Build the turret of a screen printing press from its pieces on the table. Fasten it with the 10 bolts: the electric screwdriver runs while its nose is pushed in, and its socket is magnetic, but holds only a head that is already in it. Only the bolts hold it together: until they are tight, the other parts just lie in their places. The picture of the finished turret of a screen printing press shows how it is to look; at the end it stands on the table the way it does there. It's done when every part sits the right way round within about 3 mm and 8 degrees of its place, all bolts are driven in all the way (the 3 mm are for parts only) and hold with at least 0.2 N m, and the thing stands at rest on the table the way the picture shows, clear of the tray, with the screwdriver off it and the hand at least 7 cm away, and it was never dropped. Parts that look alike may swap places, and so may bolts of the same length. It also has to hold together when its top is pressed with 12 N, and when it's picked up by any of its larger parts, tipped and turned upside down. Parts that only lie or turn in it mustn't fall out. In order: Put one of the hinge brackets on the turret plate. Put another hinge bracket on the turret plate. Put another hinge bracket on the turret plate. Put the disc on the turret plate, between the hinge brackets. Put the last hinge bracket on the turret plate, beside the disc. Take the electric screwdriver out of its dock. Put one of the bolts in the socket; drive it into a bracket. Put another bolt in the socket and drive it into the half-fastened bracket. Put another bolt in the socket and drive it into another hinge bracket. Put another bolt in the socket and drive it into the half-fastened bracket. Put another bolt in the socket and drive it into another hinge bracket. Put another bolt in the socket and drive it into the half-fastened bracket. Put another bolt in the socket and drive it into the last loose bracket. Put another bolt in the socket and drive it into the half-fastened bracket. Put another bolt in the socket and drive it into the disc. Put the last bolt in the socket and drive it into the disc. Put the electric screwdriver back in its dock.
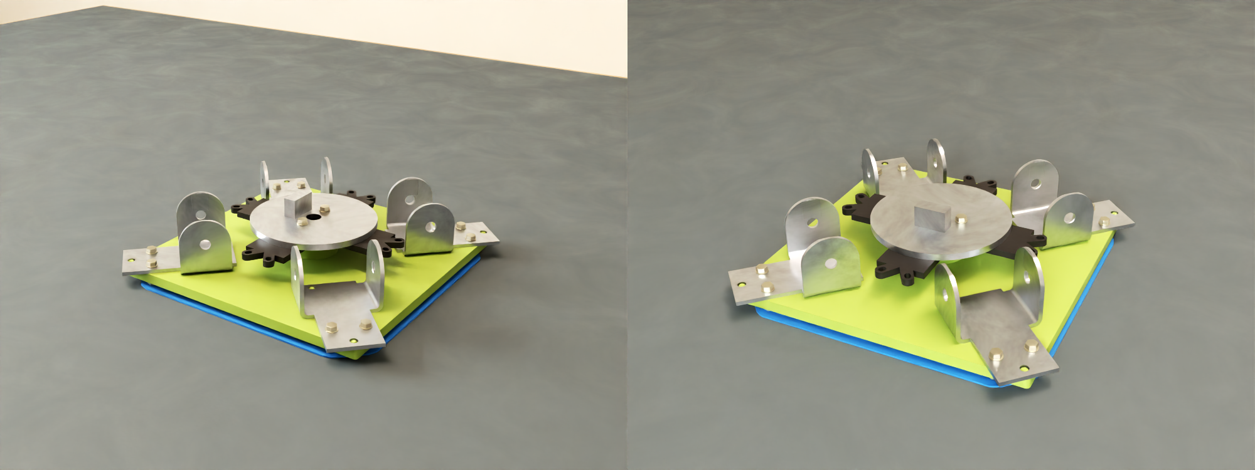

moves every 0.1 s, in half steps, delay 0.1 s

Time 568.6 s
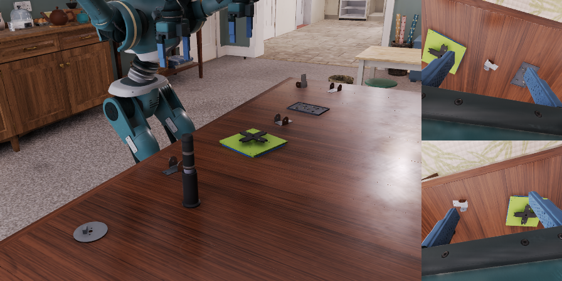C524 R471571572500600500557500582110e397502572 L528563626499600501556500583110e545526697

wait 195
L503502504500498500460
L512506515500488500460
L525512530498478499460
L537520543498468499460
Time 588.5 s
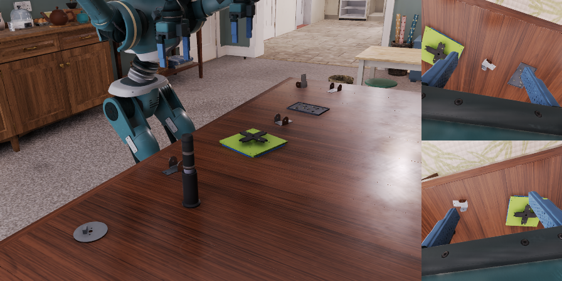C524 R471571572500600500557500582110e397502572 L530564628499600500551500586096e546526699

L544526551498460499466
L553532563497450501500
L562536572496444500500
L566536578496442500500
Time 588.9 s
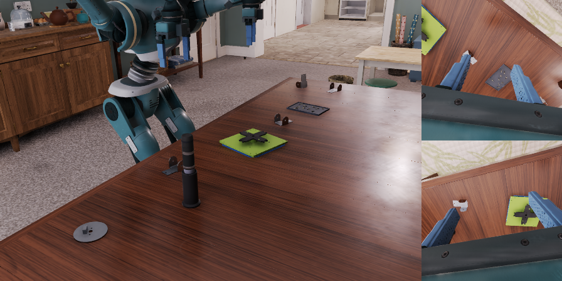C524 R471571572500600500557500582110e397502572 L542571642500600497516502599057e552530716

L565534580497442501500
L565536580497444501500
L565540580497444501500e496518588
L565540580496442500500
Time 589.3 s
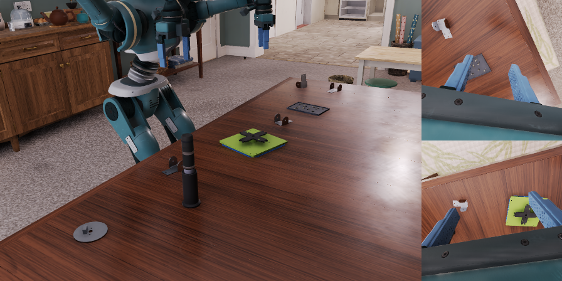C524 R471571572500600500557500582110e397502572 L554578657501600496479505598057e553535731

L564536577496442500500
L566536578496442503500
L569536577496442503500
L567536576495442502500
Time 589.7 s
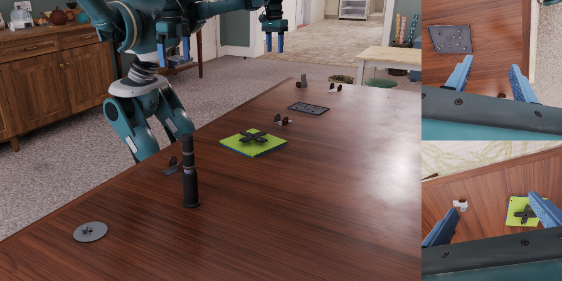C524 R471571572500600500557500582110e397502572 L569586673502600493440507580057e551539748

L565536575495442502500
L563536574495444502500
L563538574495444502500
L563536574494444504500e481508538
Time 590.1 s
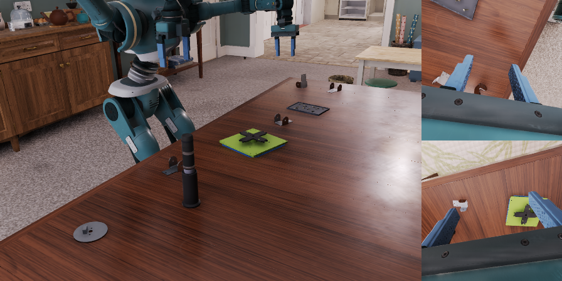C524 R471571572500600500557500582110e397502572 L584595691504599490410508543057e546545762

L565534575494442504500
L563532574496442504500
L562534576496442504500
L563534574494444504500
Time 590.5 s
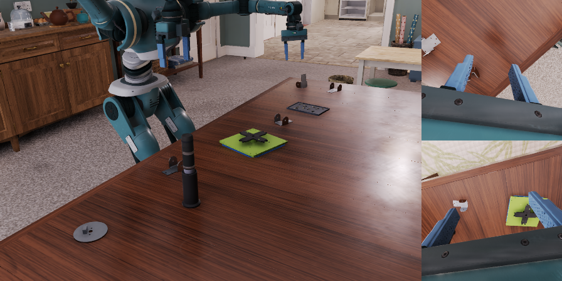C524 R471571572500600500557500582110e397501571 L596601705505599489400506507057e543546766

L562536574494444504500
L558534567494448504500
L549532558494456504500
L539532547496466503500
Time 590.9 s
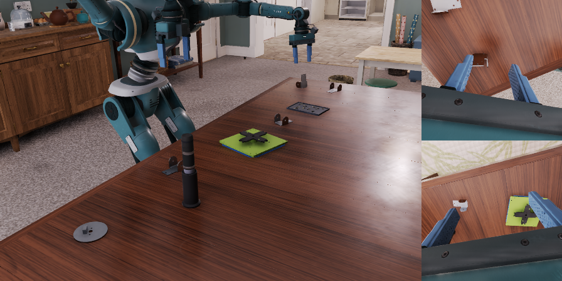C524 R471571572500600500557500582110e397501571 L609609720507599486405502468057e542549768

L528532534497476501500
L515538519499486502500
L505536507500494500500
L502522501
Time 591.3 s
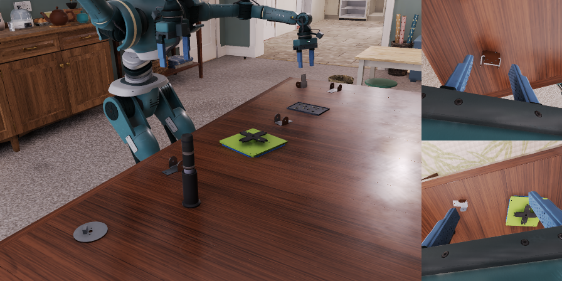C524 R471571572500600500557500582110e397501571 L614617726507599485412500453057e543551766

L500506500
L500500500500500500500
hold
hold
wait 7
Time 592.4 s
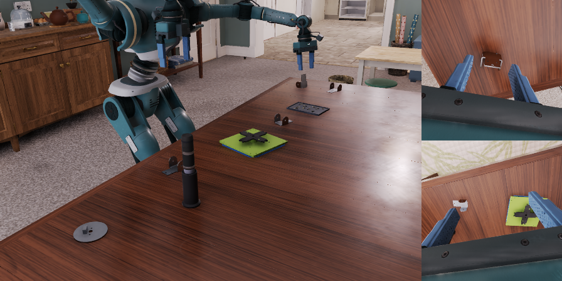C524 R471571572500600500557500582110e397501571 L614618726507599486412500453057e543552766

hold
L499504502500498500490
L493518505500496500500
L487532509500494500500
L487536507500492500500
L491536504
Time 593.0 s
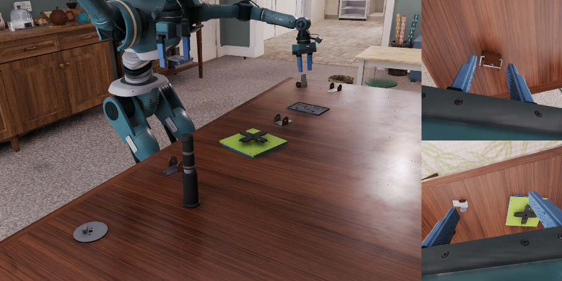C524 R471571572500600500557500582110e397501571 L613621727508599486413500451047e543553767

L497534501500498500500
L501530498
L502516496
L500506500
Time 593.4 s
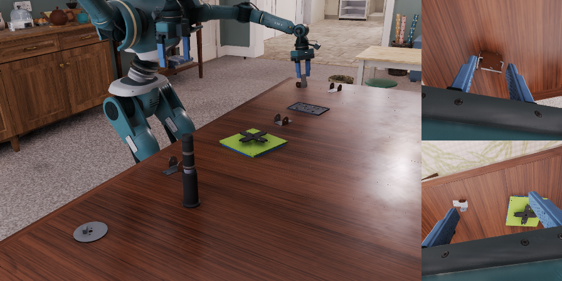C524 R471571572500600500557500582110e397501571 L612629727508599486414500449047e543555767

L500500500
L500500500500500500460
L500500500500500500460
L500500500500500500460
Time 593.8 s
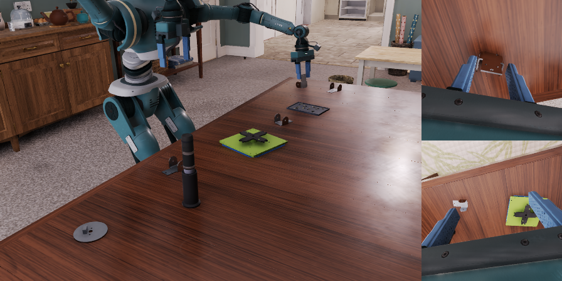C524 R471571572500600500557500582110e397501571 L612629727508599486414500449043e543555767

L500500500500500500466
hold
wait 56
R497498496500502500500
R493498492500506500500
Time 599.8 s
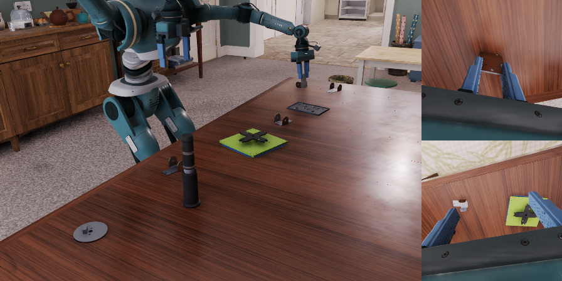C524 R471571572500600500557500582110e397501571 L612629727508599486414500449030e543555767

R488496487498508499500
R484496483499512497500
R479494480499516497500e471508508
R476494477499518497500 Le503494499
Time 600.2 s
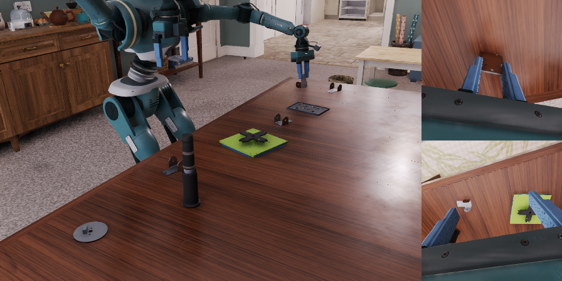C524 R468570569501600500562500579110e394502571 L612629727508599486414500449030e543555767

R472494475499520497500e466506510
R467494472500522496500
R463496472500524496500e456514507
R462498474502526496500
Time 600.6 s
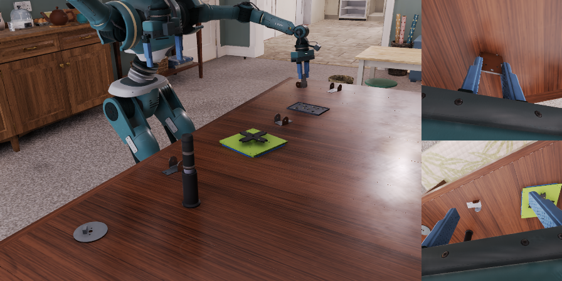C524 R462569564503600499572498569110e387505573 L612629727508599486414500449030e543554767

R461502476503528495500e455520509
R460506478505530494500
R461508480505530494500
R463512484507530495500
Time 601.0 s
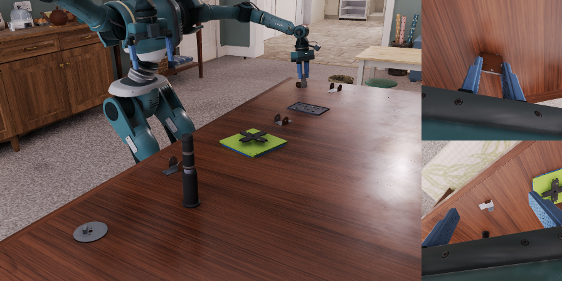C524 R454569559508600501585493553110e377510575 L612629727508599486414500449030e543554767

R468516488510528494500
R472520493512526495500e464548500
R477526497513526493500e467558495
R485528504514524494500e474558494
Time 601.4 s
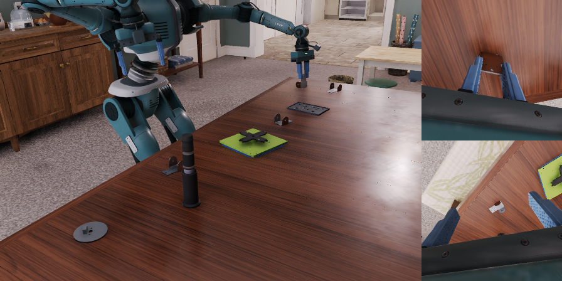C524 R447572557513599506593486533110e368518576 L612629727508599486414500449030e543554767

R492530507513520496500e482556491
R501530512513518496500e490558488
R508530515515516496500e498558486
R513530518514514498500e506556483
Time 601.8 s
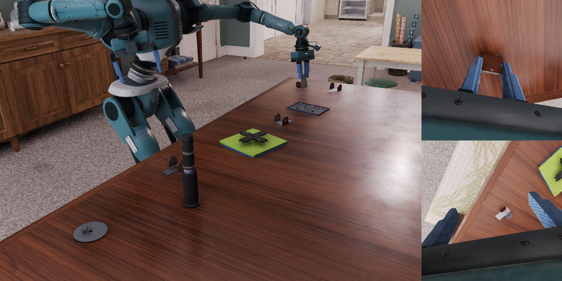C524 R445578558519597513596479516110e364531574 L612629727508599486414500449030e543554767

R521526522513510500500e513552479
R526522524511508501500e520546479
R529520526510506503500
R531518527507504504500
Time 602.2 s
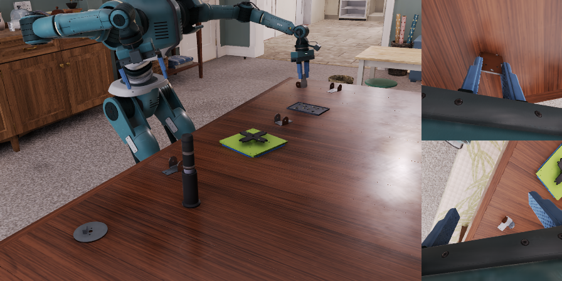C524 R449584562521596521597477506110e366541570 L612629727508599486414500449030e543554767

R533514528504502504500
R531510527502500505500e537524476
R531506522501500507500e540514478
R529502522498500508500e540504478 Le500500500
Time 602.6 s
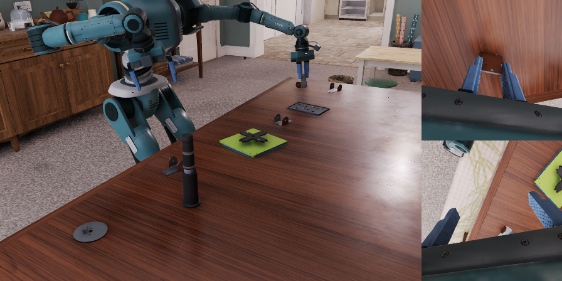C524 R456587568518595524598480503110e373548565 L612629727508599486414500449030e543554767

R529502519496500507500e539498481
R525498517492500507500e538494483 Le498506504
R520498514491500509500e537486485
R518492509488500510500e536482487 Le501504503
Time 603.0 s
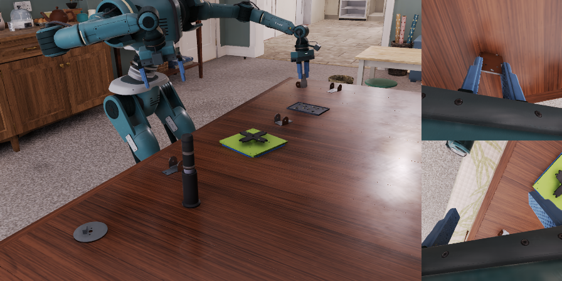C524 R462588572513597521599486504110e381548561 L612629727508599486414500449030e543553766

R516492508489502508500
R512490504489502508500e529478492
R512488504487502507500 Le499500502
R508494502487502507500e522474496
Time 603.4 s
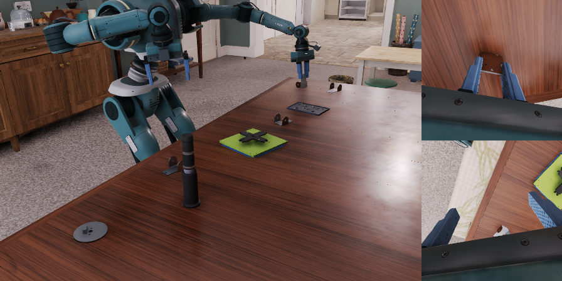C524 R465586574507599513600493504110e388544558 L612629727508599486414500449030e543554767

R504494500490502506500
R505490498491502504500e513468500
R502496496491502504500
R503494495491502504500
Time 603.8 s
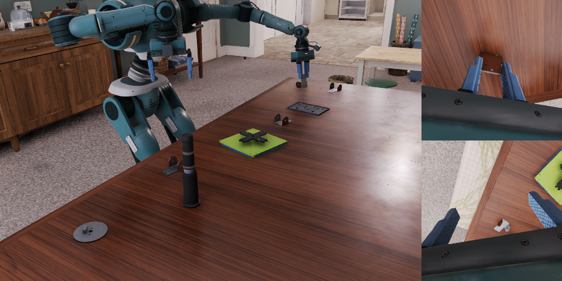C524 R467585574502600506600498503110e392540557 L612629727508599486414500449030e543554767

R501496498494502504500e509486500
R501498498496502503500
hold
hold
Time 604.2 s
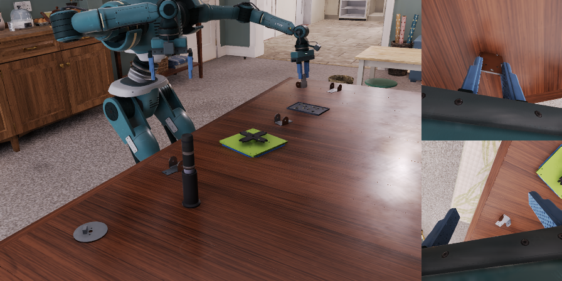C524 R467584573500600500600500501110e394537557 L612629727508599486414500449030e543554767

hold
hold
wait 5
R499500502498500499462 L500498500
R505500512499494497500 L500486500
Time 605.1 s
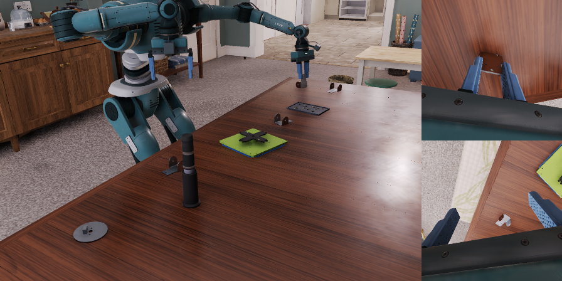C524 R467584573499600500600501501108e394537557 L612629727508599486414500449030e543554767

R514498525499484493500 L498468499
R526498542496472489500 L486458488497494505500
R537498556494462486500 L470458471494488513500
R545496572490452484500e542478497 L452462453491480522500
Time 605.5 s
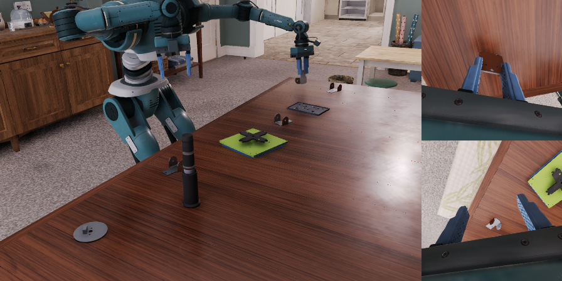C524 R471583579505600498599495515073e396536557 L610623725506599485416497446030e542553768

R548494582489444481500 L440468441488476528500
R552492589486442479500 L433470437489474530500
R555492590484440478500 L430470435490474533500
R557492591481440479500e585466509 L429468433490472533500
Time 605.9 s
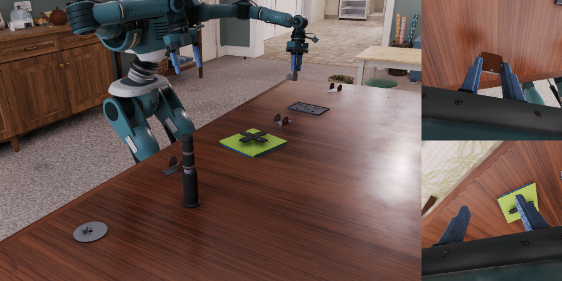C524 R482582597520598494583486554072e407532556 L597616713490597478429478433030e542551769

R557490591479442480500 L430468429492474534500
R556492593476442481500 L432470430494474535500
R555494595473444482500 L434470431494474535500
R555494595471444483500e609462550 L434468431496474534500
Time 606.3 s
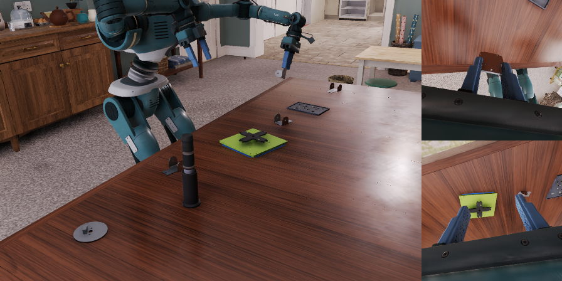C524 R494580616537592490551489585072e427525559 L583609699472591469451459423030e543551767

R556494593469446482500 L433468433498476535500e510494485
R557492591466446483500 L433468433497478537500
R558492590465448485500 L435466434499478538500
R558492590462450486500 L433466433501478538500
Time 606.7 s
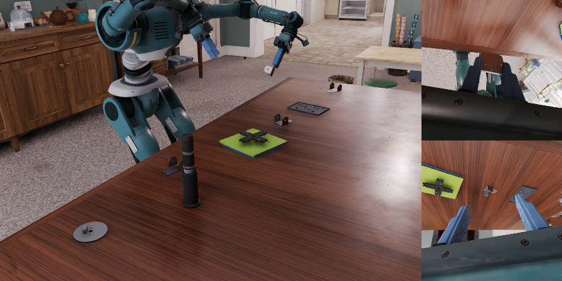C524 R506579635552584486513508599072e450517572 L568602685456581462477449417030e545550764

R553492587462454486500 L431466432502478537500
R546494577464460486500 L430466434503480538500
R542496564468466488500 L433466437503482538500
R540506545475474492500 L439468443504484536500
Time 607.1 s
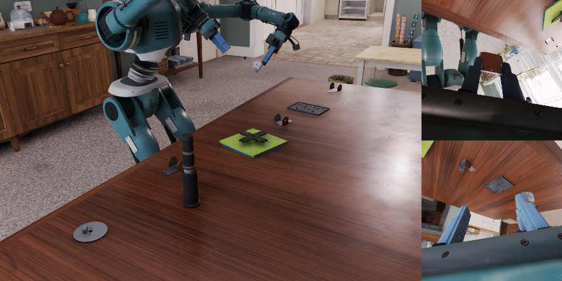C524 R517578653564575483484535592072e467512591 L554595671442568456504449414030e547551760

R537514530485484495500 L447472449504486531500e510498480
R536524514493492496500e517508524 L458478459503490526500
R531526500496496498500 L472484470502492519500
R520520496 L484490483501496512500
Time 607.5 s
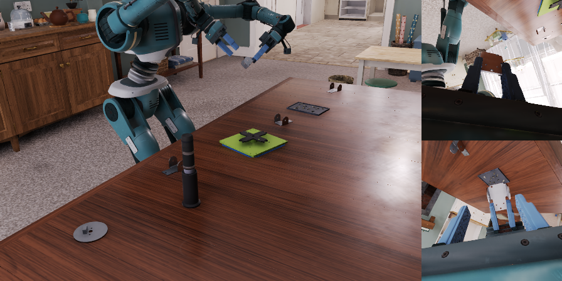C524 R525581658568571482475545586072e472512600 L544590661433556452523454414030e549551755

L492498494
hold
R500498500
hold
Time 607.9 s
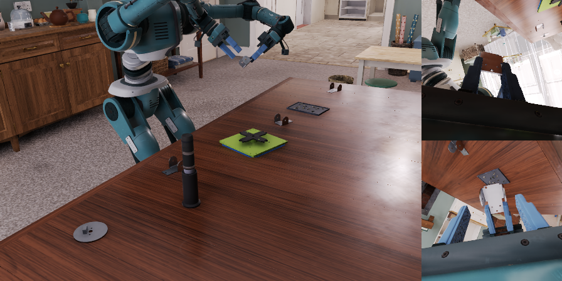C524 R526583657569571482475546585072e474513601 L542589659431554452525456414030e549551754

hold
R500500500
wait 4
R504504500502500501492
R513514500
R521520497
R521520497
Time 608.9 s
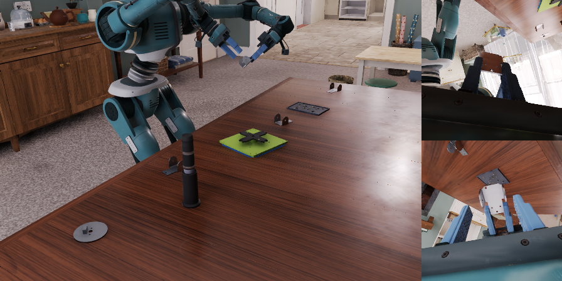C524 R528584657568571483475545586064e474514601 L542589659431554452525455414030e549551754

R519518498501502503500
R517516497
R515518496500500500500
R513518496
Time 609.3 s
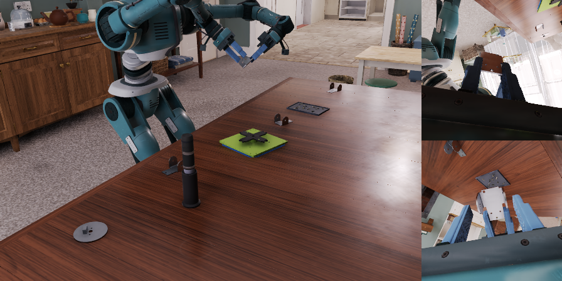C524 R532588657567572482475544586064e476517601 L542589659431554452525455414030e549551754

R513514497
hold
hold
R498500499500500500460
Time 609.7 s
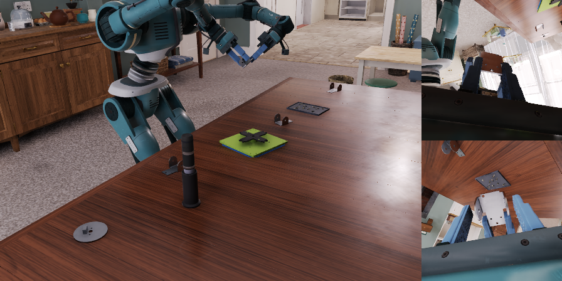C524 R535591656568571483475545586064e477519602 L542589659431554452525455414030e549551754

R500500500500500500460
R500500500500500500460
R500500500500500500460
R500500500500500500460
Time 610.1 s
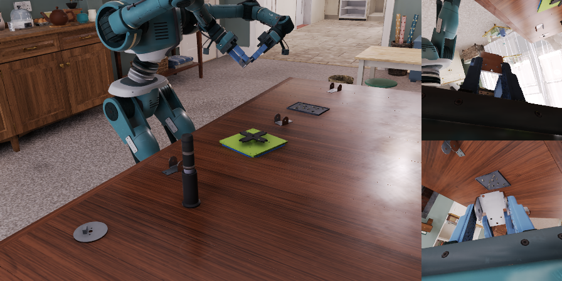C524 R534591656568571483475544586045e477519602 L542589659431554452525455414030e549551754

R500500500500500500490
R500500500500500500490
R500500500500500500490
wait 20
L500500500500500500516
hold
hold
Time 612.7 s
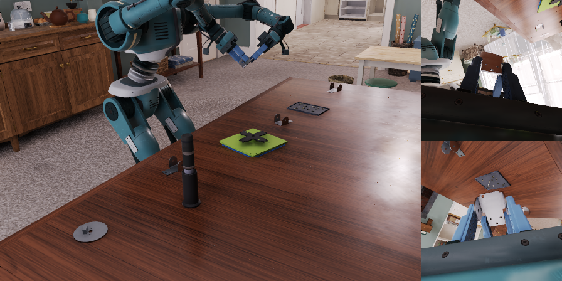C524 R534591656568572483475544586044e477519602 L542589659431554452525455414037e549551754

hold
R497500496 L507496504
R490502493 L517488511
R488496489 L525480517
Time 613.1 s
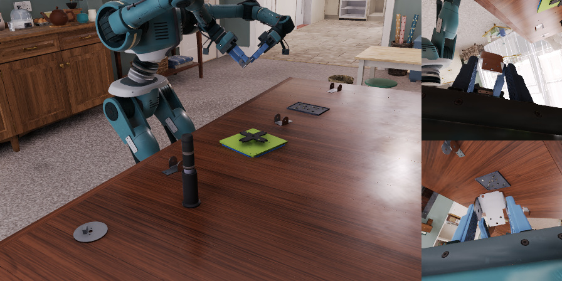C524 R534591656568572483475544586044e477519601 L543589660431554452525455414046e549551754

R492478489503504499500 L529476522
R495470484511512501500 L528470521
R494482468526528502500 L521464517
R492500449541544503500 L513460513496504494500
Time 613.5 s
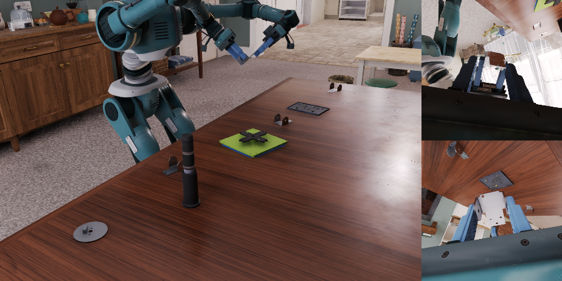C524 R532587653566573483480539590044e475517598 L549583664431554452525455414046e549549756

R489516436552558504500 L508462511490512484500
R488522431556566504500 L502474514485522472500
R486526426558572505500 L499490520477530461500
R487526424555576506500 L499502524473538455500
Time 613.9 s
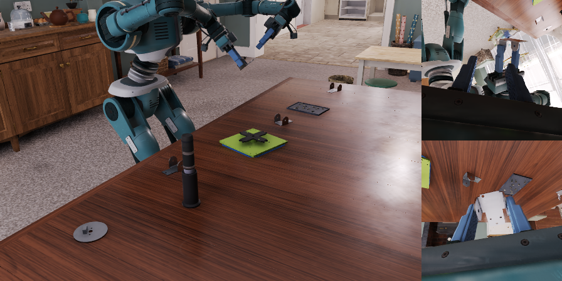C524 R530591639558580485522503597044e468524584 L550576667435560454508445417046e548547757

R489528420553578506500 L500508527473544451500
R489530419550578507500 L501508525475546452500
R487530419548580506500 L502508523476548454500
R488528422544582506500 L503508526478550455500
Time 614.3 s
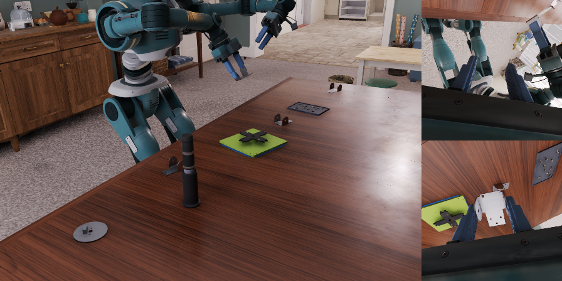C524 R526598620544589489576469557044e456537569 L550578673445574461457435437046e546546761

R488528422540584509500 L502510528480552456500
R488528422538584510500e462524474 L503508526481554457500
R487528424535586511500 L503506526484554461500
R487526424533588510500 L503506526486558462500
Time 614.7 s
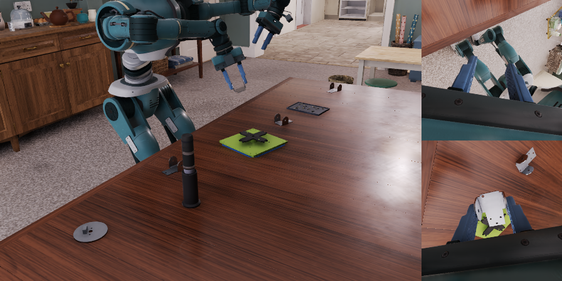C524 R524603606533594491594466501044e449542564 L551579678455583468423446466046e545546763

R486526426530588511500 L502508528488558462500
R486526426527588513500 L503506526489560463500
R487524424522590513500 L502506528491562464500
R488524422520590514500 L502506528495562466500
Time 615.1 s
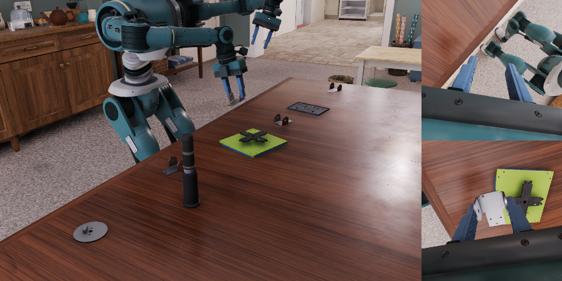C524 R521609590520598494575481437044e443547561 L551581684467592477405468508046e544546765

R488524422517592515500e493508496 L501508530496564469500e492492512
R487524424512588515500 L502506528497566470500
R488522431509578513500 L502504528501566471500
R489526443505566512500 L502504528505564473500
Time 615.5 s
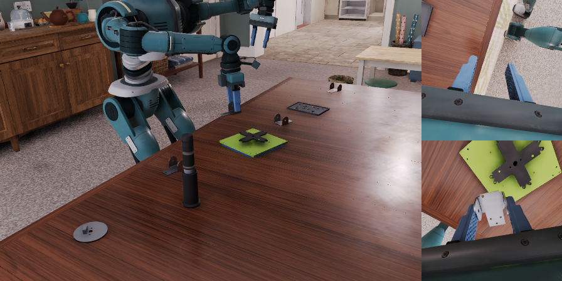C524 R518614574506600497522496403044e442550560 L552582690481597486415491552046e543545768

R492530458503550508500 L501504525505564476500
R495538475502532505500 L502504523506558479500
R498544486501518503500 L504502520506552483500
R500546496 L504502515506542487500
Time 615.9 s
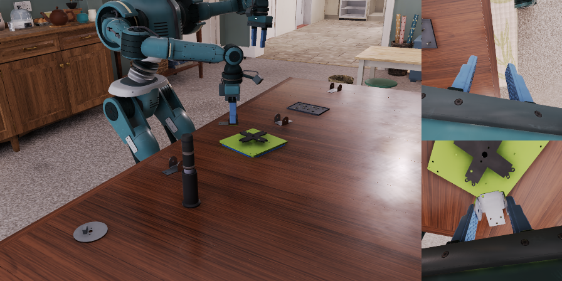C524 R517621566500600499489499401044e442553561 L552583695494600496445500584046e542545769

R502546501 L501502512507532490500
R502536501500500500500 L500500509505520494500
R500520500 L500500504502510496500
R500504500
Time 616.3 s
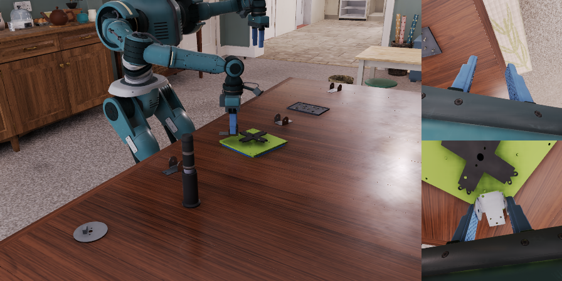C524 R517629566500600499488499401044e444557562 L552583697500600500464500593046e542545769

hold
hold
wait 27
R500502500
R498504499500496500500
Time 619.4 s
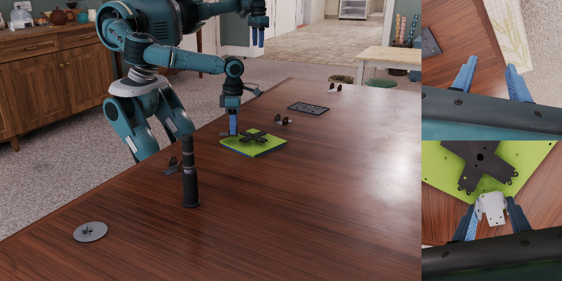C524 R517629566500600499488499401044e444557562 L552583697500600500464500593046e541545769

R498506499
R498508499
R498510499
R500508500
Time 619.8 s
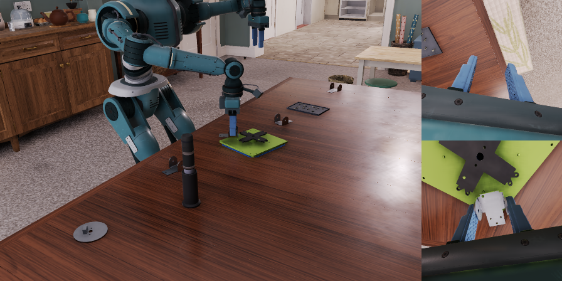C524 R516631566500600499489499401044e444558562 L552583697500600500464500593046e541545769

R500508500
R500508500
R500508500
R500508500
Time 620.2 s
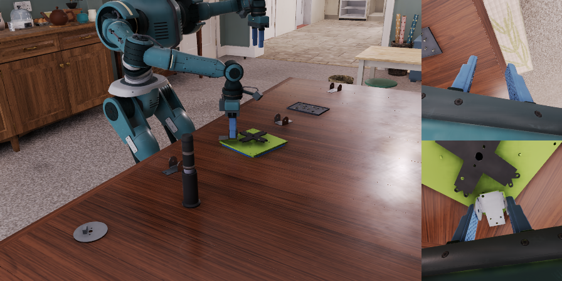C524 R516633566500600499489499401044e444559562 L552583697500600500464500593046e541545769

R500508500
hold
R500502500
hold
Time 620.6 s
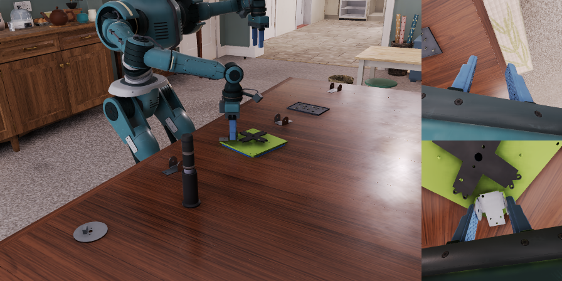C524 R516634566500600499489499401044e444560562 L552583697500600500464500593046e541545769

R500502500
R500502500
hold
R500502500
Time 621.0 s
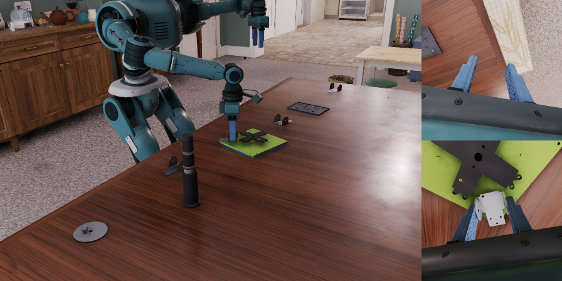C524 R516635566500600499489499401044e444560562 L552583697500600500464500593046e541545769

hold
R500504500
R500504500
R500504500
R500504500
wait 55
R500504500501500503514
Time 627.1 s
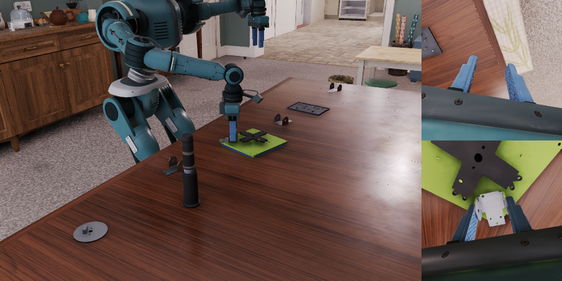C524 R517635566500600499489499401044e444560562 L552583697500600500464500593046e541545769

R500504500501500503512
R500504500500500500500
hold
R500492500
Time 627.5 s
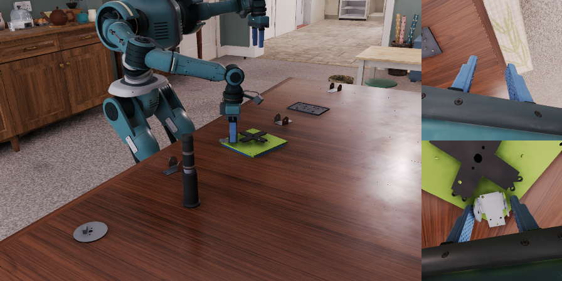C524 R517636566499600500489499401056e445560562 L552583697499600500464500593046e541545769

R500474500
R500456500
R499444502
R499436502
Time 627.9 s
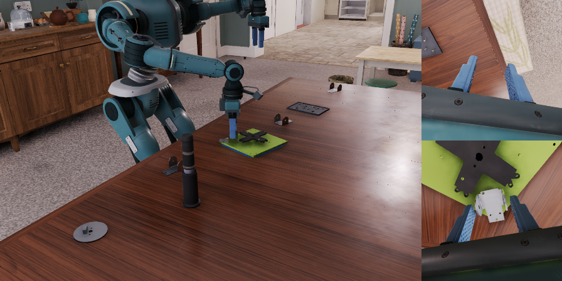C524 R516629566500600499489499401056e443557561 L552583697500600500464500593046e541545769

R500430500e494460495
R498426499
R496424500500498500500
R490426502500492500500
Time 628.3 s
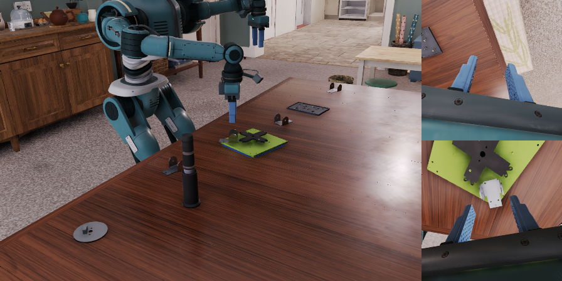C524 R516616566500600499489499401056e442551560 L552583697500600500464500593046e541544770

R483428503500480500500
R469436504501466503500
R449450508501448503500
R430462510500432500500
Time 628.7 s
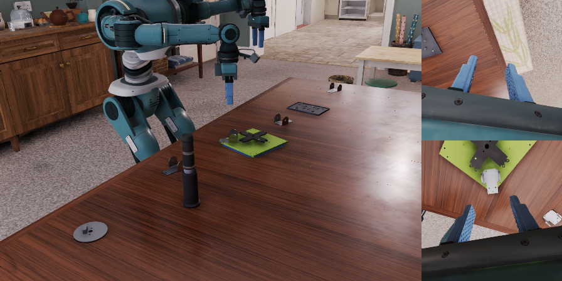C524 R512601566500600499504499400056e438544559 L552583697499600500464500593046e541544770

R416466511500420500500
R411464511502412501500
R409466512502408501500
R411468513502412501500
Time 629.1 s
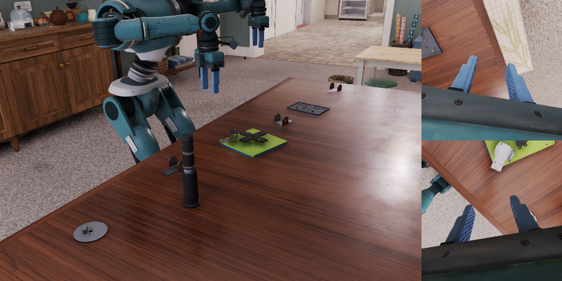C524 R496593569500600499557499418056e422542555 L552583697499600500464500593046e541544770

R411468513500414500500
R415470513499420502500
R428476511501430503500
R443482507501444503500
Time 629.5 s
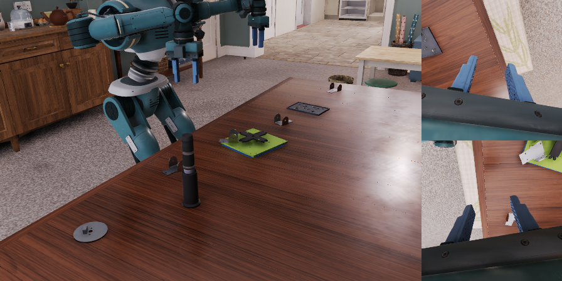C524 R475586572500600499596499473056e401542555 L552583697499600500464500593046e541544770

R458488503502458501500
R472492502502472501500
R486496502
hold
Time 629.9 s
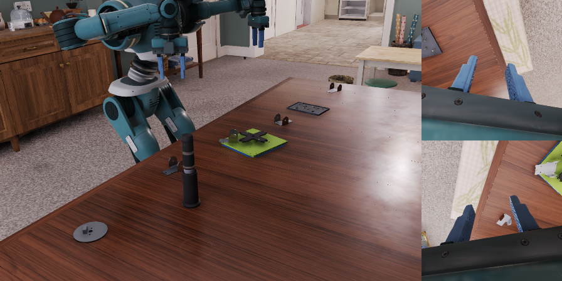C524 R467583573500600500600500499056e395543556 L552583697499600500464500593046e541544770

R500500500500500500500
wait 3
B501499500
B502495500
B505490500
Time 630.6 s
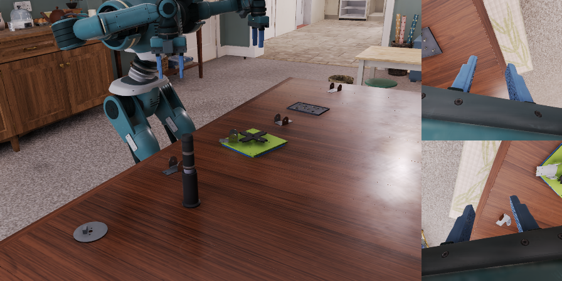C524 R466583573500600500600500501056e395543556 L552583697500600500464500593046e541544769

B507484500
B510479500
B512474500
B514470500
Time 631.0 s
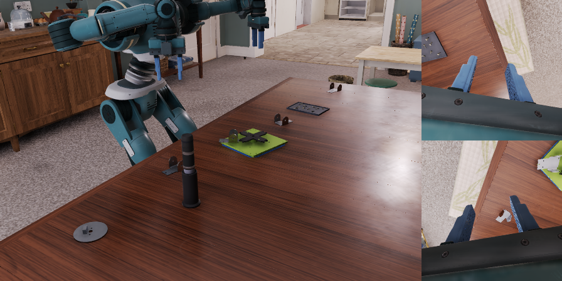C524 R465583567500600500600500501056e394543550 L551583691499600500464500593046e540544763

B516467500
B516465500
B517464500
B517463500
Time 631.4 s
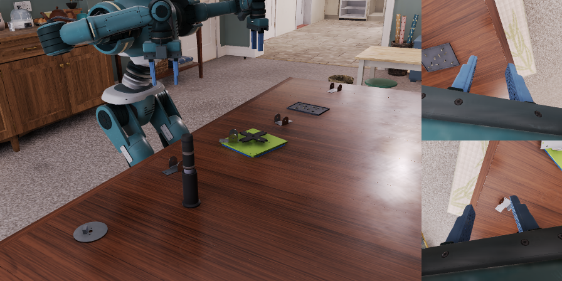C524 R463583552500600500600500501056e391543535 L549583676499600500464500593046e538544748

B518463500
B517463500
B517465500
B515468500
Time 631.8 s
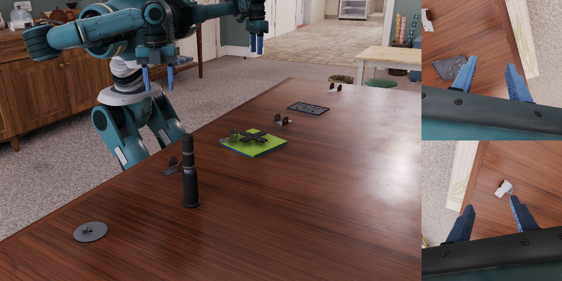C524 R460583535500600500600500501056e388543518 L546583659499600500464500593046e535544731

B514471501
B511475501
B509480500
B507485499
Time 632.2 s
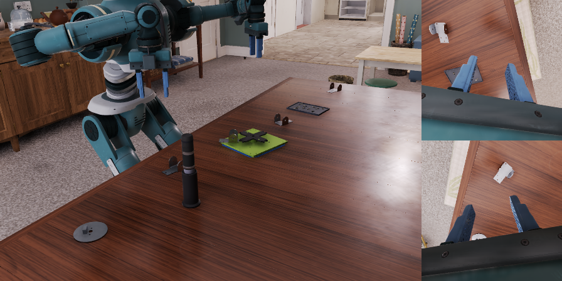C524 R458583521500600500600500501056e386543504 L544583645500600500464500593046e533544717

B505490500
hold
hold
hold
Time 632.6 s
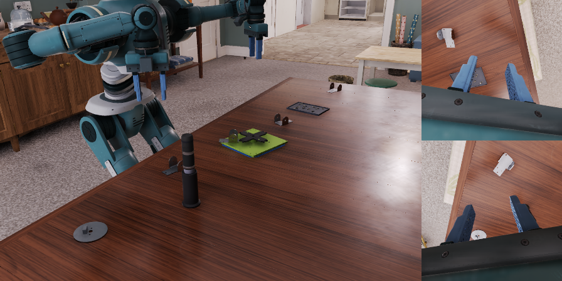C524 R457583516500600500600500501056e386543499 L543583640500600500464500593046e532544712

hold
hold
hold
hold
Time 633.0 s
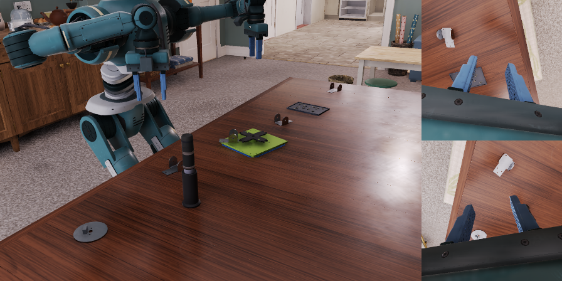C524 R457583516500600500600500501056e386543499 L543583640500600500464500593046e532544713

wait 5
L500500500500500500527
L506510492500498500500
L515526479500496500500
L528546463500494500500
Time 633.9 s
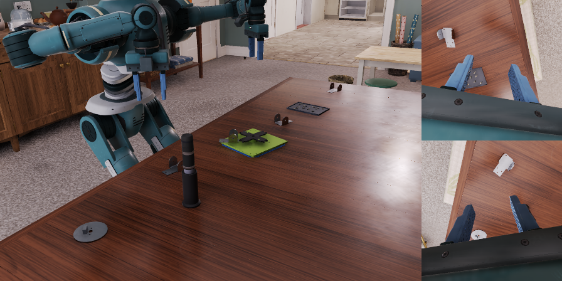C524 R457583516500600500600500501056e386543499 L544585639499600500463500593061e532544712

L534560450500492500500
L540568444500488500500
L542572438500488500500
L545576438498488499500
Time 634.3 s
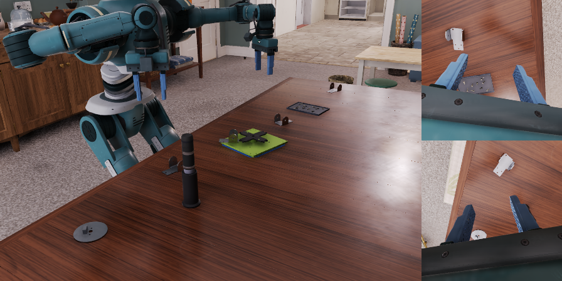C524 R457583516500600500600500501056e386543499 L551597628499600500457499590073e537548703

L545576438498488499500
L540572442498488499500
L537568445499490497500
L531560455499492497500
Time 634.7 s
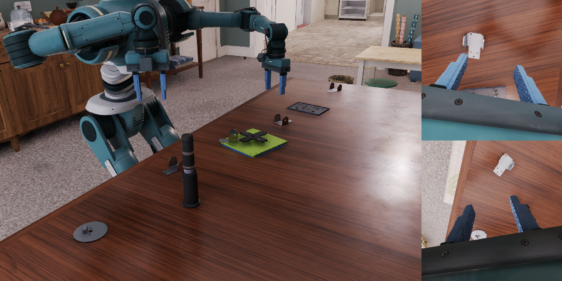C524 R457583516500600500600500501056e386543499 L560613616499600500449499586073e542554690

L524550465
L515542479500496500500e503512472
L508542488
L504530497
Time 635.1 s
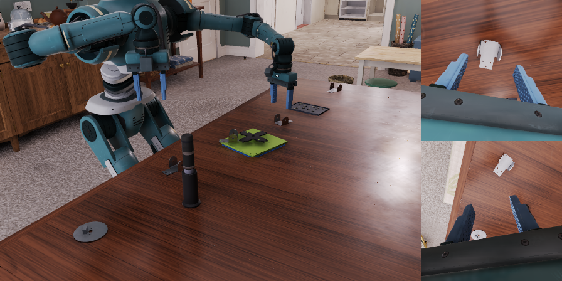C524 R457583516500600500600500501056e386542499 L564624609499600500446499584073e544558681

L500514500
L500502500498500499500
hold
hold
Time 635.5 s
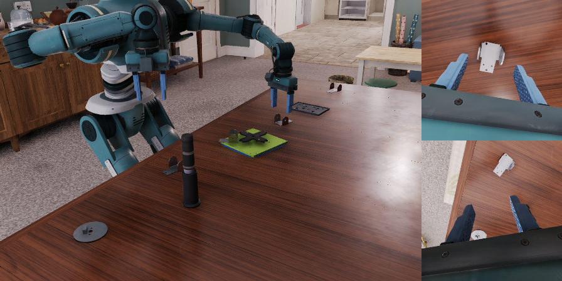C524 R457583516500600500600500501056e386542499 L564627609499600500446500584073e543560680

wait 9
L501500498500500500490
L501512498500498500500
L499528497500496500500
L501536498
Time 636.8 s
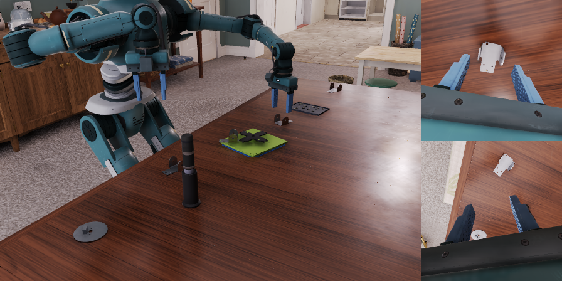C524 R457583516500600500600500501056e386542499 L564627609499600500445500584063e543560680

L501536498
L502534501
L501532503
L499522502
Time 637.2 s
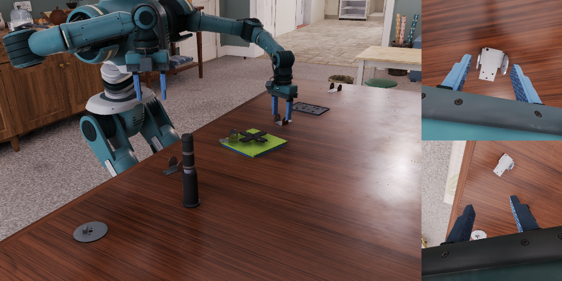C524 R457583516500600500600500501056e386542499 L565635609499600500444500583063e543563678

hold
hold
L500500500500500500460
L500500500500500500460
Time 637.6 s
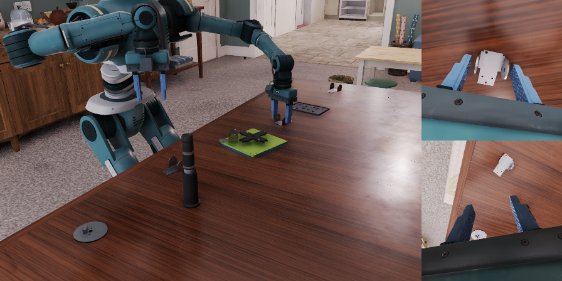C524 R457583516500600500600500501056e386542499 L564638609499600500444500583062e543565678

L500500500500500500460
L500500500500500500460
L500500500500500500490
L500500500500500500490
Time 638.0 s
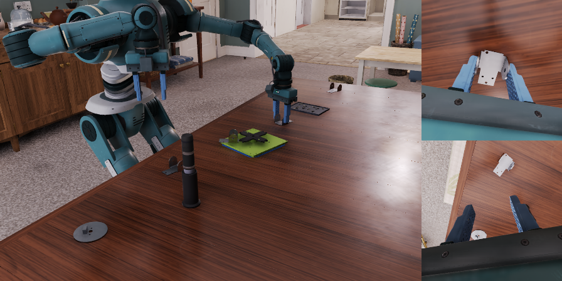C524 R457583516500600500600500501056e386542499 L564638609499600500444500583044e543565678

L500500500500500500490
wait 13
L500494500
L500474500
L500452500
L501436498
L500430491500502500500
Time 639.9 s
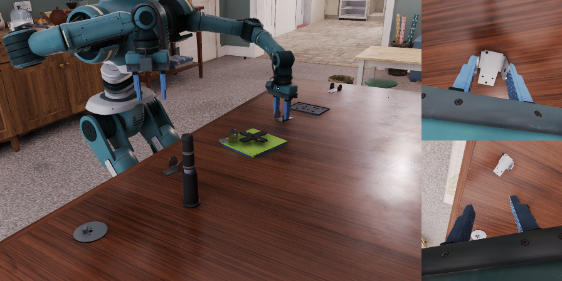C524 R457583516500600500600500501056e386542499 L564633609500600500444500583044e543562679

L496432478500508500500
L488444458500518500500
L480466434500528500500
L474484413500536500500
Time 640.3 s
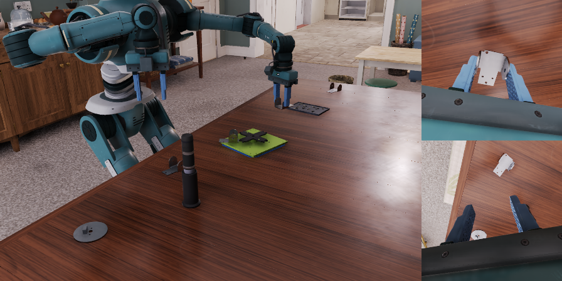C524 R457583516500600500600500501056e386542499 L563619604500600499450500587044e544557676

L471494402500542500500
L468496399500542500500
L466498398500542500500
L468500403499540497500
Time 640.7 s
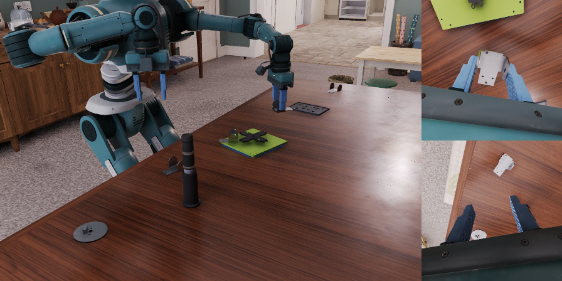C524 R457583516500600500600500501056e386542499 L557617585499600500477500597044e544557658

L473504415499536497500
L480508434500530500500
L484516452500522500500
L489526468498514499500
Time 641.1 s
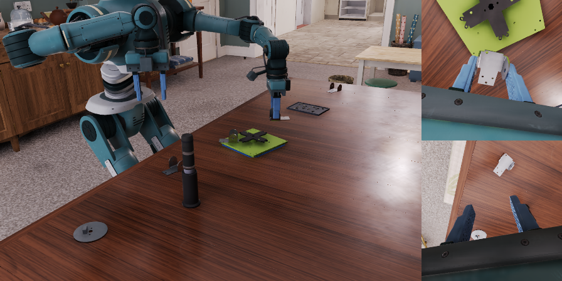C524 R457583516500600500600500501056e386542499 L551618566499600501505499600044e538558638

L496536482
L500542491500502500500
L501542498
L500534500
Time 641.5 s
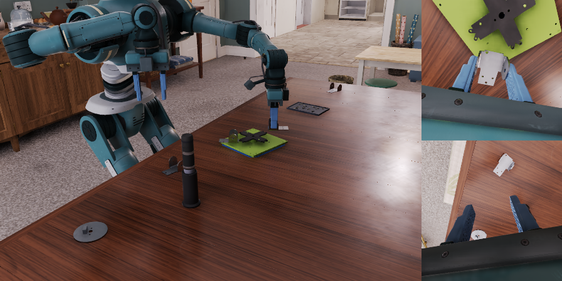C524 R457583516500600500600500501056e386542499 L550626562499600501510500600044e535562634

L500518500
L500504500
hold
hold
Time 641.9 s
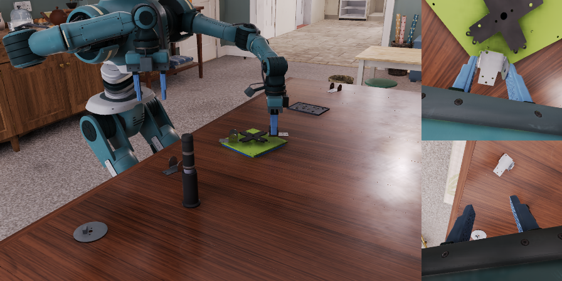C524 R457583516500600500600500501056e386542499 L550629562499600500510500600044e535563634

L500500500
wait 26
L500502500
L500506500
L500510500
L500510500
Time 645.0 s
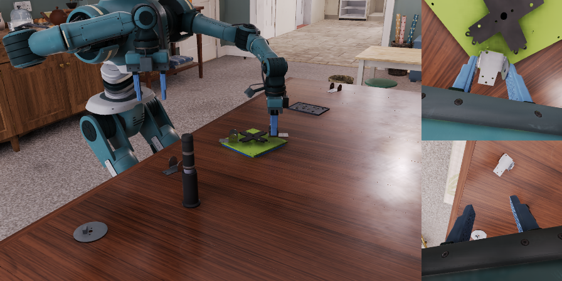C524 R457583516500600500600500501056e386542499 L550630562499600500510500600044e535563634

L500510500
L499508502
L501508503
L502508501
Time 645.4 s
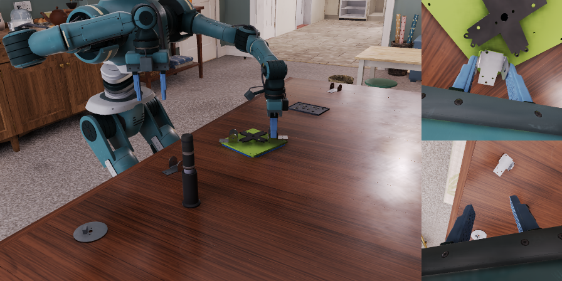C524 R457583516500600500600500501056e386542499 L549632562499600500510500600044e534564634

L502508501
L500508500
L500506500
L500504500
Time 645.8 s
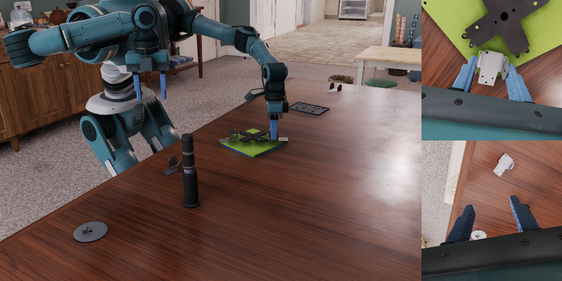C524 R457583516500600500600500501056e386542499 L550634562499600500510500600044e534565634

L500502500
L500502500
hold
L501502498
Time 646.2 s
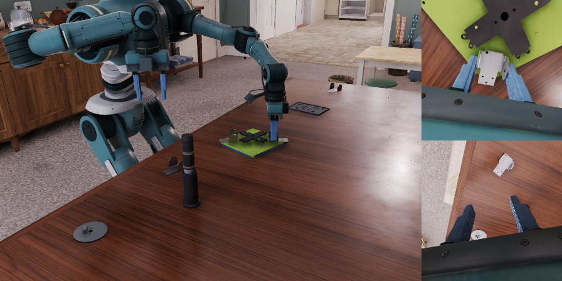C524 R457583516500600500600500501056e386542499 L550635562499600500510500600044e534565634

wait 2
L500502500
L500504500
L500506500
L500506500
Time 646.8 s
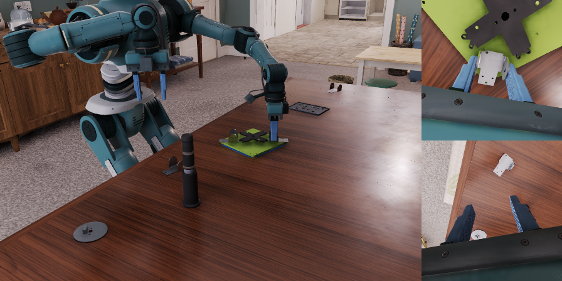C524 R457583516500600500600500501056e386542499 L550635562500600500510500600044e534566634

hold
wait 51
L500504500500500500514
L500504500500500500512
hold
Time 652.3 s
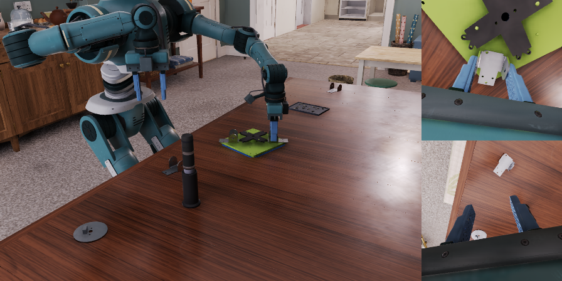C524 R457583516500600500600500501056e386542499 L550635562499600501510500600049e534566634

L500502500
R500500500500500500516 L500500500
R502506501500504500500 L500484500
R505514503500510500500 L501464498
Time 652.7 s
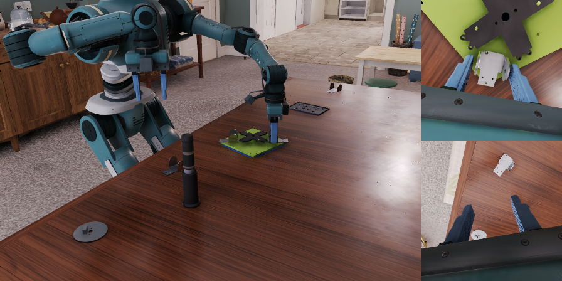C524 R457583516500600500600500500063e386542499 L550635562499600501510499600056e534566634

R508524506500516500500 L501450498
R512530508500520500500 L500444500
R513538509500524500500 L499438511
R513544509500530500500 L499436524500496500500
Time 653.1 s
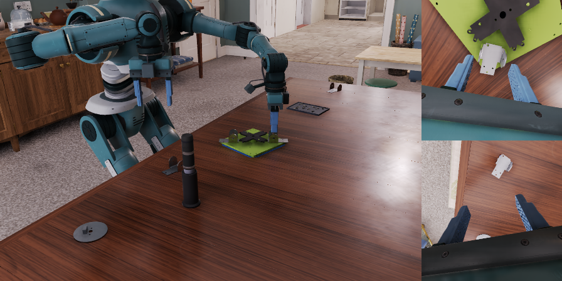C524 R459588517500600500599500488072e387543499 L550625562500600500510500600056e535562635

R515552510500534500500 L498442548500492500500
R518556509500538500500 L494448571499488502500
R521562511500542500500 L494454589499486502500
R523564512500542500500 L492458597502484501500
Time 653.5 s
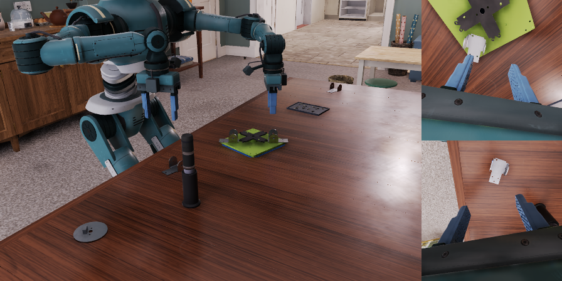C524 R463600519500600500593500463072e391546498 L549612574500600499503501600056e541556646

R523562512500540500500 L488458599502482501500
R522556509500538500500 L487456597502482501500
R517550506500534500500 L487458597501484503500
R515544505499528497500 L489458597501484503500e496476597
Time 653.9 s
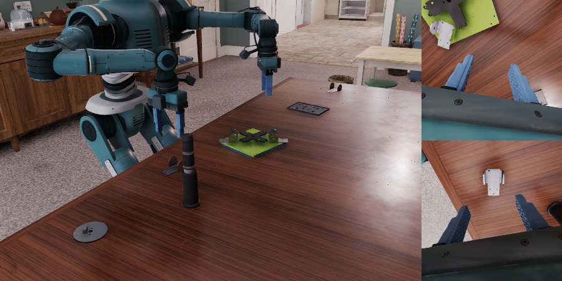C524 R468612521499600500578501438072e397550497 L547603594500600500491500600056e545552667

R513540505499524497500e516510499 L490458600500482500500
R511534505500518500500 L488458599502482501500e482480594
R508528502500514500500 L487456597501484503500
R505526503500508500500 L489454593501484503500
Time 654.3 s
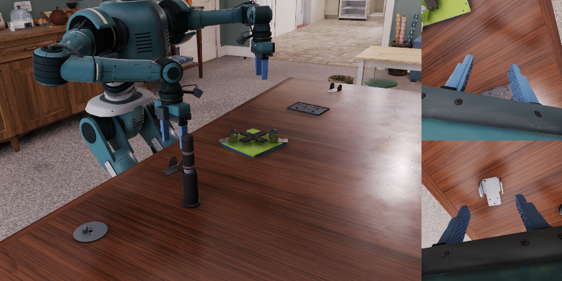C524 R471621522500600500567500426072e400553497 L545594615500600499479501598056e543548687

R501528503500504500500 L491458594502484501500
R502528501 L493460590502484501500
R500520500 L492466574502486501500
L493476555502490501500e471490548
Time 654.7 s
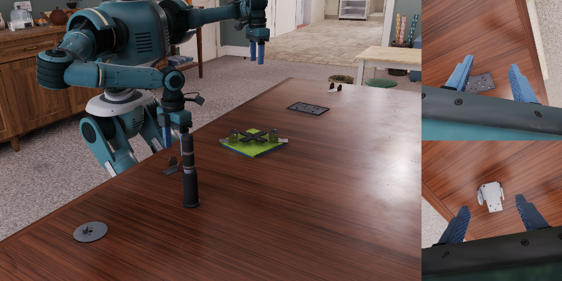C524 R471626523500600500565500424072e402556497 L543585634500600499467501595056e536545706

L497488532
L500496513500498500500
hold
hold
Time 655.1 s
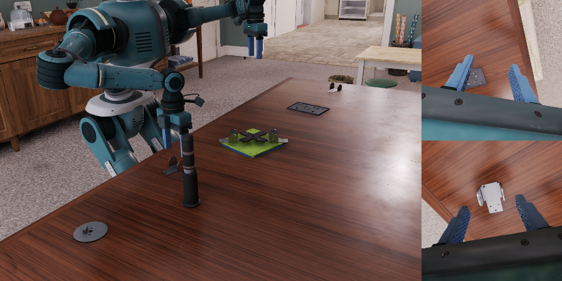C524 R471627523500600500565500424072e402556497 L543583640500600500464500593056e532544713

hold
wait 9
R500506500500500500490
R500522500
R501534503
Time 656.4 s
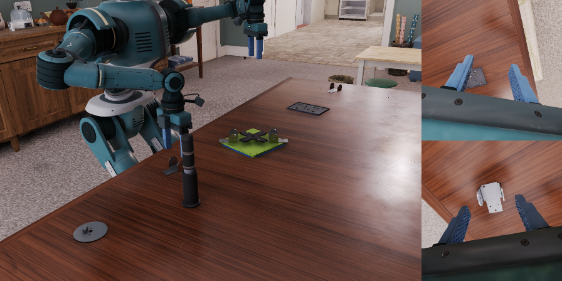C524 R471627523500600500565500424067e402556497 L543583640500600500464500593056e532544713

R501538503
R500534500
R498532499
R498526499
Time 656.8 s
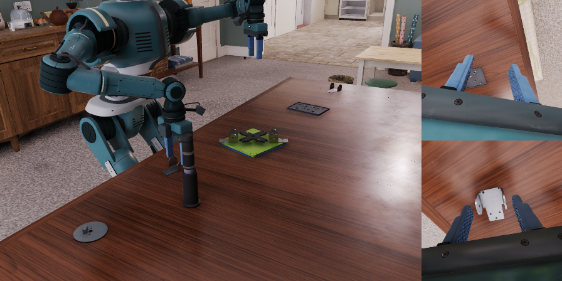C524 R471634523500600500565500424062e403559498 L543583640500600500464500593056e532544713

hold
R500504500
R500500500500500500460
R500500500500500500460
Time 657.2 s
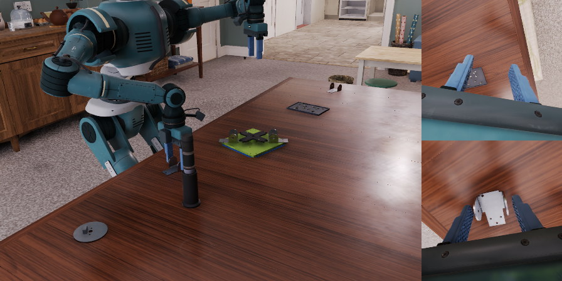C524 R471638523500600500565500424062e404560498 L543583640500600500464500593056e532544713

R500500500500500500460
R500500500500500500460
R500500500500500500490
R500500500500500500490
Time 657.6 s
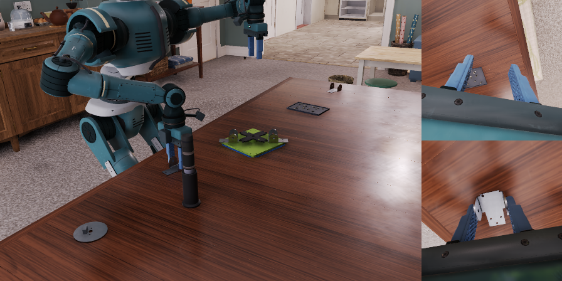C524 R471638523500600500565500424044e404560498 L543583640500600500464500593056e532544713

R500500500500500500490
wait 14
R500492500
R499470502
R499448502
R500434500
R504426502500498500500
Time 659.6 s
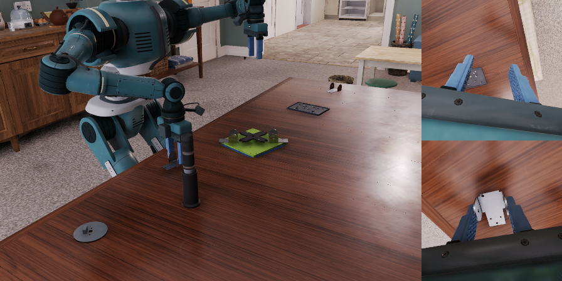C524 R471632523500600500565500424044e403558498 L543583640500600500464500593056e532544713

R507424504500496500500
R520430510500492500500
R543442517500484500500e545474500
R567456527500476500500
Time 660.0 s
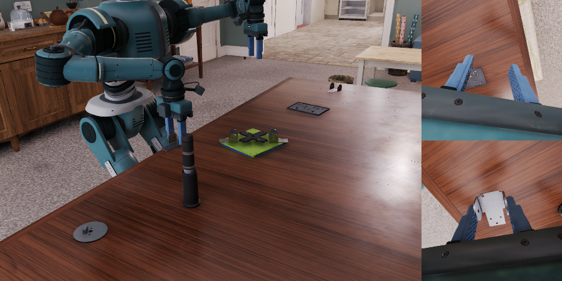C524 R474615524500600500568500427044e406552497 L543583640500600500464500593056e532544713

R587476532500468500500
R597492538500464500500
R605496541500462500500
R605496544498462499500
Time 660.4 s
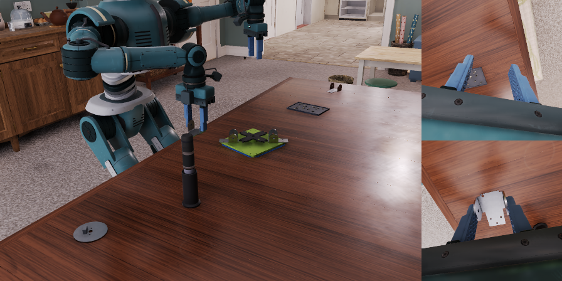C524 R489611530499600500581501442044e421551499 L543583640500600500464500593056e532543713

R602498542499464497500
R600500541499464497500
R601504540499464497500
R594508536498466499500
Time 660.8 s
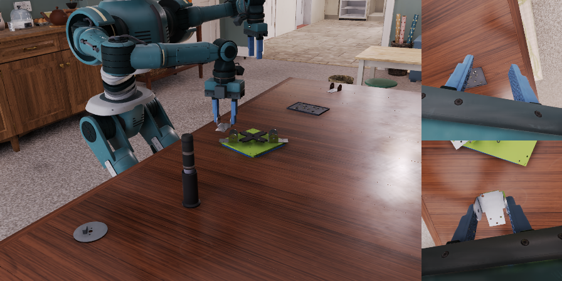C524 R514610540499600500595500469044e448552511 L543583640500600500464500593056e532543713

R577518530498472499500
R555528521501480498500
R537538512501488498500
R521542506498492499500
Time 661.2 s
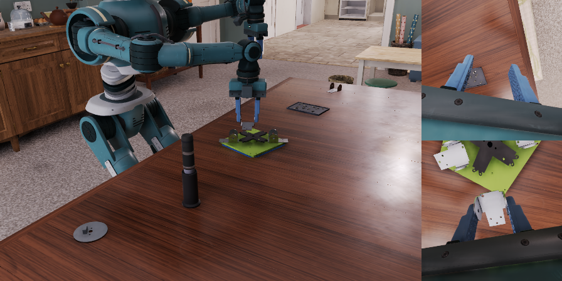C524 R527614546499600500599501486044e457553520 L543583640500600500464500593056e532543713

R512544504498496499500
R505546503
R503546499
R501544498
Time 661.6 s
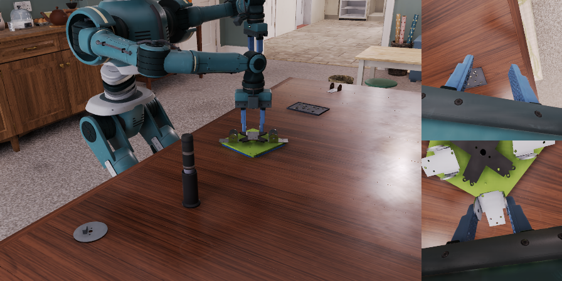C524 R531623547500600499599500490044e460558523 L543583640500600500464500593056e532543713

R500542500
R502536501
R502520501
hold
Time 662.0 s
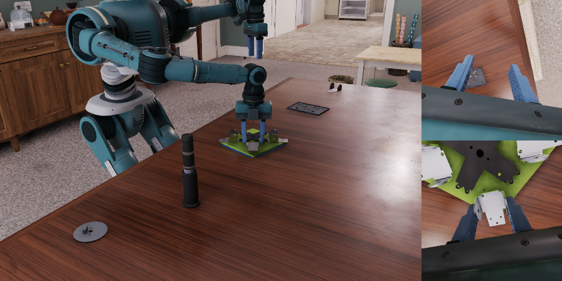C524 R531632547500600499599500489044e461563525 L543583640500600500464500593056e532543713

hold
hold
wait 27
R500502500
R501506503
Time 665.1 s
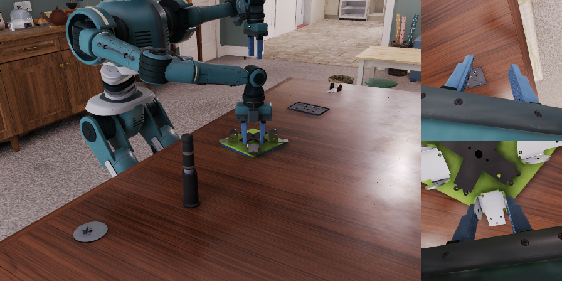C524 R531633547500600499599500489044e461563525 L543583640500600500464500593056e532543713

R501508503
R501506503
R499506502
hold
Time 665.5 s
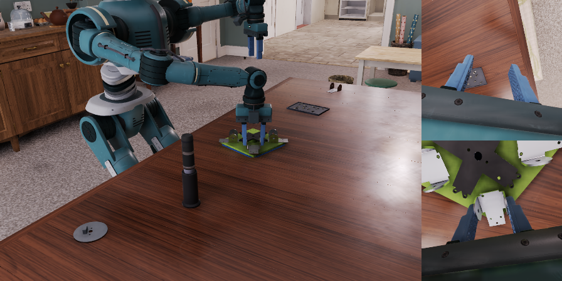C524 R531634547500600499599500489044e461564526 L543583640500600500464500593056e532543713

R500504500
hold
hold
hold
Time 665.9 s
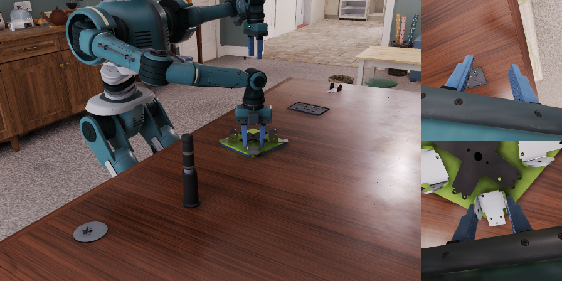C524 R531635547500600499599500489044e461564526 L543583640500600500464500593056e532543713

R500502500
hold
R499504502
R500504500
hold
R500504500
R500506500
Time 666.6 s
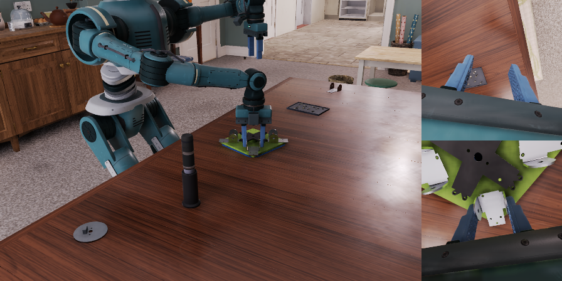C524 R531635547500600499599500489044e461564526 L543583640500600500464500593056e532543713

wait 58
R500506500500500500514
R500506500500500500512
hold
hold
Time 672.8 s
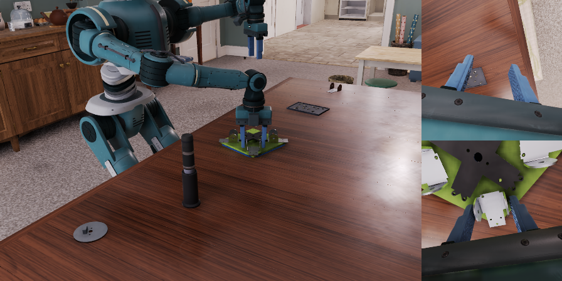C524 R531636547500600500599500490056e461565526 L543583640500600500464500593056e532543713

R500490500
R500472500
R500452500
R499440502
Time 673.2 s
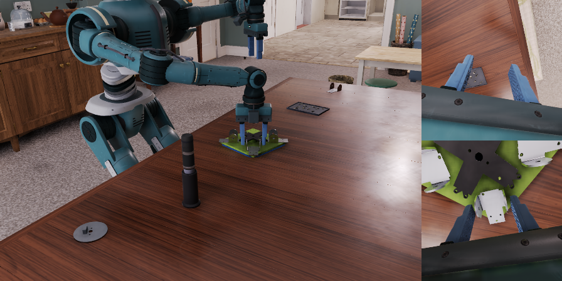C524 R531632547500600499599500490056e461563525 L543583640500600500464500593056e532543713

R489440495500506500500
R468452479500520500500
R444468465500534500479
R423484452500546500500
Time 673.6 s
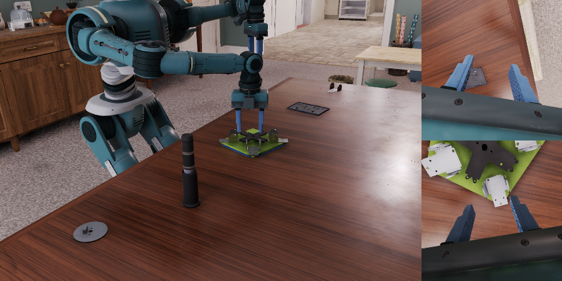C524 R527621545500600499598500480056e458557521 L543583640500600500464500593056e532543713

R412494444500554500500
R406498442502558501500
R402502442502560501500
R402504442502558501500
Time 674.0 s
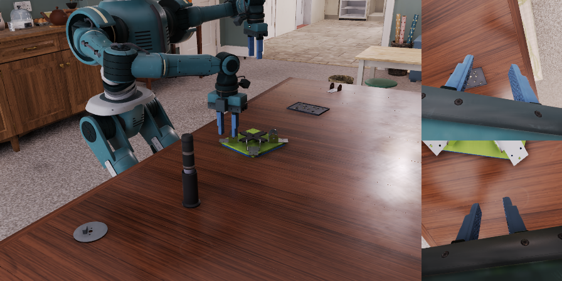C524 R505619532501600499579499439035e435556505 L543583640500600500464500593056e532543713

R402506442502558501500
R402506442500558500500
R402504442499558502500
R403504444501558503500
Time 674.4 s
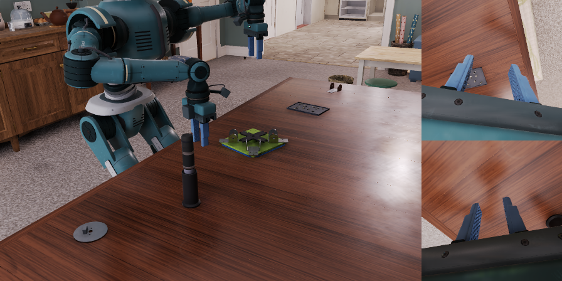C524 R487620521501600499551499414035e418556499 L543583640500600500464500593056e532543713

R404504445502558501500
R405504443500558500500
R409502441499558502500
R412500435501558503500
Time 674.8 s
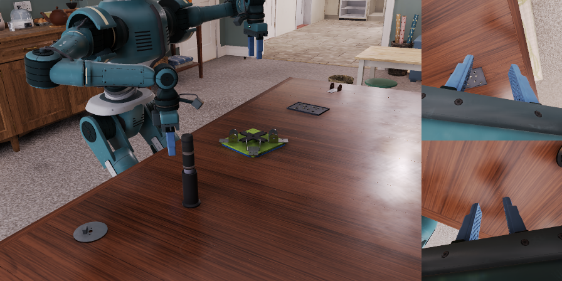C524 R467621509501600499511499401035e395555498 L543583640500600500464500593056e532543713

R415498428502560501500
R420498424500560500500
R426500420500560500500
R432502412500562500500
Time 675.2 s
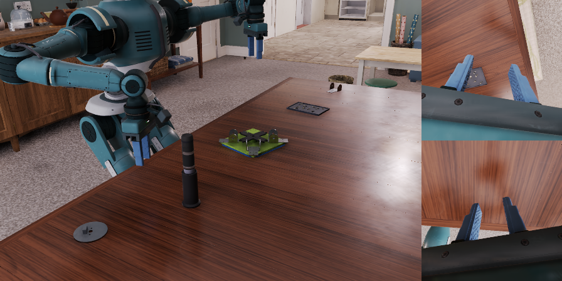C524 R449621494500600500467500405035e377552502 L543583640500600500464500593056e532543713

R439502407499560502500
R446502403499558502500
R450502399500558500500
R455502399500558500500
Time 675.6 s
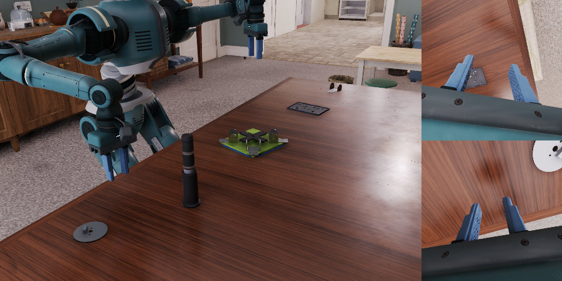C524 R436621474500600500430500429035e369551505 L543583640500600500464500593056e532543713

R459502399499556502500
R461504404499554502500
R464506415498548499500e526500488
R468512430498538499500
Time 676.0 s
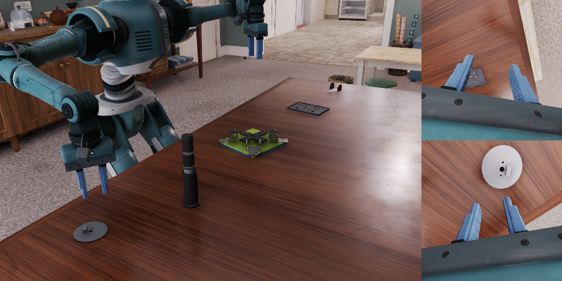C524 R427622453500600501407500463035e372552504 L543583640500600500464500593056e532543713

R478520451497526501500
R488534474499514502500
R496532491
R499518497
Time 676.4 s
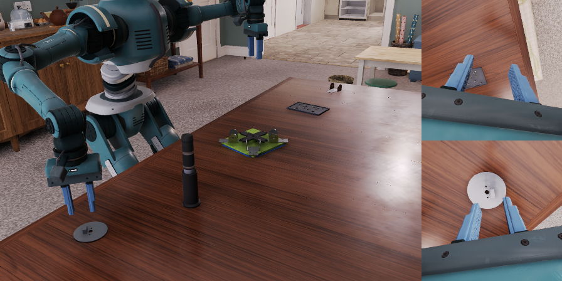C524 R422627445499600500402500479035e377553502 L543583640500600500464500593056e532543713

hold
hold
hold
R500500500
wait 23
R500502500500502500490
R500516500500508500500
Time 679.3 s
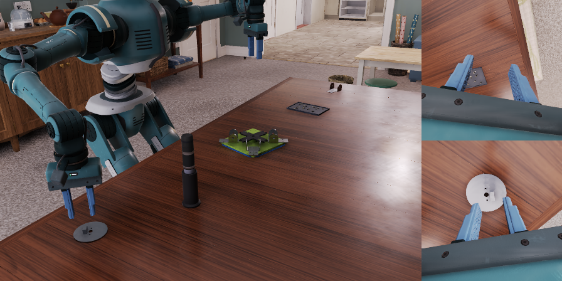C524 R422628445499600500402499478035e377554502 L543583640500600500464500593056e532543713

R499532502500516500500
R499538502500516500500
R500536500500514500500
R502534501
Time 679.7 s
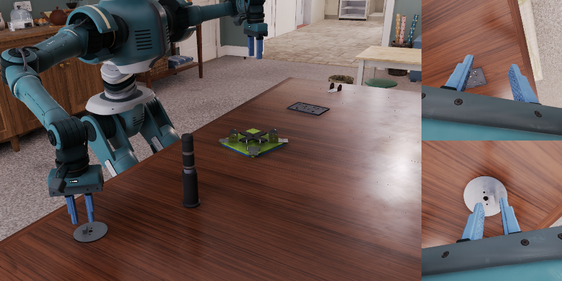C524 R422634445499600500401499487025e379555501 L543583640500600500464500593056e532543713

R502532501
R500520500
R500506500
hold
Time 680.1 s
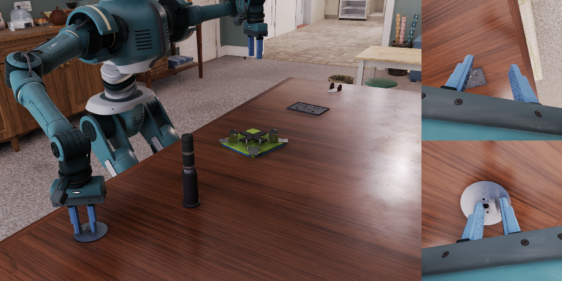C524 R423640445499600500400499490025e381557501 L543583640500600500464500593056e532543713

R499498502498500499475
hold
R500500500500500500500
hold
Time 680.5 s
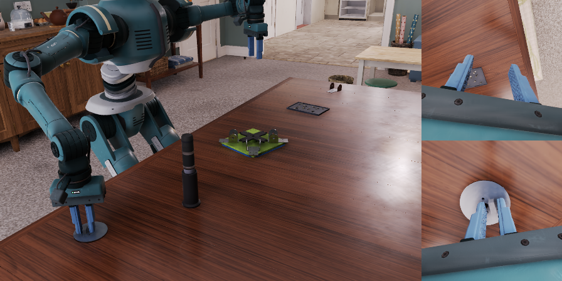C524 R422640445500600499400500490014e380557501 L543583640500600500464500593056e532543713

hold
hold
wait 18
R500500500
R500482500
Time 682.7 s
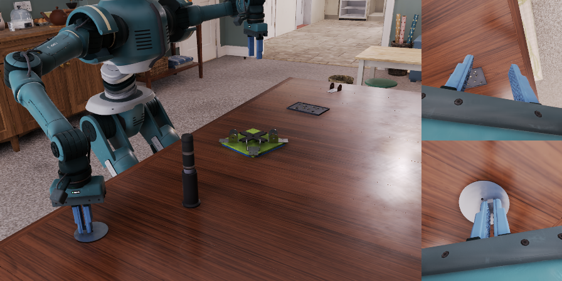C524 R422639445500600499400499490007e380557501 L543583640500600500464500593056e532543713

R498458499
R496434498
R498422499
R501418498
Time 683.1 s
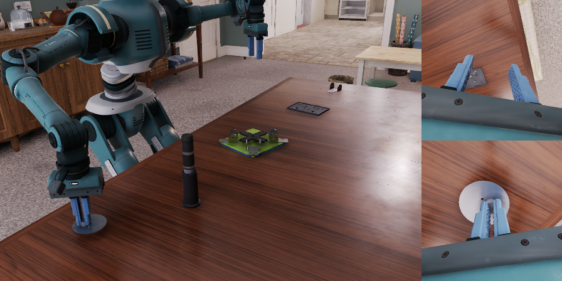C524 R422632445500600499400500490007e378555502 L543583640500600500464500593056e532543713

R501420498
R502422501
R501420503
R503420508
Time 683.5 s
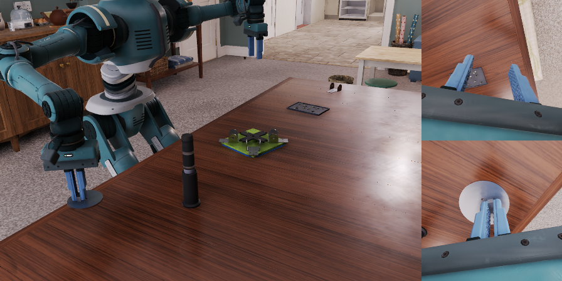C524 R422613445500600499400499490007e374550503 L543583640500600500464500593056e532543713

R509424513500498500500
R526436529500496500500
R546450546500494500500
R563472565502490501500 L500500500
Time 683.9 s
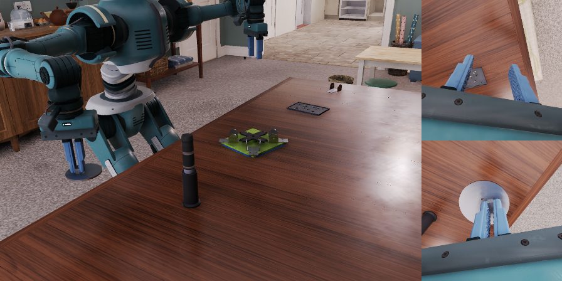C524 R425599448500600499401500489007e373548503 L543583640500600500464500593056e532543713

R573490577503488499500
R575498582501488498500
R575498582501488498500
R576498585500488500500e530496490
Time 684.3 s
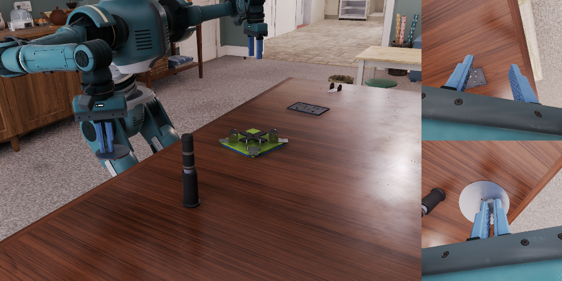C524 R439596463500600499402500481007e375548502 L543583640500600500464500593056e532543713

R577498583502488501500
R577498583500488500500
R577500583501488498500
R577500583501488498500e560502488
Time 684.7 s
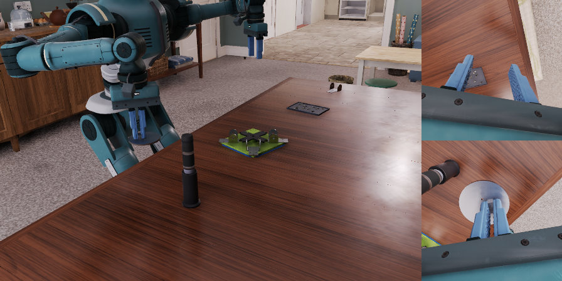C524 R458595483500600499404499472007e386549499 L543583640500600500464500593056e532542713

R577500583502488501500
R575496582500488500500
R575494582500488500500
R575496582501488498500e580498500
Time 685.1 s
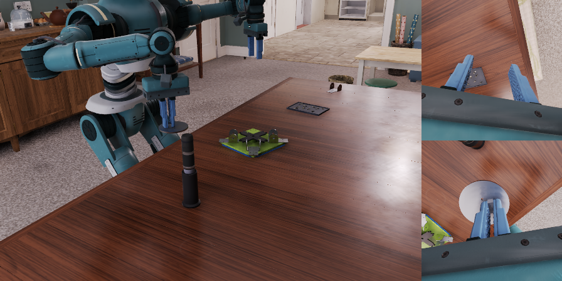C524 R472595498500600499407499464007e397550497 L543583640500600500464500593056e532542713

R576500585501488498500
R576502585500490500500
R578504586500488500500
R578502584501488498500
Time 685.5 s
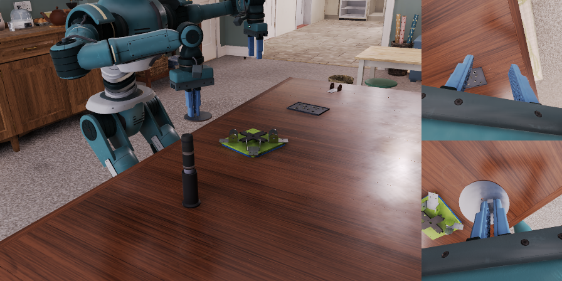C524 R488595515500600499410499457007e416550498 L543583640500600500464500593056e532542713

R577498583501488498500
R576494585500488500500
R574494584500488500500e590490543
R574498584501488498500
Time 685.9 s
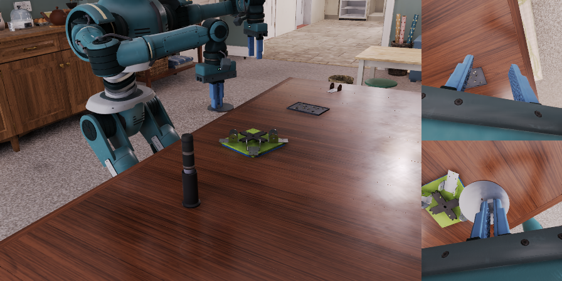C524 R505595533500600499414499449007e436550505 L543583640500600500464500593056e532542713

R575500582499488497500
R574502580499490497500
R569510577500490500500
R556520562500492500500
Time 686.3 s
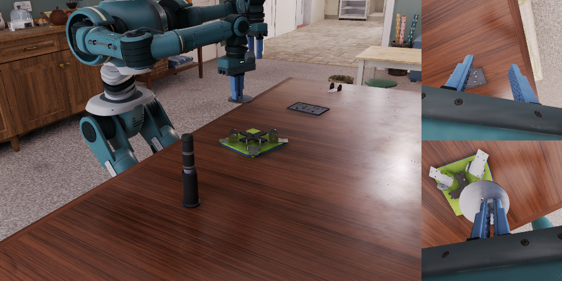C524 R521595551500600499419500442007e454549517 L543583640500600500464500593056e532543713

R538530544501494498500
R523538525501496498500
R512542515
R507544508
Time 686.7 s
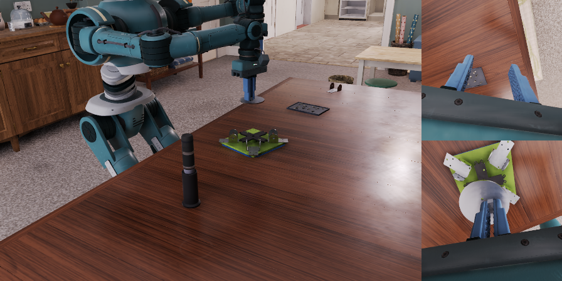C524 R530601561500600499422500438007e463551526 L543583640500600500464500593056e532543713

R503546504
R502546501
R500548500500498500500
R499548502
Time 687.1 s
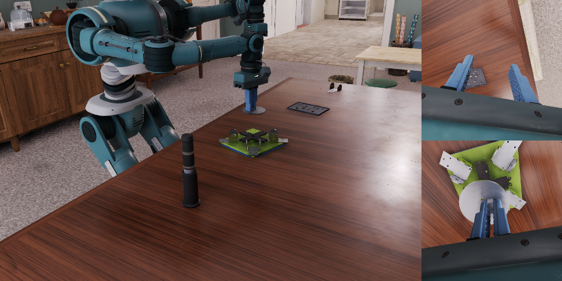C524 R531611562500600499422500438007e464556528 L543583640500600500464500593056e532543713

R499544502
R499544502
R500544500
R500544500
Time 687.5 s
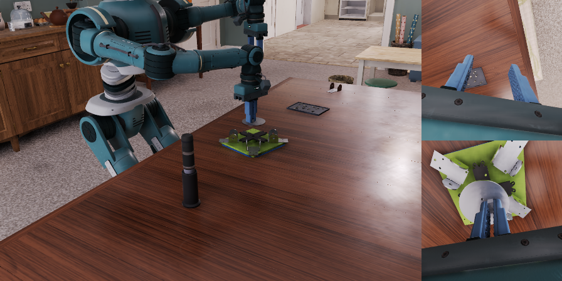C524 R531621562500600499422500437007e464561528 L543583640500600500464500593056e532543713

R498542499
R498528499
hold
R500500500
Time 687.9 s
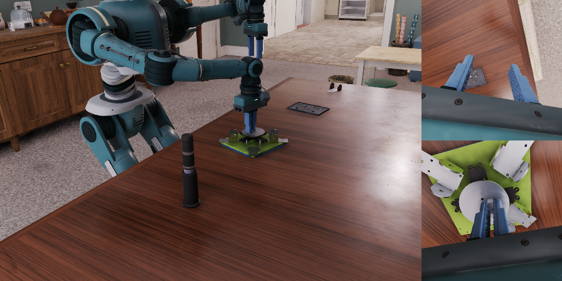C524 R531630562500600499422500437007e464565529 L543583640500600500464500593056e532543713

hold
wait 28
R500502500
R500504500
R500506500
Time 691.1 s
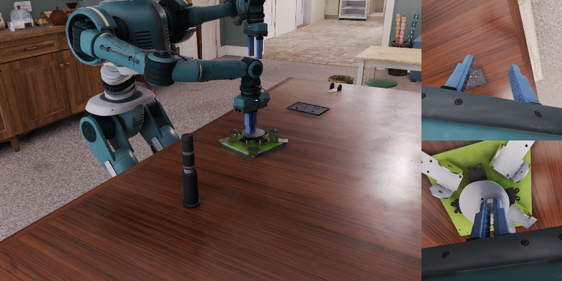C524 R531630562500600499422500437007e464565529 L543583640500600500464500593056e532543713

R500506500
R500506500
R500504500
hold
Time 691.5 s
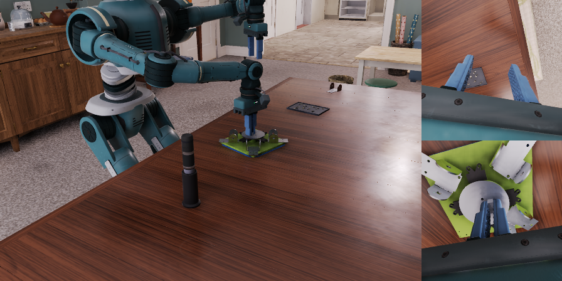C524 R531631562500600499422500437007e464566530 L543583640500600500464500593056e532543713

R500500500
R500500500
R500502500
hold
hold
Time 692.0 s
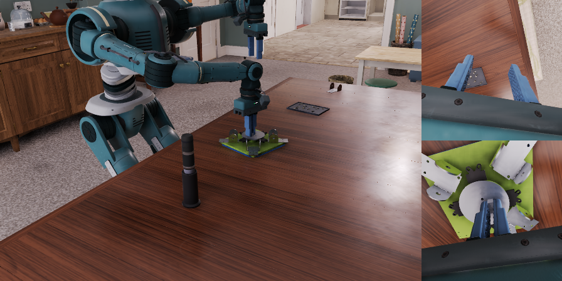C524 R531632562500600499422500437007e464566530 L543583640500600500464500593056e532543713

R500502500
hold
R498504499
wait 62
R500504500500500500514
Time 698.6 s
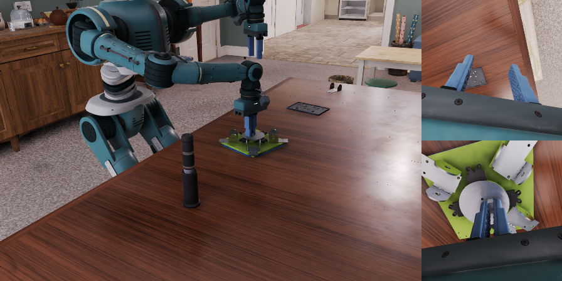C524 R531632562500600499422500437007e464567530 L543583640500600500464500593056e532543713

R500504500500500500512
hold
hold
R500496500
R498478499
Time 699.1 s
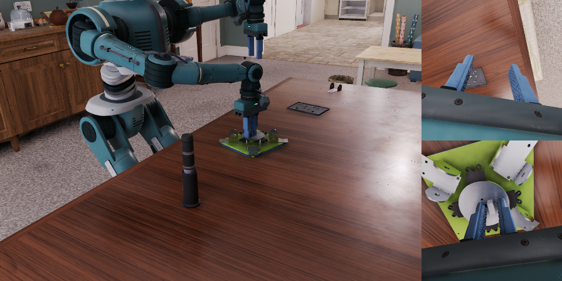C524 R531633562500600499422500437019e464567530 L543583640500600500464500593056e532543713

R499458497
R501444498
R496440500500496500500
R476442495500484500500
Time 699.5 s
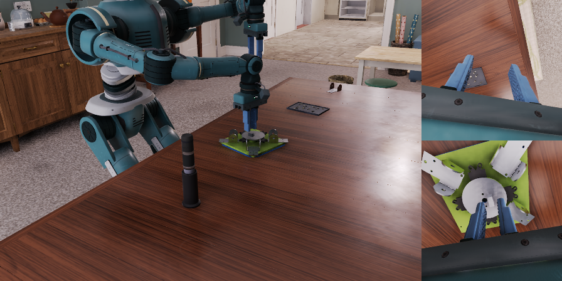C524 R531624562501600499422500437019e463562528 L543583640500600500464500593056e532543713

R454446490500466500500
R428456482500448500500
R411464477499434502500
R400468476499426502500
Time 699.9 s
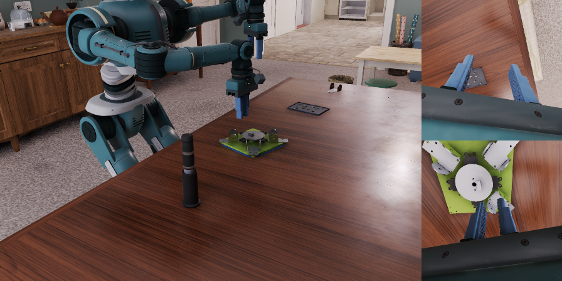C524 R522614560501600499439500421019e457558520 L543583640500600500464500593056e532543713

R398470480499422502500
R397470482499422502500
R398470480501420503500
R397468473501418503500
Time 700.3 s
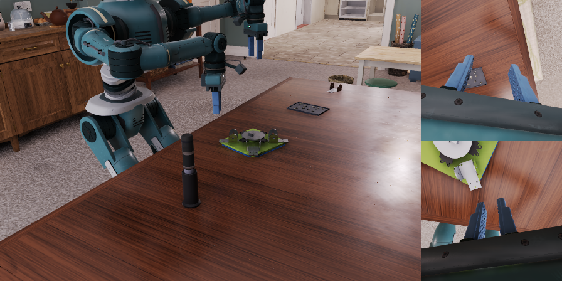C524 R501607556501600499489499401019e442554508 L543583640500600500464500593056e532543713

R400464463501416503500
R408462451499416502500
R416462440499416502500
R430458426501414503500
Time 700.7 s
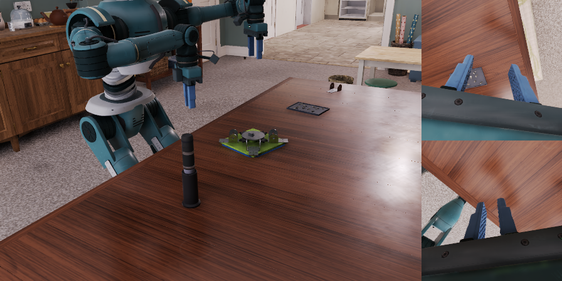C524 R480600549501600499547499412019e423550500 L543583640500600500464500593056e532543713

R442458419501418503500
R450460412499420502500
R455462412499424502500
R461466422499434502500
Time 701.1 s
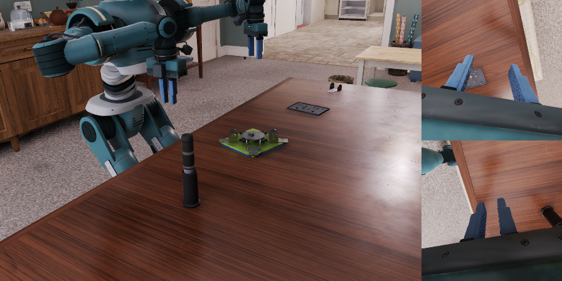C524 R466591533500600500589500454019e401548497 L543583640500600500464500593056e532543713

R467472436500444500500
R476478450500456500500
R484484465499470502500
R491490482499484502500
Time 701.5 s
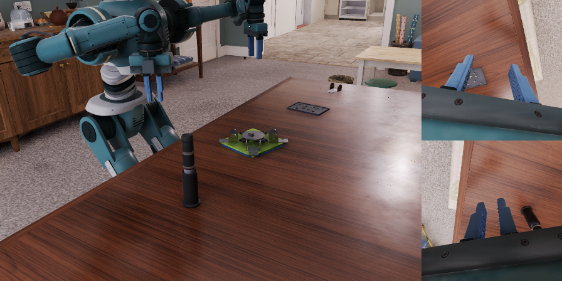C524 R459585519500600501600500494019e388547499 L543583640500600500464500593056e532543713

hold
hold
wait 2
B500501500
B502504500
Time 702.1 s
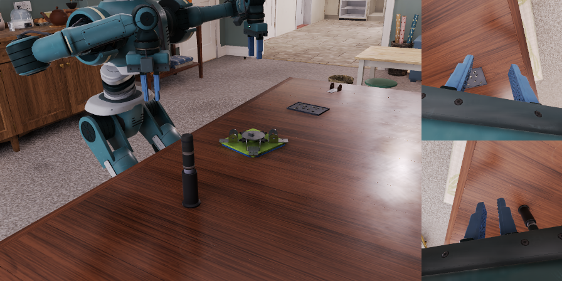C524 R458584516499600500600501501019e387547499 L543583640500600500464500593056e532543713

B504509500
B506515500
B507521500
B509525500
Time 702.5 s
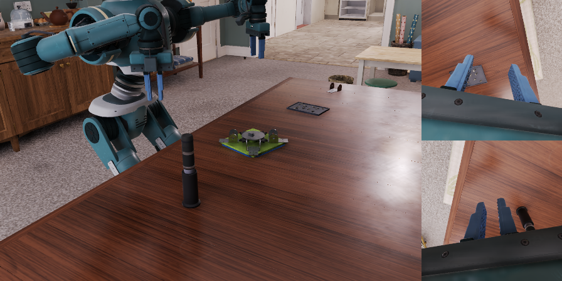C524 R461584518500600500600500501019e390547501 L546583642500600500464500593056e535543715

B511529500
B513532500
B514535500
B514537500
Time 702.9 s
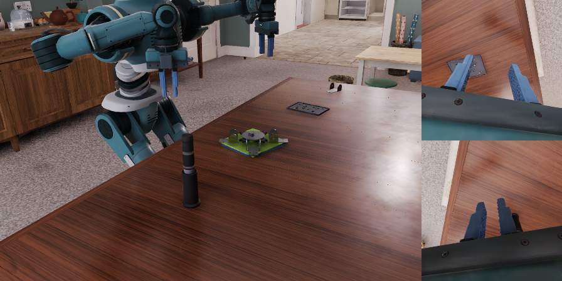C524 R471584526500600500600500501019e400547508 L556583649500600500464500593056e545543722

B514537500
B514537500
B514536500
B513534500
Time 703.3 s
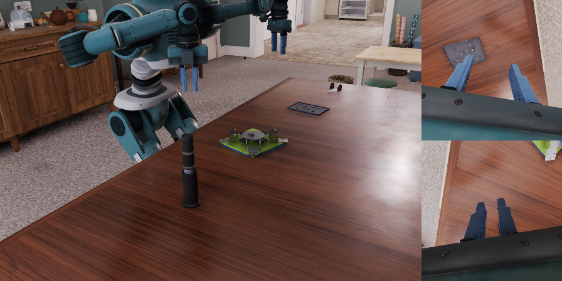C524 R485584535499600500600501501019e414547518 L570583659500600500464500593056e559543732

B512532500
B510529500
B509524500
B508519500
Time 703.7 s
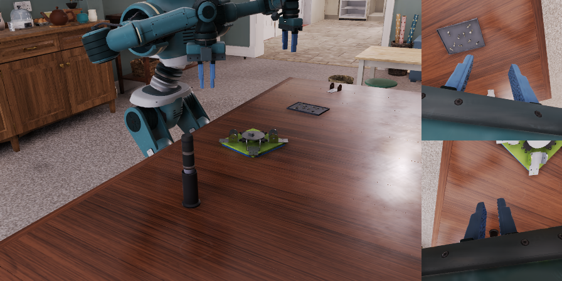C524 R497584544499600500600501501019e426547526 L582583668500600500464500593056e571543740

B506514500
B503509500
hold
hold
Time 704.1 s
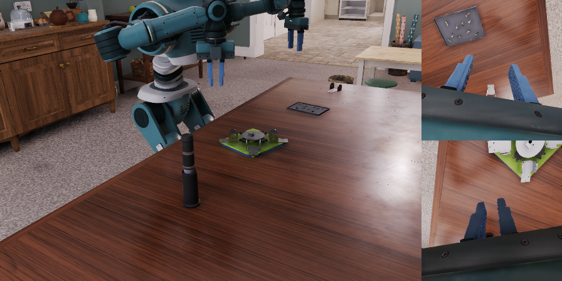C524 R503584548499600500600501501019e432547530 L588583671500600500464500593056e577543744

hold
hold
hold
hold
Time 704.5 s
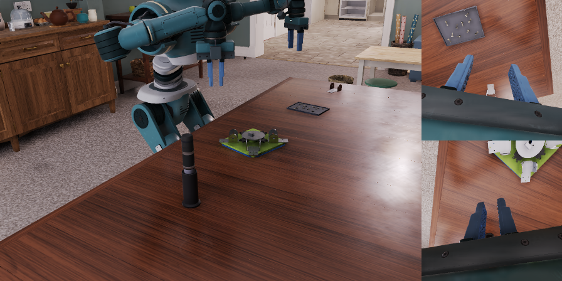C524 R503584548499600500600501501019e432547530 L588583671500600500464500593056e577543744

hold
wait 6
L502502501500498500516
L508506506500486500500
L518512513500472500500
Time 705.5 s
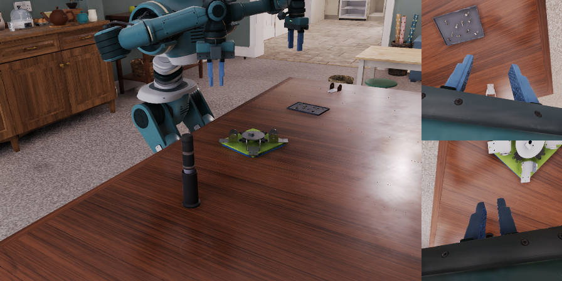C524 R503584548499600500600501501019e432547530 L588583672500600500463500593062e577543744

L527518518500456500500
L532522521500444500500
L540526527500430500500
L546528532500420500500
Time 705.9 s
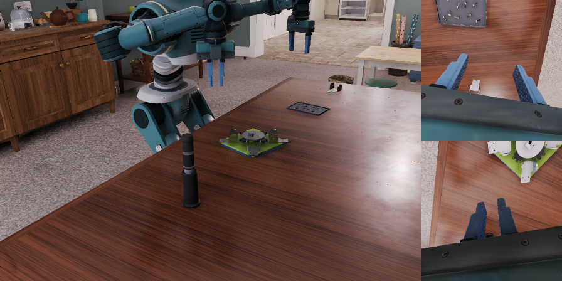C524 R503584548499600500600501501019e432547530 L594587676500600500433500574072e575545746

L552532535500414500500
L552532535500412500500
L554532536500412500500
L554530536500412500500
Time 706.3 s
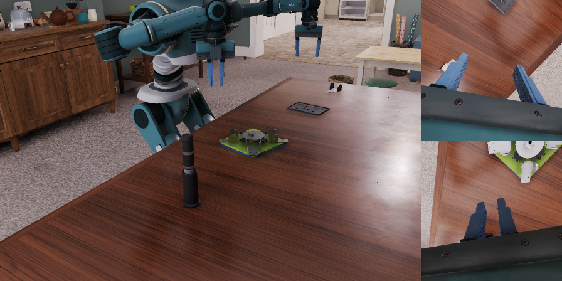C524 R503584548500600500600500501019e432547530 L606595684499600500401499512072e573547750

L554530536501412498500
L553532538501412498500e496500504
L555534537499410497500
L555534537498410499500
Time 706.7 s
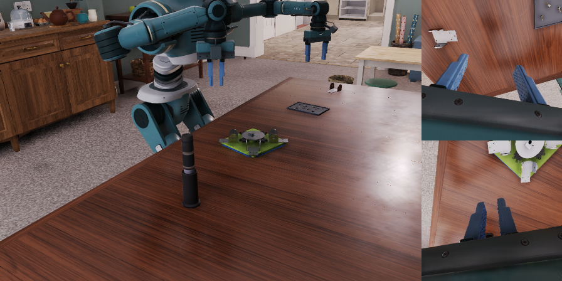C524 R503583548499600500600500501019e432546530 L617600690500600500410500456072e572548751

L554534536500412500500
L552532535500412500500
L553532533501412498500
L553534533501412498500
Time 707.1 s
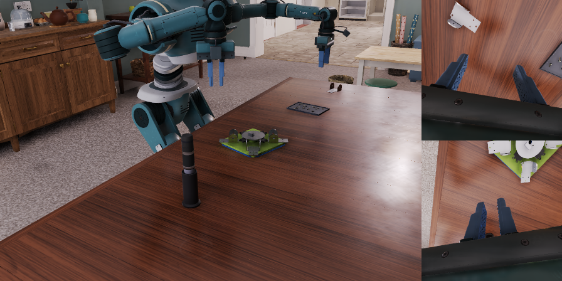C524 R503584548499600500600501501019e432546530 L628608698500600500455500410072e573549750

L553536533500410500500e514502480
Re503506499 L552534535500412500500
L550532534501416498500e516506477
Re503508499 L545532531501422498500
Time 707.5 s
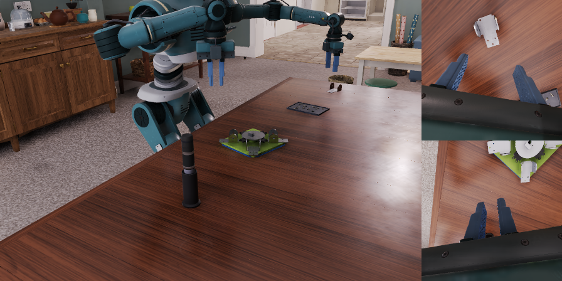C524 R502584548499600500600501501019e432546530 L640616706499600501526501404072e577552744

L538528526501438498500e515502479
L529536522500452500500
L518534509500472500500
L504540504500488500500
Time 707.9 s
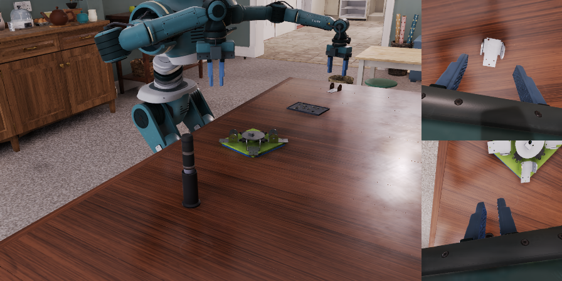C524 R503584548500600500600500501019e432547530 L647622710499600500558501419072e579553741

L502526501
hold
hold
hold
hold
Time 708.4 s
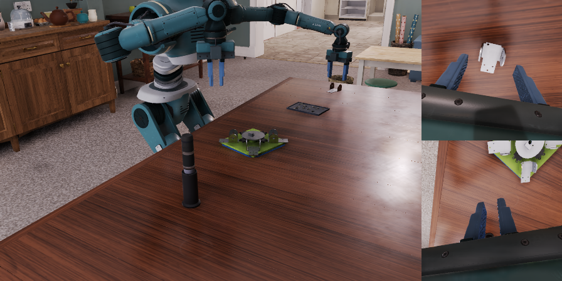C524 R503584548500600500600500501019e432547530 L647627710499600501560501420072e580555739

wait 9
L498506499500500500490
L498522499
L498534499
L498538499
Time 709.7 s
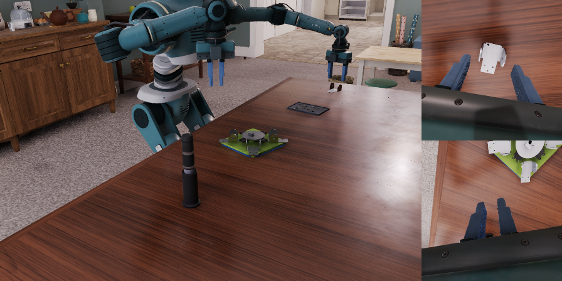C524 R503584548500600500600500501019e432547530 L647628710499600501560501420062e580555739

L498536499
L500534500
L502528501
L501514498
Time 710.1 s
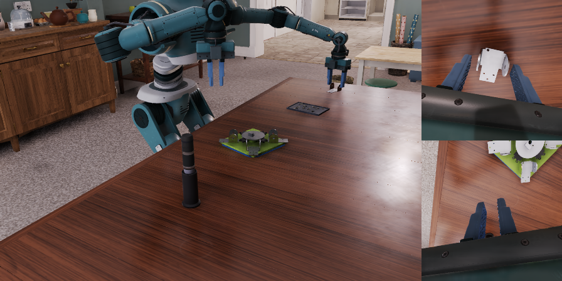C524 R503584548500600500600500501019e432547530 L647636710499600501560501420062e580558737

hold
hold
L500500500501498498460
L502500501500498500460
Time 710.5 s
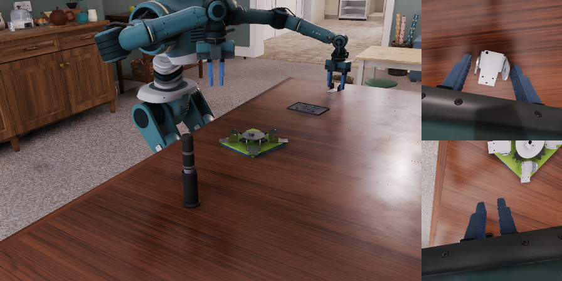C524 R503584548499600500600501501019e432547530 L647638710499600501560501420062e581559737

L500500500500500500460
L500500500500500500460
L500500500500500500490
L500500500500500500490
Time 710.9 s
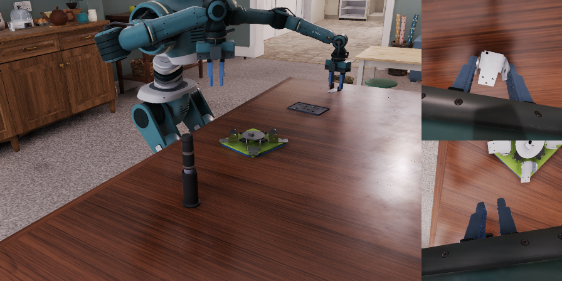C524 R503584548499600500600501501019e432547530 L647638710500600501561501420045e581559737

L500500500500500500490
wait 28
R500500500500500500540
R503500495500502500540 L499486502
R508500484500504500540 L499464502
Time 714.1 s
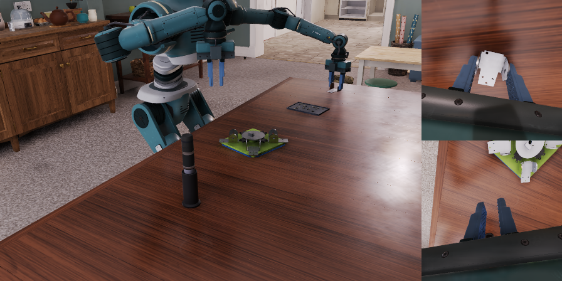C524 R503584548499600500600501501023e432547530 L647638710500600501561501420044e581559737

R513500473500506500500 L500442500
R519500462500508500500 L501428498
R526500453500510500500 L500420500
R532500445500512500500 L498418499
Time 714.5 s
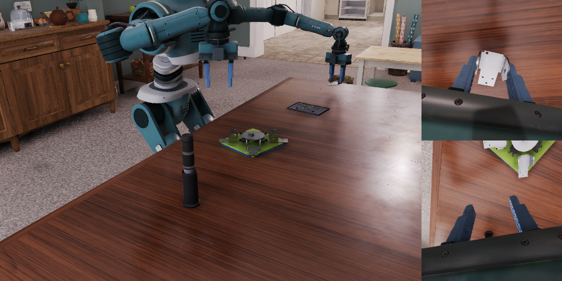C524 R505584543499600500600501497059e434547530 L647627710500600501560501420044e580555739

R537498440500514500500e529494496 L492422494500504500500
R538500438498514499500 L486426484500510500500
R536500437498514499500 L471440465500518500500
R533504438498514499500 L451460442499528502500
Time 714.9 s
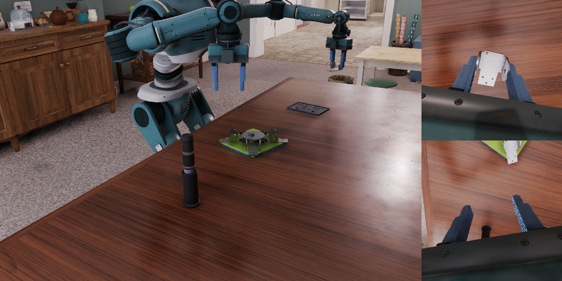C524 R512583530499600501599501487063e440547529 L645610709500600501558500418044e578549743

R534500437498514499500 L437478426499538502500
R534500437498516499500 L430492418500542500500
R533498438500514500500 L429500415502544501500
R533496438500514500500 L429502410501544503500
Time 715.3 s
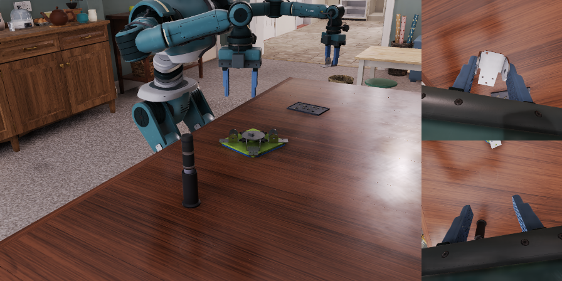C524 R519584517499600501597501476063e448547529 L633605694501600501536500407044e577548745

R534496437498514499500 L428502408499544502500
R536500437498514499500 L430504413499544502500
R534500437498516499500 L429502415499544502500
R531502433498518499500 L429498415499544502500e522496462
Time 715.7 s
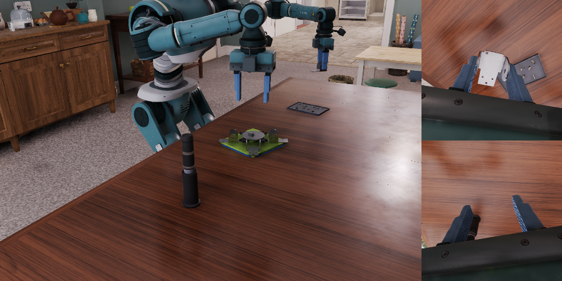C524 R526583504499600501594501467063e459546529 L618605676500600501504501400044e579549740

R520500429498520499500 L426498416500544500500
R510500427498522499500 L426500416500544500500
R492500431498522499500 L428502417500542500500e525500441
R473498437498524499500 L430498416499544502500
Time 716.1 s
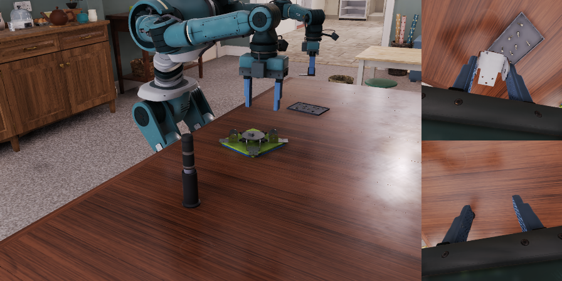C524 R531584489499600501588501453063e472543532 L602605658501600501472502404044e584549731

R453498447498524499500 L429496415499544502500
R440496459498522499500 L426498416500544500500
R434498471498520499500 L427500418500542500500e515496416
R433500482498518499500 L426500416500544500500
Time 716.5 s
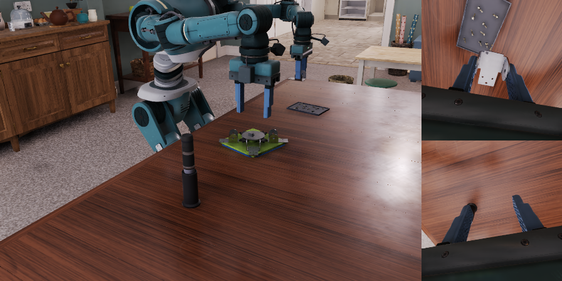C524 R522583478500600501579501439063e472541533 L587605640501600501443501418044e589549715

R431502490500516500500 L425498413499544502500
R431502494502514501500 L426498416499542502500
R428500495500514500500 L428496417498544499500
R424500495500514500500 L428496417498544499500e486494399
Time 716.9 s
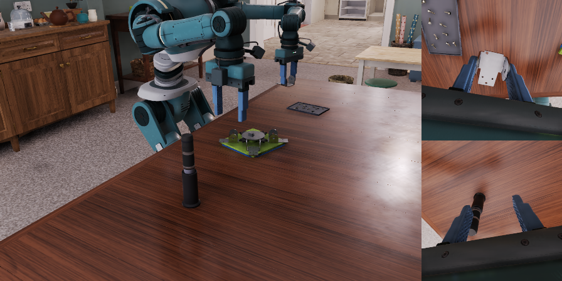C524 R508583476500600501571500430063e457543529 L571605623500600501420501440044e590549695

R427500494500514500500 L428498417500544500500
R436500494502514501500 L427500414500544500500
R448498496500512500500 L427498414499542502500
R456504498500508500500 L427500414499542502500
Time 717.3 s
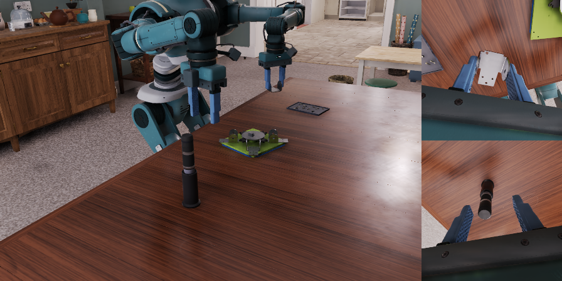C524 R493583475500600500564500423063e443545529 L555604605501600501405501469044e585548673

R465510498500506500500 L431502418498540499500
R472518497502506501500 L437508426498538499500
R483524498 L452520444498530499500
R492526498 L468530461499520502500
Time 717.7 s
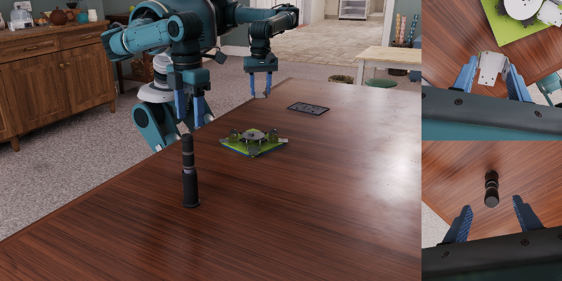C524 R485585474500600500560500420063e437546529 L540605588501600501400501498044e575549654

R497520501 L482540478499512502500
L491544487500506500500
R502502501 L496544494498504499500
L499546497
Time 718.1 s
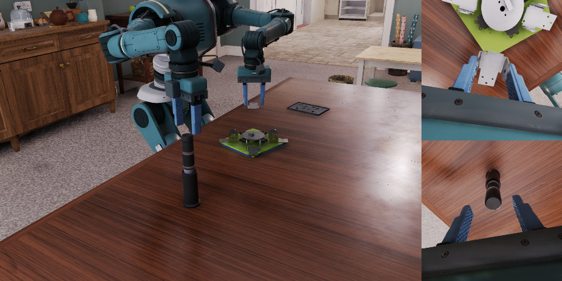C524 R484589474500600501559501419063e435548530 L535613582501600501400501509044e569553648

L500546500500500500500
L500546500
L500546500
L500546500
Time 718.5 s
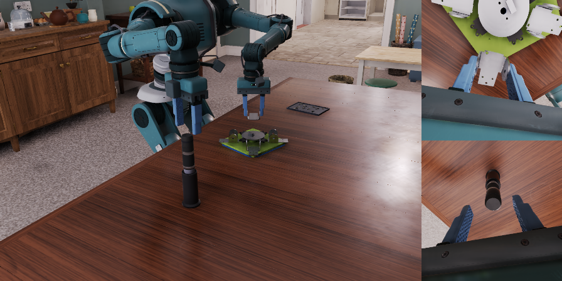C524 R484589474500600501559501419063e435548530 L535624582501600500400501510044e568559648

L500532500
L500514500
L500502500
hold
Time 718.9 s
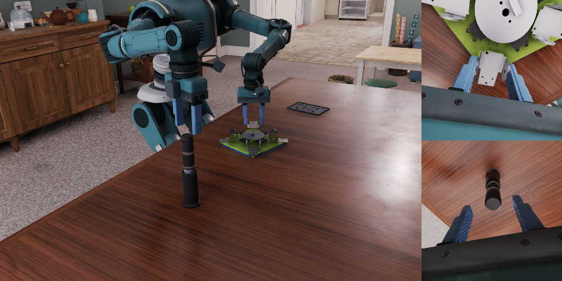C524 R484589474500600501559501419063e435548530 L535630582501600500400501510044e567562648

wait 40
L499502497
L498504495
L496508494
L497508496
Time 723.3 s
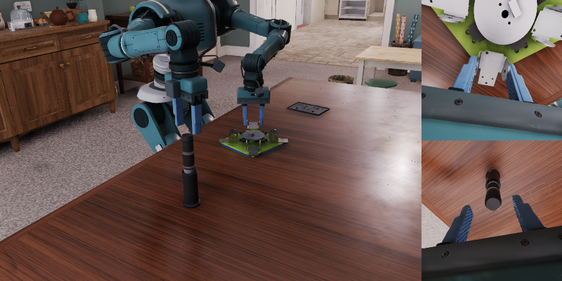C524 R484589474500600501559501419063e435548530 L535630581501600500400501510044e567562647

L498508499
L500508500
L500508500
L499508497
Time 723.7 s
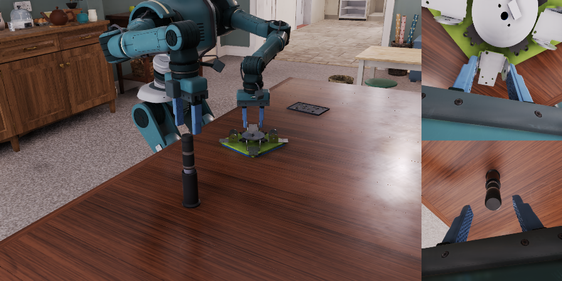C524 R484589474500600501559501419063e435548530 L535632581501600500400501510044e566563647

L499508497
L500508500
hold
L500504500
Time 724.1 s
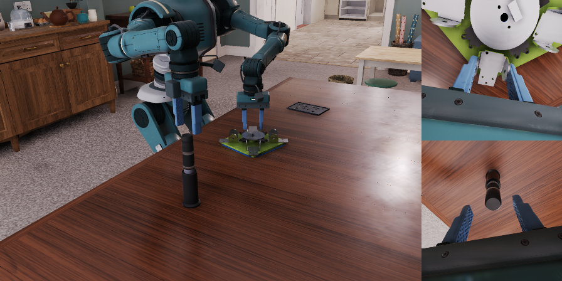C524 R484589474500600501559501419063e435548530 L534634581501600500400501510044e566564647

L500504500
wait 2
L500500500
L500502500
hold
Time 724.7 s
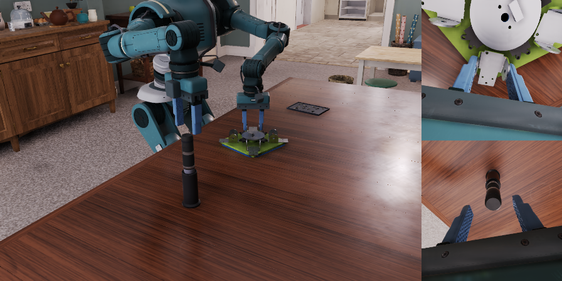C524 R484589474500600501559501419063e435548530 L534635581501600500400501510044e566564647

L500504500
hold
L499504502
L499504502
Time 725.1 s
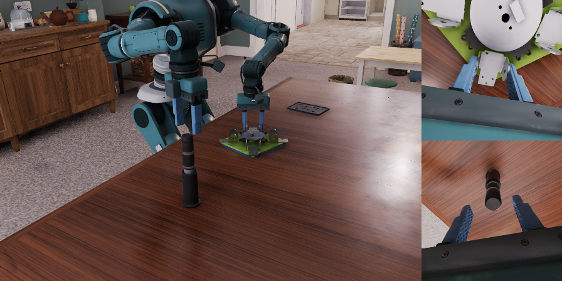C524 R484589474500600501559501419063e435548530 L535635581501600500400501510044e566565647

hold
hold
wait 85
R498508499500500500487
R496522496
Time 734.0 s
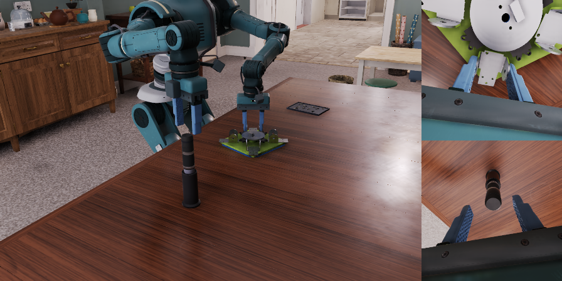C524 R484589474500600501559501419063e435548530 L535635581501600500400501510044e566565647

R494538495
R496554496
R498560499e490510502
R498564499
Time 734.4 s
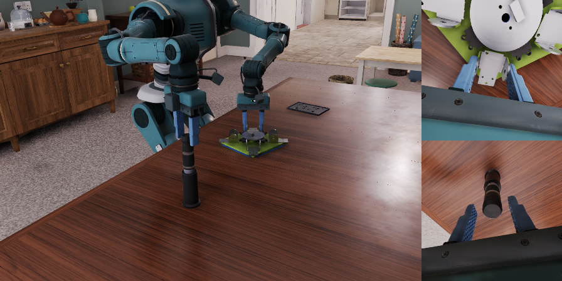C524 R483599473500600501559501419050e435550530 L535635581501600500400501510044e566565647

R498556499
R500548500
R500538500
R500530500
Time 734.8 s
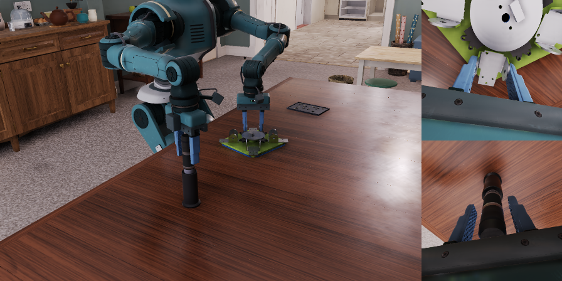C524 R483610473500600501559501419050e434552530 L535635581501600500400501510044e566565647

R500522500
hold
hold
R500500500500500500460
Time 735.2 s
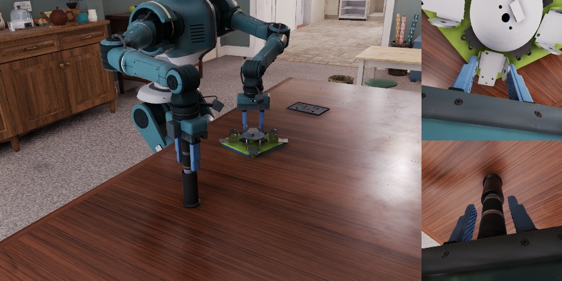C524 R483613473500600501559501419050e434554530 L535635581501600500400501510044e566565647

R500500500500500500460
R500500500500500500460
R500500500500500500461
hold
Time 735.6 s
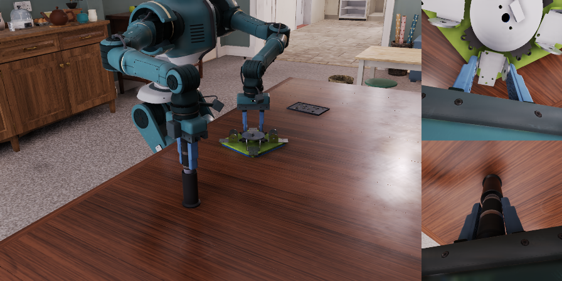C524 R483613473500600500559500419029e434554530 L535635581501600500400501510044e566565647

R497500501
hold
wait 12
L500504500500500500514
L500504500500500500512
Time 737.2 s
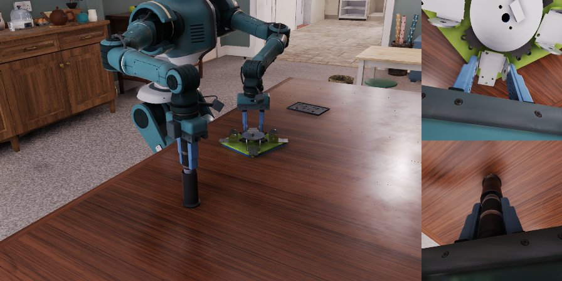C524 R483613473500600500559500419029e434554530 L535635581501600500400501510045e566565647

hold
hold
R497496501 L499496502
R497480501 L500480500
R497456501 L500460500
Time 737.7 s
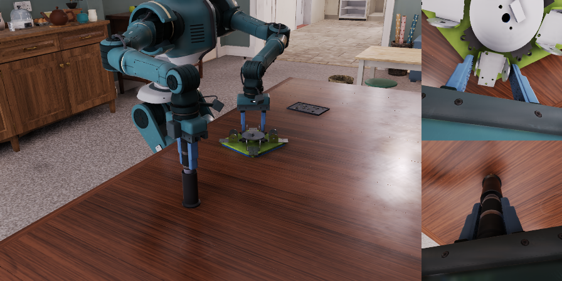C524 R483613473500600500559500419029e434554530 L535636581501600500400501510056e566565647

R500432500 L500444500
R503420499 L502440501
R503414499 L513440513500504500500
R502414501 L528446530502508501460
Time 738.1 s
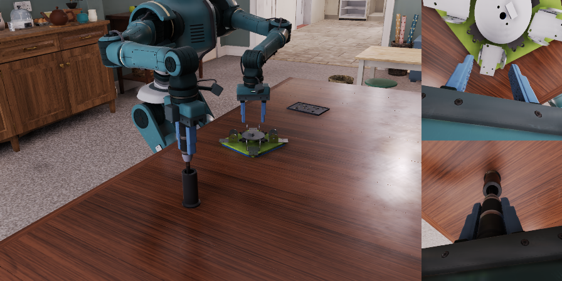C524 R483599473500600501559501419029e434549530 L535624581501600500401501510056e569558648

R503418504 L548462551500514500460
R504426511500496500500 L567476567500518500460
R510444534500486500500 L578486577500520500500
R517462560500478500500 L577490579502522501500
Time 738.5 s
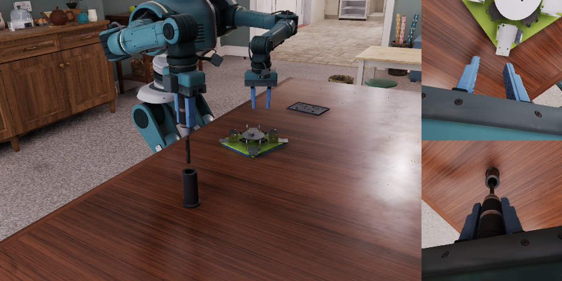C524 R483582475500600501561500421029e435545530 L546616592501600500402501521030e580554662

R522476581500470500500 L575492582502522501500
R525484593500466500500 L573492582502522501500
R526488600500464500500 L574492580500520500500
R527486603502464501500 L578490577500522500500
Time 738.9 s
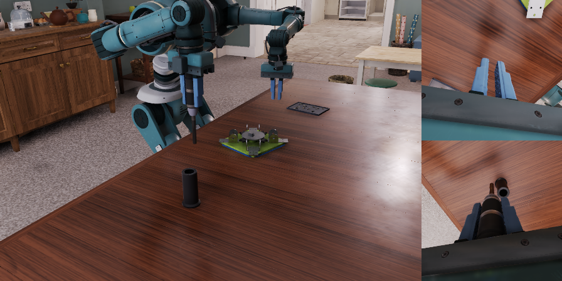C524 R488578492500600499577500436029e428546531 L563614609500600500407500536012e588552682

R527486603502464501500e487494504 L578490577501522498500
R527488603503462499500 L578492577503522499500
R525488602503462499500 L577492579502520501500
R524488604502464501500 L577488579500520500500
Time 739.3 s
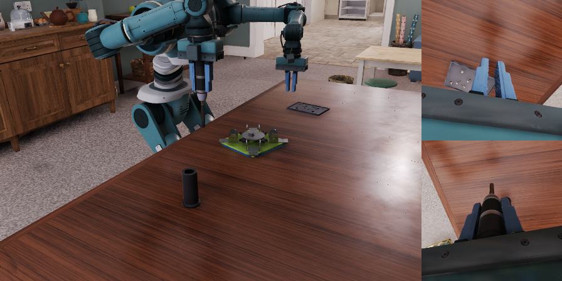C524 R493575511500600500590500456029e426545532 L577613623500600500413500549012e590551697

R524488604502464501500 L573488577500522500500e494486580
R527488603502464501500 L568492574500520500500
R528488595503466499500 L554500561500516500500
R527492585503468499500 L540510545501512498500
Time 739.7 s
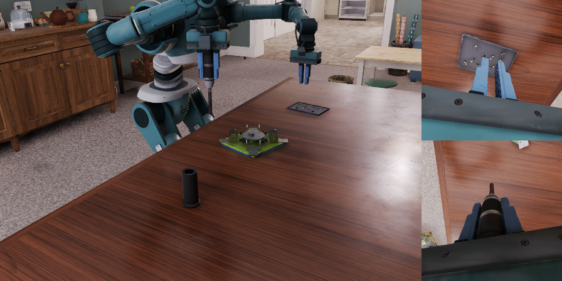C524 R498573532499600500598500481029e428544531 L593610640500600499421500561012e589549714

R519492568501474498500 L525524526503508499500
R512494547500482500500 L512534513
R505496525 L503526504500502500500
hold
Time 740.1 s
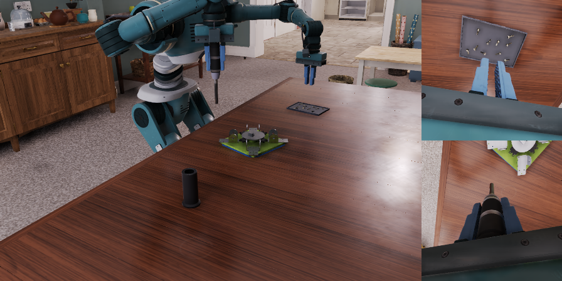C524 R503571546500600500600500500029e434543530 L599615646500600500425499566012e588550719

hold
hold
hold
hold
hold
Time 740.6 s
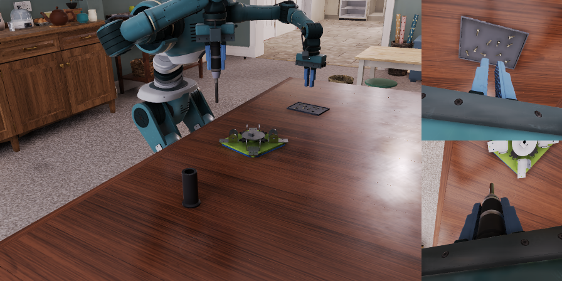C524 R503571547500600500600500500029e435543530 L599616646500600500426500567012e588551719

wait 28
L502502501500500500497
L504514496500502500506
L510528489501504498500
L515542483501506498500
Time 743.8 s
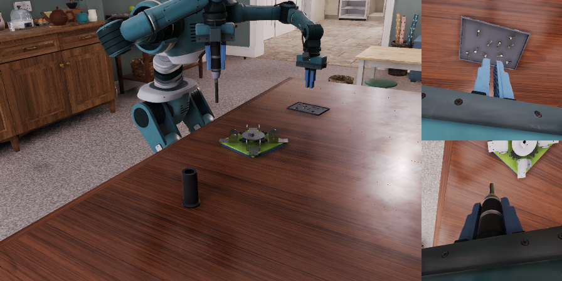C524 R503571547500600500600500500029e435543530 L599618646500600500426500567008e588551719

L517552479501508498500
L519558476501510498500
L519558476501510498500
L514548480501508498500
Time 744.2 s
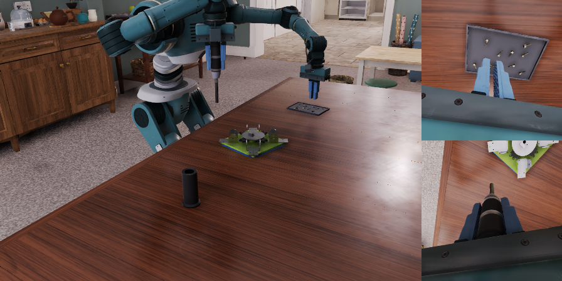C524 R503571547500600500600500500029e435543530 L603629641501600501431500572008e589556713

L510538485501506498500
L504520491
hold
hold
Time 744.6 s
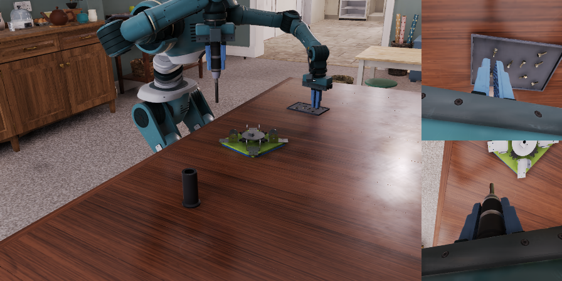C524 R503571547500600500600500500029e435543530 L605636638501600502433500574008e589560707

hold
hold
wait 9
L497506496500506500500
L492514494500512500500
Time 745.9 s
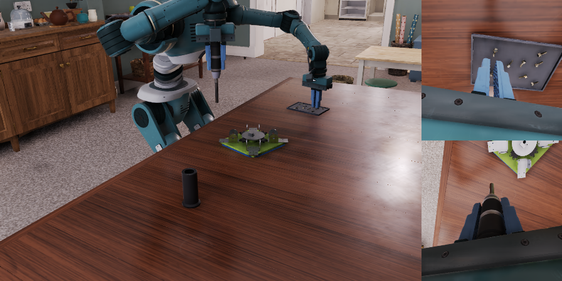C524 R503571547500600500600500500029e435543530 L605636638502600501433500574008e589560708

L494516495500510500500
L496514498
L498510499
L498510499
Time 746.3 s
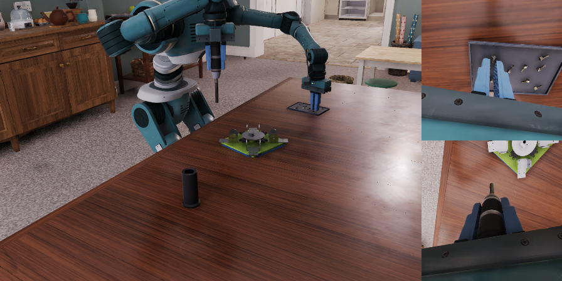C524 R503571547500600500600500500029e435543530 L604639637502600501438500578008e589561707

L500508500
L499508502
hold
L500504500
L500504500500500500492
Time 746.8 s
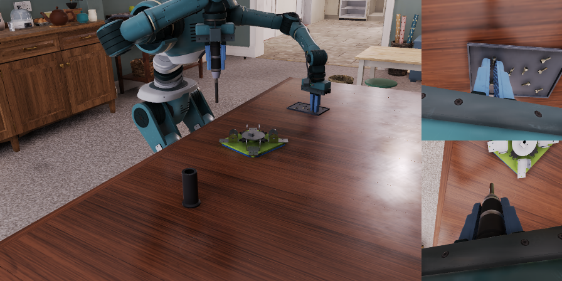C524 R503571547500600500600500500029e435543530 L604640637502600501437500578008e589562706

hold
hold
hold
hold
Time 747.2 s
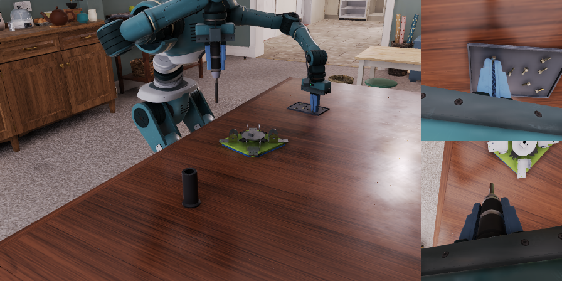C524 R503571547500600500600500500029e435543530 L604640637502600501438500578002e589562706

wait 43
R502498501
R516500513 L499488502
R535502529 L499466502
R556504548500502500500e567488496 L498446495498500504500
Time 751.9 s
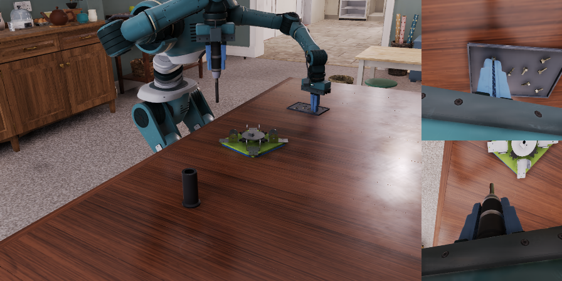C524 R505571549500600500600500500029e439543529 L603638637502600501438500578002e589560707

R571502563500506500500e583476499 L492438489493500510500e503474508
R579502571500506500500 L477444475482500522500
R579504575501506498500e595468512 L459452461469498536500
R581506574501506498500e595466521 L441464448456498552500
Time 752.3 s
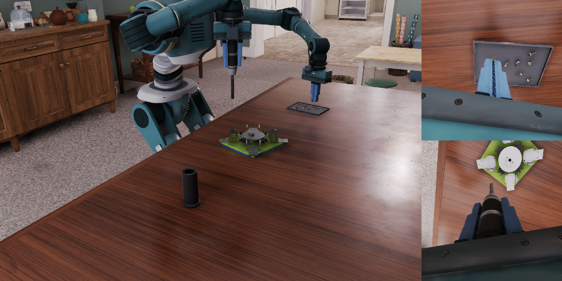C524 R520572562499600500600501497029e459538530 L600626634491599492437500578002e589557710

R584500574501506498500 L430462438447498561500
R587502577500504500500 L426462434443498568500
R584504578500504500500 L429462433443498568500
R575506574501506498500 L432464435444498566500
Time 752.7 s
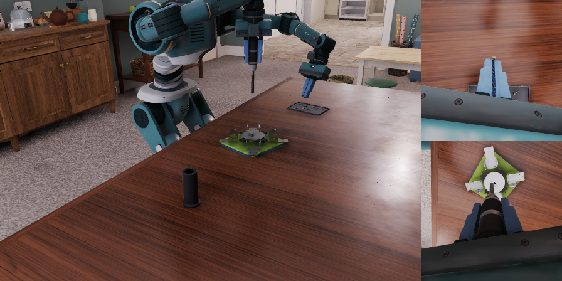C524 R536573576499600500600501493029e475534535 L587619623456581463436501577002e587564713

R567504563 L437466439446496562500
R554504548501502498500 L442470446454498555500
R544504538500502500500 L450478452462498544500
R537504532 L453488456474500529500
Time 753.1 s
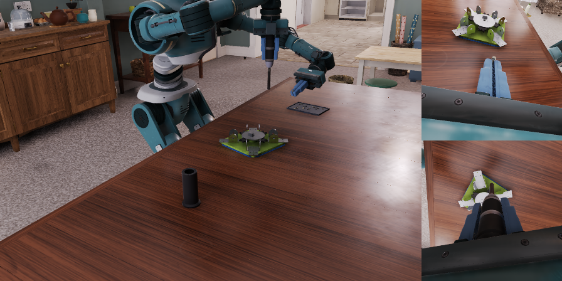C524 R550574589499600500600501491029e492533544 L574612610429536439435500576002e583579711

R537504532e535492529 L454496461487500516500e488524476
R536506531 L460500464495500506500
R533506528 L462504469
R521506520 L474506480
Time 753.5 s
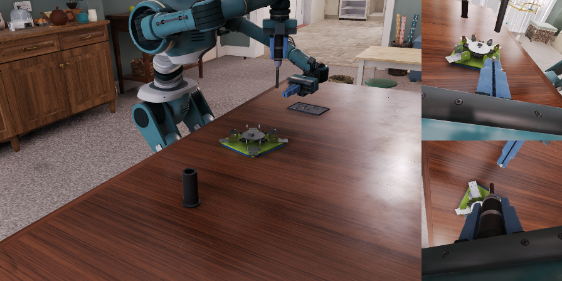C524 R559576597499600500599501490029e502532552 L564611601425517436435500576002e579587705

L490502493
hold
hold
hold
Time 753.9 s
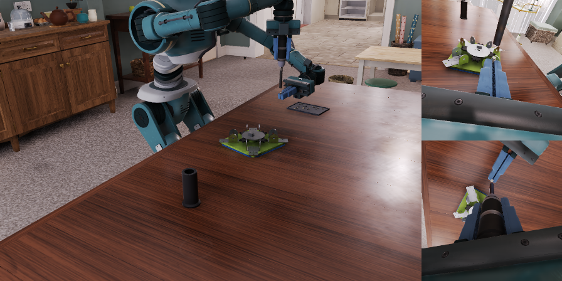C524 R561576598500600500599500490029e503532553 L561611599425517436435500576002e579587704

hold
hold
hold
hold
hold
hold
R500498500
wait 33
R500500500
R503506504
R504512506
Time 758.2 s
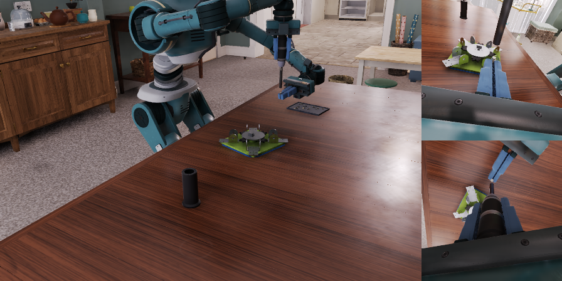C524 R561577598500600500599500490029e502532553 L561611599425517436435500576002e579587704

R502514505
R499512502
R498508499
R500506500
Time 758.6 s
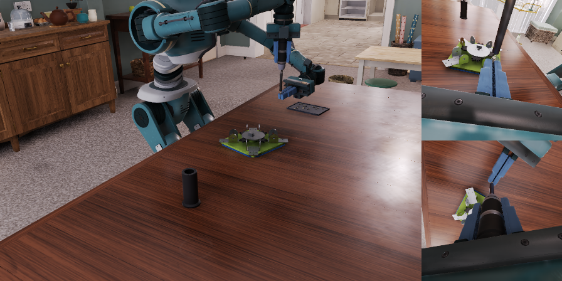C524 R561580599500600500599500490029e503534553 L561611599425517436435500576002e579587704

R500506500
R499506502
R500504500
R500504500
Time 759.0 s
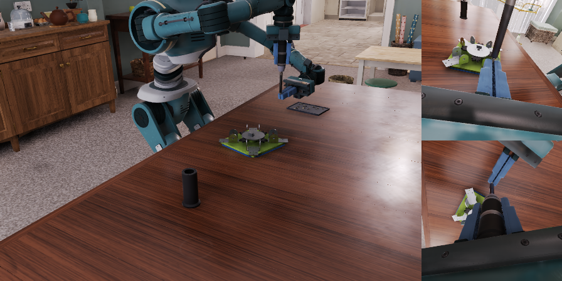C524 R561581599500600500599500490029e503535553 L561611599425517436435500576002e579587704

R500506500
R500508500
R500508500
R500510500
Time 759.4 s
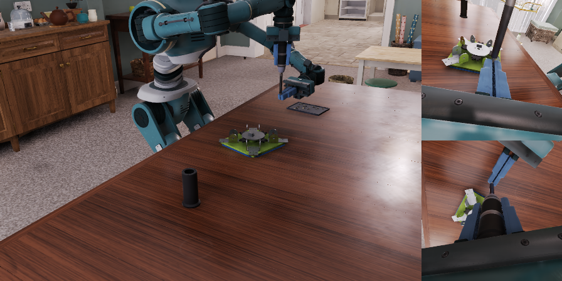C524 R561582599500600500599500490029e503535553 L561612599425518436435499576002e579587704

hold
R500508500 L501494498499500502500
R500508500
L500494500
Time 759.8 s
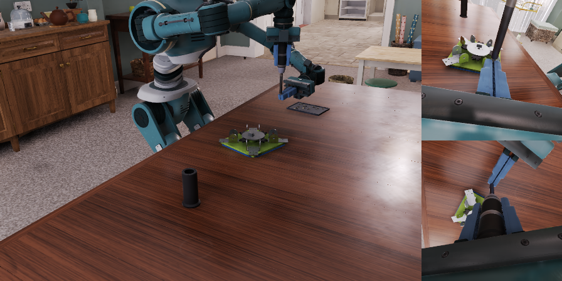C524 R562582599500600500599500490029e503535553 L561611599425518436435499576001e579587704

R499508502
R497506501500500500500
R497500501
R497494501
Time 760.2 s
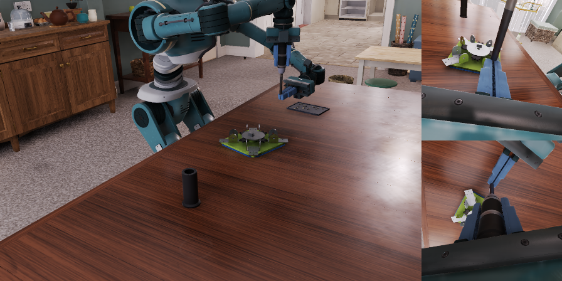C524 R561583600500600500600500490029e503535553 L561611599425518436435499576002e579587704

hold
hold
hold
L500500500
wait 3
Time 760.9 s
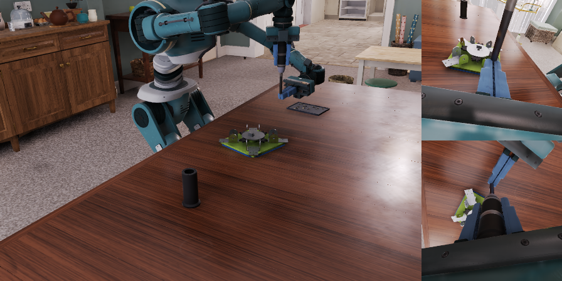C524 R561582600500600500599500490029e503535553 L561611599425517436435499576001e579587704

hold
hold
hold
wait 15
L500500500500500500514
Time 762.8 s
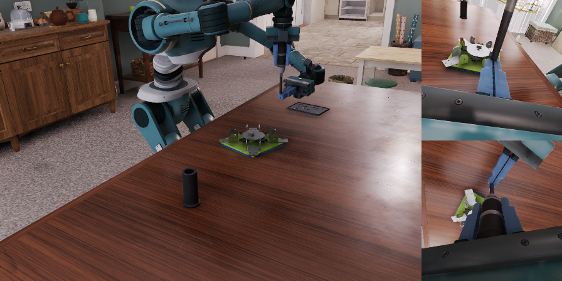C524 R561582600500600500599500490029e503535553 L561611599425517436435499576001e579587704

L500500500500500500511
hold
hold
R498496499 L503500504
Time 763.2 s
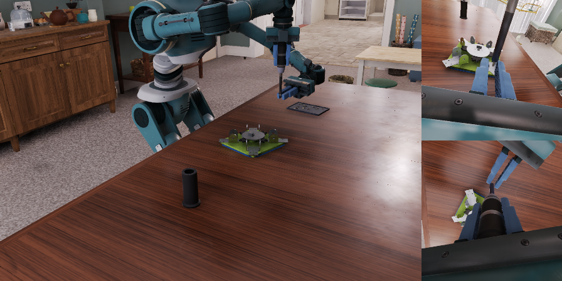C524 R561582600500600500599500490029e503535553 L561611599425517436435499576012e579587704

R495486497 L517498515
R489480495 L532494530501500498500
R478490491 L540496540501500494500
R464508486 L542500546504502484500
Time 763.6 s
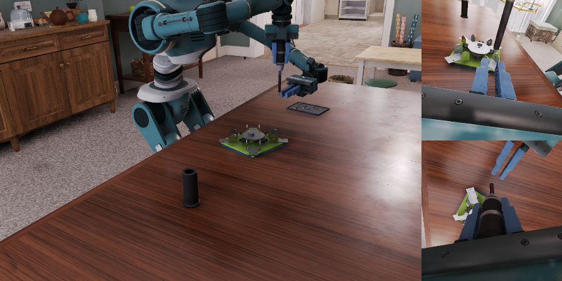C524 R559580599500600500599500490029e502534552 L566610603425518436435500576012e580586706

R450522479 L541510552506504465500
R438528476 L542518559511510447497
R434532471 L547524571515516434506
R437534470 L553528578520522425500
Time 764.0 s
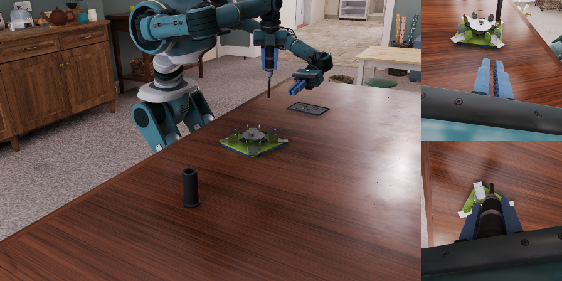C524 R548585595500600500600500490029e495537545 L575613615431542441441514579008e582579714

R441536475 L558532585522528421500
R449534481 L562534590526532421500e508440533
R462530486 L561536591532536424500
R474526489 L559534588533538429500
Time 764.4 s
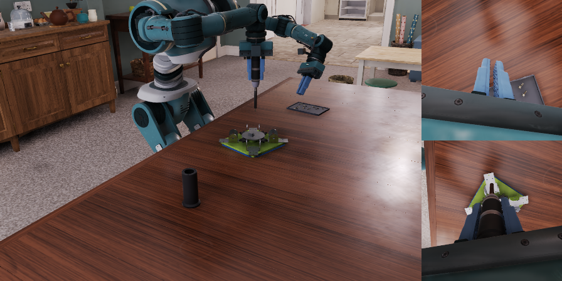C524 R537592590500600500599500490029e484541538 L588620633458583463471526592008e585566722

R481528493 L553532581536538437500
R487530495 L547528571533534447500
R492532498 L538532557530528459500
R498534499 L529540541522520473500
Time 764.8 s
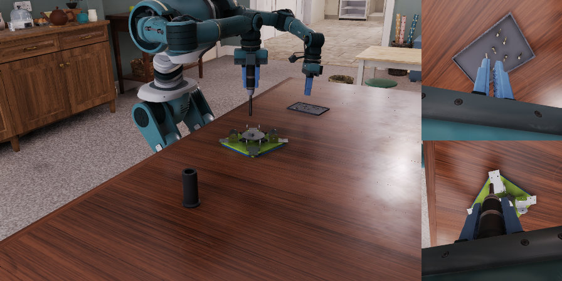C524 R533599588500600500599500490029e480544535 L599626649493599492505508600008e585560725

R500532500 L514546521512510486500
R501528498 L506544510
R500514500 L501526503
R500504500 L500508500500500500500
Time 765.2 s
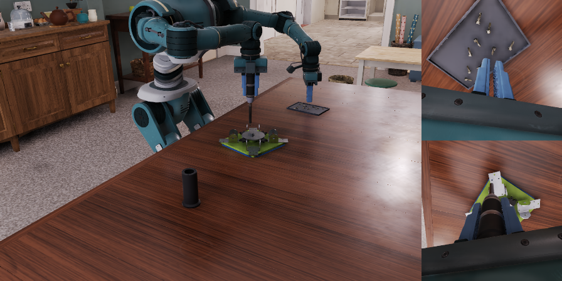C524 R533605588500600500600500490029e480548535 L602635654502600500511500599008e585562725

hold
hold
hold
hold
hold
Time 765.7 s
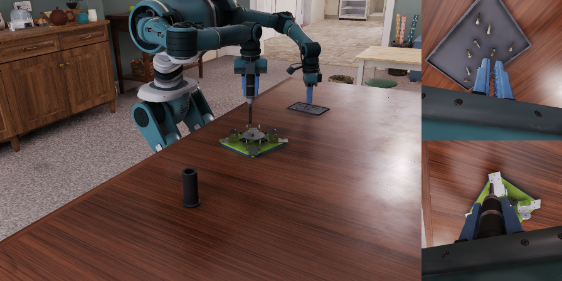C524 R533606588500600500599500490029e480548535 L602635653502600500512500599008e585563725

hold
hold
hold
hold
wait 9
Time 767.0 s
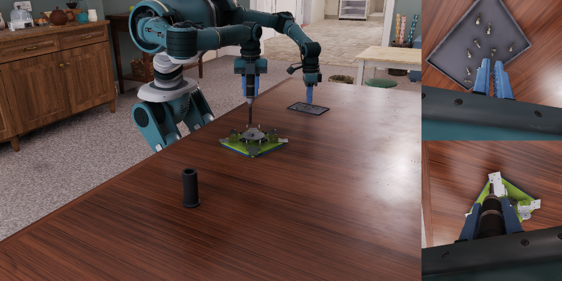C524 R533606588500600500599500490029e480548535 L602635653502600500512500599008e585563725

hold
hold
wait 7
R501502503
R503508504
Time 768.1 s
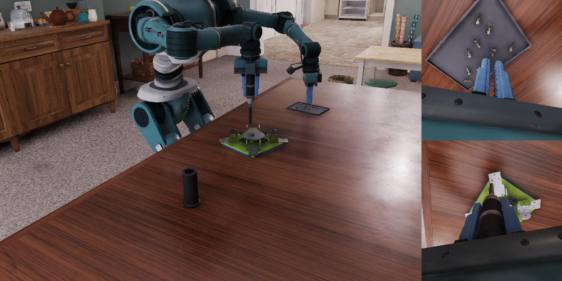C524 R533606588500600500599500490029e480548535 L602635653502600500512500599008e585563725

R503510504
R501508503
R501506503
R500504500
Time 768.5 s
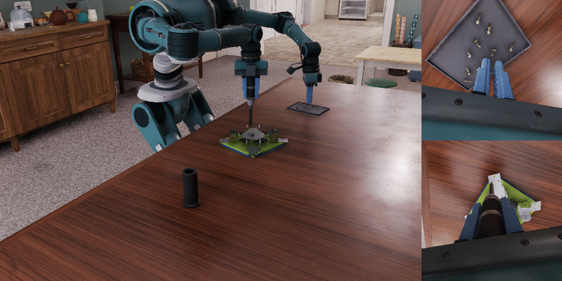C524 R533608589500600500599500490029e480549536 L602635653502600500512500599008e585563725

R500502500
hold
hold
R500500500
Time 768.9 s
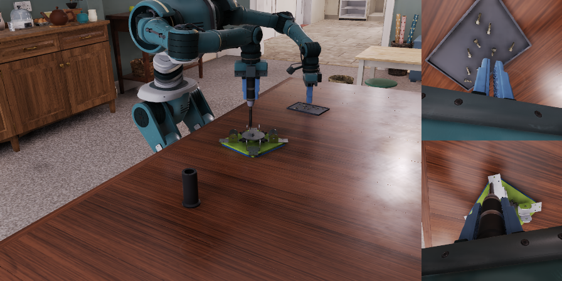C524 R533608589500600500599500490029e480549536 L602635653502600500512500599008e585563725

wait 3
R502500501
hold
R499500502
hold
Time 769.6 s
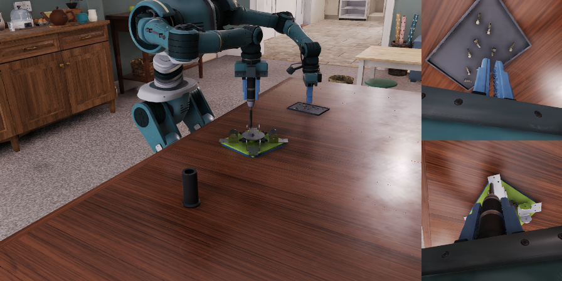C524 R533609589500600500599500490029e481550536 L602635653502600500512500599008e585563725

hold
R500500500
R500502500
R500502500
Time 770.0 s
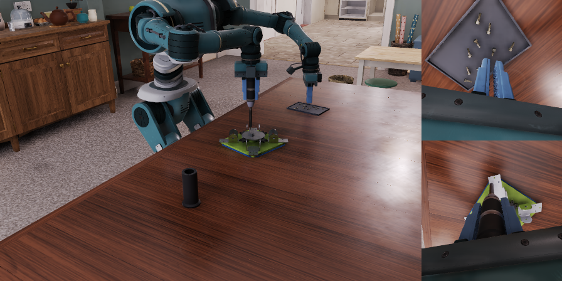C524 R533609589500600500600500490029e481550536 L602635653502600500512500599008e585563725

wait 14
R500500500
R500502500 L496506500500504500500
R500504500 L489512499500510500500
R500506500 L489516499500510500500
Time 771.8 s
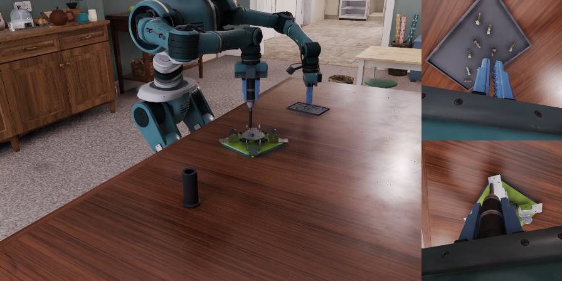C524 R533610589500600500599500490029e481550536 L601636653502600500512500599008e585563725

R500508500 L494516499
R500508500 L500512500
R500510500 L503508499
R500510500 L501506498
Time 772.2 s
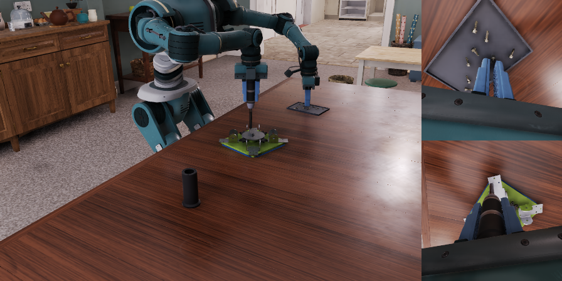C524 R533611589500600500599500490029e481551536 L600639653502600500517500599008e585564724

R500510500 L498506499
L500504500
hold
R500508500
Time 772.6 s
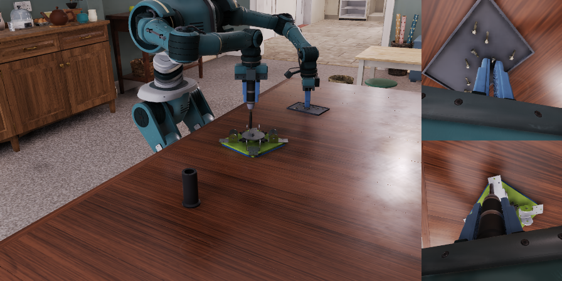C524 R533611589500600500599500490029e481551536 L600640653502600500517500599008e585564724

L501500498500500500492
hold
hold
R498508499
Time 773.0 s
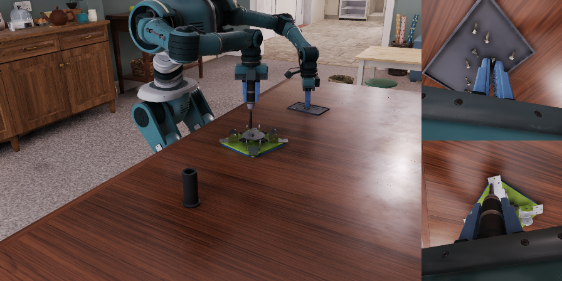C524 R533611589500600500599500490029e481551536 L600640653502600500517500599008e585564724

hold
hold
hold
hold
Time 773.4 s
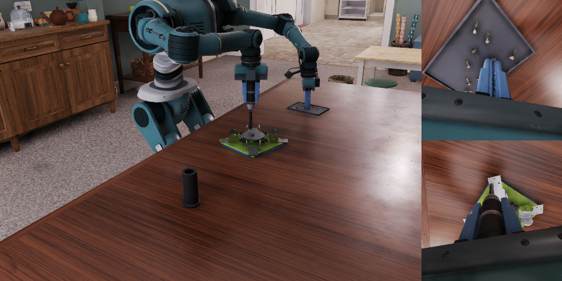C524 R533611589500600500600500490029e481551536 L600640653502600500517500599002e585564724

hold
R500508500
hold
hold
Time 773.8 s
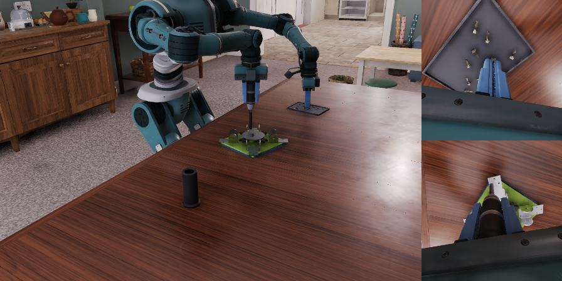C524 R533611589500600500600500490029e481551536 L600640653502600500517500599002e585564724

hold
R498508499
hold
hold
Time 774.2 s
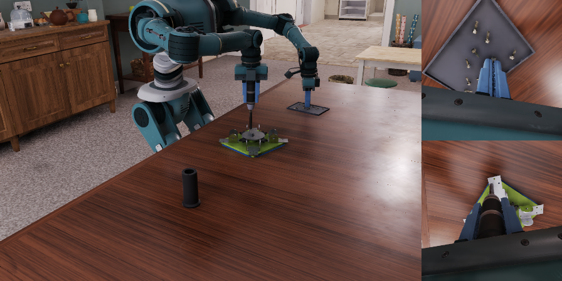C524 R533612589500600500600500490029e481551536 L600640653502600500517500599002e585564724

hold
R500510500
hold
hold
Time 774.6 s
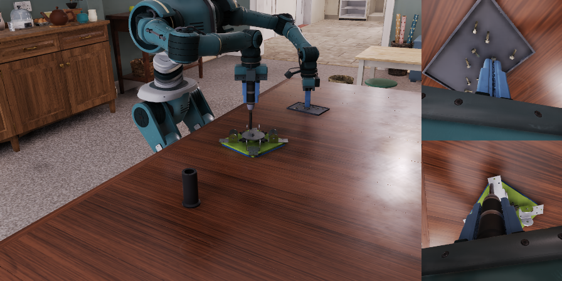C524 R533612589500600500600500490029e481551536 L600640653502600500517500599002e585564724

hold
hold
R498508499
hold
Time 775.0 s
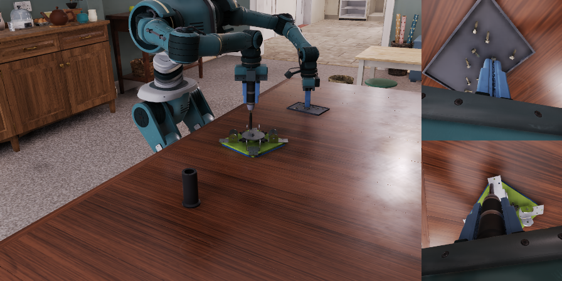C524 R533612589500600500600500490029e481551536 L600640653502600500517500599002e585564724

hold
R500508500
R500510500
hold
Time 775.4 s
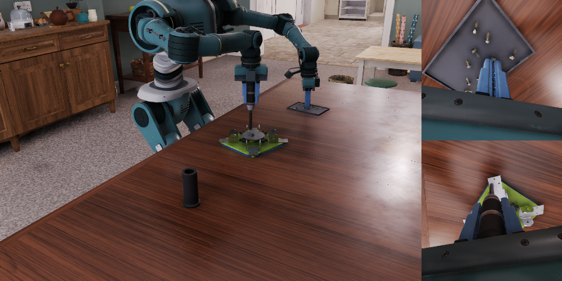C524 R533612589500600500600500490029e481552536 L600640653502600500517500599002e585564724

hold
hold
hold
hold
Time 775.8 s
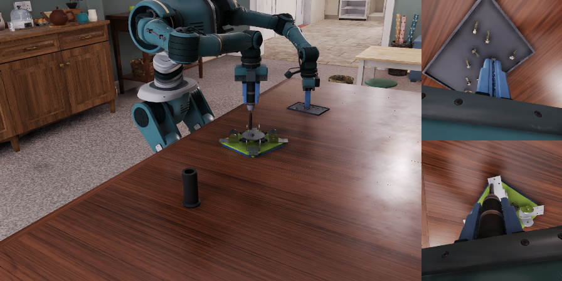C524 R533612589500600500600500490029e481552536 L600640653502600500517500599002e585564724

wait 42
R500504500 L500496500
R499492502 L500476500
R499476502e498482499 L497452496499500502500
R497462501 L492438489495494506500
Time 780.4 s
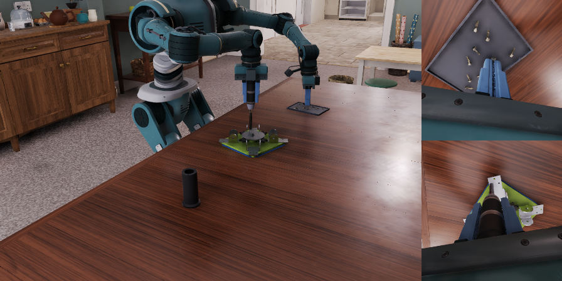C524 R533611589500600500599500490029e481551536 L600637653502600499517500599002e585564724

R497448501 L483438476487488516500
R501436503 L469452455477476533500
R511424505 L457460434469466549500
R526420511 L444466416466458563500
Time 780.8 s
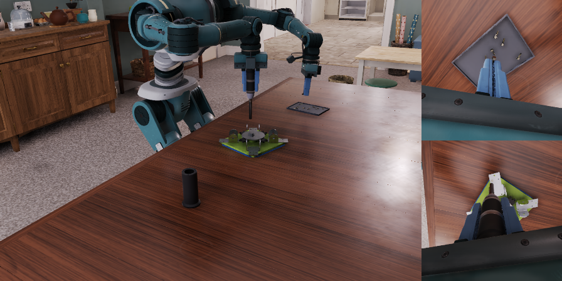C524 R533599590500600500600500490029e481546536 L595625646485598487503514599002e585559725

R539422515 L439468409464456571500
R550422516 L436466405467458580500
R552430517 L440466410471462584500
R549446518 L443466413476468584500e497562467
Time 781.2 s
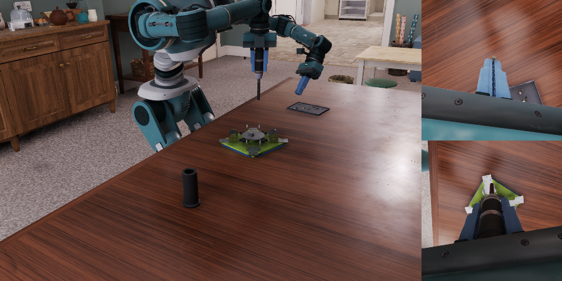C524 R543581593500600500599500490029e490536541 L580616625443567452457525587002e584569720

R547460517e533474532 L448468416480472584500
R542476514 L455472428485480573500
R538482513 L459476435487488561500
R536496514 L458490445492494538500
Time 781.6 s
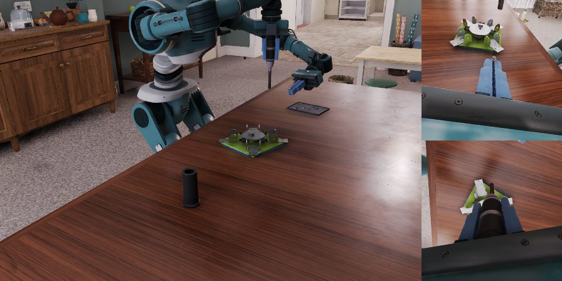C524 R552575596499600500599501490029e495532546 L572611611427529438437506577002e582579713

R538500514 L456498453496496521500
R538504514 L457502461498498508500
R532504512 L463506468
R520502505 L478506482
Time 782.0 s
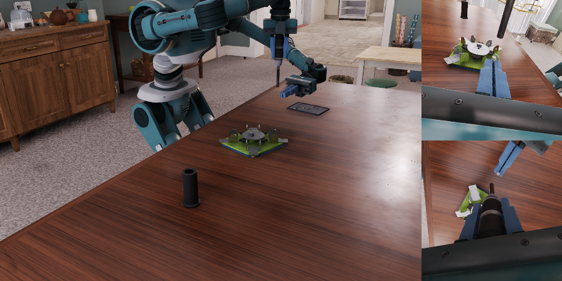C524 R559576599500600500599500490029e501532551 L563610601425517436435499576002e580586706

L492502494
hold
hold
hold
hold
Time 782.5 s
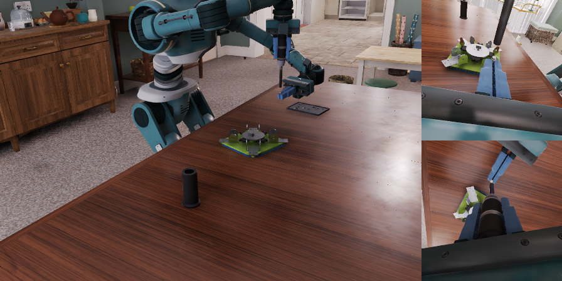C524 R561576599500600500599500490029e503532553 L561611599425517436435499576002e579587705

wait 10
R499504502
R499510506
R500514504
R501512503
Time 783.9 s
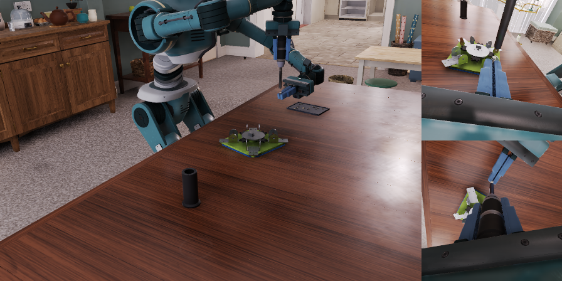C524 R561578600500600500599500490029e503533553 L561611599425517436435499576002e579587705

R500510500
R500508500
R501508498
R500508500
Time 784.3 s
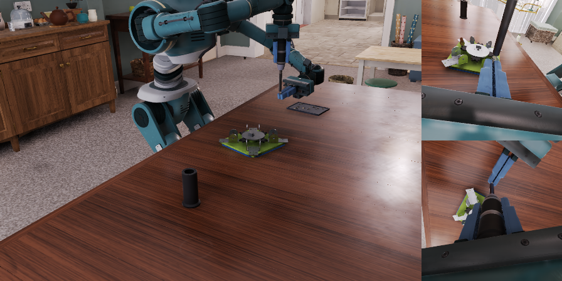C524 R561580600500600500599500490029e503534553 L561611599425517436435499576002e579587705

R500506500
R500504500
R498504499
R498506499 L500498500
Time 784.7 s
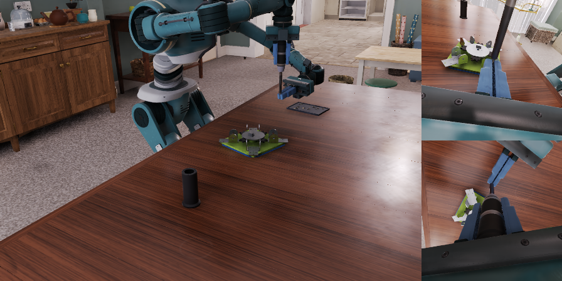C524 R561581600500600500599500490029e503535553 L561611599425517436435499576002e579587705

R498508499
R500508500
R500508500
R500508500
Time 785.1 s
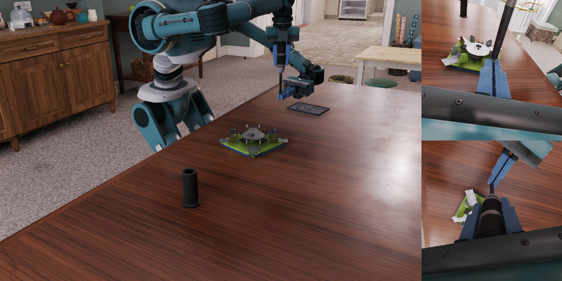C524 R561582600500600500599500490029e503535552 L561612599425518436435499576002e579587705

hold
R499508502
hold
R498508499
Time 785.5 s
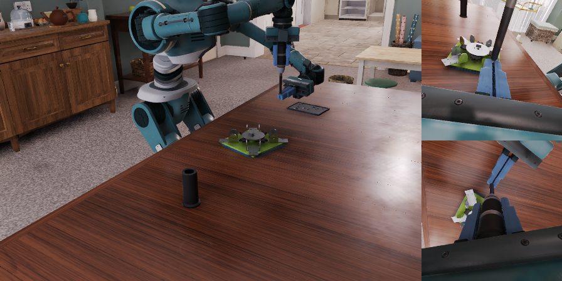C524 R561582600500600500599500490029e503535553 L561611599425518436435499576002e579587705

R499504497
R501498498
R500496500
hold
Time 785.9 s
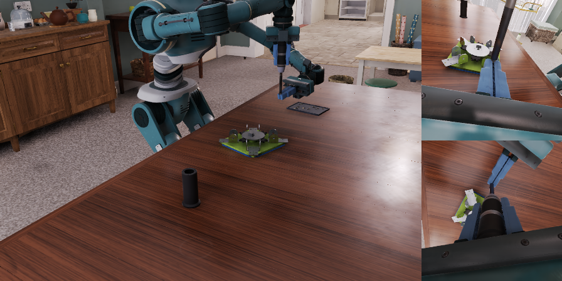C524 R561582600500600500599500490029e503535552 L561611599425517436435499576001e579587705

hold
hold
hold
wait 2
R498500499
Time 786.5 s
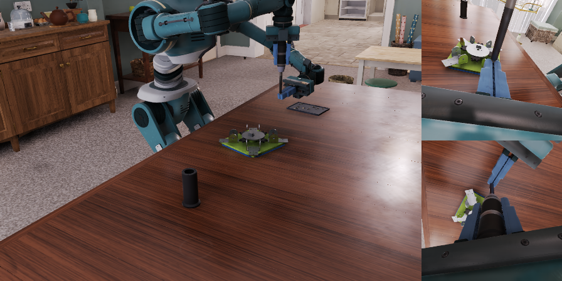C524 R561581600500600500599500490029e503535553 L561611599425517436435499576001e579587705

R499490497
R501478498
R501470498
R501470498
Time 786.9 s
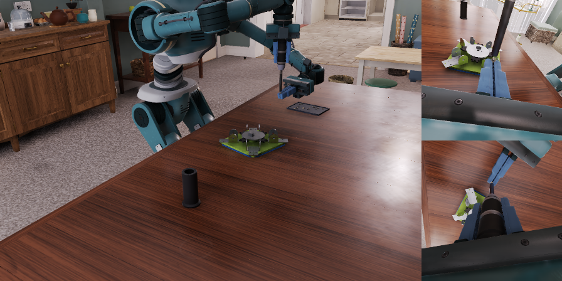C524 R561579599500600500599500490029e503534553 L561611599425517436435499576001e579587705

R499480497
hold
L500502500
hold
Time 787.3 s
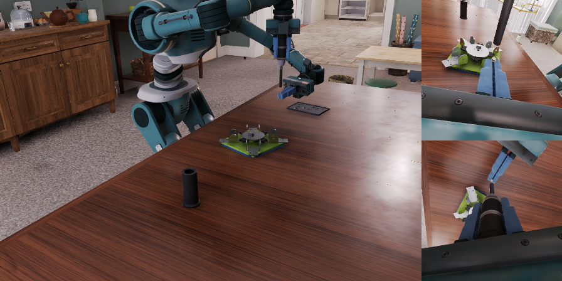C524 R561576599500600500599500490029e503532553 L561611599425517436435499576002e579587705

hold
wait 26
L500500500505500494500
L500500500511500488500
L502498501515500483500
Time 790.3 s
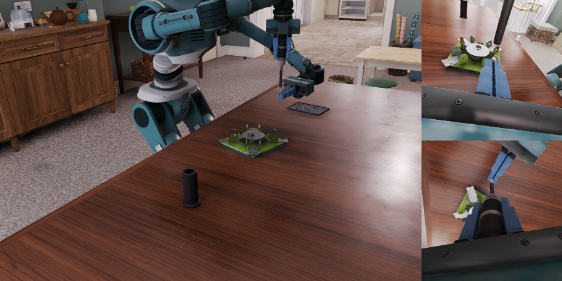C524 R561576599500600500599500490029e503532553 L561611599426519436435499576002e580586705

L502500501515500483500
L500500500511500488500
L500500500
hold
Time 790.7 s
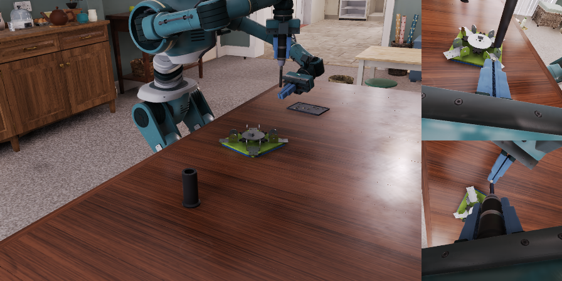C524 R561576599500600500599500490029e503532553 L561611599428533438435499576002e582581705

hold
hold
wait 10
R500502500
R501508503
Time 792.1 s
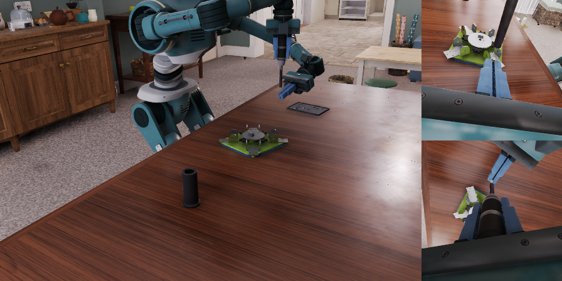C524 R561576599500600500599500490029e503532553 L561611599429534439435499576002e582581705

R501514503
R501516503
R500516500
R500512500
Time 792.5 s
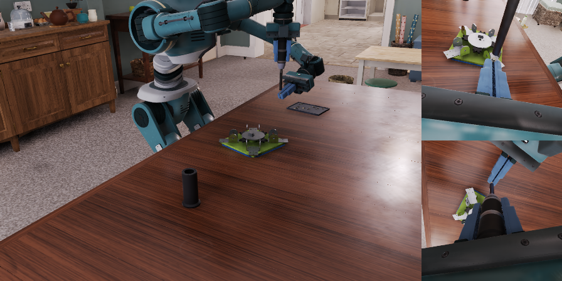C524 R561579600500600500599500490029e503534553 L561611599429534439435499576002e582581705

R500508500
R500504500
R500504500
R500504500
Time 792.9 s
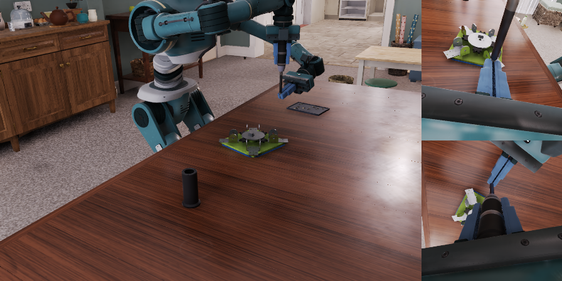C524 R561581599500600500599500490029e503535553 L561611599429534439435499576002e582581705

R499504502
R499506502
R500508500
R500508500
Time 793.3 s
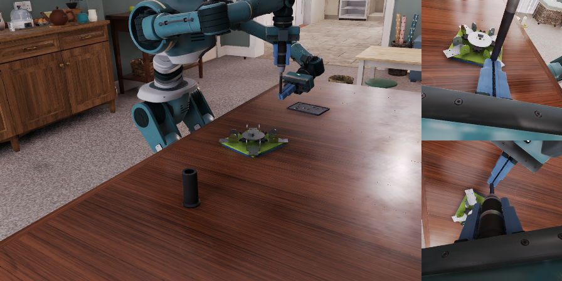C524 R561582600500600500599500490029e503535553 L561611599429534439435499576002e582581705

R498510499
hold
R498508499
hold
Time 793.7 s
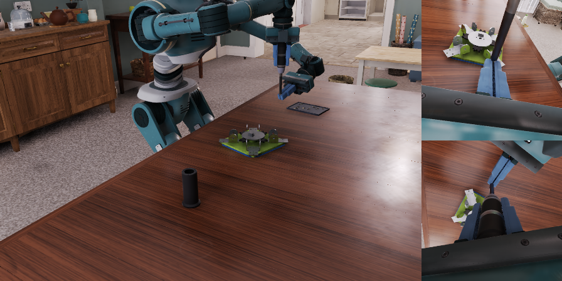C524 R561582600500600500599500490029e503536552 L561612599429534439435499576001e582581705

R500508500
hold
R499504502
R499498502
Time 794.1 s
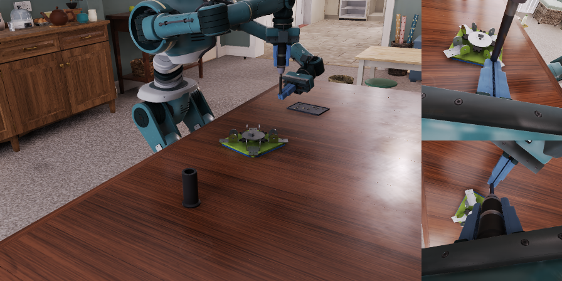C524 R561583600500600500599500490029e503536553 L561611599429534439435499576002e583581705

R500496500
R500498500
hold
hold
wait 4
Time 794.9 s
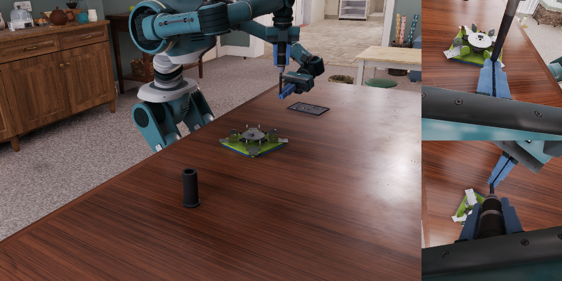C524 R561582600500600500599500490029e503535553 L561611599429534439435499576002e582581705

hold
hold
hold
L500498500
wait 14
L500498500500500500514
L500500500500500500510
hold
hold
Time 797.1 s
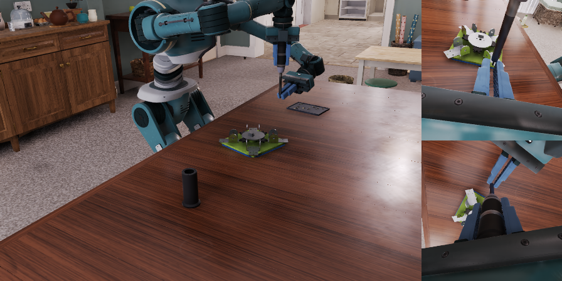C524 R561582600500600500599500490029e503535553 L561611599429534439435499576012e583580705

hold
R496490498 L509496509
R490480497 L525490522
R479486492 L538488535502500496500
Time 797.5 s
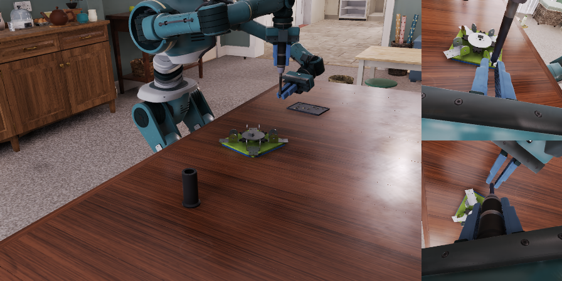C524 R561582599500600500599500490029e503535552 L562611600429534439435499576012e583580705

R469506487 L543492544506500492500e510470530
R454526477 L545502556517500479500
R441538470 L547516566527502464497
R436542468 L552528580539504450500
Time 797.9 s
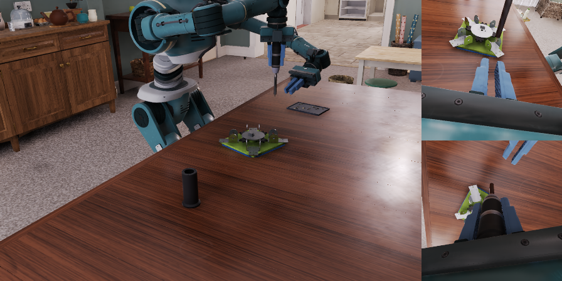C524 R554583597500600500599500490029e498536548 L571609609431542441434500576012e584574712

R441542470 L555532590547504443500
R451538478 L562538599551504438500
R462534486 L569546599552506437500
R476534490e479510487 L565548593550506440500
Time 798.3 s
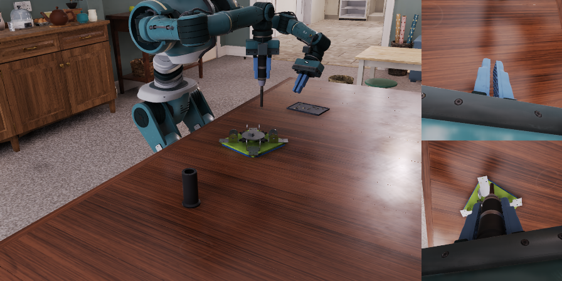C524 R542592591500600500599500490029e487541539 L583616627456581462437502578007e587561720

R486536493 L559544583546506445500
R489536495 L546542568539506454500
R495534497 L535544551531504466500
R498534499 L520546530517502479500
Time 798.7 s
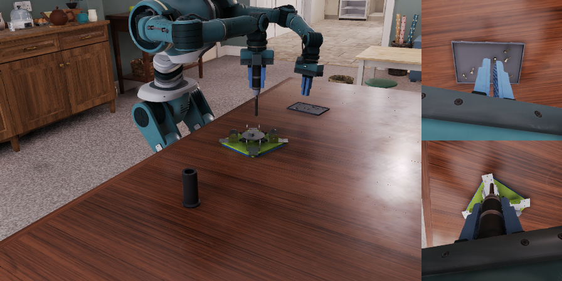C524 R538600589500600500599500490029e484544537 L595626645492599493441501581007e587555721

R498534499 L507550513507500490500
R498524499 L499538502
L498518499
R500500500
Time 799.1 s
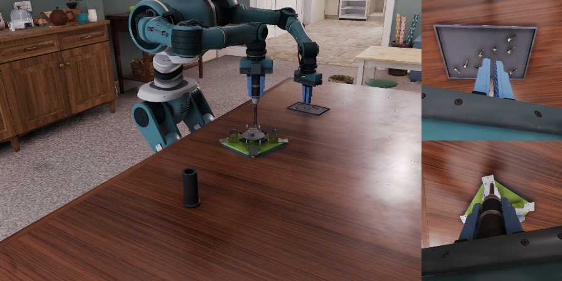C524 R537607589500600500599500490029e483548537 L598635649502600501441500581007e587558719

hold
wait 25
R500500500
R502504501
R502506501
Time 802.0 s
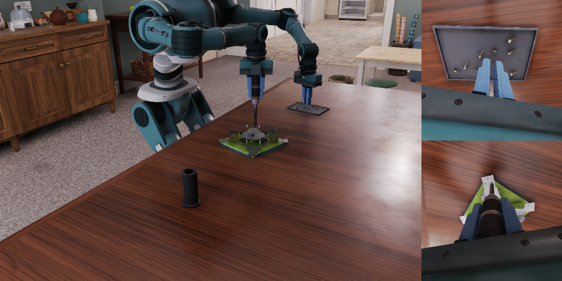C524 R537607589500600500599500490029e483548537 L598635649502600501441500581007e587558719

R502506501
R500504500
R500504500
hold
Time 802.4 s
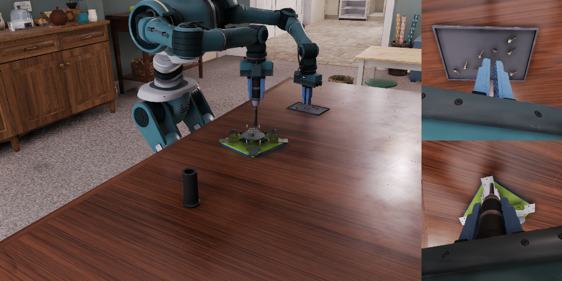C524 R538608589500600500599500490029e483549537 L598635649502600501441500581007e587558719

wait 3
R500500500
hold
hold
R500500500
hold
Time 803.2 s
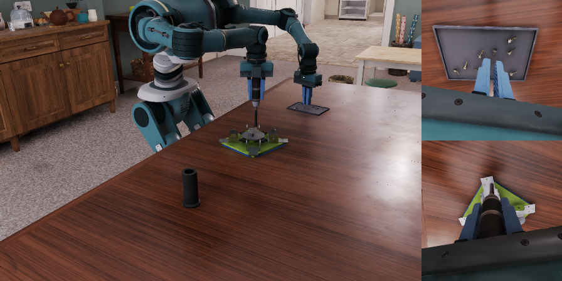C524 R538609589500600500599500490029e483549537 L598635649502600501441500581007e587558719

R500502500
hold
hold
hold
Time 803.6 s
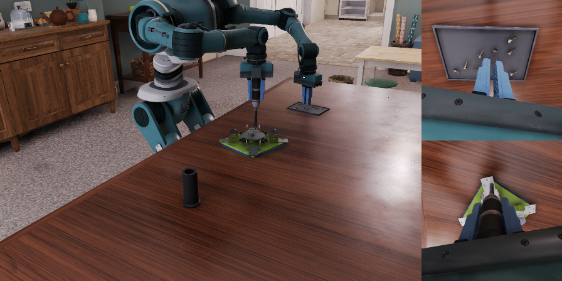C524 R538609589500600500599500490029e483549537 L598635649502600501441500581007e587558719

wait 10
R500500500
R500502500 L496506498502498501500
R500504500 L491514496502494501500
R500508500 L493518496
R500510500 L498514499
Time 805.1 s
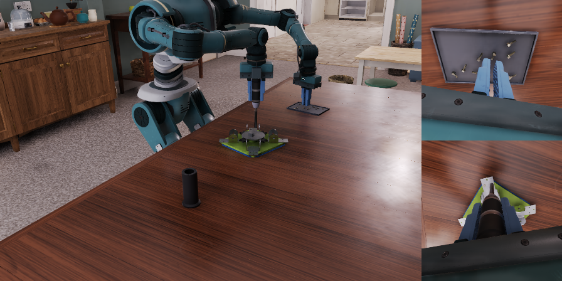C524 R538610589500600500599500490029e483550537 L597638648501600502439499579007e587559718

R500510500 L500510500
R500512500 L500510500
L500510500
R501510498 L500506500
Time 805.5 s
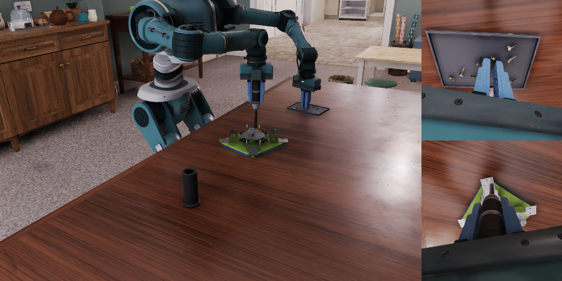C524 R538611589500600500599500490029e484550537 L597640649502600502439499579007e587560717

hold
L500502500500500500493
hold
L500502500
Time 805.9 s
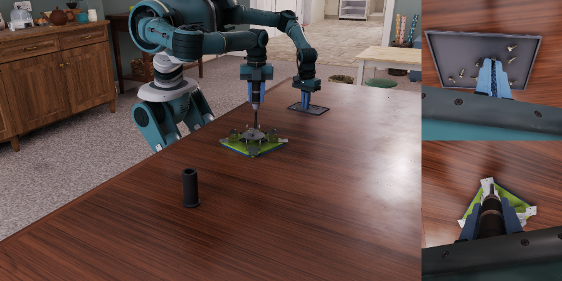C524 R538611589500600500600500490029e484550537 L597640648502600502439500579002e587560717

hold
hold
R500510500
hold
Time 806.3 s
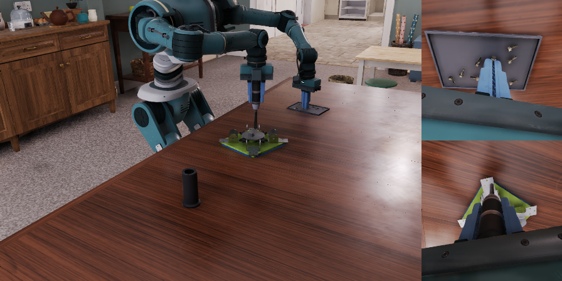C524 R538611589500600500600500490029e484550537 L597640648502600502439500579002e587560717

hold
hold
hold
hold
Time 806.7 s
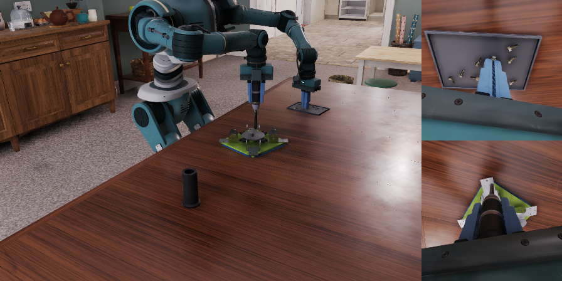C524 R538612589500600500600500490029e484550537 L597640648502600502439500579002e587560717

R501510498
hold
hold
hold
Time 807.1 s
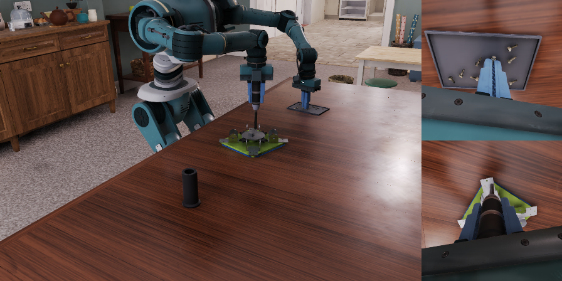C524 R538612589500600500600500490029e484551537 L597640648502600502439500579002e587560717

R500510500
hold
hold
hold
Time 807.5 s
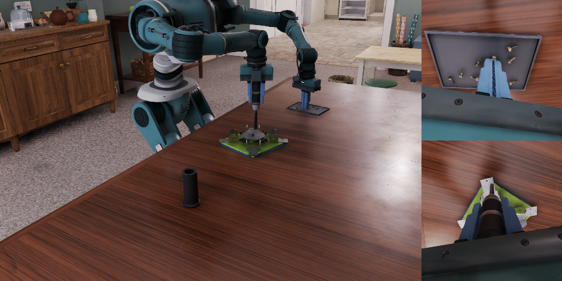C524 R538612589500600500600500490029e484551537 L597640648502600502439500579002e587560717

hold
hold
hold
hold
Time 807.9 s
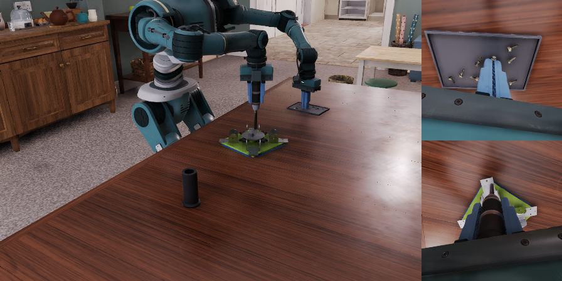C524 R538612589500600500600500490029e484551537 L597640648502600502439500579002e587560717

hold
hold
hold
hold
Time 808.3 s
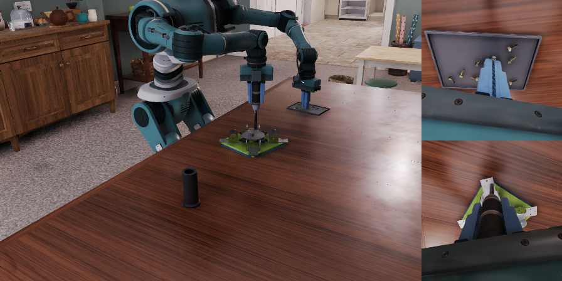C524 R538612589500600500600500490029e484551537 L597640648502600502439500579002e587560717

R501510498
hold
hold
hold
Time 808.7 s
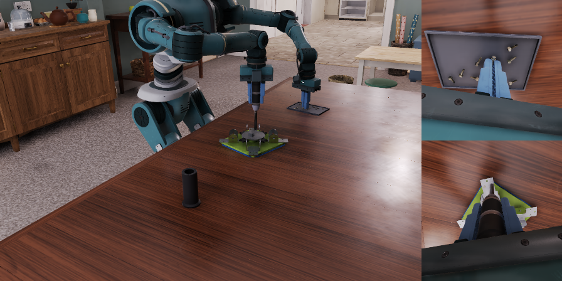C524 R538612589500600500600500491029e484551537 L597640648502600502439500579002e587560717

hold
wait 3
R500502500 L500494500
R500490500 L501474498
R500476500 L500452496497500501500e504474506
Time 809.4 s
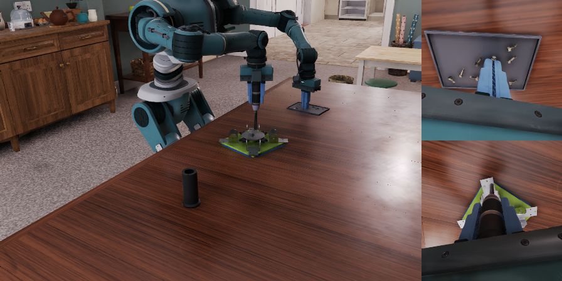C524 R538612589500600500600500490029e484551537 L597640649502600502439499579002e587560718

R500462500e498478499 L494440490495500506500
R500446500 L484440478487498516500e501480512
R504434500e502464501 L471450454473498531500
R508428502 L458464436461498546500e496520509
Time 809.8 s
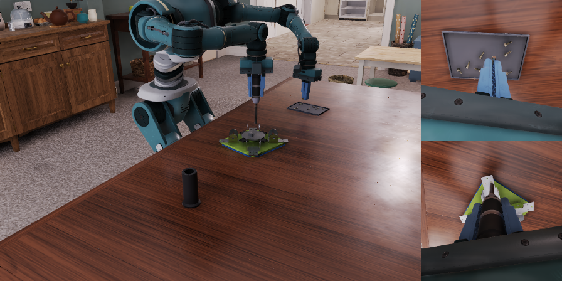C524 R538604589500600500599500490029e483547537 L595628646497600497439500579002e588554719

R519418507 L449462418452496556500
R527424513e524460519 L440468410447496565500
R541422516 L443464404443496568500
R546430521 L445466410443496568500
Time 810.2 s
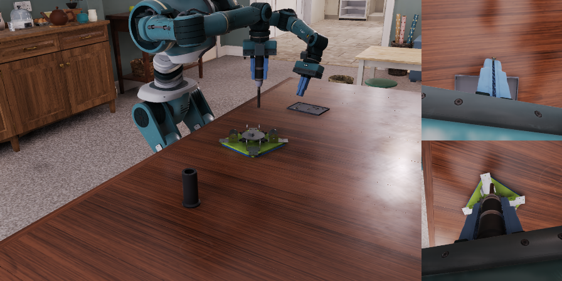C524 R541589590500600500599500490029e486539539 L584620630460585466437501578002e587561720

R541444521 L447464415446496562500e485568468
R536462518 L449470423452498556500
R533476514 L456476435461498547500
R533488514 L459484448470498537500
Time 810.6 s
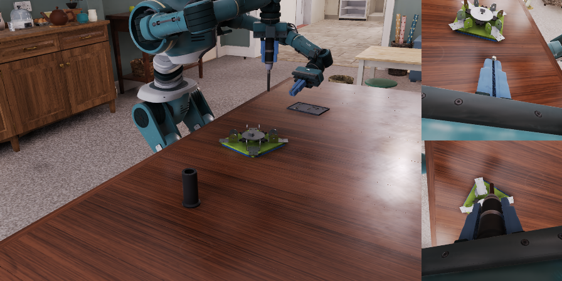C524 R550577594500600500600500490029e494532545 L573613612430540441435500576002e584576713

R535496515 L460490455482498522500
R534502517 L460498460490500511500
R532504516 L462504465
R527504513 L469506473
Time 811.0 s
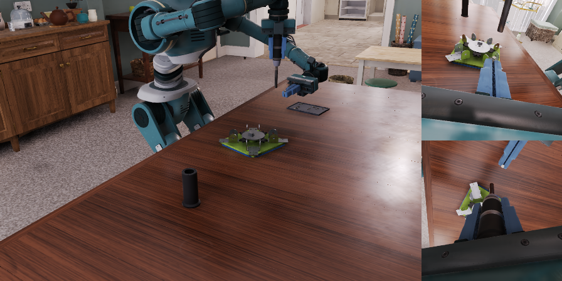C524 R558576598500600500599500490029e501532552 L564610601425517436435500576002e580586705

R514502507 L482504487
hold
hold
hold
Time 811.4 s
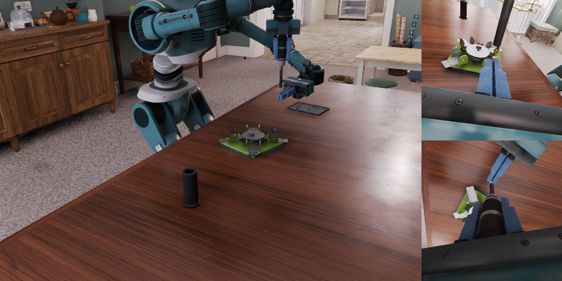C524 R561576599500600500599500490029e503532553 L560611599425517436435500576002e580586704

L500500500
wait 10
R500502500
R499510502
R496514503
R497514501
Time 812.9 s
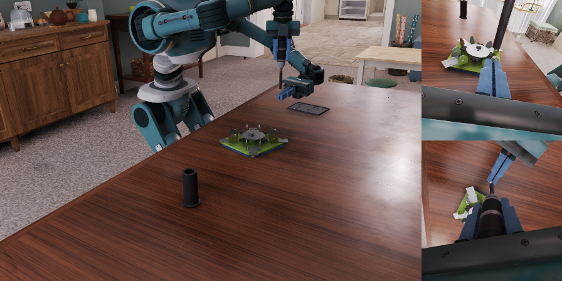C524 R561578599500600500599500490029e502532553 L560611599425517436435500576002e580586704

R500510500
R500508500
R500506500
R500506500
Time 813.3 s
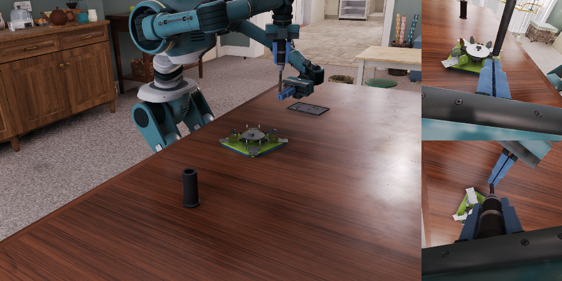C524 R561580599500600500599500490029e502534552 L560611599425517436435500576002e580586704

R500506500
R500506500
R500506500
R499506502
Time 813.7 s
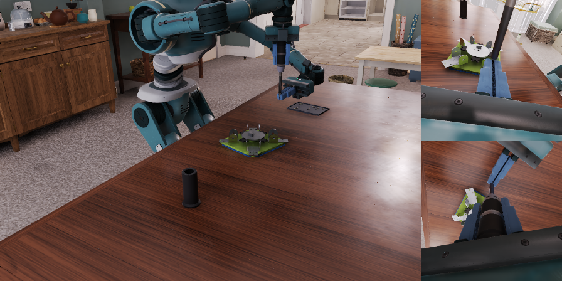C524 R561582599500600500599500490029e502534552 L560611599425517436435500576002e580586704

R499506502
R500508500 L500496500499500502500
R502506501
R502506501
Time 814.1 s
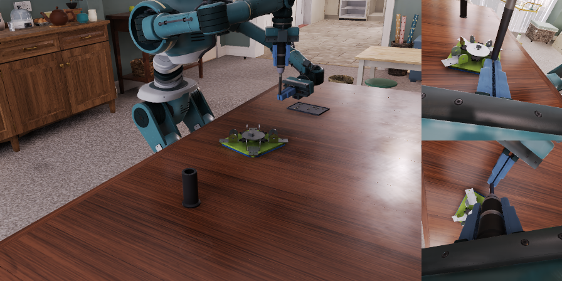C524 R561582599500600500599500490029e503535552 L560612599425517436435499576002e580586704

R500506500
hold
hold
R500506500
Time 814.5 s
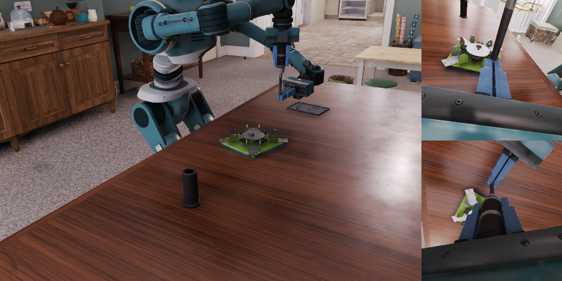C524 R561583599500600500599500490029e503535552 L560612599425518436435499576002e580586704

R500502500
R498496499
R498494499
hold
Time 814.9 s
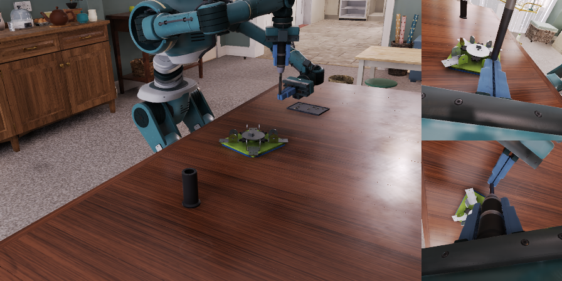C524 R561582599500600500599500490029e503535552 L560611599425517436435499576001e580586704

hold
hold
hold
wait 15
L500500500500500500514
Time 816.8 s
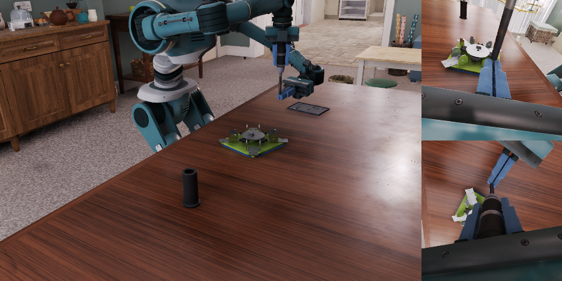C524 R561582599500600500599500490029e502535552 L560611599425517436435499576002e580586704

L500500500500500500510
hold
hold
R500496500 L503500504
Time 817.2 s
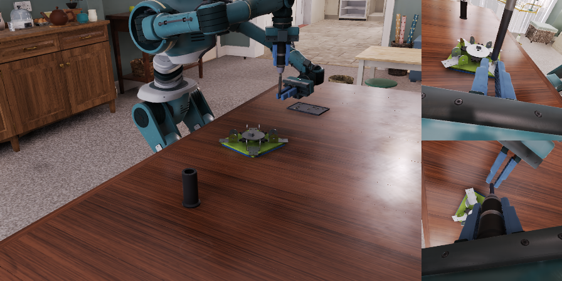C524 R560582599500600500599500490029e502535552 L560611599425517436435499576012e580586704

R496486498 L517498515
R491480496 L533496528502500501500
R481486488 L541498539510498503500
R470498480 L542500541522496505500e513468527
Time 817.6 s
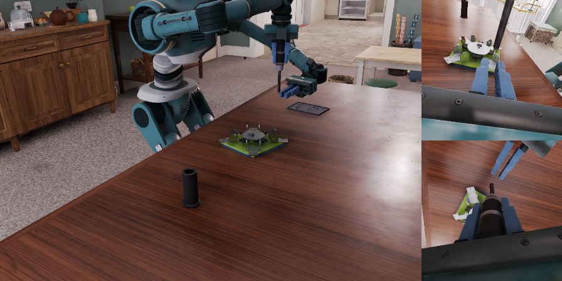C524 R558580598500600500600500490029e501534551 L566611604425518436434497575012e580585707

R457508469 L535506538544490511500
R446514464 L526510533562484515500
R440518459 L521516533573476519500
R438518458 L525514535578470519497
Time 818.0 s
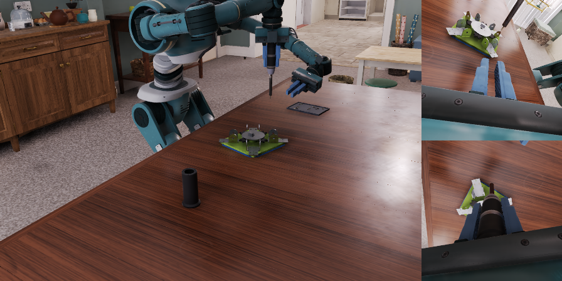C524 R549582592500600500599500490029e494535545 L572612610429534438430468563012e583577711

R437516457 L525516535580464518506
R435516456 L525516535577460516500
R433516455 L526518538576454514500
R431516454 L528518539572450512500e511440505
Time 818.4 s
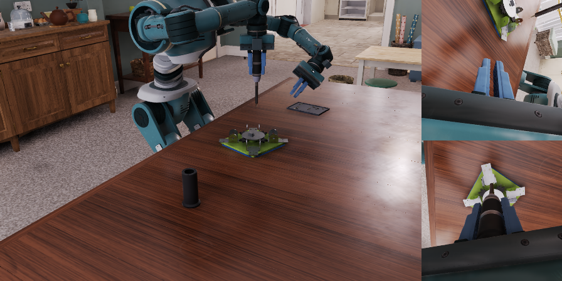C524 R536586583500600500599500490029e480538536 L577616618439559447425435514008e587566715

R433516455 L527518536569446510500
R435516456 L527518536566442506500
R436516459 L526518538563438503500
R437518461 L528516539560434501500
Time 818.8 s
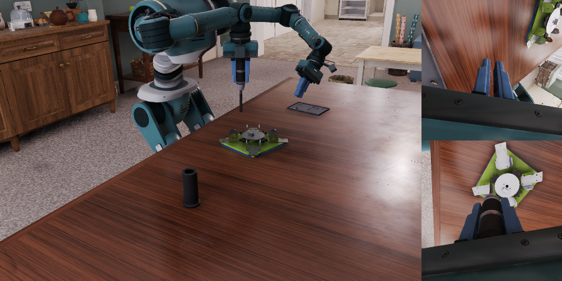C524 R522590573500600500599500490029e463541530 L583620625454580461436440452008e588554716

R446520466 L529516537555430497500
R456522471 L527518536553428493500
R469522478 L527518536549426491500e502454479
R479522485e468504502 L526516538544426488500
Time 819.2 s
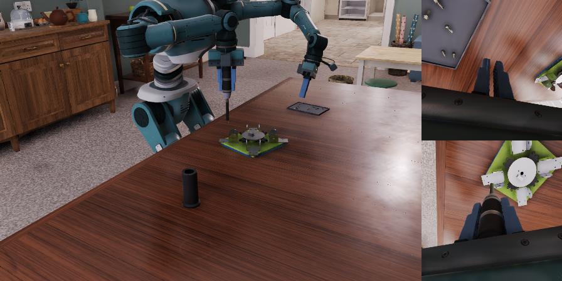C524 R511594567500600500599500490029e447544529 L589623633474594477471470409008e589545714

R485526490 L527514536539426484500e500464478
R492526494e487508500 L523516534533430483500e502482483
R496528498 L521522526526442484500
R498534499 L513540522517458488500
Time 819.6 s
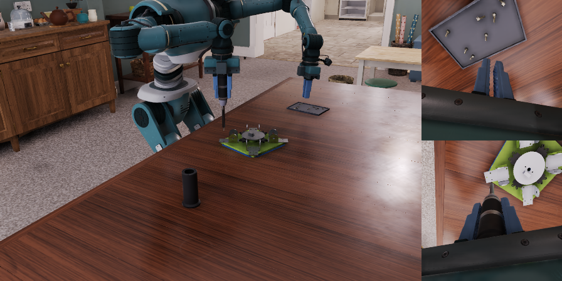C524 R508600565500600500600500490029e442545529 L595627640493600495520496402008e589538710

R500530500 L508542511508476493500e504526488
R500526500 L501540503504490497500e504538497
R502514501 L500526500
L500510500
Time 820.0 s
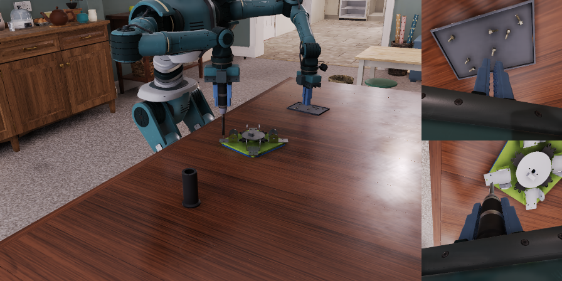C524 R508606565500600500599500490029e442548529 L596635643498600500534501406008e590544708

hold
hold
R500498500
hold
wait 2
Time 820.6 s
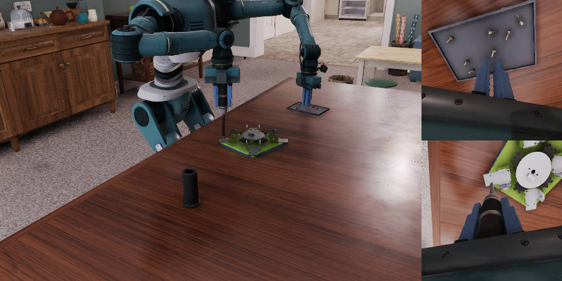C524 R508606565500600500600500490029e442548529 L596635642498600500534501406008e590544708

hold
hold
hold
hold
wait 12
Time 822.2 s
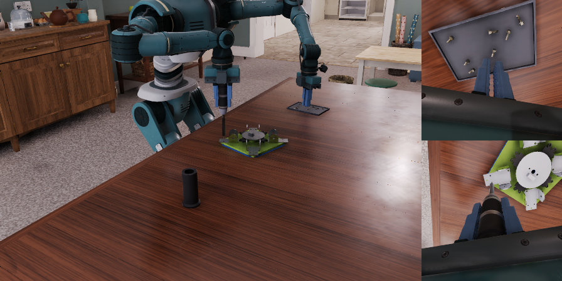C524 R508606565500600500599500490029e442548529 L596635642498600500534501406008e590544708

hold
hold
hold
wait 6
R500500500
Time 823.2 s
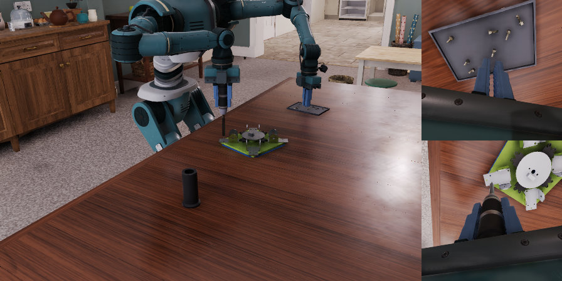C524 R508606565500600500599500490029e442548529 L596635642498600500534501406008e590544708

R500504500
R501508498
R501508498
R500506500
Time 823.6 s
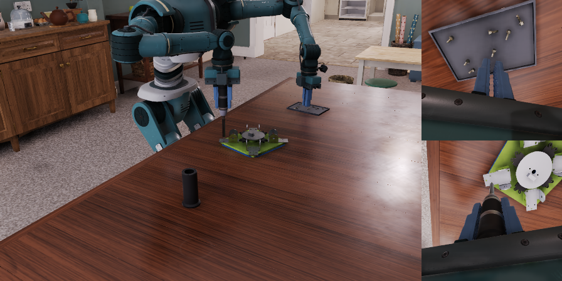C524 R508608564500600500599500490029e442548529 L596635642498600500534501406008e590544708

R500504500
hold
R500500500
hold
R500500500
hold
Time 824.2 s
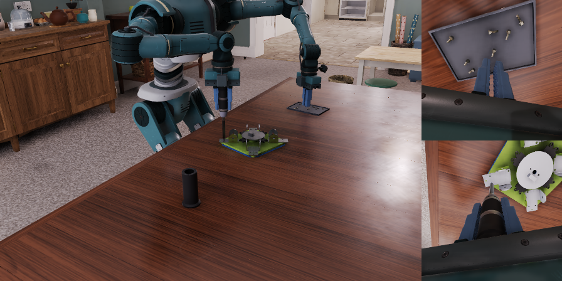C524 R508609564500600500599500490029e442549529 L596635642498600500534501406008e590544708

hold
R498500499
hold
R500500500
R500502500
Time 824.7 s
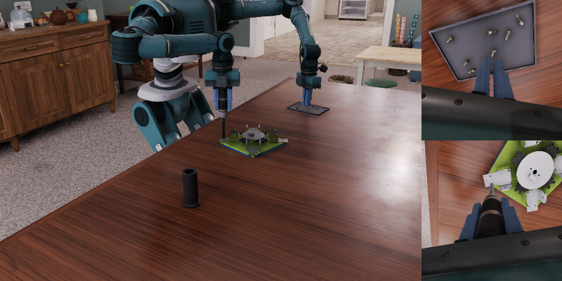C524 R508609564500600500600500490029e442549529 L596635642498600500534501406008e590544708

hold
R500500500
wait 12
R500500500 L502504501500504500500
R500504500 L506512505500510500500
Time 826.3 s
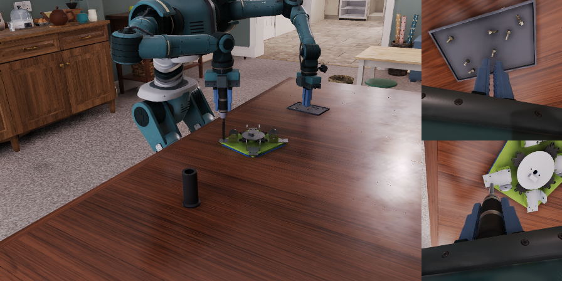C524 R508610564500600500599500490029e442549529 L596635642498600500534501406008e590544708

R499508502 L508516506500512500500
R499508502 L504514504
R500508500 L500512500
R498510499 L500510500
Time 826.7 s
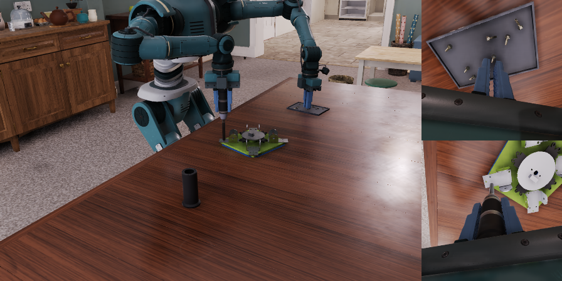C524 R508611565500600500599500490029e442549529 L597638643498600500528501404008e590545708

R498512499 L500508500
L500506500
R500508500
hold
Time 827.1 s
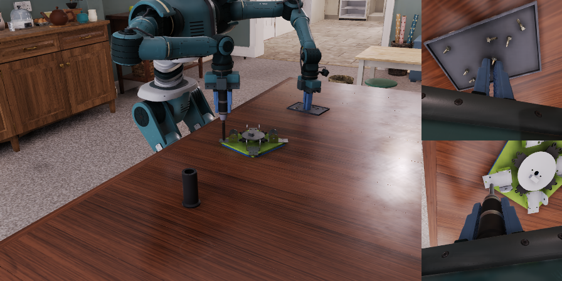C524 R508611565500600500600500490029e442550529 L597640643498600500528501404008e590546707

L501500498500500500492
R499508497
hold
hold
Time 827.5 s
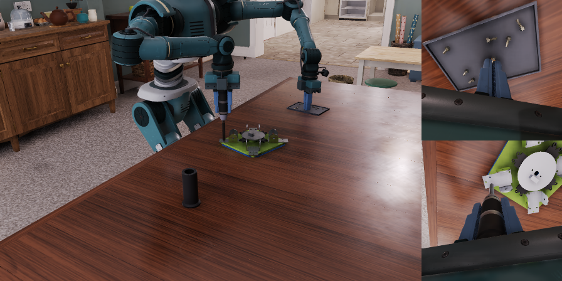C524 R508611564500600500600500490029e442550529 L597640643498600500528501404002e590546707

R500508500
hold
hold
R498508499
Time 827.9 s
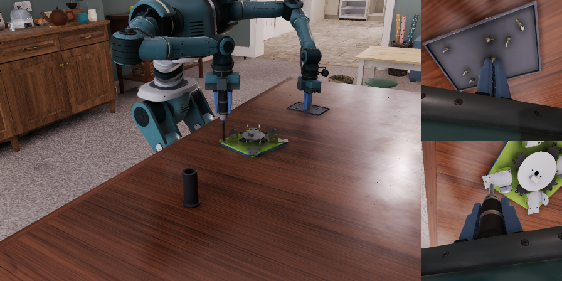C524 R508612564500600500600500490029e442550529 L597640643498600500528501404002e590546707

hold
hold
hold
hold
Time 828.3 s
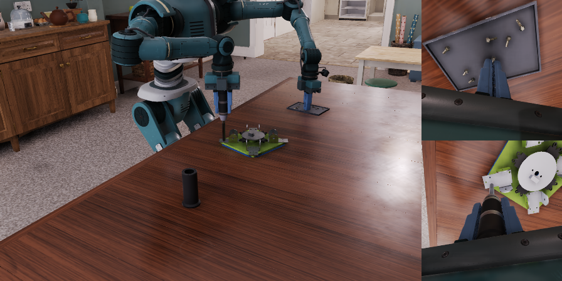C524 R508612564500600500600500490029e442550529 L597640643498600500528501404002e590546707

hold
hold
R500508500
hold
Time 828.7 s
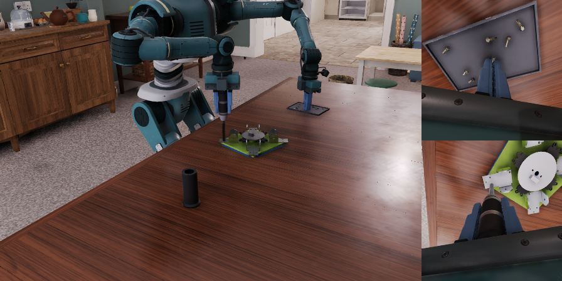C524 R508612564500600500600500490029e442550529 L597640643498600500528501404002e590546707

R499508497
R499508497
hold
R498508499
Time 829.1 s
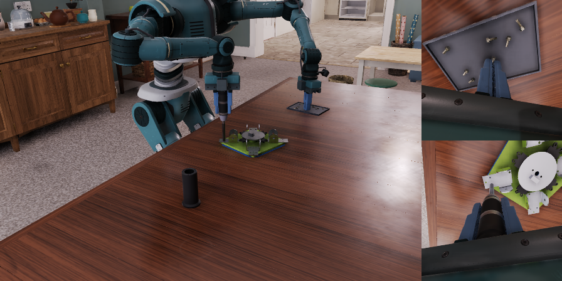C524 R508612564500600501600500490029e442550529 L597640643498600500528501404002e590546707

hold
R500508500
hold
hold
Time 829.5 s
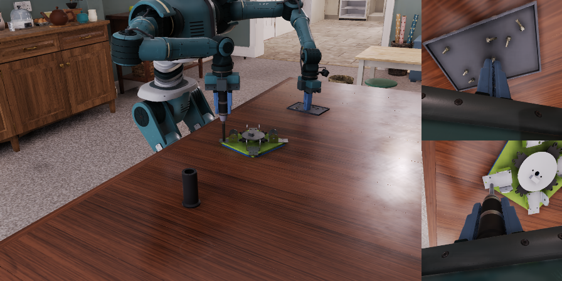C524 R508612564500600500600500490029e442550529 L597640643498600500528501404002e590546707

R498508499
hold
hold
R501508498
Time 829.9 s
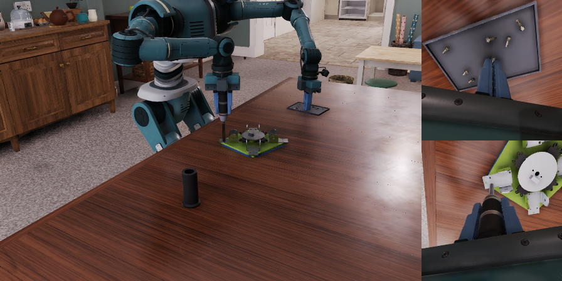C524 R508612564500600500600500491029e442550529 L597640643498600500528501404002e590546707

hold
hold
R498508499
hold
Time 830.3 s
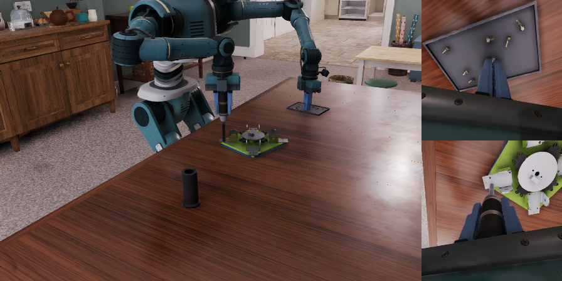C524 R508612564500600500600500490029e442550529 L597640643498600500528501404002e590546707

hold
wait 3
R500498500 L500482500
R499484497 L498462499
R499472497 L496444494497506501500
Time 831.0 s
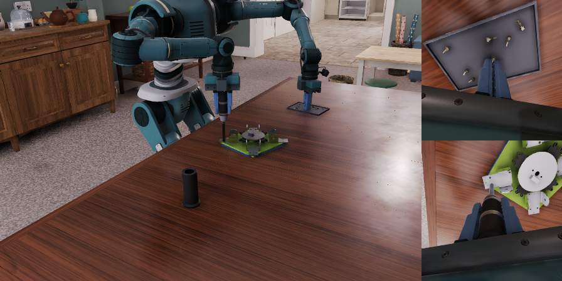C524 R508611564500600500600500490029e442550529 L597637643498600500528501404002e590544708

R498460499 L494436490495516506500
R499448502 L488446480485538512500
R505436503 L480468472475558519500
R519434512 L474482467466570519500
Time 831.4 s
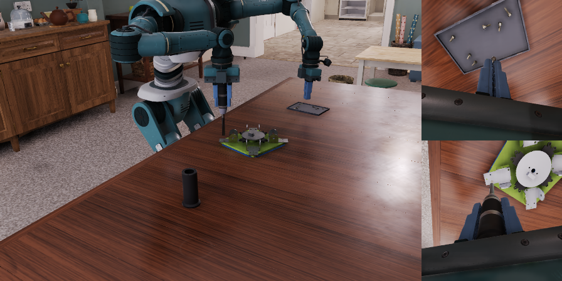C524 R508604564500600500599500490029e442548529 L596627641493600495515497401002e589541712

R533438523 L471484463460576518500
R550448534e571472502 L472484461453578514500
R564458541 L472484461447576511500e496532512
R569466546e592478513 L470482462444574505500
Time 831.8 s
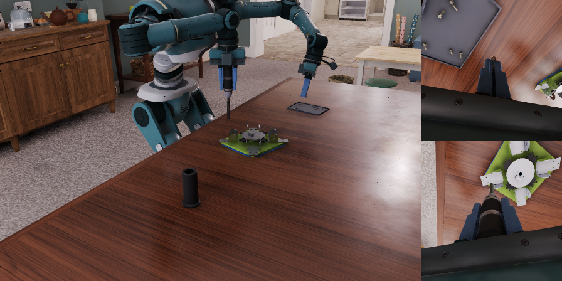C524 R516591569500600500599500490029e456540529 L589623632470592475460464416002e589549716

R571468547 L469480460441570502500
R567470545 L468484461437566500500
R571462545 L471480461432564497500
R569466546 L471484463430558492500
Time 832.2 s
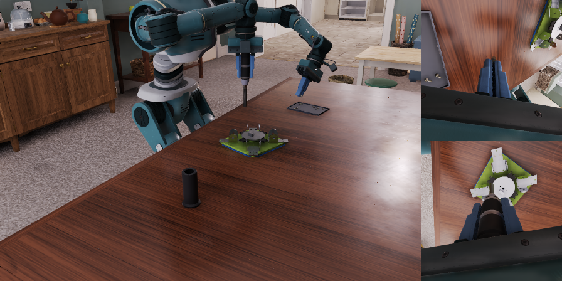C524 R529584578499600500599501490029e470538532 L583619625453578459432438460002e588556717

R567468545 L472482461427554490500
R562470542 L471482459424550486500e490548488
R558474540 L472482461420546485500
R548482533 L472482461419540484500
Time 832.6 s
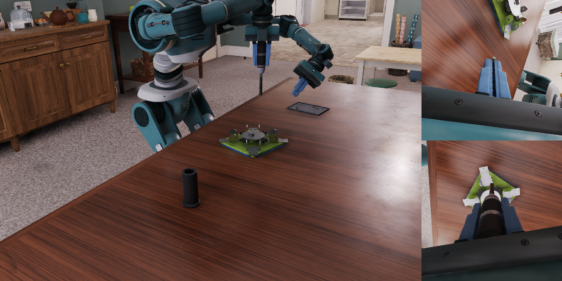C524 R543578587499600500599501490029e486534540 L577615617437556446425438524002e586567715

R540488527 L473484464418534481500
R534492522 L474484467422526481500
R530496520 L476488468430518483500
R529500519 L471494465450512488500
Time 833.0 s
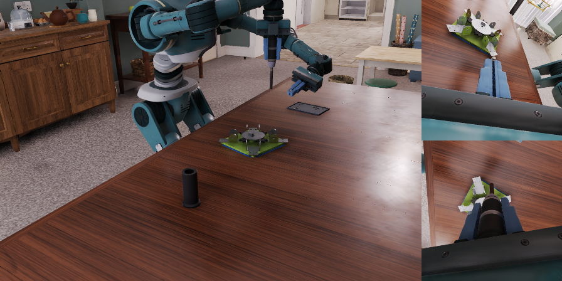C524 R553575593500600500599500490029e495532546 L571611610428529438431476569002e582579711

R529502519 L463498461471506492500
R530504520 L461500462487502495500
R529504519 L463504468
R520502514 L475504478
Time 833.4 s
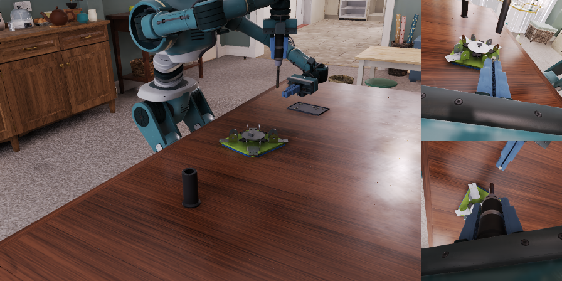C524 R559576597500600500599500490029e501532551 L564610602425517436435499576002e579586706

L488502492500500500500
L498500499
hold
R500500500
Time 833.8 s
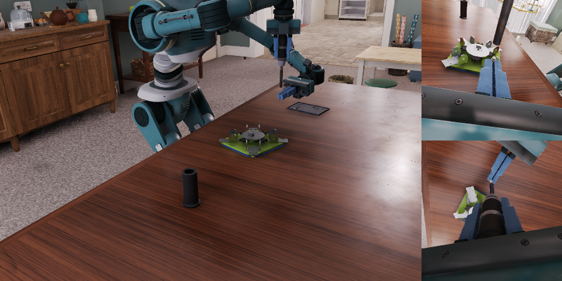C524 R561576599500600500599500490029e503532553 L561611599425517436435499576002e579587704

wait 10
R499502502
R500508504
R500512504
R500514504
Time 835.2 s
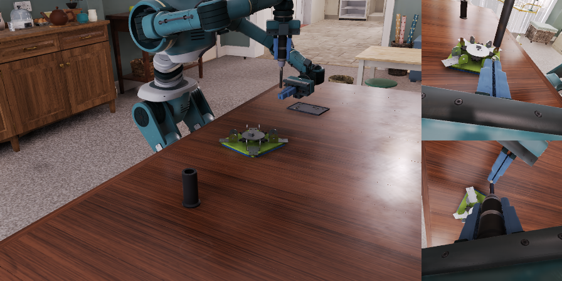C524 R561577599500600500599500490029e503533553 L561611599425517436435499576002e579587704

R499514502
R498512499
R500508500 L500498500
R500506500
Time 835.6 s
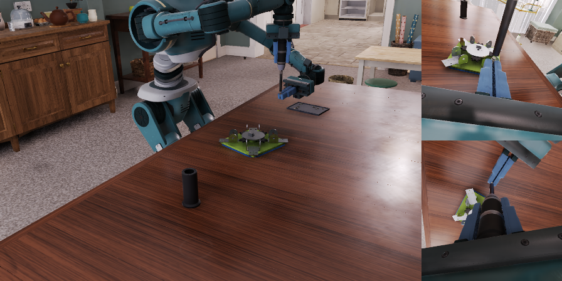C524 R561580600500600500600500490029e503534553 L561611599425517436435499576002e579587704

R500504500
R500504500
R500506500 L500500500
R500506500
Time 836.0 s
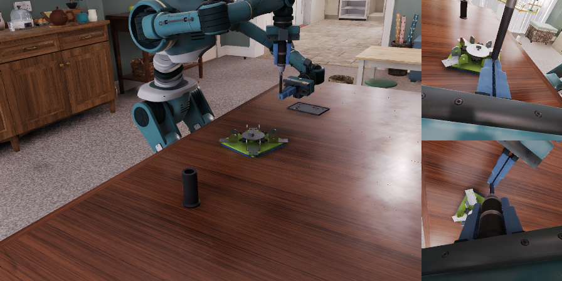C524 R561581600500600500599500490029e503535553 L561611599425517436435499576002e579587704

R500508500
R500510500
R500510500
hold
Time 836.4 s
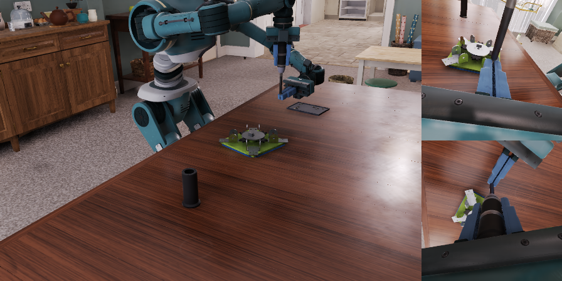C524 R561582600500600500599500490029e503535553 L561612599425518436435499576002e579587704

hold
R500506500
hold
R500508500
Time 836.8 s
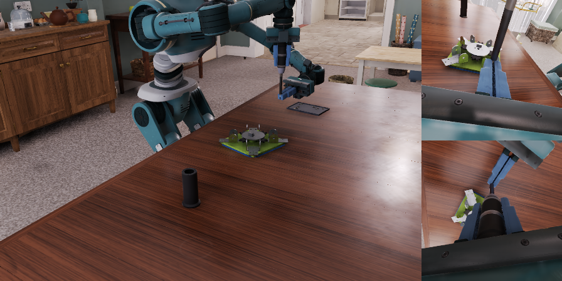C524 R561583600500600500599500490029e503536553 L561611599425518436435499576002e579587704

R500504500
R500498500
R498494499
hold
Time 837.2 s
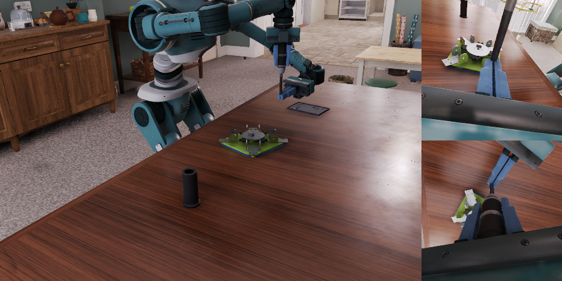C524 R561582600500600500600500490029e503535553 L561611599425517436435499576001e579587704

hold
hold
hold
hold
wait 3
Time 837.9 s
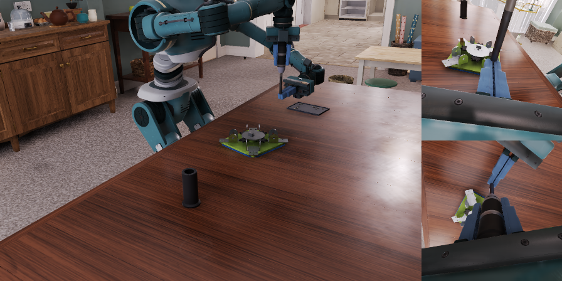C524 R561582600500600500599500490029e503535553 L561611599425517436435499576001e579587704

hold
hold
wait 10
L500500500500500500514
L500500500500500500511
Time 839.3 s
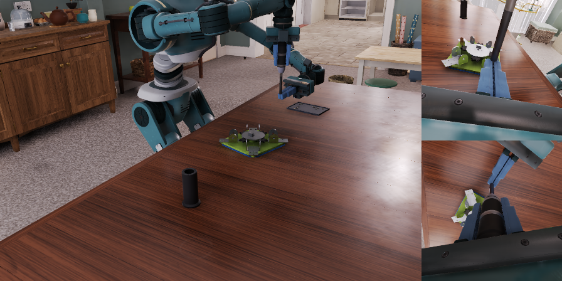C524 R561582600500600500599500490029e503535552 L561611599425517436435499576001e579587704

hold
hold
L502500501
R496488498 L512498511
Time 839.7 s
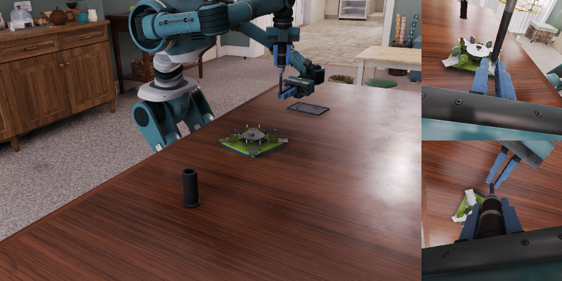C524 R561582600500600500599500490029e503535553 L561611599425517436435499576012e579587704

R491478496 L528496525
R482482491 L540496536508498502500e510478521
R472494484 L542498541520496505500
R459506475 L539504538539492511500
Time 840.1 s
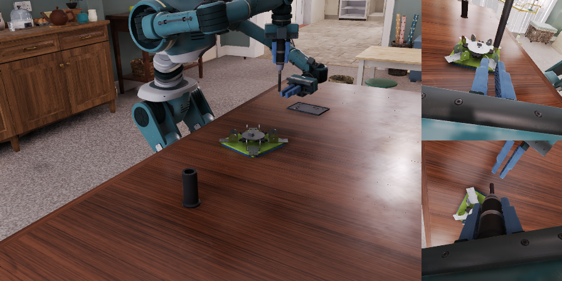C524 R559579599500600500599500490029e502534551 L566610604426518436434497575012e580585707

R451512469 L533512532559486516500
R442516464 L529514530573478519500
R438518462e443504458 L530516533580470520497
R435518460 L532516534580464518506
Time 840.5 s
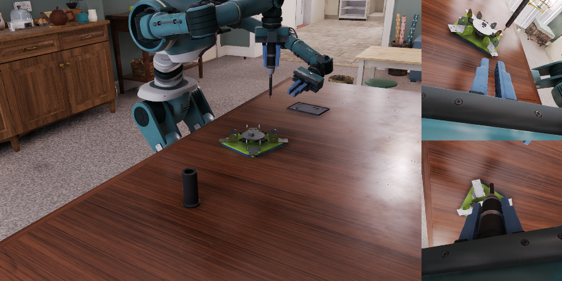C524 R549582593500600500599500490029e493536544 L574612611429535439429463561012e583576711

R435516460 L534516535579460517500
R435518460 L533518537575456515500
R434518458 L533518537574450513500
R435518460 L533516537570446508500
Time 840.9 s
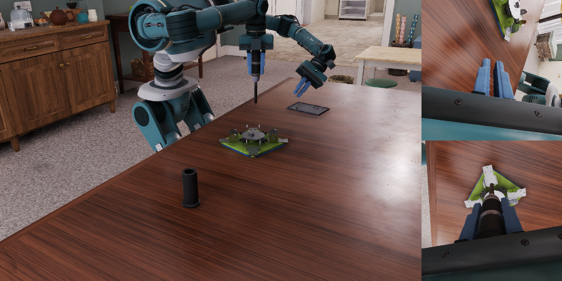C524 R535586584500600500599500490029e479538535 L581616618440561448426433508008e587564714

R434518462 L534516535568442507500
R436518463 L536516536563438505500
R436518463 L537518537562434502500e506452492
R443518467 L536518536556430499500
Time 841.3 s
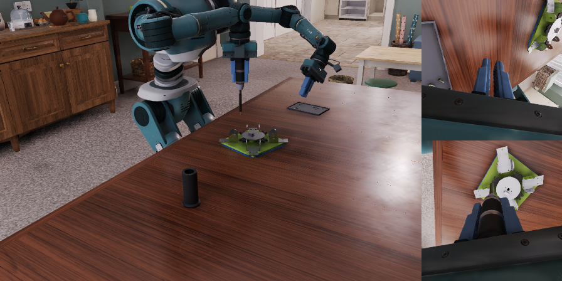C524 R520591575500600500599500490029e458542529 L589620627458583463442445440008e589551714

R453518474 L536518536554428496500
R465520480 L536518536549426491500
R475522487 L536516536546426489500
R484526492 L534516535541424485500e502464479
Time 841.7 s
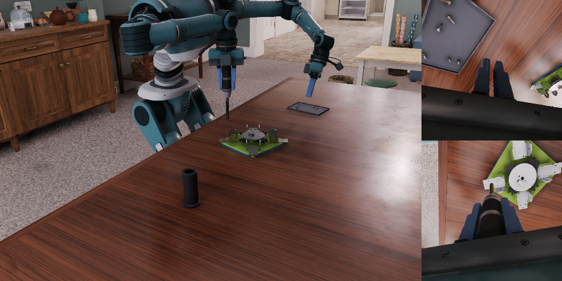C524 R511594570500600500599500490029e449543529 L596623633475595479478473406008e589545713

R492530494 L532516534536426482500
R495530497 L527522527527438482500
R497530501 L519532521518454487500
R499530502e498504499 L510542512511472492500
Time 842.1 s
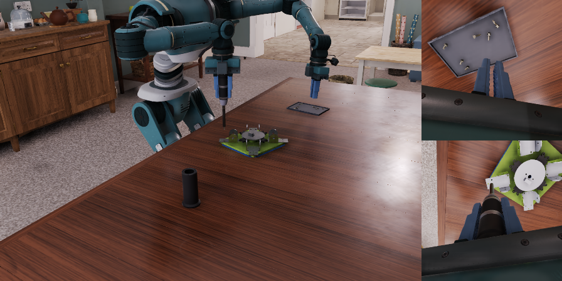C524 R509601569500600500599500490029e445546529 L603627640494600496526497404008e590540709

R500528500 L504544506
R501516498 L502530501
L500512500
hold
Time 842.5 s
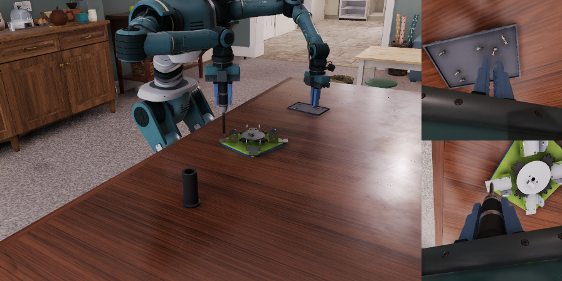C524 R508606569500600500600500490029e445548529 L605635642498600500538501407008e590543705

hold
hold
hold
hold
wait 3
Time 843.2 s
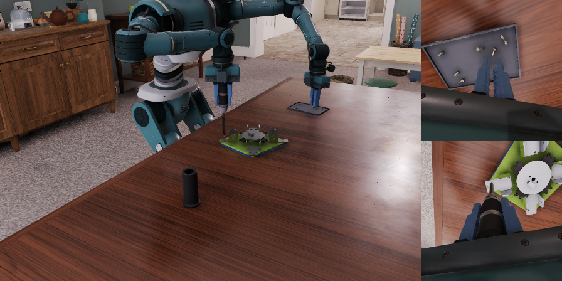C524 R508606569500600500599500490029e445548529 L604635642498600500538501407008e590543705

hold
hold
hold
hold
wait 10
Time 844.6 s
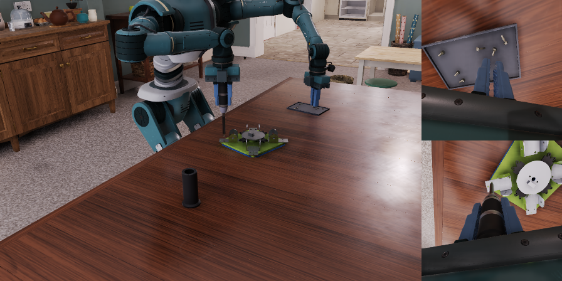C524 R508606569500600500599500490029e445548529 L604635642498600500538501407008e590543705

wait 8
R500502500
R500506500
R500508500
R502508501
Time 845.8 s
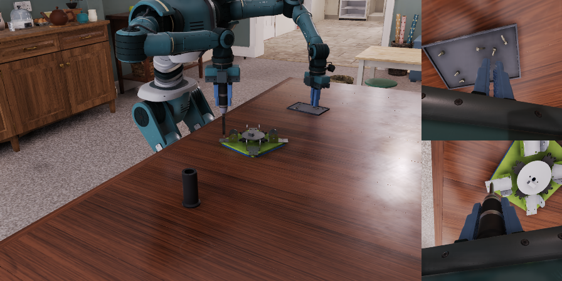C524 R508607569500600500599500490029e445548529 L604635642498600500538501407008e590543705

R502506501
hold
R500500500
hold
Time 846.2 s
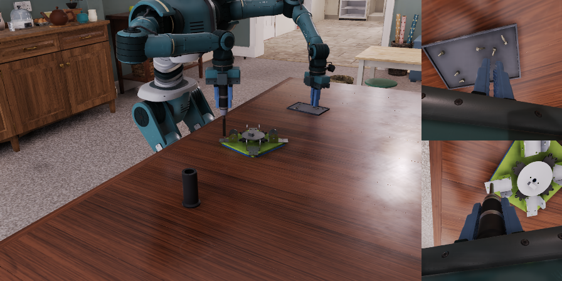C524 R509609569500600500599500490029e446549529 L604635642498600500538501407008e590543705

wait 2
R498500499
hold
R500500500
R500500500
hold
R500502500
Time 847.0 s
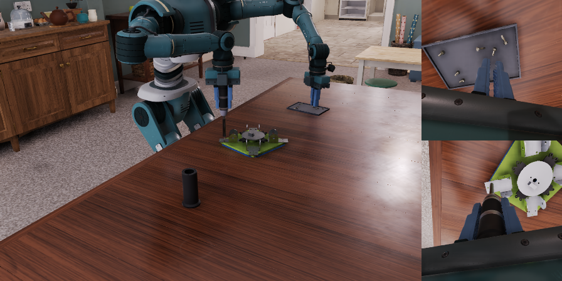C524 R508609569500600500599500490029e445549529 L604635642498600500538501407008e590543705

hold
hold
hold
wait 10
R500500500 L504504502
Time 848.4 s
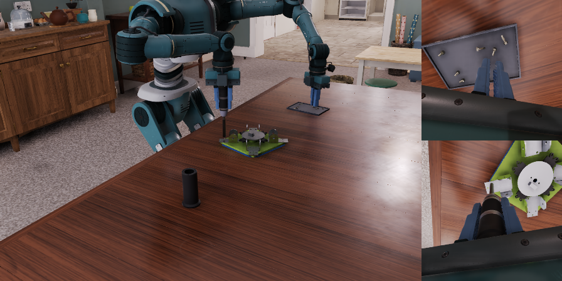C524 R509609569500600500599500490029e445549529 L604635642498600500538501407008e590543705

R500504500 L509510504
R500506500 L509516504
R500508500 L506514501
R500508500 L503512499
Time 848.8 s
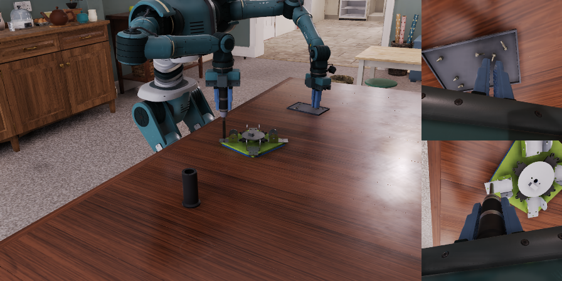C524 R509610569500600500600500490029e445549529 L606638642498600500538501407008e590544705

R500512500 L502510501
R500512500 L502510501
L502506501
L500504500
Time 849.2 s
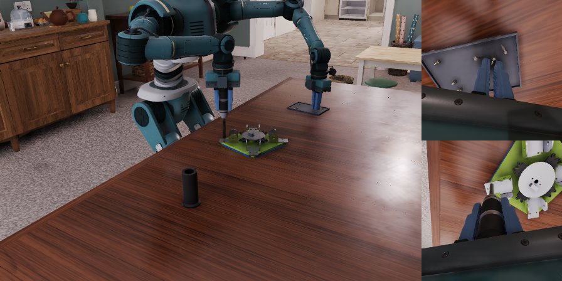C524 R509611569500600500600500490029e446550529 L606640643498600500538501407008e590545705

R498510499
L500500500500500500492
L501500498
hold
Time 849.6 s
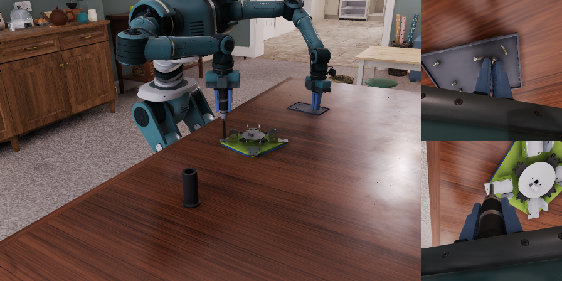C524 R508612569500600500600500490029e445550529 L606640643498600500538501407003e590546705

hold
hold
hold
hold
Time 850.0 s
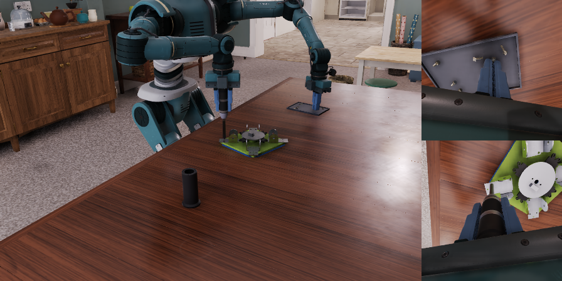C524 R508612569500600500600500490029e445550529 L606640643498600500538501407002e590546704

hold
R500508500
R500510500
hold
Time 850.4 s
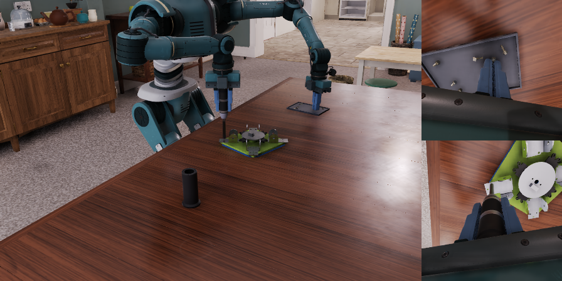C524 R509612569500600500600500490029e445550529 L606640643498600500538501407002e590546704

hold
hold
hold
hold
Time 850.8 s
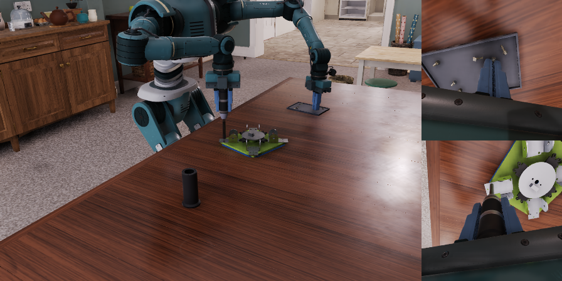C524 R509612569500600500600500490029e446550529 L606640643498600500538501407002e590546704

R500510500
hold
hold
hold
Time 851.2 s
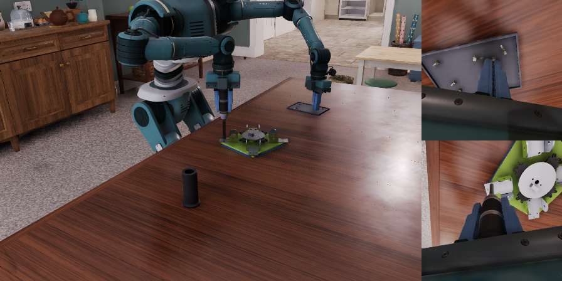C524 R509612569500600500600500490029e446550529 L606640643498600500538501407002e590546704

hold
hold
hold
R498510499
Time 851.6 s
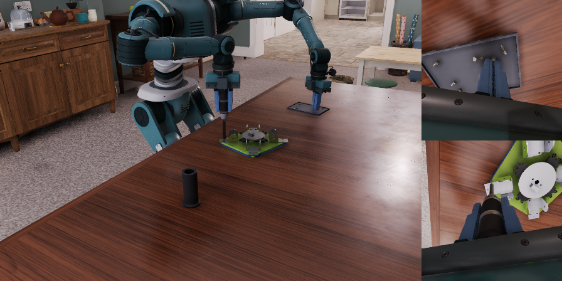C524 R509612569500600500600500490029e446550529 L606640643498600500538501407002e590546704

hold
hold
hold
hold
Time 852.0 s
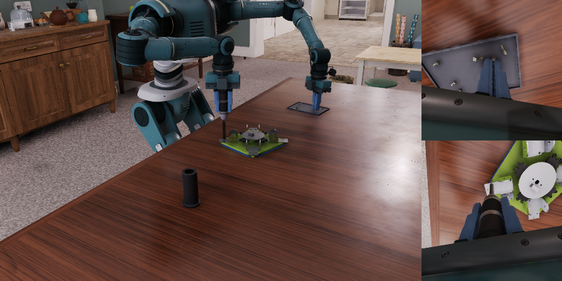C524 R508612569500600500600500490029e445550529 L606640643498600500538501407002e590546704

hold
R501508498
hold
hold
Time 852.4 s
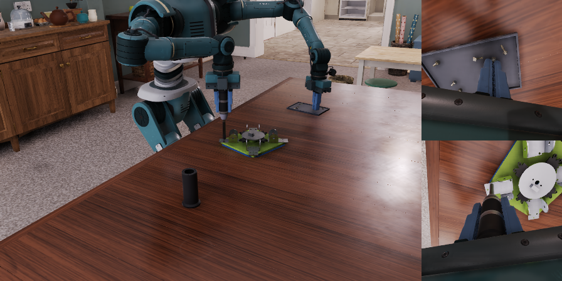C524 R509612569500600500600500490029e446550529 L606640643498600500538501407002e590546704

R498508499498502499500
hold
hold
R501508498
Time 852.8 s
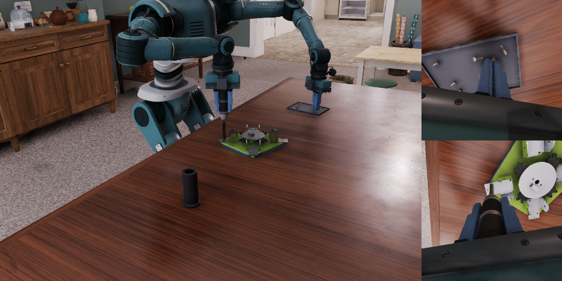C524 R508612569500600500599500490029e445550529 L606640643498600500538501407002e590546704

hold
hold
hold
hold
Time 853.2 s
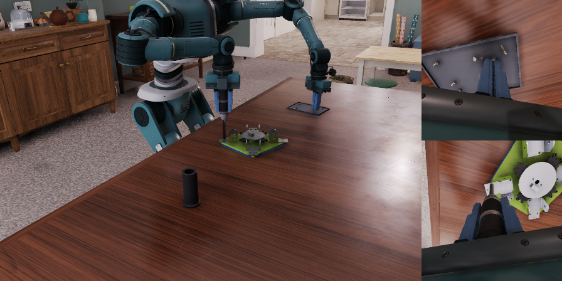C524 R508612569500600500599500490029e446550529 L606640643498600500538501407002e590546704

hold
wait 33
R499504497 L500492500
R499492497 L498472499
R499478497 L500450496499504502500
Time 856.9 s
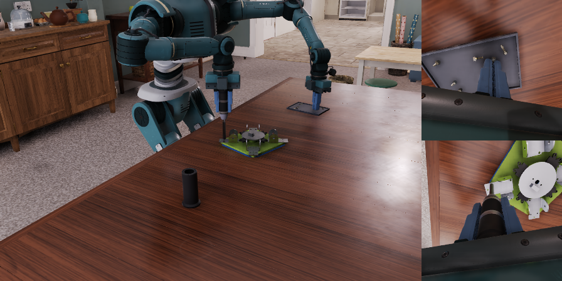C524 R508612569500600500599500490029e446550529 L606639643498600500538501407002e590545705

R501470498 L499438488496512504500e497468510
R502456501 L498440477489528508500
R502444501e500474500 L493458461479550514500
R507436504 L491472446470568519500e502522496
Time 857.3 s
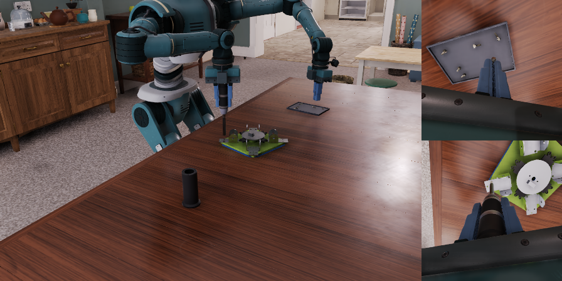C524 R509605569500600500599500489029e445547529 L606627639493600495524497403002e590540707

R521438513e529470501 L490482439461576519500
R538444523 L492484440457578514500
R554448531 L490476439450578511500e501538485
R562460538 L482480442445578506500
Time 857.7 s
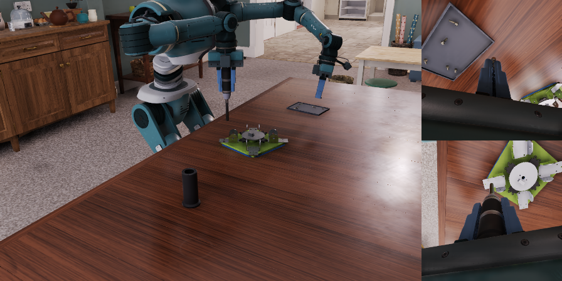C524 R513593571500600499599500489029e451543529 L604623628475595479478474406002e590547705

R567466540 L476484450441574502500
R569466541 L470484458437570500500
R571466542 L463482463435568496500
R569468541 L456484467432564493500
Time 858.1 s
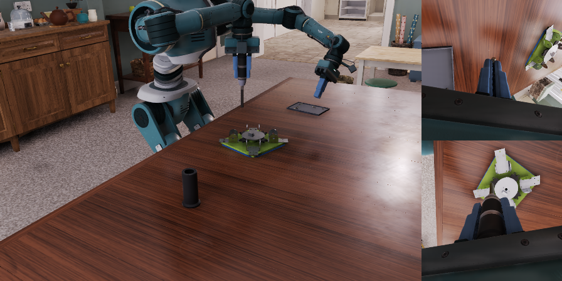C524 R529584580500600499599500489029e474537534 L598618616453578459435437456002e589559703

R567468540 L452484471427558490500
R566468538 L447482476423552488500
R563472534 L441482479420548485500
R554480530 L439484483420544482500e479550514
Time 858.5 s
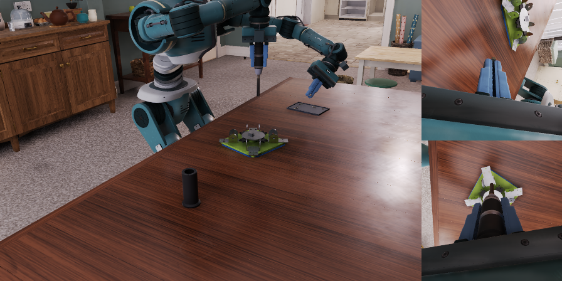C524 R541579588500600499599500489029e485534539 L588615611439558447426435514002e588567705

R544486524 L438486485416538480500
R537492521 L440486486419532479500
R531496518 L445488486425524480500
R531498518 L449488481437516484500
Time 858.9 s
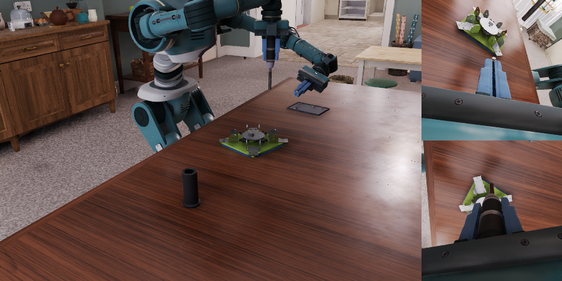C524 R551576593500600499599500489029e494531546 L576612608429532438430469565002e583578708

R529500517 L451496473458510490500
R529502519 L452500467479506494500
R527502518 L457504465
R522502513 L467506472
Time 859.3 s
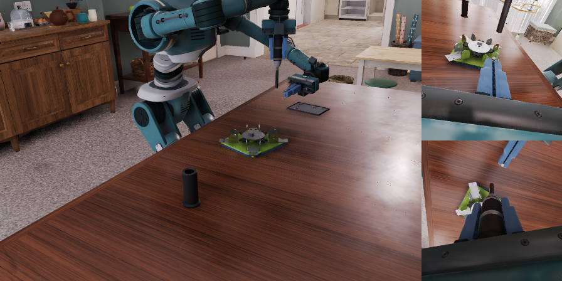C524 R558576597500600499599500489029e500531550 L565610602425517436435499576002e579586706

R512502508 L483504485
L494500495
R500498500
hold
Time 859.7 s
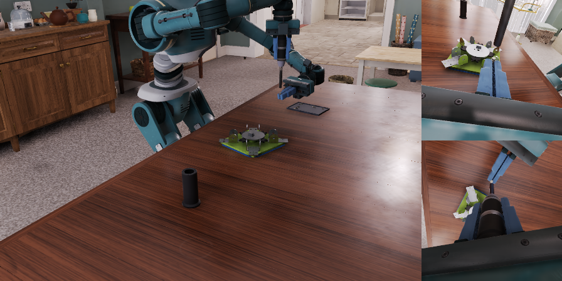C524 R561576599500600499599500489029e502531553 L561611599425517436435499576002e578588703

hold
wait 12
R499502502
R498510504
R500514504
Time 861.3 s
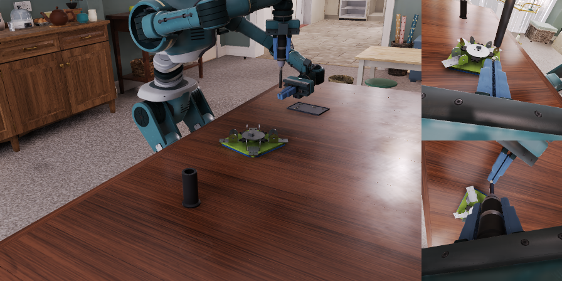C524 R561577599500600499599500489029e502531553 L561611599425517436435499576002e578588704

R501514503
R500512500
R498510499
R498506499
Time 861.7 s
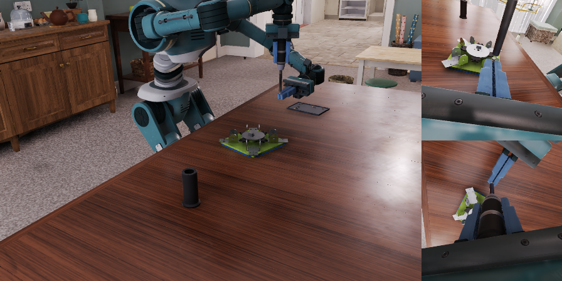C524 R561580599500600499599500489029e503533553 L561611599425517436435499576002e578588704

R500506500
R500506500
R500504500
R500504500
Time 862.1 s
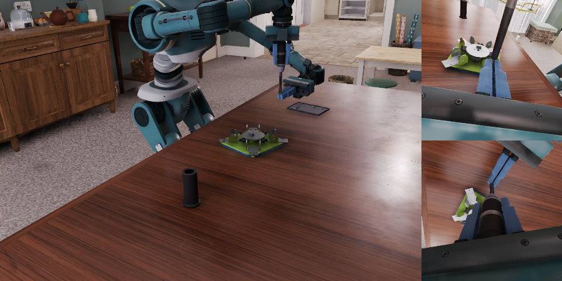C524 R561581599500600499599500489029e503534552 L561611599425517436435499576002e578588704

R500504500
R500506500
R502508501
R502508501
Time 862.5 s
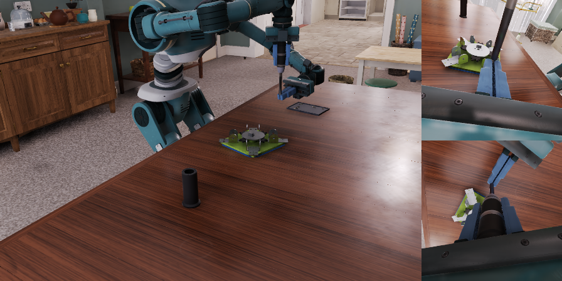C524 R561582599500600500599500489029e503534552 L561611599425518436435499576002e578588704

L500494500497500501500
R500506500
hold
R499508502
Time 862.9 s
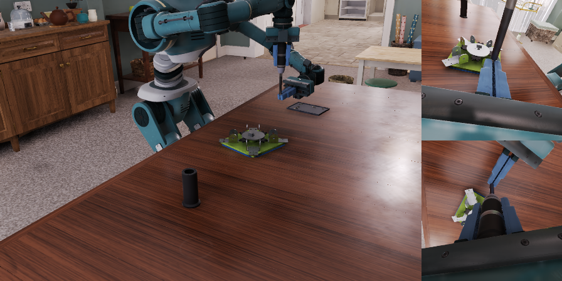C524 R561582599500600499599500489029e503534552 L561611599425518436435499576002e578588704

L500496500499500502500
R499502502
R500496500
R500496500
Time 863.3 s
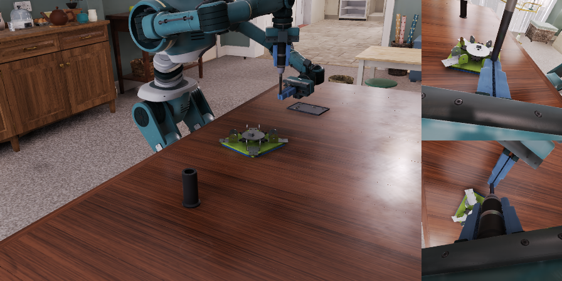C524 R561582599500600499599500489029e503534552 L561611599425517436435499576002e578588704

R500498500
L500500500
hold
hold
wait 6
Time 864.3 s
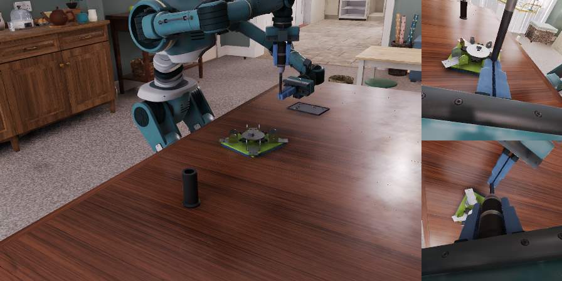C524 R561582599500600499599500489029e503534553 L561611599425517436435499576002e578588704

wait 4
L500500500500500500514
L500500500500500500510
hold
hold
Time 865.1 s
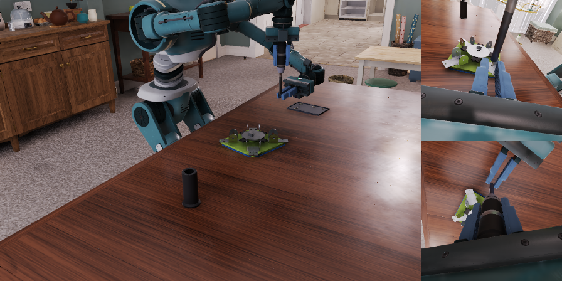C524 R561582599500600499599500489029e503534552 L561611599425517436435499576012e578588704

R498494499 L504500504
R496484491 L518498518
R490478479 L535496533499500497500
R480492459 L543496539498502490500e511478523
R472508436 L546500541497504479500
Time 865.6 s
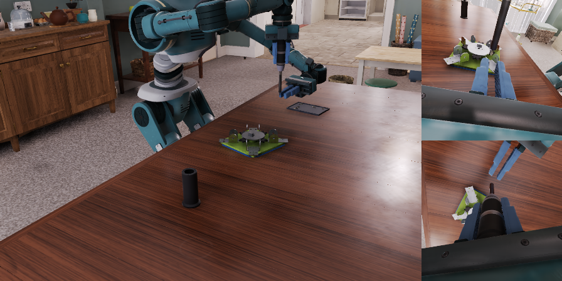C524 R559579597500600499599500490029e500533549 L566610603425518436435501576012e579585707

R462518416 L547510544495510457500
R455522408 L548520547494516436497
R454522405 L550524552493524425506
R456522404 L552526557494532419500
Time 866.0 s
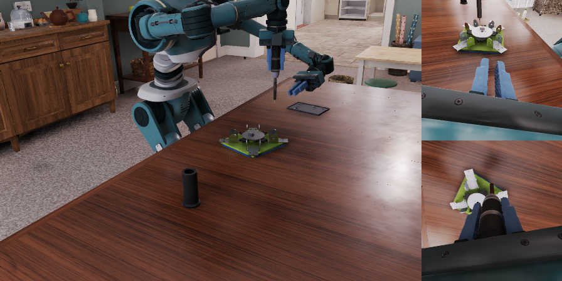C524 R552583581500600500599500490029e489536541 L575612611429536440443521579012e582580711

R457522402 L554526558497540418500
R456520404 L554524558499544421500
R454522401 L557526560505550424500
R456522406 L557526560509554428500
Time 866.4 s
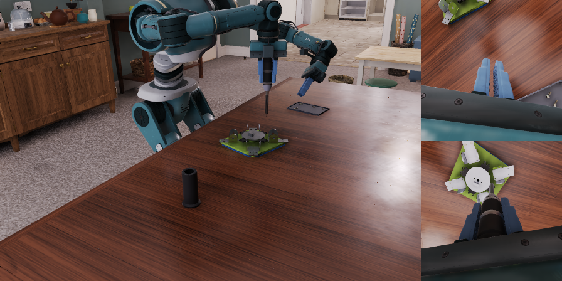C524 R543588561500600500599500490029e473540533 L586618624447572455488547588008e584571717

R463524414 L559526561514560431500e508464506
R470526431 L558524563518562437500
R480530454 L555522559522560444500
R487532473 L550526552524556452500
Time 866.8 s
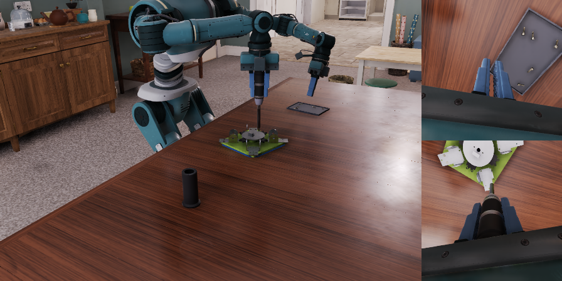C524 R534593543500600500599500490029e461543530 L599623636475594478546531583008e586564718

R495538488 L540532540521546463500
R498540495 L529538528516532477500
R500542500 L513544513511516488500
R501534503 L504540502
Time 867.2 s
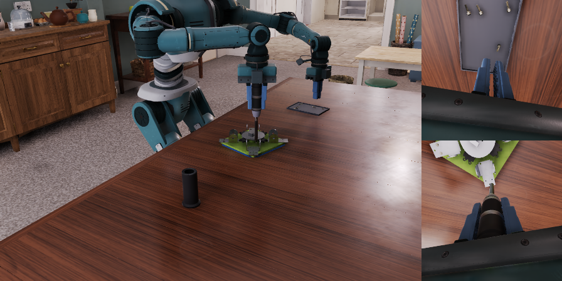C524 R532601539500600500599500490029e458546529 L608630645499600497576503564008e586563718

R501518503 L498524499
R499504502
hold
hold
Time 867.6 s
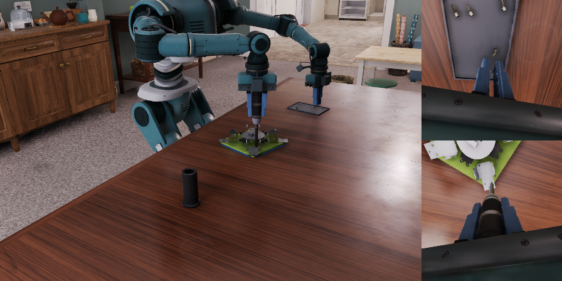C524 R533606540500600500599500490029e458548529 L608635646501600499578500563008e586565716

hold
hold
hold
hold
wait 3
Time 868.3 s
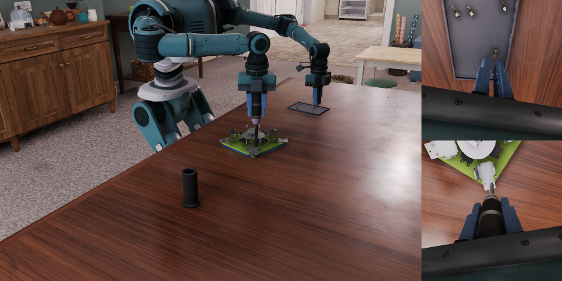C524 R532606540500600500599500489029e458548529 L608635646501600499578500563008e586565717

hold
hold
hold
hold
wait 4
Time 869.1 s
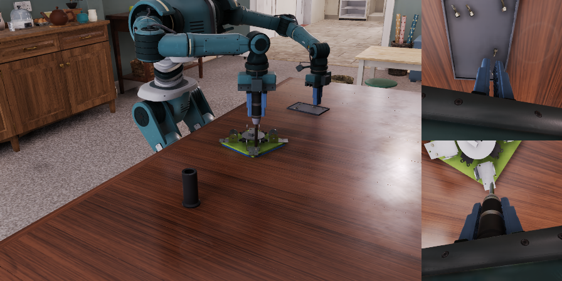C524 R532606540500600500599500489029e458548529 L608635646501600499578500563008e586565717

hold
hold
hold
hold
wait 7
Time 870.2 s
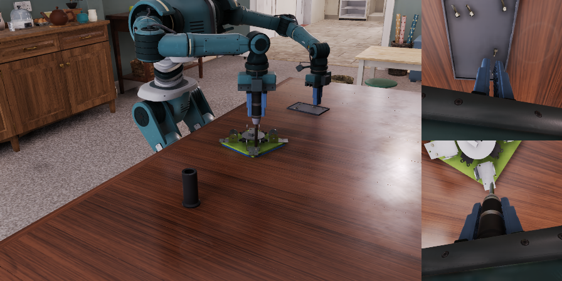C524 R532606540500600500599500489029e458548529 L608635646501600499578500563008e586565717

hold
hold
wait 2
R500500500
R500506500
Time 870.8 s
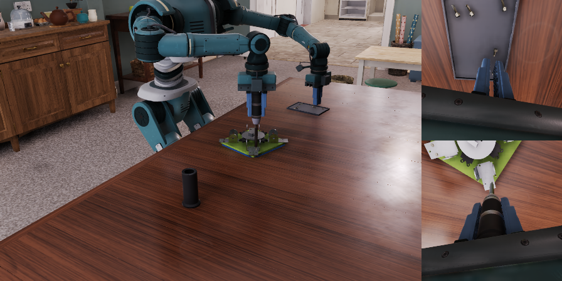C524 R532606540500600500599500489029e458548529 L608635646501600499578500563008e586565717

R500510500
R502510501
R503506499
hold
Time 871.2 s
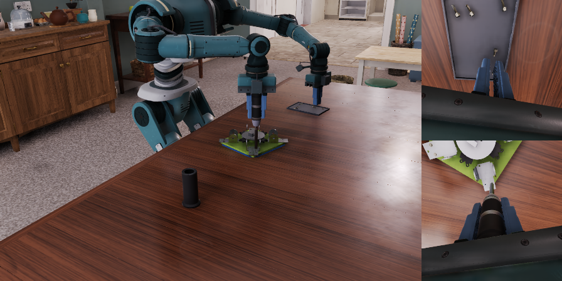C524 R533608540500600500599500489029e458549529 L608635646501600499578500563008e586565717

R500500500
hold
R500500500
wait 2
R500500500
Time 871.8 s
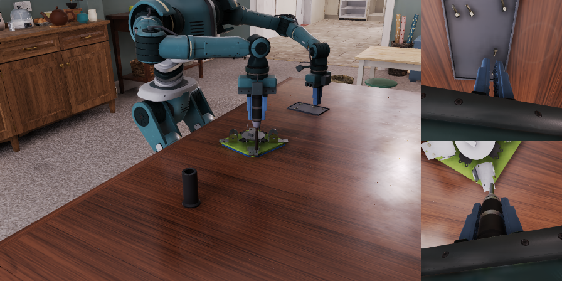C524 R533609539500600500599500489029e459549529 L608635646501600499578500563008e586565717

hold
hold
R500500500
R500502500
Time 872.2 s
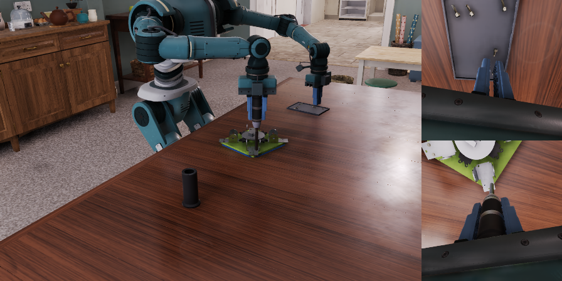C524 R533609539500600500599500490029e459549529 L608635646501600499578500563008e586565717

hold
hold
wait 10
R500500500e500492500 L499504502
R500504500 L497512505
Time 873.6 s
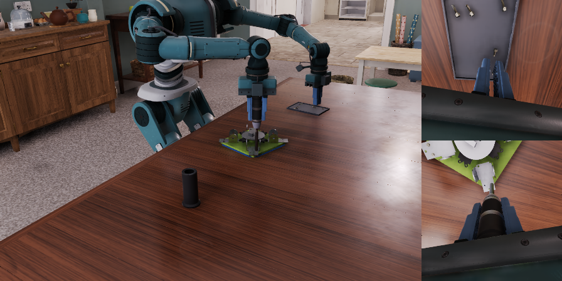C524 R533610539500600500599500489029e459549529 L608635646501600499578500563008e586565717

R500506500 L496518507
R499510502 L497518505
R500508500 L501512503
R500512500 L500510500
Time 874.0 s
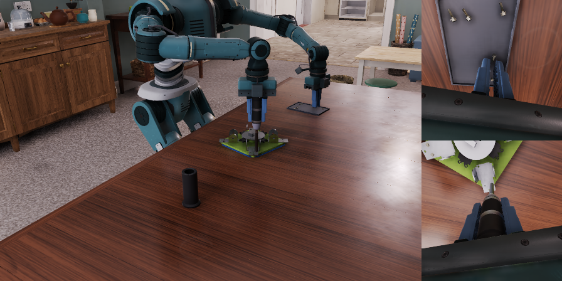C524 R533611539500600499599500489029e459549529 L607638647501600499578500563008e586565717

R500512500 L500510500
L500508500
R500510500
L500502500
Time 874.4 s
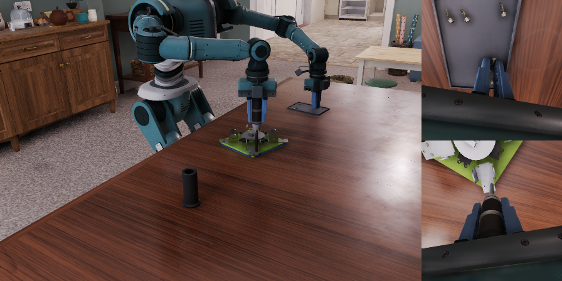C524 R533611539500600499599500490029e459549529 L607640647501600499578500563008e585566717

R498510499 L500502500500500500492
hold
hold
hold
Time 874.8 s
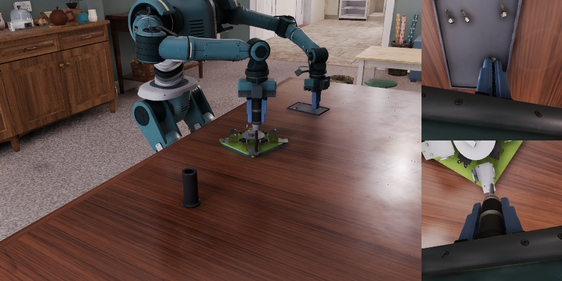C524 R533611539500600500599500490029e459549529 L607640647501600499578500563002e585566717

R500510500
hold
hold
hold
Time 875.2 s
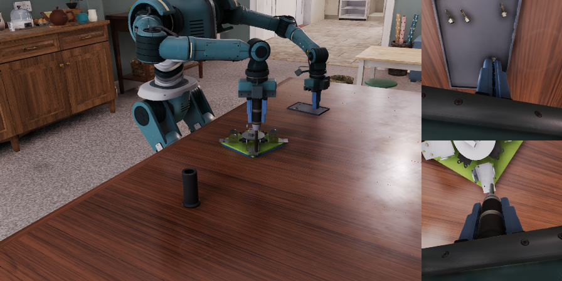C524 R533611539500600499599500490029e459549529 L607640647501600499578500563002e585566717

R498510499
R500512500
hold
hold
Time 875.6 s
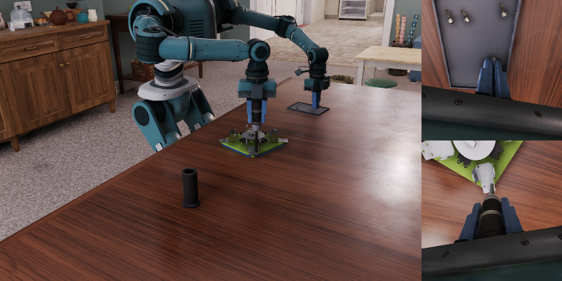C524 R533612539500600499599500490029e459549529 L607640647501600499578500563002e585566717

R498510499
hold
hold
hold
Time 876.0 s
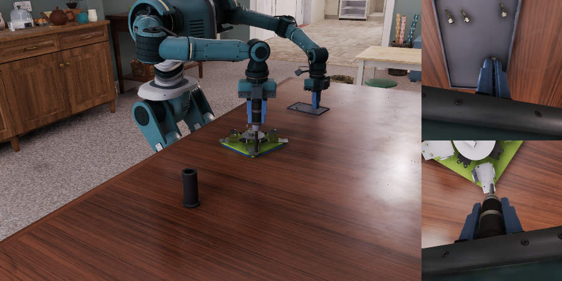C524 R533612539500600500599500490029e459549529 L607640647501600499578500563002e585566717

hold
hold
R501510498
hold
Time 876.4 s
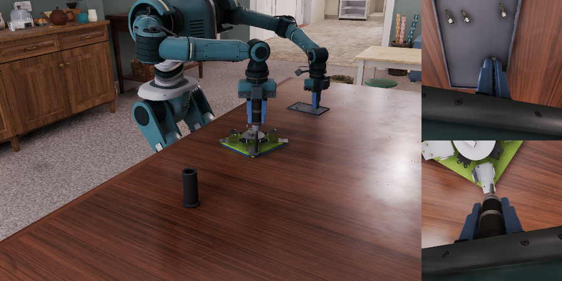C524 R533612539500600500599500490029e459549529 L607640647501600499578500563002e585566717

R500512500
hold
hold
hold
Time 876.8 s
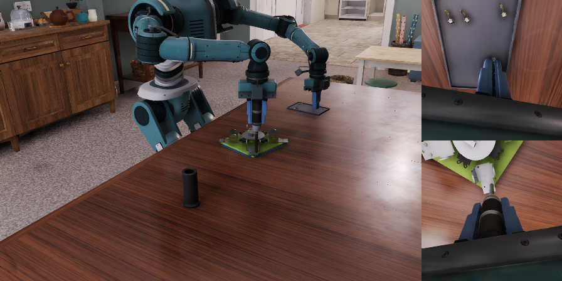C524 R533612539500600499599500490029e459549529 L607640647501600499578500563002e585566717

R498510499
hold
hold
hold
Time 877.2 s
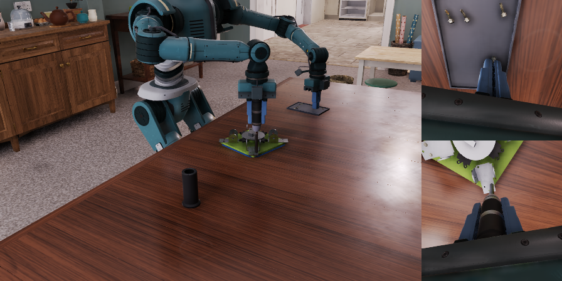C524 R533612539500600500599500490029e459550529 L607640647501600499578500563002e585566717

hold
hold
hold
hold
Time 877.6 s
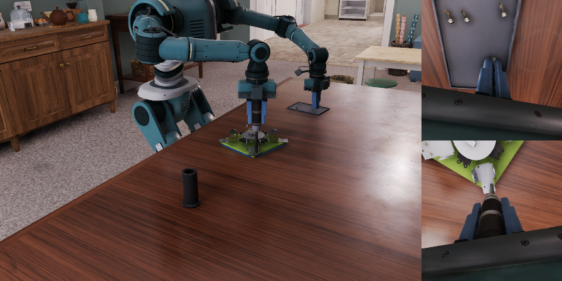C524 R533612539500600500599500490029e459550529 L607640647501600499578500563002e585566717

hold
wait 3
R498506499 L500498500
R498494499 L500480500
R498476499 L501458498499500502500
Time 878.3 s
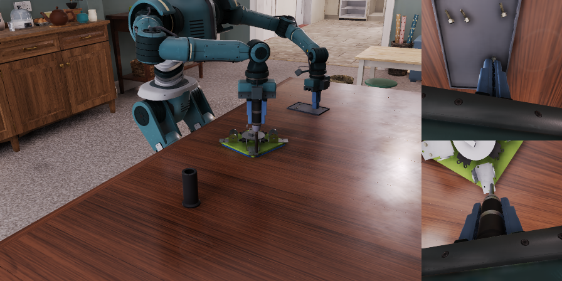C524 R533612539500600500599500490029e459549529 L607640647501600499578500563002e585566717

R499456502 L496442494496494504500
R502436505 L488438487491486509500
R509428513 L475450474485470521500
R517426529 L463464457480456535500
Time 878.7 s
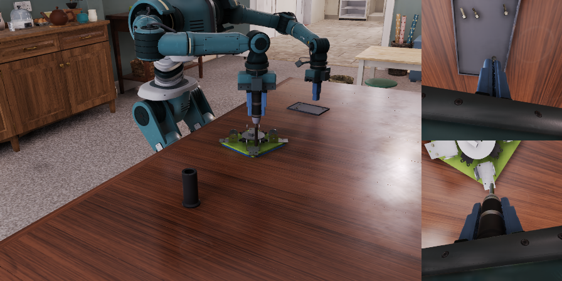C524 R533604540500600500599500489029e458547529 L606629646498600496575505566002e586562719

R527434554 L453474447478446547500
R534446575 L446476444477442555500
R541454588 L445476441480440562500
R543458589 L446476439486442564500
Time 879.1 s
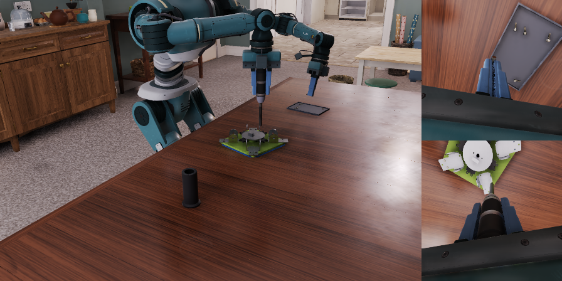C524 R538590550500600499599500489029e466542531 L597623635472593476539534585002e585565719

R543462589e567474527 L446474439490446569500
R543462589 L446474439495450572500e492532485
R543460589 L446476444500456576500
R542462586 L446476442502460577500
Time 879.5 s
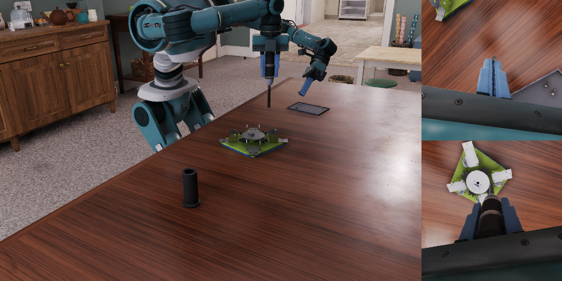C524 R547582569500600499599500489029e480536536 L585617623445569453482545587002e584572716

R534472580 L447478444503466578500
R527478567 L452476449505474574500
R520486553 L457480456507482566500
R518494545 L462486461507488553500
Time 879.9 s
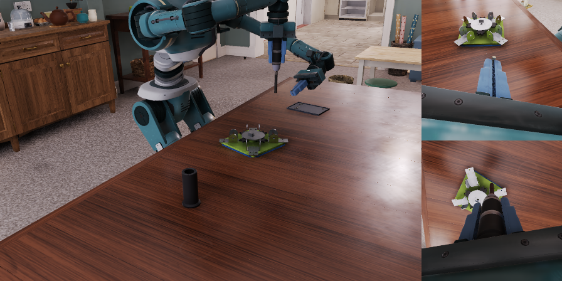C524 R555576585500600499599500489029e493532544 L574612611429535439442520579002e581580711

R520500541 L463494463503494533500
R520504539 L460502464501498516500
R518506536 L461504467500498504500
R516504530 L465506471e498504486
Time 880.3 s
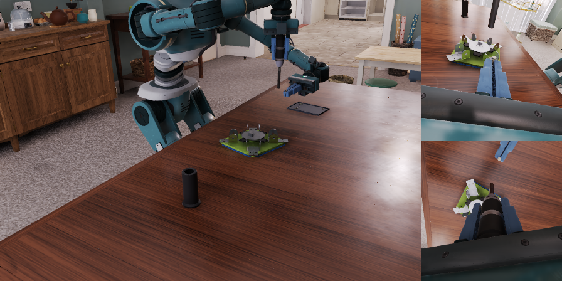C524 R559575594500600499599500489029e500531550 L566610603425517436435500576002e578586706

R508502520 L479502483500500500500
L492500494
hold
hold
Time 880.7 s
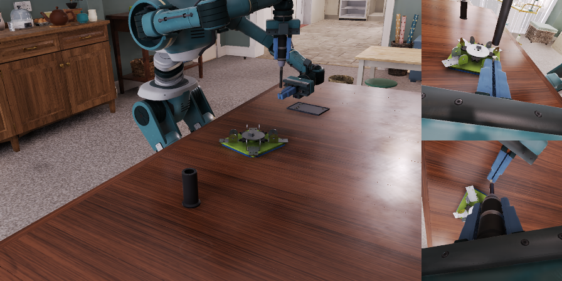C524 R561576599500600499599500489029e503531553 L561611599425517436435499576002e578587704

hold
hold
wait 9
R499504502
R499510506
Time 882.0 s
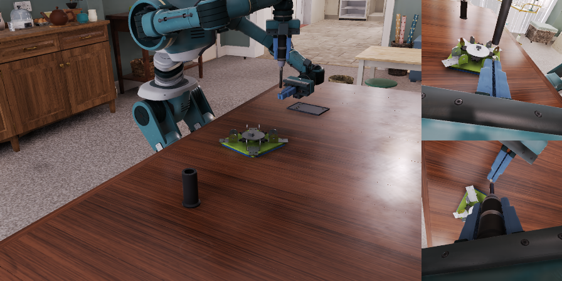C524 R561576598500600499599500489029e503531552 L561611599425517436435499576002e578587704

R499512506
R498512504
R500510500
R501508498
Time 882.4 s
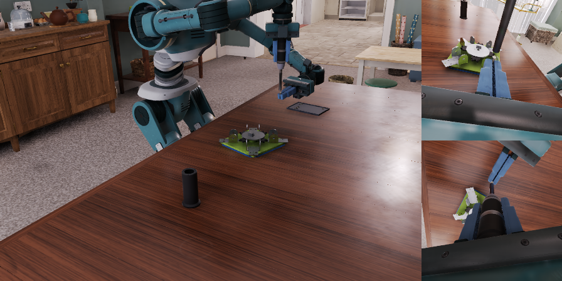C524 R561580599500600499599500489029e503533552 L561611599425517436435499576002e578587704

R502506501
R499506502
R499504502
R500504500
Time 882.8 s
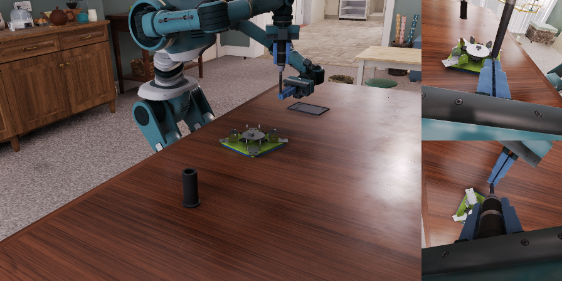C524 R561581599500600499599500489029e503534552 L561611599425517436435499576002e578587704

R500504500
R500506500
R500506500
R500508500
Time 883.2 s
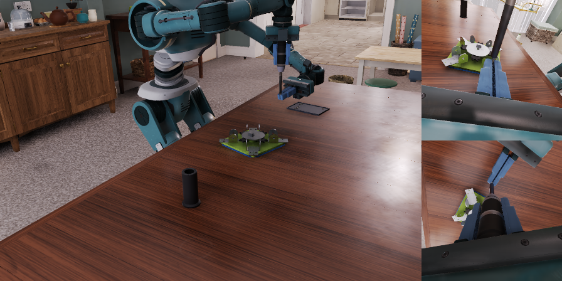C524 R561582599500600500599500489029e503534552 L561612599425517436435499576002e578587704

R499510502
hold
R499508502
hold
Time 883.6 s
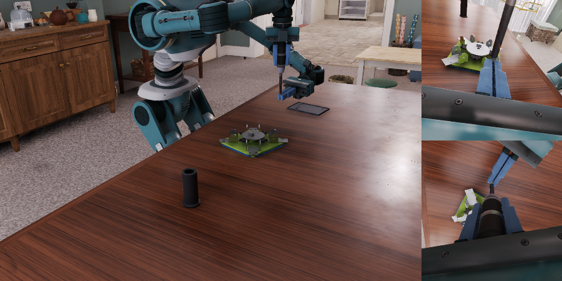C524 R561582600500600499599500489029e503534552 L561612599425518436435499576002e578587704

R500508500
hold
R500504500
R500496500
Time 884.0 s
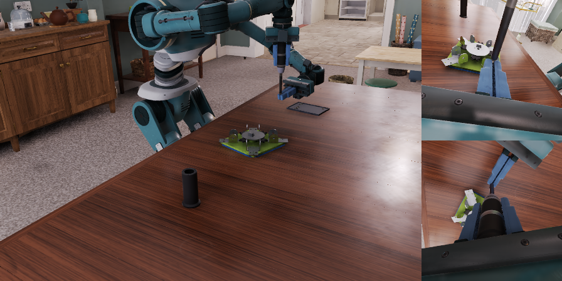C524 R561582600501600500599499490029e503534552 L561612599425518436435499576001e578587704

hold
R498500499
hold
hold
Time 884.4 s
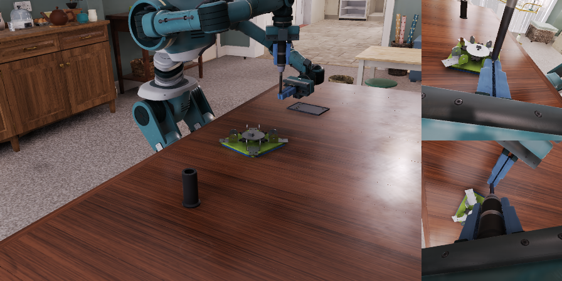C524 R561581600500600500599500489029e503534552 L561611599425517436435499576002e578587704

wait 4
R500500500
R499490497
R499480497
R499470497
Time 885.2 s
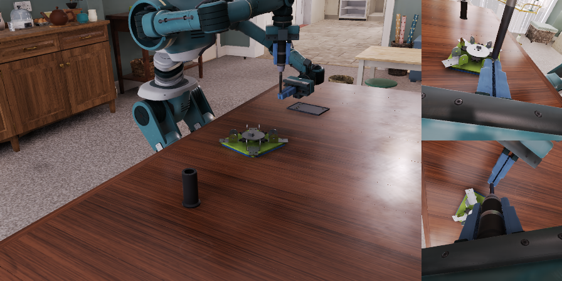C524 R561581599500600499599500489029e503534552 L561611599425517436435499576002e578587704

R499468497
R500478496
R501492498502500501500
hold
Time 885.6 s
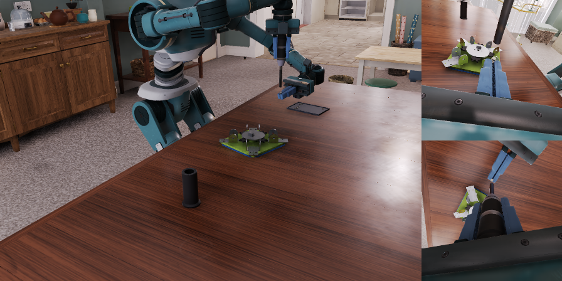C524 R561576599500600499599500490029e503531552 L561611599425517436435499576002e578587704

hold
hold
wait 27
L500500500504500496500
L500502500511500488500
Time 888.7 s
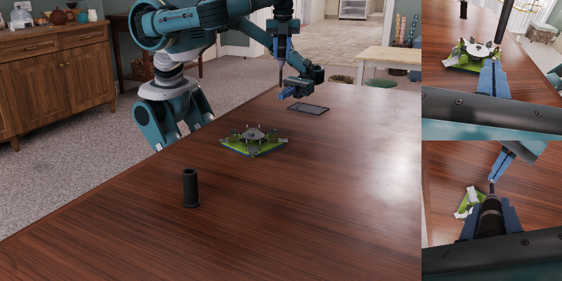C524 R561576599500600500599500490029e503531553 L561611599425517436435499576002e578587704

L502500501516500481500
L502500501517500479500
L502500501515500483500
hold
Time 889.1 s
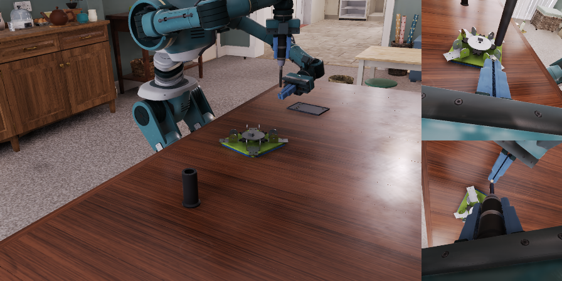C524 R561576599500600500599500490029e503531553 L561611599428532438435500576002e581582704

hold
hold
hold
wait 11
R501506503
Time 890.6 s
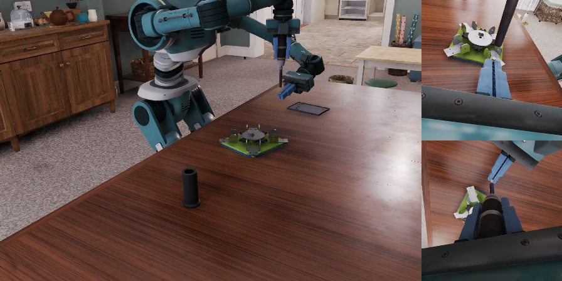C524 R561576599500600500599500490029e503531553 L561611599429536439435499576002e582580704

R501512503
R501518503
R501518503
R499514502
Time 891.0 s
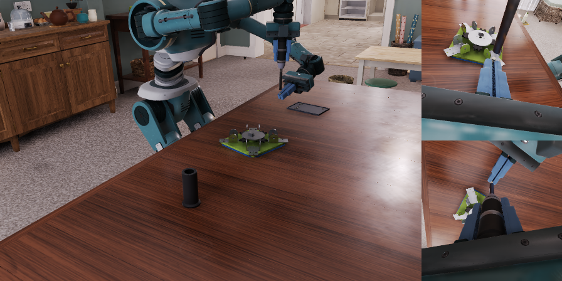C524 R561579599500600500599500490029e503533553 L561611599429536439435499576002e582580704

R500508500 L500498500
R500506500
R500506500
R500504500
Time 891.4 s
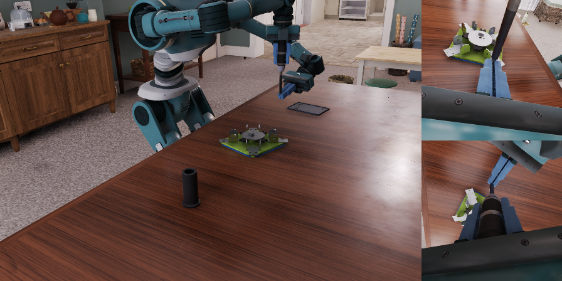C524 R561581600500600500599500490029e503534552 L561611599429536439435499576002e582580704

R500504500
R500506500
R499506502
R499508502
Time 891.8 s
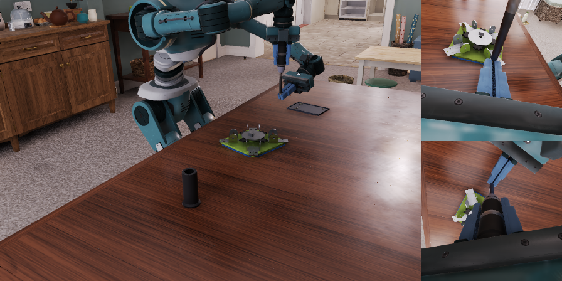C524 R561582599500600500599500489029e503534552 L561612599429537439435499576002e582580704

R499510502
hold
R500508500
hold
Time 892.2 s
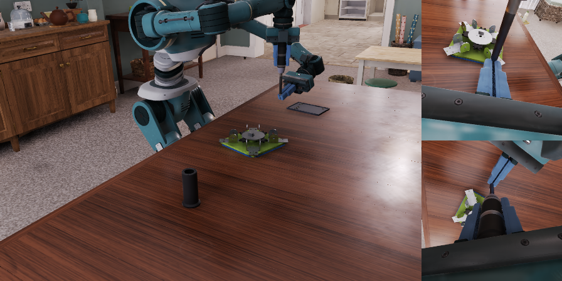C524 R561583600500600500599500489029e503535552 L561612599430537440435499576001e582580704

R500508500
L500496500
hold
R500500500
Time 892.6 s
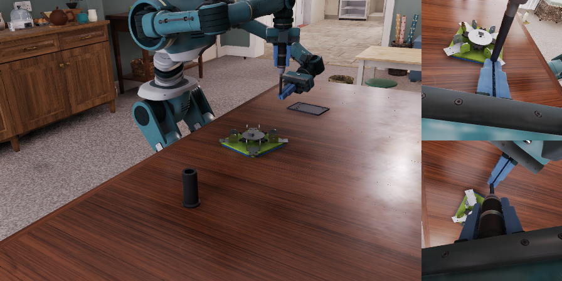C524 R561583600500600500599500490029e503535552 L561612599429537440435499576002e582580704

R500496500
R500496500
hold
hold
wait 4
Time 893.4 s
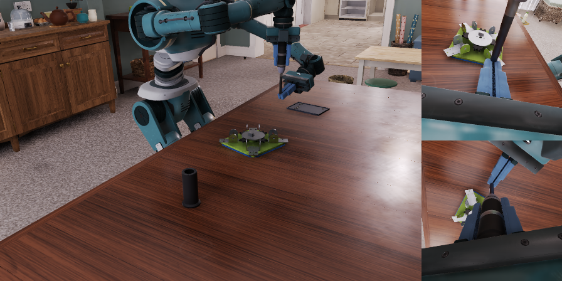C524 R561582600500600500599500490029e503535552 L561611599429536439435499576002e582580704

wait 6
L500500500500500500514
L500500500500500500510
hold
hold
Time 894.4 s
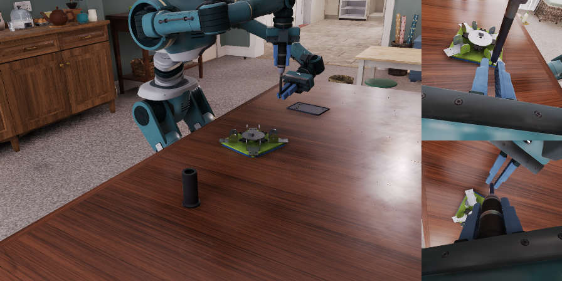C524 R561582600500600500599500490029e503535552 L561611599429536439435499576012e582580704

R498494499 L503498504
R495484493 L517492515
R489478481 L533488528502498501500
R478490460 L542488541511496501500
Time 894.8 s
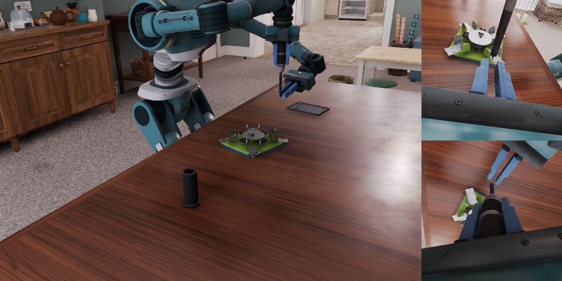C524 R560580598500600500599500490029e502534551 L565610602430537439434499575012e582579707

R466506438 L539492551523492503500
R455518419 L533502559543484504500
R450522408 L528514565560474506503
R449522405 L528518574572462505500
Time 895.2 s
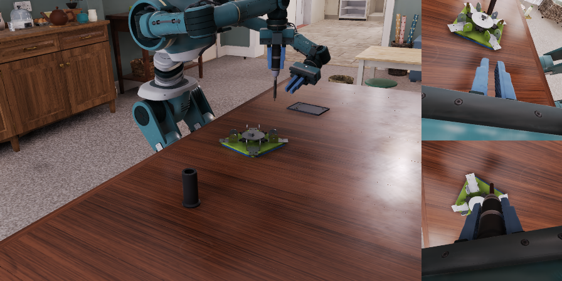C524 R553582585500600500599500490029e493536544 L572610612434549443428481567012e584573713

R450522403 L531522581577454503500
R451522406 L532524583575448502495
R452520404 L532526583574442499500e501442534
R449522405 L534528584572436496500
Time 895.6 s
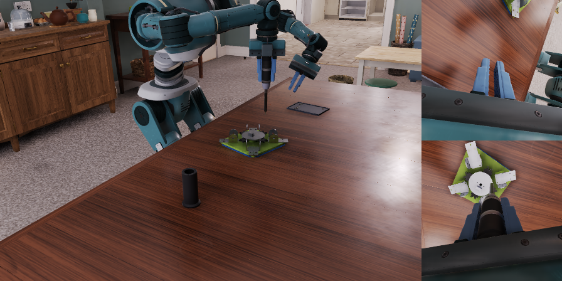C524 R542587564500600501599500490029e476540534 L578614629451576457413455521009e585561723

R450522408 L535528582567432491500
R455524417 L535532582561430486500
R464522430 L534532580556428481500
R472528448 L532534579549428478500
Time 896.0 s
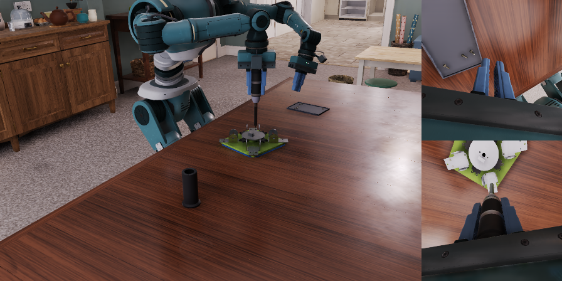C524 R532592546500600501599500490029e460542530 L586621646475594479415468458009e585552729

R483532467 L528532570541434476500
R490538484 L521534556530446480500
R496540494 L516538539522460484500
R498542499 L507542521512478490500
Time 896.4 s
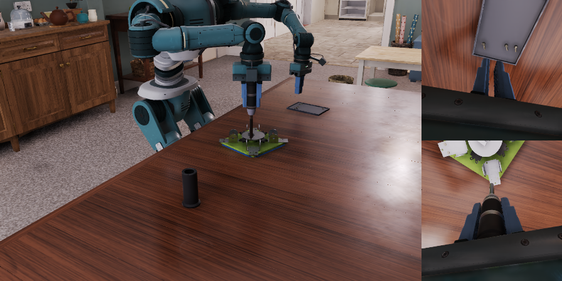C524 R528600540499600501599501490029e455545529 L591628660495600499440496420009e584550731

R500538500 L503542508
R499522502 L500526500e504504491
Re500496500
Le501498498
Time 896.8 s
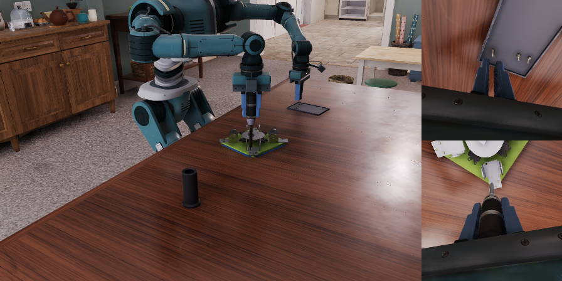C524 R528607540499600500599501490029e454548529 L592635662499600502445501416009e584552730

hold
hold
hold
hold
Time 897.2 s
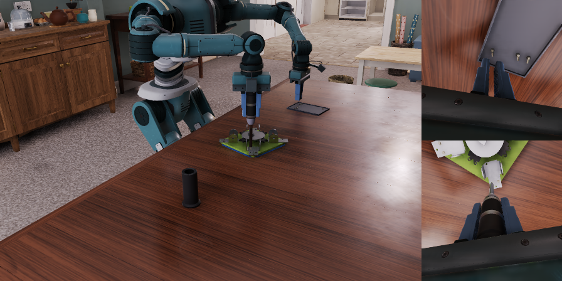C524 R528606540500600500599501490029e454548529 L592635661498600502445501416009e584552730

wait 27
R500502500
R501508498
R501510498
R501506498
R500504500
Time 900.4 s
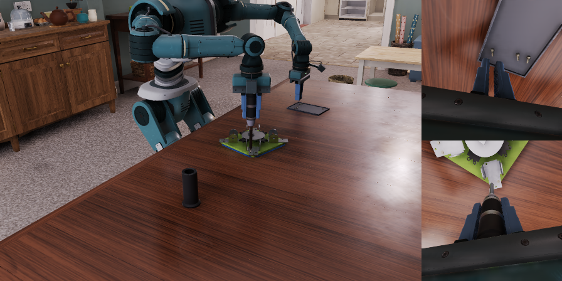C524 R528608540499600500599501490029e454548529 L592635662498600502445501416009e584552730

hold
hold
R500500500
hold
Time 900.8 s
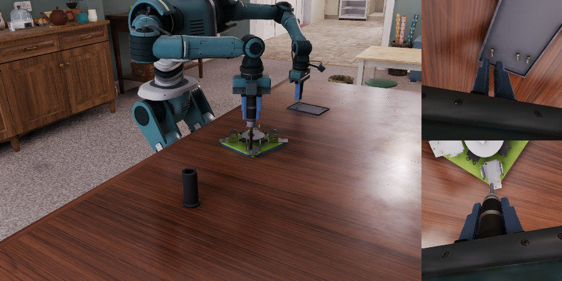C524 R528609540500600500599500490029e454549529 L592635662498600502445501416009e584552730

R500500500
hold
R499500502
hold
hold
R500502500
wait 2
R498504499
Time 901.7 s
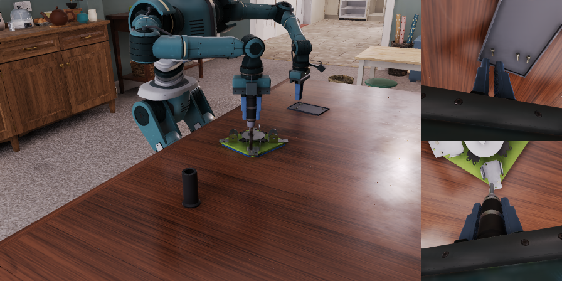C524 R528609540500600500599500490029e455549529 L592635662498600502445501416009e584552730

hold
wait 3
R500502500
hold
R498502499
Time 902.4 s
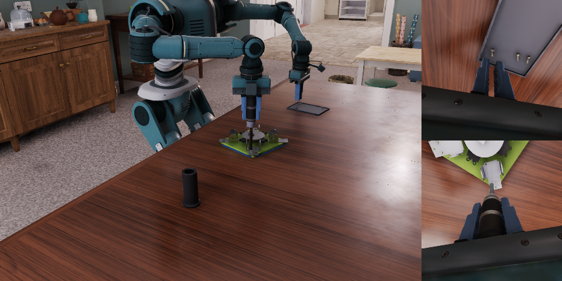C524 R528609540499600500599501490029e454549529 L592635662498600502445501416009e584552730

hold
hold
R498498499
hold
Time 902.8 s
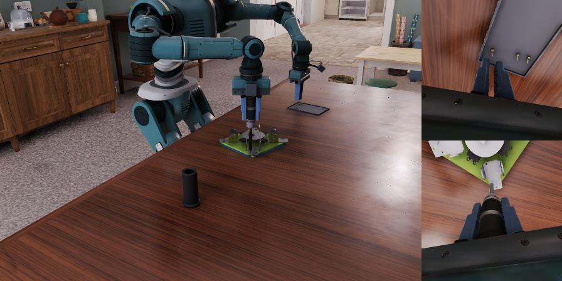C524 R528609540500600500599500490029e454549529 L592635662498600502445501416009e584552730

hold
hold
R500500500
hold
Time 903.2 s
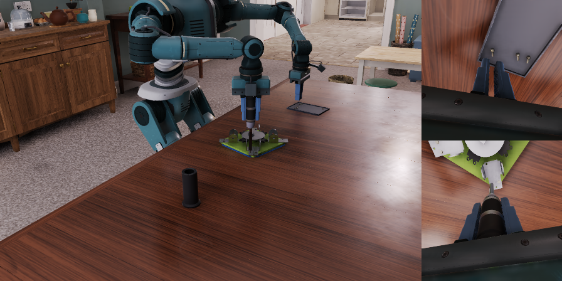C524 R528609539500600501599500490029e454549529 L592635662498600502445501416009e584552730

R502500501
hold
hold
hold
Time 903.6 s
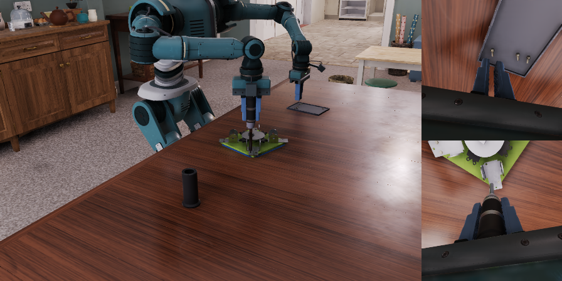C524 R528610540500600500599501490029e454549529 L592635662498600502445501416009e584552730

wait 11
R500500500 L503502499501494498503
R498504499 L505506498504484496500
R498508499 L508508497507476495500
R498508499 L506508496507474495500
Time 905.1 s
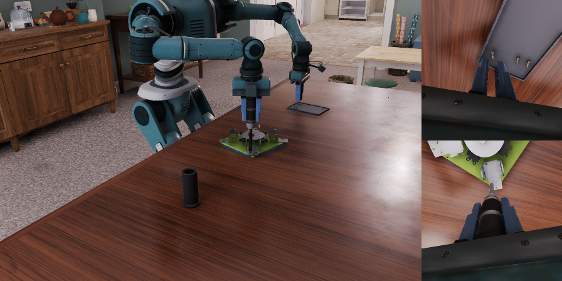C524 R528610540500600501599500490029e454549529 L593635661500600504452504413012e585553729

R500508500 L506508496507474495500
R500512500 L507508495508476493500
R500514500 L506508496507480495500
L503510499
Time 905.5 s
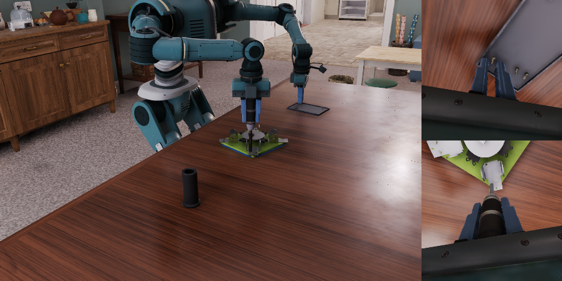C524 R528611540500600500599500490029e454550529 L594637660504599510469510406012e586554725

L502510501
R500510500 L500510500
L500506500
hold
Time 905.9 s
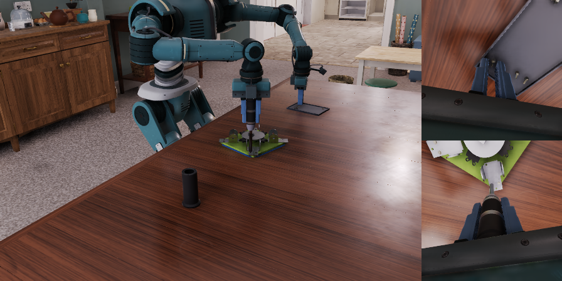C524 R528611540500600500599501490029e454550529 L594639661504599511471511405012e586555723

L501500498
L501500498500500500488
hold
hold
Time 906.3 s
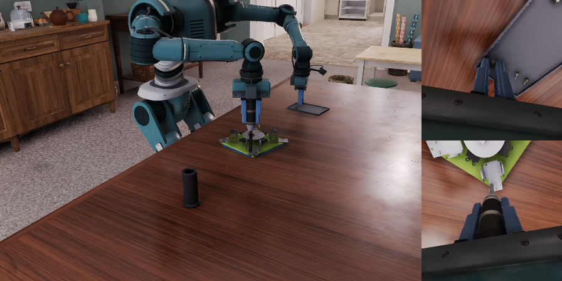C524 R528611540499600500599501490029e455550529 L594639660504599511471511405007e586555723

hold
hold
hold
hold
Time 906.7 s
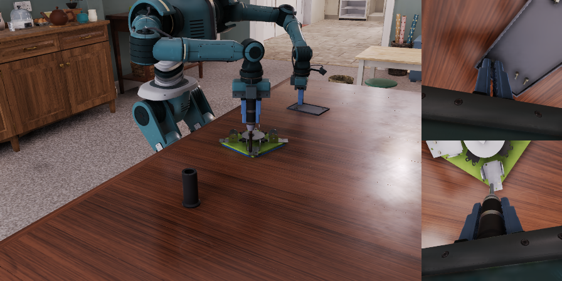C524 R528612540499600500599501490029e455550529 L594639660504599511471511405006e586555723

R500510500
L502500496
L504498491
L505498489
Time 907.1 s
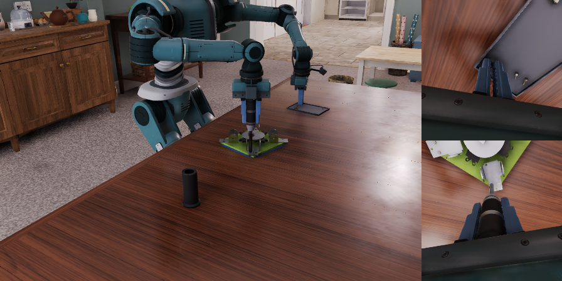C524 R528612540499600500599501490029e455550529 L595639660504599511471511405006e586555723

L504502493
L503504499500500500515
L502502501500500500505
hold
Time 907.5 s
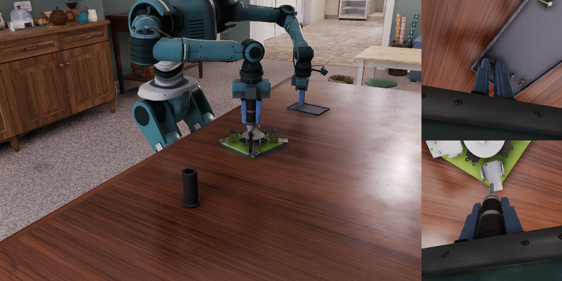C524 R528612540499600500599501490029e455550529 L595639659504599511471511405013e587555722

L500500500
hold
hold
hold
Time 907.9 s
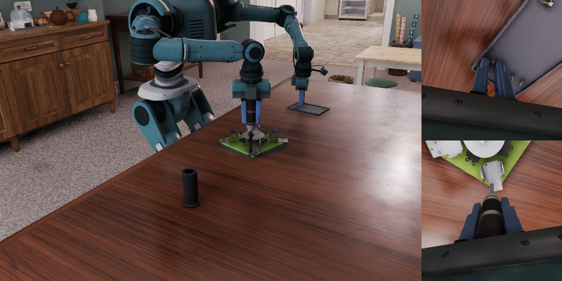C524 R528612540499600500599501490029e455550529 L595639659504599511471511405011e587555722

R500510500
Re498496499 L500502500497500501500
L497502501493500505500e495496513
L495500502487500507500
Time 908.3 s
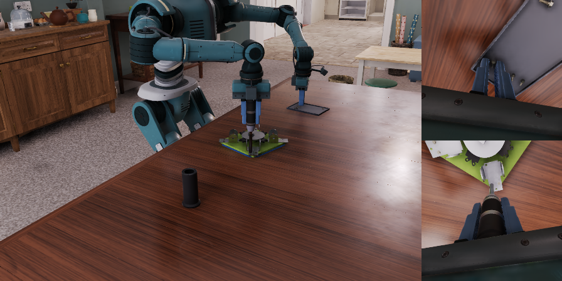C524 R528612540500600500599501490029e455550529 L595639659503599510471510405011e586555722

L494500499487500507500
L496504500490498506500
L498504499
R501508498
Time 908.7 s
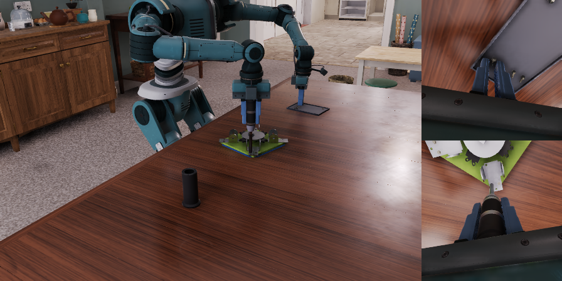C524 R528612540499600500600501490029e455548529 L594640659498600502471501404011e585555726

hold
hold
R500510500498500499500
L501502498500502500489
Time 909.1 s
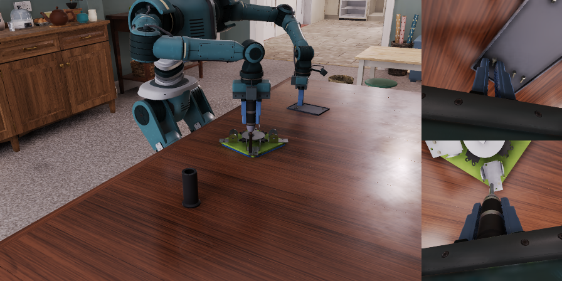C524 R528612540499600501599501490029e455548529 L594640659498600502472501404011e585555727

hold
L500500500500500500500
hold
hold
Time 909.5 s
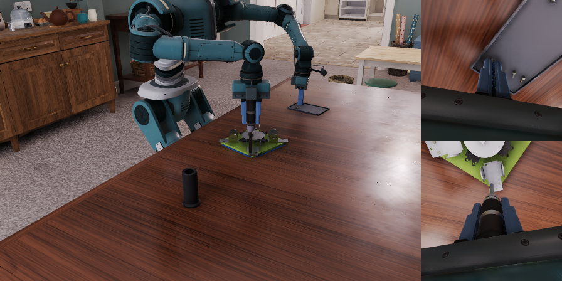C524 R528612540499600500599501490029e455548529 L594640659498600501471501404002e585555727

hold
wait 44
R501500498 L500490500
R501486498 L498468499
R501470498 L498446495499502502500
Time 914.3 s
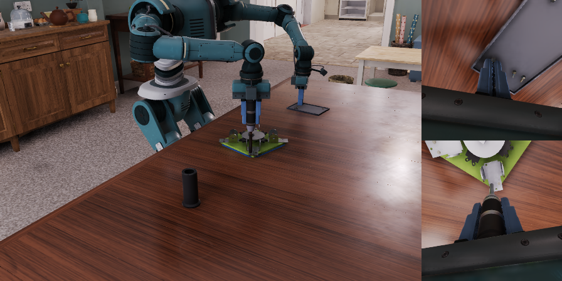C524 R528612540499600500599501490029e455548529 L594639659498600501471501404002e585555727

R500454500 L498434490496508504500
R500440504 L499432475488522510500
R504430511 L501436458480538517500
R515426528 L502436438471552521500
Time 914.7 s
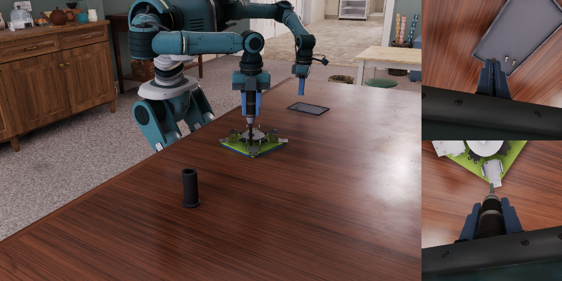C524 R528604540500600500599500490029e454545529 L594626657495600498464496407002e584551729

R528438550 L501430427461564523500
R537450568 L502426420451572522500
R540462576 L502430420444572519500
R542466582 L499436421437568513500
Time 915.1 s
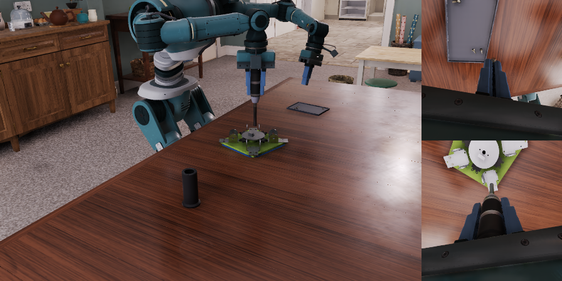C524 R534590551500600500599500490029e465540530 L594610640470592476428461442002e587551723

R545468583 L491446424435566510500
R545468583 L482460428430562505500
R545466583 L472474430425558502500
R544464582 L463490436420552498500
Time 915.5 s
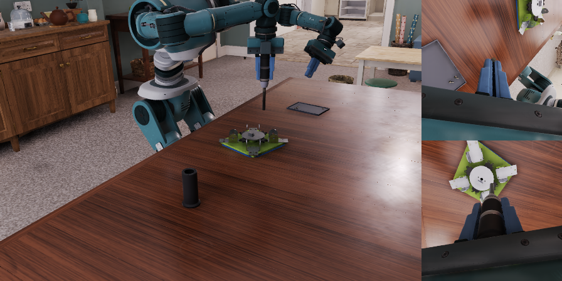C524 R543584566500600500599500490029e476538534 L592600626449575457418442496002e587555717

R542464582 L450508439418546494500e491564478
R537470573e556476540 L442526446419538493500
R530478560 L436540454419532493500
R526486547 L438542462424526491500
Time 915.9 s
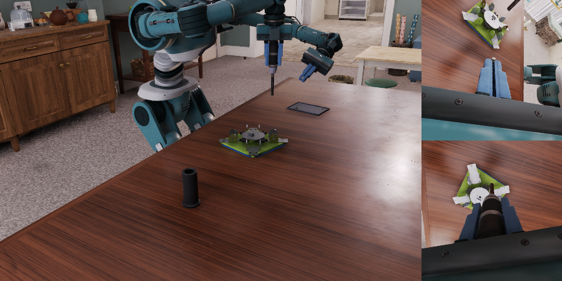C524 R553576584500600500599500490029e492532544 L580602612431541440427464559002e584574711

R523494539 L446536466436518490500
R520498535 L452528467453510492500
R519502534 L456520467473504495500
R518504536 L457514465487502498500
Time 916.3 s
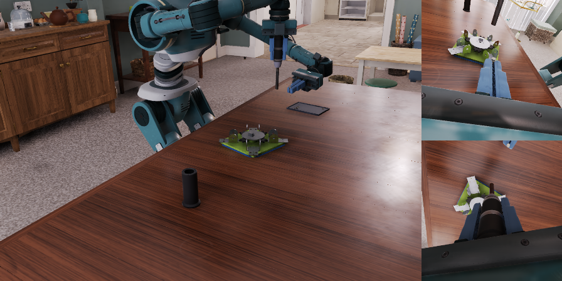C524 R557575592500600500599500490029e497532548 L570609606426520436434494575002e579585708

R520506535 L459510466
R516504526 L468508475
R507502513
L496500498
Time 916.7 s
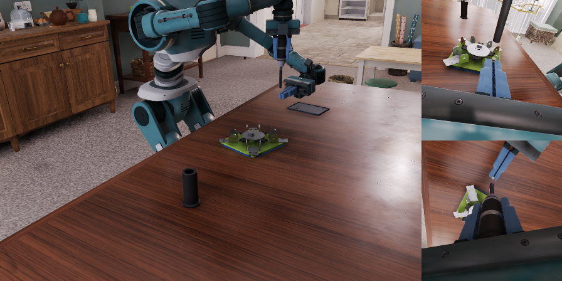C524 R561576599500600500599500490029e503532553 L561611599425517436434499576002e577589704

hold
R500498500
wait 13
R500502500
R501506503
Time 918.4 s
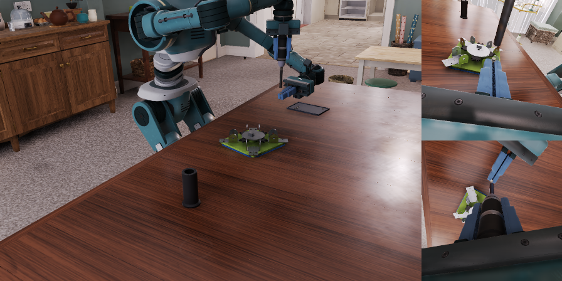C524 R561576599500600500599500490029e503532553 L561611599426517436434499575002e577589704

R502512505
R503516504
R502514501
R500510500
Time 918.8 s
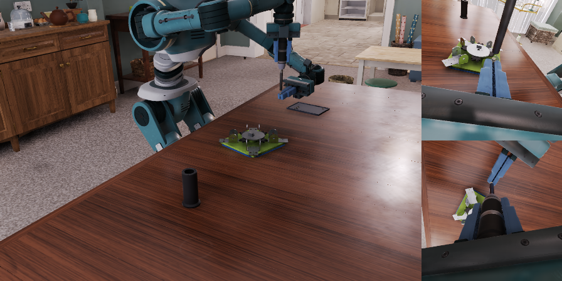C524 R562579600500600500599500490029e503533553 L561611599426517435434499575002e577589704

R498506499
R500506500
R500506500
R500506500
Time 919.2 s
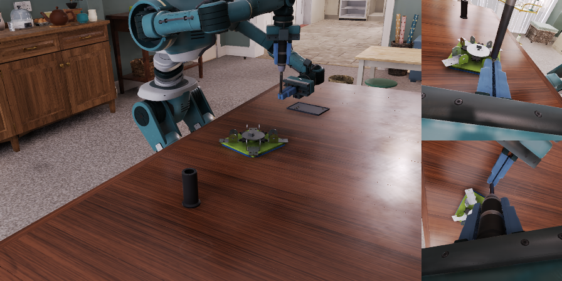C524 R562581599500600500599500490029e503534553 L561611599426517436434499575002e577589704

R500504500
R500504500 L500498500
R499506502
R499508502
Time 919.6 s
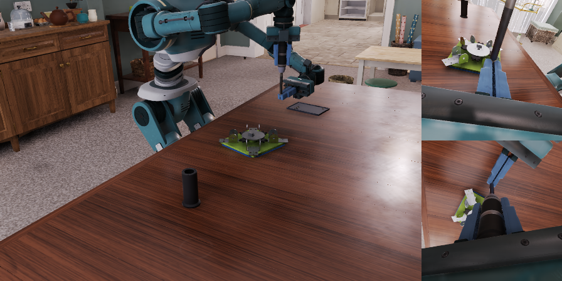C524 R562582600500600500599500490029e503535553 L561611599426518436434499575002e577589704

R499510502 L500496500497500501500
hold
hold
R497506501
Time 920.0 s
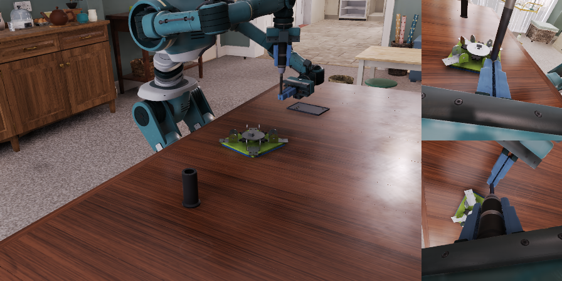C524 R562583600500600500599500490029e504535553 L561612599426518435434499575002e577589704

R497508501
hold
R498506499
R498500499
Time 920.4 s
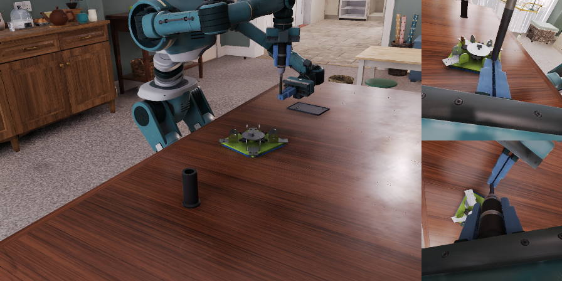C524 R561583600500600500599500490029e503535553 L561611599426517435434499575002e577589704

R498496499
hold
R500500500
hold
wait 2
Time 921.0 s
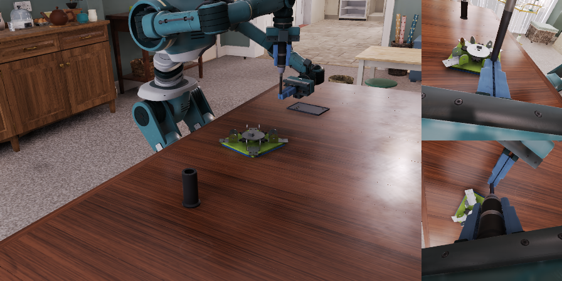C524 R561582600500600500599500490029e503535553 L561611599426517435434499575001e577589704

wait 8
L500500500500500500514
L500500500500500500511
hold
hold
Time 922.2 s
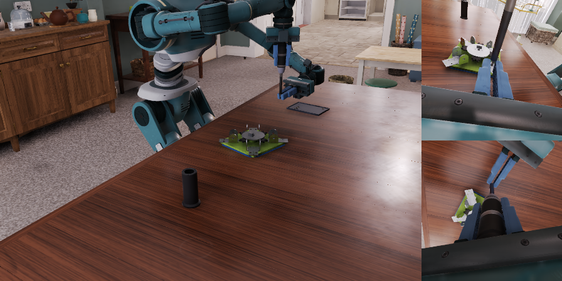C524 R561582600500600500599500490029e503535552 L561611599426517435434499575011e577589704

hold
R499490497 L511498510
R498480490 L527498522
R498484477 L541498534504500497500
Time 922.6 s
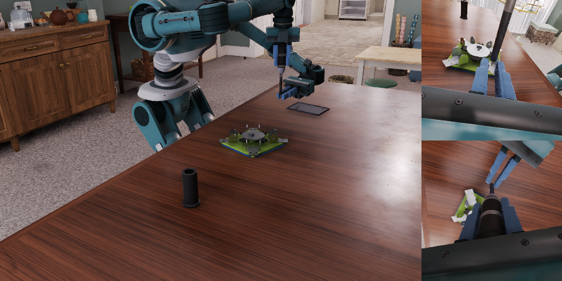C524 R561582599500600500599500490029e503535552 L562611600425517436434499576012e577589704

R498500463 L547498539509500496500
R497516445 L552504544520498488500e521458526
R495526430 L556514548534496477500
R492532422 L562524558549494469500
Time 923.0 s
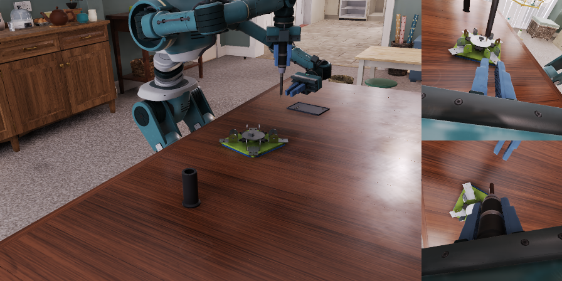C524 R561582592500600500599500490029e500535549 L571611608427524436434497575012e579584709

R492534418 L571530567559492463500
R493532420 L581532574564488458500
R493532425 L586534579566484453500
R495530439 L587536580563482451500
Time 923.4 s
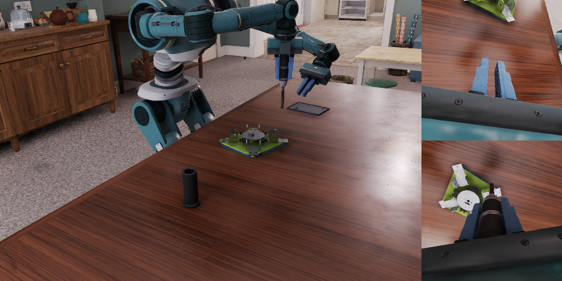C524 R559589575500600500599500490029e492539542 L587617621443566451427487567012e585569714

R497528456 L589532581561480450500
R498528472 L585528576556480450500
R499530484 L576524567550480454500
R500532491 L561528553539484463500
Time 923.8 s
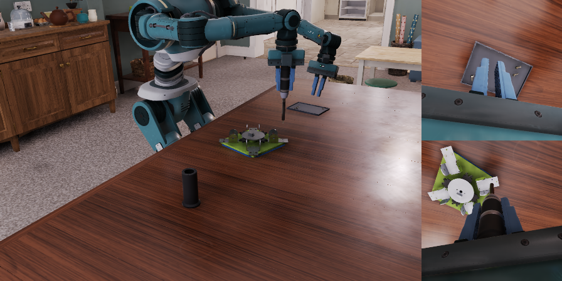C524 R558595565500600500599500490029e488542539 L605624638478596481414490550012e587559716

R502534496 L544536538528490471500
R500534500 L525544522515494483500
R499534502 L508548506506498492500
R499522502 L499536502
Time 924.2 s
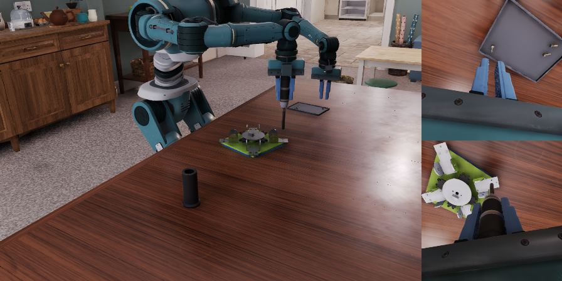C524 R558604564500600500599500490029e487547539 L615632646500600502408500540012e588559712

hold
R500498500
hold
hold
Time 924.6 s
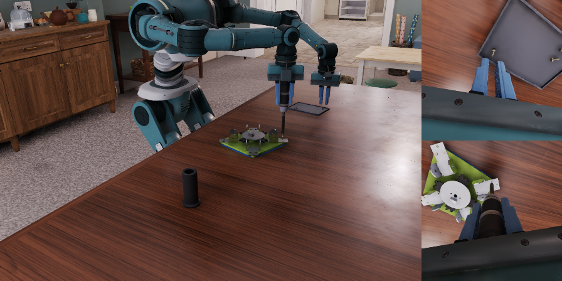C524 R558606564500600500599500490029e487547539 L615635646501600502409500541012e588560712

hold
hold
hold
hold
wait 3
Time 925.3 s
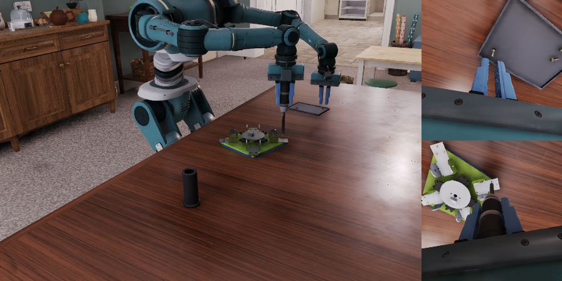C524 R558606564500600500599500490029e487547539 L615635646501600502409500541012e588560712

hold
hold
hold
hold
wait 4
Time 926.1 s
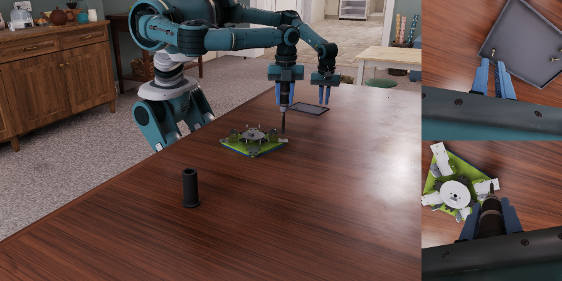C524 R558606564500600500599500490029e487547539 L615635646501600502409500541012e588560712

hold
hold
hold
hold
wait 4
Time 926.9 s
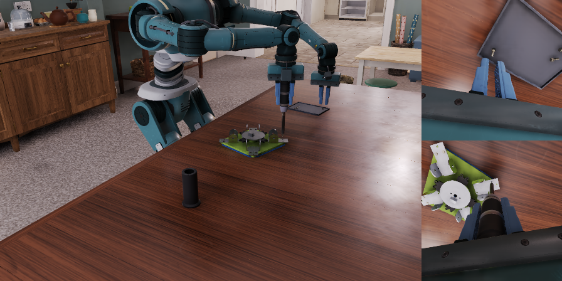C524 R558606564500600500599500490029e487547539 L615635646501600502409500541012e588560712

R500502500
R500508500
R500510500
R499508502
R499504502
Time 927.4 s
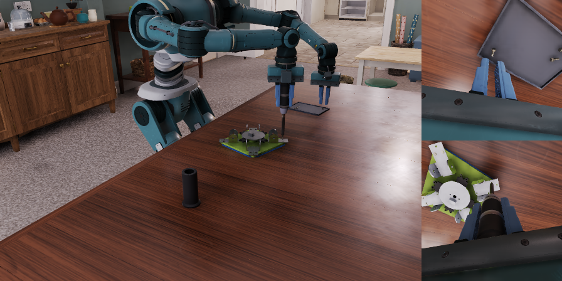C524 R558608564500600500599500490029e487548539 L615635646501600502409500541012e588560712

R499504502
hold
hold
hold
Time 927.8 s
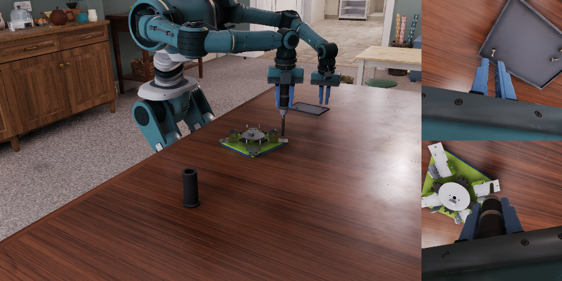C524 R558609564500600500599500490029e487549539 L615635646501600502409500541012e588560712

R500500500
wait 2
R500500500
hold
R500500500
R500502500
hold
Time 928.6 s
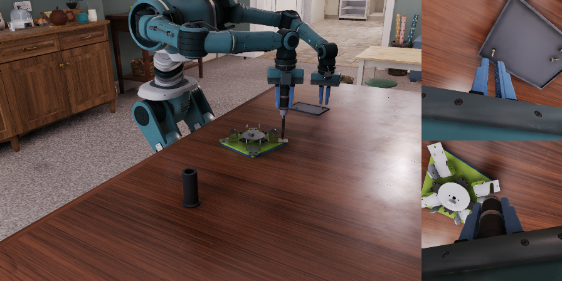C524 R558609564500600500599500490029e487549539 L615635646501600502409500541012e588560712

hold
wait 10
R500500500 L500504496497500496500
R500502500 L498510486491498487500
R499506502 L496516482488498483500
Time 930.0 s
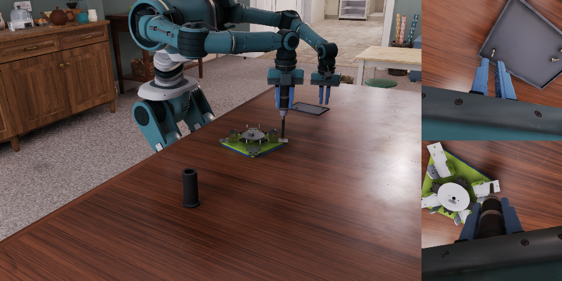C524 R558609564500600500599500490029e487549539 L615636646502600501409501541012e588560712

R499508502 L495514488491500491500
R500510500 L497512496
R500510500 L498508499e502496496
R501512498 L499508497
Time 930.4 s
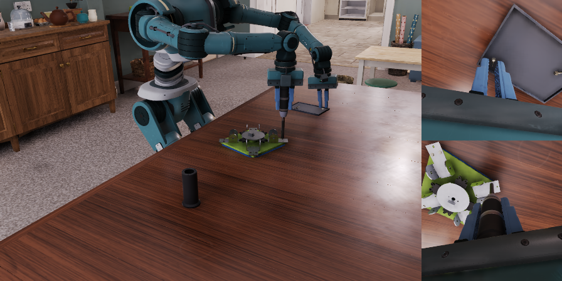C524 R558611564500600499599500490029e487550539 L614638644509599495409510540012e587561714

hold
hold
hold
L502500501500500500488
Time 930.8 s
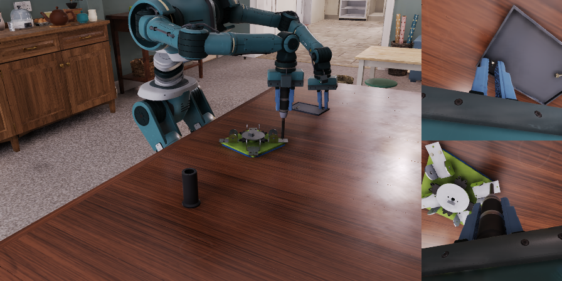C524 R558611564499600500599501490029e488550540 L614639643509599495409510540012e587561713

R500508500
hold
hold
hold
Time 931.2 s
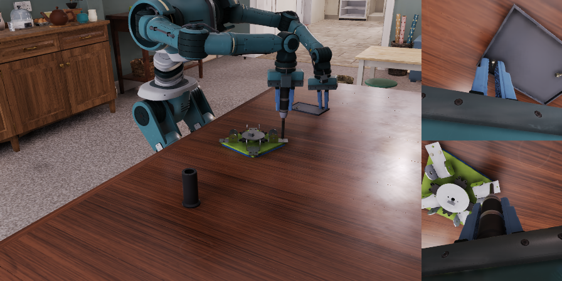C524 R558611564500600500599500490029e488550540 L614639643509599495409510540012e587561713

R500508500
hold
hold
hold
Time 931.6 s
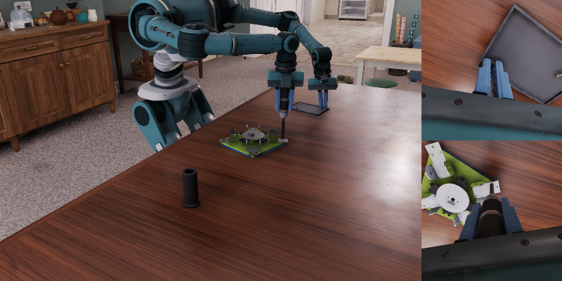C524 R558611564500600500599500490029e488550540 L614639643509599495409510540006e587561713

R500508500
hold
hold
R500508500 L496500498
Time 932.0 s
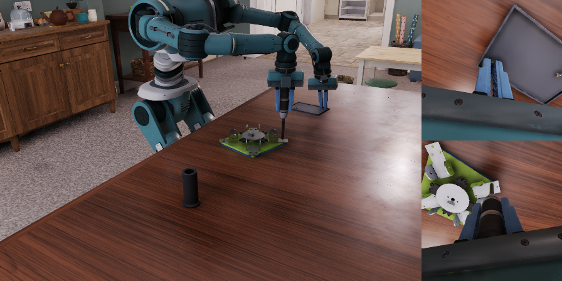C524 R558611564500600500599500490029e488550540 L614639643509599495409510540006e587561713

L487500495
R500508500 L481498493
L489500495
R500508500 L497502496500500500515
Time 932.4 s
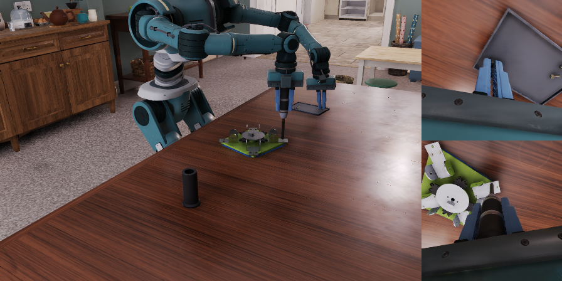C524 R558612564500600500599500490029e488550540 L612639643509599495409510540006e587561714

L501502498500500500505
R500508500
hold
hold
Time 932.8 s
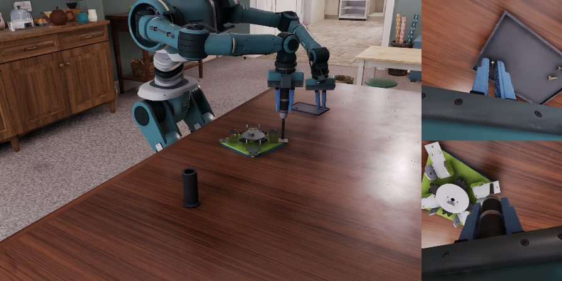C524 R558612564500600500599500490029e488550540 L612639642509599495409510540011e587561713

R500508500
L500502500502500501500
R502508501 L501502503506500505500
L502502505508500511500
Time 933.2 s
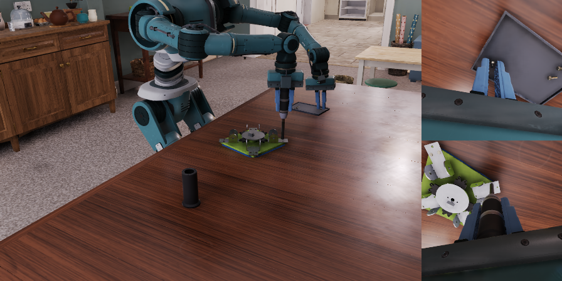C524 R558612564500600500599500490029e488550540 L612639642509599496409510540011e587561713

R500510500 L504502506507500513500
L503502504506500510500
L502504501
L501504498502500501500
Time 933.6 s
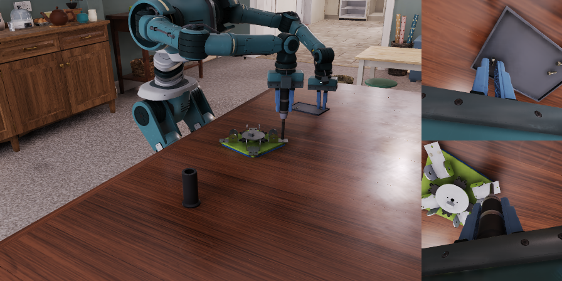C524 R558612564499600500599501490029e488550540 L612640644502600501408501540011e588561710

L500504500
hold
L500500500502500501489
R500508500
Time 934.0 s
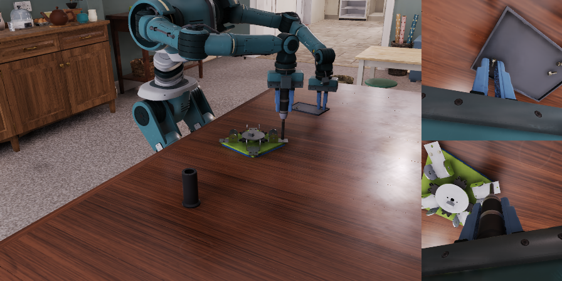C524 R558612564500600500600500490029e488550540 L612640643501600502408500540011e588561709

R500510500
hold
hold
hold
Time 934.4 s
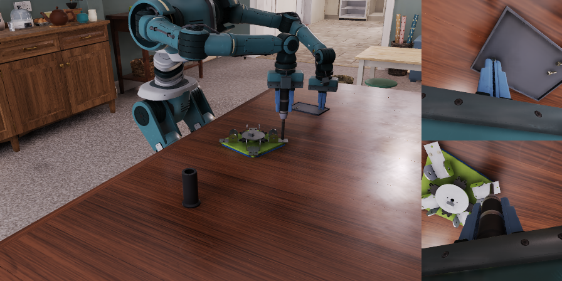C524 R558612564500600500599500490029e488551540 L612640643501600503408500540001e588561709

hold
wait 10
R500508500
R500496500 L500484500
R498482499 L500462500
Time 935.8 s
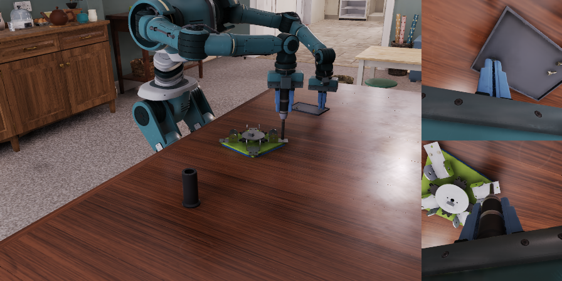C524 R558612564500600500599500490029e488551540 L612640643501600503408500540002e588561709

R499466497 L494442495496502504500
R501444498 L484436487490504511500
R503432504 L465444471478510522500
R503424513e504458502 L446460451464516536500
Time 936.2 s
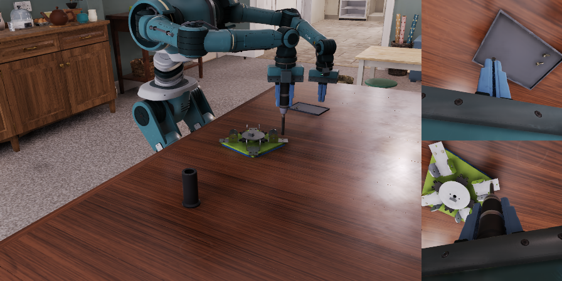C524 R558606564500600500599500490029e487548539 L611629642498600499409498541002e588558712

R503422530 L428468435452520547500
R501422552 L417466425442522554500
R503432566 L409468423434522556500
R507432571 L408466420427520555500
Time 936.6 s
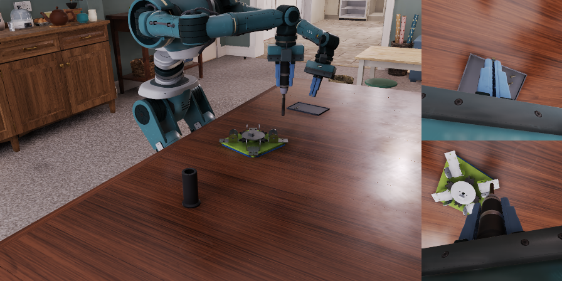C524 R558590570500600500599500490029e489539541 L596621630465589471419486556002e587560714

R507442571 L412466422427516551500
R503454564 L419468426432514546500
R503470553 L430472435440510539500
R503482542 L438480446451506531500e474570476
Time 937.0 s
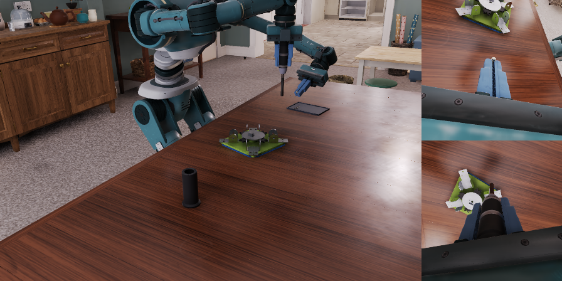C524 R560578584500600500599500490029e496533546 L578614614433546442432491573002e582575712

R503492539e515492519 L446488455468502520500
R502498541 L452494462483500512500
R502500541 L457496465493500505500
R502506541 L459504466
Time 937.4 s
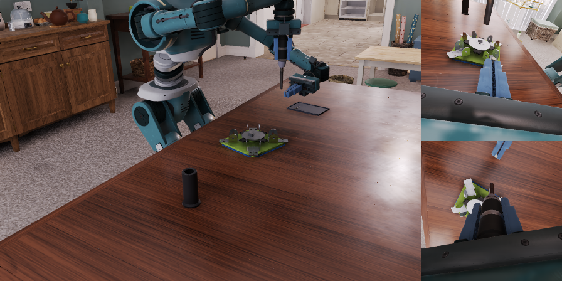C524 R560575593500600500599500490029e500531550 L566611604426518436434499576002e578586707

R502504528 L473504478
hold
L500500500
hold
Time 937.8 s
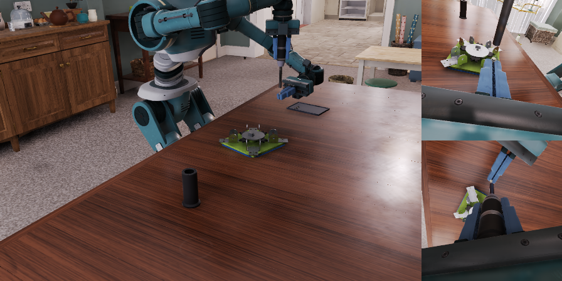C524 R561576599500600500599500490029e503531553 L560611599425517436435499576002e577588704

hold
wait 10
R499500502
R500506504
R499512506
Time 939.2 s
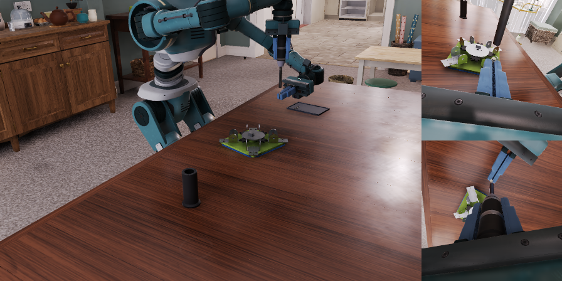C524 R561576599500600500599500490029e503531552 L560611599425517436435499576002e577588704

R500516504
R501516503
R500512500
R500508500
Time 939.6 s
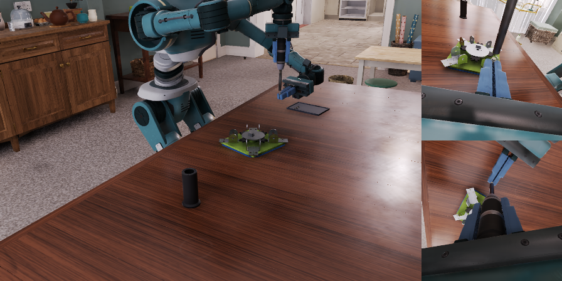C524 R561580600500600500599500490029e503533553 L560611599425517436435499576002e577588704

R500506500
R500506500
R500506500
R500504500
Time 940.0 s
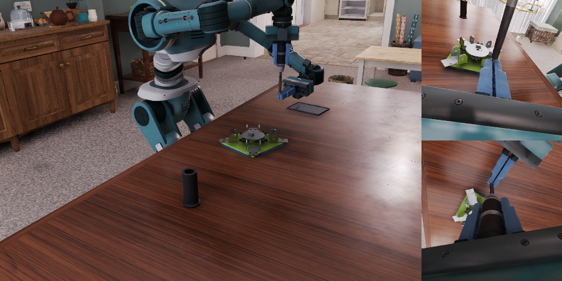C524 R561582600500600500599500490029e503534552 L560611599425517436435499576002e577588704

R500504500
R500506500
R500508500
R500510500 L500496500497500501500
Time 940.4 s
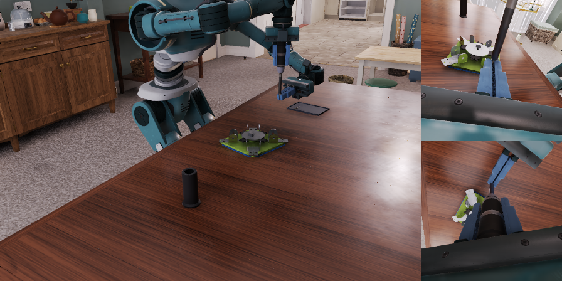C524 R561582600500600500599500490029e503534552 L560612599425518436435499576002e577588704

L500494500
hold
hold
R500508500
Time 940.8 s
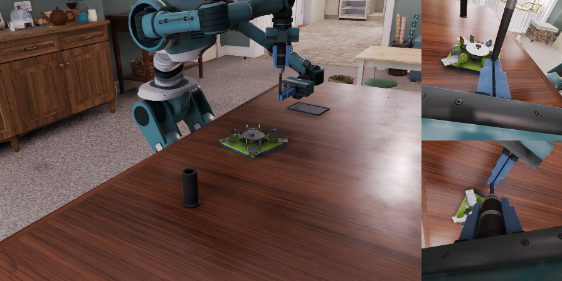C524 R561583600500600500599500490029e503535552 L561612599425518436435499576001e577588704

hold
R498506499
R498500499 L498496499
R498494499
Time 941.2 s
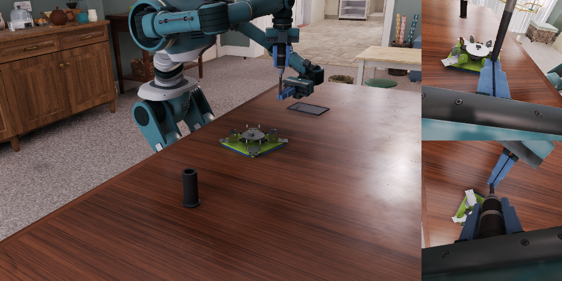C524 R561583600500600500599500490029e503535552 L561611599425517436435499576001e577588704

hold
hold
hold
hold
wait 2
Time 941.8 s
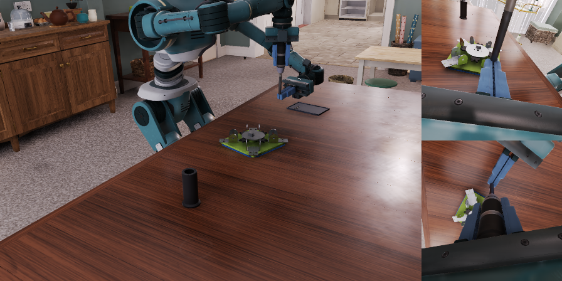C524 R561582600500600500599500490029e503534552 L560611599425517436435499576001e577588704

hold
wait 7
L500500500500500500514
L500500500500500500511
hold
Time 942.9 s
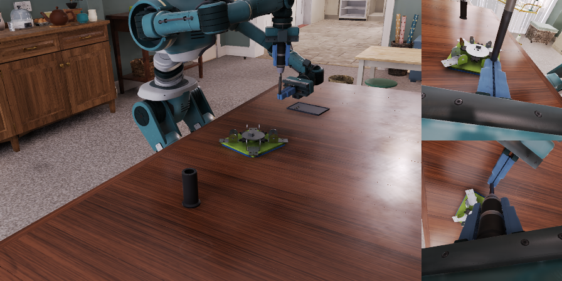C524 R561582600500600500599500490029e503535552 L560611599425517436435499576001e577588704

hold
R500496500 L503500504
R499486497 L520498514
R498480490 L535496529502500501500
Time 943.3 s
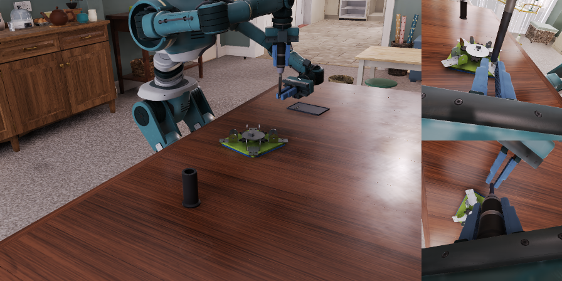C524 R561583600500600500599500490029e503535552 L561611599425517436435499576012e577588704

R498484481 L543498539513498502500
R500496473 L538502544526494506500
R499506462 L530508542548488511500
R500514451 L520514541567482514500
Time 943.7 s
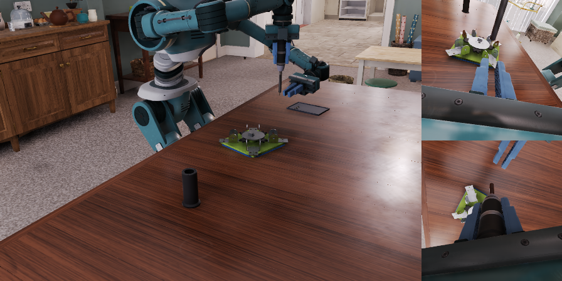C524 R560580596500600500599500490029e501534551 L569611607426521436433491574012e579585709

R497518443 L517514542577474516500
R495520439 L516516548583468517500e521430533
R494522436 L518516549581462516500
R496524433 L518518549580454514500
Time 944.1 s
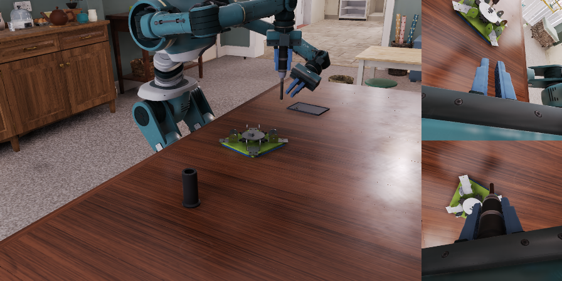C524 R560584585500600500599500490029e496536546 L573614616433547442426450545012e583573716

R496526433 L516520548578450510500
R496522437 L519518547572446507500
R497522440 L518518549570440504500
R497522447 L517518551566436502500
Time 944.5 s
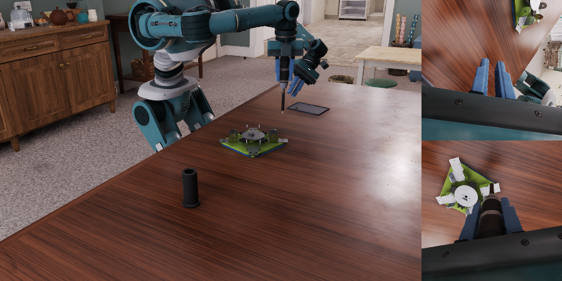C524 R559589571500600500599500490029e490539541 L577618626448573455425436484012e586561721

R498522459 L517518551564432498500
R499522470 L520518550559430494500
R499522479 L520516550555426489500
R496524485 L520516550551422488500
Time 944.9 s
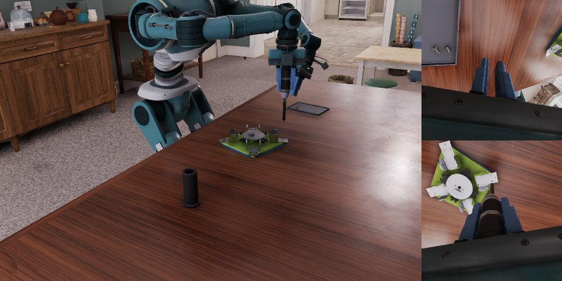C524 R558594562500600500599500490029e487542539 L581622637468591473446459426012e586553723

R498524490 L519516547544422484500e504474493
R500526496 L518520545539428481500
R501528498 L513528536530440481500
R500530500 L509538527521454486500
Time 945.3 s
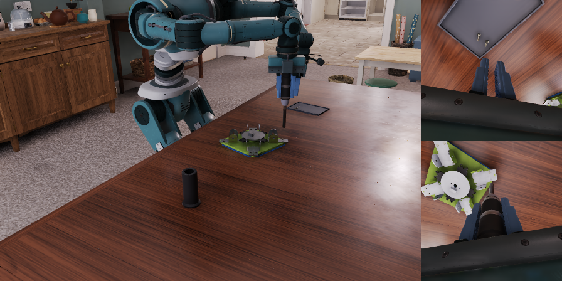C524 R558600559500600500599500490029e486544538 L585625647490599492493492401012e587547722

R500526500 L504544515511474492500
R499522502 L499542506
R499512502 L499526502
hold
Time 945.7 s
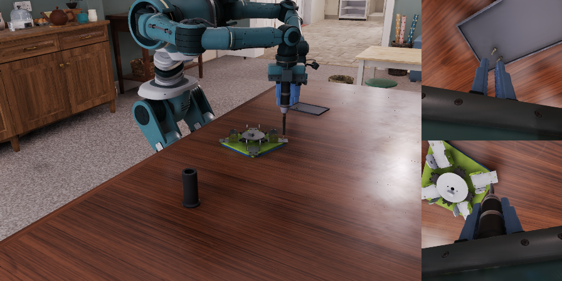C524 R558606559500600500599500490029e486547538 L586634651497600501515501401012e588550720

hold
hold
hold
hold
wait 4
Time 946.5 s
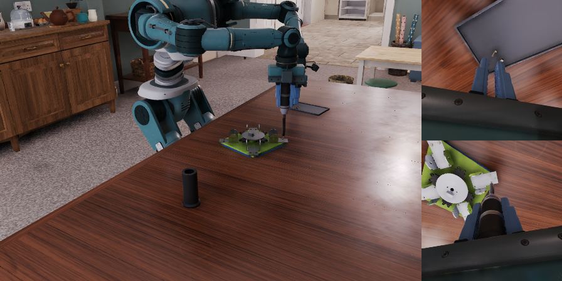C524 R558606559500600500599500490029e486547538 L586635651497600501514501401012e587551720

hold
hold
hold
hold
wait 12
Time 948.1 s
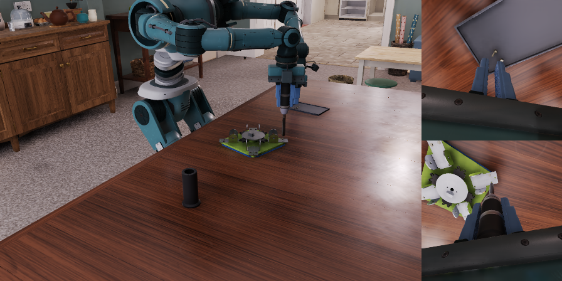C524 R558606559500600500599500490029e486547538 L586635651497600501514501401012e588551720

hold
hold
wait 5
R500502500
R500508500
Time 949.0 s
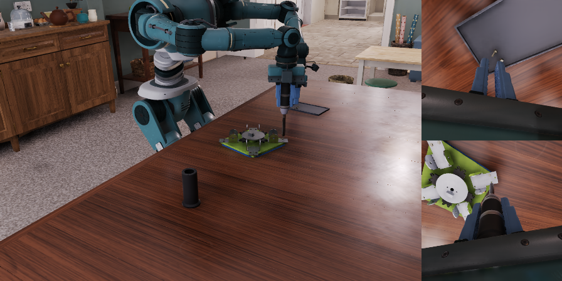C524 R558606559500600500599500490029e486547538 L586635651497600501514501401012e587551720

R498510499
R498508499
R498504499
hold
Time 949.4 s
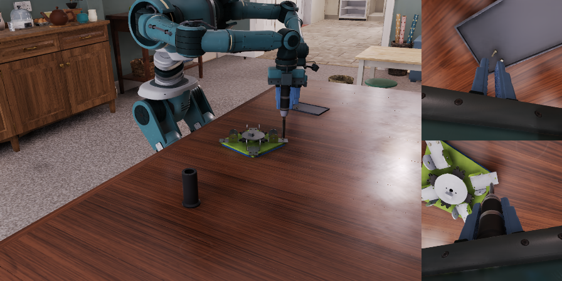C524 R558608559500600500599500490029e486548538 L586635651497600501514501401012e588551720

R500500500
R499500502
R499500502
R499500502
hold
R500500500
hold
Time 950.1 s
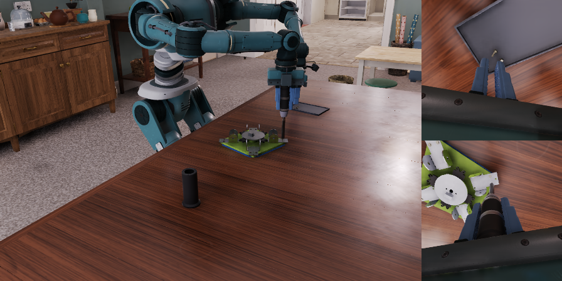C524 R557609559500600500599500490029e486548538 L586635651497600501514501401012e588551720

R500500500
R500500500
R500502500
hold
hold
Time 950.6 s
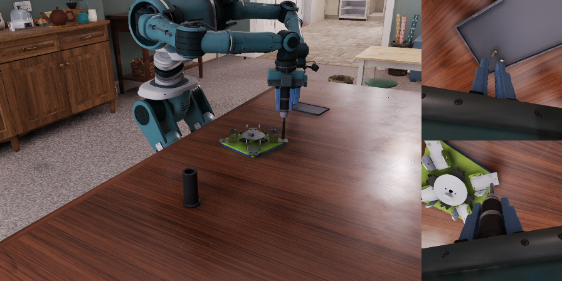C524 R557610559500600500599500490029e486548538 L586635651497600501514501401012e588551720

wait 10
L502502501501500498500
R500502500 L517508502500500496500
R500504500 L535514502501502494500
R500508500 L532516503
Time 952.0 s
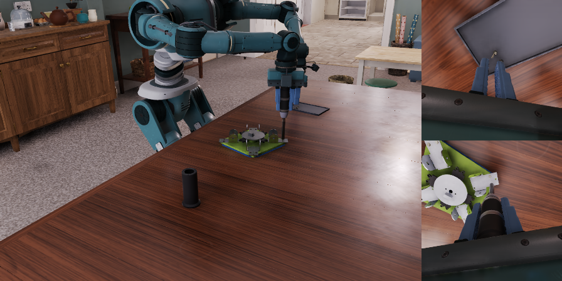C524 R557610559500600500599500490029e486549538 L589636651499600501514501401012e588551719

R500508500 L513516502
R500508500 L500512500
R500512500 L498508499
hold
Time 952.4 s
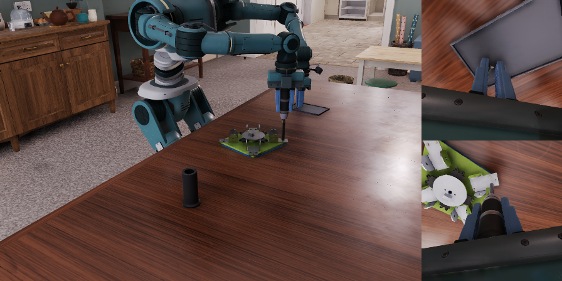C524 R557611559500600500599500490029e486549539 L591639651501600501513501401012e588552719

L500502500
R498508499
L501500498500500500488
hold
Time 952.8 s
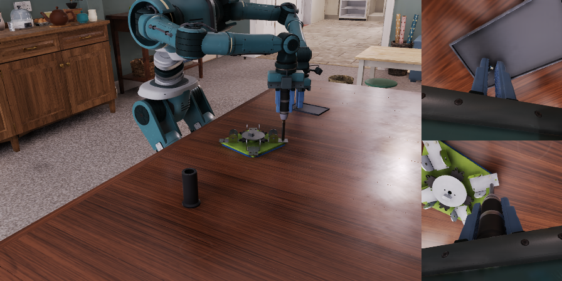C524 R557611559500600500599500490029e486549539 L591639651501600501513501401012e588553719

R500510500
hold
hold
hold
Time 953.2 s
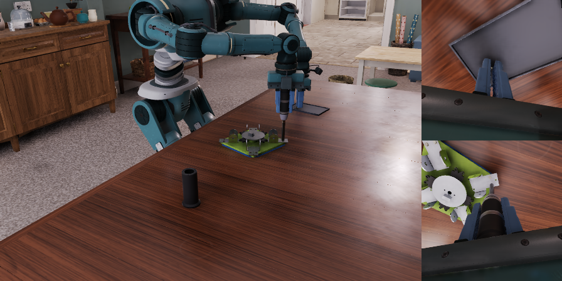C524 R557611559500600500599500490029e486549539 L591639651501600501513501401006e588553719

hold
hold
L501500503
L499498506
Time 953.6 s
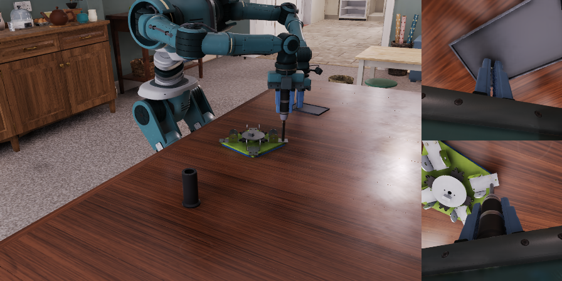C524 R558611559500600500599500490029e486549539 L591639651501600501513501401006e588553719

R498510499 L499498506
L500502504
L501504503500500500514
L500502500500500500505
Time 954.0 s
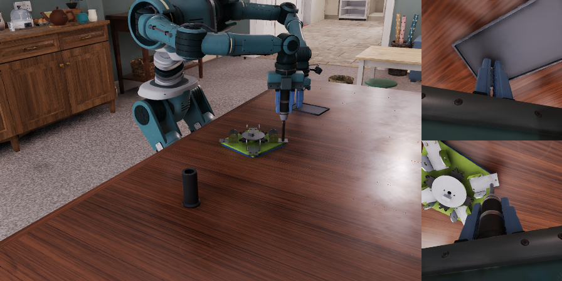C524 R557612559500600500599500490029e486549539 L591639652501600501513501401006e587552720

R499508502
hold
hold
hold
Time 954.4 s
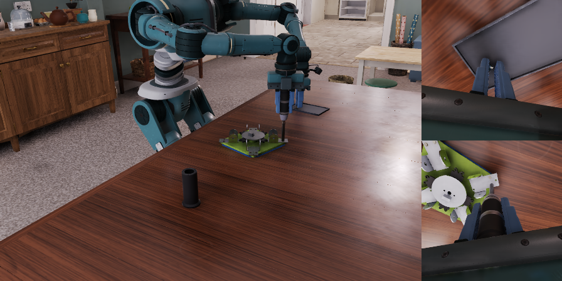C524 R557612560500600499599500490029e486549539 L591639652501600501513501401011e587553720

R500510500 L498500499
L492500498499498502500
L484502496500498504500
L481502497
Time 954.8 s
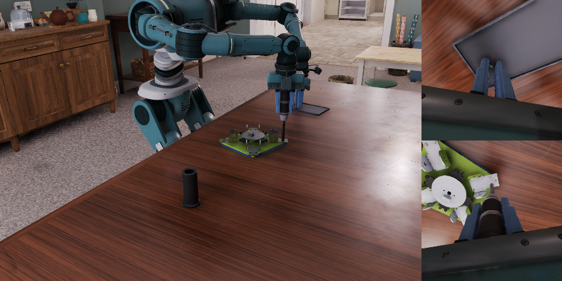C524 R558612560500600499599500490029e486550539 L590639652500600501514501401011e587553720

L484502496500500504500
L492504498
hold
hold
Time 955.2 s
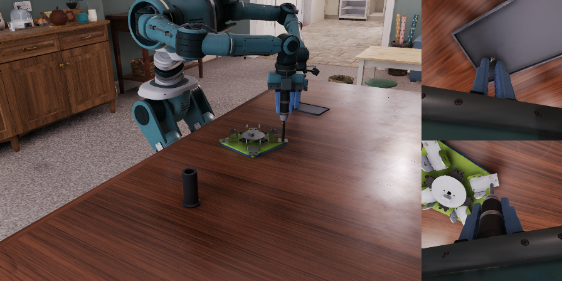C524 R557612560500600499599500490029e486550539 L587640651498600501514501401011e587553719

L502502501500500500489
hold
R499510502
hold
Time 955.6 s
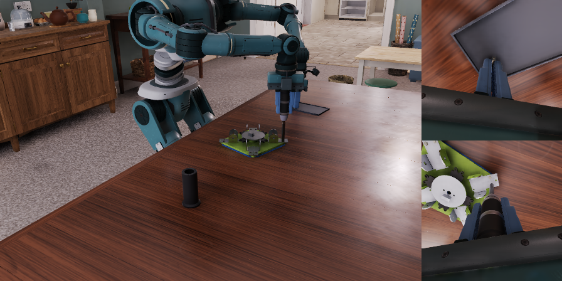C524 R557612559500600499600500491029e486550539 L587640651498600501514501401003e587553719

hold
hold
hold
hold
hold
R500510500
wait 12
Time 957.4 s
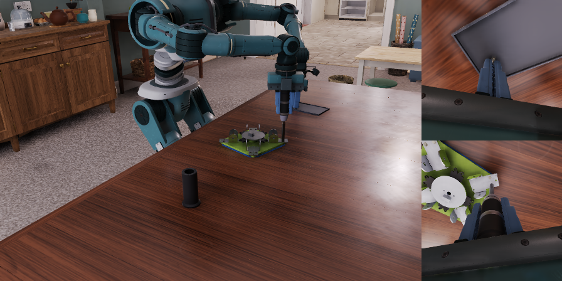C524 R557612560500600499599500490029e486550539 L587640652498600501514501401002e587553719

hold
hold
hold
hold
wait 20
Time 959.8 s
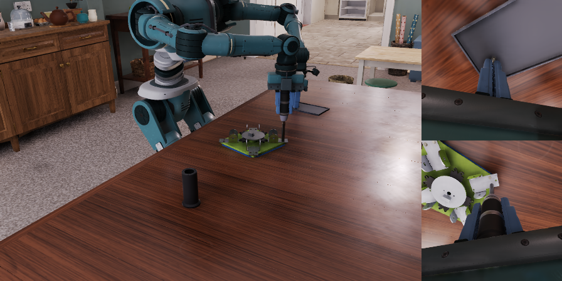C524 R557612560500600499599500490029e486550539 L587640652498600501514501401002e587553719

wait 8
R500508500 L501498498
R500498500 L501484498
R499488502 L501464498
R499480502 L499446497497506501500
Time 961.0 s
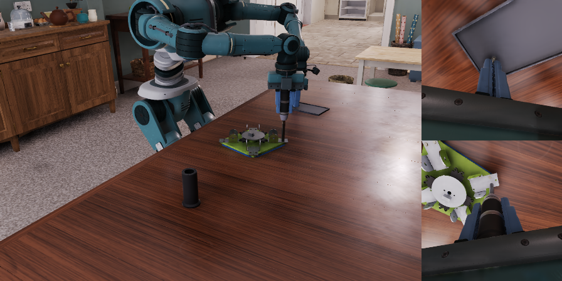C524 R558612559499600500599501490029e486549539 L588638651498600501514501401002e587553720

R500470500 L496436491493516505500
R497460501 L488448479485536512500
R497456501 L485466463475554519500e499490506
R500448504 L482478455468568520500
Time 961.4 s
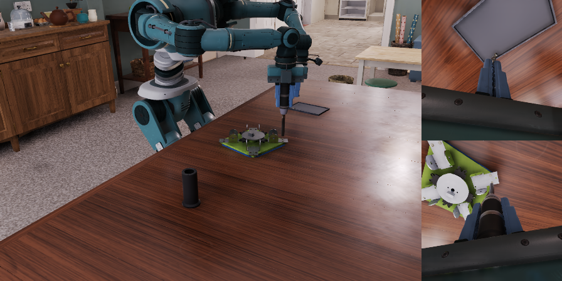C524 R557604560500600500599500490029e485546538 L585626647488599492490491401002e587548723

R504442511 L480480450460574518500
R504442522 L480482450453574514500
R505444534 L480484452449572512500
R504448545 L481484453445568508500
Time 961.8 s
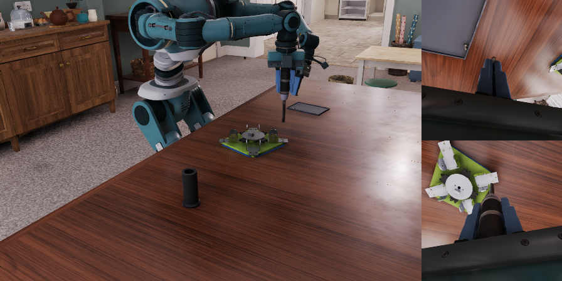C524 R558594563500600500599500490029e486542539 L582622638470592475450462422002e587551723

R503452553 L481484453440568503500
R504454558 L483482453437564500500
R504458558 L483482453434560498500
R503460555 L481482453431556494500
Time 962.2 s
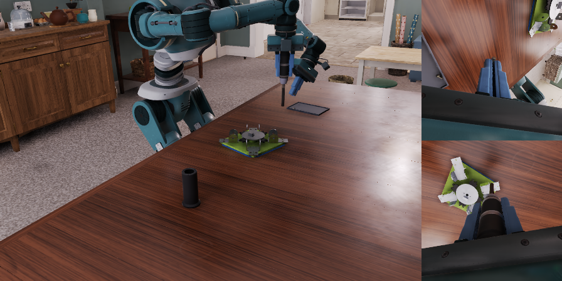C524 R559584574500600500599500490029e491537542 L578618628450575457426437475002e586558722

R503462553 L481484453428552491500
R503468547 L481482453423548488500
R505478538 L480482454421542487500
R504488531 L480482454420536485500
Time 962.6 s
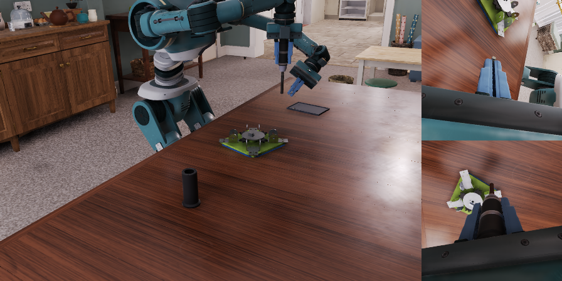C524 R560577585500600500599500490029e496533546 L573614618435551444425445537002e584569718

R503492530 L483482453419532484500
R501496530 L484484456426524483500
R503498530 L482488460436516486500
R503500530 L475494461456510489500
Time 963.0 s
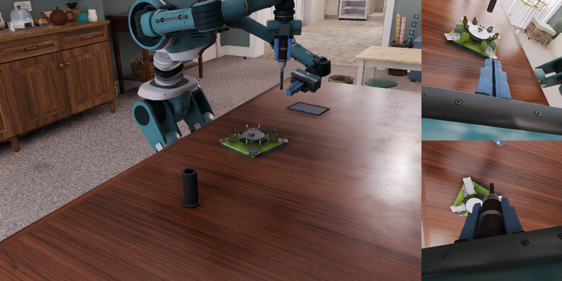C524 R560576592500600500599500490029e500532549 L569611608426522436433489573002e579584709

R503500530 L466500461474506494500e488518470
R501502530 L463502461
R502504528 L464504469
R502504519 L476504481
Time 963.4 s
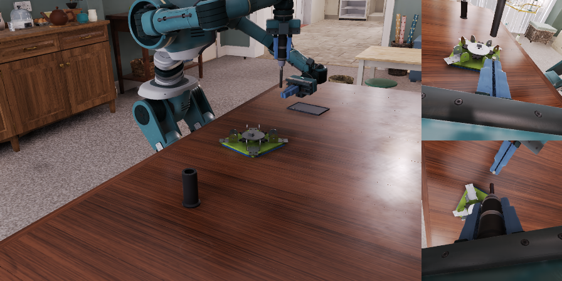C524 R561576598500600500599500490029e503532552 L562611600425517436435499576002e577587703

R501500507
hold
hold
hold
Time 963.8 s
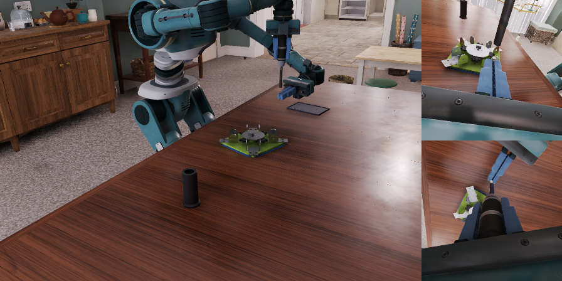C524 R561576599500600500599500490029e503532553 L561611599425517436435499576002e577587703

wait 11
R499502502
R500508504
R502514505
R501514503
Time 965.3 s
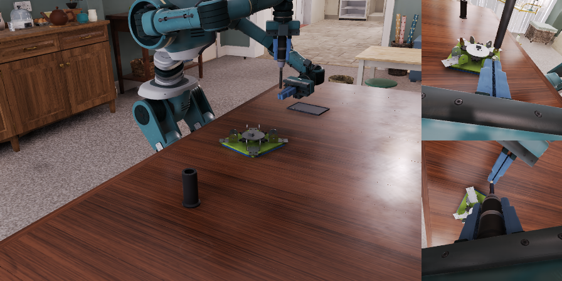C524 R561578599500600500599500490029e503532553 L561611599425517436435499576002e577587703

R500512500
R498510499
R500508500
R500506500
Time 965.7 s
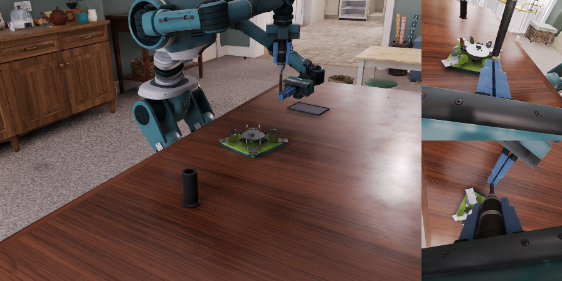C524 R561580600500600500599500490029e503534552 L561611599425517436435499576002e577587703

R500506500
R500504500
R500504500
R500504500
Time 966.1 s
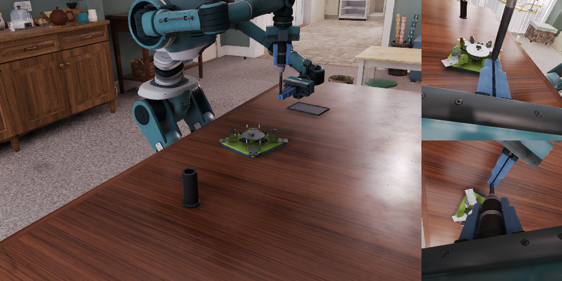C524 R561582599500600500599500490029e503535552 L561611599425517436435499576002e577587703

R500506500
R500508500
R500508500
R500508500 L500494500497500501500
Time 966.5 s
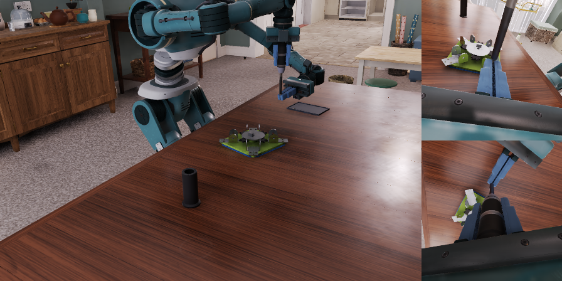C524 R561582600500600500599500490029e503535552 L561612599425518436435499576002e577587703

hold
R498506499
R498506499
hold
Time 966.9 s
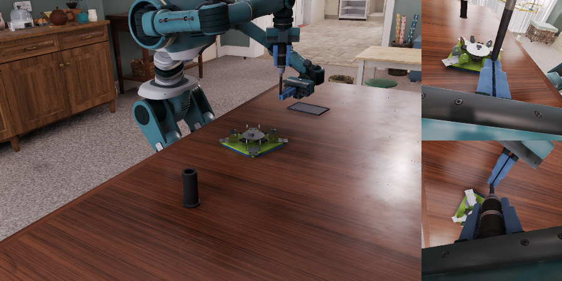C524 R561583600500600500599500490029e503535552 L561612599425517436435499576002e577587703

R500504500
R499498502
R499496502
R497498501
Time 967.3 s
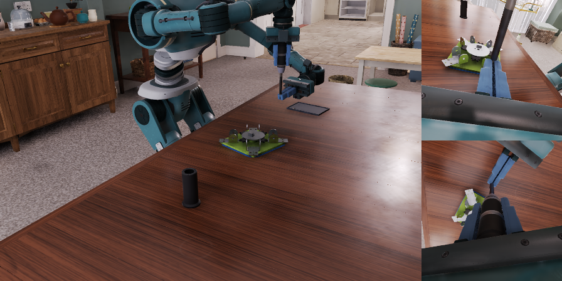C524 R561582600500600500599500490029e503535552 L561611599425517436435499576002e577587703

hold
hold
L500500500
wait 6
L500500500500500500515
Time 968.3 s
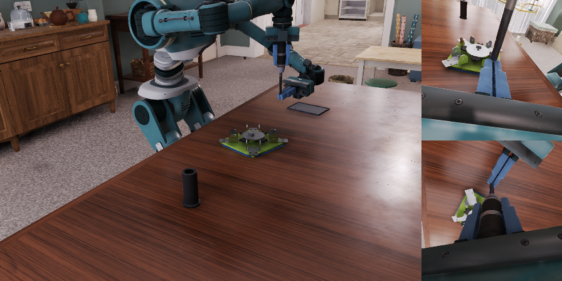C524 R561582600500600499599500490029e503535552 L561611599425517436435499576002e577587703

L500500500500500500510
L500500500
hold
R501494498 L508500506
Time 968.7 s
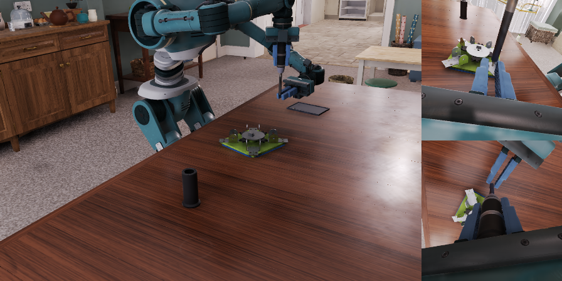C524 R561582600500600500599500490029e503535552 L561611599425517436435500576012e577587703

R498484495 L521498520
R490482488 L535496533504498500500
R481490479 L539498542514498503500
R473502469 L536504545531494505500
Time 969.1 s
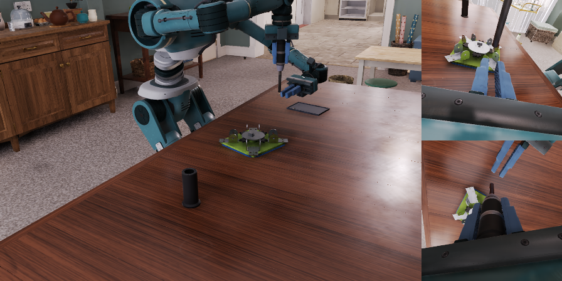C524 R559580598500600500599500490029e502534551 L566611604426518436434497575012e577586706

R466512461 L525514544555488507500
R458520454 L517518547572480509500
R452524449 L513520549579472508500
R449524445e438510458 L516520553581464507500
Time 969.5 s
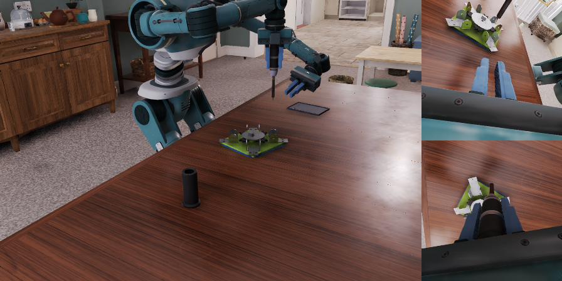C524 R552583589500600500599500490029e495536544 L571613613431541440428465560012e581577713

R450524444 L516520553582458506500e520432528
R452522444 L517520551579454504500
R451522446 L517520551574448499500
R453522447 L518522554572442498500
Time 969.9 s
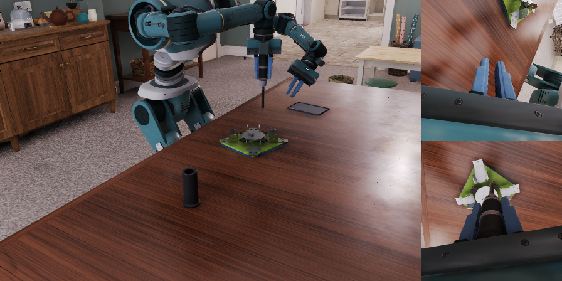C524 R541588578500600500599500490029e481538536 L575618624447571454418443507012e585564720

R458522454 L518522554568438494500
R467520463 L517522551564436489500
R476520472 L516522553559430485500
R483522480 L516522553552430481500
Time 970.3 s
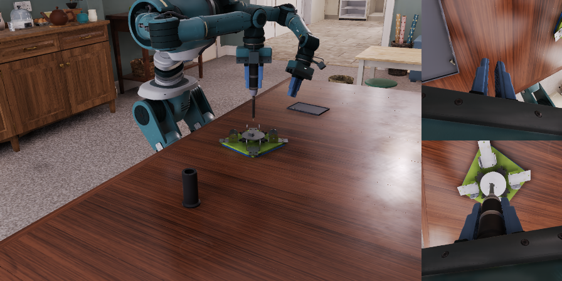C524 R532594568500600500599500490029e467542531 L579623637472593477430464439012e587552721

R490526488 L518520554547430477500
R496528494 L517522547540436478500e506482483
R498528499 L513528536529448479500
R499524502 L508538524519464485500
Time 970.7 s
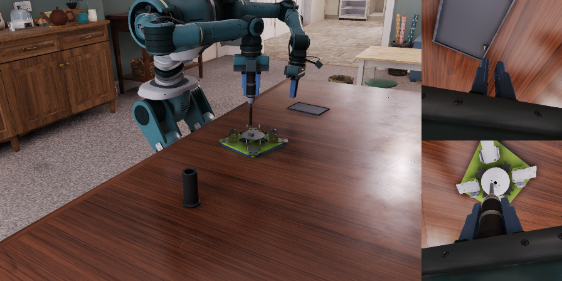C524 R531599566500600500599500490029e465544530 L583627646493600496459493409012e588549720

L503546513509482491500
L502540505504494497500
L499520502
hold
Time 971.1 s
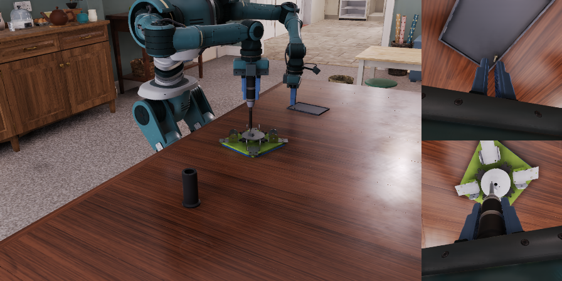C524 R531602567500600500599500490029e465545530 L584635648499600502470501405012e588552717

hold
hold
hold
hold
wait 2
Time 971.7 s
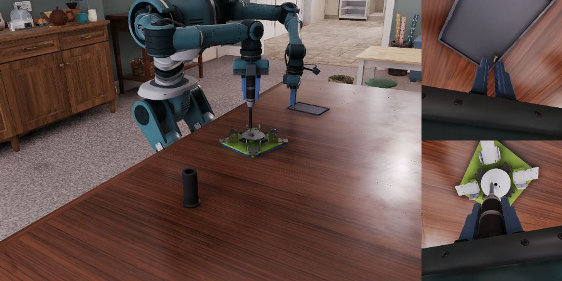C524 R531601567500600500599500490029e465545530 L583635648498600502470501405012e588552717

hold
hold
hold
hold
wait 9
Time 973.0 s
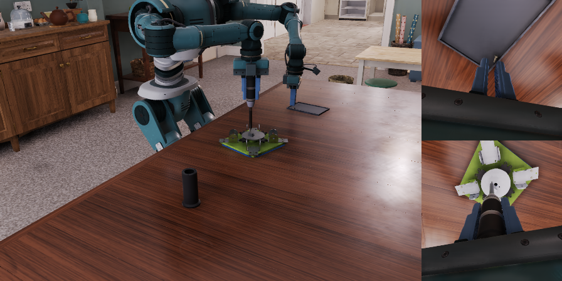C524 R531601567500600500599500490029e465545530 L583635648498600502470501405012e588552717

hold
hold
hold
hold
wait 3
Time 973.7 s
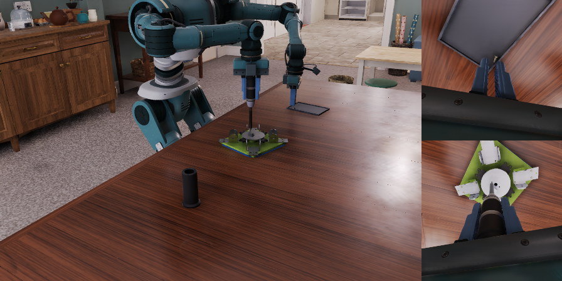C524 R531601567500600500599500490029e465545530 L583635648498600502470501405012e588552717

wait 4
R500500500
R500504500
R500508500
R500508500
R500506500
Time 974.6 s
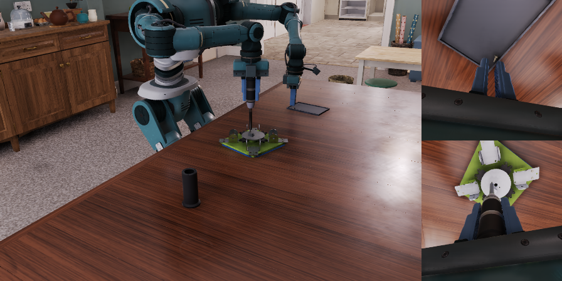C524 R531603567500600500599500490029e465546530 L583635648498600502470501405012e588552717

hold
R500502500
hold
hold
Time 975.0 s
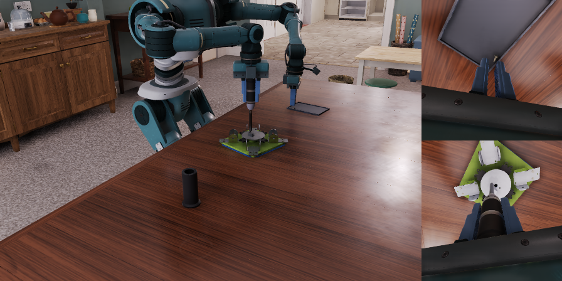C524 R531604567500600500599500490029e465546530 L583635648498600502470501405012e588552717

hold
R500500500
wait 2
R502500501
hold
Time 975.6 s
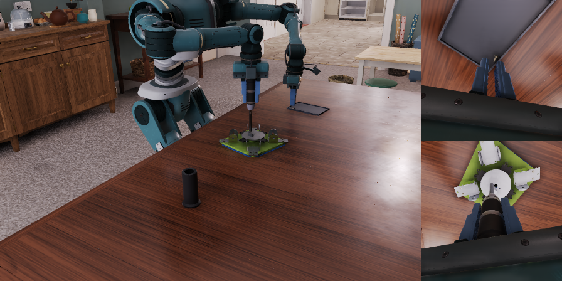C524 R531604567500600500599500490029e465546530 L583635648498600502470501405012e588552717

R500502500
hold
hold
hold
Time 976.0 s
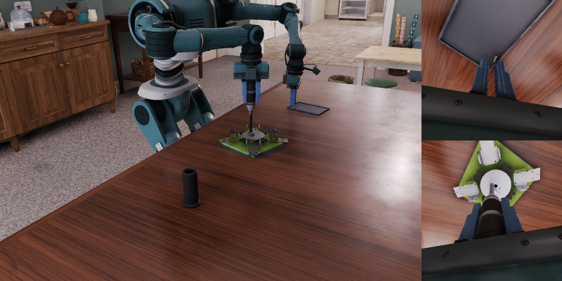C524 R531605567500600500599500490029e465547531 L583635648498600502470501405012e588552717

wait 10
L496500500
L486500497500498500500
L481500497500496500500
L487498498
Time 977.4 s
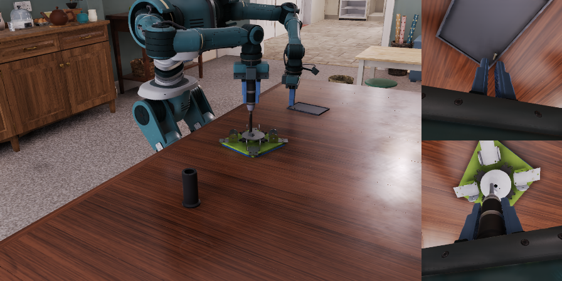C524 R531605567500600500599500490029e465547531 L582635648498600502471501404012e588552717

hold
L500500500
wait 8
R500500500 L505502498
R500502500 L516508495499502497500
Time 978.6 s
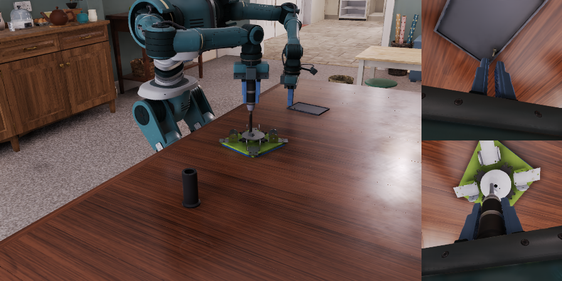C524 R531605567500600500599500490029e465547531 L581635648498600502471501404012e588552717

R500506500 L521512495498502495500
R500508500 L513514497
R500508500 L504512500
R500510500 L500510500
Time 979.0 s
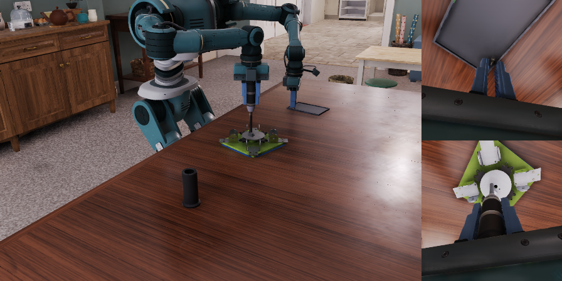C524 R531606567500600500599500490029e465547531 L584637647501600501471501404012e588553716

R500512500 L500508500
hold
hold
L500500500500500500496
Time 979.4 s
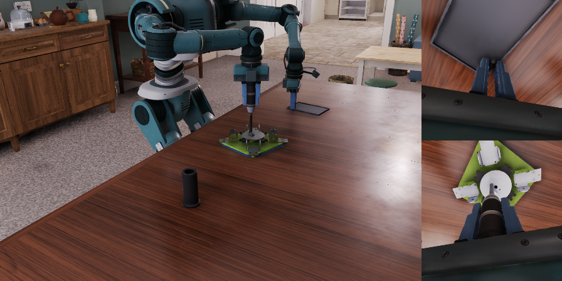C524 R531606567500600500599500490029e466547531 L584639647501600501471501404012e588554715

R500508500
hold
L501500498500500500497
hold
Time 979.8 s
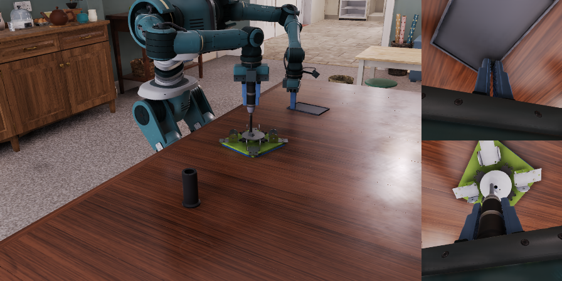C524 R531606567500600500599500490029e466548531 L584639647501600501471501404007e588554715

hold
L500500500500500500508
R500508500
hold
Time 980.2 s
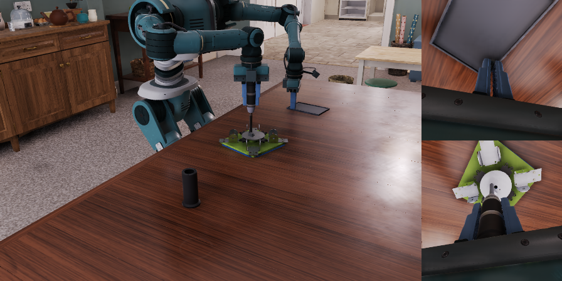C524 R531607567500600500599500490029e466548531 L584639647501600501471501404006e588554715

hold
R500508500 L504500502
L510500507
L514498512
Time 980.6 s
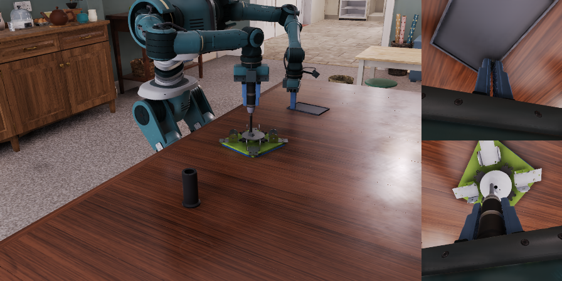C524 R531607567500600500599500490029e466548531 L584639647501600501471501404006e588554716

R500508500 L519498512
L517500511
R500508500 L509502504
L502504501500500500514
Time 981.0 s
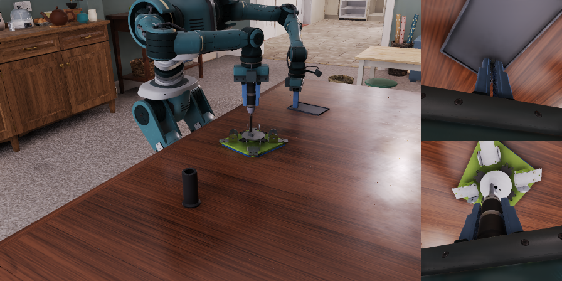C524 R531607567500600500599500490029e466548531 L587639650501600501471501404006e588554718

R500508500 L498502499500500500504
L500502500
R500508500
hold
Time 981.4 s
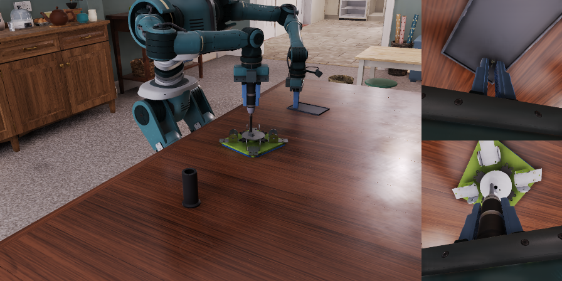C524 R531607567500600500599500490029e466548531 L587639650501600501471501404010e588554718

hold
L500496500
R500508500 L500488500
L497482501501500503503
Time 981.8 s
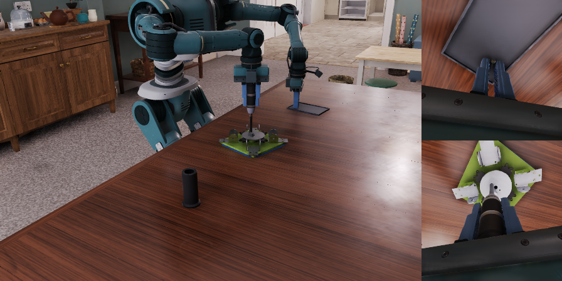C524 R531607567500600500599500490029e466548531 L587639650501600501471501404010e588554718

L487482504
L481488506502500505500
L487494504501500503496e502490501
Re498498499
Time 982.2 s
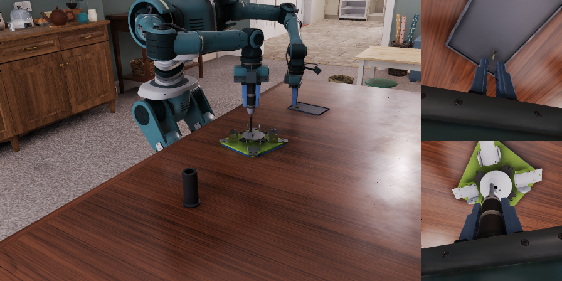C524 R531607567500600500600500490029e466548531 L585636651499600501471501404013e587552720

hold
hold
R500510500
hold
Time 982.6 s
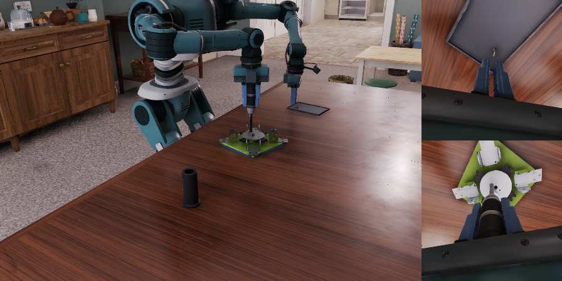C524 R531607567500600500600500491029e466547531 L584635651499600501471501404008e588551719

hold
hold
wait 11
R500506500 L504504497502498501500
R500500500 L509512496501496503500
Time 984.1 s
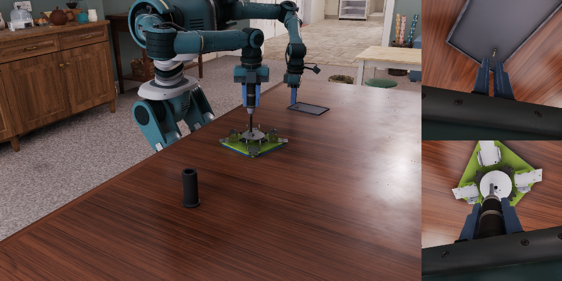C524 R531607567500600500599500490029e466547531 L584635651499600501471501404008e588551719

R500494500 L511516496501496503500
R500492500 L506514496500498500500
R500488500 L501512498
R500482500 L498510499
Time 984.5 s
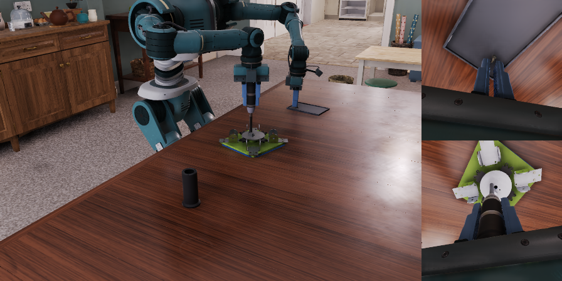C524 R531607567500600500599500490029e466547531 L586638650498600502473501404008e588552718

R500486500 L499508502
R500494500 L500506500
L500504500
L500502500
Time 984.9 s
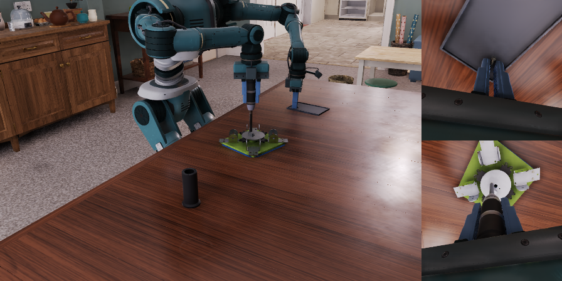C524 R531604567500600500599500490029e465546531 L586640650498600502473501404008e588553717

hold
L500500500500500500492
hold
hold
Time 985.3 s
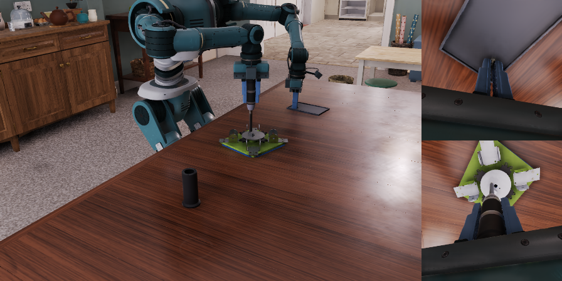C524 R531604567500600500599500490029e465546531 L586640650498600502473501404003e588553717

hold
hold
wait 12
R500494500 L500492500
R500484500 L499470502
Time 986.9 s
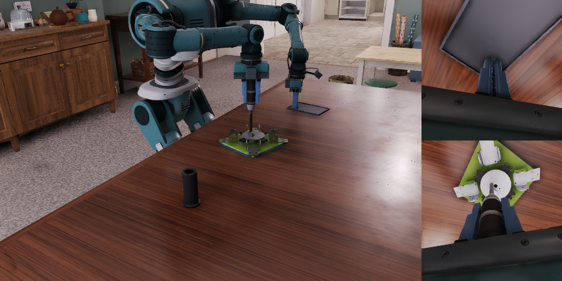C524 R531604567500600500599500490029e465546531 L586640650498600502473501404002e588553717

R500470500 L499448497499502502500
R500460500 L502434492496508504500
R505456507 L503432481491520509500
R515454519 L505436467481536515500
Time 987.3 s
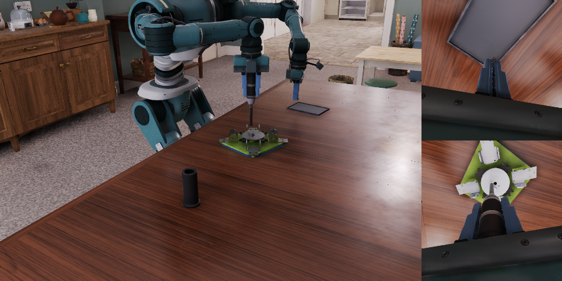C524 R531598566500600500599500490029e465544530 L586629649496600500469498405002e588549719

R527452531 L509436451471552521500
R536454540 L509434437461564525500
R540458545 L510430431451572522500
R540460545 L509432433444572519500
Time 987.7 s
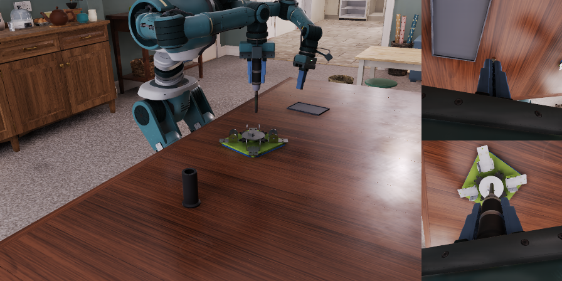C524 R538587575500600500599500490029e476539534 L588612636473594479433466434002e588548720

R538460544 L506436436439568514500
R538460544e549472527 L500444437435566510500
R539464542 L495454439430562505500
R537470539 L487468442428556502500
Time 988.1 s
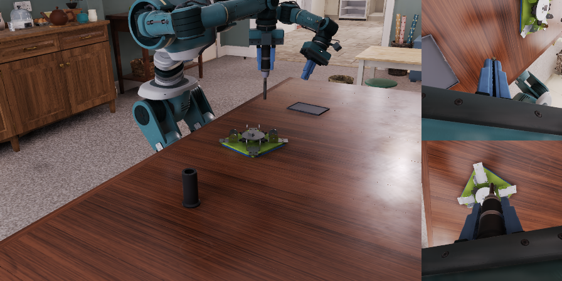C524 R546580583500600500599500490029e484535538 L588601624452578460419443485002e588551716

R532476534 L476486445422552499500
R526484529 L464504451420548495500
R521490524 L454522457419540493500
R520492523 L446538461418534490500
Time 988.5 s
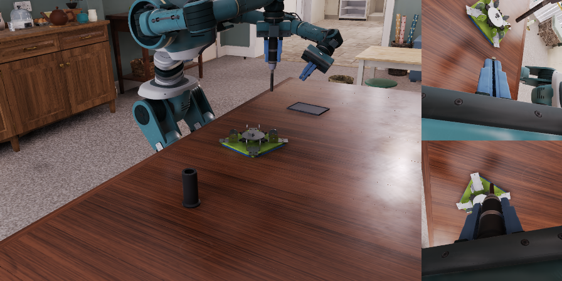C524 R553576590500600500599500490029e494532545 L581600612433547443426457552002e586567711

R520494523 L445544468422526490500
R521498522 L448542474433518491500
R521500520 L453532474450512493500
R520502519 L455522469467506495500
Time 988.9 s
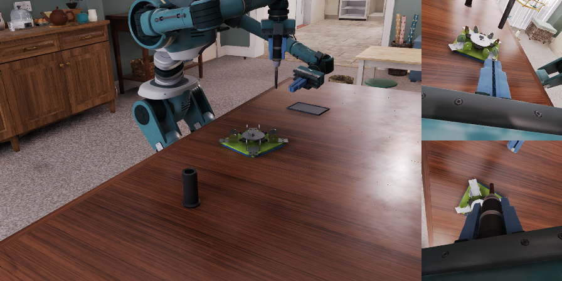C524 R557575595500600500599500490029e499531549 L570609606426520436434493575002e579583707

R517504520 L459512466484502496500
R517504520 L461508467
R514502516 L466506474
R507500508
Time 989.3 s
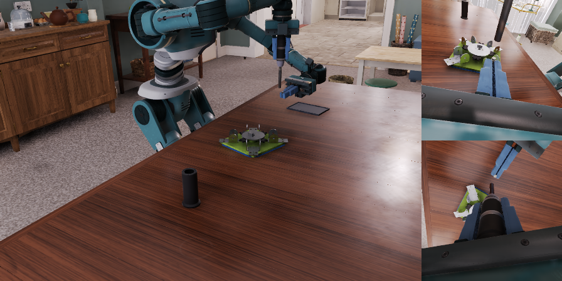C524 R560576598500600500599500490029e502531552 L562611600425517436435499576002e577587704

L495500497
hold
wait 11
R500500500
R499506502
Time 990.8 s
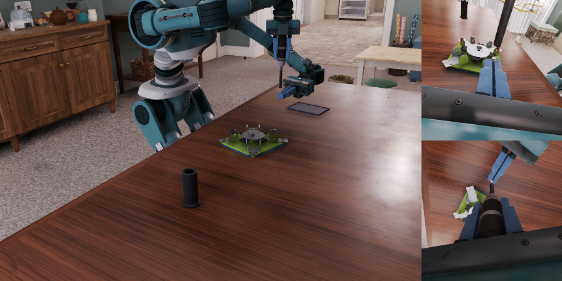C524 R561576599500600500599500490029e503531552 L561611599426517435434499575002e576588703

R500512504
R501512503
R501510503
R500510500
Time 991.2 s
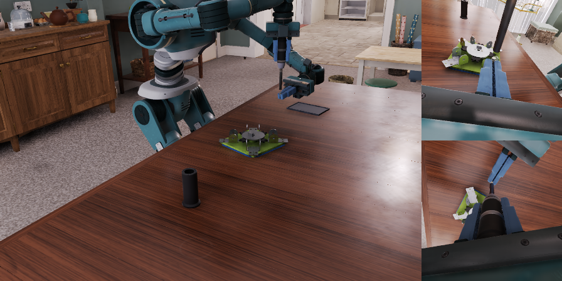C524 R561578599500600500599500490029e503532552 L561611599426517435434499575002e576588703

R500510500
R500508500
R500504500
R500504500
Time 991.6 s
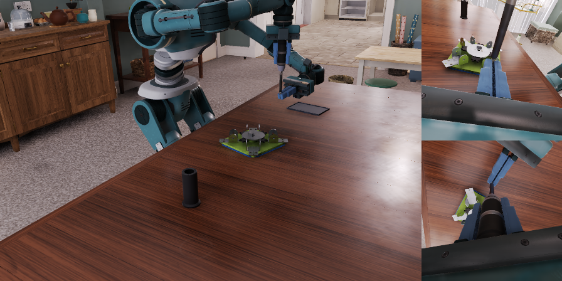C524 R561581599500600500599500490029e503534552 L561611599426517435434499575002e576588703

R500504500
R500504500
R500506500
R500508500
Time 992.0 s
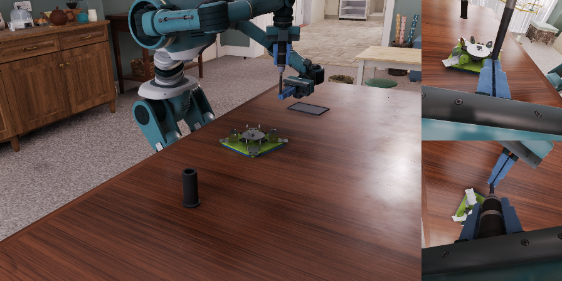C524 R561582599500600500599500490029e503534552 L561611599426517435434499575002e576588703

R498510499
hold
R500508500
hold
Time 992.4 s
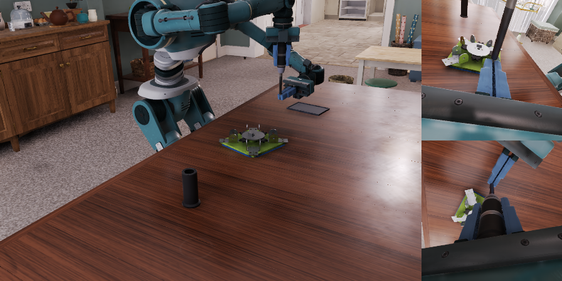C524 R561582599500600500599500490029e503534552 L561611599426518436434499575002e576588703

hold
R500506500
hold
R500500500
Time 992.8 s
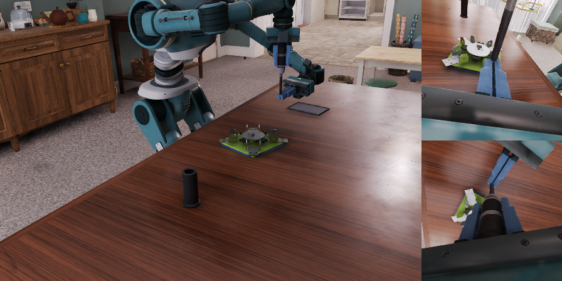C524 R561583599500600500599500490029e503535552 L561611599426518436434499575002e576587703

R500496500
R500496500
hold
hold
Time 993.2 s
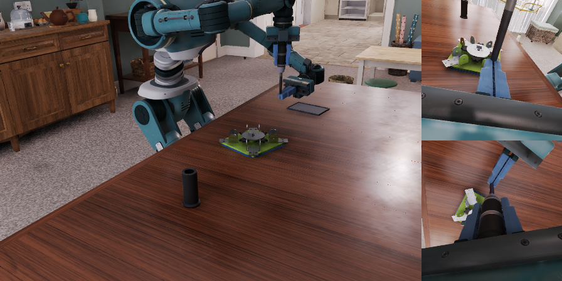C524 R561582599500600500599500490029e503534552 L561611599426517436434499576001e576587703

hold
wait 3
L500500500500500500515
L500500500500500500510
hold
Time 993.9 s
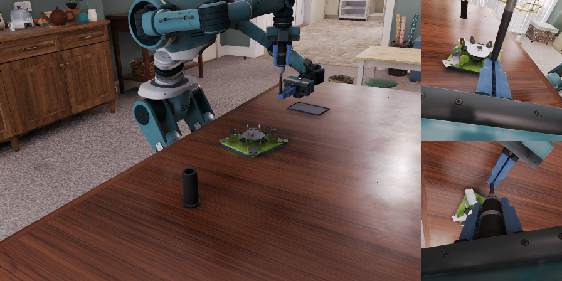C524 R561582599500600500599500490029e503534552 L561611599426517436434499575007e576587703

hold
R499494497 L503500504
R492482489 L511498510
R483480476 L521496517
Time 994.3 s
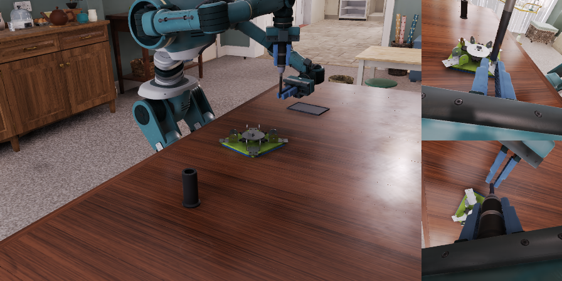C524 R561582599500600500599500490029e503534552 L561611599425517436435499576012e576587703

R471498456 L527494522
R458520436 L531494527
R447532422 L532492525e509486513
R442534415 L529492523
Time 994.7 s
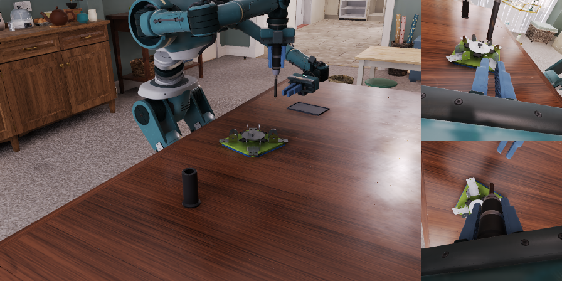C524 R554583588500600500599500490029e496535545 L567609604426517435434499575012e577586706

R438534410 L525494522
R440532414e412514456 L521496517
R447530424
R455528439
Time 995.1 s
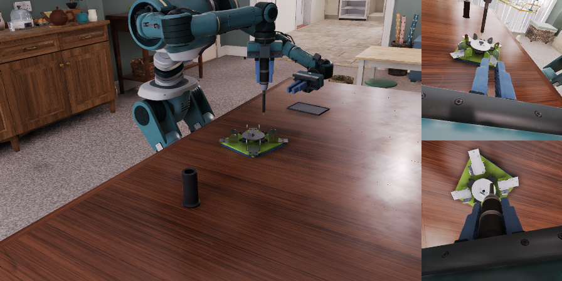C524 R541590570500600500599500490029e478539535 L572608608426517435434499575012e579584708

R469530455
R480536472
R493540487
R496536498 L499500502
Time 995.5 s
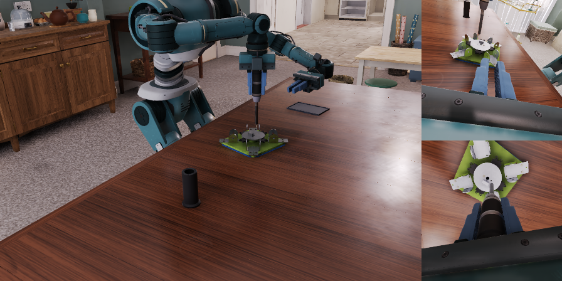C524 R535597562500600500599500490029e467543531 L572608608426517435434499575012e579584709

R500518500
hold
R502498501 L500500500
hold
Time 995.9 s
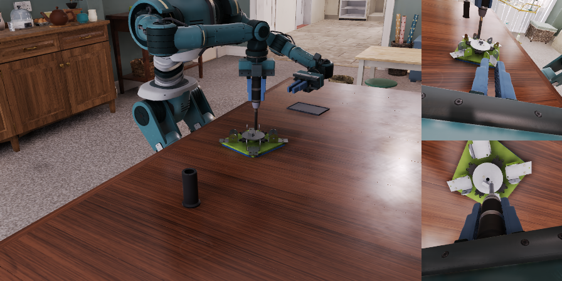C524 R535601562500600500599500490029e467545531 L572608608426517435434499575012e579584709

hold
hold
hold
hold
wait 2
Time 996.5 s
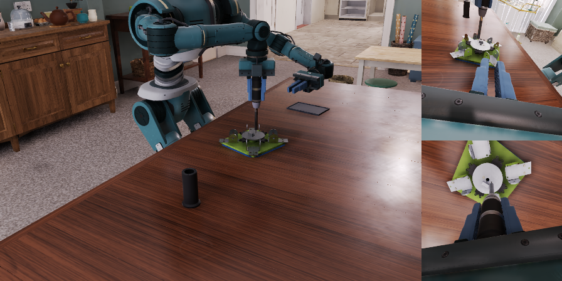C524 R535601562500600500599500490029e467545531 L572608608426517436434499575012e579585709

hold
hold
hold
hold
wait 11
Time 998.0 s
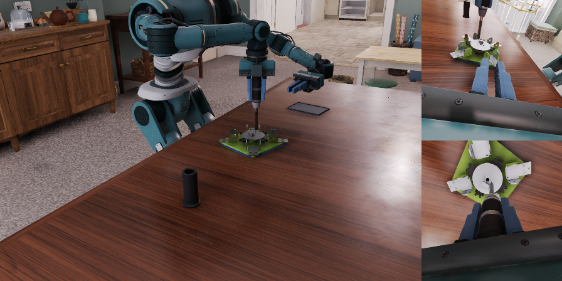C524 R535601562500600500599500490029e467545531 L572608608426517436434499575012e579585709

hold
hold
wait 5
R500502500
R500506500
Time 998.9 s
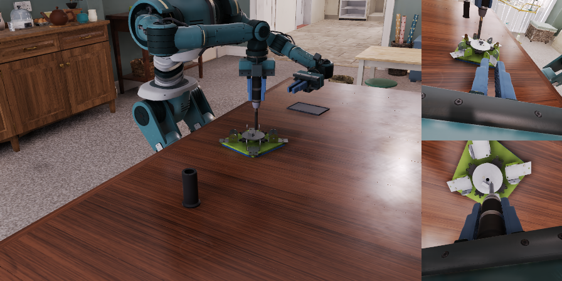C524 R535601562500600500599500490029e467545531 L572608608426517436434499575012e579584709

R500510500
R500508500
R500506500
hold
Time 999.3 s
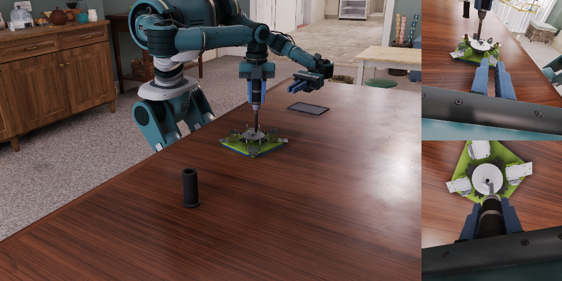C524 R535603562500600500599500490029e467546531 L572608608426517436434499575012e579584709

R500502500
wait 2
R500500500
hold
R500500500
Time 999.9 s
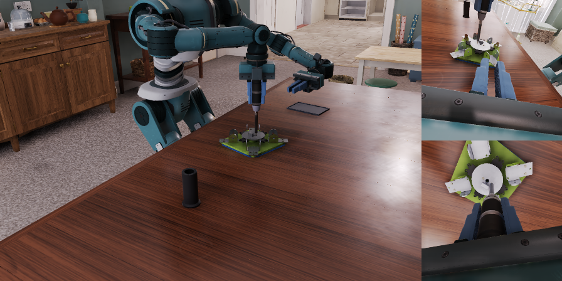C524 R535604562500600500599500490029e467546531 L572608608426517436434499575012e579584709

R500500500
hold
R499502502
hold
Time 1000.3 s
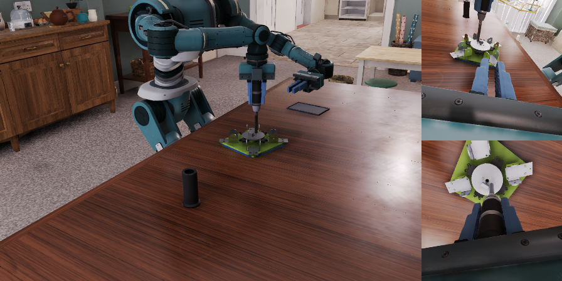C524 R535604562500600500599500490029e467546531 L572608608426517436434499575012e579584709

R499504502
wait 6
R500502500
hold
hold
R499502502
hold
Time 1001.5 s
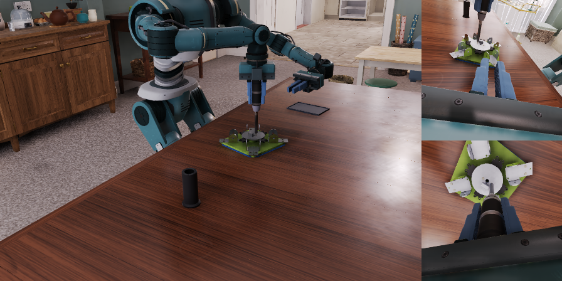C524 R535604562500600500599500490029e467546531 L572608608426517436434499575012e579585709

R499502502
R499502502
hold
hold
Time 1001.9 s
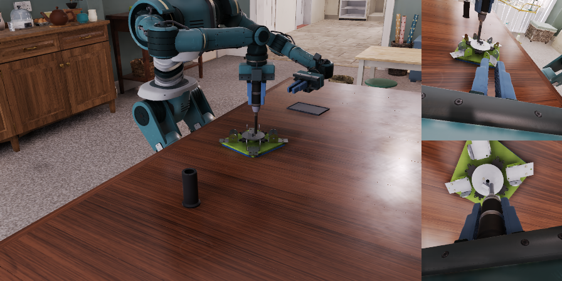C524 R535605562500600499599500490029e467546531 L572608608426517436434499575012e579585709

R500498500
R501500498503500499500
hold
hold
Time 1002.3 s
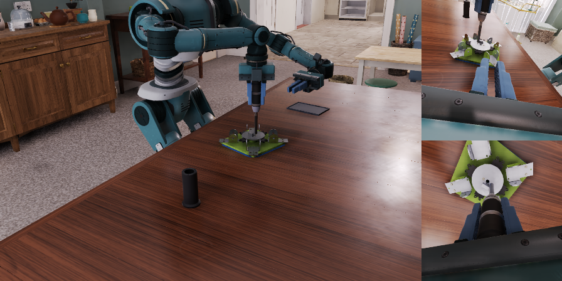C524 R535605562500600500599500490029e467546531 L572608608426517436434499575012e579584709

hold
hold
hold
hold
hold
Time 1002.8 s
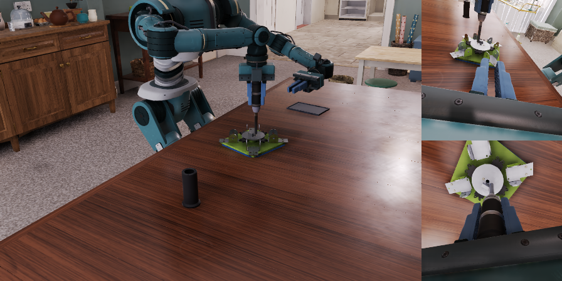C524 R535605562500600500599500490029e467547531 L572608608426517436434499575012e579584709

hold
R501502503
R501504503
R499508502
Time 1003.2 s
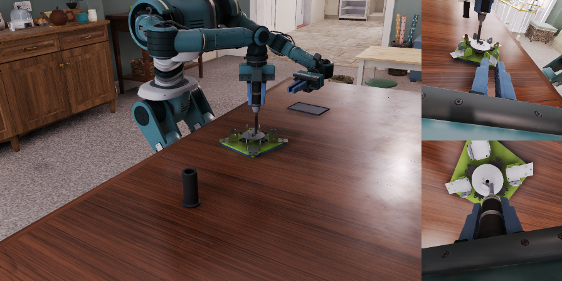C524 R535605562500600500599500490029e467547531 L572608608426517436434499575012e579584709

R499510502
R501510503
R501512503
hold
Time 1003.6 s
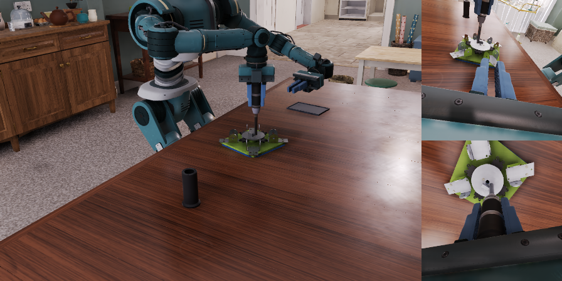C524 R535606562500600500599500490029e467547531 L572608608426517436434499575012e579584709

R501510503
hold
R499510502
hold
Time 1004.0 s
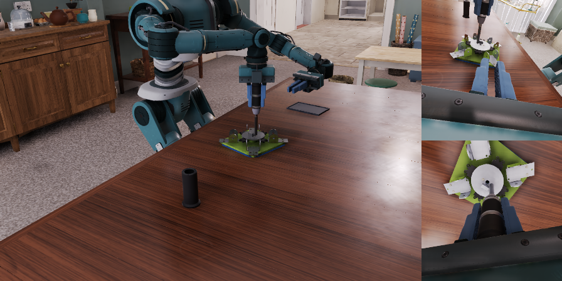C524 R535606562500600499599500490029e467547531 L572608608426517436434499575012e579585709

hold
hold
hold
hold
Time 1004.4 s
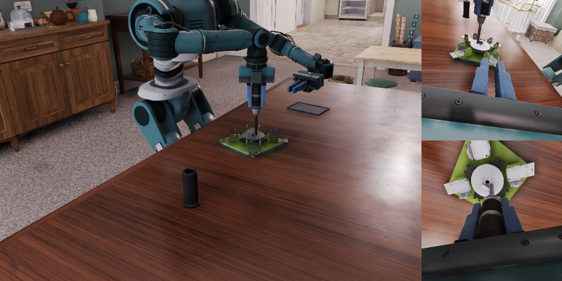C524 R535607562500600499599500490029e467547531 L572608608426517436434499575012e579585709

R500510500
hold
hold
hold
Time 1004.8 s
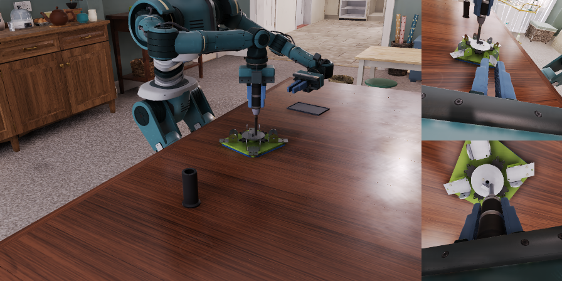C524 R535607562500600500599500490029e467547531 L572608608426517436434499575012e579585709

R501508503
hold
hold
hold
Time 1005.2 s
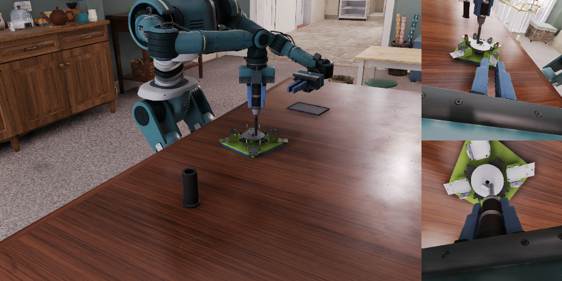C524 R535607562500600500599500490029e467547531 L572608608426517436434499575012e579585709

R499510502
hold
hold
R501510503
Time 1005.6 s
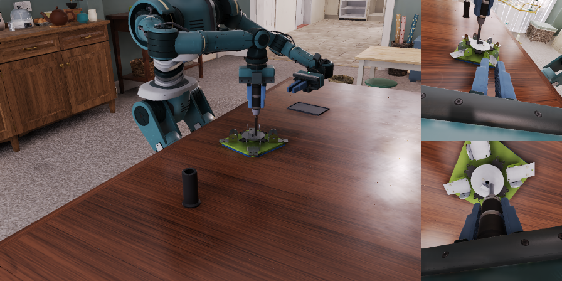C524 R535607562500600500599500490029e467548531 L572608608426517436434499575012e579584709

hold
hold
hold
hold
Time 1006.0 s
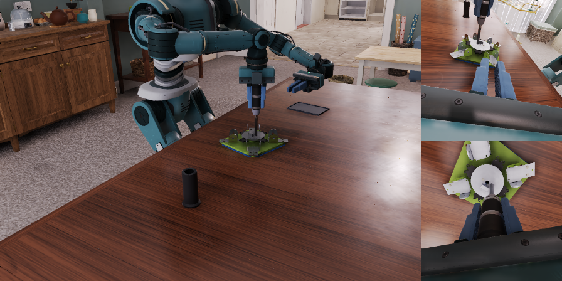C524 R535607562500600499599500490029e467548531 L572608608426517436434499575012e579584709

hold
hold
hold
hold
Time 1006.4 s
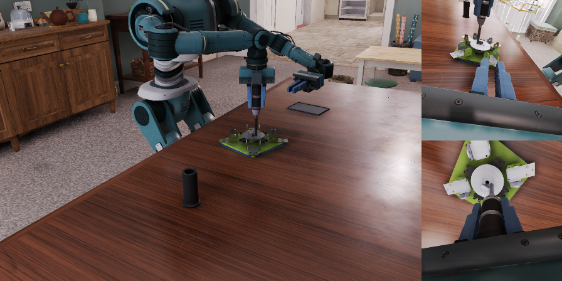C524 R535607562500600499599500490029e467548531 L572608608426517436434499575012e579585709

R501510503
hold
hold
hold
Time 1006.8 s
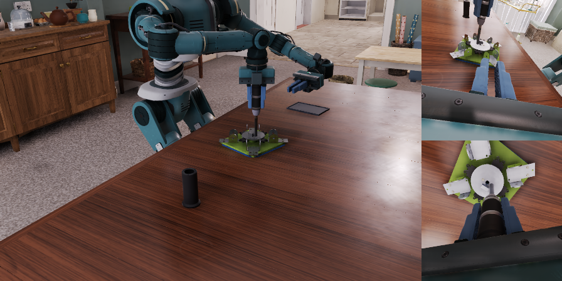C524 R535607562500600499599500490029e467548531 L572608608426517436434499575012e579584709

hold
hold
hold
hold
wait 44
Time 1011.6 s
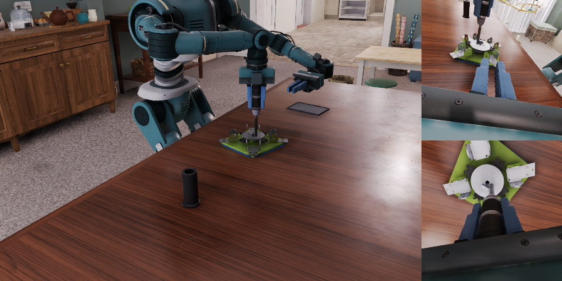C524 R535607562500600499599500490029e467548531 L572608608426517436434499575012e579584709

R501496503 L500500504501500498500
R501478503 L501498512504500493500
R500458500 L503494521506502487500
R496434494 L504490531509502482500
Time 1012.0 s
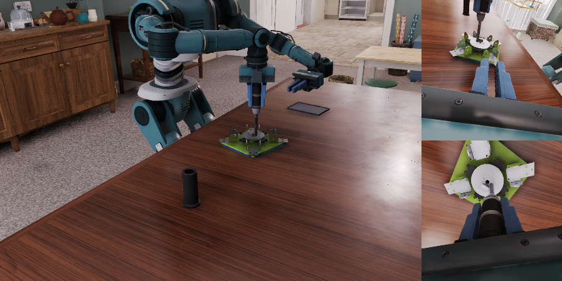C524 R535603562500600500599500490029e467546531 L572608611426522436435500576012e579583711

R484438474 L506488537511502479500
R470454449 L510486543513502475500
R457468429 L512482551515504470500
R451476419 L512480555519504467500
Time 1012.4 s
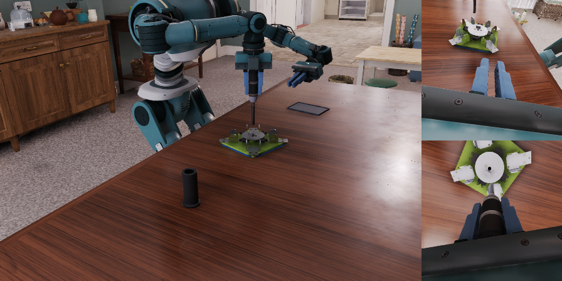C524 R531593555500600501599500490029e461543530 L574605618430538440436505577012e581577718

R450480412 L514478561520506465500
R449480410 L515478564521506463500
R450480408e441490502 L518478567522508464500
R449482410 L519476565522508464500e498450535
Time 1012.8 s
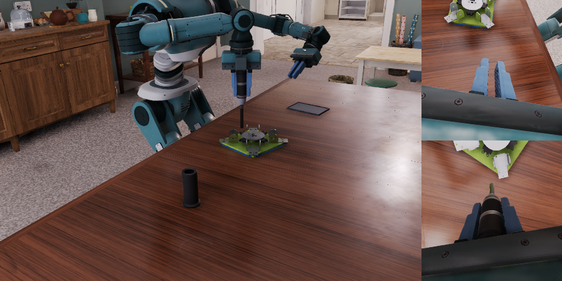C524 R520589536500600501599500490029e447542529 L577600631442564449441510580012e582566728

R449486410 L519474565522508464500
R449490410 L516472566522508464500
R447492409 L515474568524510465500
R446490408 L515472568524510465500
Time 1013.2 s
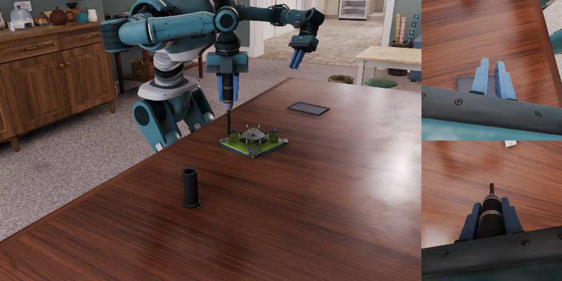C524 R509587517500600501599500490029e436541530 L581595645459584464449511585012e581556735

R446488408 L514472565525510468500
R448486407 L513472563524510470500
R448484407 L517474560523510471500
R447486410 L517476555522508473500
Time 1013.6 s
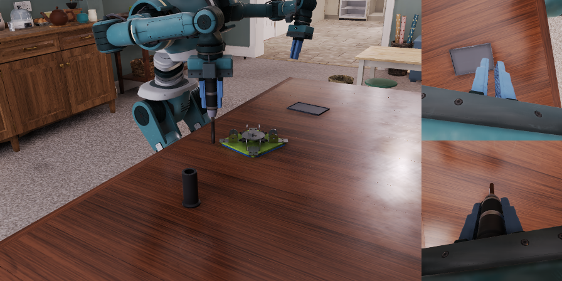C524 R496584495500600502599500490029e431541531 L585588660481597484458507591012e579549741

R449486414 L514478547519508476500
R455488419 L509480540516506481500
R463492432 L507486535514506485500
R470500444 L507490526511504488500
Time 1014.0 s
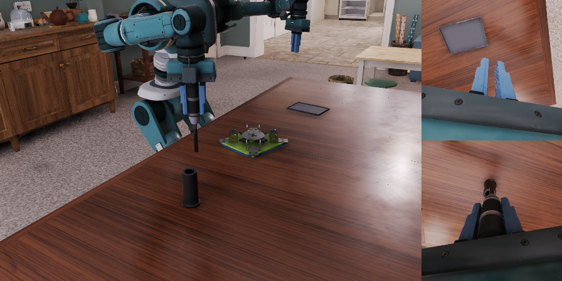C524 R486582480500600502599500490029e432541530 L587584669495600496462502593012e578547742

R480512463 L503492517506502492500
R491526482 L501496507
R496526494
hold
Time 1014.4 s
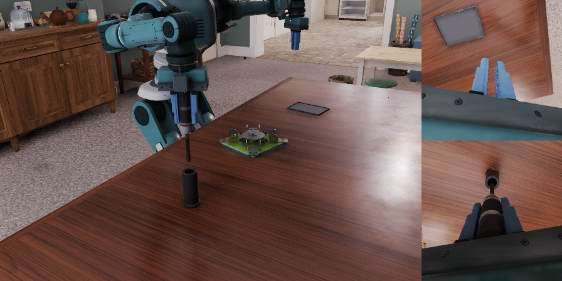C524 R483586473500600501599500490029e435541530 L588583672500600500464500593012e577547744

R500502500
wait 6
R500500500
R502514501
R503530499
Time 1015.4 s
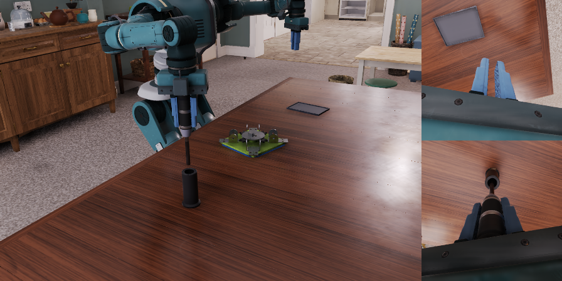C524 R483587473500600501599500490029e435542530 L588583671499600500464500593012e577547743

R503546499
R503556499
R500560500
R498560499
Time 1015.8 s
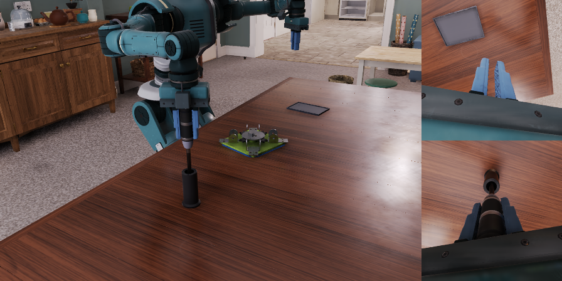C524 R483598473500600501599500490029e435545530 L588583671499600500464500593012e577547743

R498550499
R499540502
R499526502
R499518502
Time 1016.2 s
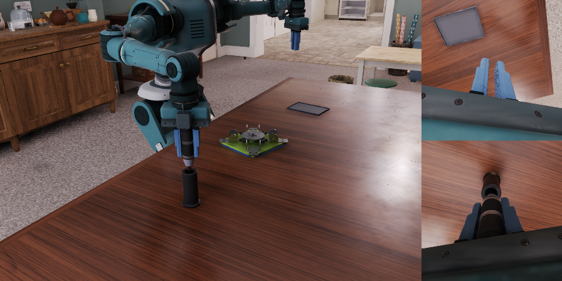C524 R483608473500600501599500490029e435548530 L588583671499600500464500593012e577547743

R500514500
R500516500
R500514500
R500514500
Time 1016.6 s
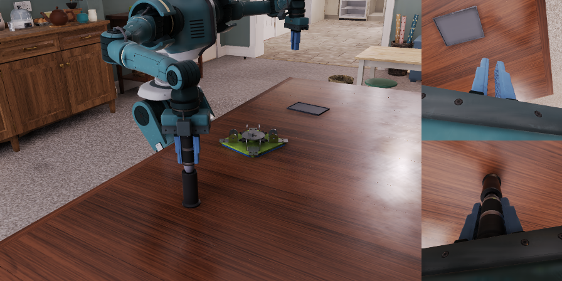C524 R483611473500600501599500490029e435549530 L588583671499600500464500593012e577547743

hold
R500502500
hold
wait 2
R500500500497500501526
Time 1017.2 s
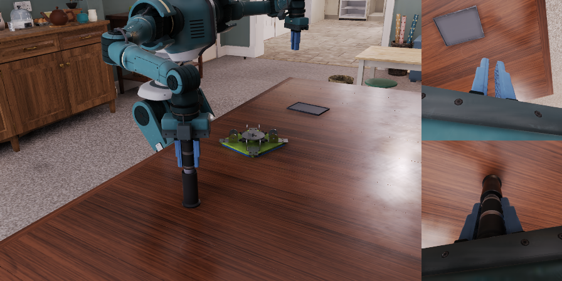C524 R483613473500600501599500490029e435549530 L588583671499600500464500593012e577547743

hold
R500500500500500500500
hold
R500500500
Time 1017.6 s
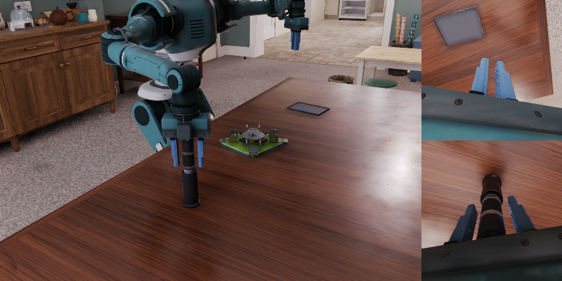C524 R483613473500600501599500490054e435549530 L588583672499600500464500593012e577547743

hold
R500496500
R500480500
R501458498e498480499
R500438500
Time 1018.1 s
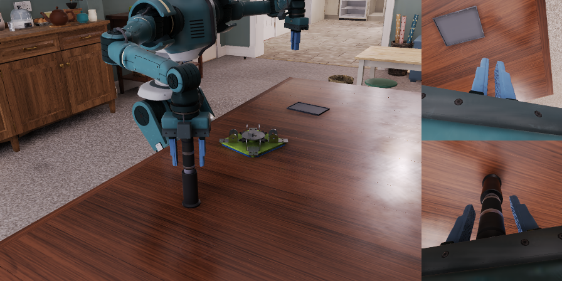C524 R483612473500600501599500490055e435549530 L588583671499600500464500593012e577547743

R500428500
R500422500
R503420499
R503420499
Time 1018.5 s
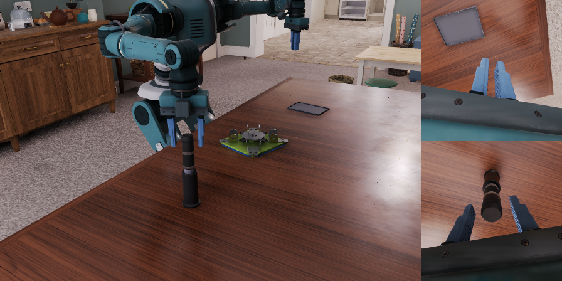C524 R483597473500600501599500490055e434544530 L588583671499600500464500593012e577546743

R502426501
R500436500
R500452500
R499474502
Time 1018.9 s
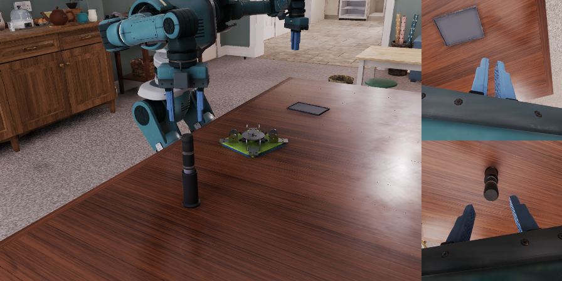C524 R483581473500600501599500490055e436540530 L588583672499600500464500593012e577546743

hold
hold
hold
hold
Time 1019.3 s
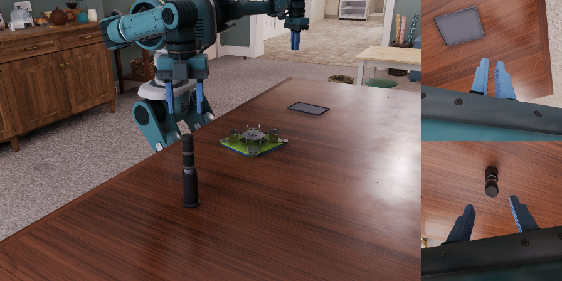C524 R483578473500600501599500490055e437539530 L588583671499600500464500593012e577546744

hold
hold
hold
hold
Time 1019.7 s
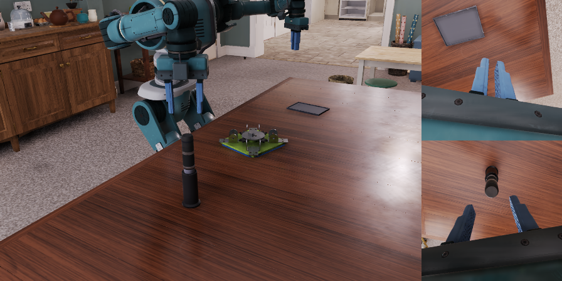C524 R483578473500600501599500490055e437539530 L588583671499600500464500593012e577546744

hold
hold
hold
hold
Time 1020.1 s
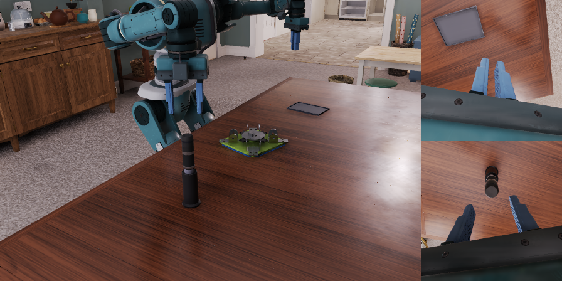C524 R483578473500600501599500490055e437539530 L588583671499600500464500593012e577546744

done
